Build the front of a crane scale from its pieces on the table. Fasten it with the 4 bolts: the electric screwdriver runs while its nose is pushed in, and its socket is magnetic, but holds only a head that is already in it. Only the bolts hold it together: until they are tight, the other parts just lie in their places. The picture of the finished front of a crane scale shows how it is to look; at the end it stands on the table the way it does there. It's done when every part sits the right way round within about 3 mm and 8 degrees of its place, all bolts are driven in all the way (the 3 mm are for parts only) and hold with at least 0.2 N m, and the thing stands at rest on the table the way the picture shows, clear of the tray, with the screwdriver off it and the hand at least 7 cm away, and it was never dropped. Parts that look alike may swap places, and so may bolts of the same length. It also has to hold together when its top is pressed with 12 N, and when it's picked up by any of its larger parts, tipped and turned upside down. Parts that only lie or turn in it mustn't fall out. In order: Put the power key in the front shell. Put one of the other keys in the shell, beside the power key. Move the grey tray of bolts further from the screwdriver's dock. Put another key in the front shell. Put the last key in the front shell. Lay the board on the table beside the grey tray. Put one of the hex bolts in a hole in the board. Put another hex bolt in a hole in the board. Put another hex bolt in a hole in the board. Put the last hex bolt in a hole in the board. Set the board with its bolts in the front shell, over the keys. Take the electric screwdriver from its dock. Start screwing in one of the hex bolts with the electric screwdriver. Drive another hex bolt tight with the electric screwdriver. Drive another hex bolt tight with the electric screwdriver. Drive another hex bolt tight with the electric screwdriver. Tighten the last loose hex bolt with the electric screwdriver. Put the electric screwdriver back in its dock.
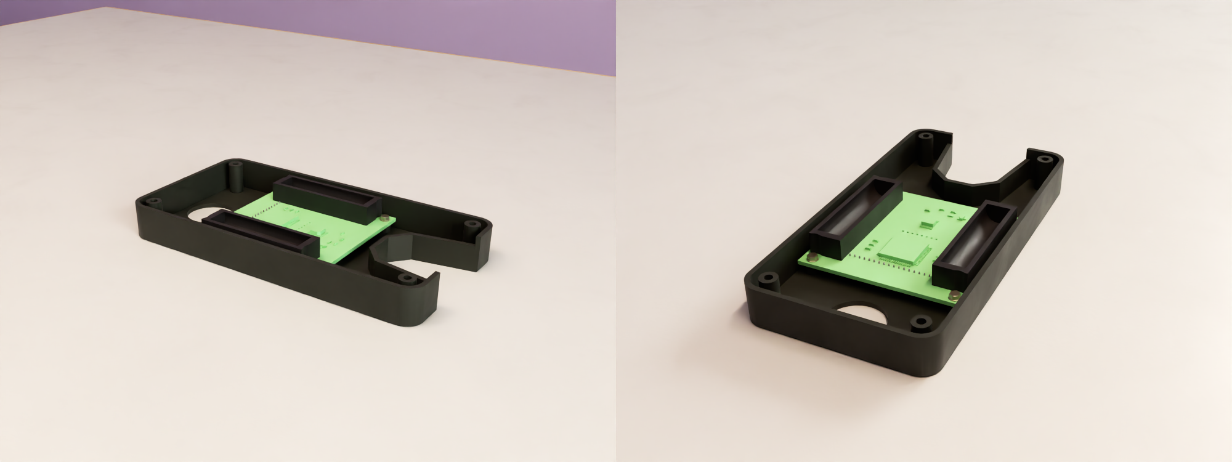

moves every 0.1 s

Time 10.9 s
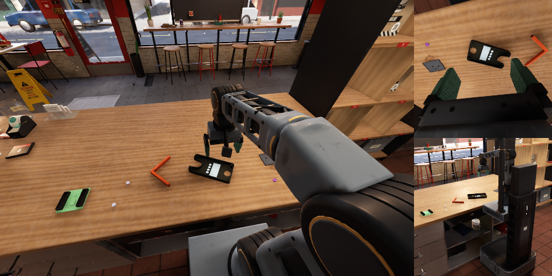C544 R515601336500600499401499484094e541541257 E491544

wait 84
E502500
E511500
E529501
E553502
E578504
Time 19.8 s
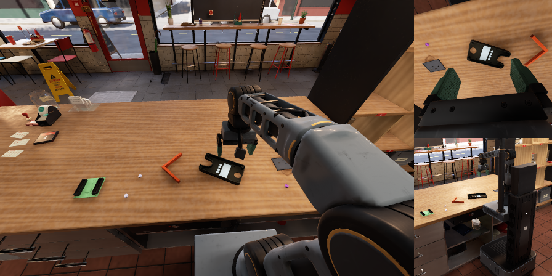C544 R530601334499600499400499497094e544540251 E498544

E602505
E624506
E643506
E658507
E670507
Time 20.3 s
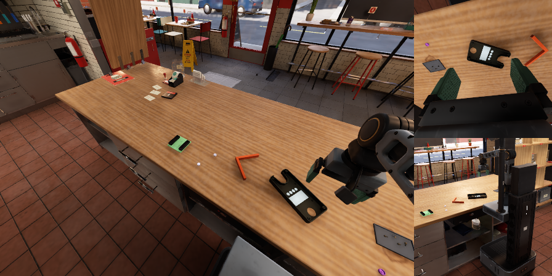C546 R593600290499600500423499564094e549540218 E540546

E678508
E681508
E681508
E676507
E668507
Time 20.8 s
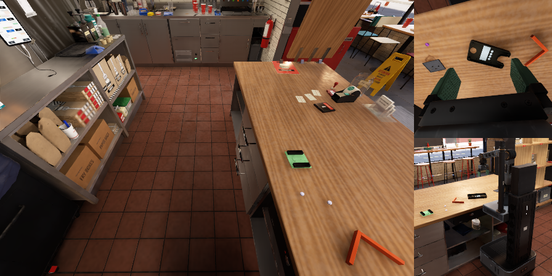C549 R604600189499600501509499600094e521539184 E595548

E654507
E637506
E618505
E595504
E570503
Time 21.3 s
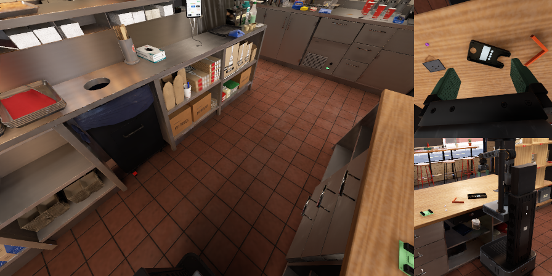C550 R557599134500600501569499572094e489538182 E634550

E544502
hold
hold
hold
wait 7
E498500
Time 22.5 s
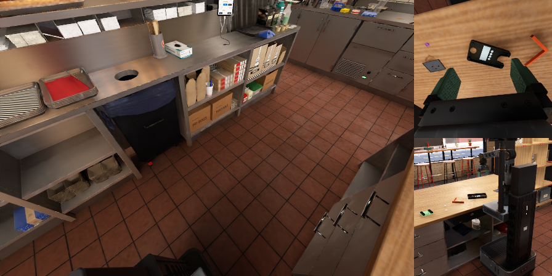C551 R546599128500600501577499564094e484538184 E640550

E490499
E473499
E450498
E424497
E400496
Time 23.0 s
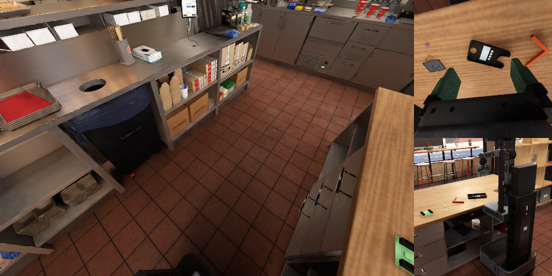C550 R568599141500600501560499580094e494538181 E627549

E378495
E359494
E343493
E330492
E323492
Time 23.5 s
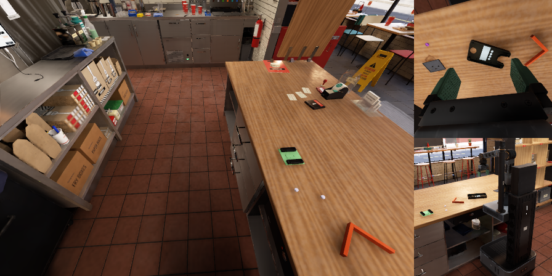C548 R611600214499600500485499599094e531539189 E581547

E318492
E318492
E322492
E331493
E345493
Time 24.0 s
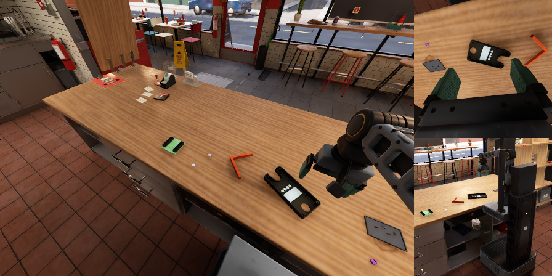C546 R577601308499600499411499545094e550540229 E527545

E361494
E380495
E403496
E428497
E454498
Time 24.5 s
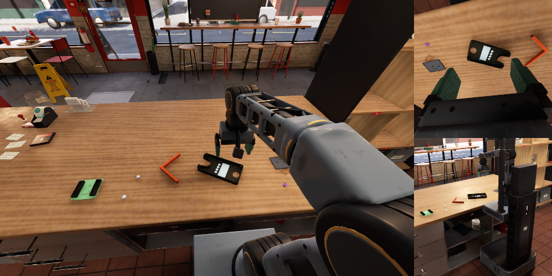C544 R521601336499600499401499489094e542540254 E494544

hold
hold
hold
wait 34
R501499500
R503495500499502500500
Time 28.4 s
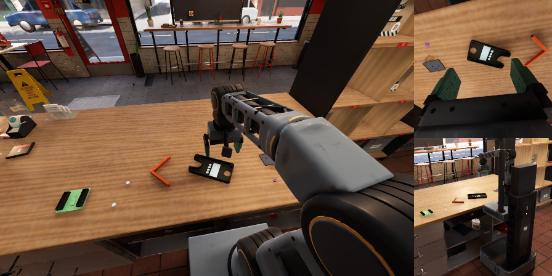C544 R515601336500600499401499484094e541541256 E491544

R508494501498505500488
R519506504495510500500
R528519506492515501476
R534528507489518501500
R537530506489519500470
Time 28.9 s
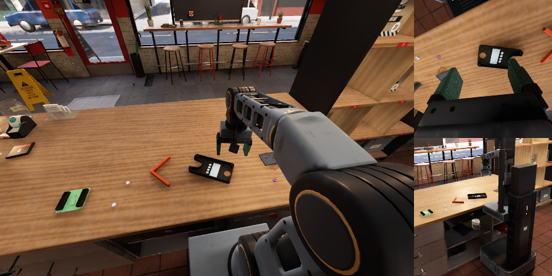C544 R526607339497599488400497505081e539540262 E491544

R538531506489520501500
R538530505490520502500
R537530505490520502500
R537529506490520503500
R537529507491520504500
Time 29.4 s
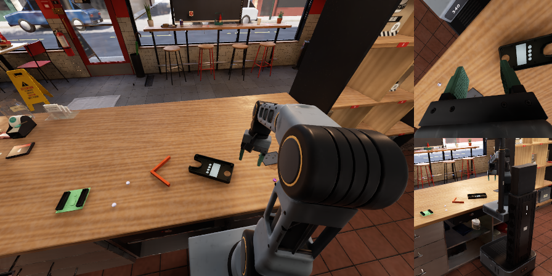C544 R546623342485595471409498542060e541542279 E491544

R536529507491519504500
R536530506491519505500
R537531506492520506500
R537532506493519507500
R536532506493519507500
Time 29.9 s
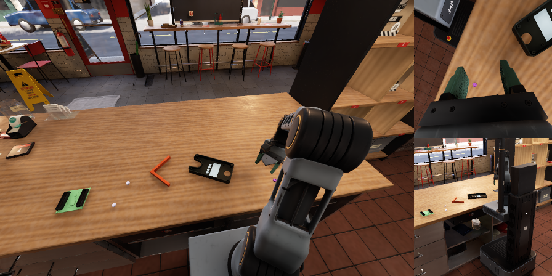C544 R566639345463586466430498572060e554549298 E491544

R535530507494519507500
R533527506495518507500
R529523505495515506500
R523519504496512505500
R515515503498508503500
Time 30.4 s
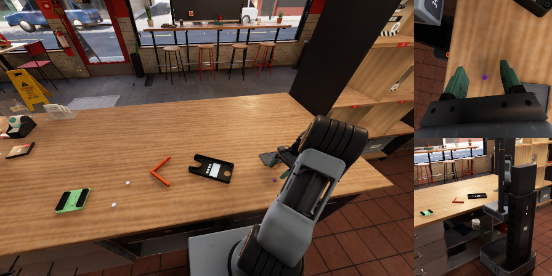C544 R582653348443577472455499589060e571562308 E491544

R507512502499505501500
R502507501
R501502500500500500500
hold
hold
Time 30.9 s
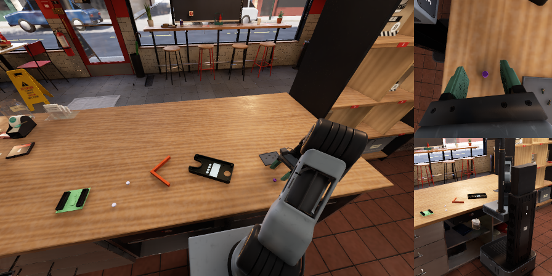C544 R584656349441576473459500591060e573565309 E491544

hold
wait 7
R500502500500500500489
R499508498
R499515497500500500475
R499518496
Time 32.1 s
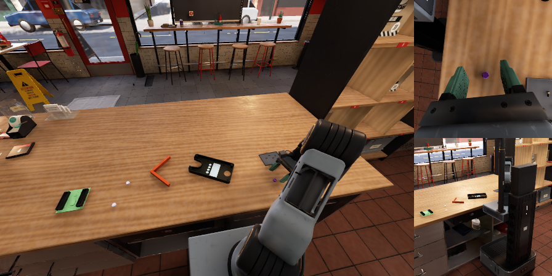C544 R584659348441576473459500591060e574566310 E491544

R499518496500500500470
R499516497
R499512499
R500506500
hold
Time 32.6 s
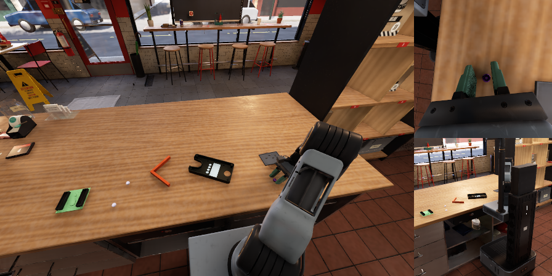C544 R584666347441576473459500591030e576569312 E491544

hold
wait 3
R500502500
R499504500
R499504500
R500503500
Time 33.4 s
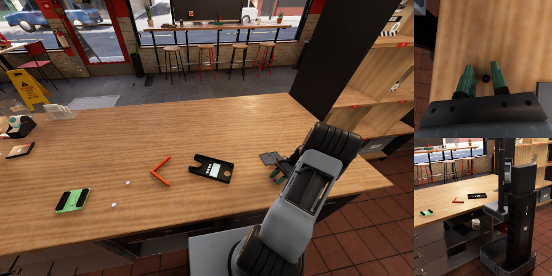C544 R583668347441576473459500591030e576570312 E491544

R500503500
R500503500
R500503500
R500500500
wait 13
R499499501500500500495
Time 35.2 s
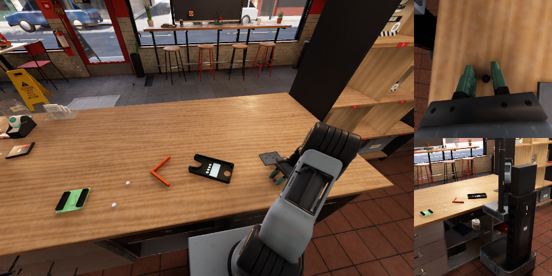C544 R583668347441576473459500591030e576570313 E491544

R498497502
R498496502500500500470
hold
hold
hold
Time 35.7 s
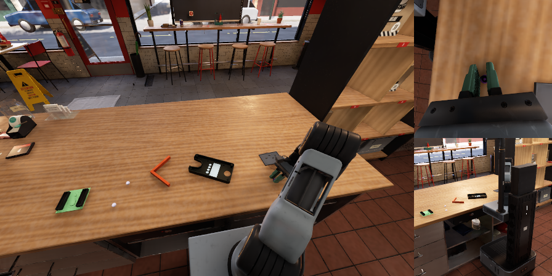C544 R583667348441576473459500591015e575569313 E491544

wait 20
R498498500
R494492500501499499500
R487486501502496498500
R474486503505492496500
R463489505506489494500
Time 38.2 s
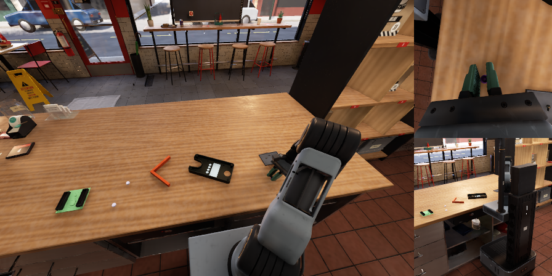C544 R579663348444578473455499589015e570564311 E491544

R455489506507487493500
R452489506508486494500
R451492506507486495500
R451495507506485497500
R450497507504485500500
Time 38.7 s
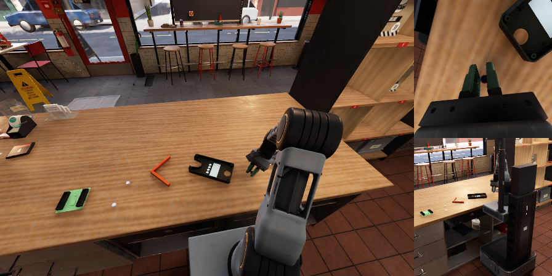C544 R551658351462588471432494573015e552555308 E491544

R448498507502485502500
R447499507501485503500
R446499507499485504500
R447500507496485506500
R449501507493485507500
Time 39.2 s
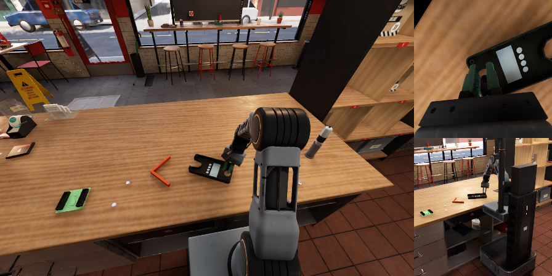C544 R523657355466586461414489551015e539557312 E491544

R450503508491486507500
R454504507491487506500
R463505505493489505500
R473506502495493504500
R486511501497497503500
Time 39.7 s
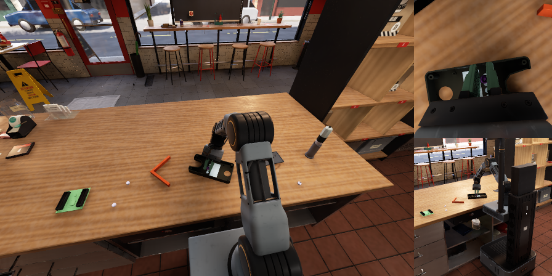C544 R501660357469576443406486532015e528567322 E491544

R496513501
R500508500
hold
R500500500
hold
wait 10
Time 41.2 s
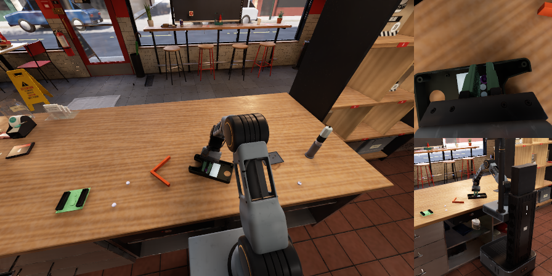C544 R500663357469575442406486532015e527569324 E491544

R501503500
R502506501
R502507501
R501505501
R501504500
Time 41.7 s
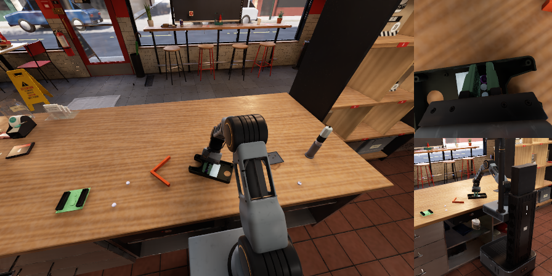C544 R501666358469575442406486532015e527571325 E491544

R502503500
R502502500
R501502499
R502502499
hold
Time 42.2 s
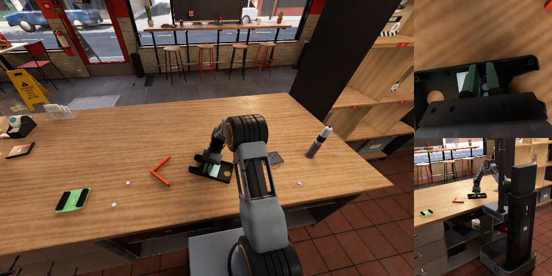C544 R502667357468575442406485532015e528571325 E491544

R502502499
R502501500
hold
R501501500500499499500
hold
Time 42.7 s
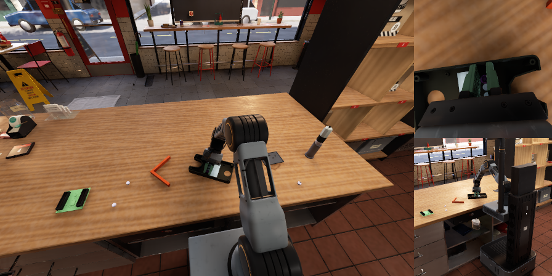C544 R502667357469575442406486531015e528571326 E491544

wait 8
R501501500500500500514
R501501500500500500505
hold
hold
hold
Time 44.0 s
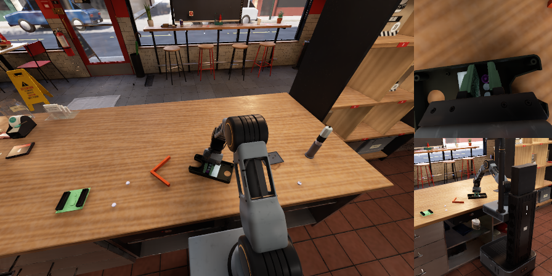C544 R502667357469575442406486531020e528571326 E491544

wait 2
R500496500
R500491500500500499519
R500488500499500497500
R501486500498500493530
R502487500497500491500
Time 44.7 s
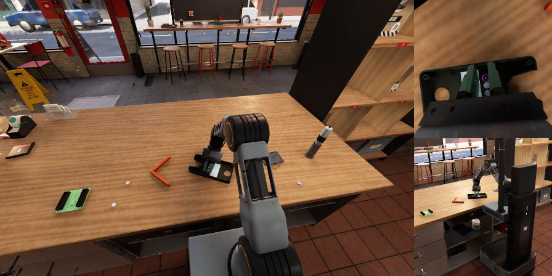C544 R502662357473576440405491531023e527569324 E491544

R501490500497500492500
R500494500498500495500
hold
hold
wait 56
R500500500500500500504
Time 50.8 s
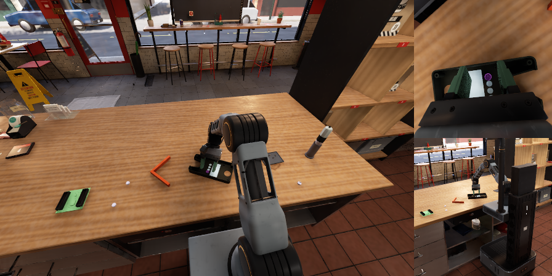C544 R503659357479576438405500531050e526568323 E491544

R504497500500502500500
R510494499500504500500
R521493497500507500500
R533496495500511500504
R543497494500515500500
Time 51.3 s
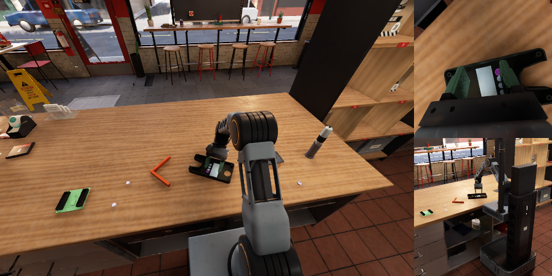C544 R511657356473576441409500541058e532565321 E491544

R548499494500517500500
R550499494500518500500
R551500494500518500500
R552500494500518499500
R551500495499517499505
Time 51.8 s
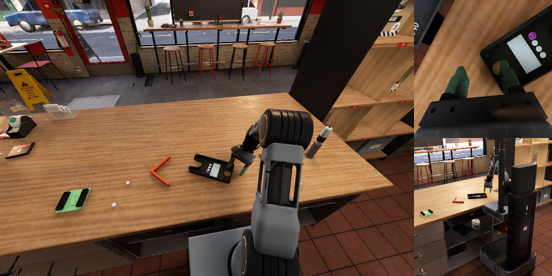C544 R538657353455576453428499569058e548560316 E491544

R551499495500517500500
R553499494500518500500
R553498493500518500500
R551499494500517499504
R550500496500517499497
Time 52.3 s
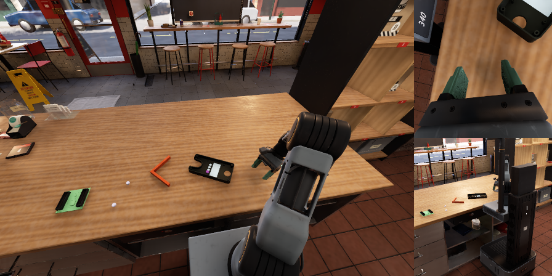C544 R566656350442576471454499589063e564561310 E491544

R550500496499518500500
R551500495499518500500
R551500494500518500500
R550501495500518499500
R550502496500518499500
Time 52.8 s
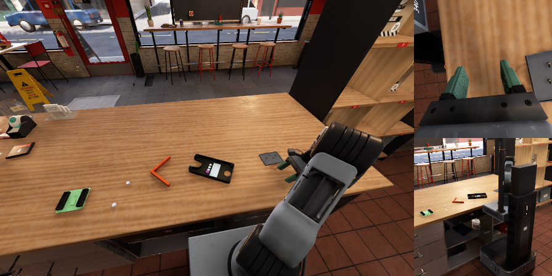C544 R593656348435576491487500599060e579565305 E491544

R545501497500516500500
R539500497500514500500
R529502497500510499500
R517506498500506499500
R508506500500503500500
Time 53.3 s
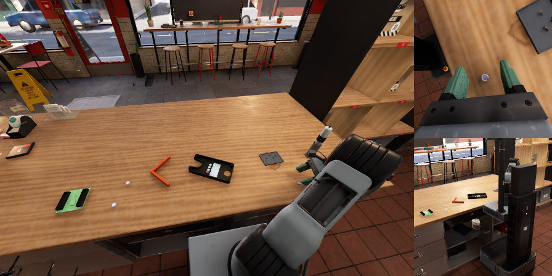C544 R612657346435576506509500600060e588571301 E491544

hold
hold
hold
hold
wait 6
R500500500500500500484
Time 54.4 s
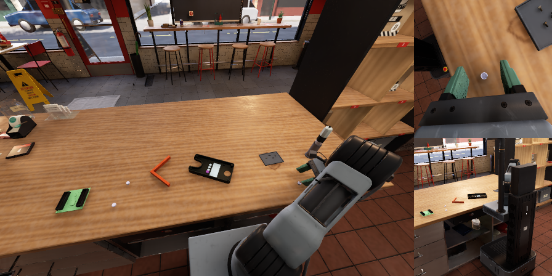C544 R612658346435576506510500600060e589572301 E491544

R499505499
R499511498500500500467
R499515498
R498516498500500500478
R498515499
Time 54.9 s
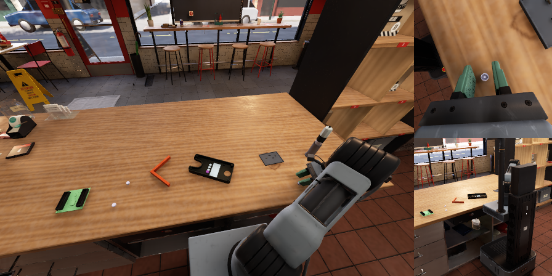C544 R612664345435576506510500600029e590574302 E491544

R499511500
R499506500
hold
R500500500
R501500500500500500475
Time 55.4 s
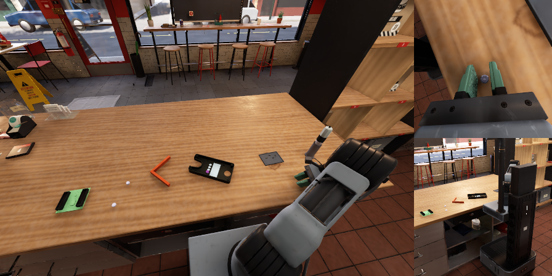C544 R611667345435576506510500600025e591575303 E491544

hold
R500500500
hold
hold
hold
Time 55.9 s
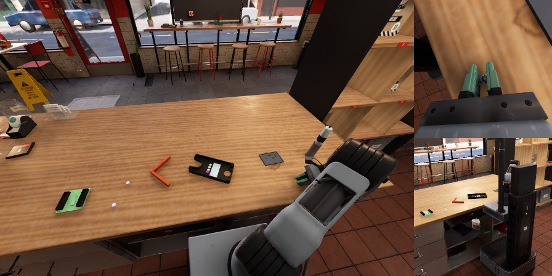C544 R612667345435576506510500600015e591575303 E491544

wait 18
R498497500
R495491501500498500500
R486486502501495500500
R472487504501491500500
R461488505501487500500
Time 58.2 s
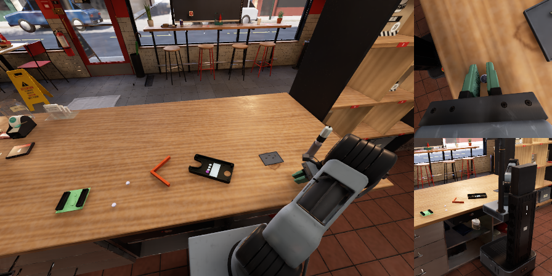C544 R605662346435576502503499600015e587571303 E491544

R456487507501484500500
R454487508502483500500
R452489508502483501500
R452492508502483501500
R451495509501482501500
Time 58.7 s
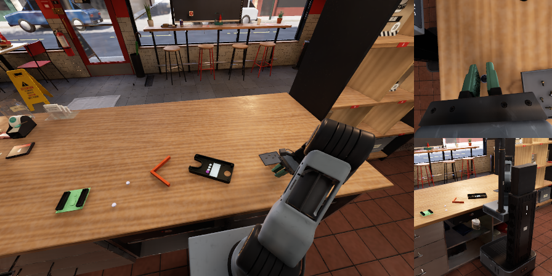C544 R580657350437576485472496596015e572563307 E491544

R451498508501482501500
R451500507502483501500
R451501506502483502500
R451501507502483502500
R452500508501483501500
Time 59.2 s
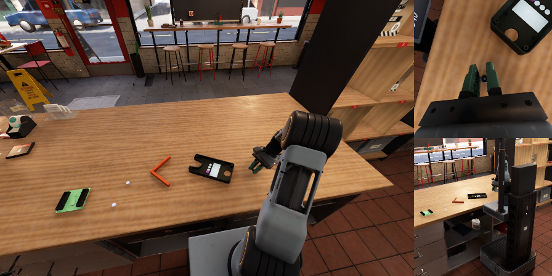C544 R554657354444576467442492581015e558560313 E491544

R452500508501483501500
R451500508501483502500
R451501508502483502500
R451501508502483502500
R450501508501483502500
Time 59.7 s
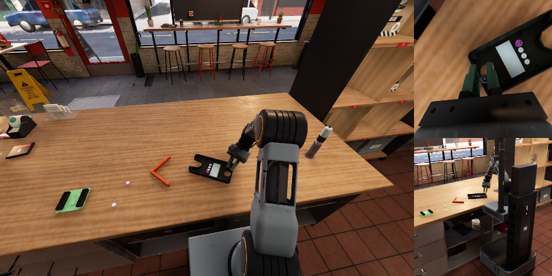C544 R527657358455576452420489558015e543562319 E491544

R452502508501484502500
R455503507501485502500
R460504506500486502500
R469505505500489501500
R479508504501493501500
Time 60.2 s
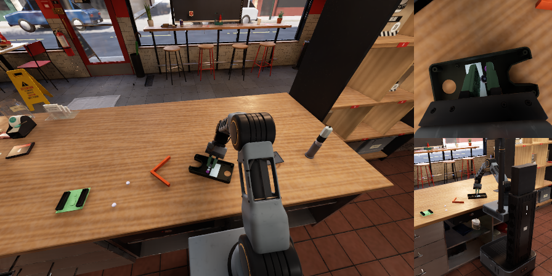C544 R505659361468575442407487535015e530568324 E491544

R490511502501497501500
R497512501500499500500
R500507500
hold
hold
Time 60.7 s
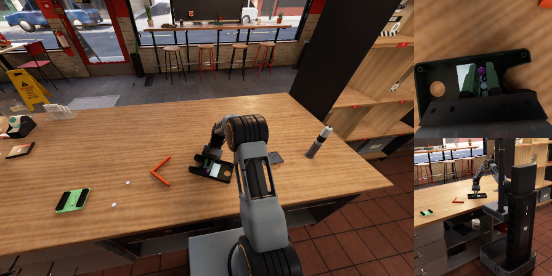C544 R502663362469575442406486532015e528571326 E491544

hold
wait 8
R500502500
R501505500
R501507500
R500506500
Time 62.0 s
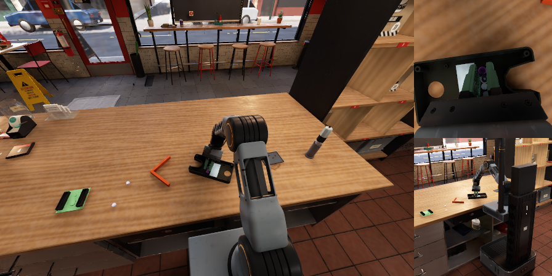C544 R503665362469575442406486532015e528572327 E491544

R500505500
R500504500
R501503500
R502501500
R502501500
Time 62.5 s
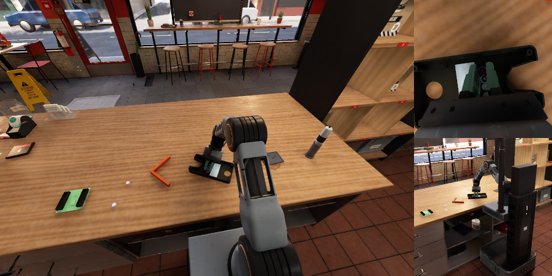C544 R503666362469575442406486532015e528573327 E491544

R502501500
R502501500
R502500499
R502500499
hold
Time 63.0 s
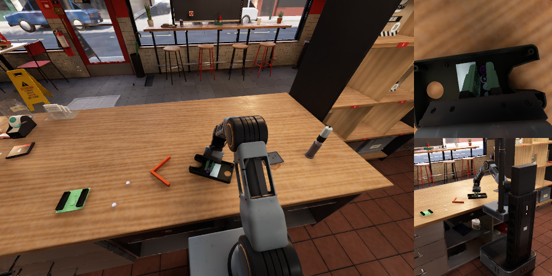C544 R504667361469575442406486532015e529573327 E491544

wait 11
R500500500500500500514
R500500500500500500505
hold
hold
hold
hold
R500497500
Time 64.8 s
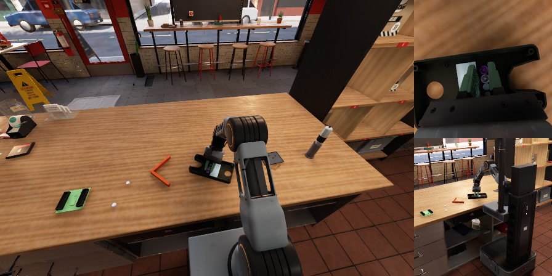C544 R504667361469575442406486532020e529573327 E491544

R500491500
R501487500499500497518
R501486500498500493500
R501488500497500492530
R501490500497500492500
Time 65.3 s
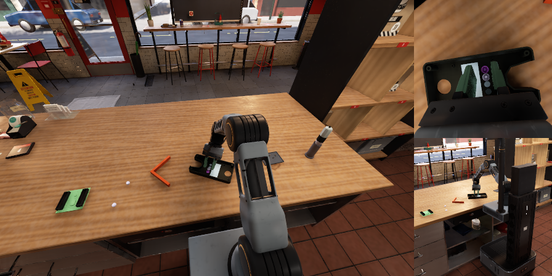C544 R504661361475576440405494532034e528571325 E491544

R502493500498500494500
hold
hold
hold
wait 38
R502499500500500500504
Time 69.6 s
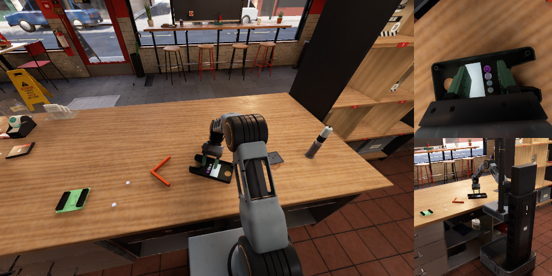C544 R505659361479576439405500532050e527570325 E491544

R507496502500502500500
R516494505501505499517
R529495508502510499500
R539499510503513499527
R547501512504515498500
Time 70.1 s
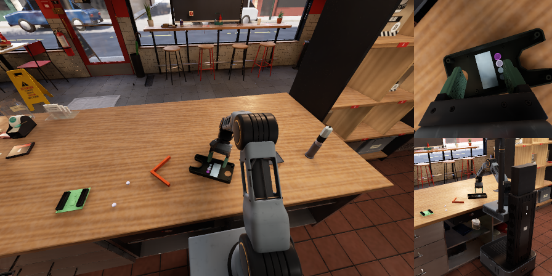C544 R516657364472578444410500544074e534568324 E491544

R550501512504515497520
R551501511503515497500
R551501511503516498500
R550502512503516497500
R550502512503516497500
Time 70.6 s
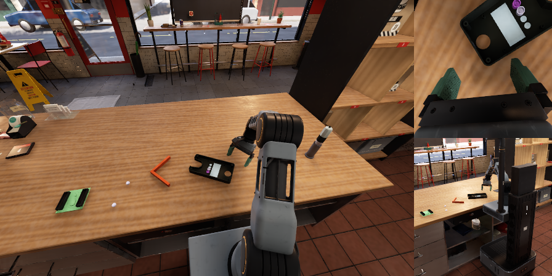C544 R543658371461582459427500569094e549568323 E491544

R549503513503516497500
R549503513503516496500
R549503513503516496500
R550503512503516496500
R550506512502516496500
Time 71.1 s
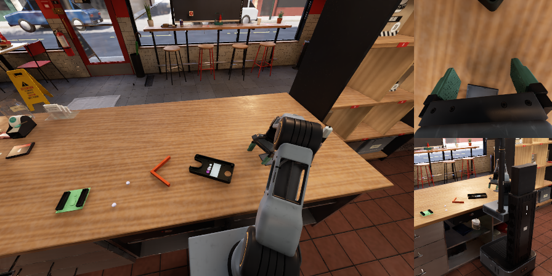C544 R570660378457587476451500587094e563573323 E491544

R549508513502515496500
R545508513501514496500
R539506512501513496500
R530505509501510497500
R520504506501507498500
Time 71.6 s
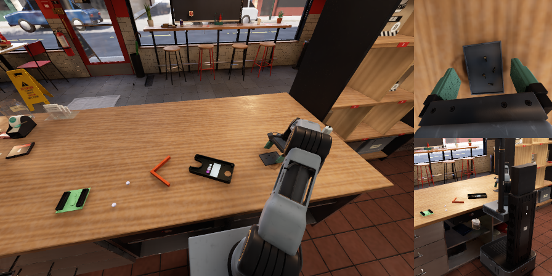C544 R592663384458590488474501596094e574582324 E491544

R509502503
hold
hold
hold
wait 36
R500501500
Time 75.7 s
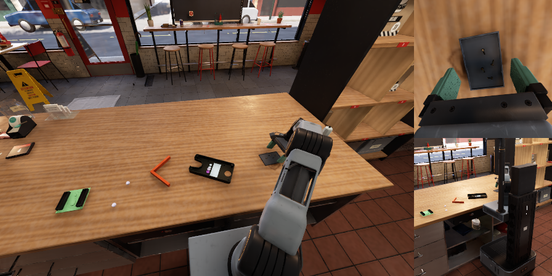C544 R595663385458590490476500597094e575583324 E491544

R499502500501500496500
R498503500502500491500
R497505499504500487500
R497507499504500484500
R497507499504500482500
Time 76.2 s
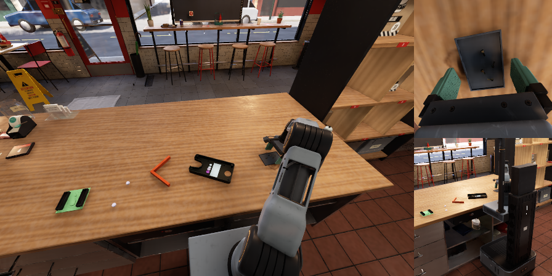C544 R593667384478597494477500597094e570577322 E491544

R498507499504500482500
R498506499504500485500
R498505500503500489500
R498506500502500493500
R499507500
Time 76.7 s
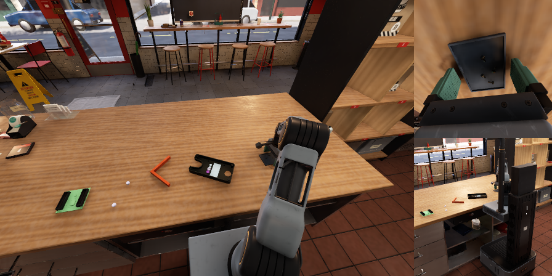C544 R593670384499600500477500597094e564571321 E491544

R500506499
hold
R500500500
R500500500500501500460
R500500500500501500460
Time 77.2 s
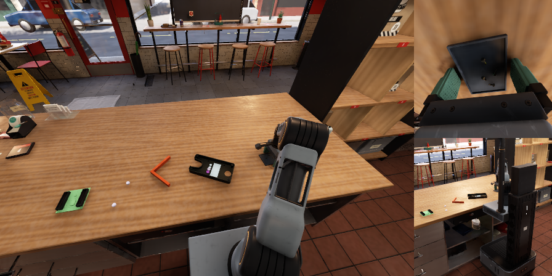C544 R593671384499600500477500597094e564571321 E491544

R500500500500500500460
hold
R500500500500500500460
R500500500499500500460
R500500500500500500490
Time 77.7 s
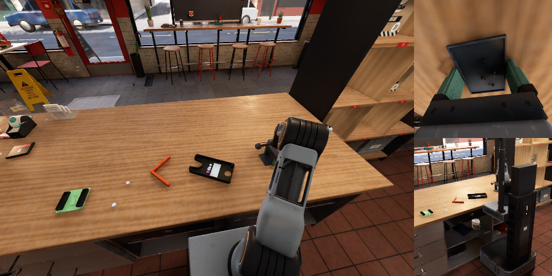C544 R593671384499600500477500597078e564572321 E491544

R500500500500500500490
R500500500499500500490
hold
hold
hold
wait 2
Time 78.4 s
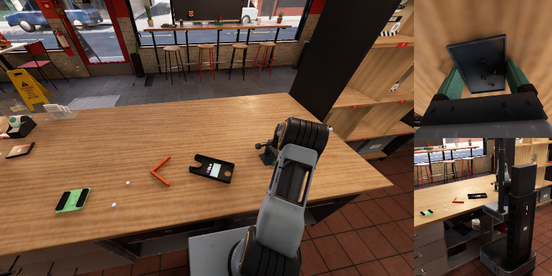C544 R592671384499600500477500597078e564571321 E491544

hold
hold
hold
hold
hold
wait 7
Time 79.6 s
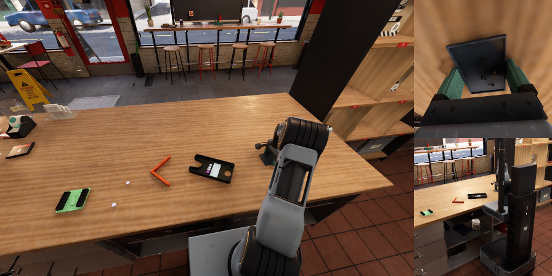C544 R593671384499600500477500597078e564571321 E491544

R500497499
R500490497500501500500
R499484490500502500500
R498479477500505500500
R496483466500507500500
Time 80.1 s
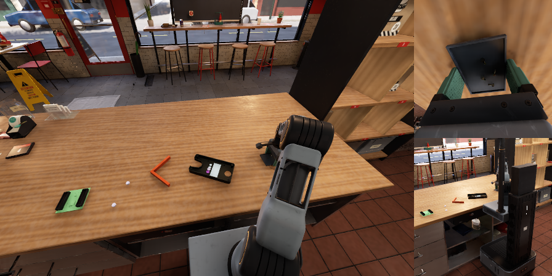C544 R592667379499600499481501598078e563566317 E491544

R495489461500509500500
R494494459500509500500
R495498458500509500500
R495501460500508500500
R496505466500507500500
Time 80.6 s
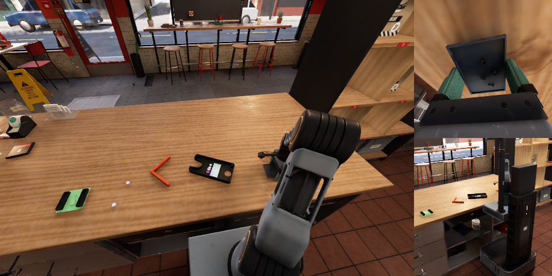C544 R589665357499600500497500600078e561555305 E491544

R497507474500506500500
R498508484499504500500
R498508491
R498507496
R500507499500500500516
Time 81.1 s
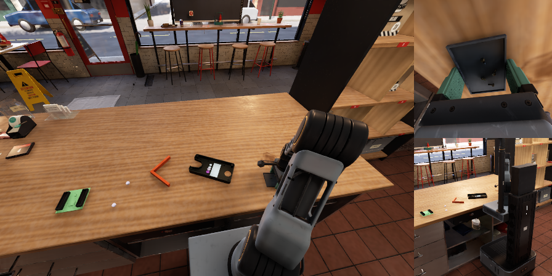C544 R588670349499600499503501600078e561555303 E491544

hold
hold
hold
hold
hold
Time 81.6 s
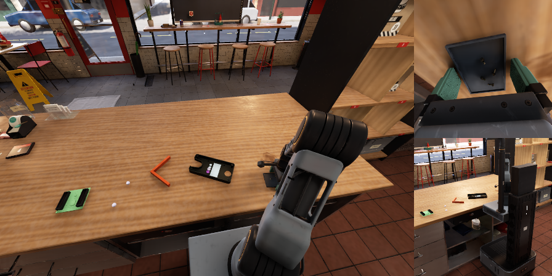C544 R589671349500600500503500600093e562555304 E491544

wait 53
R499497500
R499490500
R496481502500499500474
R491474506500497500500
R488470509500496500466
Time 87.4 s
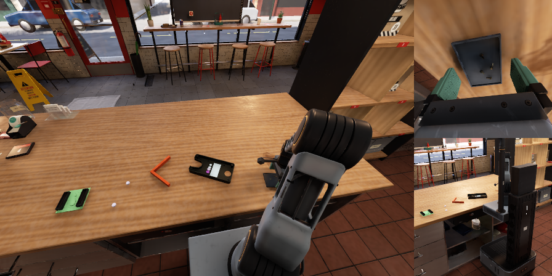C544 R586664351500600500501500600094e558552300 E491544

R488468509500495501500
R488471508500495501500
R489478507499497500500
R492487505499498500500
R497494502
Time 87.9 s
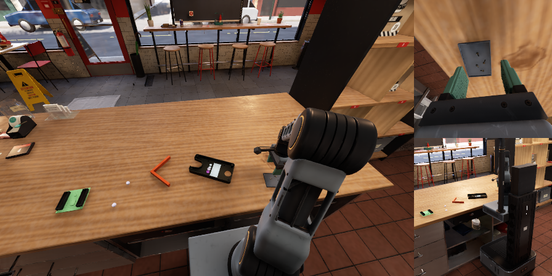C544 R581651355499600499494501600060e553548295 E491544

hold
hold
hold
hold
R501500500 B497500496
R504500499500501500500 B489500486
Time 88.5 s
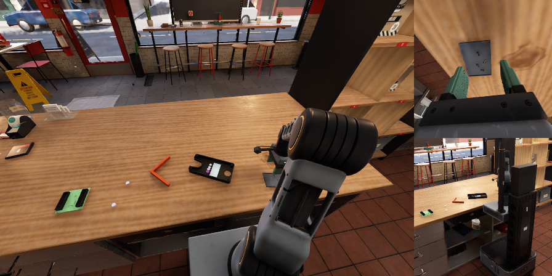C544 R581650354499600499494501600060e552548295 E491544

R511500495500503500500 B479500474
R517500492501504500500 B471501462
R519500492501505500500 B463502452
R519500492500505500500 B455502443
R517499491500505500500 B449503437
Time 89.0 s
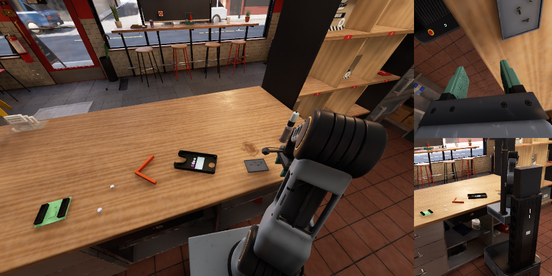C544 R590650351499600500502501600060e554548297 E491544

R514499493500504500500 B444504430
R513500495500503500500 B440504424
R510499495500502500500 B438504424
R506500497500502499500 B436505422
R504500497 B436505421
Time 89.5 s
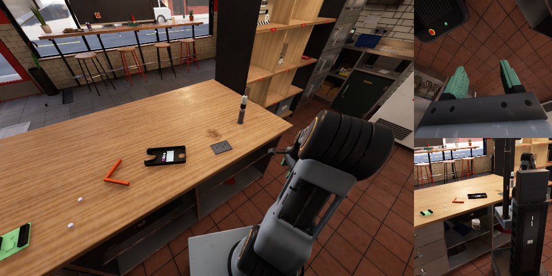C544 R595651349499600499507501600060e556548297 E491544

B439504425
R497500502 B443504430
R494500504500499500500 B446504434
R492499503500498500500 B452503441
R488500505500497500500 B460502452
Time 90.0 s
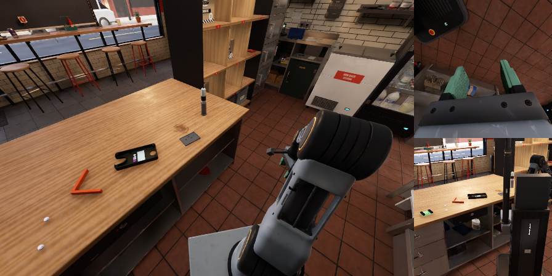C544 R593650350499600500505500600060e556548296 E491544

R485500507500496500500 B467502460
R484500508500496500500 B475501470
R483500508500496500500 B484501482
R481501509500495500500
R481501508500495500500 B495501505
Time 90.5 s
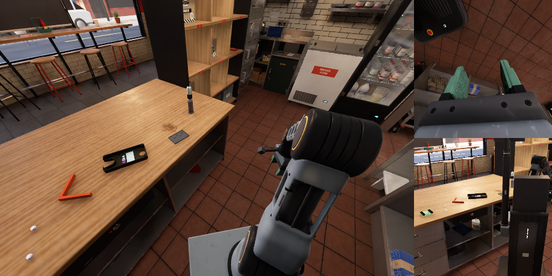C544 R584650354499600500497500600060e554548294 E491544

R480500508499495500500 B489500517
R479499506500494500500 B480500532
R477499507500494500500 B473499545
R476500507500494500500 B466499558
R477500506500494500500 B460498567
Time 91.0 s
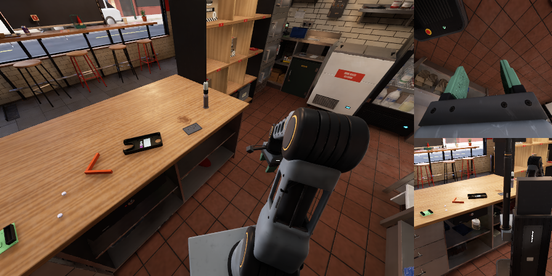C544 R572650357500600499486501599060e551547297 E491544

R480500505500494501500 B455497575
R483500503500495501500 B452497580
R487500503501497500500 B451496582
R493499501 B452496580
R499500501 B453496576
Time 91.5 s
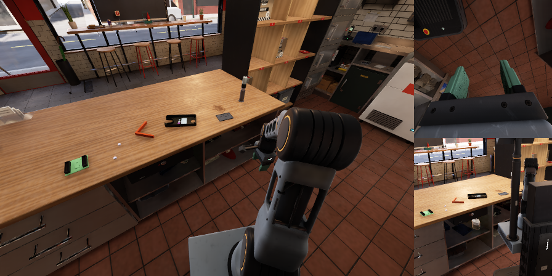C544 R565650359500600500480500598060e548547298 E491544

R505500499 B456497569
R509500498500502501500 B461497562
R512500498500503500500 B467498553
R516501498499504500500 B474498540
R520500496500505500500 B482499527
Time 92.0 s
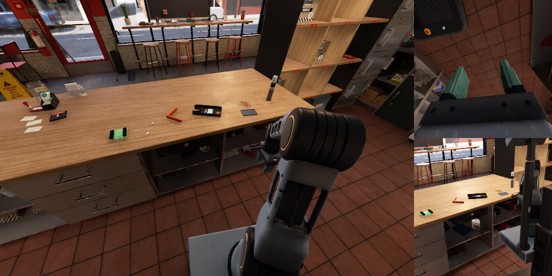C544 R571650358499600499485501599060e549547297 E491544

R522500495500506500500 B491499513
R523500494500506500500
R520501494500505500500
R513500495500503500500
R506500497
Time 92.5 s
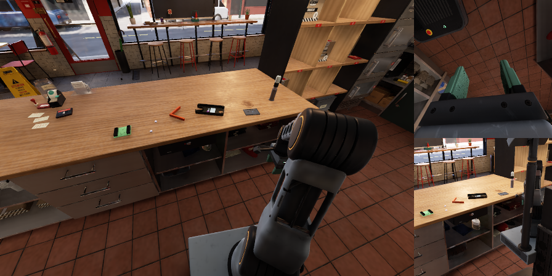C544 R580650355499600500493500600060e552548295 E491544

R502500500
hold
R500500500
hold
hold
hold
B500500500
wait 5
B502500500
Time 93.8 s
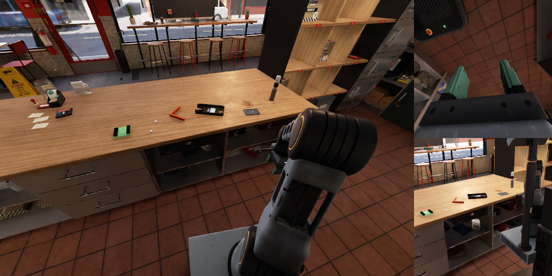C544 R581650355499600500493500600060e553548295 E491544

B508500502
R499500501 B517500504
R497500502500499500500 B526500507
R496500502 B534500509
R495501502500499500500 B541501512
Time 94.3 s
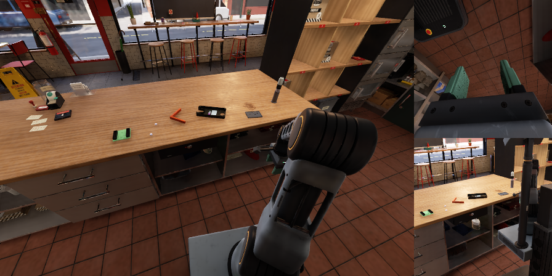C544 R580650355499600500492500600060e552548295 E491544

R496501502500499500500 B548501513
R497500502 B554501513
B559501512
B564501513
R499500501 B568501513
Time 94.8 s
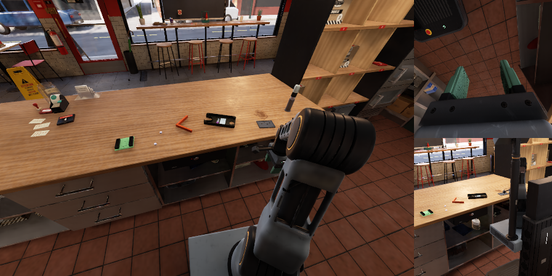C544 R579650356499600500491500600060e552548295 E491544

B571501514
R499500500500499500500 B571501514
B572501514
B570501514
B569501513
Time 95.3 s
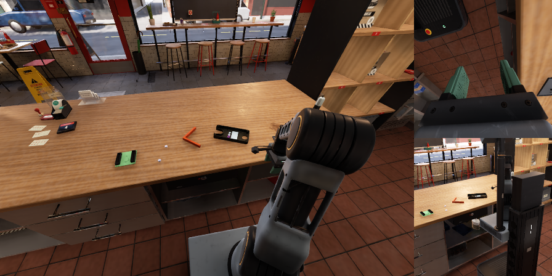C544 R578650356499600500491500600060e552548295 E491544

B566501512
R501500499 B563501512
R501500500 B557501511
R502500499500501500500 B551501509
R502500499 B546501508
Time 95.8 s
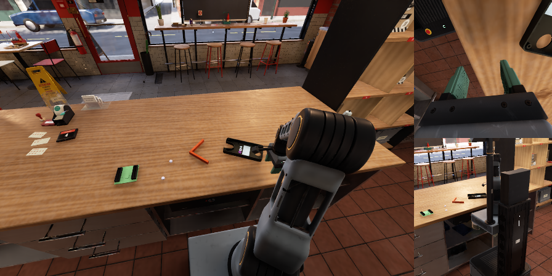C544 R579650355499600500491500600060e552548295 E491544

R502500499 B539501506
R503499498500501500500 B531501504
R503499498 B521501502
R503500498500501500500 B513500501
R503500498
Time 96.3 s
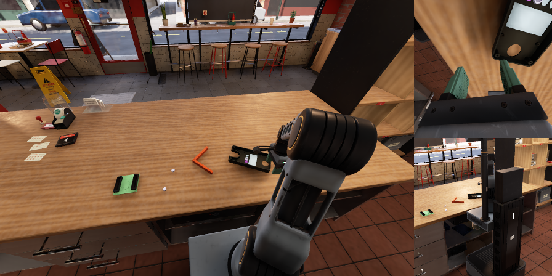C544 R580650355499600499493501600060e553548294 E491544

R503500499
hold
R500500500
hold
hold
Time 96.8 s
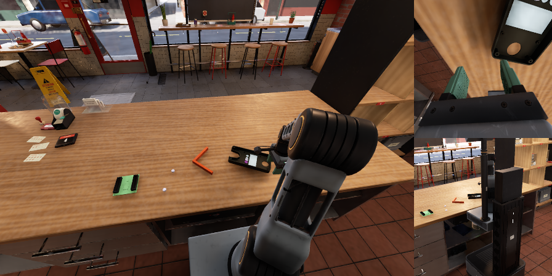C544 R581650355499600499493500600060e553548295 E491544

hold
hold
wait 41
R498500500
R490501500500498502500
R480501501499495503500
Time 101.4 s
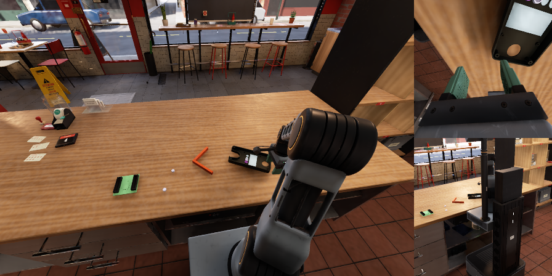C544 R579651355498600499492500600060e552548294 E491544

R467501502499491505500
R457501502499489507500
R451502501498488508500
R448503501498487508500
R447503501498486508500
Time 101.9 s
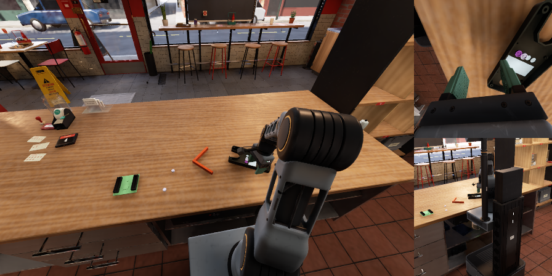C544 R556652355487599495472501596060e546547295 E491544

R446502500497486509500
R445502500496486509500
R446503502496486508500
R447503503496486508500
R447503504496487508500
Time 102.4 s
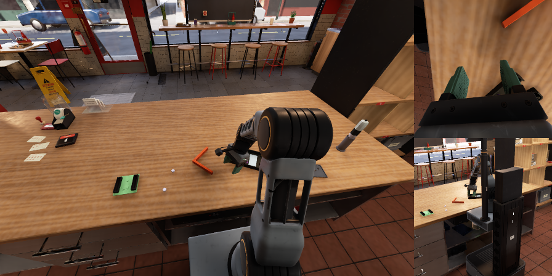C544 R528653356476596484448501585060e539549300 E491544

R447503503495487508500
R448503502494487507500
R448502502494487507500
R447502502494486507500
R447502503494486507500
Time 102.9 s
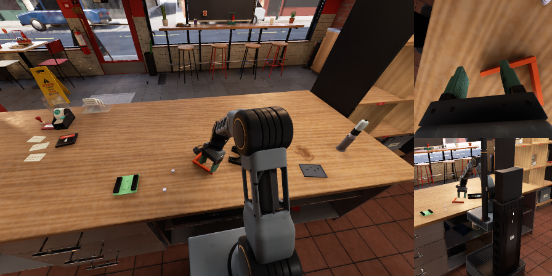C544 R500654357470590467429502570060e528555309 E491544

R446503503494487506500
R448503503494487506500
R449503502493487506500
R450503501493488505500
R451503500493488504500
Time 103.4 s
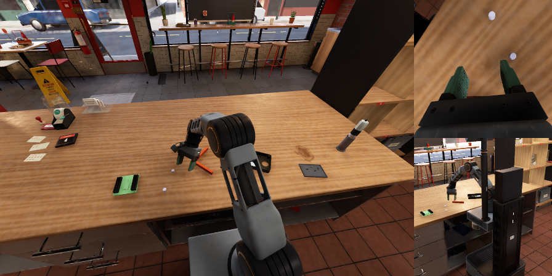C544 R472656358472582450414501550060e514567318 E491544

R457502500494489504500
R464502501495491504500
R475505501497494502500
R486508501498497501500
R494505500
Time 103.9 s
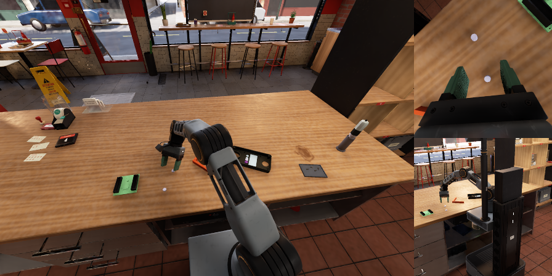C544 R456658358476576440407501537060e504580323 E491544

R499502500
hold
hold
hold
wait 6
R500500500500500500493
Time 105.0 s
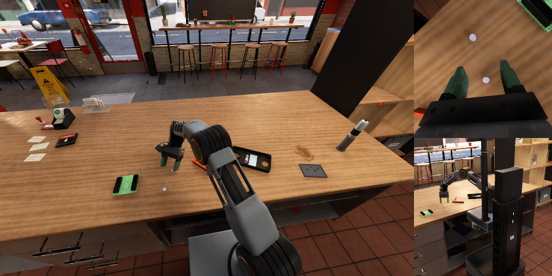C544 R455658358476576439407500537060e504580323 E491544

R500502501497500501500
R501505503492500503480
R502508505487500506500
R502510505482500508475
R502511504482500508500
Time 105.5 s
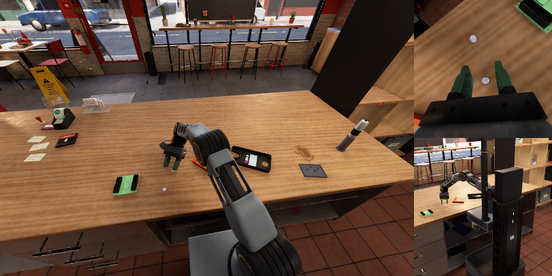C544 R456661360471562427407500537038e505591329 E491544

R503511504484500507490
R502510503488500504500
R501511502494500502500
R500508500498500501500
hold
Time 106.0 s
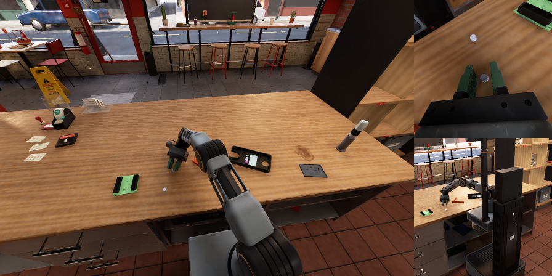C544 R457666361467546417407500537028e505605334 E491544

hold
hold
R500500500
R500500500500500500495
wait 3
R500500500500500500505
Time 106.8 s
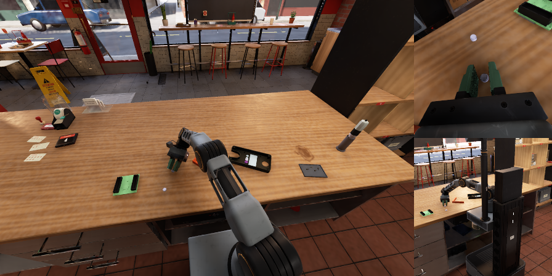C544 R457667361467546417407500537022e505605334 E491544

R500500500500500500505
R500500500500500500505
R500500500500500500505
R500500500500500500505
R500500500500500500505
hold
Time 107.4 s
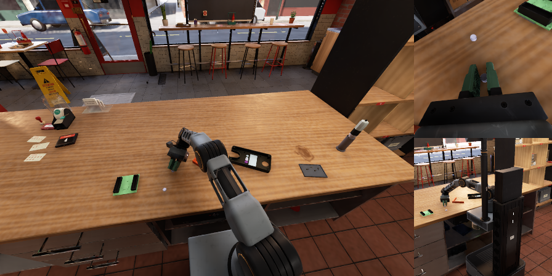C544 R457667361467546417407500537016e505605334 E491544

R500499500503500499500
R500497499507500497500
R499497498512500495500
R499498498517500493500
R499500498520499492500
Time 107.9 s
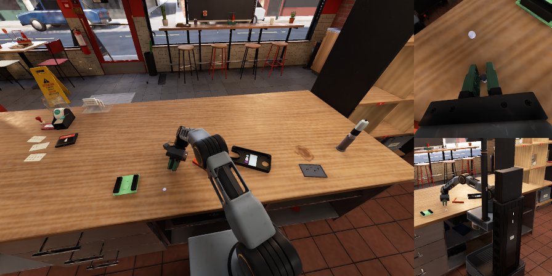C544 R456666361470558424407500537016e504595331 E491544

R499500499522499491500
R499501499522500491500
R500501499523500491500
R500502499523500491500
R500502499523500491500
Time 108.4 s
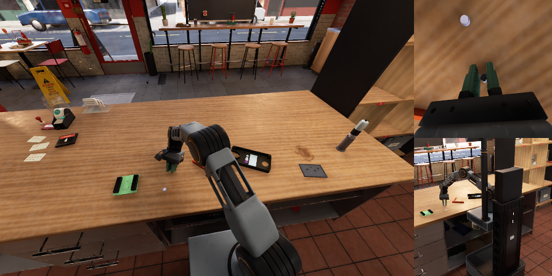C544 R456667360482587454407500537016e502577320 E491544

R500503500522500491500
R500503500522500491500
R500503500521500492500
R500503499520500492500
R500503500517500493500
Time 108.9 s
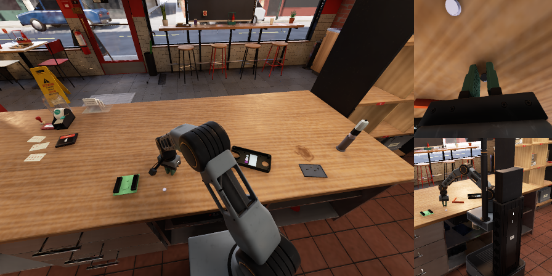C544 R456669360497600492407500537016e500568310 E491544

R500503500514500494500
R500503500510500496500
R500504499506500498500
R500503500503500499500
R500503500
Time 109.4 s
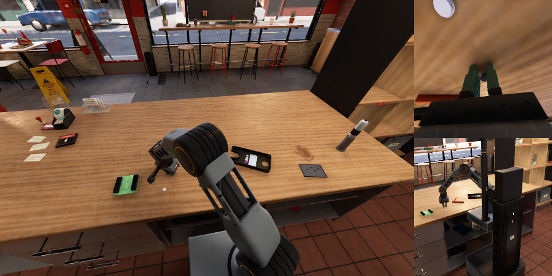C544 R456670360506599514407500537016e498566306 E491544

hold
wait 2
R500503499499500500515
R500503499499500500512
hold
hold
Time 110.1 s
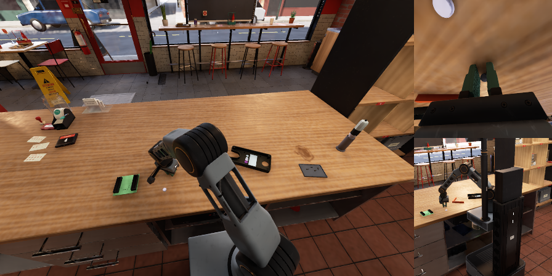C544 R456670360506599514407500537018e498566306 E491544

hold
hold
R500499501499500500503
R500498500495500502500
R500497498490500504508
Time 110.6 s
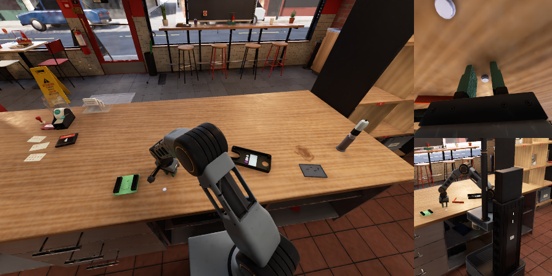C544 R456670360504600509407501537028e498566307 E491544

R499495497484500506500
R499494497479500508509
R499494497476500510500
R499493496474500510505
R499492496474500510500
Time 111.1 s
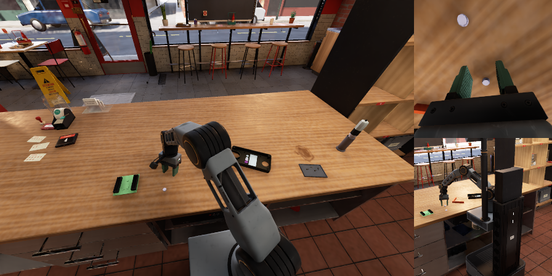C544 R455666358488594468407501537046e501571314 E491544

R499493497476500510503
R499494498480500509500
R500495499483500507500
R500496499487500504500
R500498499492500503500
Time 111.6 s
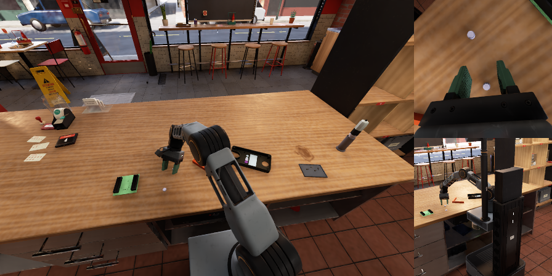C544 R455663357477577441407500537049e503580323 E491544

R500499499496500502500
R501500500498500500504
hold
R500500500
hold
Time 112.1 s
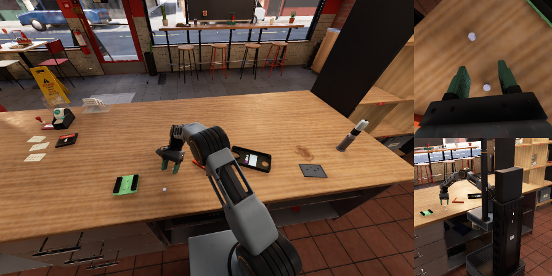C544 R455663357476576439407500536053e503582324 E491544

R500500500501500500497
hold
hold
hold
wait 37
R500500500500500500497
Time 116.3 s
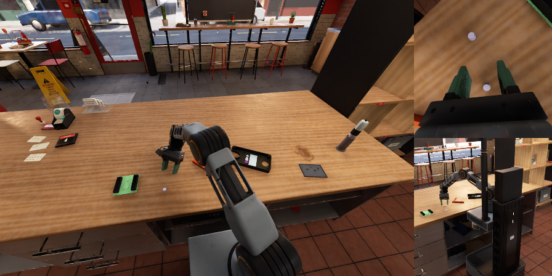C544 R455663357476576440407500536050e503582324 E491544

R500500501497500501500
R501501504493500503505
R503501507488501505500
R504501510483501507505
R504501510482500507505
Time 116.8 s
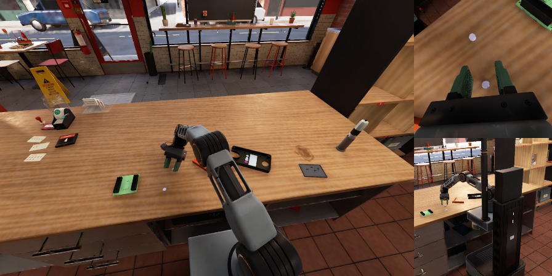C544 R456663360470560426407500537040e504591329 E491544

R504502510484500506505
R503503507488500505505
R502506504492500504505
R501506502496500502505
hold
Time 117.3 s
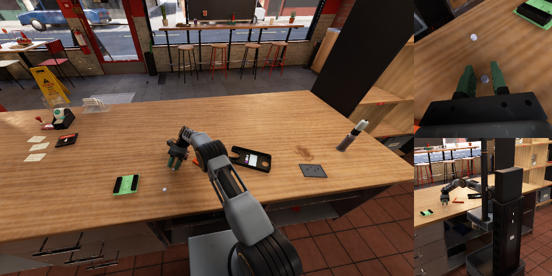C544 R457665363467546417407500537030e506606334 E491544

hold
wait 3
R500501500
hold
R500502500
R500502500
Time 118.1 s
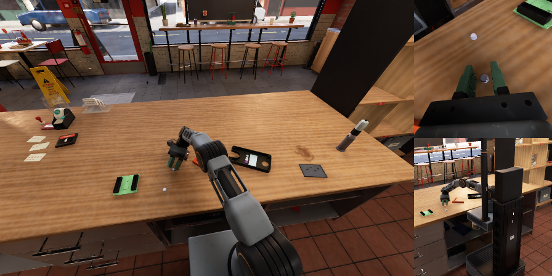C544 R457666363467546417407500537030e506607335 E491544

R500503500
hold
R500502500
R500502500
R500502500
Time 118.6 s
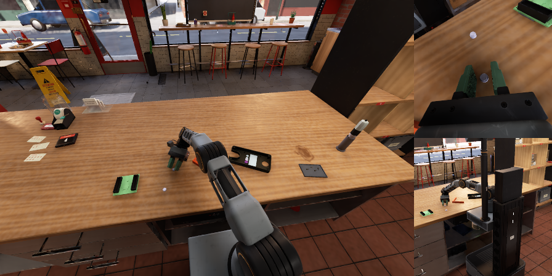C544 R457667363467546417407500537030e506608335 E491544

R500500500
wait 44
R500500500500500500503
R500499499
R500499498500500500495
R500499498500500500495
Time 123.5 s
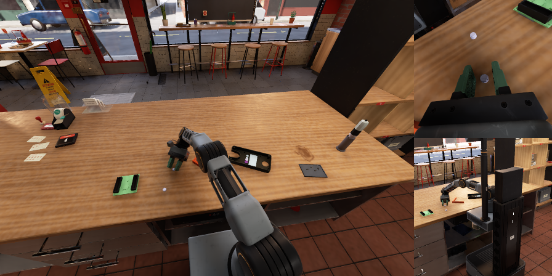C544 R457667363467546417407500537033e506607335 E491544

hold
hold
R500500500500500500495
hold
R500500500500500500495
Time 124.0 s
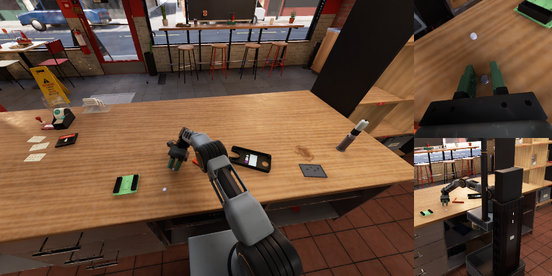C544 R457667362467546417407500537028e506606334 E491544

hold
hold
R500500500500500500495
hold
hold
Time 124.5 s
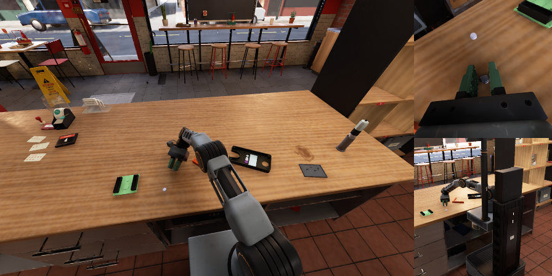C544 R457667362467546417407500537019e506606334 E491544

R500500500500500500495
R500500500500500500495
hold
hold
R500500500500500500495
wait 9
R500499500502500499500
R499498499506500498500
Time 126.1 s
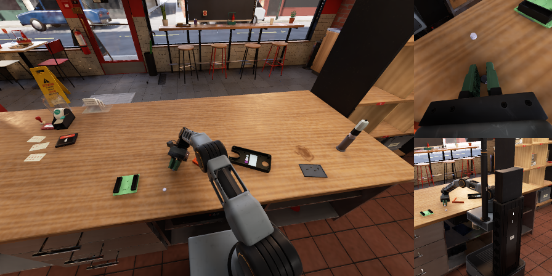C544 R457667362467547418407500537016e505606334 E491544

R499497499512500496500
R500497498516500493500
R500498498519500492500
R499500499522500491500
R499502499523500491500
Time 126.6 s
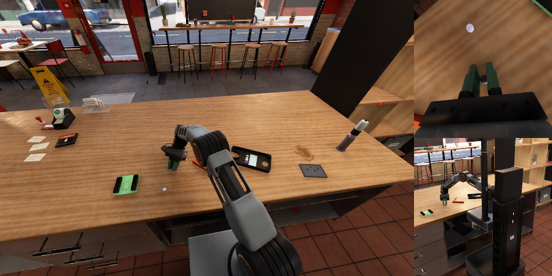C544 R457666361474572436407500537016e504588328 E491544

R499502498523500491500
R500502499523500491500
R500501499523500491500
R499502499522500491500
R499503499522500491500
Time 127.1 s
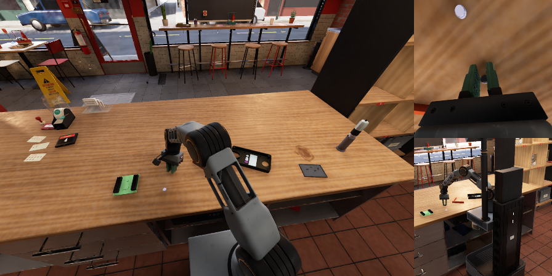C544 R456668361489595472407500537016e502573316 E491544

R500503499522500491500
R500503499521500491500
R499503500519500492500
R499503500515500494500
R500502500511500496500
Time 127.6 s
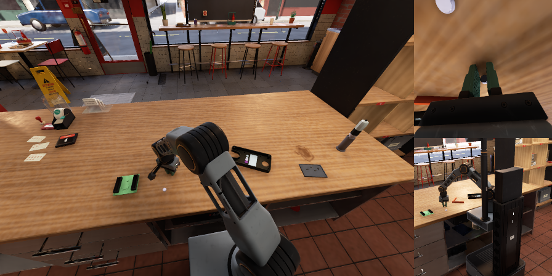C544 R456670360504600507407500538016e499567308 E491544

R500503500508500497500
R500503499
hold
R500501500500500500500
hold
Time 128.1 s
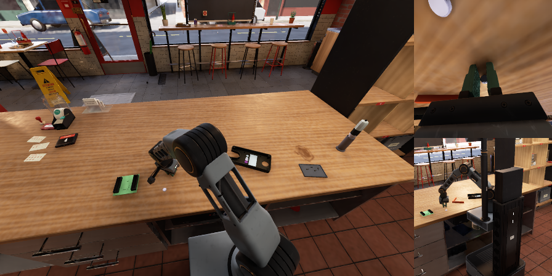C544 R456670360506599515407500538016e498566306 E491544

hold
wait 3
R500501500500500500514
R500501500500500500511
hold
hold
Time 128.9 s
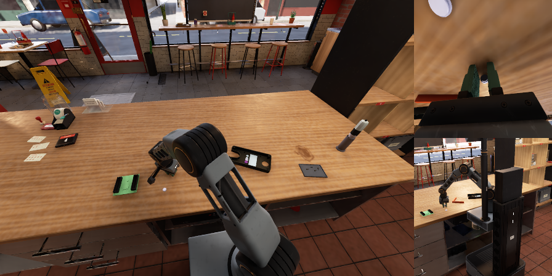C544 R456670360507599516407500538023e498566306 E491544

R500501500
hold
R500501500498500501504
R500499499493500502500
R499497498487500504509
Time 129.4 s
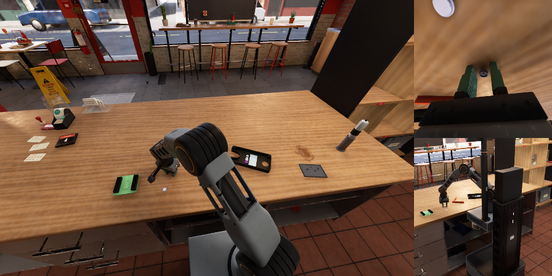C544 R456670360504600509407501538028e498566307 E491544

R499495498482500507500
R499494498478500509508
R499493498475500510500
R499492498474500511505
R500492498474500511500
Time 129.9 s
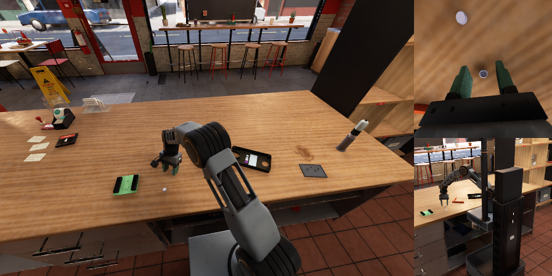C544 R455666359487593467407500537046e502572315 E491544

R500492499476500510503
R500493499480500508500
R500494499484500506500
R500496500489500504500
R500498500493500503500
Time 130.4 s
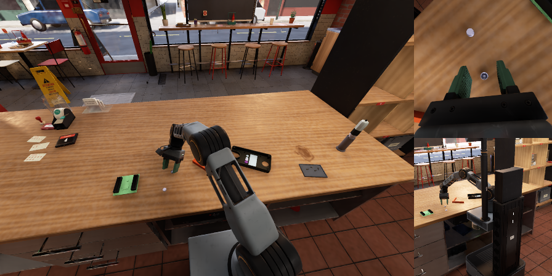C544 R455663358476577441407500537049e504581324 E491544

hold
R501500500499500500504
hold
R500500500
hold
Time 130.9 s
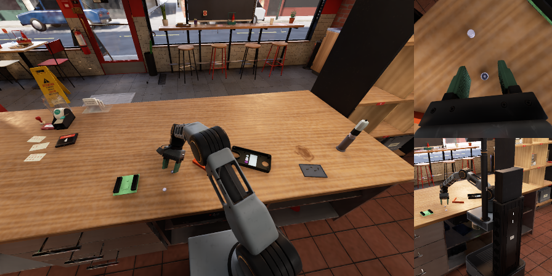C544 R455663358476576439407500537053e504583325 E491544

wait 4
R500500500500500500503
hold
hold
R500500500500500500495
hold
hold
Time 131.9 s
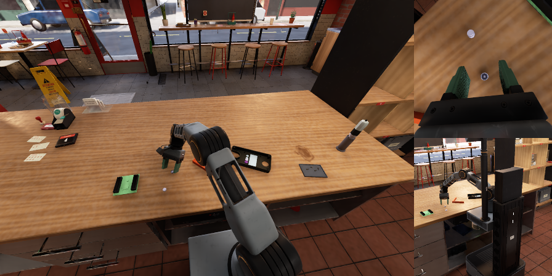C544 R455663358476576439407500537056e504583325 E491544

R500500500500500501504
hold
R500500500500500500500
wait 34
R501500500500500500477
R500503499
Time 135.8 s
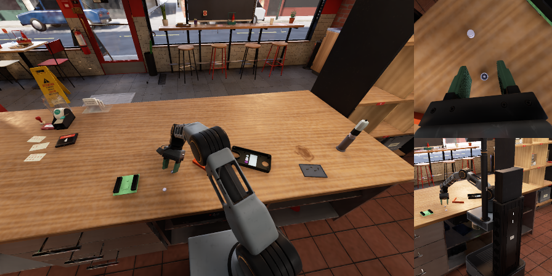C544 R455663358476576439407500537050e504583325 E491544

R499507498500500500475
R499510498
R500509499
R500506500
hold
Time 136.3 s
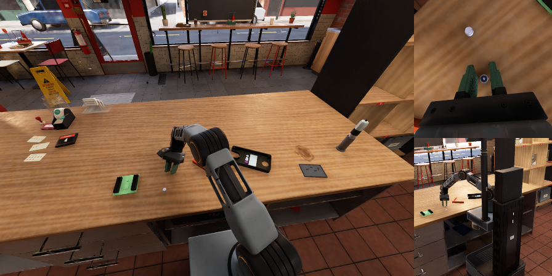C544 R455667358476576439407500537025e503584325 E491544

R500500500
R500499500500500500475
hold
R500500500
hold
hold
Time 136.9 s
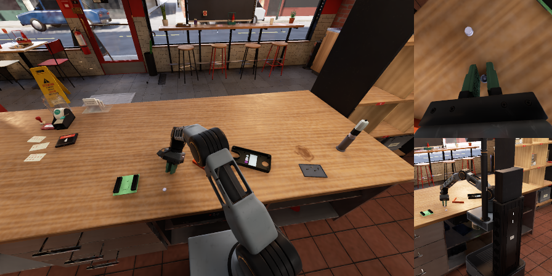C544 R455667358476576439407500537015e503584325 E491544

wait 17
R501500500
R504495501
R508488502
R520484504
R534486506500500501500
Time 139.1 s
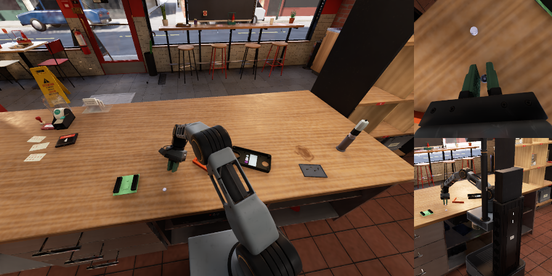C544 R459663359476576440407500537015e506581325 E491544

R544487509501499502500
R547487511501499502500
R548489511
R549493511500499501500
R549496511501499502500
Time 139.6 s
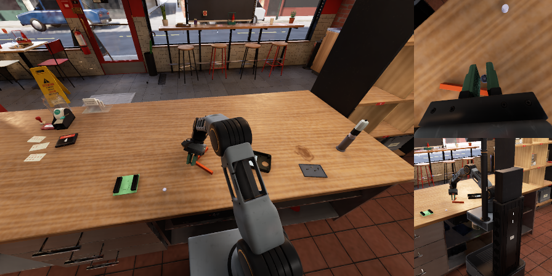C544 R484657364473576440407496536015e519574325 E491544

R550498512501499502500
R551499512
R552500512500499501500
R551500512501499502500
R551501513501499502500
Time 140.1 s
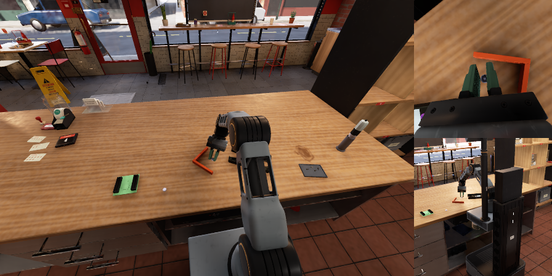C544 R511656371471576441407491535015e532574328 E491544

R551501512
R550501512501499501500
R550502511501499502500
R549503511
R546504511500499501500
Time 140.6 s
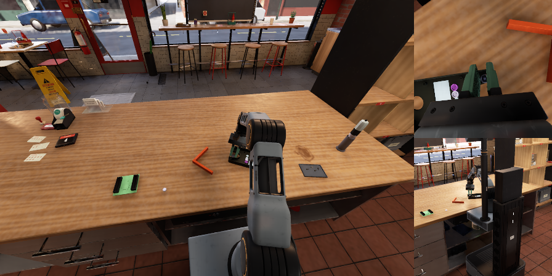C544 R539657377469575442407488534015e546579332 E491544

R543505511501499501500
R536506509501499501500
R529507506
R518510504500500501500
R507512502
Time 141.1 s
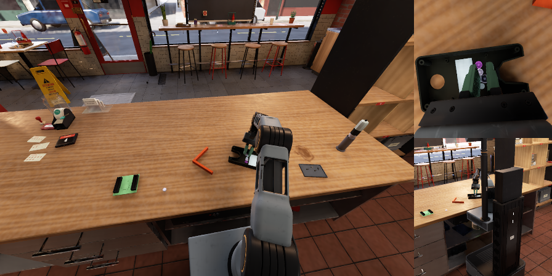C544 R556661382468575442407485533015e555588335 E491544

R501510500
R500504500
hold
hold
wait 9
R501503500
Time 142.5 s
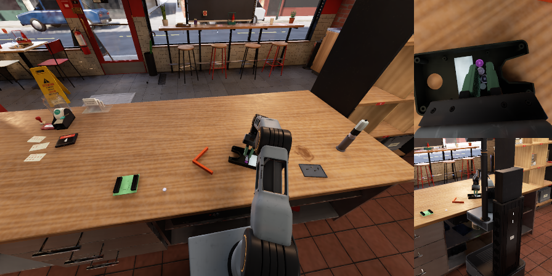C544 R557663382468575442407485533015e555590335 E491544

R501506500
R501507500
R501505500
R501504500
R502503500
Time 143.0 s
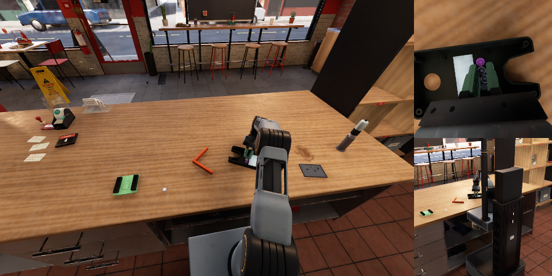C544 R557666382467575442407485533015e555592336 E491544

R502502500
R502502500
R502502500500500499500
R502502499
R503502499
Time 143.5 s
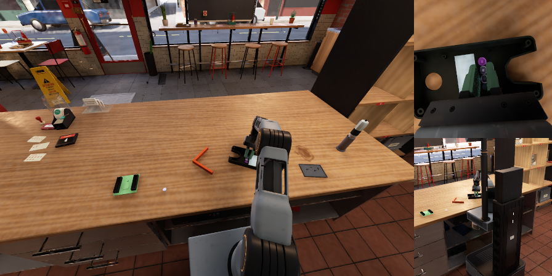C544 R558666381468575442407486533015e556592336 E491544

hold
hold
hold
R501501500
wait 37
R501501500500500500514
R501501500500500500505
hold
hold
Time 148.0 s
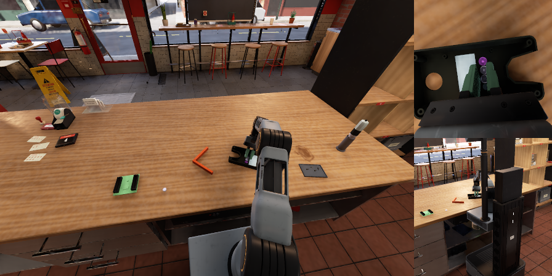C544 R559667381467575442407485533016e556592336 E491544

hold
hold
R500497500
R500492499500500499500
R501488499499500497519
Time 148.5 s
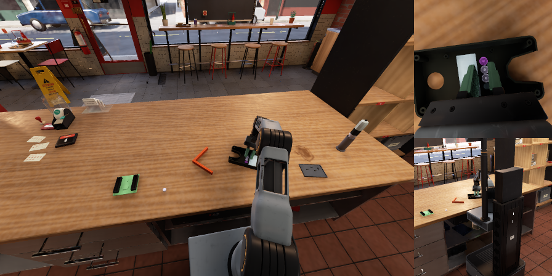C544 R559665381468575442407486533020e556591335 E491544

R502486500498500494500
R502487501497500492530
R501490500497500492500
R500493500498500494500
hold
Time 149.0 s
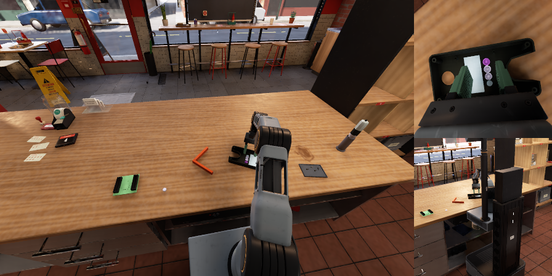C544 R559659381477576439406499534050e554589335 E491544

hold
hold
hold
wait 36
R499499499
R494495497500499500500
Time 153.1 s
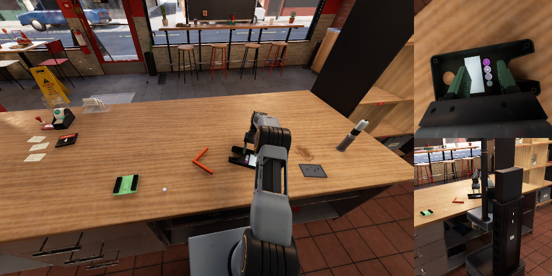C544 R559659381478576439406499533050e554588335 E491544

R487492494500498500504
R474493489500497500500
R464496485500496500508
R456499482500495500500
R454500481500494500504
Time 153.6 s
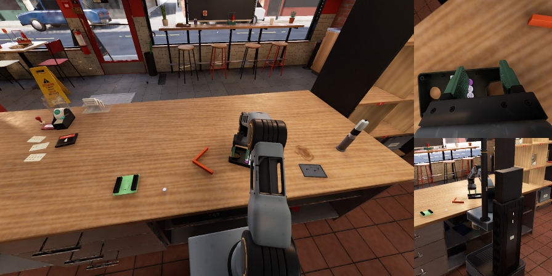C544 R542657373482576437404499526060e545578331 E491544

R453500480500494500500
R453500480500494500500
R454499479500494500500
R456499479500494500500
R456498478500495500500
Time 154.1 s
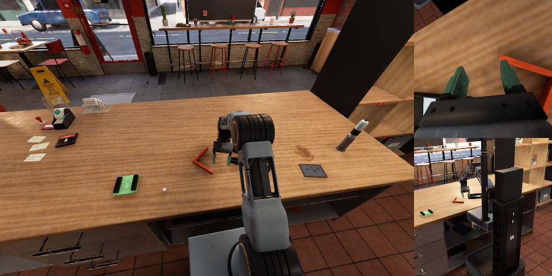C544 R517657362490576436401500515060e532570326 E491544

R454499479499495501500
R454499480499494501500
R455500480500494500500
R455499480500494500500
R454499479500494501500
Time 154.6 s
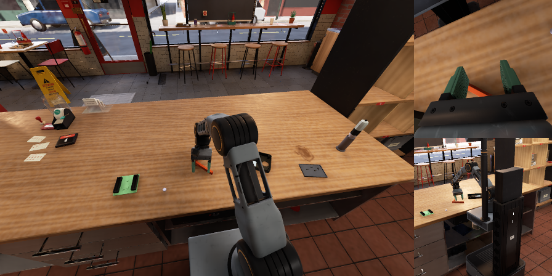C544 R493656351498576435400500504060e519567320 E491544

R455500479500495500500
R455500479500495500500
R455500480500494500500
R454499480500494501500
R456499481500495501500
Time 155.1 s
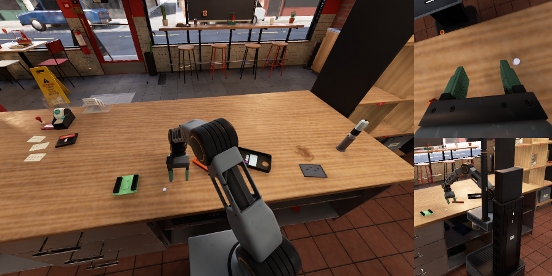C544 R468656340505576435400500493060e506568315 E491544

R458499482499495500500
R463500484499495500500
R469501486500496501500
R480504490
R489507495500499500500
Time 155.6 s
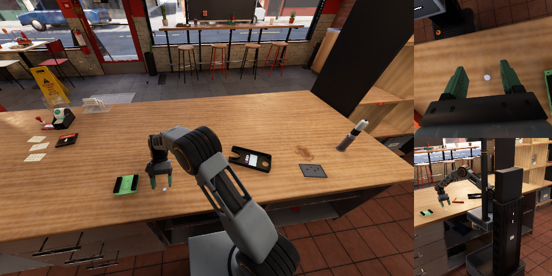C544 R452657332509576436401500486060e496573311 E491544

R496505498
hold
hold
hold
hold
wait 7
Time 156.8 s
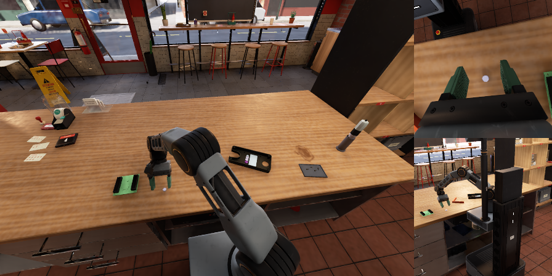C544 R452658332510576435401500486060e495574312 E491544

R500502500497500500493
R500504501493500499500
R501507503487500498480
R502510504482500498500
R502512504481500498475
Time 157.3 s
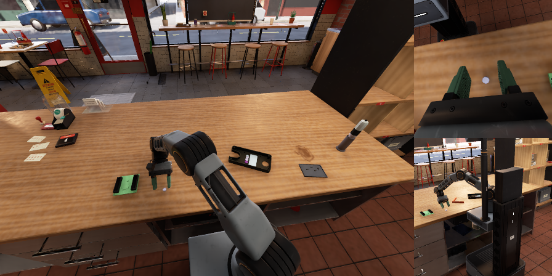C544 R452661333511563423401500485047e493583317 E491544

R501511503483500497500
R500509502487500498490
R500510501492500499500
R500508500
hold
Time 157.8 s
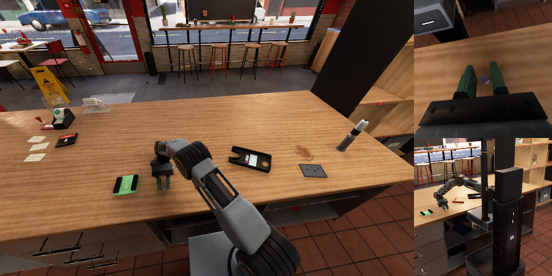C544 R452666334513546412401500485028e491597322 E491544

hold
hold
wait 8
R500501500
R499502500
R499502500500500500495
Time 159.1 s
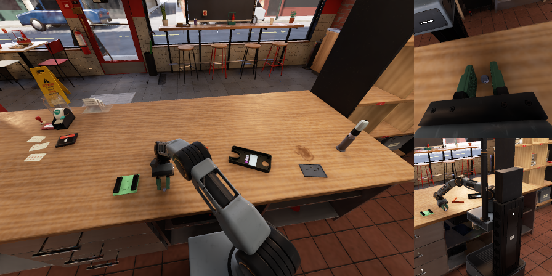C544 R452666334513546412401500485028e490597323 E491544

hold
hold
hold
hold
R500500500500500500495
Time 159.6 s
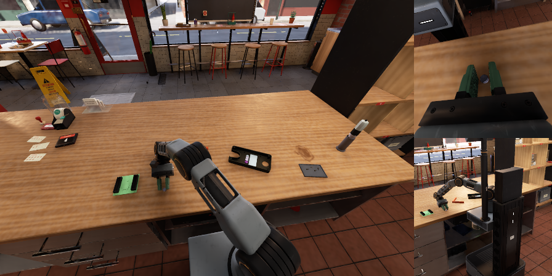C544 R452667334513546412401500485019e490598323 E491544

hold
R500500500500500500495
hold
R500500500500500500495
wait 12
R501498499504500501500
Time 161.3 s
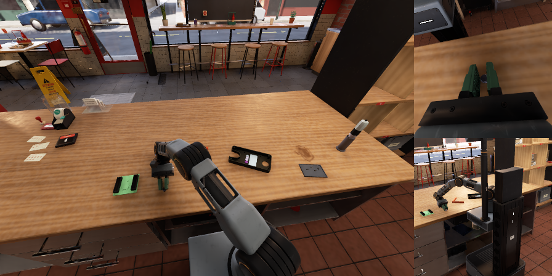C544 R452667334513546412401500485016e490598323 E491544

R501497499510500501500
R501496498515500502500
R500498498519500503500
R501499498522500503500
R501500498524500503500
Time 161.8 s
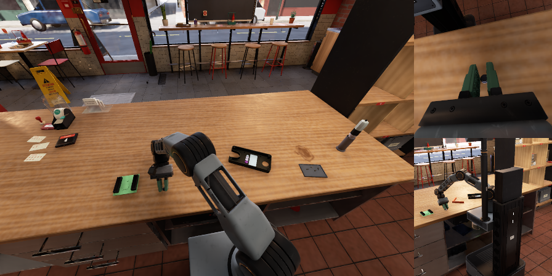C544 R452666333510573432401500486016e493582316 E491544

R500501498524500504500
R500501498524500504500
R500501499524500503500
R500502499524500503500
R499503499524500504500
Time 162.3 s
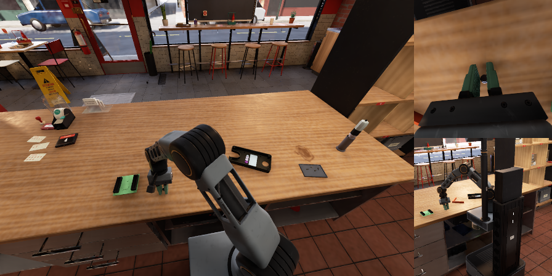C544 R452667332504595470401500486016e497565304 E491544

R500503499524500504500
R500503499523500503500
R500503500522500503500
R500503500518500503500
R500502499514500502500
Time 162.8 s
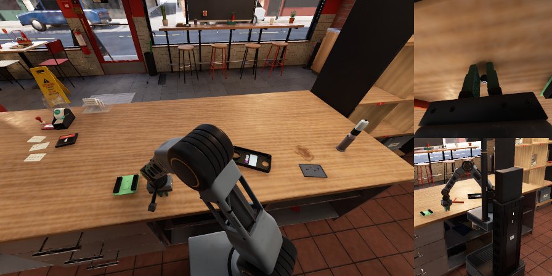C544 R453669332499600508401500486016e499557294 E491544

R500502499510500501500
R500503499506500501500
hold
R500501500501500500500
hold
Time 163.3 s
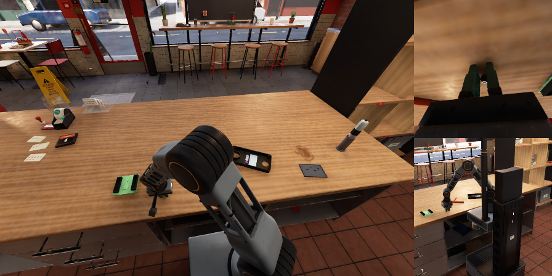C544 R453670331498599517401500486016e499556291 E491544

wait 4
R500500500500500500514
R500500500500500500511
hold
hold
hold
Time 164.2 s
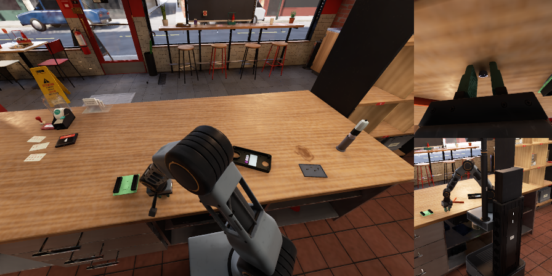C544 R453670331498599517401500486030e499556291 E491544

hold
R500500500499500500500
R500499500495500499500
R501498499491500498506
R501497498484500498500
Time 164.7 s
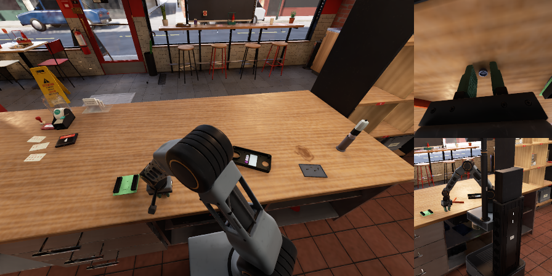C544 R453669331500600507401501486027e499557293 E491544

R500495497478500497514
R500494498474500497500
R500493498472500496505
R500492499472500496500
R500493498474500496503
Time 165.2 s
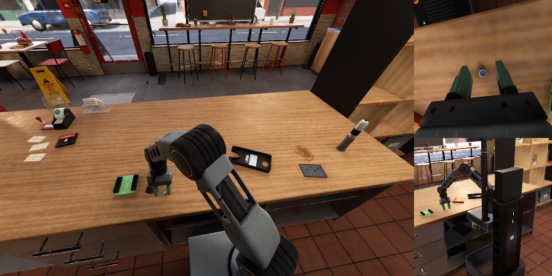C544 R452665330506591460401500486048e497565303 E491544

R501493498477500497500
R501494499481500497500
R501496500486500498500
R500498500490500499500
R500499500495500499500
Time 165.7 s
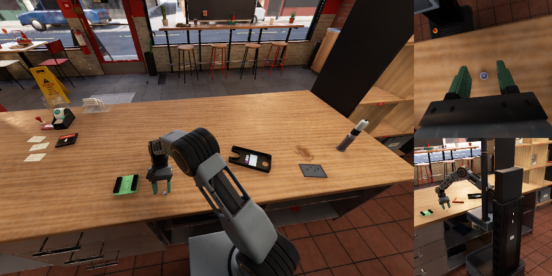C544 R452663329509576436401499485048e494574311 E491544

R501500500498500499505
hold
R500500500
hold
R500500500500500500497
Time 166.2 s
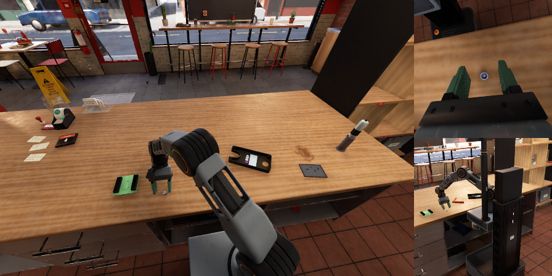C544 R453663330509576435401500486053e494575312 E491544

hold
hold
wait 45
R500500500500500500477
R501503498
R501507496500500500475
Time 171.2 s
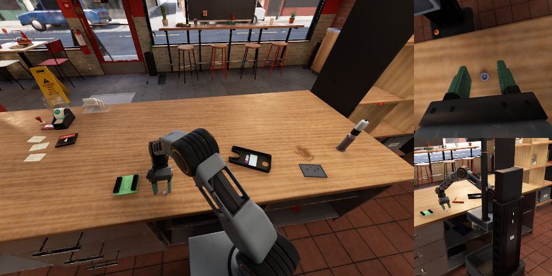C544 R453664329509576435401500486050e494575312 E491544

R501509497
R501509499
R501506500
R500502500
hold
R500499500500500500475
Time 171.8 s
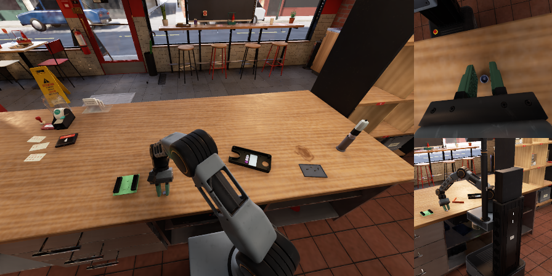C544 R453667329509576435401500486025e493576312 E491544

hold
R500500500
hold
hold
hold
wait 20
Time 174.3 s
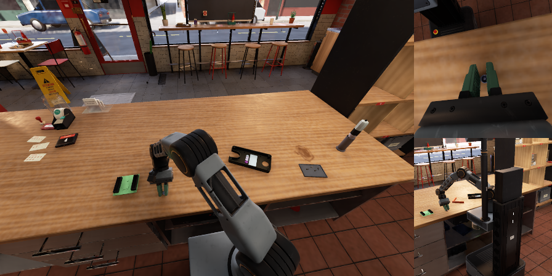C544 R453667329509576435401500486015e493576312 E491544

R502496501
R506490503500501500500
R515486508500502501500
R527488514500504501500
R536489520500505501500
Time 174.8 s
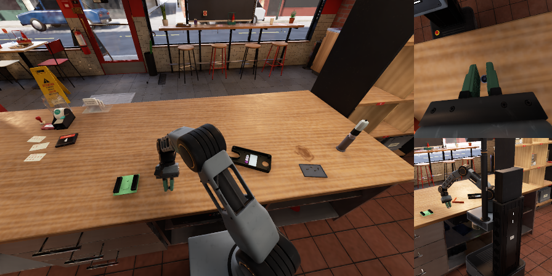C544 R461662333505576435400499490015e498572313 E491544

R540489523500505501500
R542489523500505501500
R543490523500505501500
R543492523500505502500
R542494522500505502500
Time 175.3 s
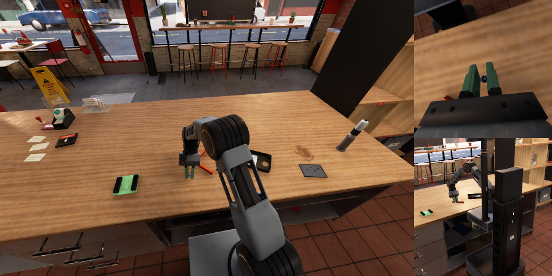C544 R484657346496576435400495500015e512566317 E491544

R543496522500506501500
R544498522500506501500
R545500523500505501500
R544500523500505501500
R543501523500505501500
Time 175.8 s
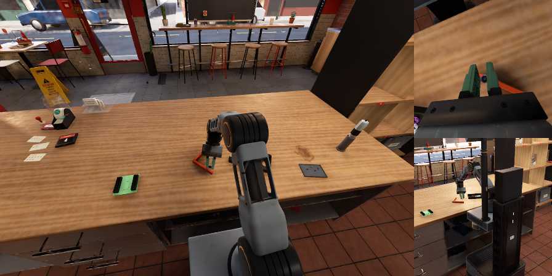C544 R508656358487576436401492511015e526567322 E491544

R542502524501506501500
R543502524501506501500
R544502525500505502500
R544502524500505502500
R544502523501506501500
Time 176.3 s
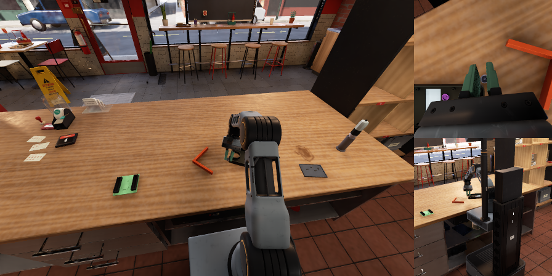C544 R531657371478575438403489521015e539574329 E491544

R544502521501506501500
R544503521500505501500
R542503520500505501500
R538503519501505501500
R532504517501504501500
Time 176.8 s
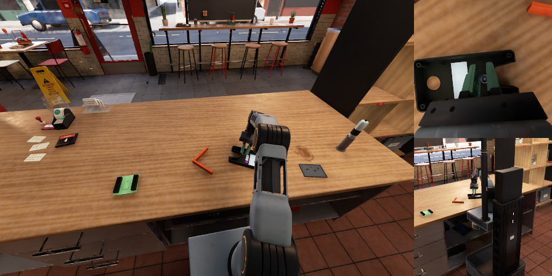C544 R553658382470575442406486531015e552586334 E491544

R525506515500503501500
R516509510500502501500
R507513504
R501511501
hold
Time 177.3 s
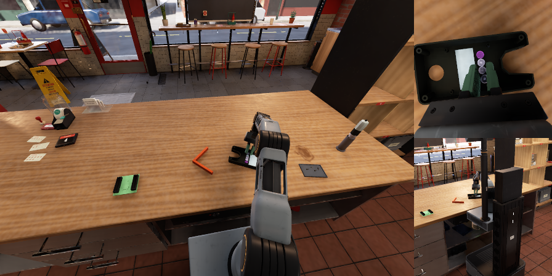C544 R559663386468575442407485533015e556595337 E491544

hold
hold
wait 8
R500501500
R500504500
R500506500
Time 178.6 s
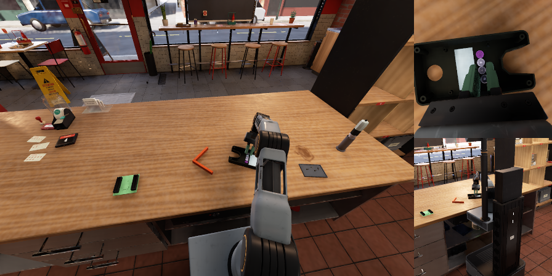C544 R559664386468575442407485533015e556596337 E491544

R500506500
R500505500
R500505500
R501504500
hold
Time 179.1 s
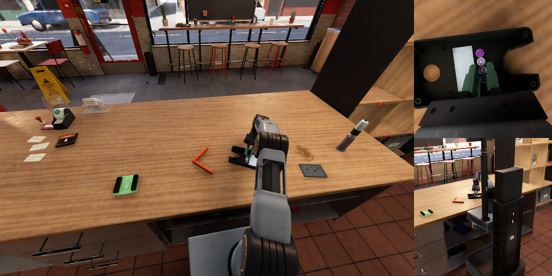C544 R559666386468575442407485533015e556597338 E491544

R502502500
R502502500
R503502499
R503502499
hold
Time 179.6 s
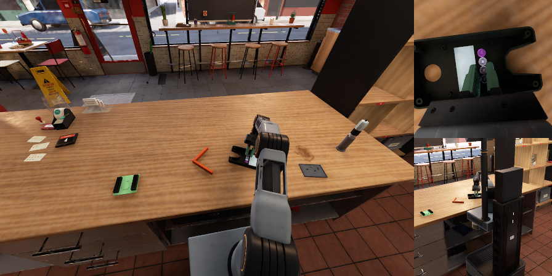C544 R560666385467575442407485533015e557597337 E491544

R501501500
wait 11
R501501500500500499515
R501501500500500499505
hold
hold
hold
hold
hold
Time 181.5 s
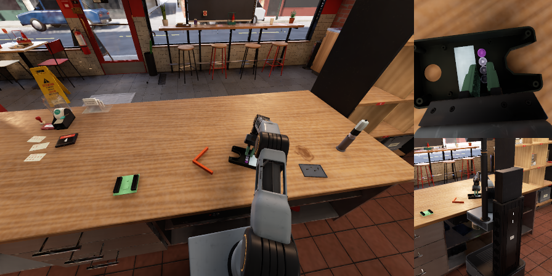C544 R560667385468575442407485533020e557597337 E491544

hold
R500498500
R500493500
R500488500499500498518
R501486500498500494500
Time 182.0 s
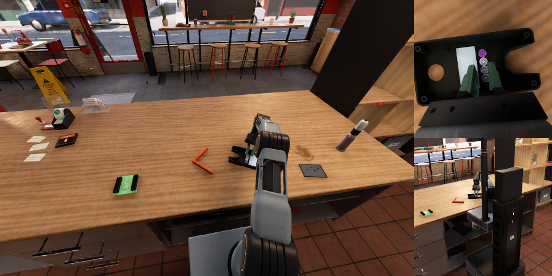C544 R560664385469575442407487533020e556596337 E491544

R501487500497500492530
R501489500497500492500
R501493500498500494500
R501497500499500497500
R500499499
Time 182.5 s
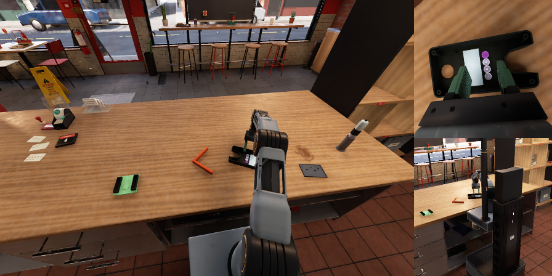C544 R561659385478576439406499533050e554594337 E491544

hold
hold
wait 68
R498499500500500499503
R492495498501500499500
R483493494502498499491
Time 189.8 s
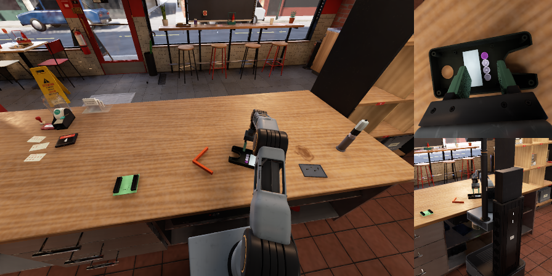C544 R559659385478577439406500533050e553592336 E491544

R470495491504497499500
R459498488505496499480
R452499485506496499500
R450500484506496498474
R450500486506495498500
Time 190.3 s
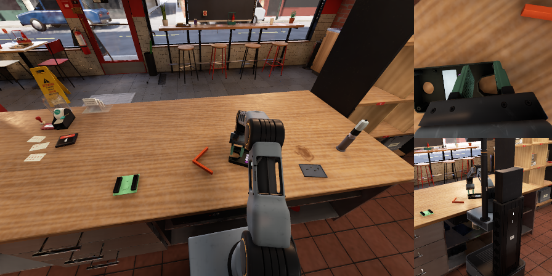C544 R541657379484582445404499528039e542576330 E491544

R449500487506495499500
R450500487506496499500
R450500486506496499500
R450500487506495499500
R450500487506495499500
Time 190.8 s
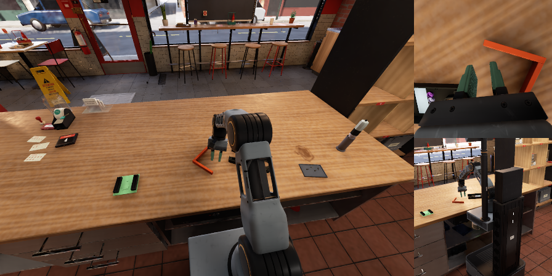C544 R511658370492588454402500518027e527568323 E491544

R451500488507496500500
R451500488507496500500
R450499486506495500500
R450499484506495499500
R450499486506496500500
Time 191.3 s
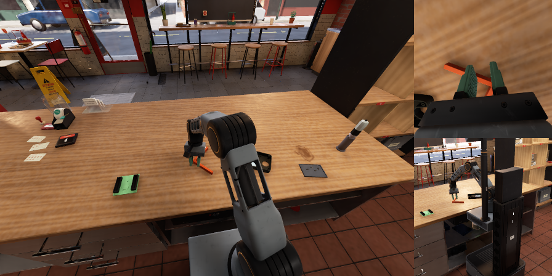C544 R487658364496593463400500510027e515564316 E491544

R450500487507496500500
R450501486507495500500
R450500485506495500500
R449500486506495500500
R449500487506496501500
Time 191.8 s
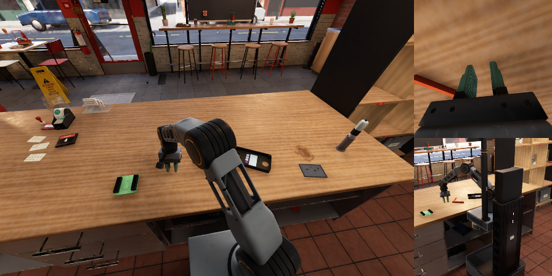C544 R457658355501597476400501500027e502566310 E491544

R449500486507496501500
R450500486507495501500
R450500487506495501500
R451500487506496501500
R450499487507496501500
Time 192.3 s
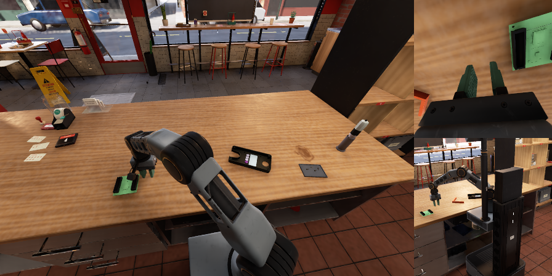C544 R430658348501599488400500492027e489573305 E491544

R451498487506495501500
R454500488506495501500
R461501490505497501500
R469501491504497501500
R479501493503498501500
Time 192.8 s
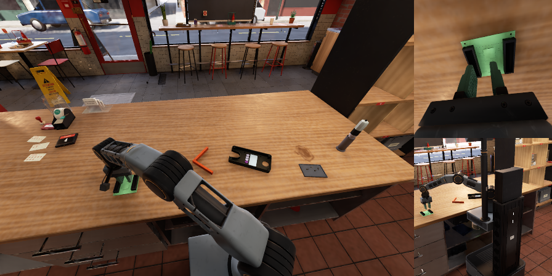C544 R408658342501600498401501484027e477585301 E491544

R489501497
hold
hold
hold
hold
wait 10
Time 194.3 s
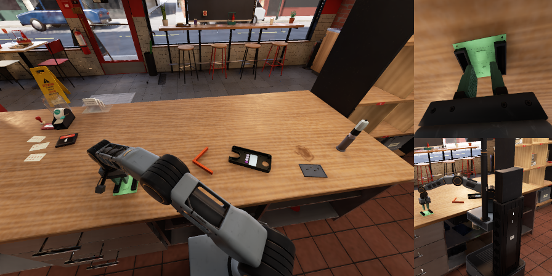C544 R405658341500600499401500484027e476587300 E491544

R500503501
R500510503
R500515505
R500516505
R500515503
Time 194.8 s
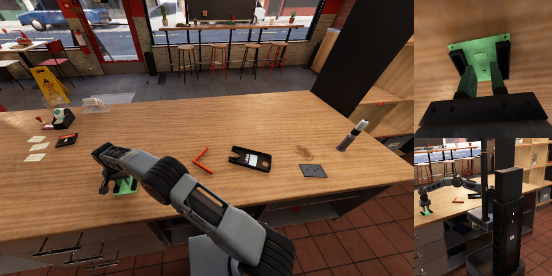C544 R405664343500600499401500484027e475591301 E491544

R501514501
R501509500500500500519
R500504500
R500501500
hold
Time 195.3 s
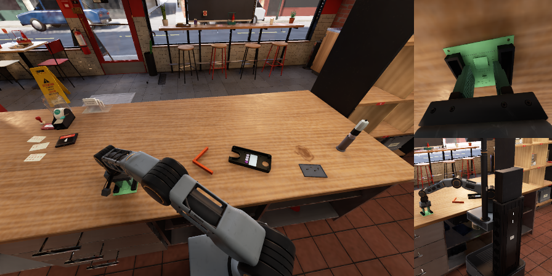C544 R405668343500600499401500484038e474593302 E491544

hold
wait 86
R500499500
R503492500
R508485501500498500500
R522484503500496500500
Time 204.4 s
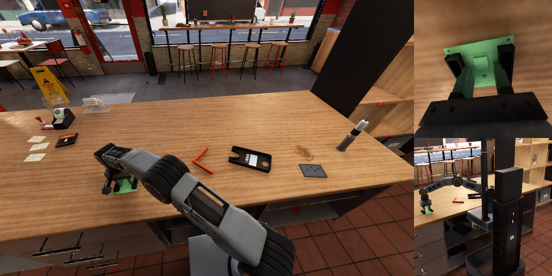C544 R408664343500600499402500482038e476590302 E491544

R536488505500494500500
R545488507500493500500
R549487507500492500500
R550488508500492500500
R552489508500492500500
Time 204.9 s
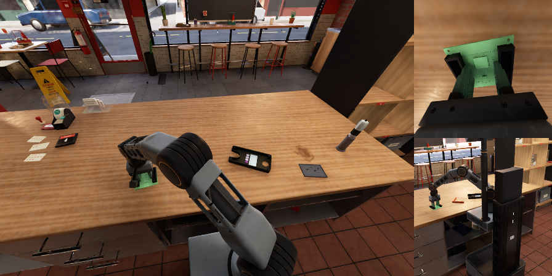C544 R432658347499600499405499469038e490569301 E491544

R553490508500491499500
R552491506500491499500
R551491506500492499500
R551490506500492499500
R552490506500492500500
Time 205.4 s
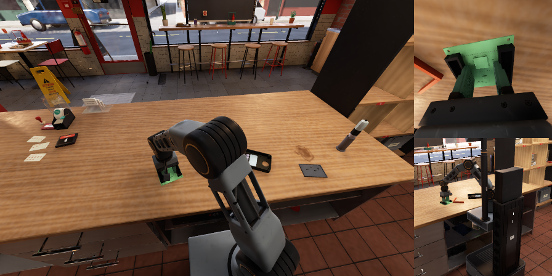C544 R460653350500600499411500454038e506556299 E491544

R553490507500492500500
R552489508500491499500
R551489508500491499500
R549491507500492499500
R545493507499493499500
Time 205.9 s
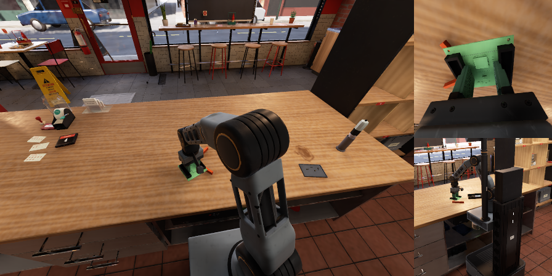C544 R487648354499600499419499441038e520549294 E491544

R536494506499494499500
R527495505500496500500
R515497502
hold
hold
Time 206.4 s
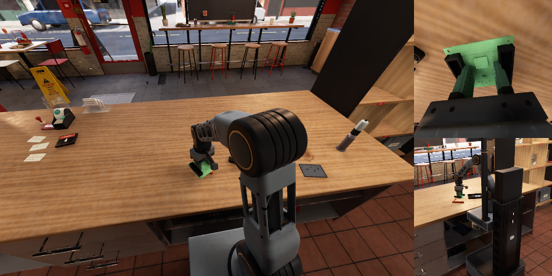C544 R497646355499600499422499437038e525547293 E491544

hold
hold
hold
R499499500500499500500 B498500504
R496499499 B494500511
R492499496500498500500 B490500520
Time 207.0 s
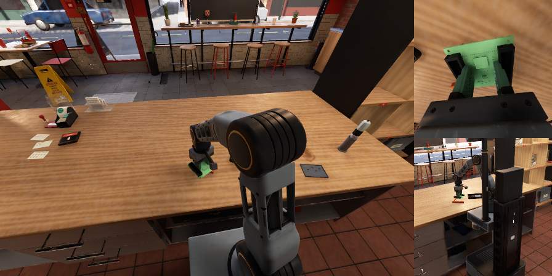C544 R496646355499600499423499436038e525547293 E491544

R488500494500497500500 B487500528
R487500494500496500500 B483499535
R487500494500496500500 B479499542
R488499493500497500500 B476499548
R490499495500497500500 B474499553
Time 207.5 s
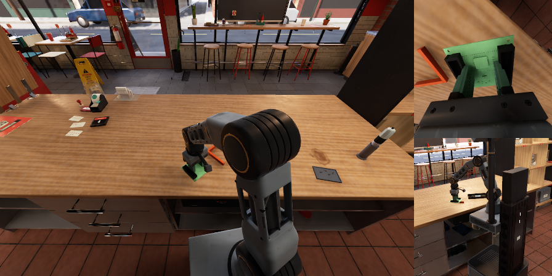C544 R489647352500600499427499432038e523547294 E491544

R490499495500497500500 B471498559
R490499494500497500500 B467498565
R490499494500498500500 B465498569
R492500496500498500500 B463498572
R492500496500498500500 B461497578
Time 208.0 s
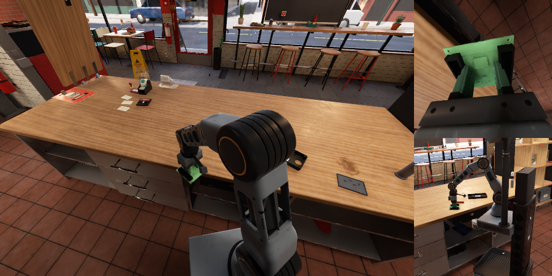C544 R484647349500600499431499428038e522547294 E491544

R493499495501498500500 B460497581
R494499496500498500500 B459497583
R496500497 B458496583
R497500498500499501500 B458496584
B457496584
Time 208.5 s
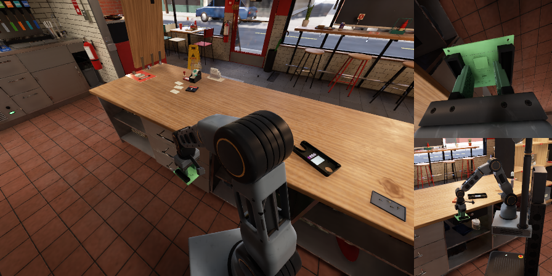C544 R481647348500600499432499426038e521547294 E491544

R501499500 B458497581
B458497581
R502499501500501500500 B460497580
R503499501 B462497577
R504500502 B463497574
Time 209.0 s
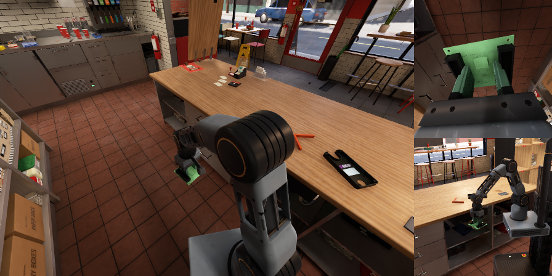C544 R482646348500600499432499427038e521547293 E491544

R505500502500501500500 B465497569
R507500504500502500500 B467497564
R508499505500502500500 B470498559
R509499505500502500500 B473498553
R510500506500503500500 B476498547
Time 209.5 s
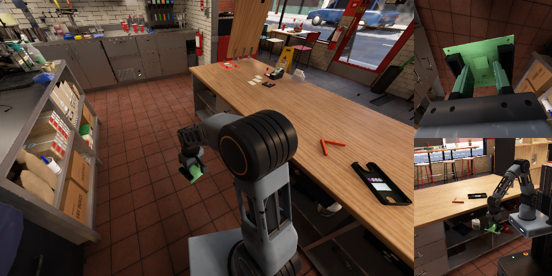C544 R486646350500600499429499429038e522547293 E491544

R510500506500503500500 B479498542
R510499505500503500500 B483498533
R512500506500503500500 B486499526
R513500506500503500500 B490499520
R512500505500503500500 B494499514
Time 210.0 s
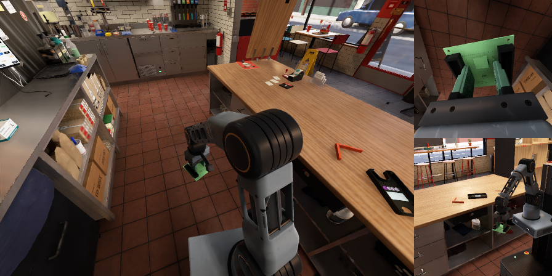C544 R492646353500600499426499433038e524547293 E491544

R511500506500503500500
R511500505500503500500 B499499503
R510500505500503500500 B498499501
R506500502 B497499499
R504499501 B496499497
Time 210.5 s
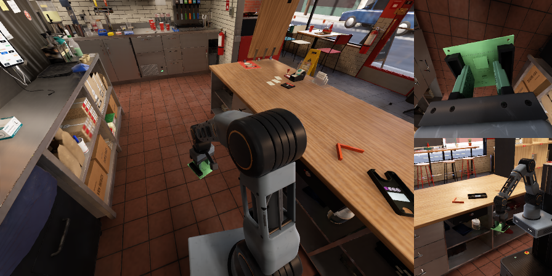C544 R497646355499600499423499437038e525547293 E491544

R504499502500501500500 B495499495
R504499502 B494499493
R503500501500501500500 B493499492
R503500501 B491499491
B490499490
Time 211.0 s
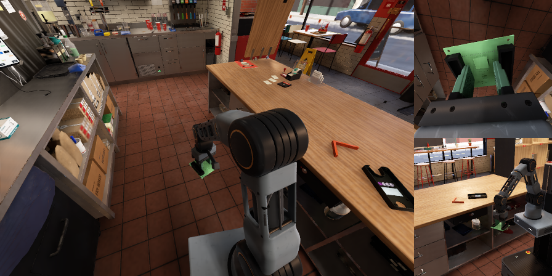C544 R499646356499600499422499438038e526547294 E491544

R502499500 B490499489
R502500501500501500500 B490499489
B490499488
B489499488
R501500500 B489499488
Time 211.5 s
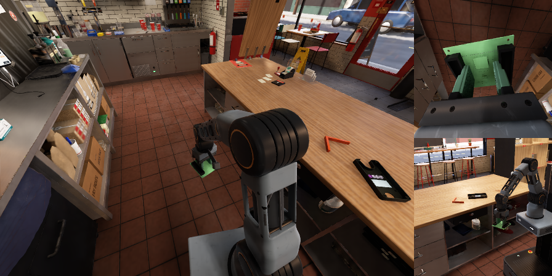C544 R499647356499600499421499438038e526547294 E491544

B489499487
R501499501 B490499487
B491499488
R499500500 B491499489
B491499490
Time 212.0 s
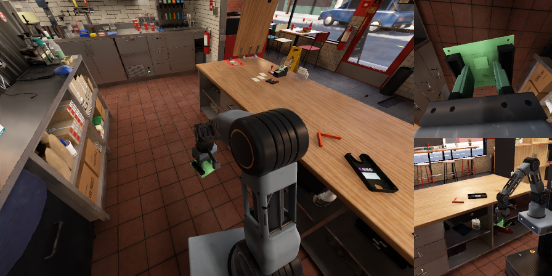C544 R499647356499600499421499438038e526547293 E491544

R498500499 B492499491
B494499492
R498499499 B495499493
R498499499500499500500 B496499495
R497500499
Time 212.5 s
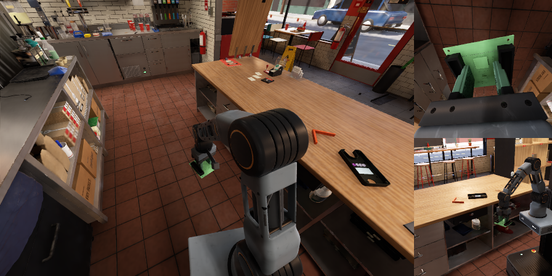C544 R498646356499600499422499438038e526547293 E491544

R497500499500499500500 B499499499
R497500499 B497499499
R500499499 B489499493
R505499502500501500500 B478500483
R513499504500503500500 B467500467
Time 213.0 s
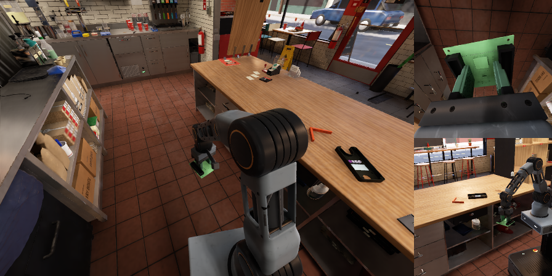C544 R499646356500600499421499438038e525547294 E491544

R520499506500505500500 B457502454
R523500507500506500500 B449503445
R520499505500505500500 B442504440
R513499504500503500500 B437505439
R508499502500502500500 B433506437
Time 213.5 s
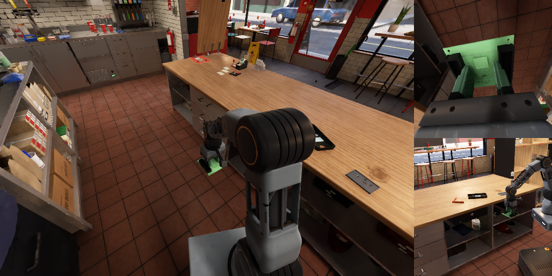C544 R508646359499600499417498445038e527547297 E491544

B432506439
R500500500 B434506443
R496500499 B437505447
R493500498501499499500 B442505453
R489500498500497499500 B450504461
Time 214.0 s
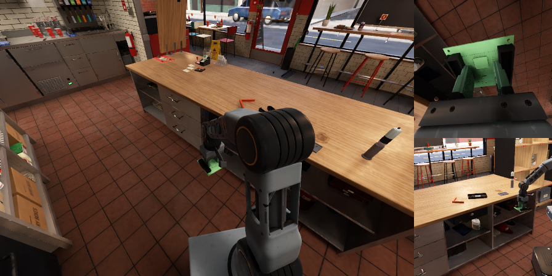C544 R507646359500600499417500444038e527547297 E491544

R487500497500497500500 B459503469
R485500496500496500500 B469503479
R484500495500496500500 B480502488
R483500495500496500500
R484500495500496500500
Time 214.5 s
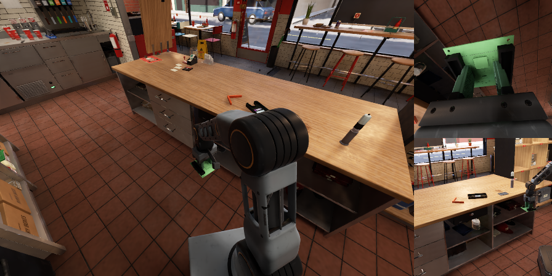C544 R498646356500600499421500438038e526547293 E491544

R489500497
hold
hold
hold
hold
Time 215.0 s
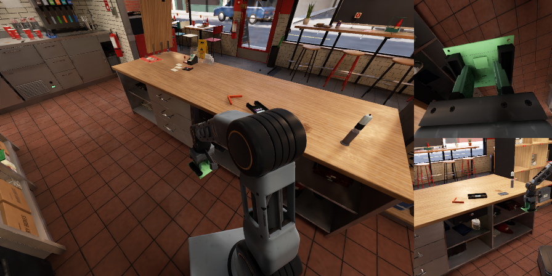C544 R497646355500600499422500437038e525547293 E491544

hold
hold
hold
B500500500
R500500500
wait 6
B501500499
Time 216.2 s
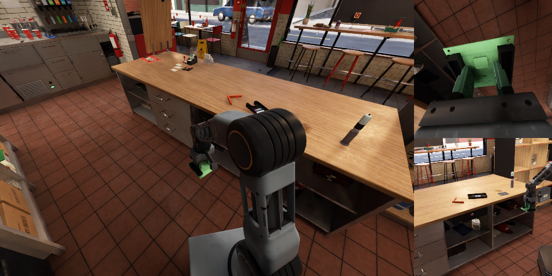C544 R497647355500600499422500437038e525547293 E491544

R501499500 B503500498
R502500501 B504500496
R502500501500501500500 B504500494
R503500501 B505500493
B506500493
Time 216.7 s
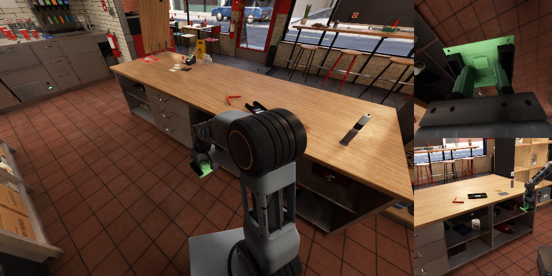C544 R498646356500600499421500438038e525547293 E491544

R501500501 B507500492
R501499501 B508500491
R502499501500501500500 B509500491
B509500491
B509500490
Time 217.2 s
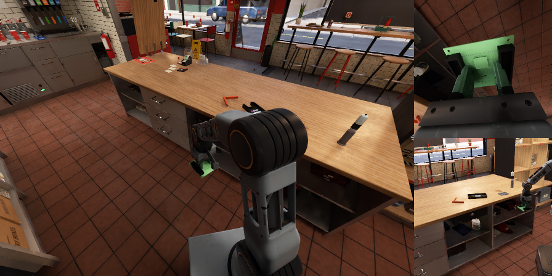C544 R498646356500600499421500439038e526547293 E491544

R501500500 B510500490
B511500489
B511500489
R501499500 B511500488
B511500489
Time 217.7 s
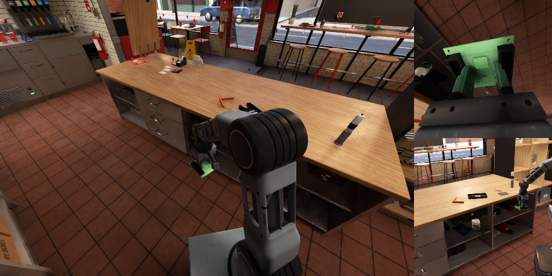C544 R499646356500600499421500439038e526547293 E491544

B510500488
B510500489
B511500489
B511500490
B510500489
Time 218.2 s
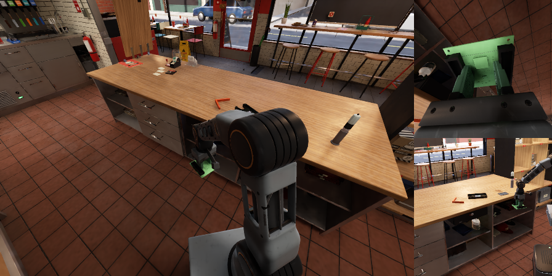C544 R499646356500600499421500439038e526547293 E491544

B509500490
R499500499 B509500491
B508500492
R499500500 B507500492
R499499499 B507500494
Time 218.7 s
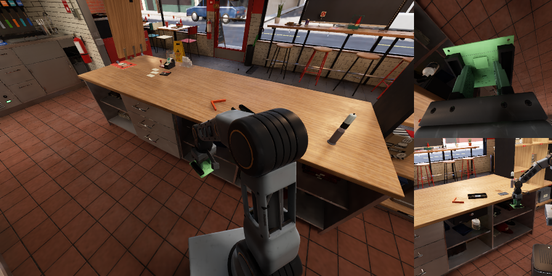C544 R498647356500600499421500439038e526547293 E491544

R498500499500499500500 B506500495
R497500499 B505500496
B504500497
R498499500 B503500498
B502500499
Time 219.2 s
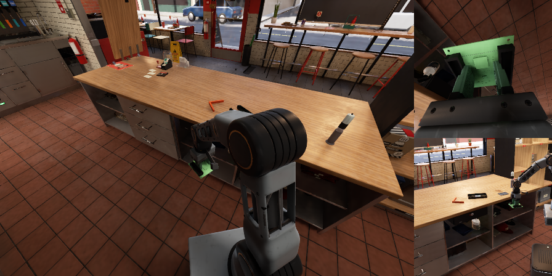C544 R497647356500600499421500438038e525547293 E491544

R499499499500499500500
R498500499 B501500500
hold
B502500499
R501499500 B503500498
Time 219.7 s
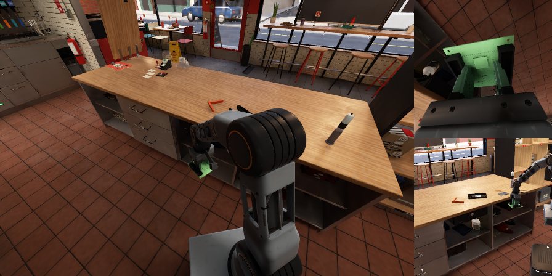C544 R497647355500600499422500437038e525547293 E491544

R502499501 B504500496
R503500501500501500500 B505500495
R503500501 B506500494
R502500501 B507500493
R502500501 B508500492
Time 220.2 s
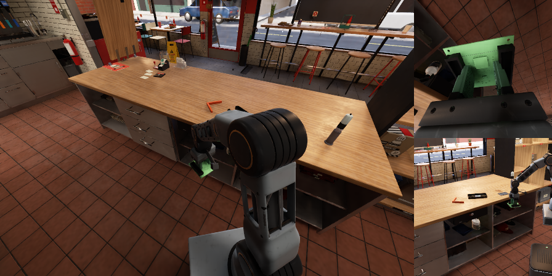C544 R498646356500600499421500438038e525547293 E491544

B508500491
R501500500500501500500 B509500491
R501499500 B510500491
B510500490
B510500489
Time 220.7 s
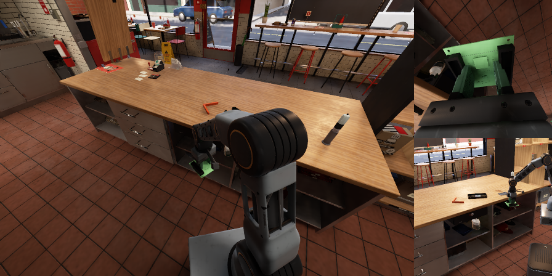C544 R498647356500600499421500439038e526547293 E491544

R501499500 B511500490
B511500490
B511500490
B511500490
R500500500 B511500490
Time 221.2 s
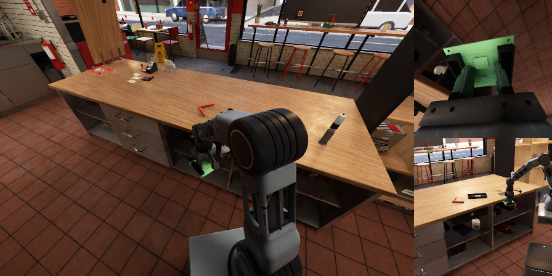C544 R499646356500600499421500439038e526547293 E491544

B510500490
B510500490
B510500491
R499500500 B510500492
B509500492
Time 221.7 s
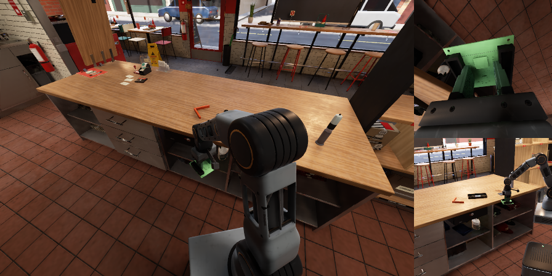C544 R498647356500600499421500439038e526547293 E491544

R499500499 B508500493
B508500493
R499499499500499500500 B507500494
B506500495
R499499499 B505500496
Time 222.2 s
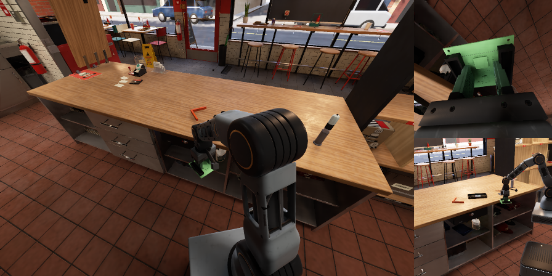C544 R498646356500600499421500438038e526547293 E491544

R498500499 B504500497
B503500497
R499500499
R498499500500499500500 B501500500
R497499499
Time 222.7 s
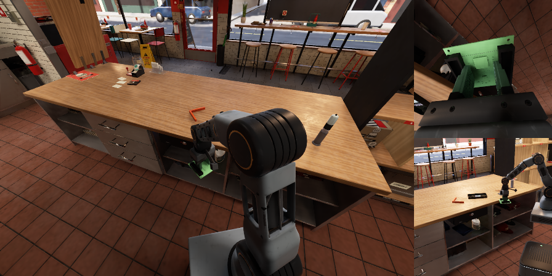C544 R497646356500600499422500438038e525547293 E491544

B501500500
B502500499
R502500501 B503500497
R503500501 B504500496
R503500501500501500500 B505500495
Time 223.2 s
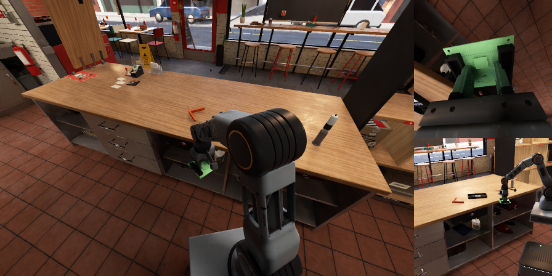C544 R497647356500600499422500437038e525547293 E491544

B506500494
R502500501 B507500493
B508500492
R501499501 B508500492
R501499501 B509500492
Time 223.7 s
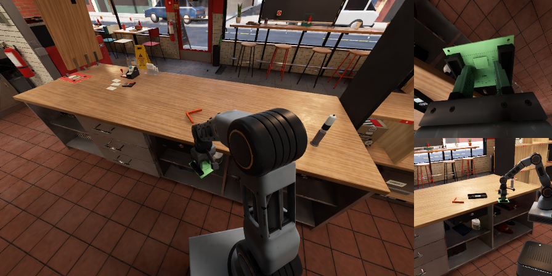C544 R498647356500600499421500438038e525547293 E491544

R501499500500501500500 B509500491
R501500500 B510500490
R501500500 B510500490
B511500491
B511500490
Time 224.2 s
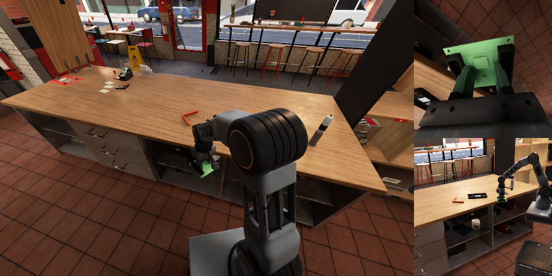C544 R498647356500600499421500439038e526547293 E491544

B511500490
B511500490
B511500490
B510500490
B510500490
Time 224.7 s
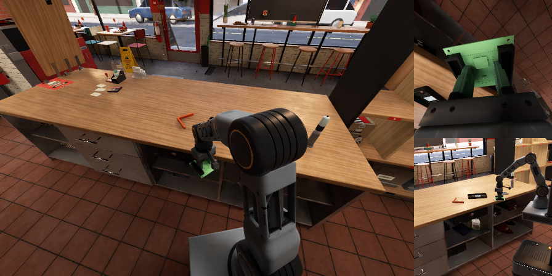C544 R498647356500600499421500439038e526547293 E491544

B510500491
B510500492
B509500492
R499499499 B508500492
B507500493
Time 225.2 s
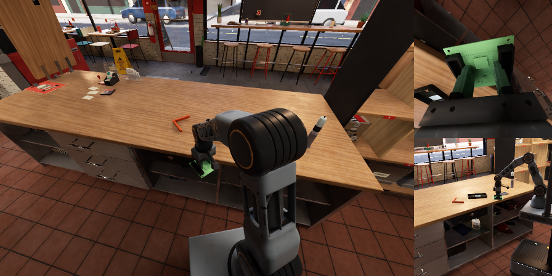C544 R498646356500600499421500439038e526547293 E491544

R499500499500499500500 B507500494
R499500499 B506500495
R498500500 B505500496
B504500497
R499499499 B504500497
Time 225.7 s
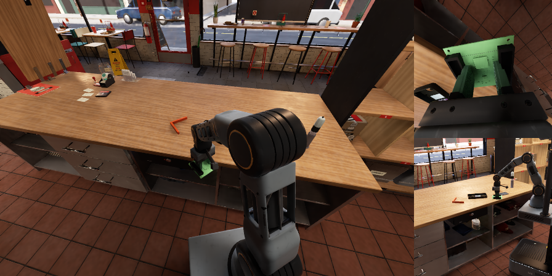C544 R498647356500600499421500438038e525547293 E491544

R499500499
hold
R498500499500499500500 B500500500
R498499499 B501500500
B502500499
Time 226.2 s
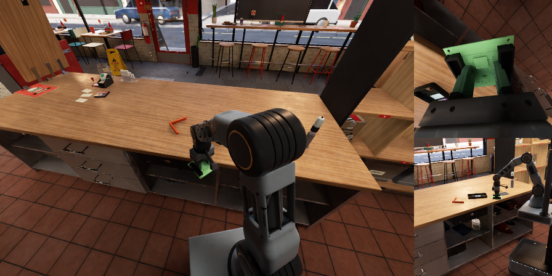C544 R497647355500600499422500437038e525547293 E491544

R501499501 B503500498
R502500501 B504500496
R502500501500501500500 B505500495
R502500501 B506500494
R502499501 B507500494
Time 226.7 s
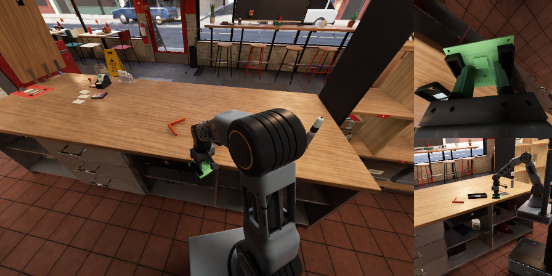C544 R497647356500600499421500438038e525547293 E491544

R502500501 B507500493
B508500492
R502500500 B509500491
R501499501500501500500 B510500491
R501499501 B510500491
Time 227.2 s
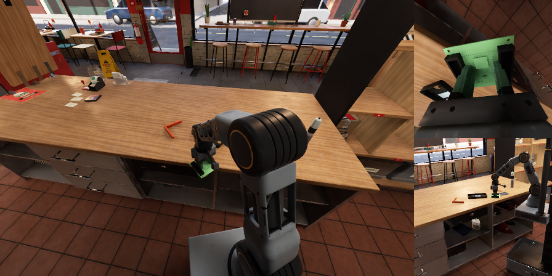C544 R498646356500600499421500439038e526547293 E491544

B510500490
R501500500 B510499490
B511499490
B511500491
B511500491
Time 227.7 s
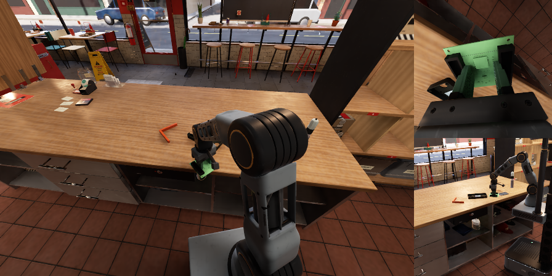C544 R499647356500600499421500439038e526547293 E491544

B511500490
B511499490
B510499490
B510500491
R499500499 B510500492
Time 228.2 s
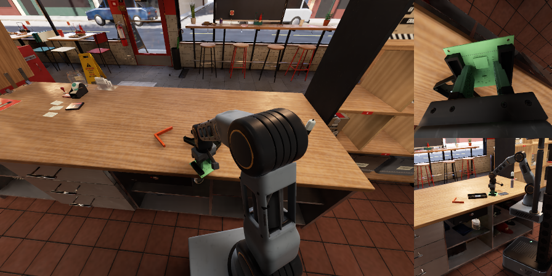C544 R499646356500600500421500439038e526547293 E491544

B509500493
B508500492
R499499500 B507500493
B507500494
R499500499500499500500 B506500495
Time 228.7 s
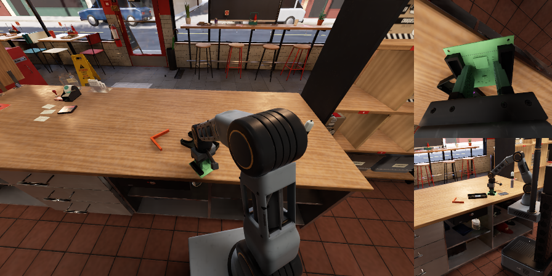C544 R498646356500600499421500439038e525547293 E491544

R499500499 B505500495
B504500496
R499499500 B503500497
R498499500 B502500498
R498499499 B502500499
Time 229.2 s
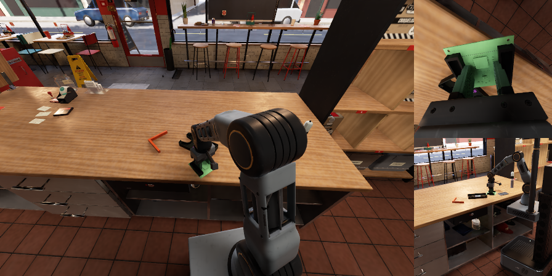C544 R497646356500600499421500438038e525547293 E491544

R499500499500499500500
R498500499
R500500499 B501500499
B503500497
R502500502 B504500496
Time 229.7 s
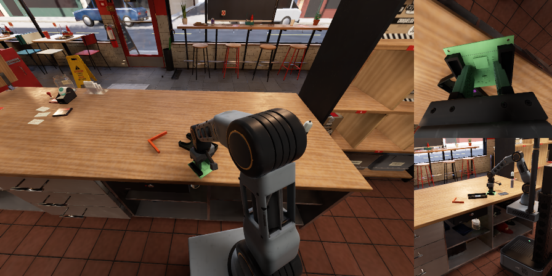C544 R497647355500600500422500437038e525547293 E491544

R502499502500501500500 B505500495
R502499501 B506500495
B507500494
R501500500 B507500493
R502500500 B508500492
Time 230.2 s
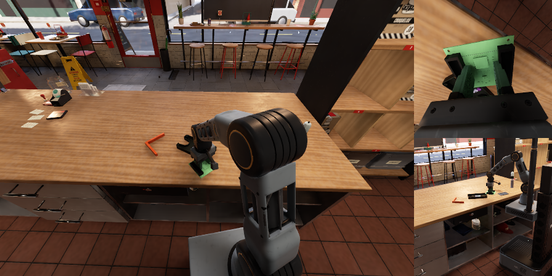C544 R498646356500600500421500438038e525547293 E491544

B509500491
R501500501500501500500 B510499491
B510499491
B510499492
B510500491
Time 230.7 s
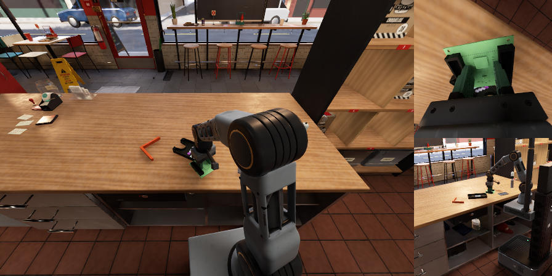C544 R498647356500600500421500439038e526547293 E491544

B511499491
R501499500 B511499490
B511499491
B511500491
R500500500 B511500491
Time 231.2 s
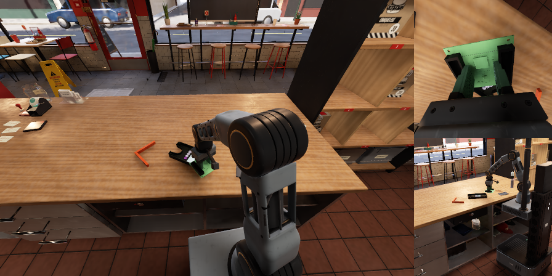C544 R498646356500600500421500439038e526547293 E491544

B510499491
B509499491
B509500492
R499500500 B509500492
B509500492
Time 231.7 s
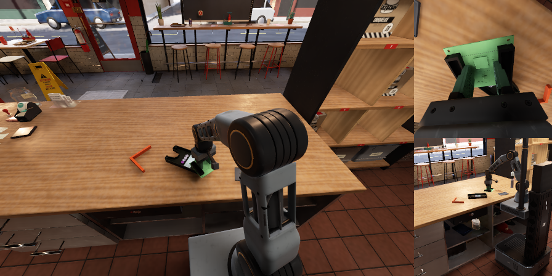C544 R498647356500600500421500439038e526547293 E491544

B508500493
R499499500 B507500494
R499499499500499500500 B506500495
R499500499 B505500495
R499500499 B504500496
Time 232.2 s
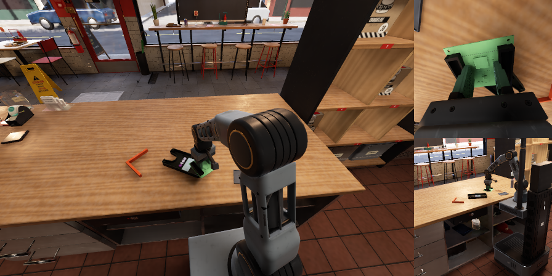C544 R498647356500600500421500438038e525547293 E491544

B503500497
R499499499 B502500498
R498499499
R499500500 B504500496
R503500501 B512499489
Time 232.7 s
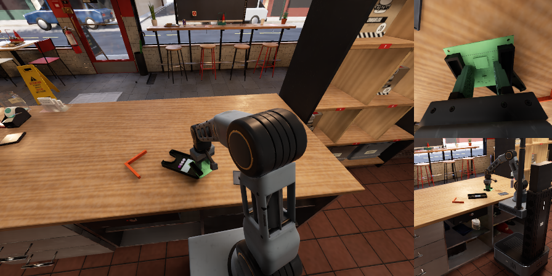C544 R497646356500600500421500438038e525547293 E491544

R507500504500501500500 B517499484
R506500504 B513499489
R499499499
R493499495500499500500
R493499497500498500500
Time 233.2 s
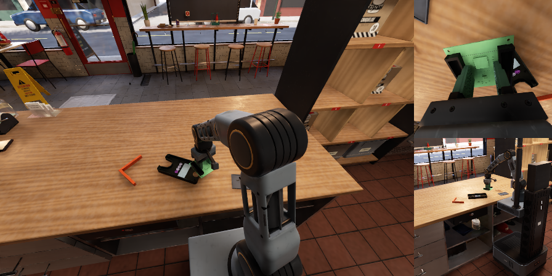C544 R498646356500600500421500438038e525547293 E491544

R497500499
R500500500
hold
hold
hold
hold
hold
B500500500
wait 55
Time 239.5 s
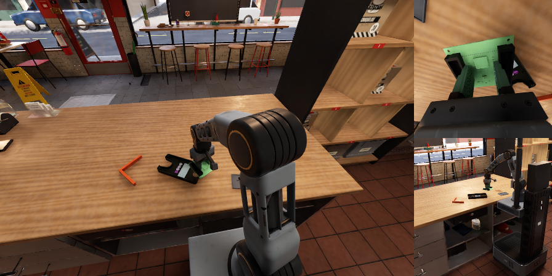C544 R497647355500600500422500437038e525547293 E491544

R502497502500498500500
R506492505500496500500
R513496512500490500500
R521507520500483500500
R527516525500478500500
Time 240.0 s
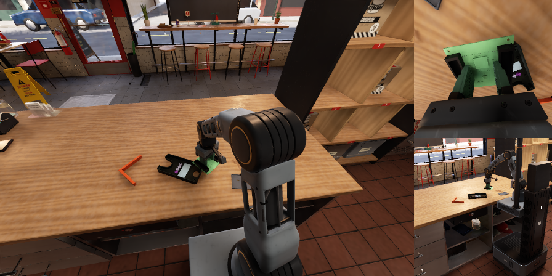C544 R504647362500600499435499424038e527548295 E491544

R530518527500476500500
R531519527500475499500
R531519528500475499500
R531519528500475500500
R532519527500476500500
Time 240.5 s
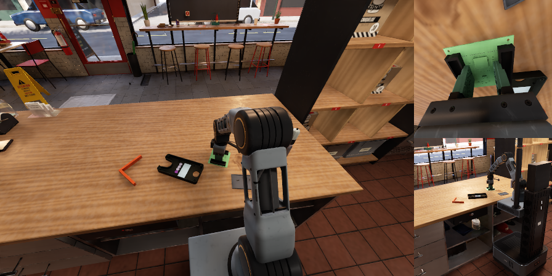C544 R518656375500600499472499404038e530555309 E491544

R530519525500477499500
R527517523500478499500
R520515517501484500500
R512515511501490500500
R505512505500495499500
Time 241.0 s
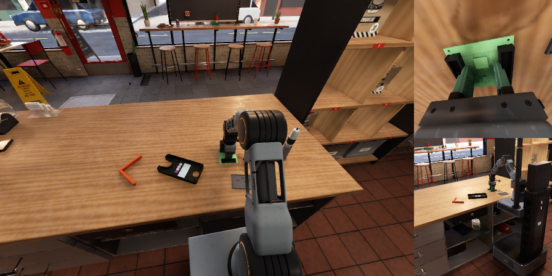C544 R531667386500600499506499400038e535563319 E491544

R501509502500498499489
R500505500
hold
hold
hold
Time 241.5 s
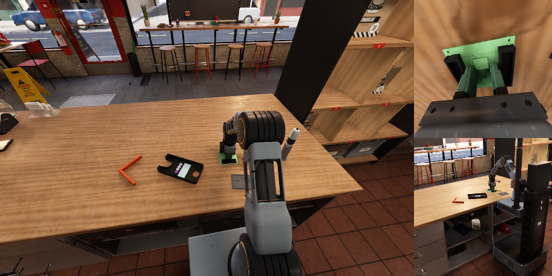C544 R531668386501600499507499400027e535565321 E491544

R500500500
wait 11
R500499500
R500492499
R501484498500500498503
R506485489501499491500
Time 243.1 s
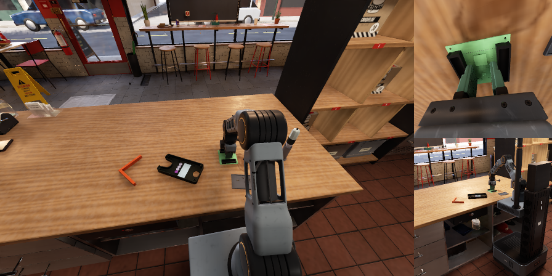C544 R531664385503600499507499400027e534563319 E491544

R512492479502498482506
R515496471503497476500
R517496467503496474509
R518497466503496473500
R518497466503497472500
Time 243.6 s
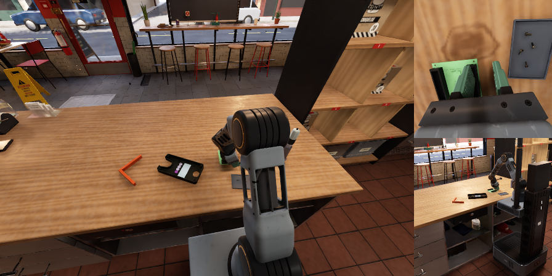C544 R540662369547588506513500401036e529556310 E491544

R518497467504497473500
R518497466504496473500
R517498467504496473500
R515500469505497474500
R512500473504497478500
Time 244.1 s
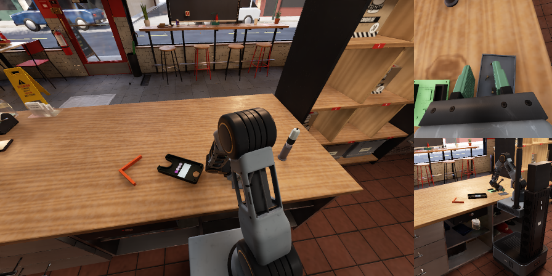C544 R549661352582555516520500402036e522556309 E491544

R510499478503498483500
R507504486502499489500
R504510494
R501509499500500498500
hold
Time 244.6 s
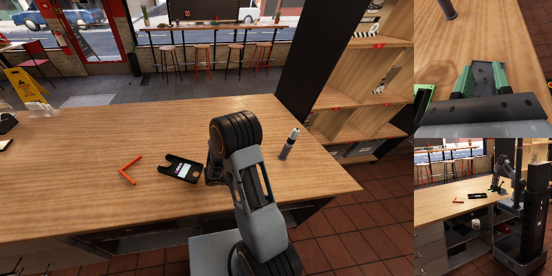C544 R552663347588543519522500402036e518561313 E491544

R500500500
hold
hold
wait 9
R500501500500499500476
R499503500500498500500
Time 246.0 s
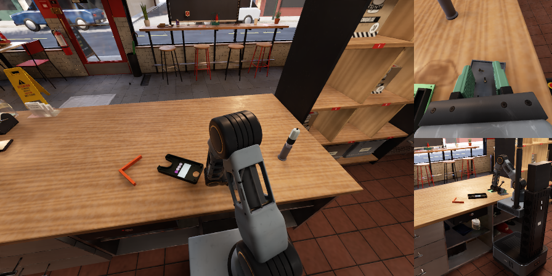C544 R552664347588543520522500403036e517561313 E491544

R498504500500496501500
R498504500
R499503500
R499503500
R500502500
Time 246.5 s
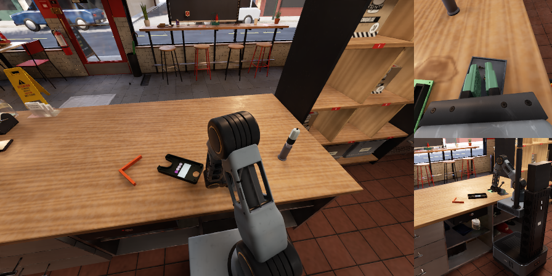C544 R551665347587544523525500403012e517562314 E491544

R500502500
R500502500
R500502500
hold
R500501500
R500502500
R500500500
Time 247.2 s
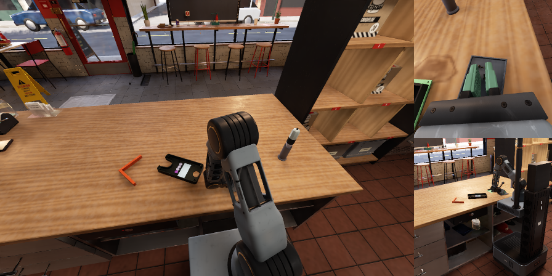C544 R551666347587544523525500403012e516563315 E491544

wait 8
R500500500500500500496
hold
R500500500500500500496
hold
hold
R500500500500500500497
hold
hold
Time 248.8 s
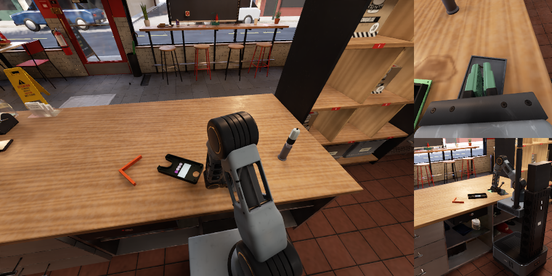C544 R551666347587544523525500403007e516563315 E491544

R500500500500500500504
hold
hold
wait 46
R500497501
R500491502499500503500
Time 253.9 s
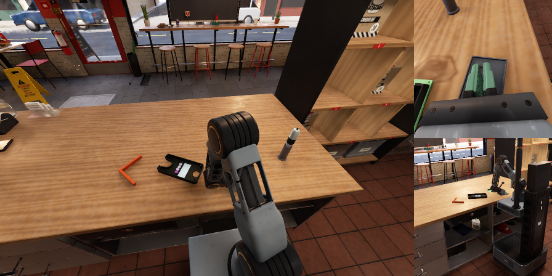C544 R551665347587544523525500403006e517562314 E491544

R499487506498501508500
R498489512497502515500
R496493517495503521500
R495495520494504525500
R494495521494504528500
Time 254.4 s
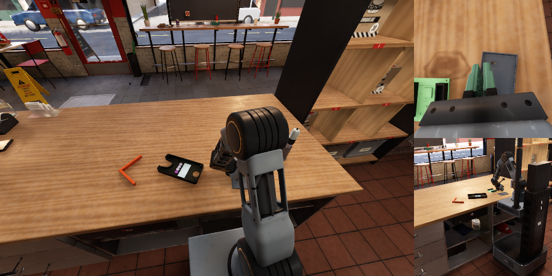C544 R549661354571569515521500402006e526553306 E491544

R494495522494504528500
R494494522495504528500
R495495522495504528500
R495495522496504529500
R495496522496504529500
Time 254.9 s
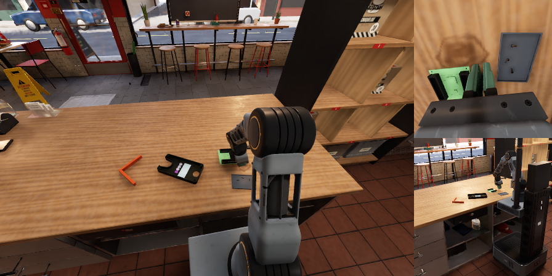C544 R546658367521598502512500401006e536551303 E491544

R494495521497503528500
R495496518497503525500
R495495516498503522500
R496496513498502518500
R497497509499501513500
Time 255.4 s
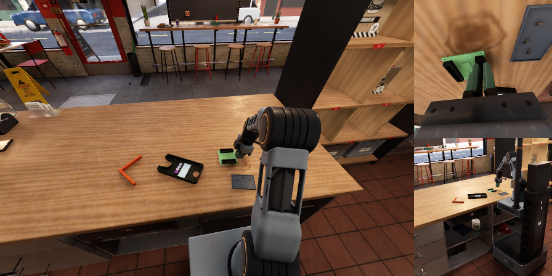C544 R543656376481598498507500400006e544555309 E491544

R499499504
hold
hold
hold
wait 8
R503506500
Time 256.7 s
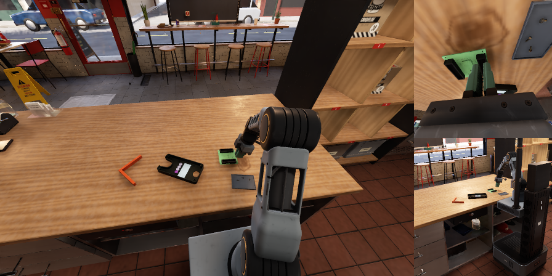C544 R543656376478597498507500400006e545555310 E491544

R507513500
R509519501
R509522501
R506520500
R503516500500500500500
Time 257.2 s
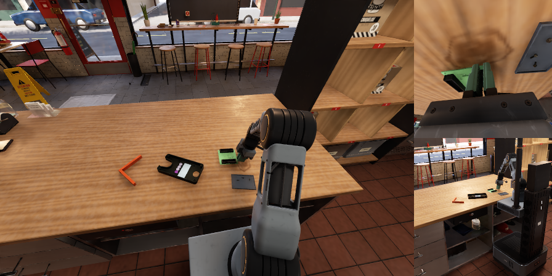C544 R547665376478597498507500400006e547560315 E491544

R501509499
hold
hold
hold
hold
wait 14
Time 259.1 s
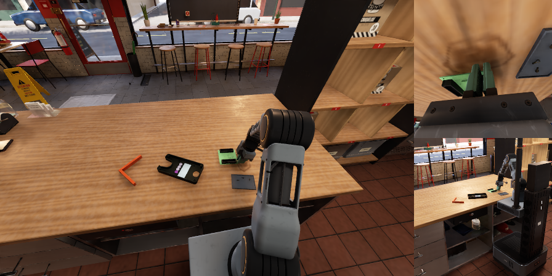C544 R547667376478597498507500400006e547561316 E491544

R500502501
R500503501
R500503500
R499502499
R500501499
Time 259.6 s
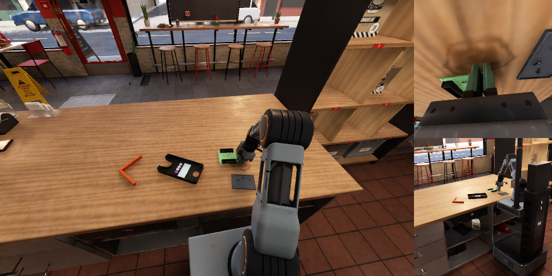C544 R547668376478597498507500400006e547561317 E491544

R501501500
R500501500
R499501499
R500501499
R501501500
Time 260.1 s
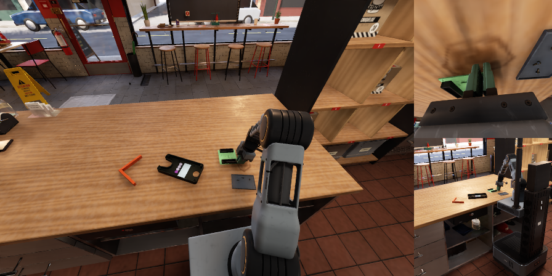C544 R547668376477597498507499400006e548561317 E491544

R500500501
R499500502
hold
R501501501
hold
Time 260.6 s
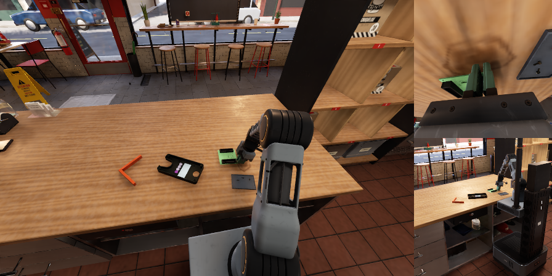C544 R547668377478597498507499400006e548561317 E491544

R499501500
R500501499
R501502499
hold
R499501500
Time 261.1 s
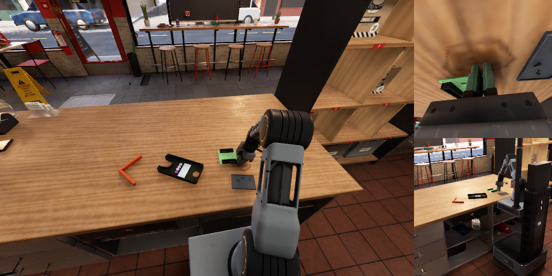C544 R547669376478597498507500400006e548561317 E491544

hold
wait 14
R500500500500500500514
R500500500500500500506
hold
hold
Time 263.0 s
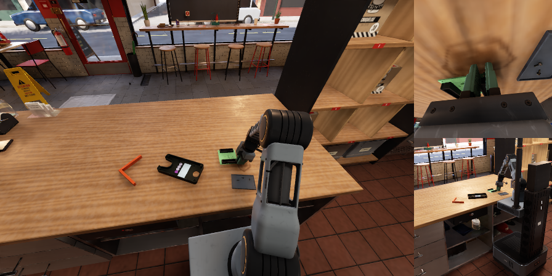C544 R547669376478597498507499400012e547561317 E491544

R501498500500500500511
R502490501
R502483501500500500528
R501479500
R500482499
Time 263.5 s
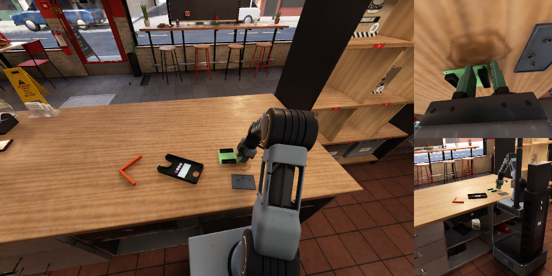C544 R548662376478597498507500400035e547559314 E491544

R500490500
hold
hold
hold
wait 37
R500500499500500499500
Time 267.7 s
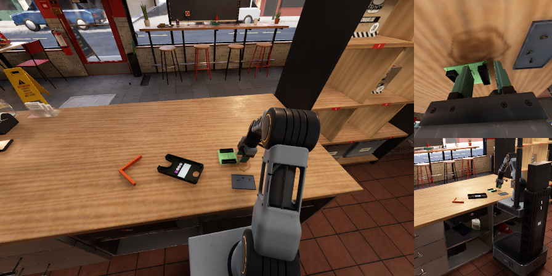C544 R548660376478597498507499400040e547558313 E491544

R499500496500500495500
R498501492501499490503
R497501489502499484500
R497502486502498479497
R496501483502498476500
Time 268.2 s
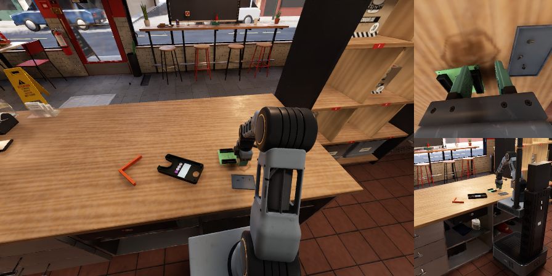C544 R547661371505600500509499400043e542554309 E491544

R495501481502498474493
R495501481503498473500
R496501481503498474500
R496500481503498474500
R496499482504498474500
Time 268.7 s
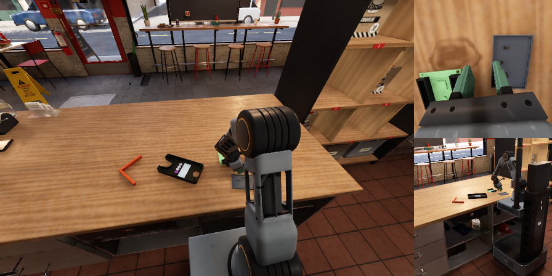C544 R544661360551586506513499401036e531552305 E491544

R496500482504498473500
R497500482504498474500
R496499483505498475500
R496498483504498477500
R496500486503499481500
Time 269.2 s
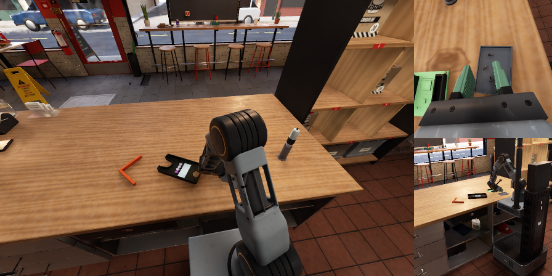C544 R542661351583553515517500401036e518557309 E491544

R497503490502499486500
R498508494501500492500
R500510498500500496500
R500507500500500499500
hold
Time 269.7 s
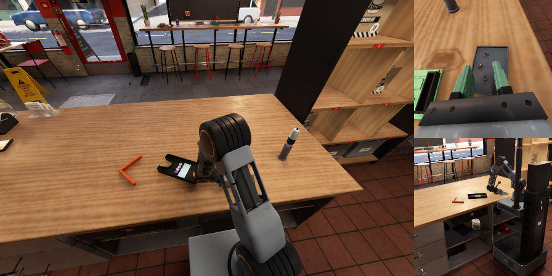C544 R542664349589543516518500402036e512563313 E491544

R500500499
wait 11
R500500500500500500493
R500501501500498500500
R500502501500497500500
R501503501500498500504
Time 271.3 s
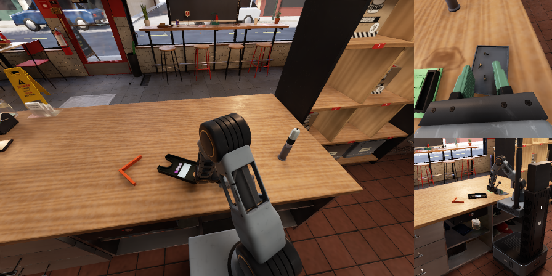C544 R542664349588544517519500402036e512563313 E491544

R501503501
R500503500500500500493
R500502500
R500502500
hold
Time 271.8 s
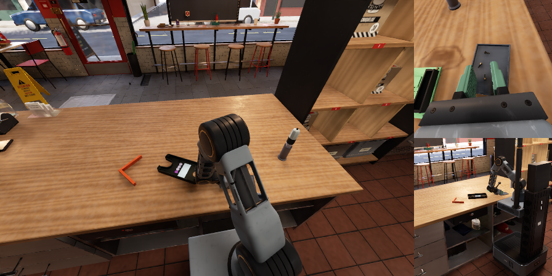C544 R542666349588544518520500402024e511564314 E491544

R500501500500500500493
R500501500
R500502500500500500497
R500502500
R500500500
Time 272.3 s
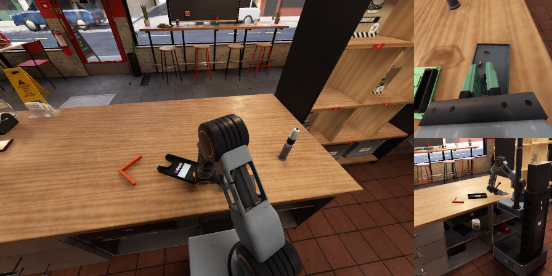C544 R542666349588544518521500402014e511565314 E491544

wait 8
R500500500500500500495
hold
R500500500500500500495
hold
hold
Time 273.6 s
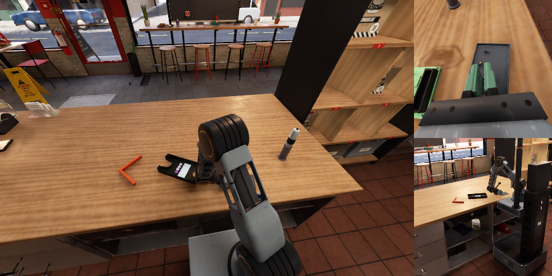C544 R542666349588544518520500402009e511565314 E491544

R500500500500500500497
hold
hold
hold
R500500500500500500497
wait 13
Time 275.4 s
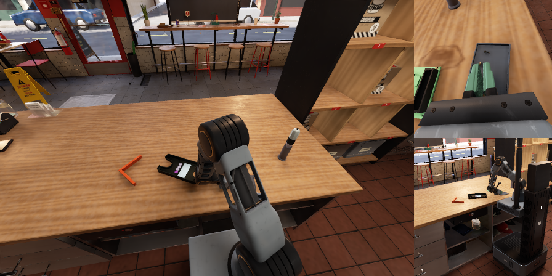C544 R542666349588544518520500402006e511565314 E491544

R500496501500500501500
R501489503499501503500
R502488511498501509500
R502492521497502517500
R502495529496503523500
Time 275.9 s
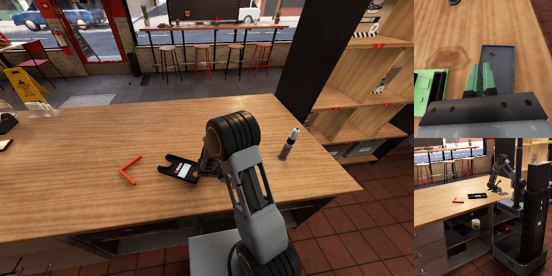C544 R542662354582556515519500402006e517559311 E491544

R501495534495502526500
R500494536495502528500
R500493536496503528500
R500493536496503528500
R500494537496502528500
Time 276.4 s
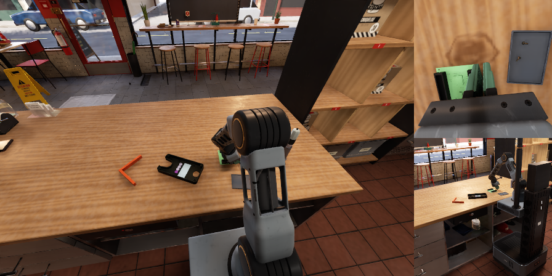C544 R542659373544590505513499401006e530555310 E491544

R500495537497501528500
R499496537497502528500
R499496535497502527500
R500496532497502525500
R500496526498502522500
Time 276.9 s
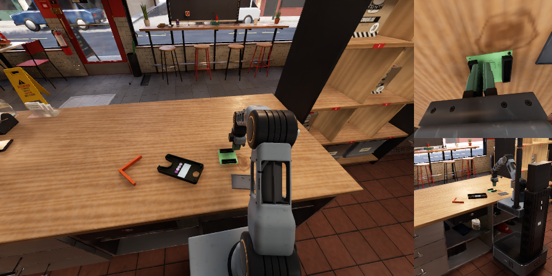C544 R542656392495600499510500400006e541563320 E491544

R499497520498501517500
R499498513498501511500
R499499506499500505500
hold
hold
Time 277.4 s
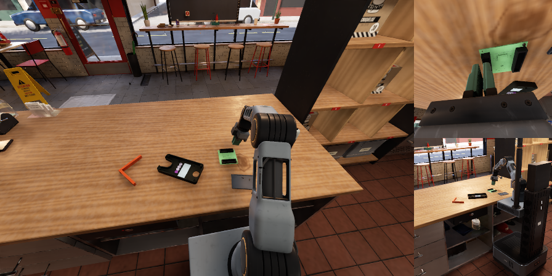C544 R542655398477597497509499400006e545569324 E491544

hold
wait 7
R500501500
R504507500
R508515500500501500500
R509521500
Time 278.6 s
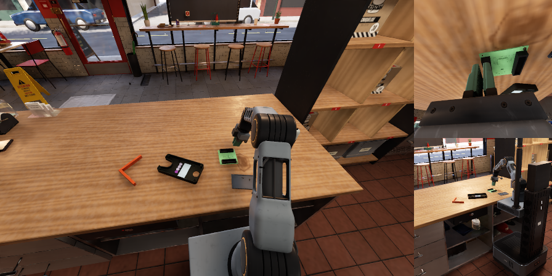C544 R543658398478597497508499400006e545570325 E491544

R508523500
R505520500
R502514500
R500507500
R500503500
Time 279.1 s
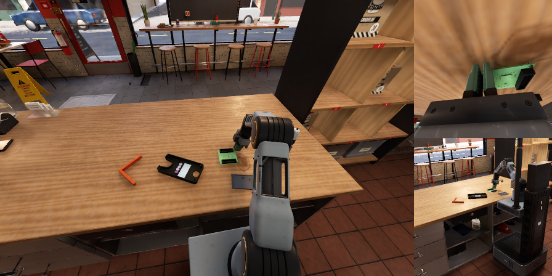C544 R545667398478597497508499400006e547574328 E491544

hold
hold
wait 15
R500501500
R500503500
R500503500
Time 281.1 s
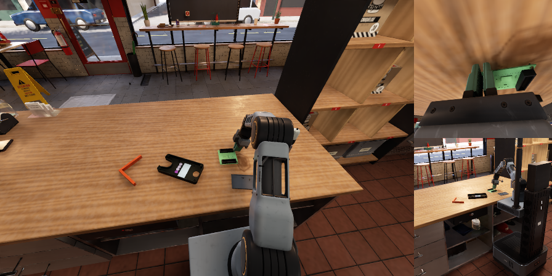C544 R545668398478597497508499400006e547574328 E491544

R499502500
R500502500
R502502500
R501501500
R499500499
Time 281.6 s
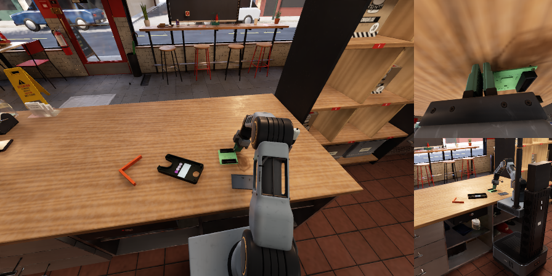C544 R546669398477597497508499400006e547575328 E491544

hold
R501500500
R500499501
R499500501
R499500501
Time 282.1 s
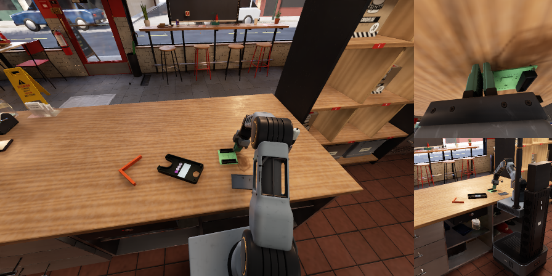C544 R545669398478597497508499400006e547574328 E491544

R501500501
R501500500
R500500500
R500500499
R501501499
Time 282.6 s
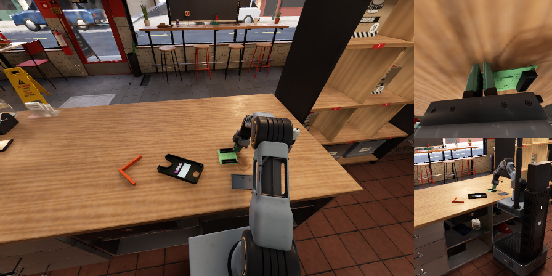C544 R545669398478597497508499400006e547575328 E491544

hold
R499501500
hold
hold
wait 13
R500500500500500500506
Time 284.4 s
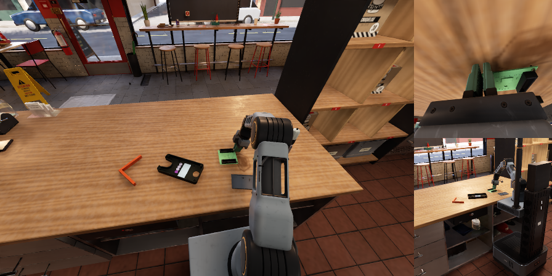C544 R545669398478597497508499400006e547575329 E491544

hold
hold
hold
hold
hold
R501496500500500500511
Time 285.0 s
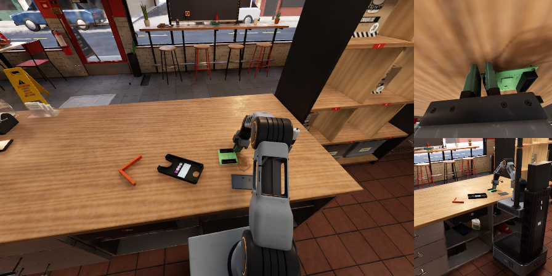C544 R545669398478597497508499400012e547575329 E491544

R502487500
R502481501500500500519
R500479501
R499485500
R499492500
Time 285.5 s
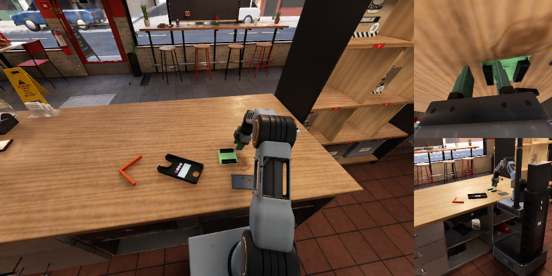C544 R546661399478597497508499400040e547571326 E491544

hold
hold
hold
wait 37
R501501497500503498500
R502501492499508494503
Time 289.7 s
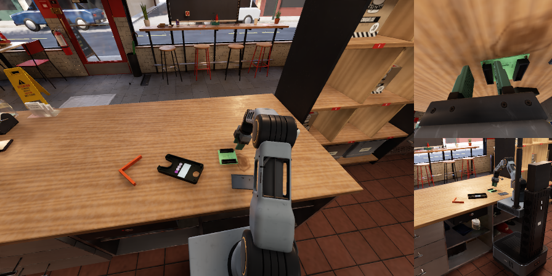C544 R546660398478597497507499400040e546570325 E491544

R502501487498512491500
R502501485497516488500
R503502482497518485496
R504501480497520484494
R504500479496521484500
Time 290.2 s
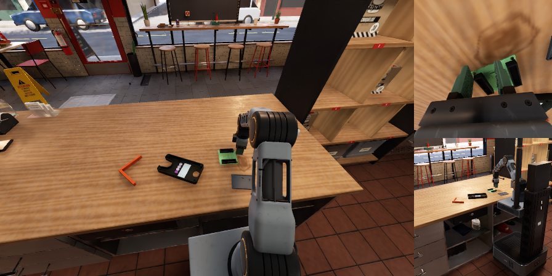C544 R547661389501600496476496403037e542564321 E491544

R504500478495522484500
R503501478494521484500
R503501478492521485500
R503500478490521487500
R503499478488521488500
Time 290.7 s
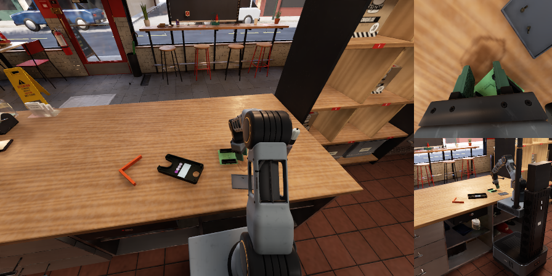C544 R549661378524594478439497421037e538564320 E491544

R503498478488521488500
R503498478488522488500
R504499477487522489500
R504500478486521490500
R504501478485521492500
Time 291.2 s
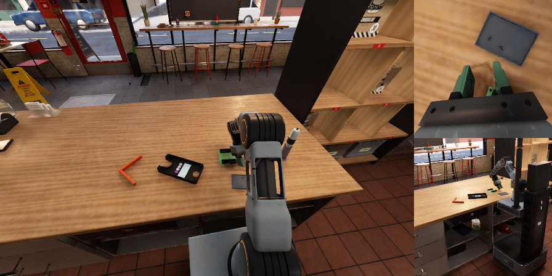C544 R551661366528579446413497451037e538569325 E491544

R504500478485521494500
R505500478484521496500
R505500479484521497500
R503500479484520497500
R502499480485519497500
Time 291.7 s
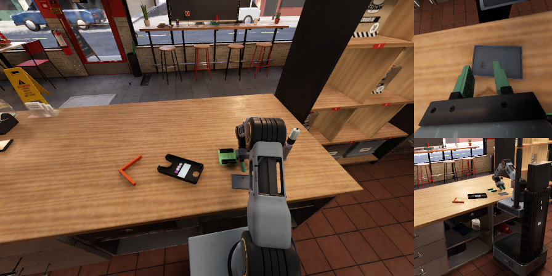C544 R553661354507558419401497489037e544577330 E491544

R502499483487517498500
R502501487489513498500
R500506493493508499500
R500511498497504500500
R500509500
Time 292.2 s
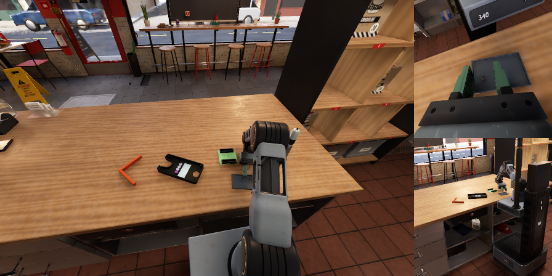C544 R554663349491543410400499510037e549582333 E491544

hold
hold
hold
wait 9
R501500500500501499493
R502502499500502499500
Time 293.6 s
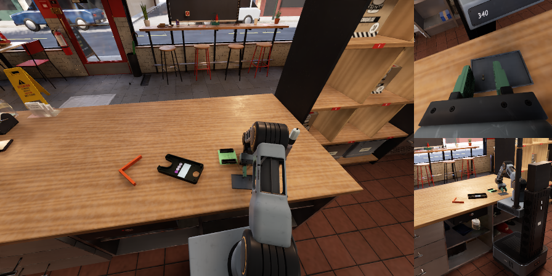C544 R554664349490543410401500510037e549583333 E491544

R503503498500503500500
R502503498500503501500
R501503498500502500493
R500503499
R500503500500500500493
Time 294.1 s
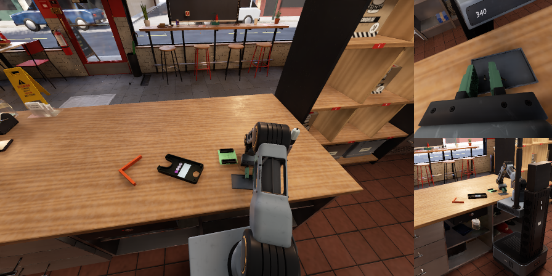C544 R555665348487543411401500514023e551583333 E491544

hold
R500501500
R500502500
hold
R500502500
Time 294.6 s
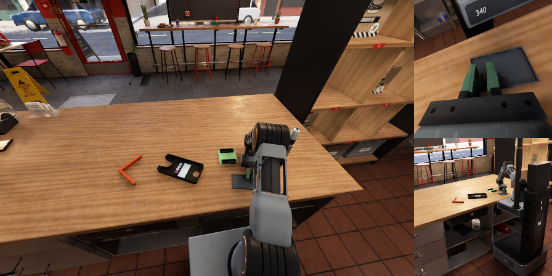C544 R555666348487543411401500514016e551584334 E491544

R500502500500500500503
R500500500500500500503
R500500500500500500503
R500500500500500500503
R500500500500500500503
R500500500500500500495
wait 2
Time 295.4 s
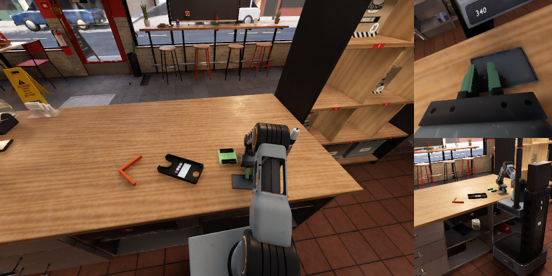C544 R555666348487543411401500514019e551584334 E491544

R500500500500500500505
R500500500500500500514
R500500500500500500495
hold
R500500500500500500493
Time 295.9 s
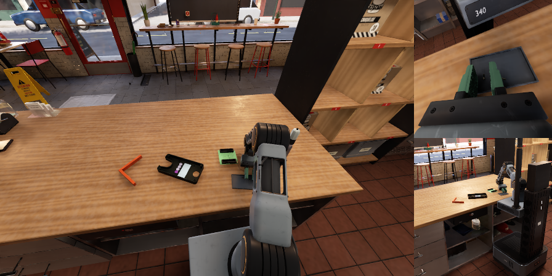C544 R555666348487543411401500514024e551584334 E491544

R502500500500500500493
R500500500500500500494
R500500500500500500497
R500500500500500500494
hold
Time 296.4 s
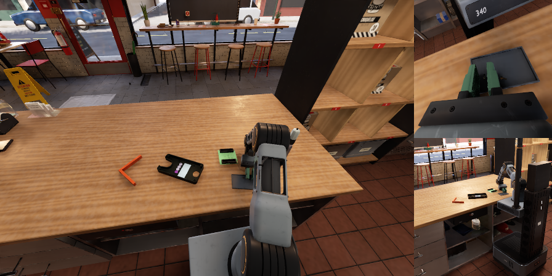C544 R555666348487543411401500514017e551584334 E491544

hold
hold
R500500500500499500504
R500500500500500500497
hold
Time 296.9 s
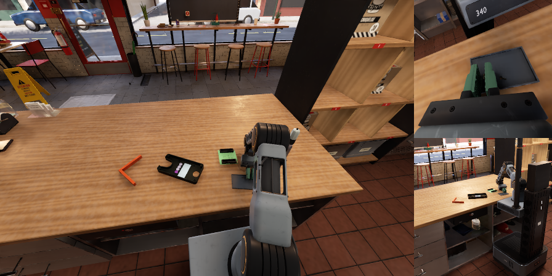C544 R555666348487543411401500514011e551584334 E491544

hold
hold
R500500500500500500497
hold
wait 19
R499497501501500500500
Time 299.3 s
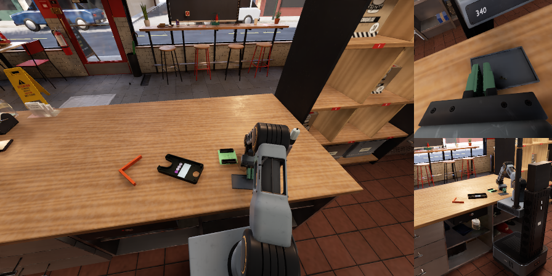C544 R555666348487543411401500514006e551584334 E491544

R498490503502501499500
R495487507505505498500
R489491512510511495500
R485495518514515493500
R483496522516518492500
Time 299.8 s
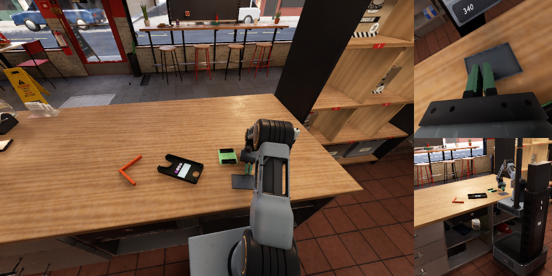C544 R551662353479556420404504528006e550578330 E491544

R482495524517519491500
R482495524517519491500
R482496525518519491500
R482497526518519491500
R482496525517519490500
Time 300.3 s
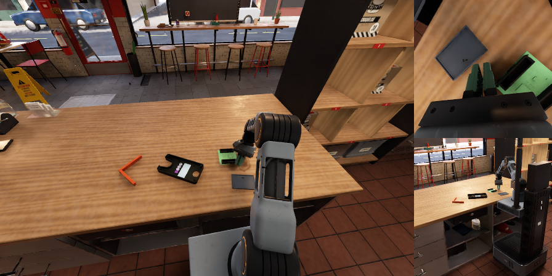C544 R541660366468582452421505561006e547568323 E491544

R483496525515519489500
R483496525514519487500
R482497525512519484500
R482497525510519483500
R482497525508519483500
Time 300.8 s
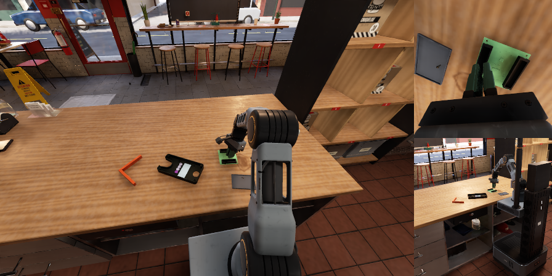C544 R531658380481597483448505585006e539562318 E491544

R482497525508519482500
R482496525508519482500
R483496523508518483500
R485497521507517484500
R488498517506514487500
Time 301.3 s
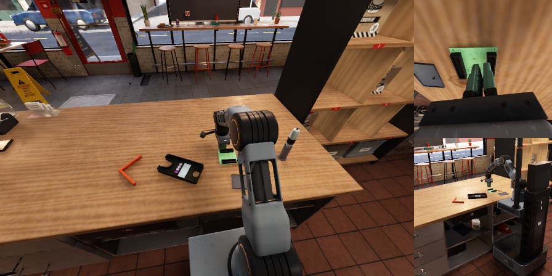C544 R522656392510599497481505598006e529565320 E491544

R491498513505511490500
R494499509504508493500
hold
R500500501
hold
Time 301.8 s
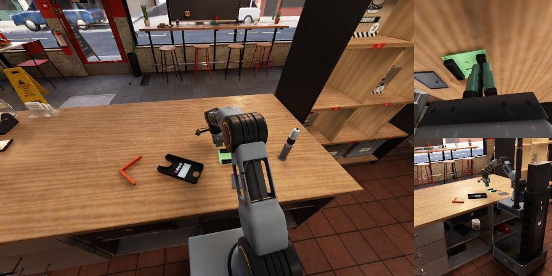C544 R520656396521598501493500600006e525567322 E491544

hold
R500500500500500499500
hold
hold
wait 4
R498502500
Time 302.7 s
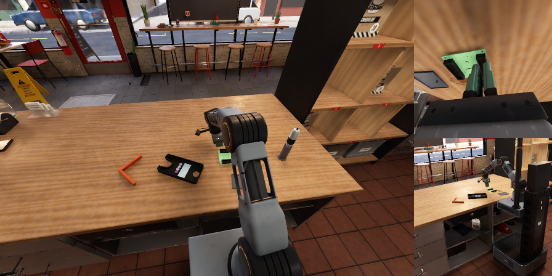C544 R520656396522598501493500600006e525567322 E491544

R495508500
R492516500
R491521500
R492521499
R496517500
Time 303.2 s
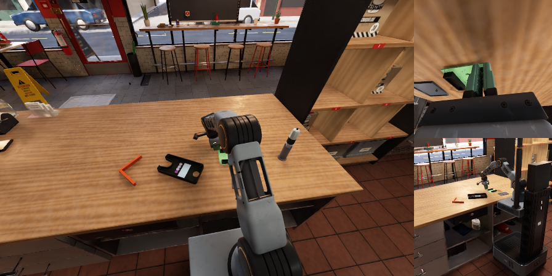C544 R516664396522598501493501600006e523571325 E491544

R499512500
R500506500
hold
hold
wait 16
R500501501
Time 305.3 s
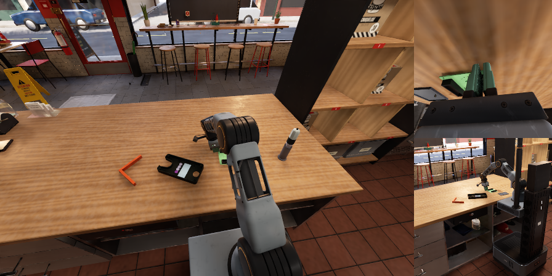C544 R516667396522598501493500600006e522573326 E491544

R500504501
R500505501
hold
hold
R498501500
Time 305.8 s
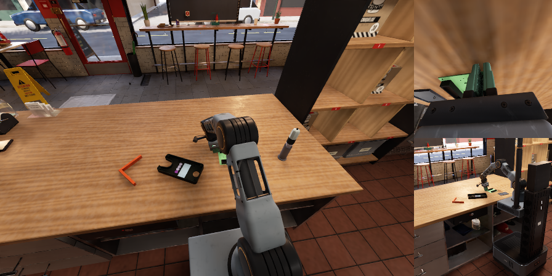C544 R516669396522598501493501600006e522574327 E491544

hold
R501500501
hold
R499500500
R498500499
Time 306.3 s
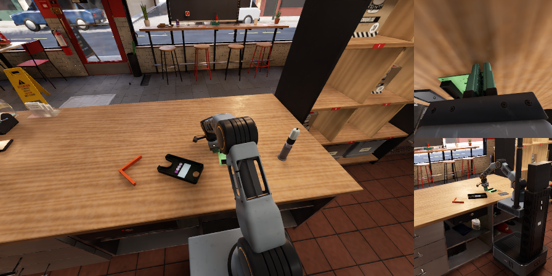C544 R515669396522598501493500600006e522574327 E491544

R501500499
hold
R500500499
hold
R500501500
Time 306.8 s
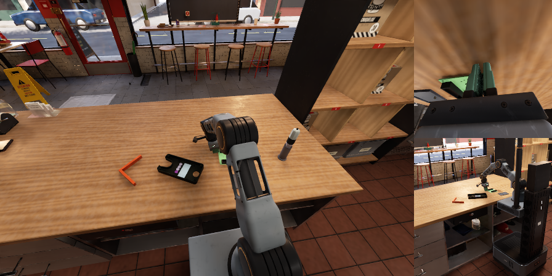C544 R515669396522598501493500600006e522574326 E491544

R501501501
R500500501
hold
R500501500
hold
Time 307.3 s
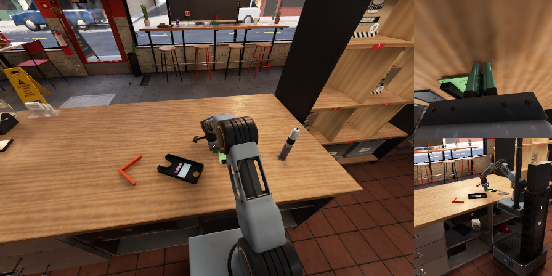C544 R515669396522598501493500600006e522574327 E491544

R501501500
hold
hold
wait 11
R500500500499500500506
hold
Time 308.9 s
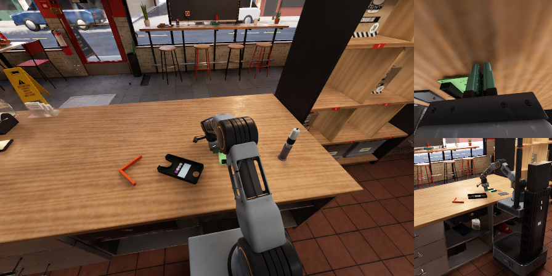C544 R516669396522598500493501600006e522574327 E491544

hold
hold
hold
hold
R500497500500500500511
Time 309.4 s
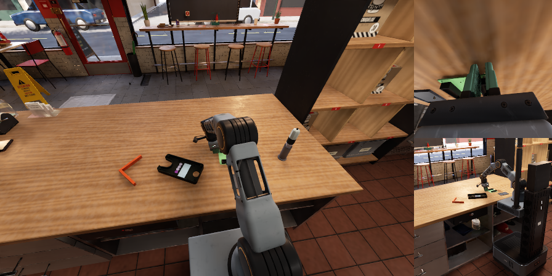C544 R516669396522598500493501600012e522574327 E491544

R498490500
R498483499500500500519
R499479500
R500481500
R500489500
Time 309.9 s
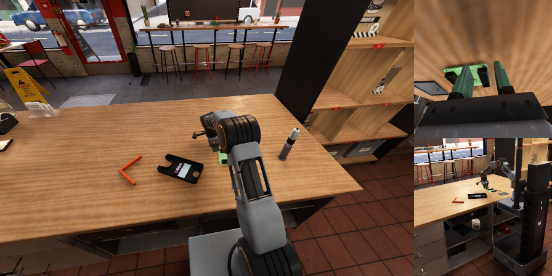C544 R515661396522598500493501600040e523571324 E491544

hold
hold
hold
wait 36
R500500500500500501500
R503501496501502505500
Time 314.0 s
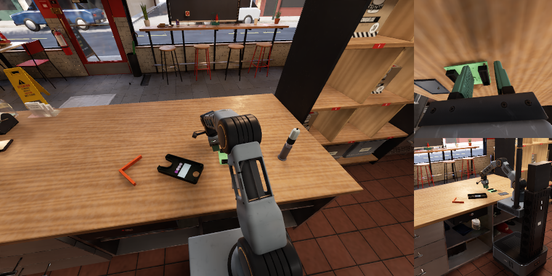C544 R515661396520598500494501600040e523570324 E491544

R508501490501504509503
R514501483501506515500
R516502478501507520500
R519502473501508523495
R521501470501510525493
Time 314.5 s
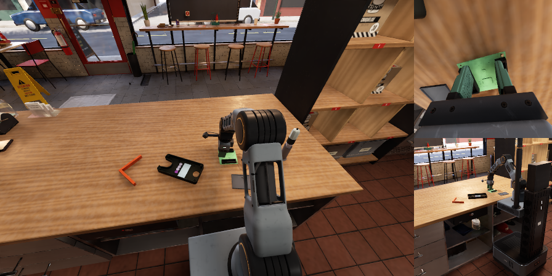C544 R523662385487599502507499600043e533561318 E491544

R522500470502510526500
R522499470503510526500
R521499470504510526500
R520500470505509526500
R520500470506509526500
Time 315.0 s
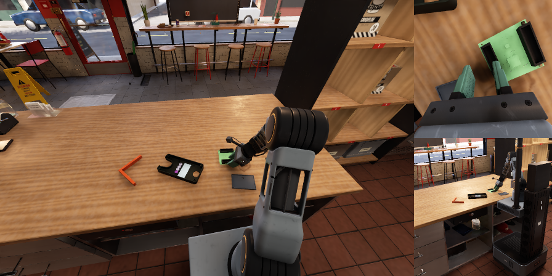C544 R534661369444581516525499597036e548555309 E491544

R520500469508510525500
R519500471508510524500
R518500473508509523500
R517500477507507520500
R514500481506506516500
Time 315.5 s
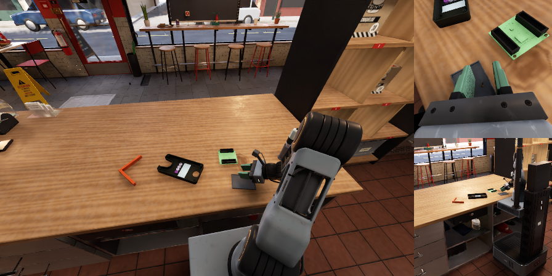C544 R545661355421549537542499591036e564558307 E491544

R508505488503504510500
R503511494
R500510498500500501500
R500505499
hold
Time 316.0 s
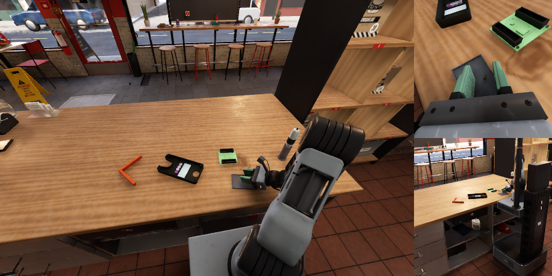C544 R546664352419543540545500590036e570563309 E491544

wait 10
R500500500500500500493
R500500500500502500500
R500501500500505500500
R500502500500505500493
R499503501500502500493
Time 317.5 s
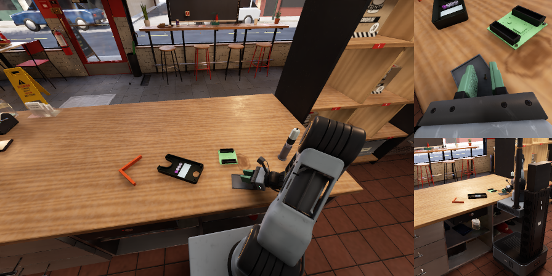C544 R546665352421543544549500587022e570562309 E491544

R499503502500500500493
R500502501500500500493
R500502500500500500493
hold
R500501500
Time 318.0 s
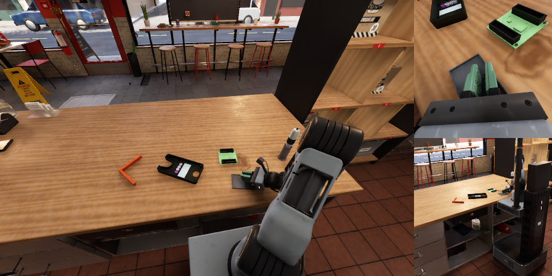C544 R546666353421543544549500587012e570563310 E491544

R500502500
hold
R500502500
R500500500
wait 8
R500500500500500500496
hold
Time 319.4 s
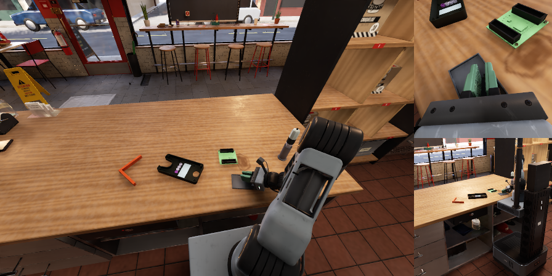C544 R546666353421543544549500587012e571564310 E491544

hold
hold
R500500500500500500497
hold
hold
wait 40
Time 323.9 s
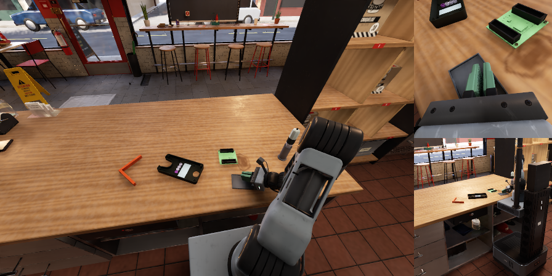C544 R546666353421543544549500587006e571564310 E491544

R499498500
R498491501499500498500
R495486503498498495500
R491489507496495488500
R488494511493492483500
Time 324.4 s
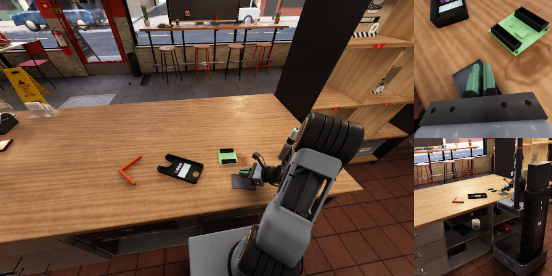C544 R543662355425555538544499590006e564558307 E491544

R485496513492490479500
R485496514491490478500
R484495515491490477500
R484494515492490476500
R484494514493490476500
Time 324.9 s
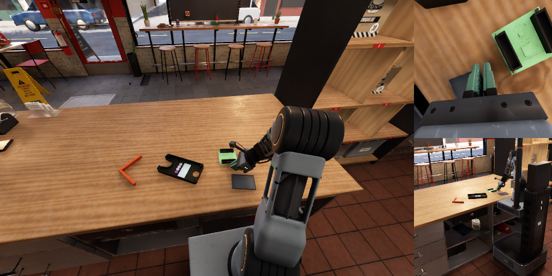C544 R534660362450586514526499597006e548551303 E491544

R484495514494490476500
R484496515496490476500
R484496515497490475500
R485496515497490475500
R486495515498491476500
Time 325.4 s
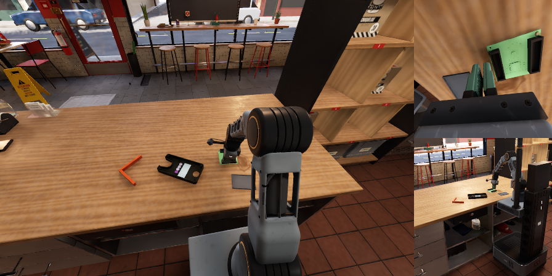C544 R526657370492600501506499600006e536552305 E491544

R487496513499492478500
R488496511499492481500
R491497509499494485500
R494497507500496489500
hold
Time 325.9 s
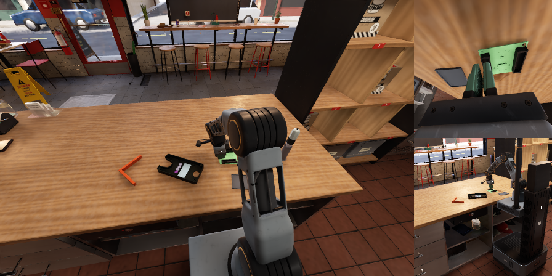C544 R521656375521598501495500600006e527555309 E491544

R499500501500499499500
hold
hold
hold
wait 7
R497506499
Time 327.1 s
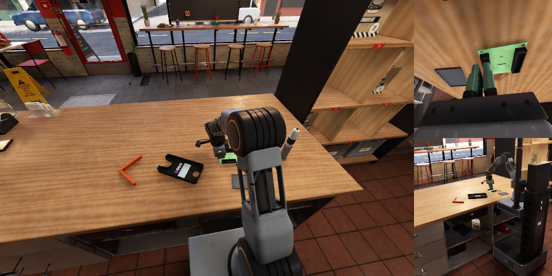C544 R521656375521598501494500600006e527555309 E491544

R494514499
R492520499
R492522499
R494519500
R497514500
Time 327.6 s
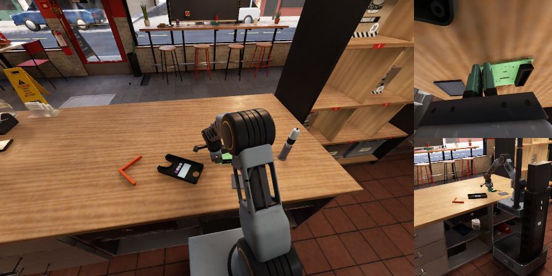C544 R517665374521598500495501600006e524559313 E491544

R499508500500500500500
hold
hold
hold
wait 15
R500503500
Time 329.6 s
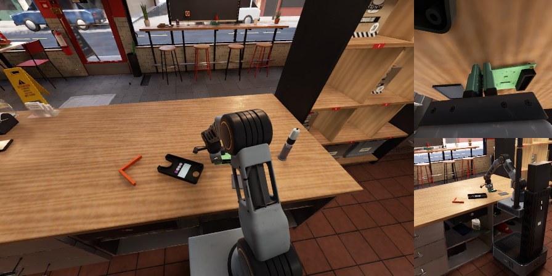C544 R517667374521598500495501600006e523560314 E491544

R500504500
R501503500
hold
R499501500
R498500501
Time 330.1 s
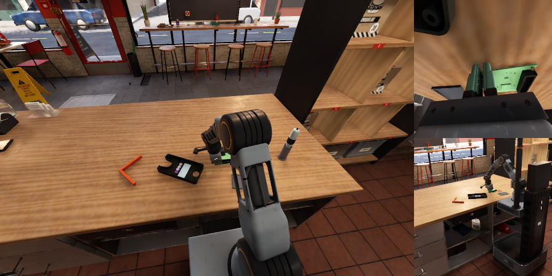C544 R517668374521598500495501600006e523561315 E491544

R500500502
R502500502
R500500500
R499500498
R500500499
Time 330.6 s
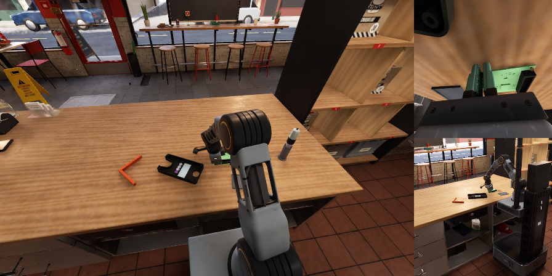C544 R517668374521598500495501600006e523561315 E491544

R502500500
R500500500
R499500499
R500500499
R501501500
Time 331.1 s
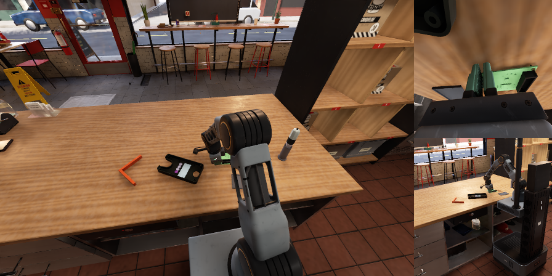C544 R517668374521598500495501600006e523561315 E491544

R500501501
R498501501
R499501501
R501501500
hold
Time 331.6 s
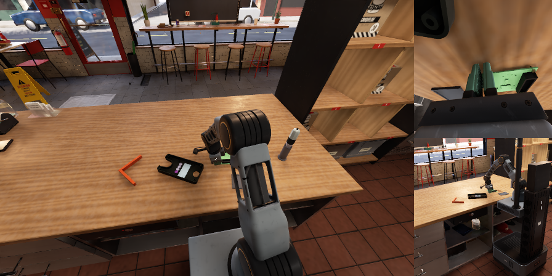C544 R517669374521598500495501600006e523561315 E491544

hold
hold
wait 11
R500500500500500500506
hold
hold
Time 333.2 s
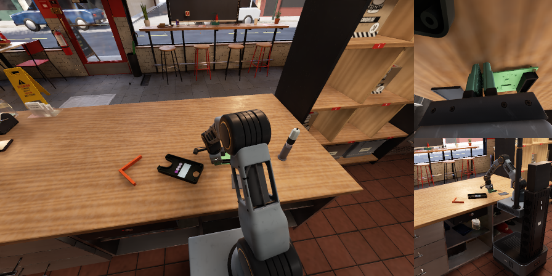C544 R517669374521598500495501600009e523561315 E491544

hold
R500499500500500500511
R499493499
R498485499500500500519
R499481499
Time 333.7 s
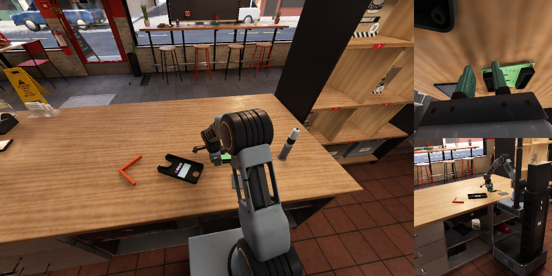C544 R516665374521598501495501600036e523560314 E491544

R500481500
R501487500
hold
hold
hold
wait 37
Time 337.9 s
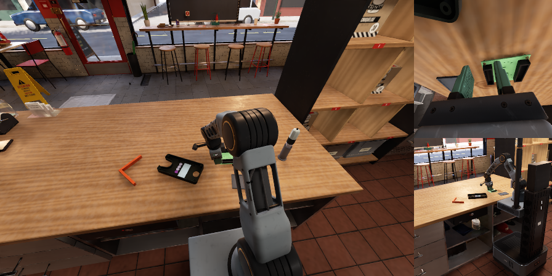C544 R517661374521598500495501600040e524557311 E491544

R500500500500498500503
R501499501500493500500
R502499502499487501496
R503499503499481501500
R504500503499477501493
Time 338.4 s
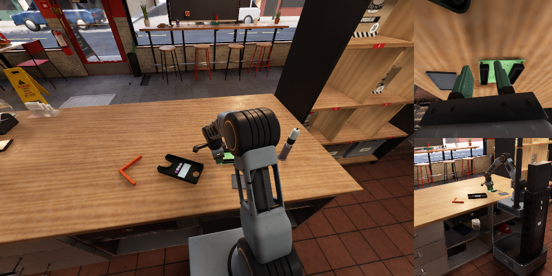C544 R518660375520598504472502596040e525557310 E491544

R505499504499473502504
R505498504499472502500
R504498504499472502500
R504499504499471502504
R505499505499471502504
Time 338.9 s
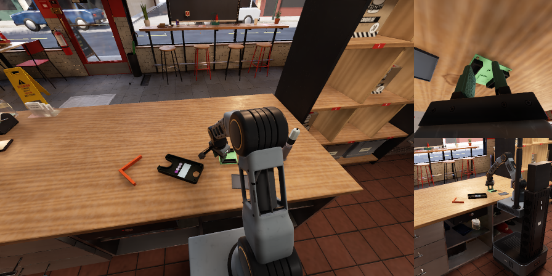C544 R520660377511599510428501569033e528555309 E491544

R505499505499472501500
R504499504499471500500
R504499504498471501500
R505499504498471501500
R505499504498471500500
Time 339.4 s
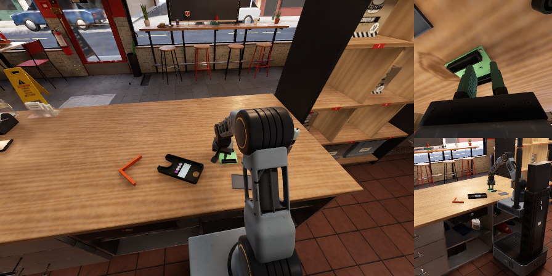C544 R522659380503599512403500522027e531555309 E491544

R505499504498471500500
R505500504498471500500
R505500503498471500500
R504499503498471500500
R504499504498471499500
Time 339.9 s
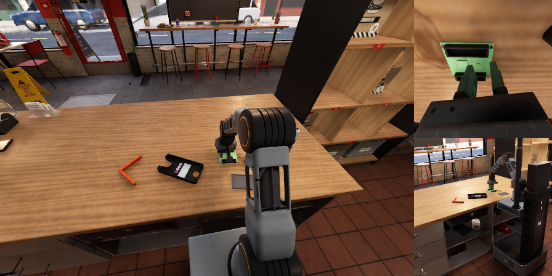C544 R524659381497600509403500474027e533556311 E491544

R505499504498471499500
R505499504498471499500
R505500503498471499500
R505500504499471499500
R504499504499472498500
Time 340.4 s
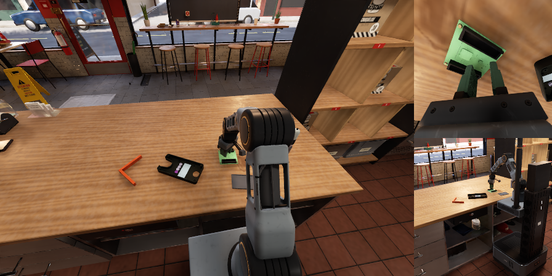C544 R527658384495600503434499425027e534558314 E491544

R504499504499471498500
R504499504499471498500
R505499504499471498500
R505499504499472498500
R505499503500475498500
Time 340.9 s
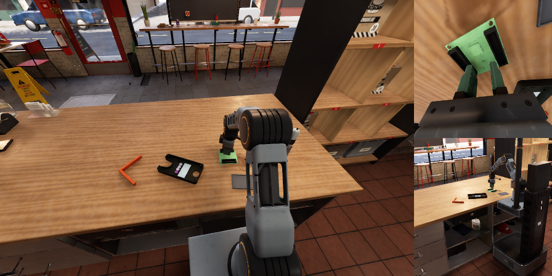C544 R530658386498600500482499402027e535560316 E491544

R504499503500478499500
R503499502500482499500
R502500502499488499500
R501499501500494499500
hold
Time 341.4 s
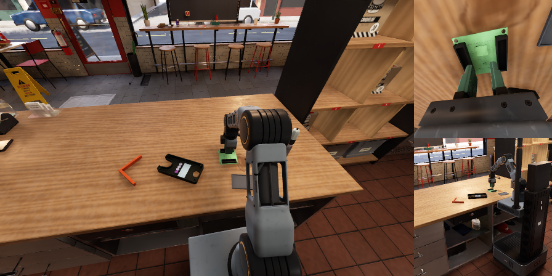C544 R531658387500600499506499400027e535560316 E491544

hold
hold
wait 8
R501502500
R501509500
R502516500
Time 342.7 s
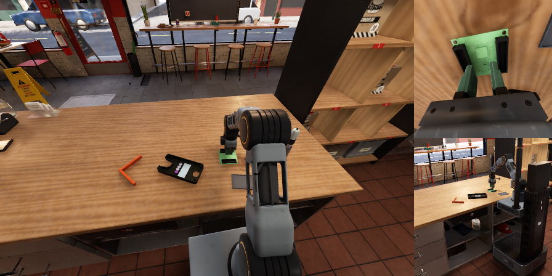C544 R531660387500600499505499400027e535561317 E491544

R502518500
R502517500
R501514501
R501511500500500500519
R501506500
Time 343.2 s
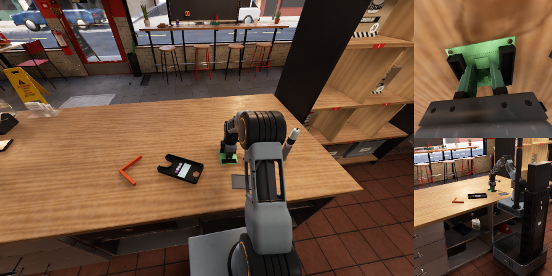C544 R532668387500600499505499400027e535564321 E491544

hold
hold
hold
hold
hold
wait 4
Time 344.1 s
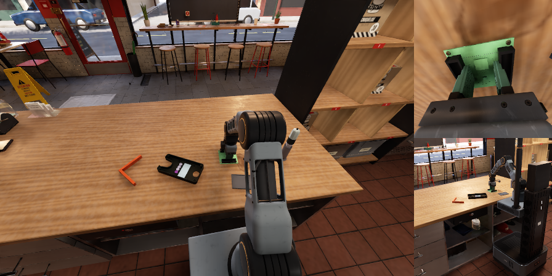C544 R532668387500600499505499400038e535565321 E491544

hold
hold
hold
hold
hold
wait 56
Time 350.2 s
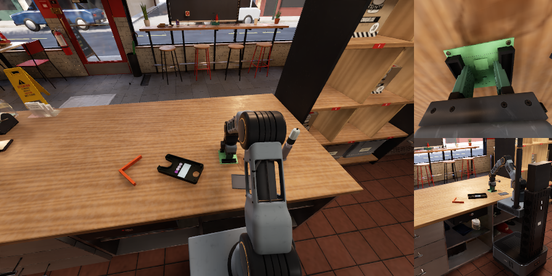C544 R532668387500600499505499400038e535565321 E491544

hold
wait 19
R499494500
R499485499
R490482495500503500500
R477486490500506500500
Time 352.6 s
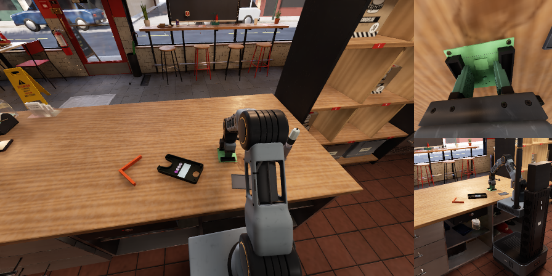C544 R529662385500600499502499400038e535562318 E491544

R465491487500508500500
R459495486500510501500
R456497485499511501500
R456497485499511500500
R457496485500511500500
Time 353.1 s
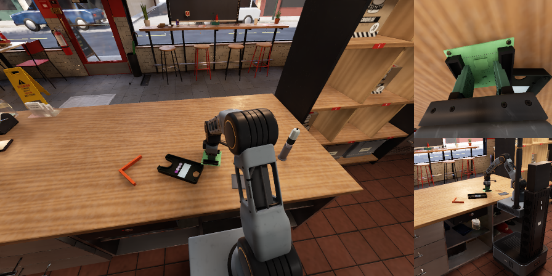C544 R507660377500600499483499401038e526559313 E491544

R459497485500511501500
R461499485500510501500
R464500486500508500500
R470500489500507500500
R478500493500506501500
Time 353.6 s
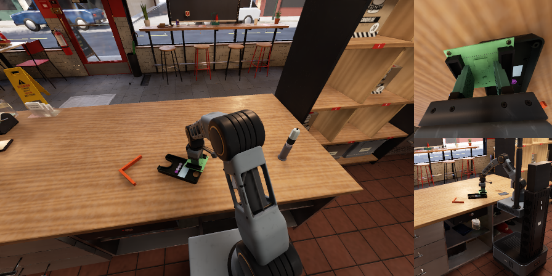C544 R488660370500600499467499406038e517558310 E491544

R487500496
hold
hold
hold
hold
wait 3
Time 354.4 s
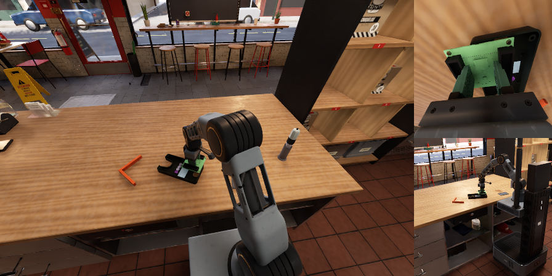C544 R486660370499600499466499406038e516558309 E491544

hold
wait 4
R494500498
R487500496
R479500493
R473501490
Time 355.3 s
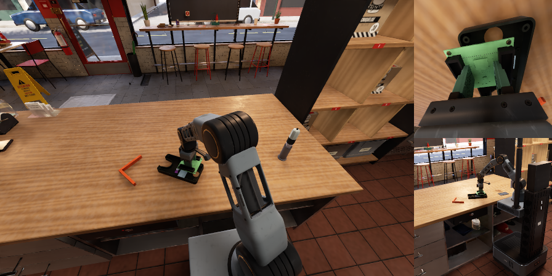C544 R479660368499600499466499406038e514559309 E491544

R473502490
R478503492
R486506496
R492510498
R497511499
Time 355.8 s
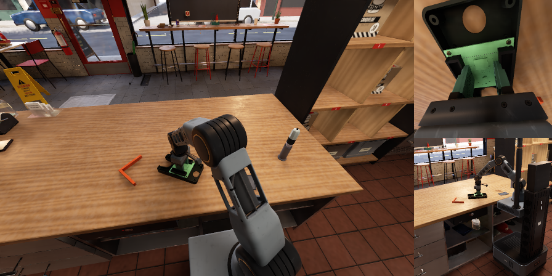C544 R470663365499600499466499406038e508561309 E491544

R500510499
R500507500
hold
hold
hold
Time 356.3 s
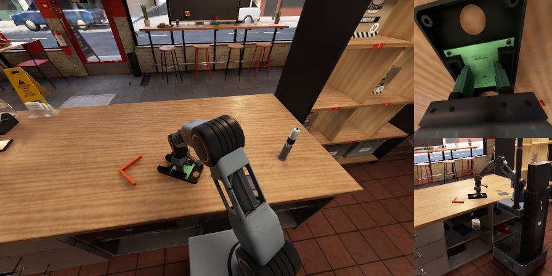C544 R470666365499600499466499406038e507563310 E491544

hold
hold
hold
hold
hold
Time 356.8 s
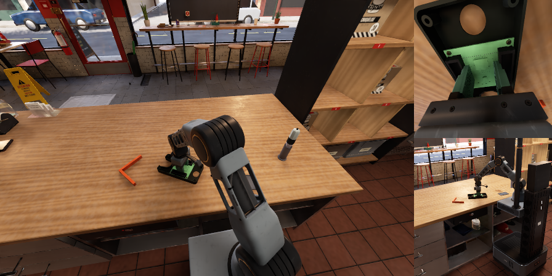C544 R470666365499600499466499406038e508563310 E491544

hold
hold
hold
R501500499
hold
R501499500
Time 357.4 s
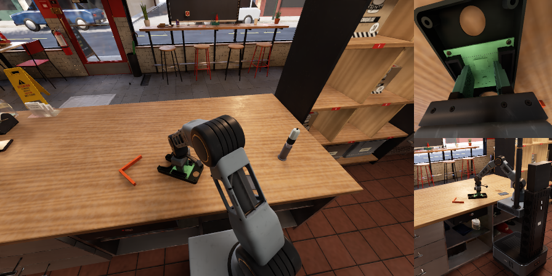C544 R471666364499600499466499406038e508563310 E491544

hold
R501500500
R500501500
R500502500
R500502500
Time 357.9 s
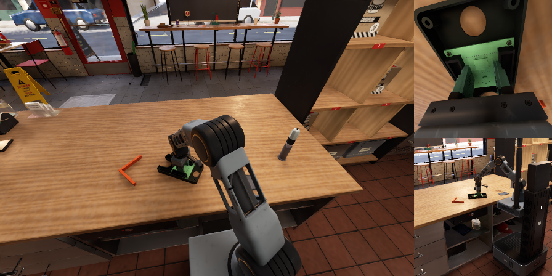C544 R471666364499600499466499406038e508563310 E491544

R500502500
R500502500
hold
hold
hold
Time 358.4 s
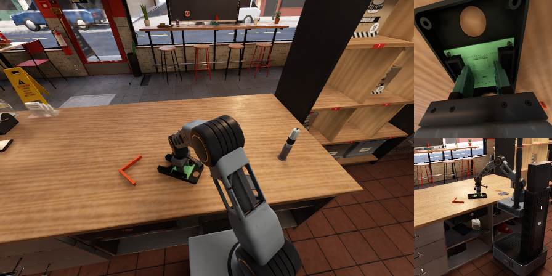C544 R471667365499600500466499406038e507563310 E491544

hold
hold
hold
hold
hold
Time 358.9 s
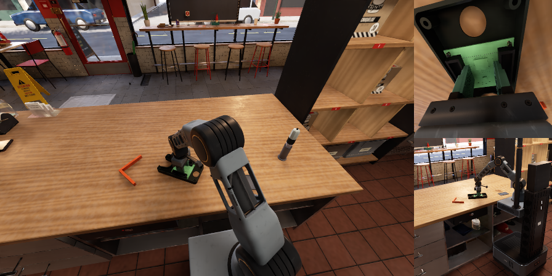C544 R471667365499600500466499406038e507563310 E491544

hold
hold
hold
hold
R500501500499500500490
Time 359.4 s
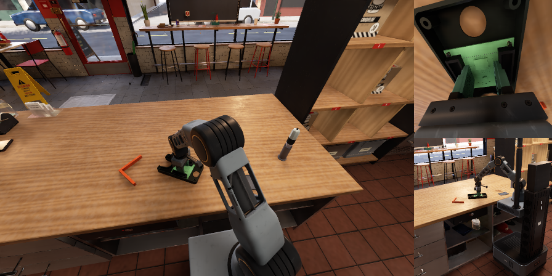C544 R471667365499600500466499406038e507563310 E491544

hold
hold
hold
hold
hold
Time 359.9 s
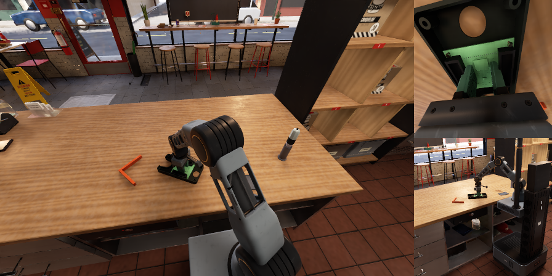C544 R471667364499600499466499406028e507563310 E491544

R500499500
hold
hold
R500500500500500500503
hold
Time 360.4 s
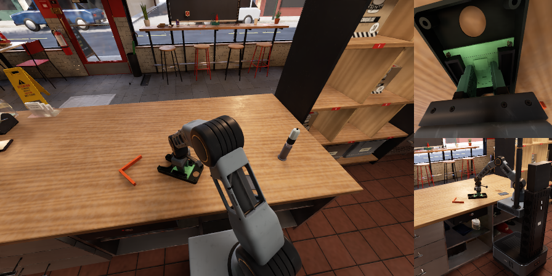C544 R471667364499600499466499406028e507563310 E491544

hold
R500500500500500500496
hold
hold
R500500500500500500506
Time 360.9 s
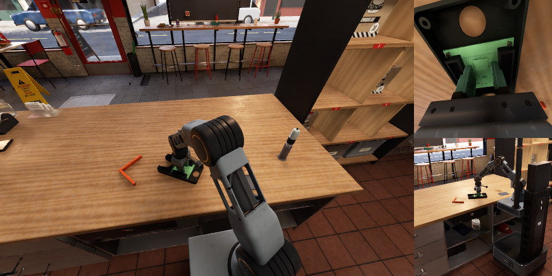C544 R471667364499600499466499406031e507563310 E491544

hold
hold
hold
hold
hold
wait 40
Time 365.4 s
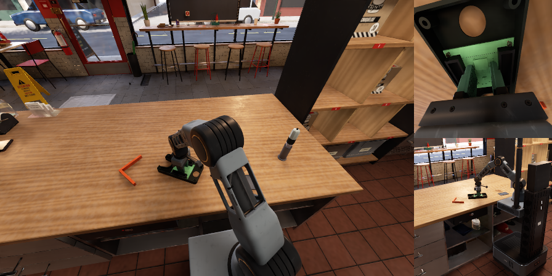C544 R471667364499600499466499406027e507563310 E491544

R500496500
R500488500e500487500
R501479500e500478500
R501474500e499472501
R500473500e499470501
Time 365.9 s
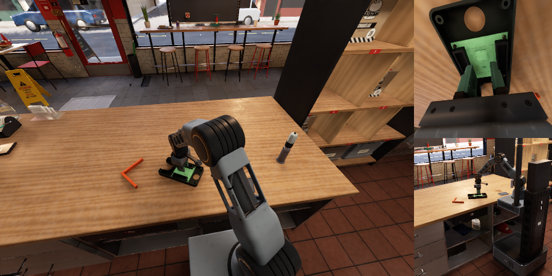C544 R471666364499600499466499406027e508563310 E491544

R500474500e498471502
R500478500e498474502
R500485500e498481503
hold
hold
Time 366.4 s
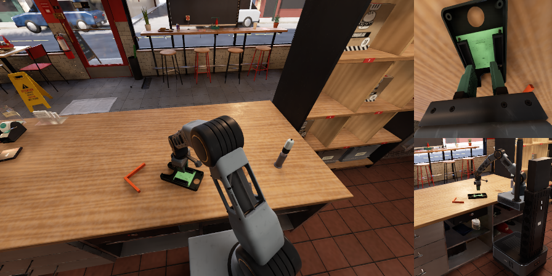C544 R471667364499600499466499406027e507563310 E491544

hold
hold
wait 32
R500500500500500500506
R506496501500501500500
R514491502500503500518
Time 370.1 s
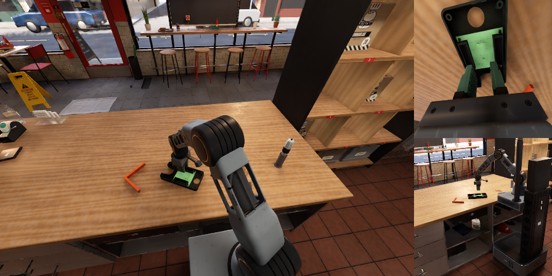C544 R472667364499600499465499406031e508563310 E491544

R524484502500506500500
R532479503500509500520
R538475505500510500500
R541473506500511500516
R543473506500511499500
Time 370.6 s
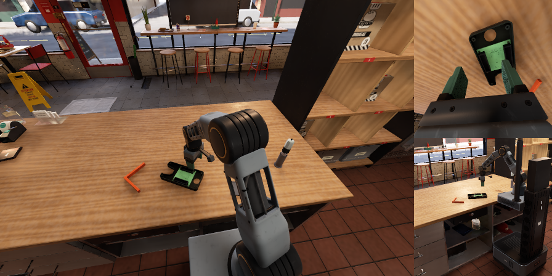C544 R489655367499600499451498413069e519555305 E491544

R544472506500511499500
R545471506500511500500
R544471505500512500500
R544472506500512499500
R543472506500511499500
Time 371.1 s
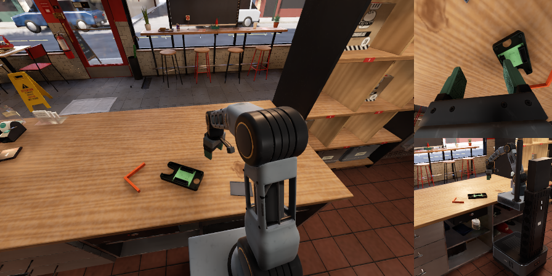C544 R512640370499600500433499425070e530548298 E491544

R545474507500511499500
R547478506500512500500
R549482505499513500500
R549485504499513499500
R549488505500513499500
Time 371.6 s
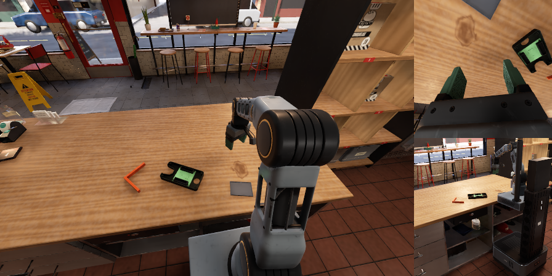C544 R537629373499600499418498442070e538546294 E491544

R550491506500513499500
R551495506500513500500
R552498506500514500500
R553500506500514499500
R553500507500513499500
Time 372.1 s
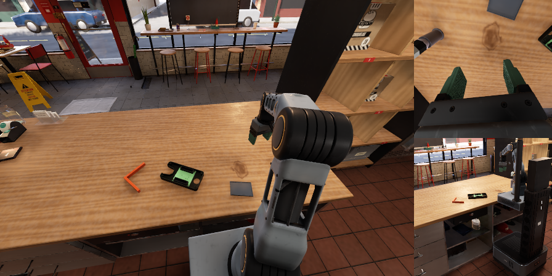C544 R565626376499600500407498464070e547548298 E491544

R552501506500513499500
R552501506500513499500
R551503506500514500500
R551505506500514500500
R548505505500512499500
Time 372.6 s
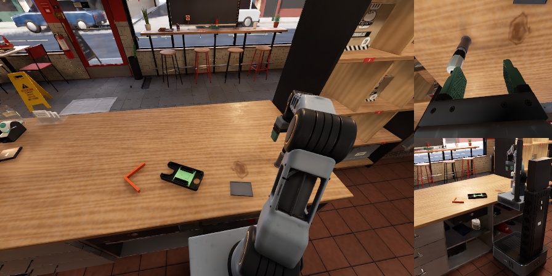C544 R593627379498600499401498489070e558555305 E491544

R542504504500510499500
R533504504500509499500
R525504504501507500500
R515502502501504500500
hold
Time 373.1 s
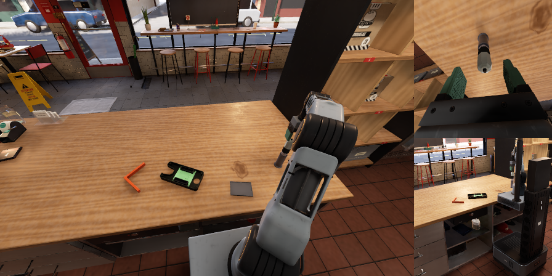C544 R609629381498600500400498503070e566562310 E491544

hold
hold
hold
hold
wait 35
R500502502500501500491
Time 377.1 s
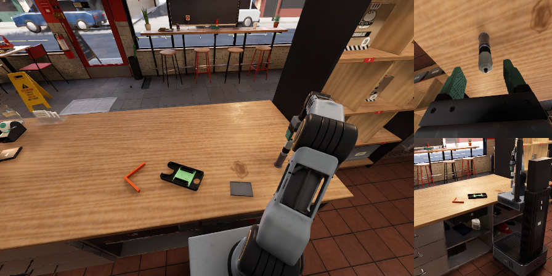C544 R609629381499600500400499504070e566561310 E491544

R500508507499505500500
R500515511499509500483
R499520512500510500500
R499522510500508500481
R500523505500504500500
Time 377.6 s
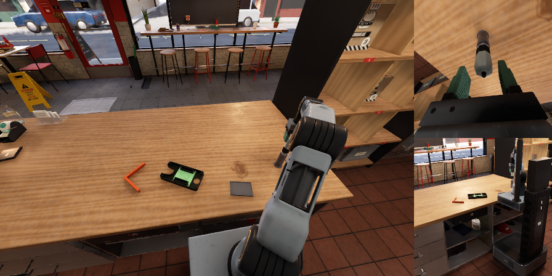C544 R609638386499600499402499517051e568567315 E491544

R500523502501501500496
R500522499
R499520499
R499517500
R499511500
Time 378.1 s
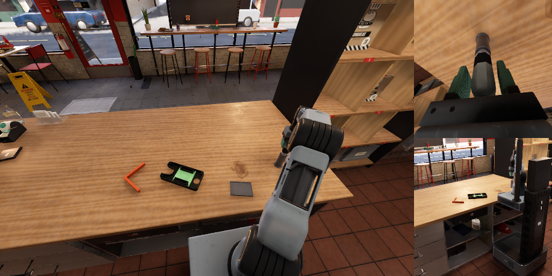C544 R609649386499600500402499518049e569570317 E491544

R500505500
R500501500500500499503
hold
R500500500500500500460
R500500500500500500460
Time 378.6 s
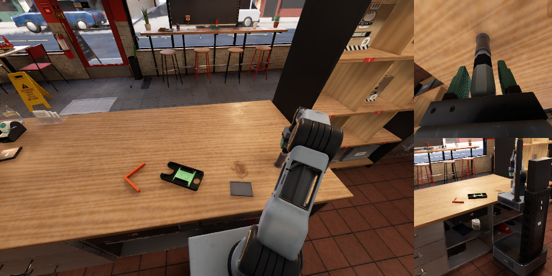C544 R609649386499600500402499518052e569570317 E491544

R500500500500500500460
R500500500500500500460
R500500500500500500460
R500500500500500500464
hold
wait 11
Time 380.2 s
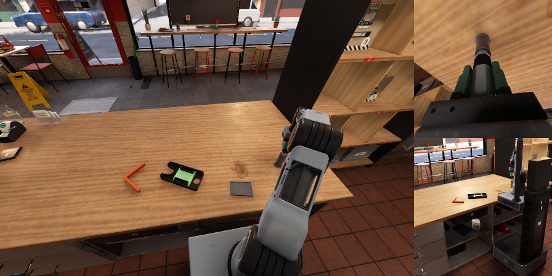C544 R609649386499600500402499518034e569570317 E491544

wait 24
R500499500
R500491500
R500482500
R500472500
R500467500
R500460499
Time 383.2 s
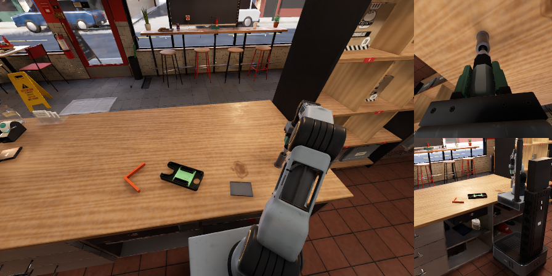C544 R609639386499600500402499518034e568567315 E491544

R499456498
R499458499
R497465500
R487478499500501500500
R474489497
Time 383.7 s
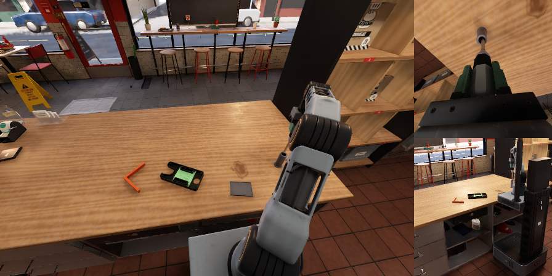C544 R606621385499600500402499518034e565562312 E491544

R461498496500502500500
R452503496
R449505496500502500500
R449504495
R449505494499502501500
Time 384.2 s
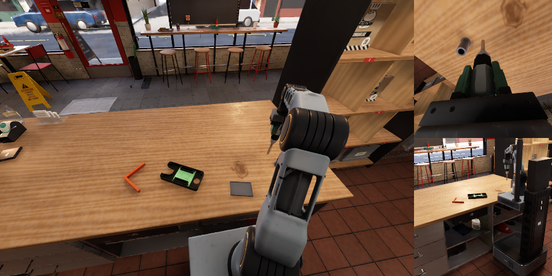C544 R582622383500600500402500521034e553554305 E491544

R449505494499502501500
R448506494500502500500
R449506493500502500500
R449506493500502501500
R448506493
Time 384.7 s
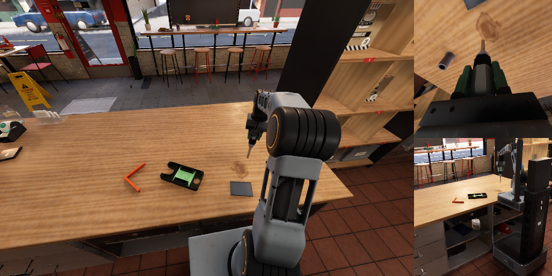C544 R555626380500600499403500525034e543549300 E491544

R448506494500502500500
R449506495500502500500
R448507496500502501500
R448507494500502501500
R450506494
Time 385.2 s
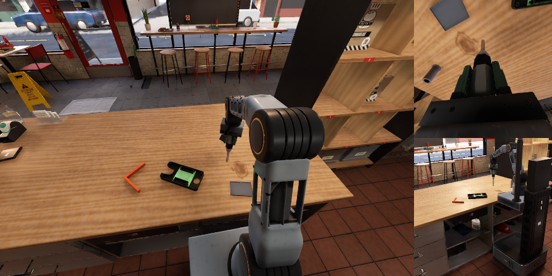C544 R527630376500600499404500529034e535548298 E491544

R451505494500502500500
R450505494
R449505495500502500500
R450505495
R452504495500502501500
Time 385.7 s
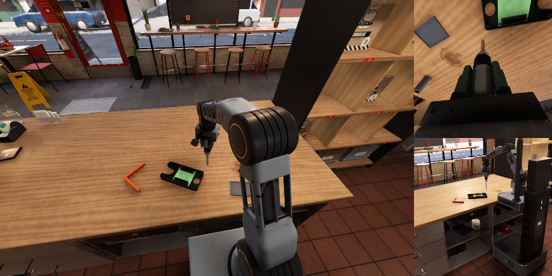C544 R500634373501600499405501532034e525550300 E491544

R458504495
R466504496
R480508498500501500500
R491510499
R498507500
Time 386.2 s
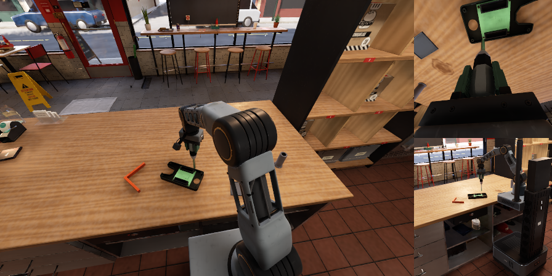C544 R485638371500600499406501534034e519553302 E491544

hold
hold
hold
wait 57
R500502500
R501507500
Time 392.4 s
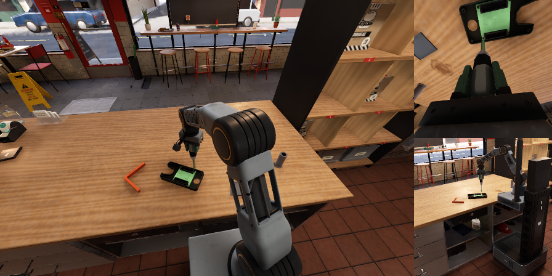C544 R485639372500600499406501534034e519553303 E491544

R502510500
R502510500
R501509500
R500507499
R499505500
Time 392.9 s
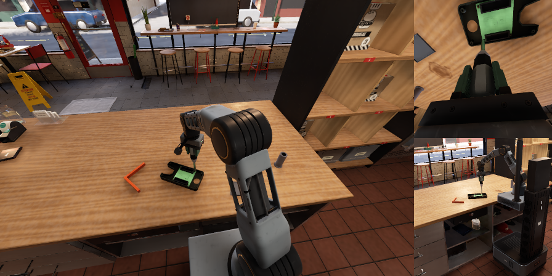C544 R485645371500600499406501534034e518555305 E491544

R499502500
R499500500
R499499500
hold
hold
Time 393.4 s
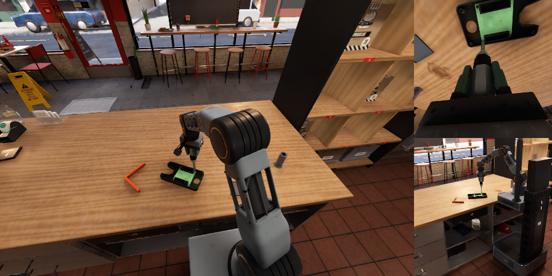C544 R485645372500600499406501534034e518555305 E491544

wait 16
R500500500
R500502500
R500502500
R501501500
hold
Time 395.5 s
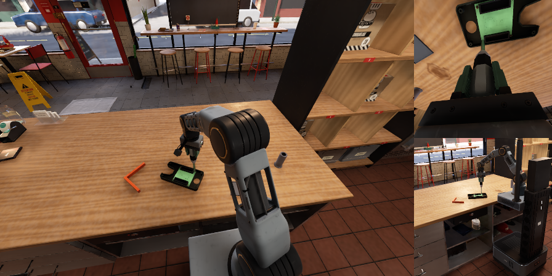C544 R485646372500600499406500534034e518555306 E491544

hold
hold
hold
hold
hold
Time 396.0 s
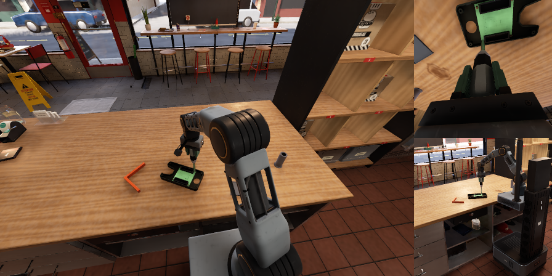C544 R485646372500600499406500534034e518555305 E491544

hold
hold
hold
hold
hold
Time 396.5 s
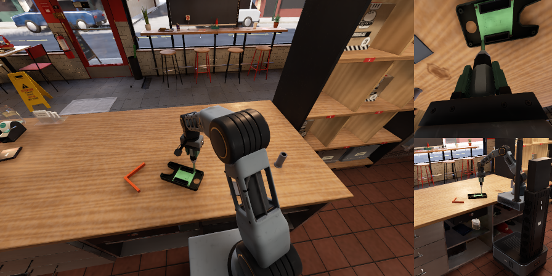C544 R485646372500600499406500534034e518555305 E491544

hold
hold
hold
R500502500
R500504500
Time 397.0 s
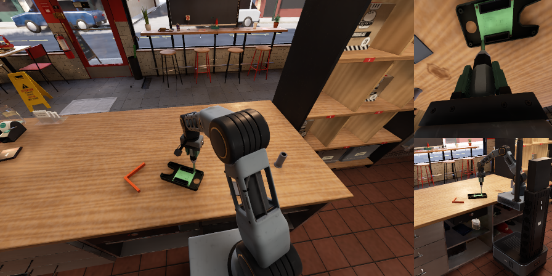C544 R485647372500600499406500534034e518555306 E491544

R500506501
R500508501
R500509501
R501510501
R501511501
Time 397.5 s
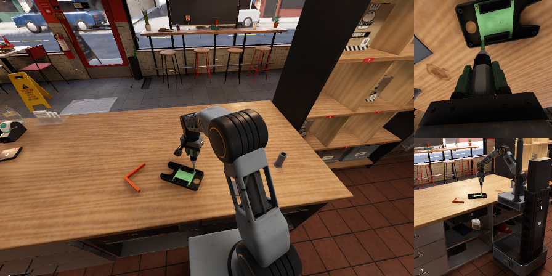C544 R485647372500600498406500534034e517556307 E491544

hold
R500512501
hold
R501513500
R501511500
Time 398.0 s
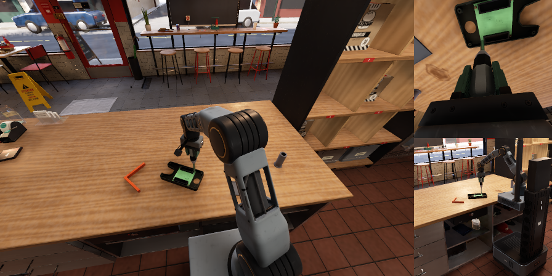C544 R484647373499600499406500534034e517556307 E491544

hold
hold
R501510500
R501507500
R502504500
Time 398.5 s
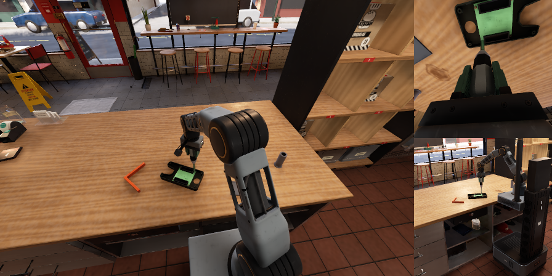C544 R485647372499600499406500534034e517556307 E491544

R502502500
R501501500
R500500500
hold
hold
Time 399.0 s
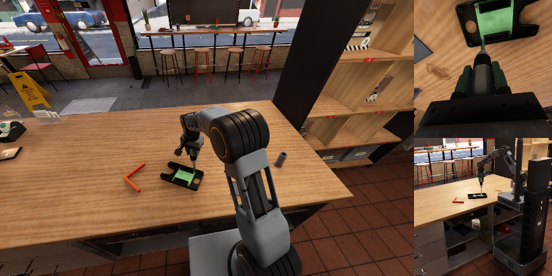C544 R485647372500600499406500534033e518555306 E491544

hold
hold
hold
hold
hold
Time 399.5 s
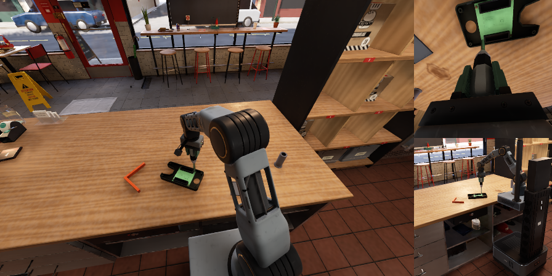C544 R485647372500600499406500534033e518555306 E491544

hold
hold
hold
hold
hold
hold
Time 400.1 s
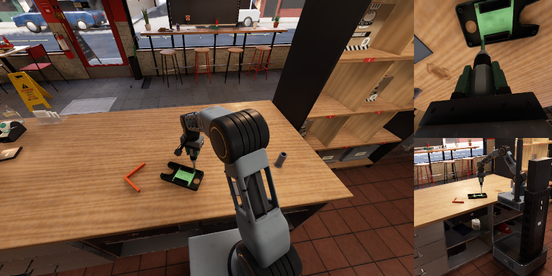C544 R485647372500600499406500534033e518555306 E491544

hold
hold
hold
hold
hold
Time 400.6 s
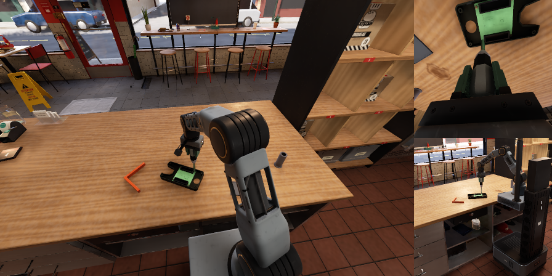C544 R485647372500600499406500534033e518555306 E491544

hold
R500503500
R500505500
R500507500
R500508500
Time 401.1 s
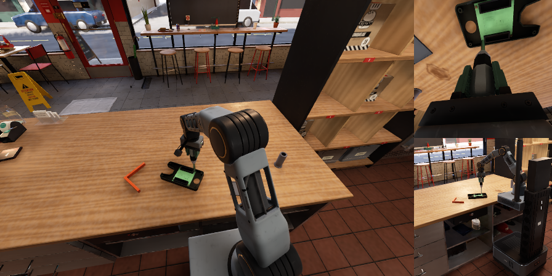C544 R485647372500600499406500534033e517556306 E491544

R500509500
R500511500
hold
hold
R500509500
R501506500
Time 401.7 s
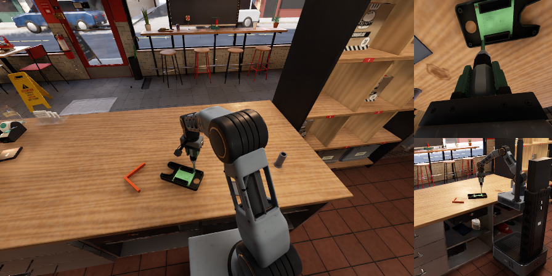C544 R485647372500600499406500534033e517556307 E491544

R501503499
R501502499
R500501500
R500501500
hold
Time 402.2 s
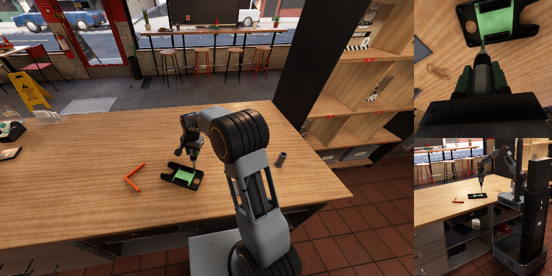C544 R485647372500600499406500534033e518555306 E491544

hold
R501502500
hold
hold
hold
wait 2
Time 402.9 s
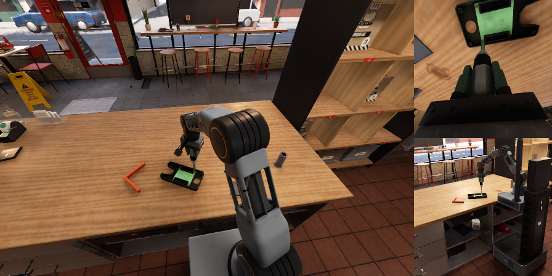C544 R485647372500600499406500534033e518555306 E491544

hold
hold
hold
hold
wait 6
R500501500
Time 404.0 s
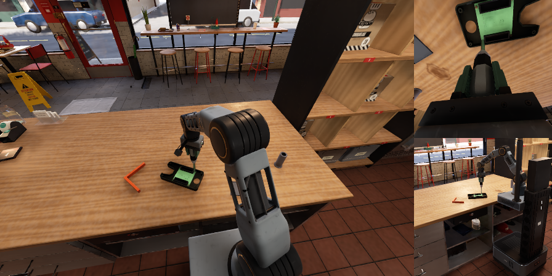C544 R485647372500600499406500534033e518555306 E491544

R500500499
R500500494504500500500
R501500488509500500500
R500500483512500500500
R500500482513500499500
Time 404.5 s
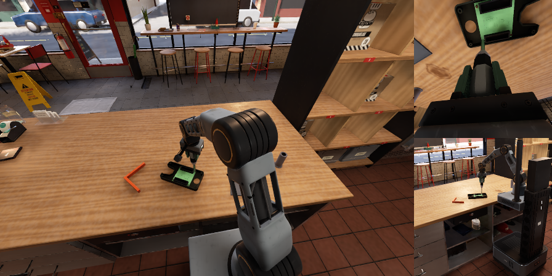C544 R485647368500599510406496534033e519551299 E491544

R501502482513500499500
R501503482513500499500
R501504483512500499500
R500504485510500500500
R500504489508500500500
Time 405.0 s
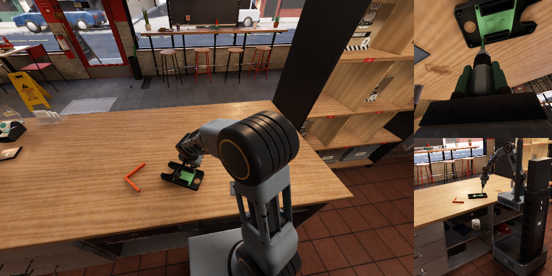C544 R485649359500594535406488532033e521546289 E491544

R500503492505500499500
R500500495502500499500
R500498498
R500496500
R500494500
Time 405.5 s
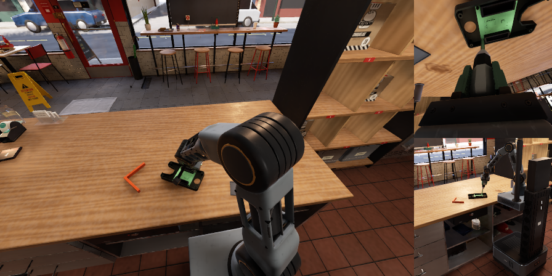C544 R485649356501592539406488532033e521545287 E491544

R500489503498500501500
R501483507496500501500
R501482513492500500500
R501484517488500499500
R500488520485500500500
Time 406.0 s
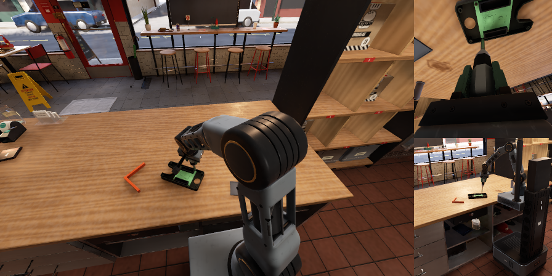C544 R485642361501596527406492533033e523546289 E491544

R500490520485500500500
R501493518486500500500
R501496516488500500500
R501498513490500501500
R501499510493500500500
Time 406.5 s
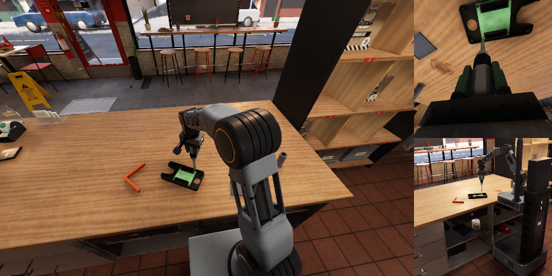C544 R485639370500600502406499534033e520552301 E491544

R500499505496500500500
hold
hold
hold
hold
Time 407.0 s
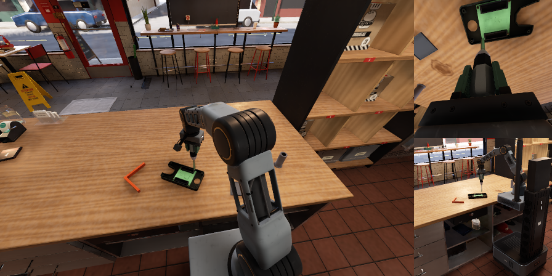C544 R485639371500600498406500534033e519553303 E491544

hold
hold
hold
hold
hold
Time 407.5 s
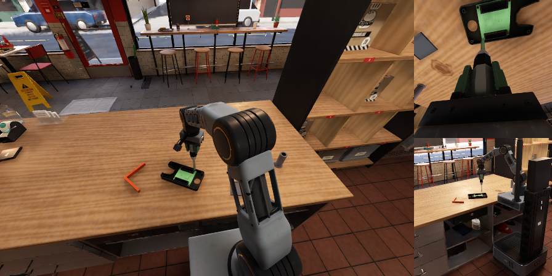C544 R485639371500600498406500534033e519553303 E491544

hold
hold
hold
hold
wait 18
R501500500501500500500
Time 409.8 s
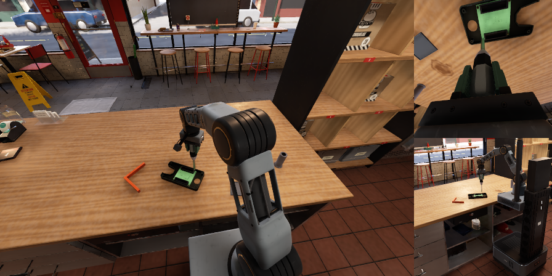C544 R485639371500600498406500534033e519553303 E491544

R502504500502500499500
R503508500503500499500
R502510501
R502510501
R501508501
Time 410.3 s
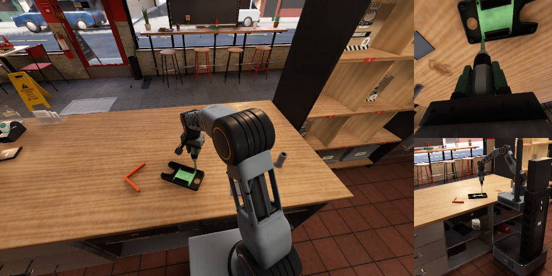C544 R486643372501600502406500534033e519554303 E491544

R499505500
R498502500
R498501500
hold
hold
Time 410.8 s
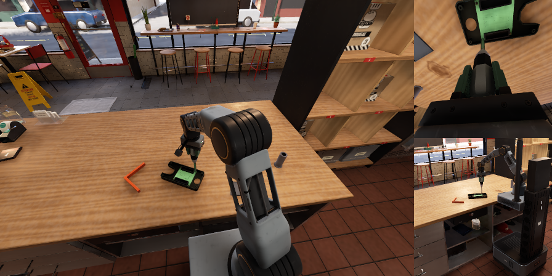C544 R486646372501600502406500534033e518554304 E491544

hold
hold
hold
hold
hold
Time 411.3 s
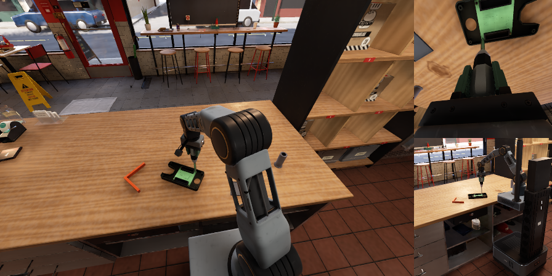C544 R486646372501600502406500534033e518554304 E491544

hold
hold
hold
hold
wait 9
R500499499
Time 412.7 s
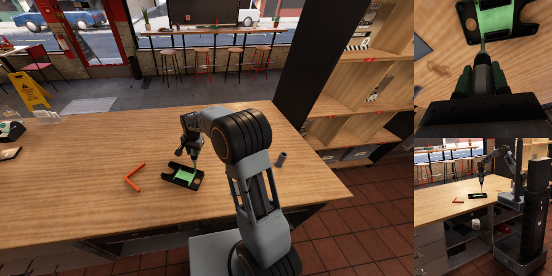C544 R486645372501600502406500534033e518554304 E491544

hold
hold
hold
hold
hold
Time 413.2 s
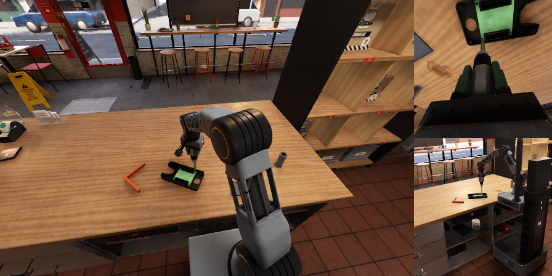C544 R486646372501600502406500534033e518554304 E491544

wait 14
R500500500
R501502500
R500503500
hold
R499502500
R498502500
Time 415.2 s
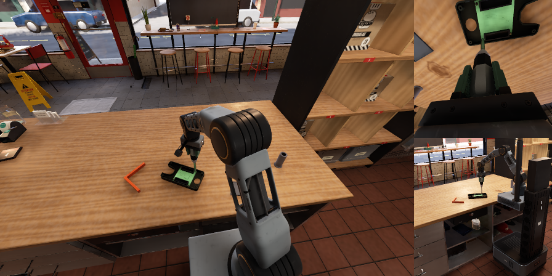C544 R485646372501600502406501534033e518554305 E491544

hold
R499502499
R500502499
hold
R500503500
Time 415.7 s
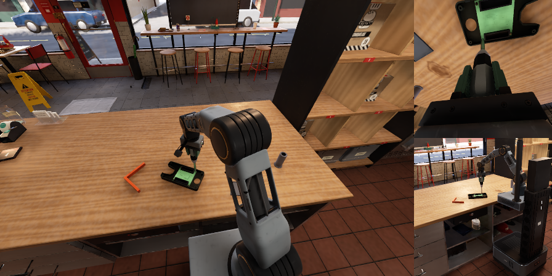C544 R485646372501600502406501534033e518554304 E491544

hold
hold
hold
R500502500
hold
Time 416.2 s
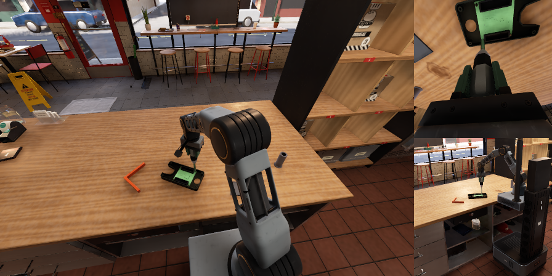C544 R485647372501600501406500534033e518555305 E491544

hold
hold
hold
hold
hold
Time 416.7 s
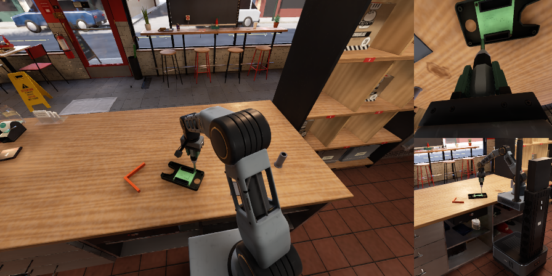C544 R485647372501600501406500534033e518555305 E491544

hold
hold
hold
R500498500
R501496500
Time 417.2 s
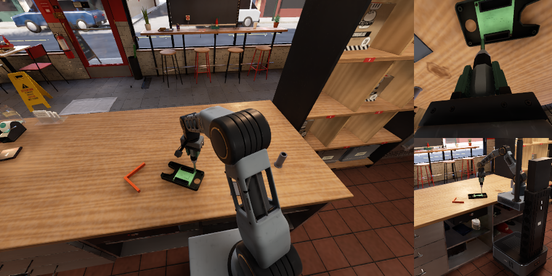C544 R485647372501600501406500534033e518555305 E491544

R501496501
R501498502
R501500501
hold
R502500499
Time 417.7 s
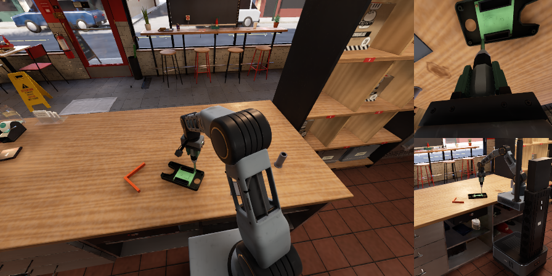C544 R486646372500600501406500534033e518555305 E491544

R501500498
hold
R500500498
R499500499
R499500499
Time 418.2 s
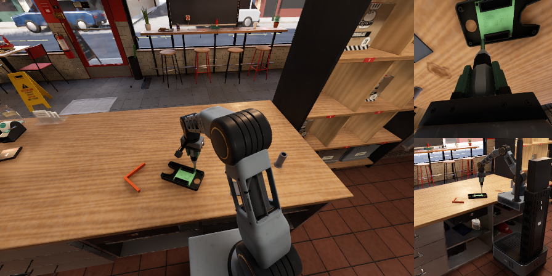C544 R485647371501600502406500534033e518554304 E491544

R499500500
R500500501
R500500502
R500500502
hold
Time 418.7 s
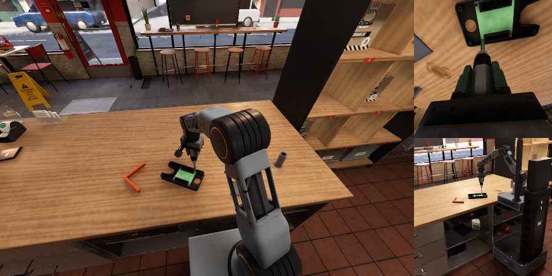C544 R485647372501600501406500534033e518555305 E491544

R500499499
hold
R500499500
hold
hold
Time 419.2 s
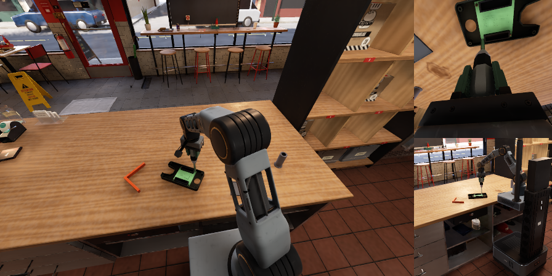C544 R485647372501600501406500534033e518555305 E491544

hold
hold
R501500500
hold
hold
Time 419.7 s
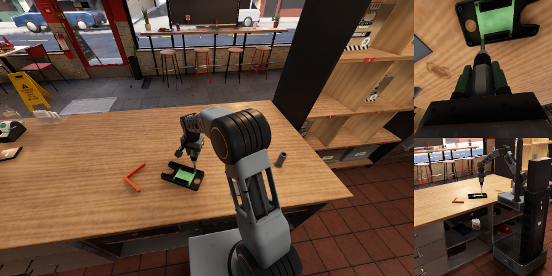C544 R485647372501600501406500534033e518555305 E491544

hold
hold
R500500500
hold
hold
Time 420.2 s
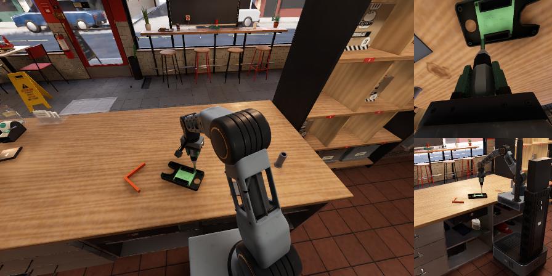C544 R485647372501600501406500534033e518555305 E491544

hold
hold
hold
hold
hold
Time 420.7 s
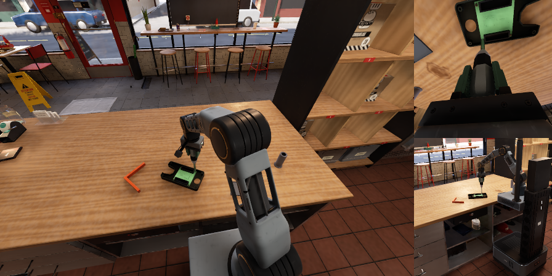C544 R485647372501600501406500534033e518555305 E491544

hold
hold
hold
hold
hold
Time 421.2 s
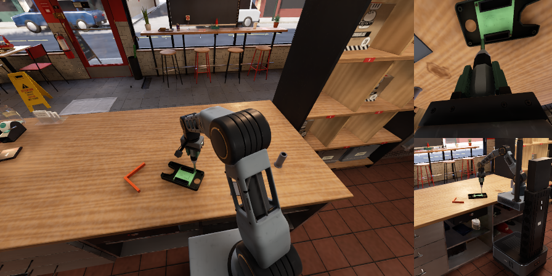C544 R485647372501600501406500534033e518555305 E491544

hold
hold
hold
hold
hold
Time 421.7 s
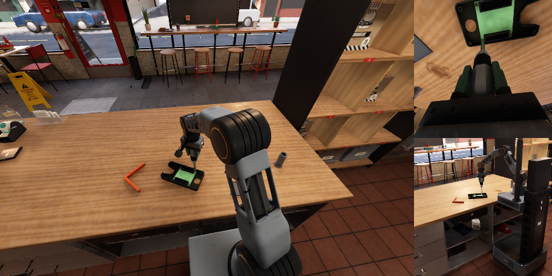C544 R485647372501600501406500534033e518555305 E491544

hold
hold
hold
R500501500
R500503500
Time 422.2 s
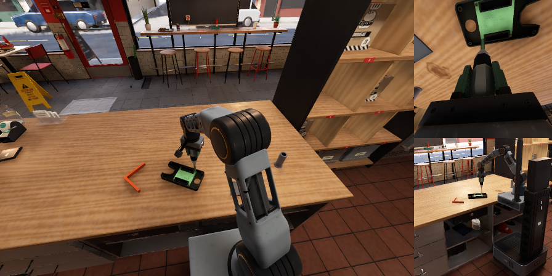C544 R485647372501600502406500534033e518555305 E491544

R500505500
R500507500
R500508500
R500508501
R500509501
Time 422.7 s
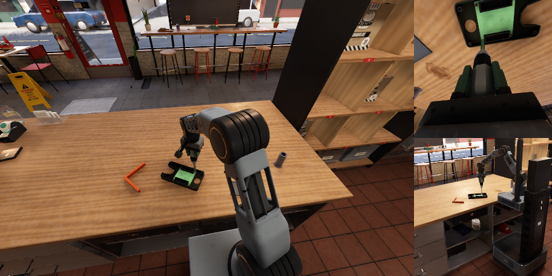C544 R485648372501600501406500534033e517555306 E491544

hold
R501510500
hold
hold
hold
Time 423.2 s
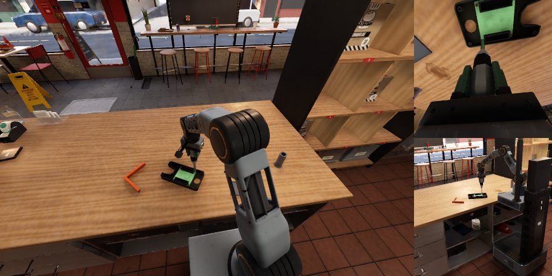C544 R485648372501600501406500534033e517555306 E491544

hold
hold
R500507500
R500504500
R500501500
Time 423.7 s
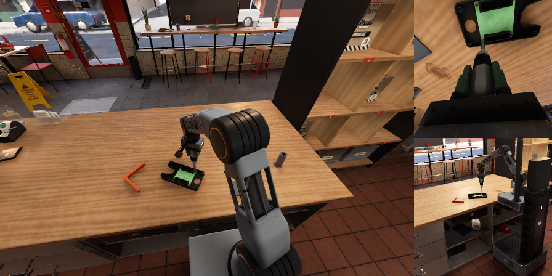C544 R485648372501600501406500534033e517555305 E491544

R500499500
R501498500
R501499500
R501499500
hold
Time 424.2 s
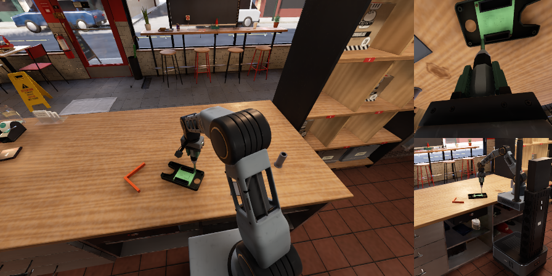C544 R486647372500600502406500534033e518555305 E491544

hold
hold
hold
hold
hold
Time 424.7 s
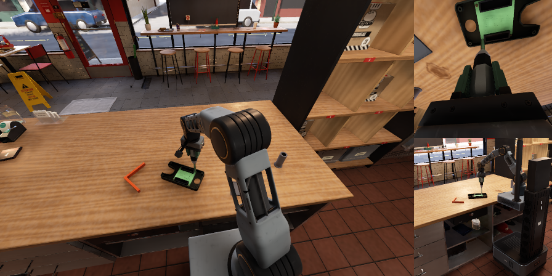C544 R486647372500600501406500534033e518555305 E491544

hold
hold
hold
hold
hold
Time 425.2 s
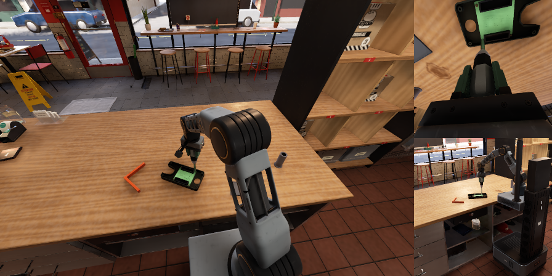C544 R486647372500600501406500534033e518555305 E491544

hold
hold
hold
hold
hold
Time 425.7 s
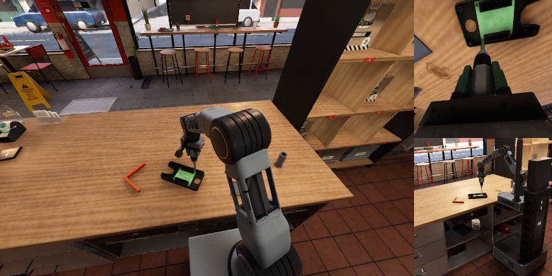C544 R486647372500600501406500534033e518555305 E491544

hold
hold
hold
R500499495504500499500
R500499489509500499500
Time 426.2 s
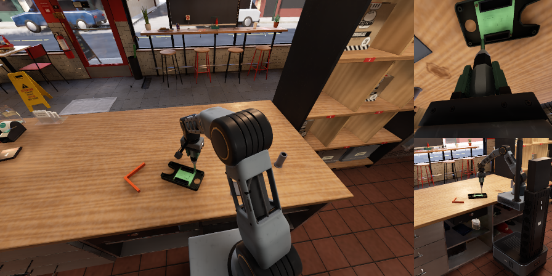C544 R485647370501600505406499534033e518554304 E491544

R500500485512500499500
R500501484513500499500
R500502483514500500500
R500503483514500500500
R500504484512500500500
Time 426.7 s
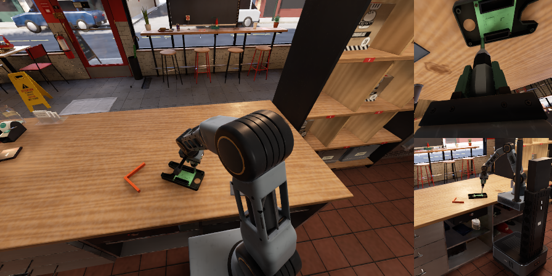C544 R486648362501595531406491533033e520547292 E491544

R500505485511500500500
R500505487508500500500
R500504490505500500500
R500502495502500500500
R500500498
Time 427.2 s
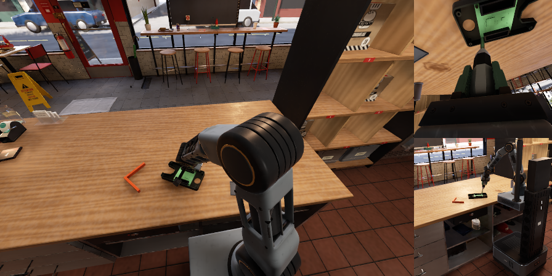C544 R486650357502590544406487531033e521545287 E491544

R500497499
R500495499
R500489502498500500500
R499483506496501500500
R494482513492500500500
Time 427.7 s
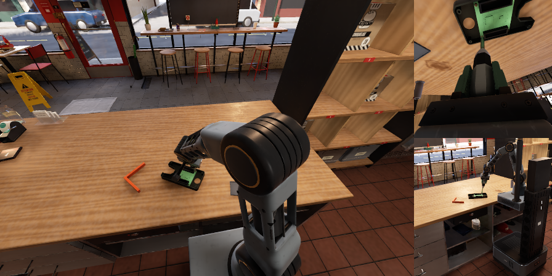C544 R485645358502592538406489533033e522545286 E491544

R487485520488500500500
R481488524487500500500
R479489525487500500500
R477491525487500500500
R477495525488500500500
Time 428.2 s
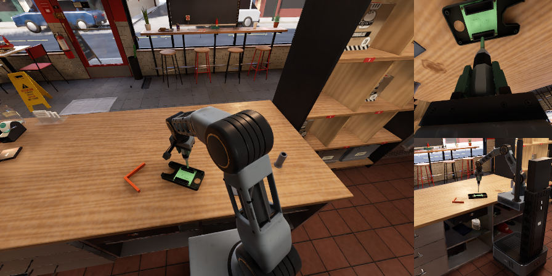C544 R474639371502599513406497534033e516551298 E491544

R476497523490500501500
R477498521492500501500
R480499516494500500500
R484500511
R491499505
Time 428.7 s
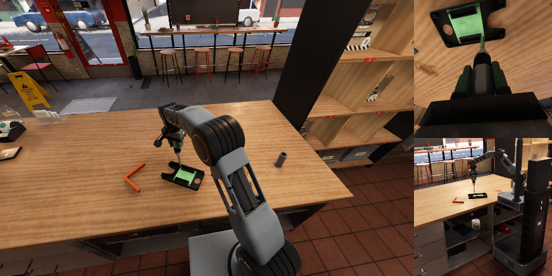C544 R464639379502600502406501534033e508563310 E491544

R497498501500500501500
hold
hold
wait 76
R501498502501500499500
R503498505502500499500
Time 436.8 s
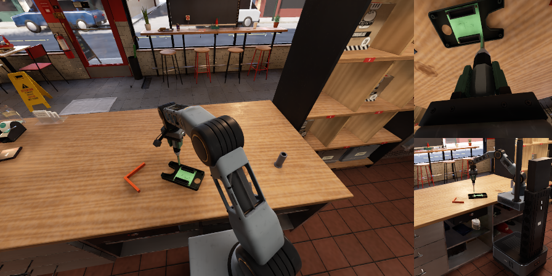C544 R464639379501600502406500534033e507564311 E491544

R503499505502500499500
hold
hold
hold
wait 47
R501499499
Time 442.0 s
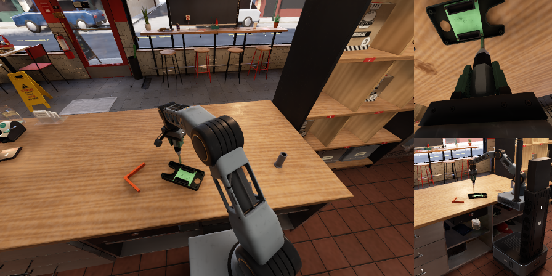C544 R464639381502600504406501534033e507564311 E491544

R503501496
R505503493
R508505492
R509506493
R507507496
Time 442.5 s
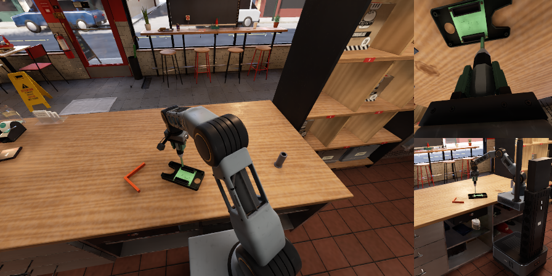C544 R468642378502600504406501534033e509561309 E491544

R504507498
R501507499
R500505500
R499503500
R498500500
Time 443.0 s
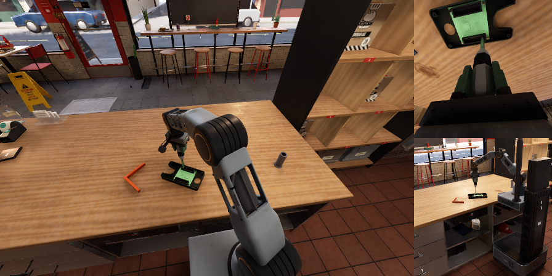C544 R468645378503600504406501534033e509562310 E491544

R498501501
R498500501
R501498500
R502496500
R501491500
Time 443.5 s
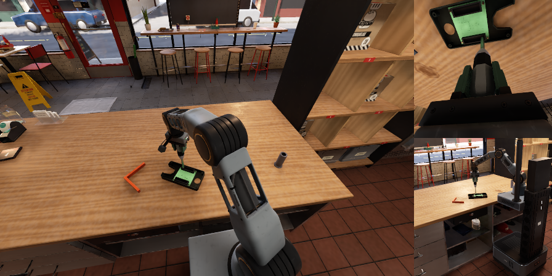C544 R468644378502600504406501534033e509562310 E491544

R498487502
R494487504
R492489506
R492491506
R494493504
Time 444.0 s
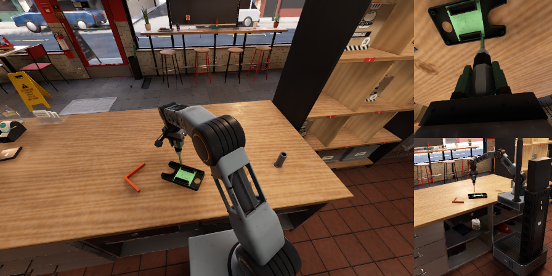C544 R465639380502600504406501534033e508563310 E491544

hold
hold
hold
R500498500
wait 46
R501500500
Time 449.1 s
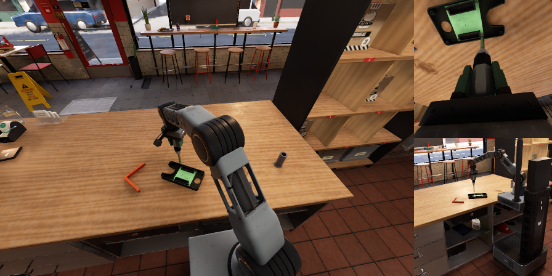C544 R464638380502600504406501534033e508563310 E491544

R503503498
R506505495
R508506493
R508506494
R507507496
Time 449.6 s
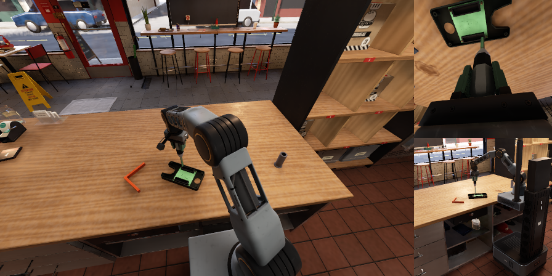C544 R467642378502600504406501534033e509561309 E491544

R504508498
R501508499
R499506499
R498503499
R498503500
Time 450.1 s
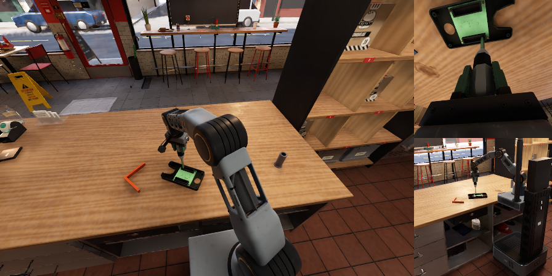C544 R468645378503600504406501534033e509562310 E491544

R497503501
R498502500
R500500499
R502497500
R502490501
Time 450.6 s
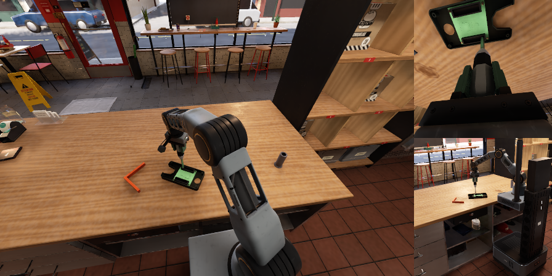C544 R468644378502600504406501534033e509562310 E491544

R498488502
R493488504
R491489505
R492491506
R494493504
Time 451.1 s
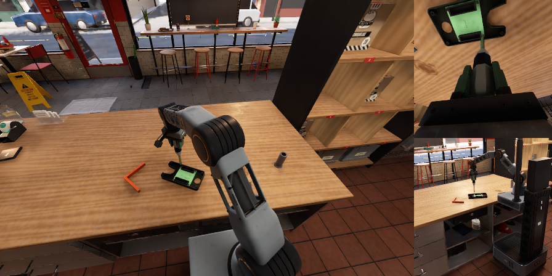C544 R464639380502600504406501534033e508563310 E491544

R497496502
hold
hold
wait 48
R500502500
R499506499
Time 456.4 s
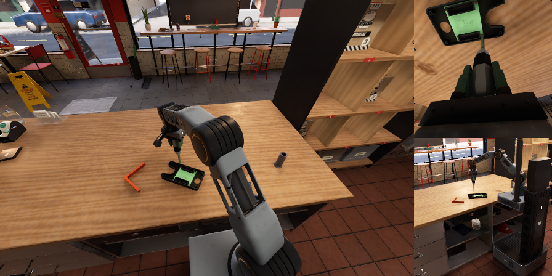C544 R464640380502600504406501534033e507564311 E491544

R499509499
R500509499
R501508500
R501506500
R502504500
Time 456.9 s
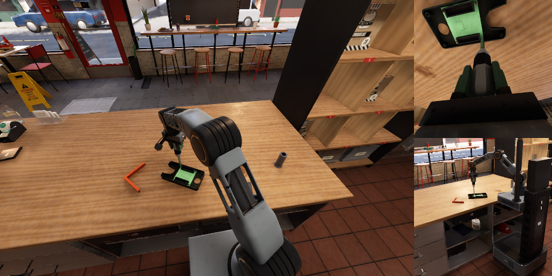C544 R464645380502600504406501534033e507565312 E491544

R502502500
R502501500
hold
hold
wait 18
R499498499
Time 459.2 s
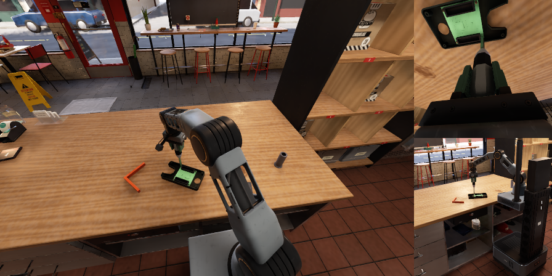C544 R464645380502600504406501534033e507565312 E491544

hold
hold
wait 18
R501499500
R501500500
hold
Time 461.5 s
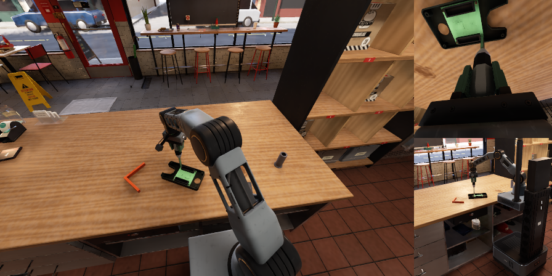C544 R464645380502600504406501534033e507565312 E491544

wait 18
R500500500
R500501500
R500502500
hold
R500501500
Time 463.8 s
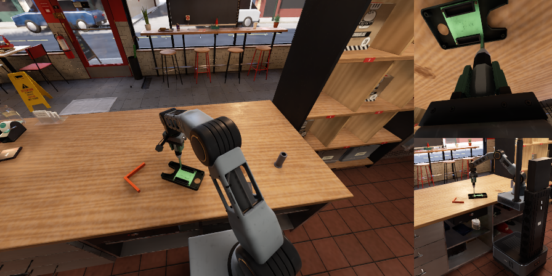C544 R464646380502600504406501534033e506565312 E491544

hold
hold
hold
hold
hold
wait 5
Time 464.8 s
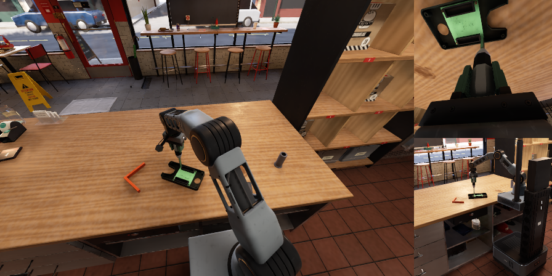C544 R464646380502600504406501534033e506565312 E491544

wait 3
R500500500
R500499500
hold
R500498499
R499499498
R499499499
R499499500
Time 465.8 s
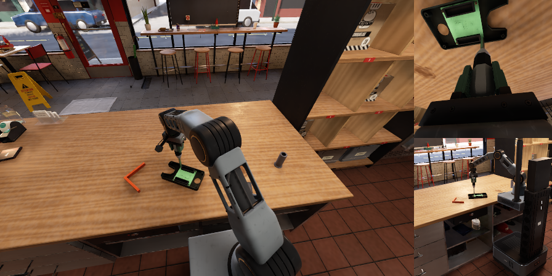C544 R464646380503600504406501534033e506565312 E491544

R499499502
R500500502
hold
R501499502
R501499502
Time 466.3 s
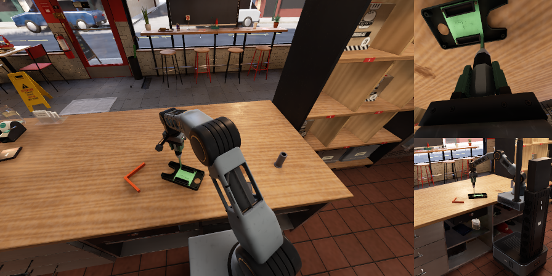C544 R464646380503600503406501534033e506566312 E491544

R501499501
R501499500
R500499499
R500500498
hold
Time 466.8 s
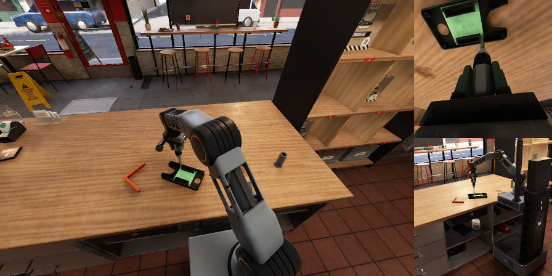C544 R464646380502600504406501534033e507565312 E491544

R500499500
R500499501
hold
R500500500
hold
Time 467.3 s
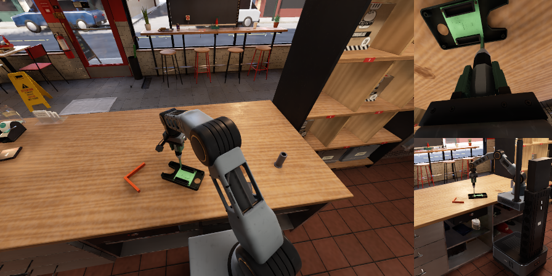C544 R464647380502600504406501534033e506565312 E491544

R500500500
hold
hold
hold
hold
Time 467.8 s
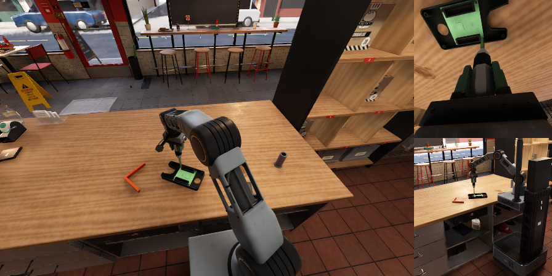C544 R464647380502600504406501534033e506565312 E491544

hold
hold
hold
hold
hold
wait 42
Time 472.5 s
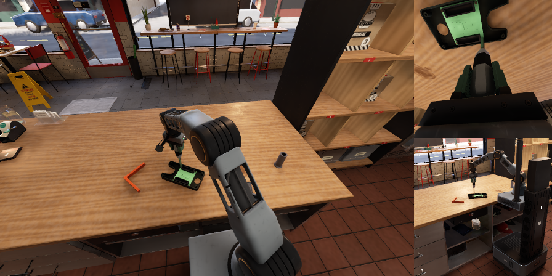C544 R464647380502600504406501534033e506565312 E491544

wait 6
R500501500
R500503500
R500505500
R500507500
R500509500
R499510501
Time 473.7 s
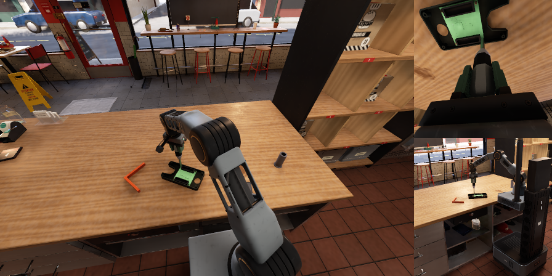C544 R464648380502600504406501534033e506566313 E491544

R499512501
R500514501
R500515500
hold
R500516501
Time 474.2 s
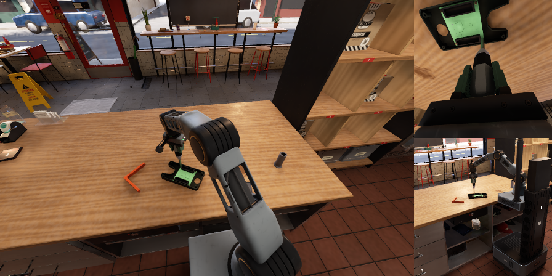C544 R464648381503600504406501534033e506566313 E491544

hold
hold
R500515500
hold
hold
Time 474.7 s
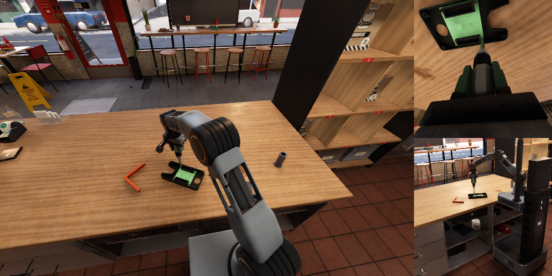C544 R464648381502600504406501534033e506566313 E491544

hold
hold
hold
hold
hold
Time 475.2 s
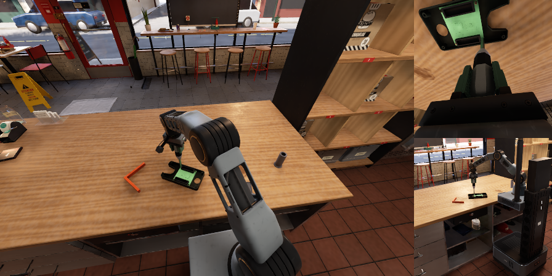C544 R464648381502600504406501534033e506566313 E491544

hold
hold
hold
hold
hold
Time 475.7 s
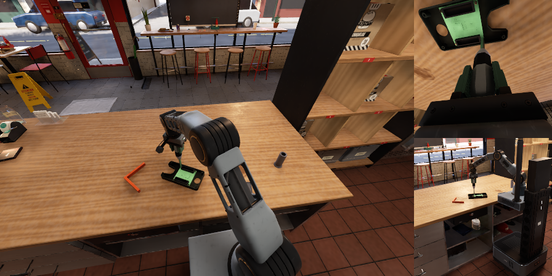C544 R464649381502600504406501534033e506566313 E491544

hold
hold
hold
hold
hold
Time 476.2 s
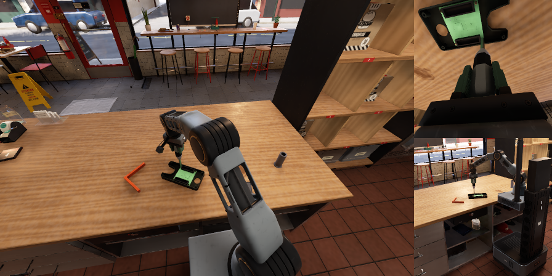C544 R464649381502600504406501534034e506566313 E491544

hold
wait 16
R500512501
R500508501
R500504500
R500500500
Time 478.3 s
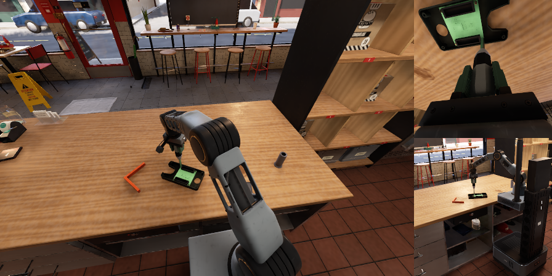C544 R464648380502600504406501534034e506566313 E491544

R499497499501500499500
R496498495504500497500
R492500491507500494500
R490501488509500492500
R488502487510500492500
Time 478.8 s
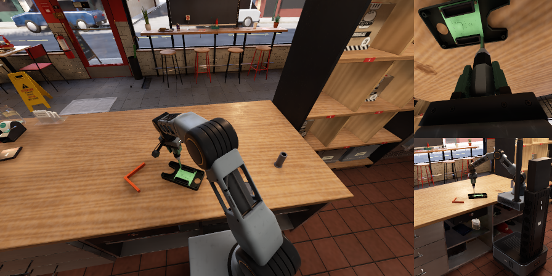C544 R462648377511598514406505534033e504564309 E491544

R488503487510500492500
R488504487509500492500
R489505488509500492500
R491506488508500494500
R493505491505500495500
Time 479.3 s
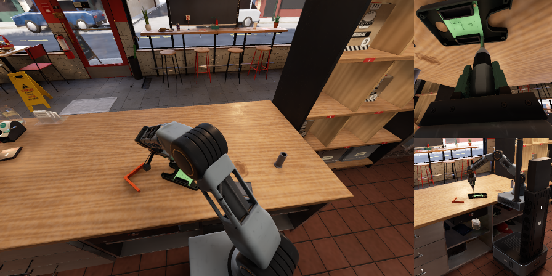C544 R456650370526591532408514536033e497564303 E491544

R495504494503500497500
R498501497501500499500
R500499498
R500497499
R500494499
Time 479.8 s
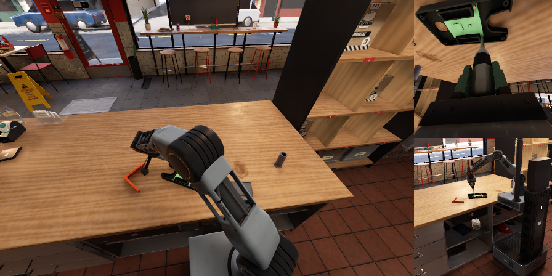C544 R455650368529589536408515537033e496564301 E491544

R502487501497500501500
R504482503496500503500
R505481501493500506500
R505483498490500509500
R504487495488500510500
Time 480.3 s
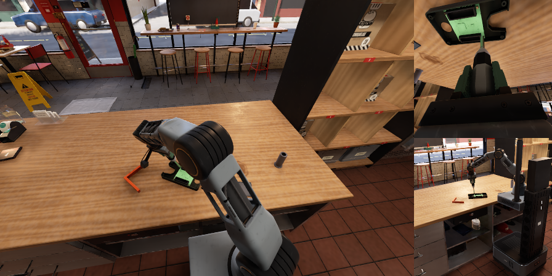C544 R456642369520595525407511535033e501560301 E491544

R504490493488500510500
R503493491488500510500
R502495489490500509500
R499498487493500506500
R496499487496500504500
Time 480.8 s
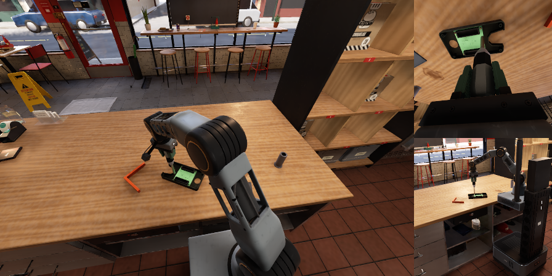C544 R457639363504600506406502534033e506557301 E491544

R497500491
R499499497499500500500
hold
R500499500
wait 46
R500500500
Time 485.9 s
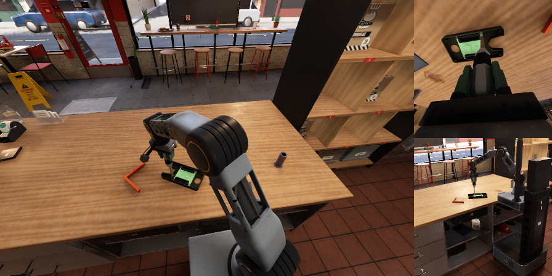C544 R456639361503600504406501534033e506557300 E491544

R500503499
R501506498
R501508498
R501509499
R501508500
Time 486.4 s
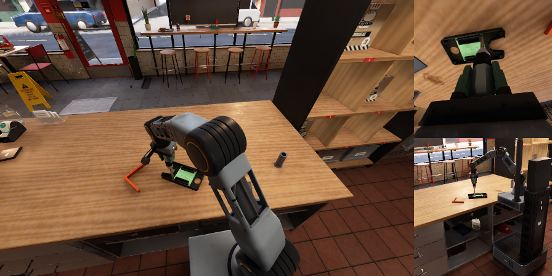C544 R456643361503600504406501534033e506557301 E491544

R502506500
R502503499
R502501499
R501499499
hold
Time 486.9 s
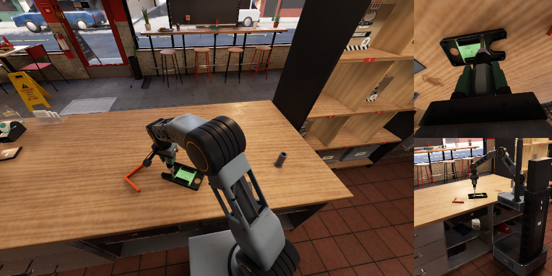C544 R457646360502600504406501534033e506558301 E491544

hold
hold
hold
hold
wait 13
R501500500
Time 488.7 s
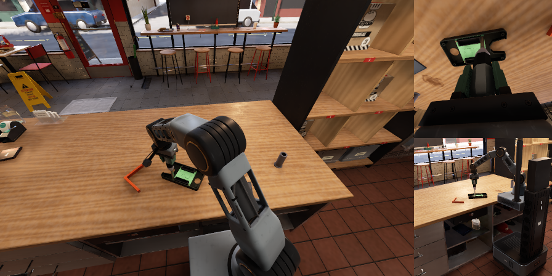C544 R457646360502600504406501534033e506557301 E491544

R501502500
R501502500
R501501500
hold
hold
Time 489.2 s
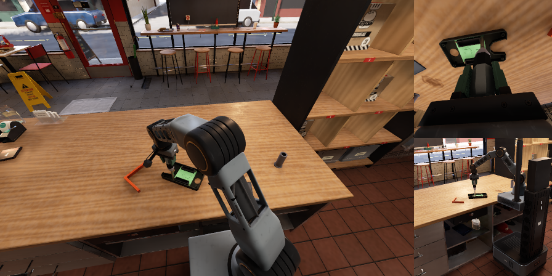C544 R457647360502600504406501534033e506558301 E491544

hold
R500499500
hold
hold
hold
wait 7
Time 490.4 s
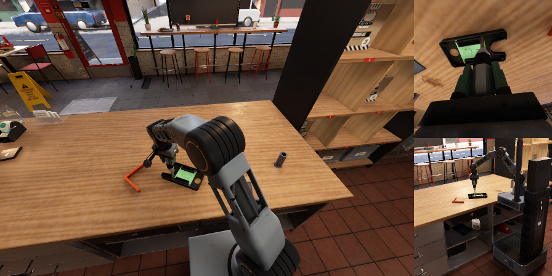C544 R457647360502600504406501534033e506558301 E491544

hold
hold
hold
hold
hold
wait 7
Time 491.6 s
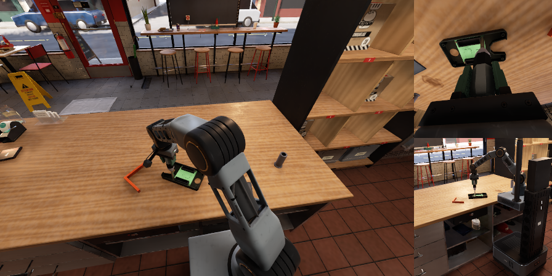C544 R457647360502600504406501534033e506558301 E491544

hold
hold
hold
hold
hold
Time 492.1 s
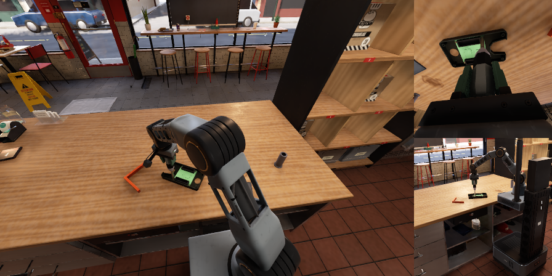C544 R457647360502600504406501534033e506558301 E491544

hold
hold
hold
hold
hold
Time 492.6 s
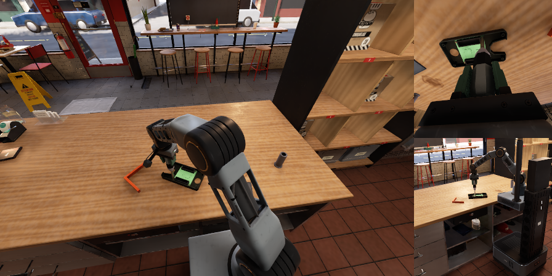C544 R457647360502600504406501534033e506558301 E491544

hold
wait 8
R501501500
R501504500
R500506500
R500508500
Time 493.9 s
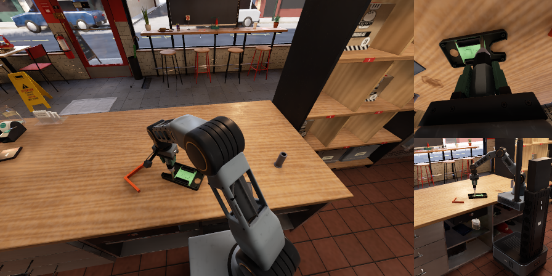C544 R457647360502600504406501534033e505558302 E491544

R500510500
R500511501
R500513501
R501514500
R501515500
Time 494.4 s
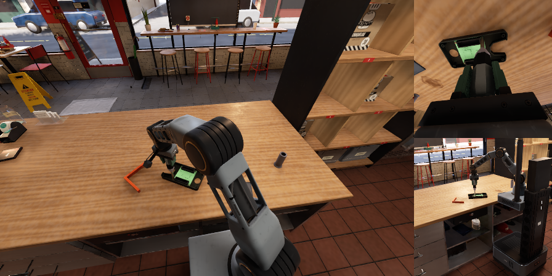C544 R457648361502600504406501534033e504559303 E491544

hold
R500515500
hold
hold
hold
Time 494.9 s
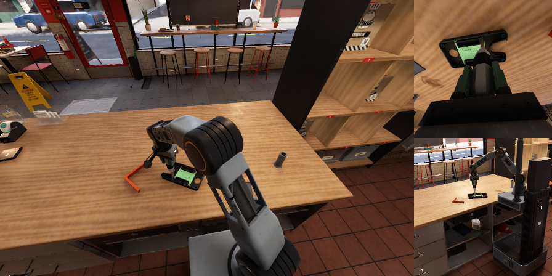C544 R457648361503600504406501534033e504559303 E491544

hold
hold
hold
hold
hold
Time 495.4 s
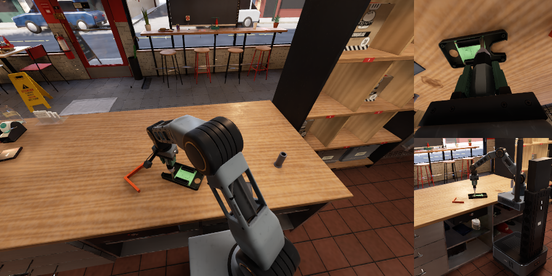C544 R457648361503600504406501534033e504559303 E491544

hold
hold
hold
hold
hold
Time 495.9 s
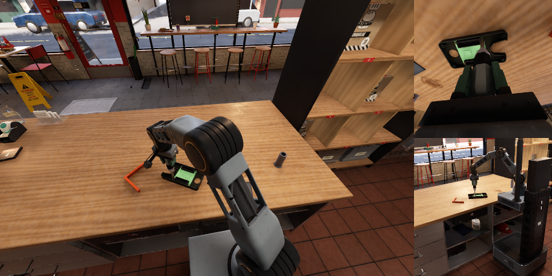C544 R457648361503600504406501534033e504559303 E491544

hold
hold
hold
hold
hold
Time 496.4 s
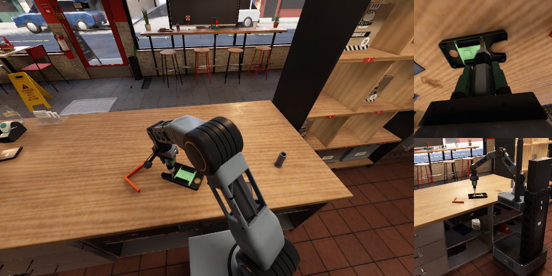C544 R457649361503600504406501534033e504559303 E491544

hold
hold
hold
hold
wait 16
R500509500
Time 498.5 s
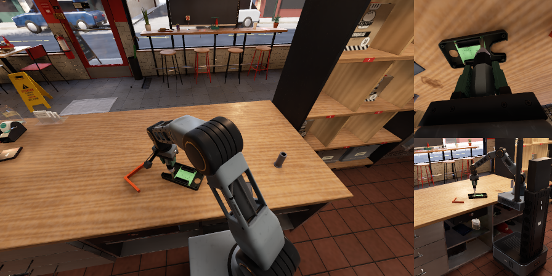C544 R457649361503600504406501534034e504559303 E491544

R500505500
R500500500
R500496500
R500497505497500500500
R500499511492500500500
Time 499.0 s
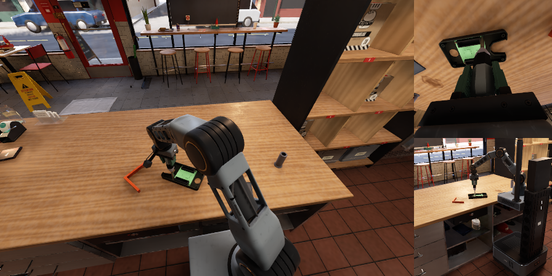C544 R457647361503600502406502533034e505559303 E491544

R501500516488500500500
R501501518488500500500
R501503519488500500500
R501505519488501500500
R501506517488501500500
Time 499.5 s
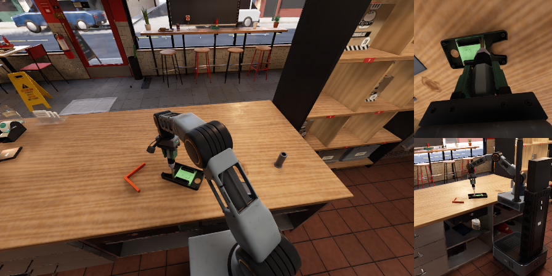C544 R457648370502597477406510532034e502572316 E491544

R500506515489500500500
R500504512492500500500
R500502509494500501500
R500499505496500501500
R500498502
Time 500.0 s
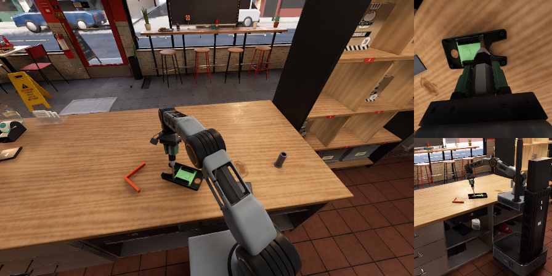C544 R457650376502593463406514530034e500585324 E491544

R500496500
R500494499
R501489498501500500500
R502484495503500500500
R506481489507500500500
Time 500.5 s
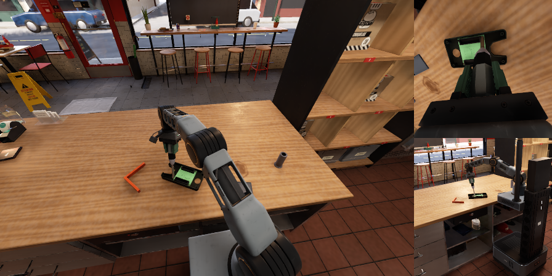C544 R457646375502594465406513531034e501581322 E491544

R512482482511500500500
R518485477513500500500
R521489475514500499500
R522493475513500499500
R523495474512500499500
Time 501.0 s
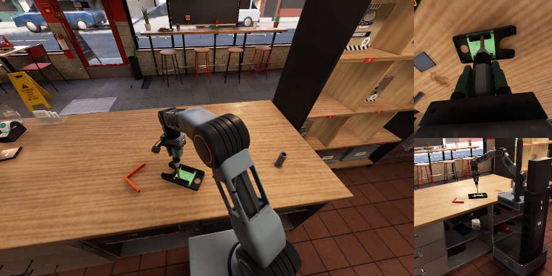C544 R467640363502599489406506534034e510558304 E491544

R523495476511500500500
R522495478509500500500
R520496482506500500500
R516498488503500499500
R510499494501500499500
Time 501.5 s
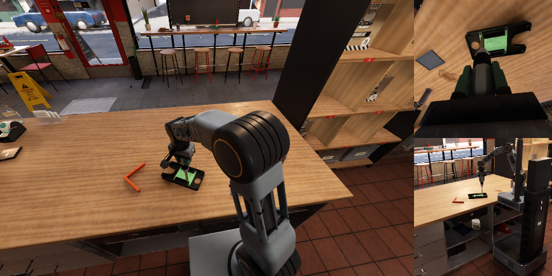C544 R478639353502600504406501534034e519547291 E491544

hold
hold
hold
hold
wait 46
R501500499501500500500
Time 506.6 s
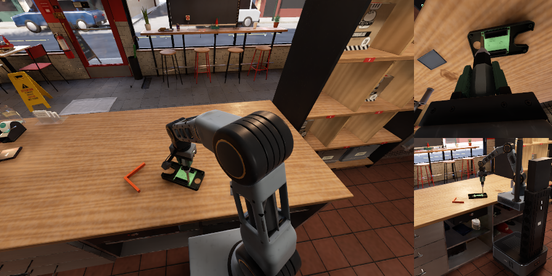C544 R479639352503600504406501534034e520547290 E491544

R501503497
R501506496502500501500
R501509497
R501510499
R500508501
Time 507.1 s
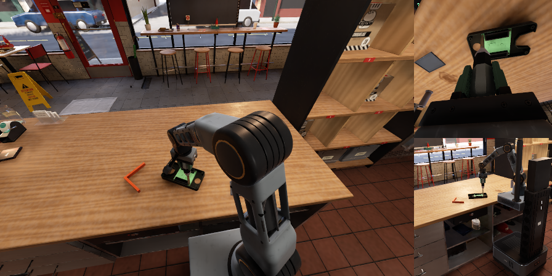C544 R479644351502600506406500534034e519547290 E491544

R499505501
R499502500
R499501500
hold
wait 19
R500499499
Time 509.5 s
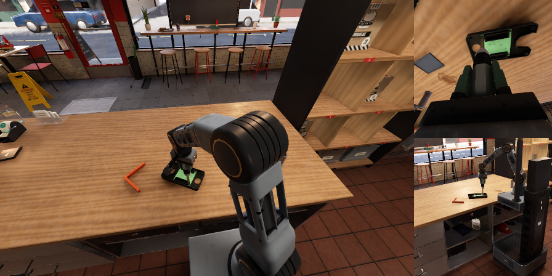C544 R479645351502600506406500534033e519548291 E491544

hold
hold
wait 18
R500501500
R500504500
hold
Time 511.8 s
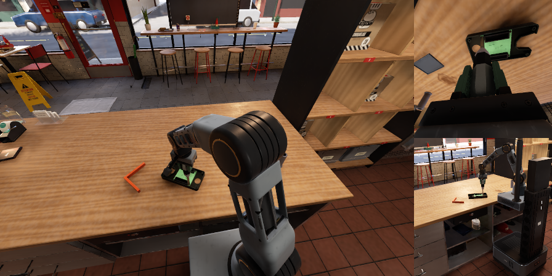C544 R478646351502600506406500534033e518548292 E491544

R500502500
hold
hold
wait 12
R500500499
R500498499
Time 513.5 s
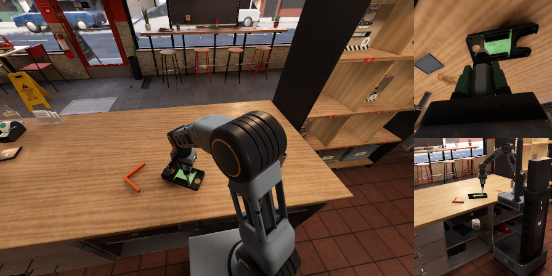C544 R478646351502600506406500534033e518548292 E491544

R500498499
R500499499
hold
R501500499
hold
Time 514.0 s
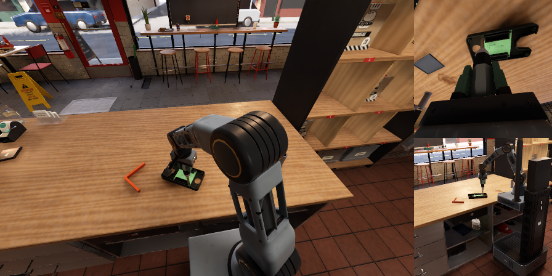C544 R479646351502600506406500534033e518548291 E491544

R502500500
R502499501
R501499502
R500500502
R499500502
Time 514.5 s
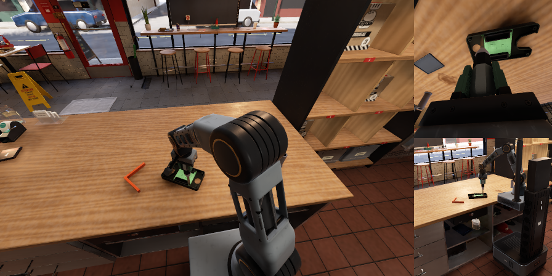C544 R479646352502600506406500534033e518548292 E491544

hold
R499499500
R499499498
R499499498
hold
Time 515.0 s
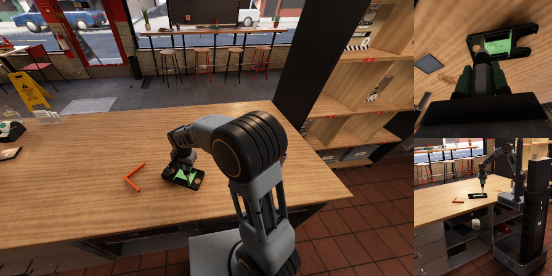C544 R478646351502600506406500534033e518548292 E491544

R500500501
hold
hold
R500499499
R500499499
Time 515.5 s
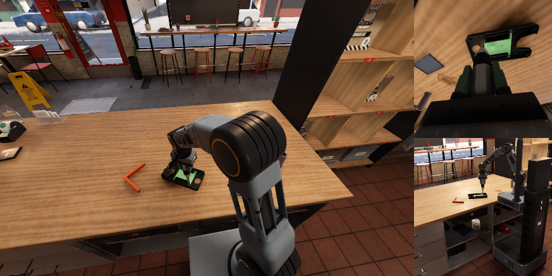C544 R478647351502600506406500534033e518548292 E491544

R500499500
R500500500
hold
R500500500
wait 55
R500501500
R500503500
R501506500
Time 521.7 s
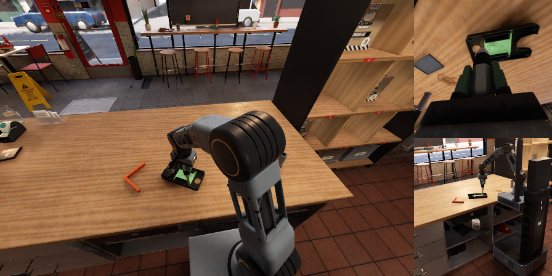C544 R478647351502600506406500534033e518548292 E491544

R501508500
R501509500
R500511500
R500514500
R500515501
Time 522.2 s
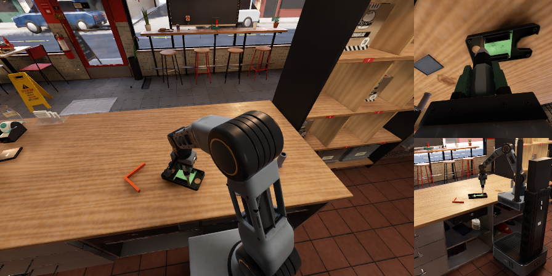C544 R478648352502600506406500534033e517549293 E491544

R500516501
hold
R501516500
hold
R501516500
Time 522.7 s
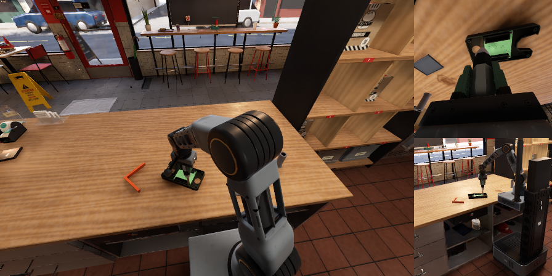C544 R478648352502600506406500534033e517549294 E491544

hold
hold
hold
hold
hold
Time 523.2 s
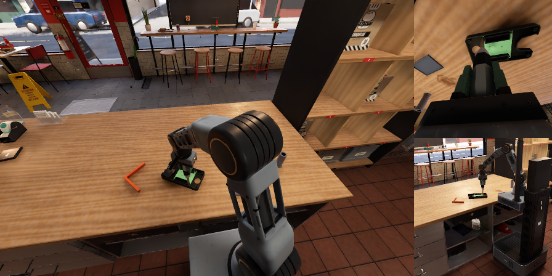C544 R478648352502600506406500534033e517549294 E491544

hold
hold
hold
hold
hold
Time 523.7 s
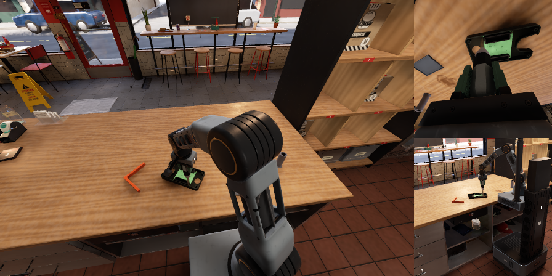C544 R478648352502600506406500534033e517549294 E491544

hold
hold
hold
hold
hold
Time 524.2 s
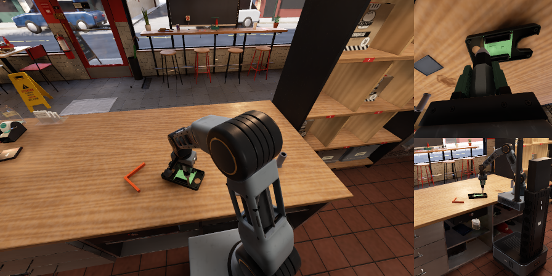C544 R478649352502600506406500534033e517549294 E491544

hold
hold
hold
hold
hold
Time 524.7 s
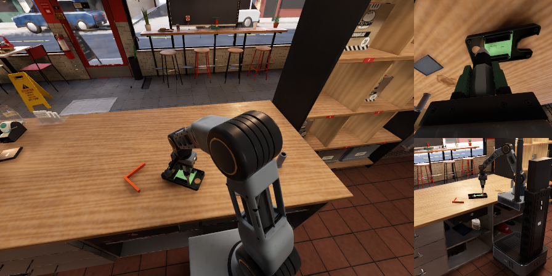C544 R478649352502600506406500534034e517549294 E491544

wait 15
R500512500
R500508500
R500504500
R501499500
R501496501
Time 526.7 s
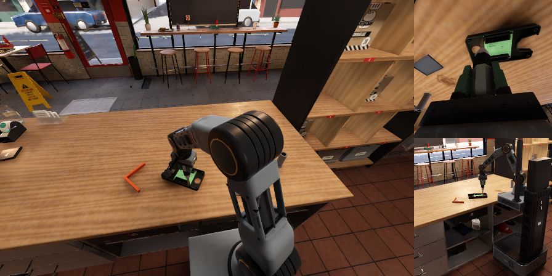C544 R478648351502600506406500534034e518548293 E491544

R504498505497500503500
R508499510493500506500
R511500513491500508500
R512500514490500508500
R512501514490500508500
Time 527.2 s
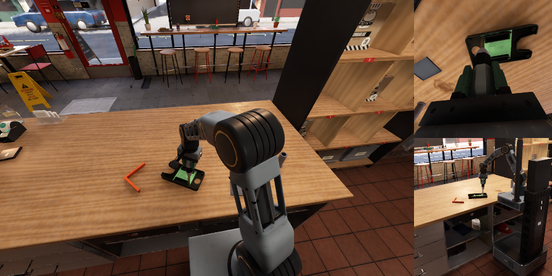C544 R482648356491599492406494534033e520550298 E491544

R512504513491500508500
R511505512492501508500
R509504511493501507500
R507503510494500505500
R505503507496500503500
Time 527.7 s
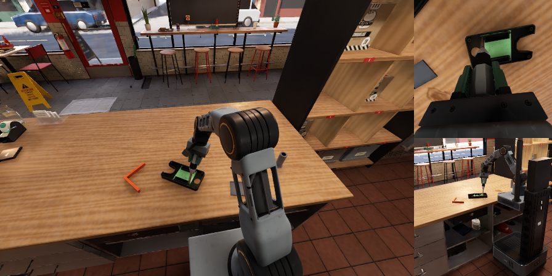C544 R487650362477594476408487536033e522555308 E491544

R503500503
R501497501500501501500
R500495500
R499493500
R498488498502500499500
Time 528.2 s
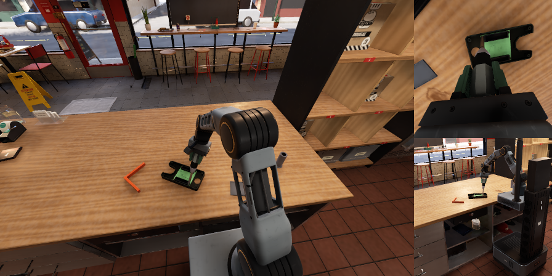C544 R488649363476594475408486537033e523556308 E491544

R497483497505500497500
R496482500508500494500
R496483504510500492500
R496487508511500490500
R497490510512500490500
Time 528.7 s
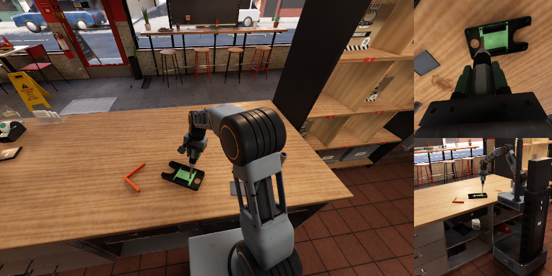C544 R486641364488599489407492535033e522551301 E491544

R497493513512500490500
R499495515511500491500
R501497516507500494500
R503499514504500497500
R503500509
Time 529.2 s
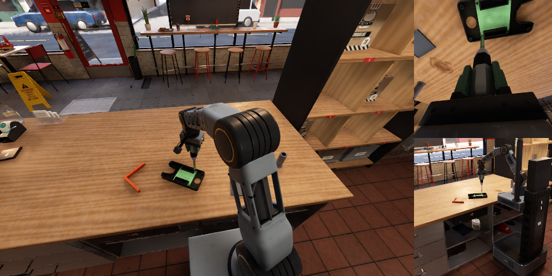C544 R486639372502600505406500534033e520552301 E491544

R501499503
hold
hold
hold
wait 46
R501502498
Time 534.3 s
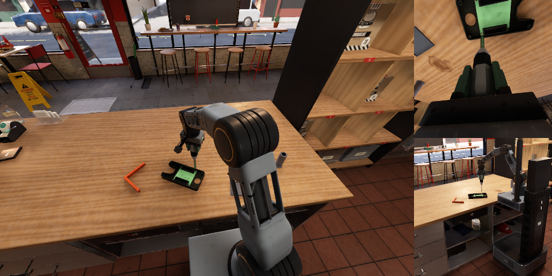C544 R486639373502600506406499534033e520552301 E491544

R502506497
R502509498
R502510499
R500509500
R500507500
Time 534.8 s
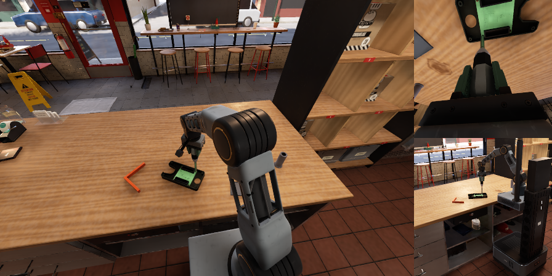C544 R487644372502600506406500534033e519553302 E491544

R499505500
R499503500
hold
R499499500
hold
hold
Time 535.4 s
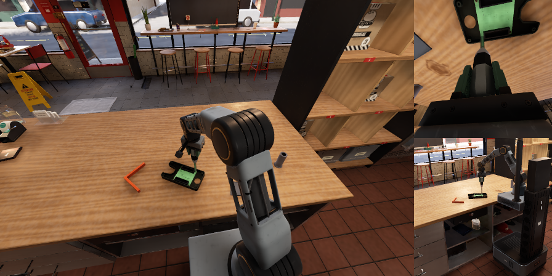C544 R486646372502600506406500534033e518554303 E491544

hold
hold
hold
hold
hold
hold
hold
hold
hold
hold
hold
hold
hold
hold
hold
hold
hold
hold
R501499499
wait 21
R500499501
hold
hold
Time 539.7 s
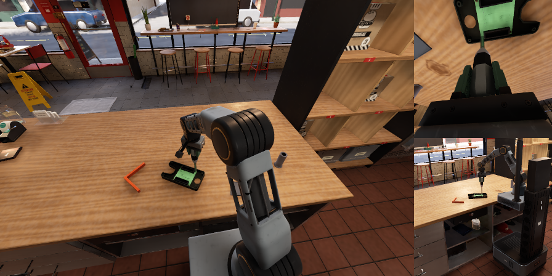C544 R486646372502600506406500534033e518554303 E491544

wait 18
R500501499
R500502499
R500502500
R500501500
hold
hold
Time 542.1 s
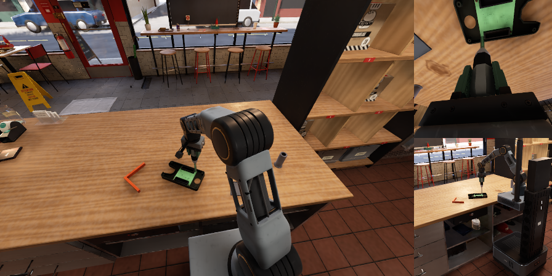C544 R486647372502600506406500534033e518554303 E491544

hold
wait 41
R500499500
hold
R499498500
R499498500
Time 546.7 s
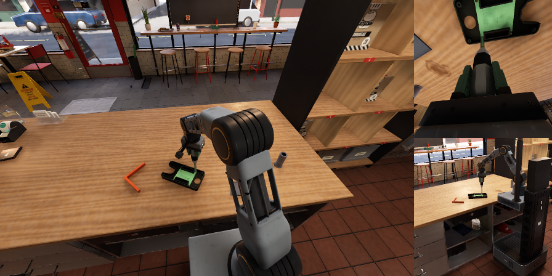C544 R486646372502600506406500534033e518554303 E491544

hold
hold
R500500500
hold
R500501500
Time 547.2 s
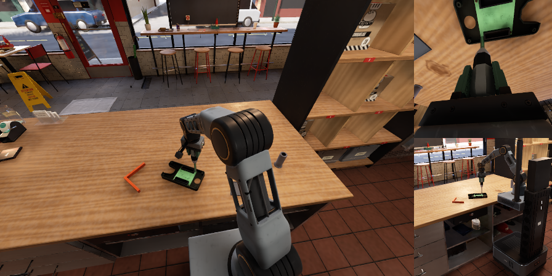C544 R486647372502600506406500534033e518554304 E491544

hold
hold
hold
hold
hold
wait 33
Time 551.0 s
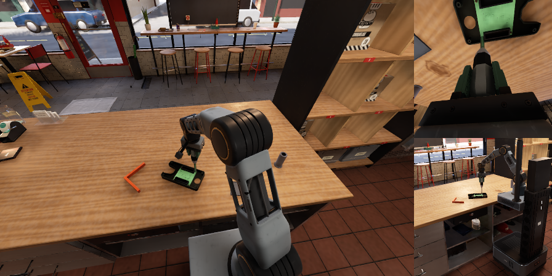C544 R486647372502600506406500534033e518554304 E491544

hold
hold
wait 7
R500500500
R500502500
R500505500
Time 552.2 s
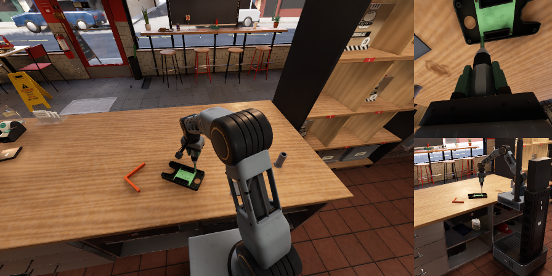C544 R486647372502600506406500534033e518554304 E491544

R500508499
R501509499
R501511500
R501513500
R500514500
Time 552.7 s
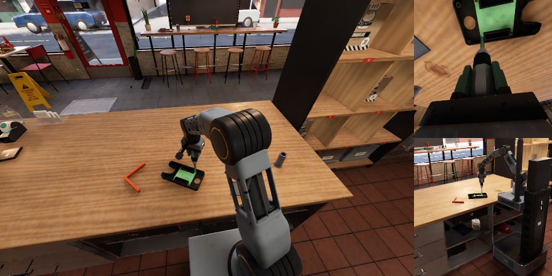C544 R486648373501600506406499534033e518554305 E491544

hold
R500515500
hold
hold
hold
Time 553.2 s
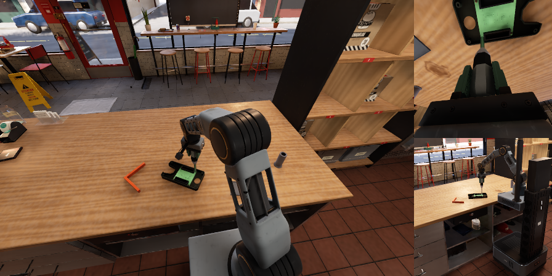C544 R486648373502600506406499534033e517555305 E491544

hold
hold
hold
hold
hold
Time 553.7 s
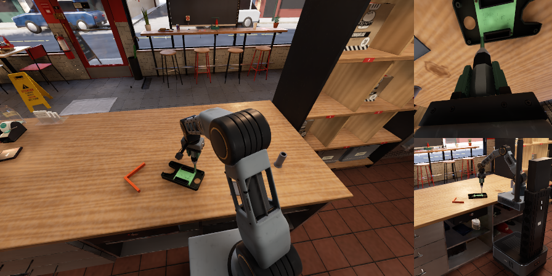C544 R486649373502600506406500534033e517555305 E491544

hold
hold
hold
hold
hold
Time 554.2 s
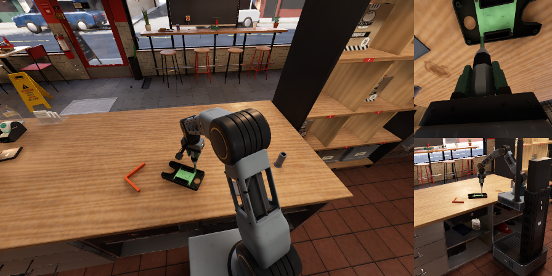C544 R486649373502600506406500534034e517555305 E491544

hold
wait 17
R500511500
R500507500
R500502500
R500497500
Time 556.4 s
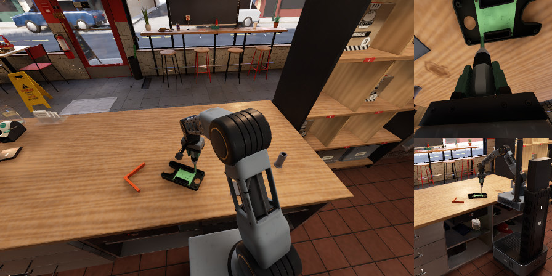C544 R486648372502600506406500534034e518554304 E491544

R502495499501500502500
R507498497502500506500
R512498495504500510500
R515499494504500512500
R517500494504500512500
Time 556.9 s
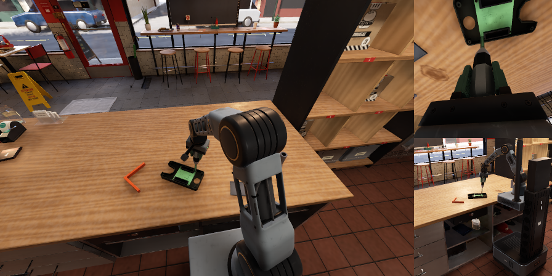C544 R490648370489599511407486534034e523550300 E491544

R518502494505500512500
R517502494505500512500
R516503494505500511500
R513503495504500509500
R510503496503500507500
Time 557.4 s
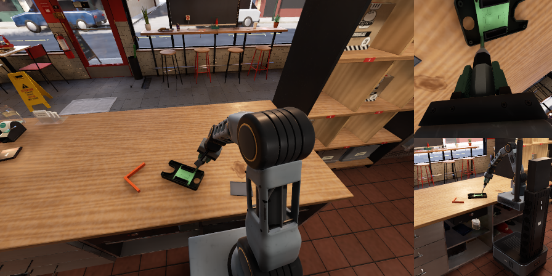C544 R499650367468593519413463531034e530547296 E491544

R507501497502500505500
R504499498
R501497499
R500496500
R500492500
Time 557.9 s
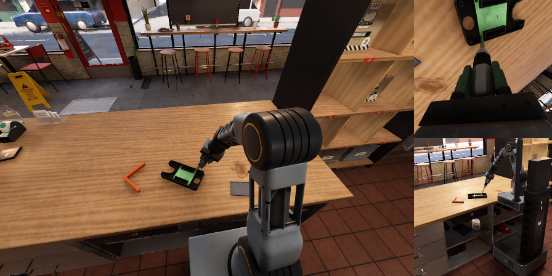C544 R500649367464591521414459531034e532547295 E491544

R499486501500500499500
R496484502498500496500
R489486504496500492500
R484489506495500488500
R482490507495500486500
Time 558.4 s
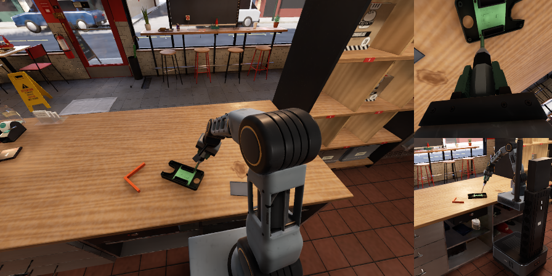C544 R497643368475595516410471532034e529546293 E491544

R483490507495500486500
R484490507495500487500
R485491506495500487500
R487491505496500489500
R491494503498500493500
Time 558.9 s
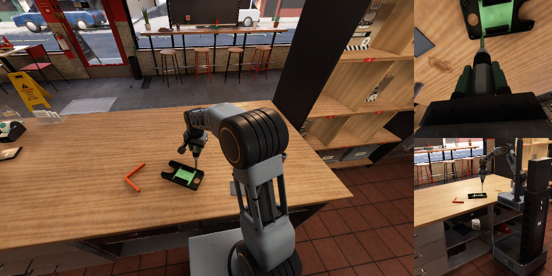C544 R489638371500600507406497534033e522550299 E491544

R496496501499500497500
hold
hold
hold
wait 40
R504498500500501500500
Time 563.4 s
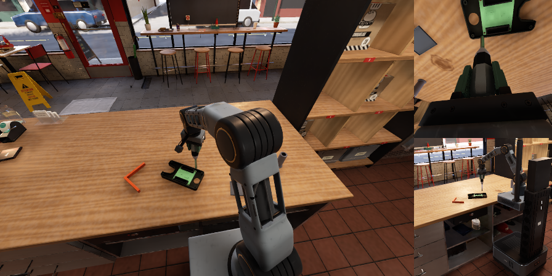C544 R487637372502600506406500534033e520551300 E491544

R512496501500503500500
R523494502500505500500
R534492504500507500500
R542491505500508500500
R547492505500509500500
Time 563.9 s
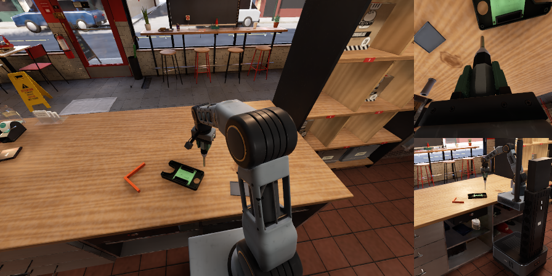C544 R501635373502600506410500543033e526549298 E491544

R550492506500510500500
R550492506500511499500
R548492506500511499500
R548492506500510499500
R550491506500510500500
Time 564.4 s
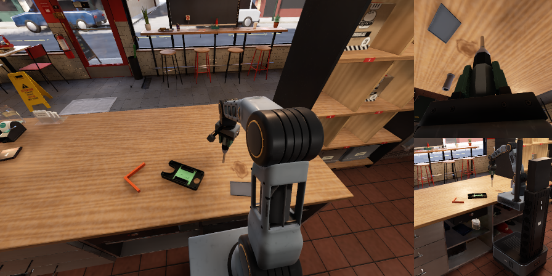C544 R528631377504600505420500560033e535547297 E491544

R550491506500511500500
R551491506500511499500
R551491506500510499500
R550490505500510500500
R550490505501511500500
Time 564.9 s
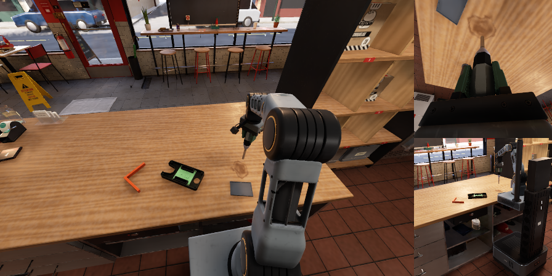C544 R554626380504600504433500574033e542548298 E491544

R551491505500511499500
R551493505500510499500
R551493505500510499500
R551492506500511500500
R550491507500511500500
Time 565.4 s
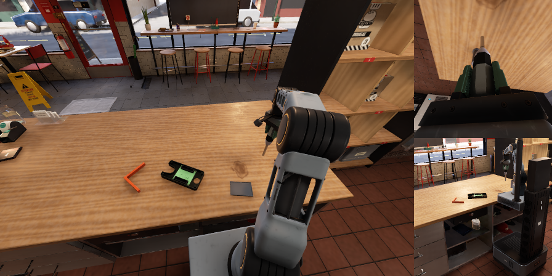C544 R582623383505600503449500586033e552552303 E491544

R550490507500510499500
R547490505500510499500
R543491504500509500500
R537495504500507500500
R525502503501505499500
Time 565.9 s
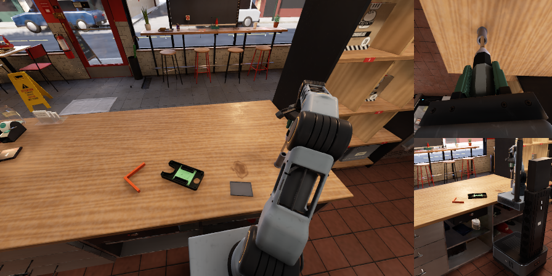C544 R606619386506600501464501593033e563560310 E491544

R515510502501503499500
R506520501
R502528501
R500531500
R499531499
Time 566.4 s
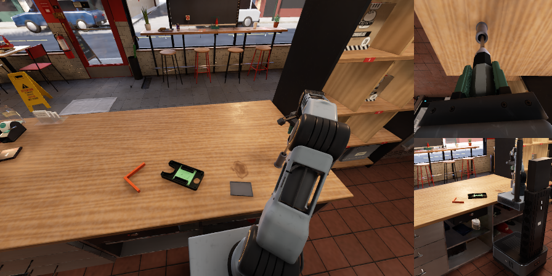C544 R610630386507600502466500594033e566563313 E491544

R499530499
R499527500
R499521500
R500517499
R500514499
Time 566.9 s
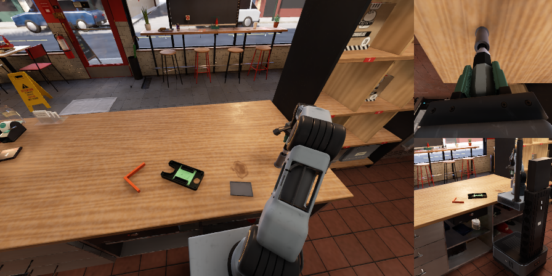C544 R610645386507600502466500594033e567566315 E491544

R500510499
R499505500
hold
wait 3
R500499499
R500500500
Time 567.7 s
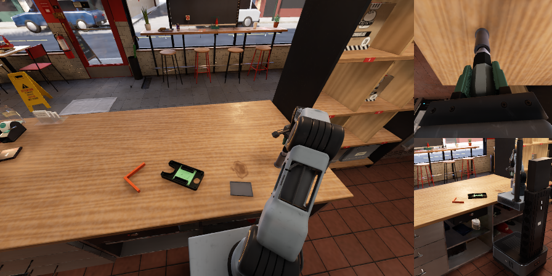C544 R610648386507600502466500594033e567567316 E491544

R500502500
R500502500
R500498500
hold
hold
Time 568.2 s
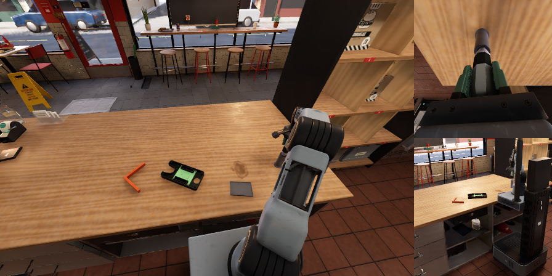C544 R609648386506600502467500594033e567567316 E491544

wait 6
R501500500500500500515
hold
hold
hold
hold
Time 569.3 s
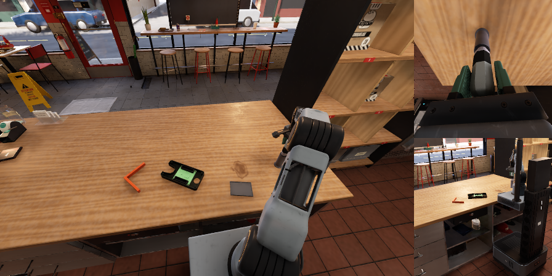C544 R610648386506600502466500594041e568568316 E491544

hold
R499500499
hold
hold
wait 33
R500496500500500500504
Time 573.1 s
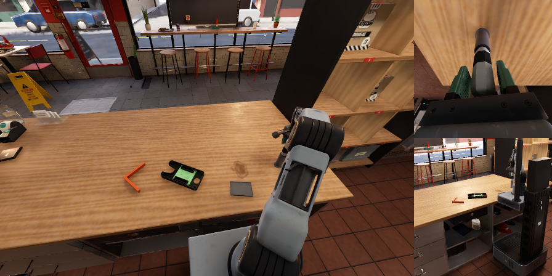C544 R610648386506600502466500594048e567567316 E491544

R500487500
R500477500
R499470500
R497466500500500500507
R494464499
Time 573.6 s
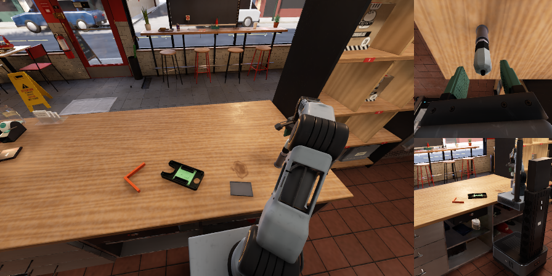C544 R609634386507600502466500594060e566564313 E491544

R491466497500500500507
R489471496
R489477496499500500503
R492484497
R495490498
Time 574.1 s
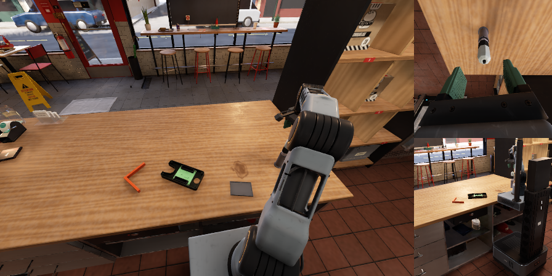C544 R604621384507600502466501594070e562559309 E491544

hold
hold
hold
hold
hold
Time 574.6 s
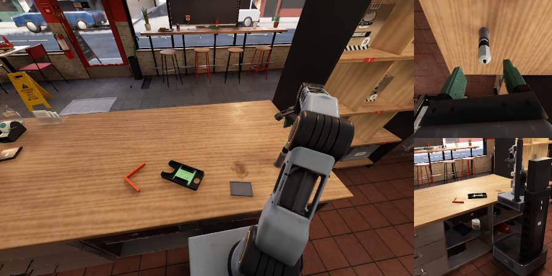C544 R604620384507600501466501594070e561558309 E491544

hold
hold
hold
hold
hold
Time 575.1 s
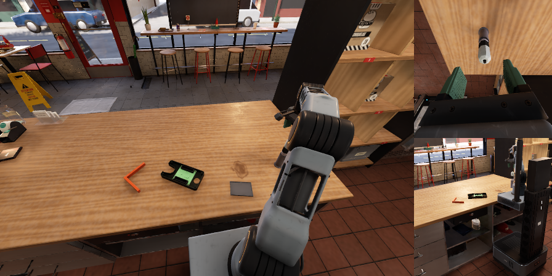C544 R604620384507600501466501594070e561558309 E491544

done
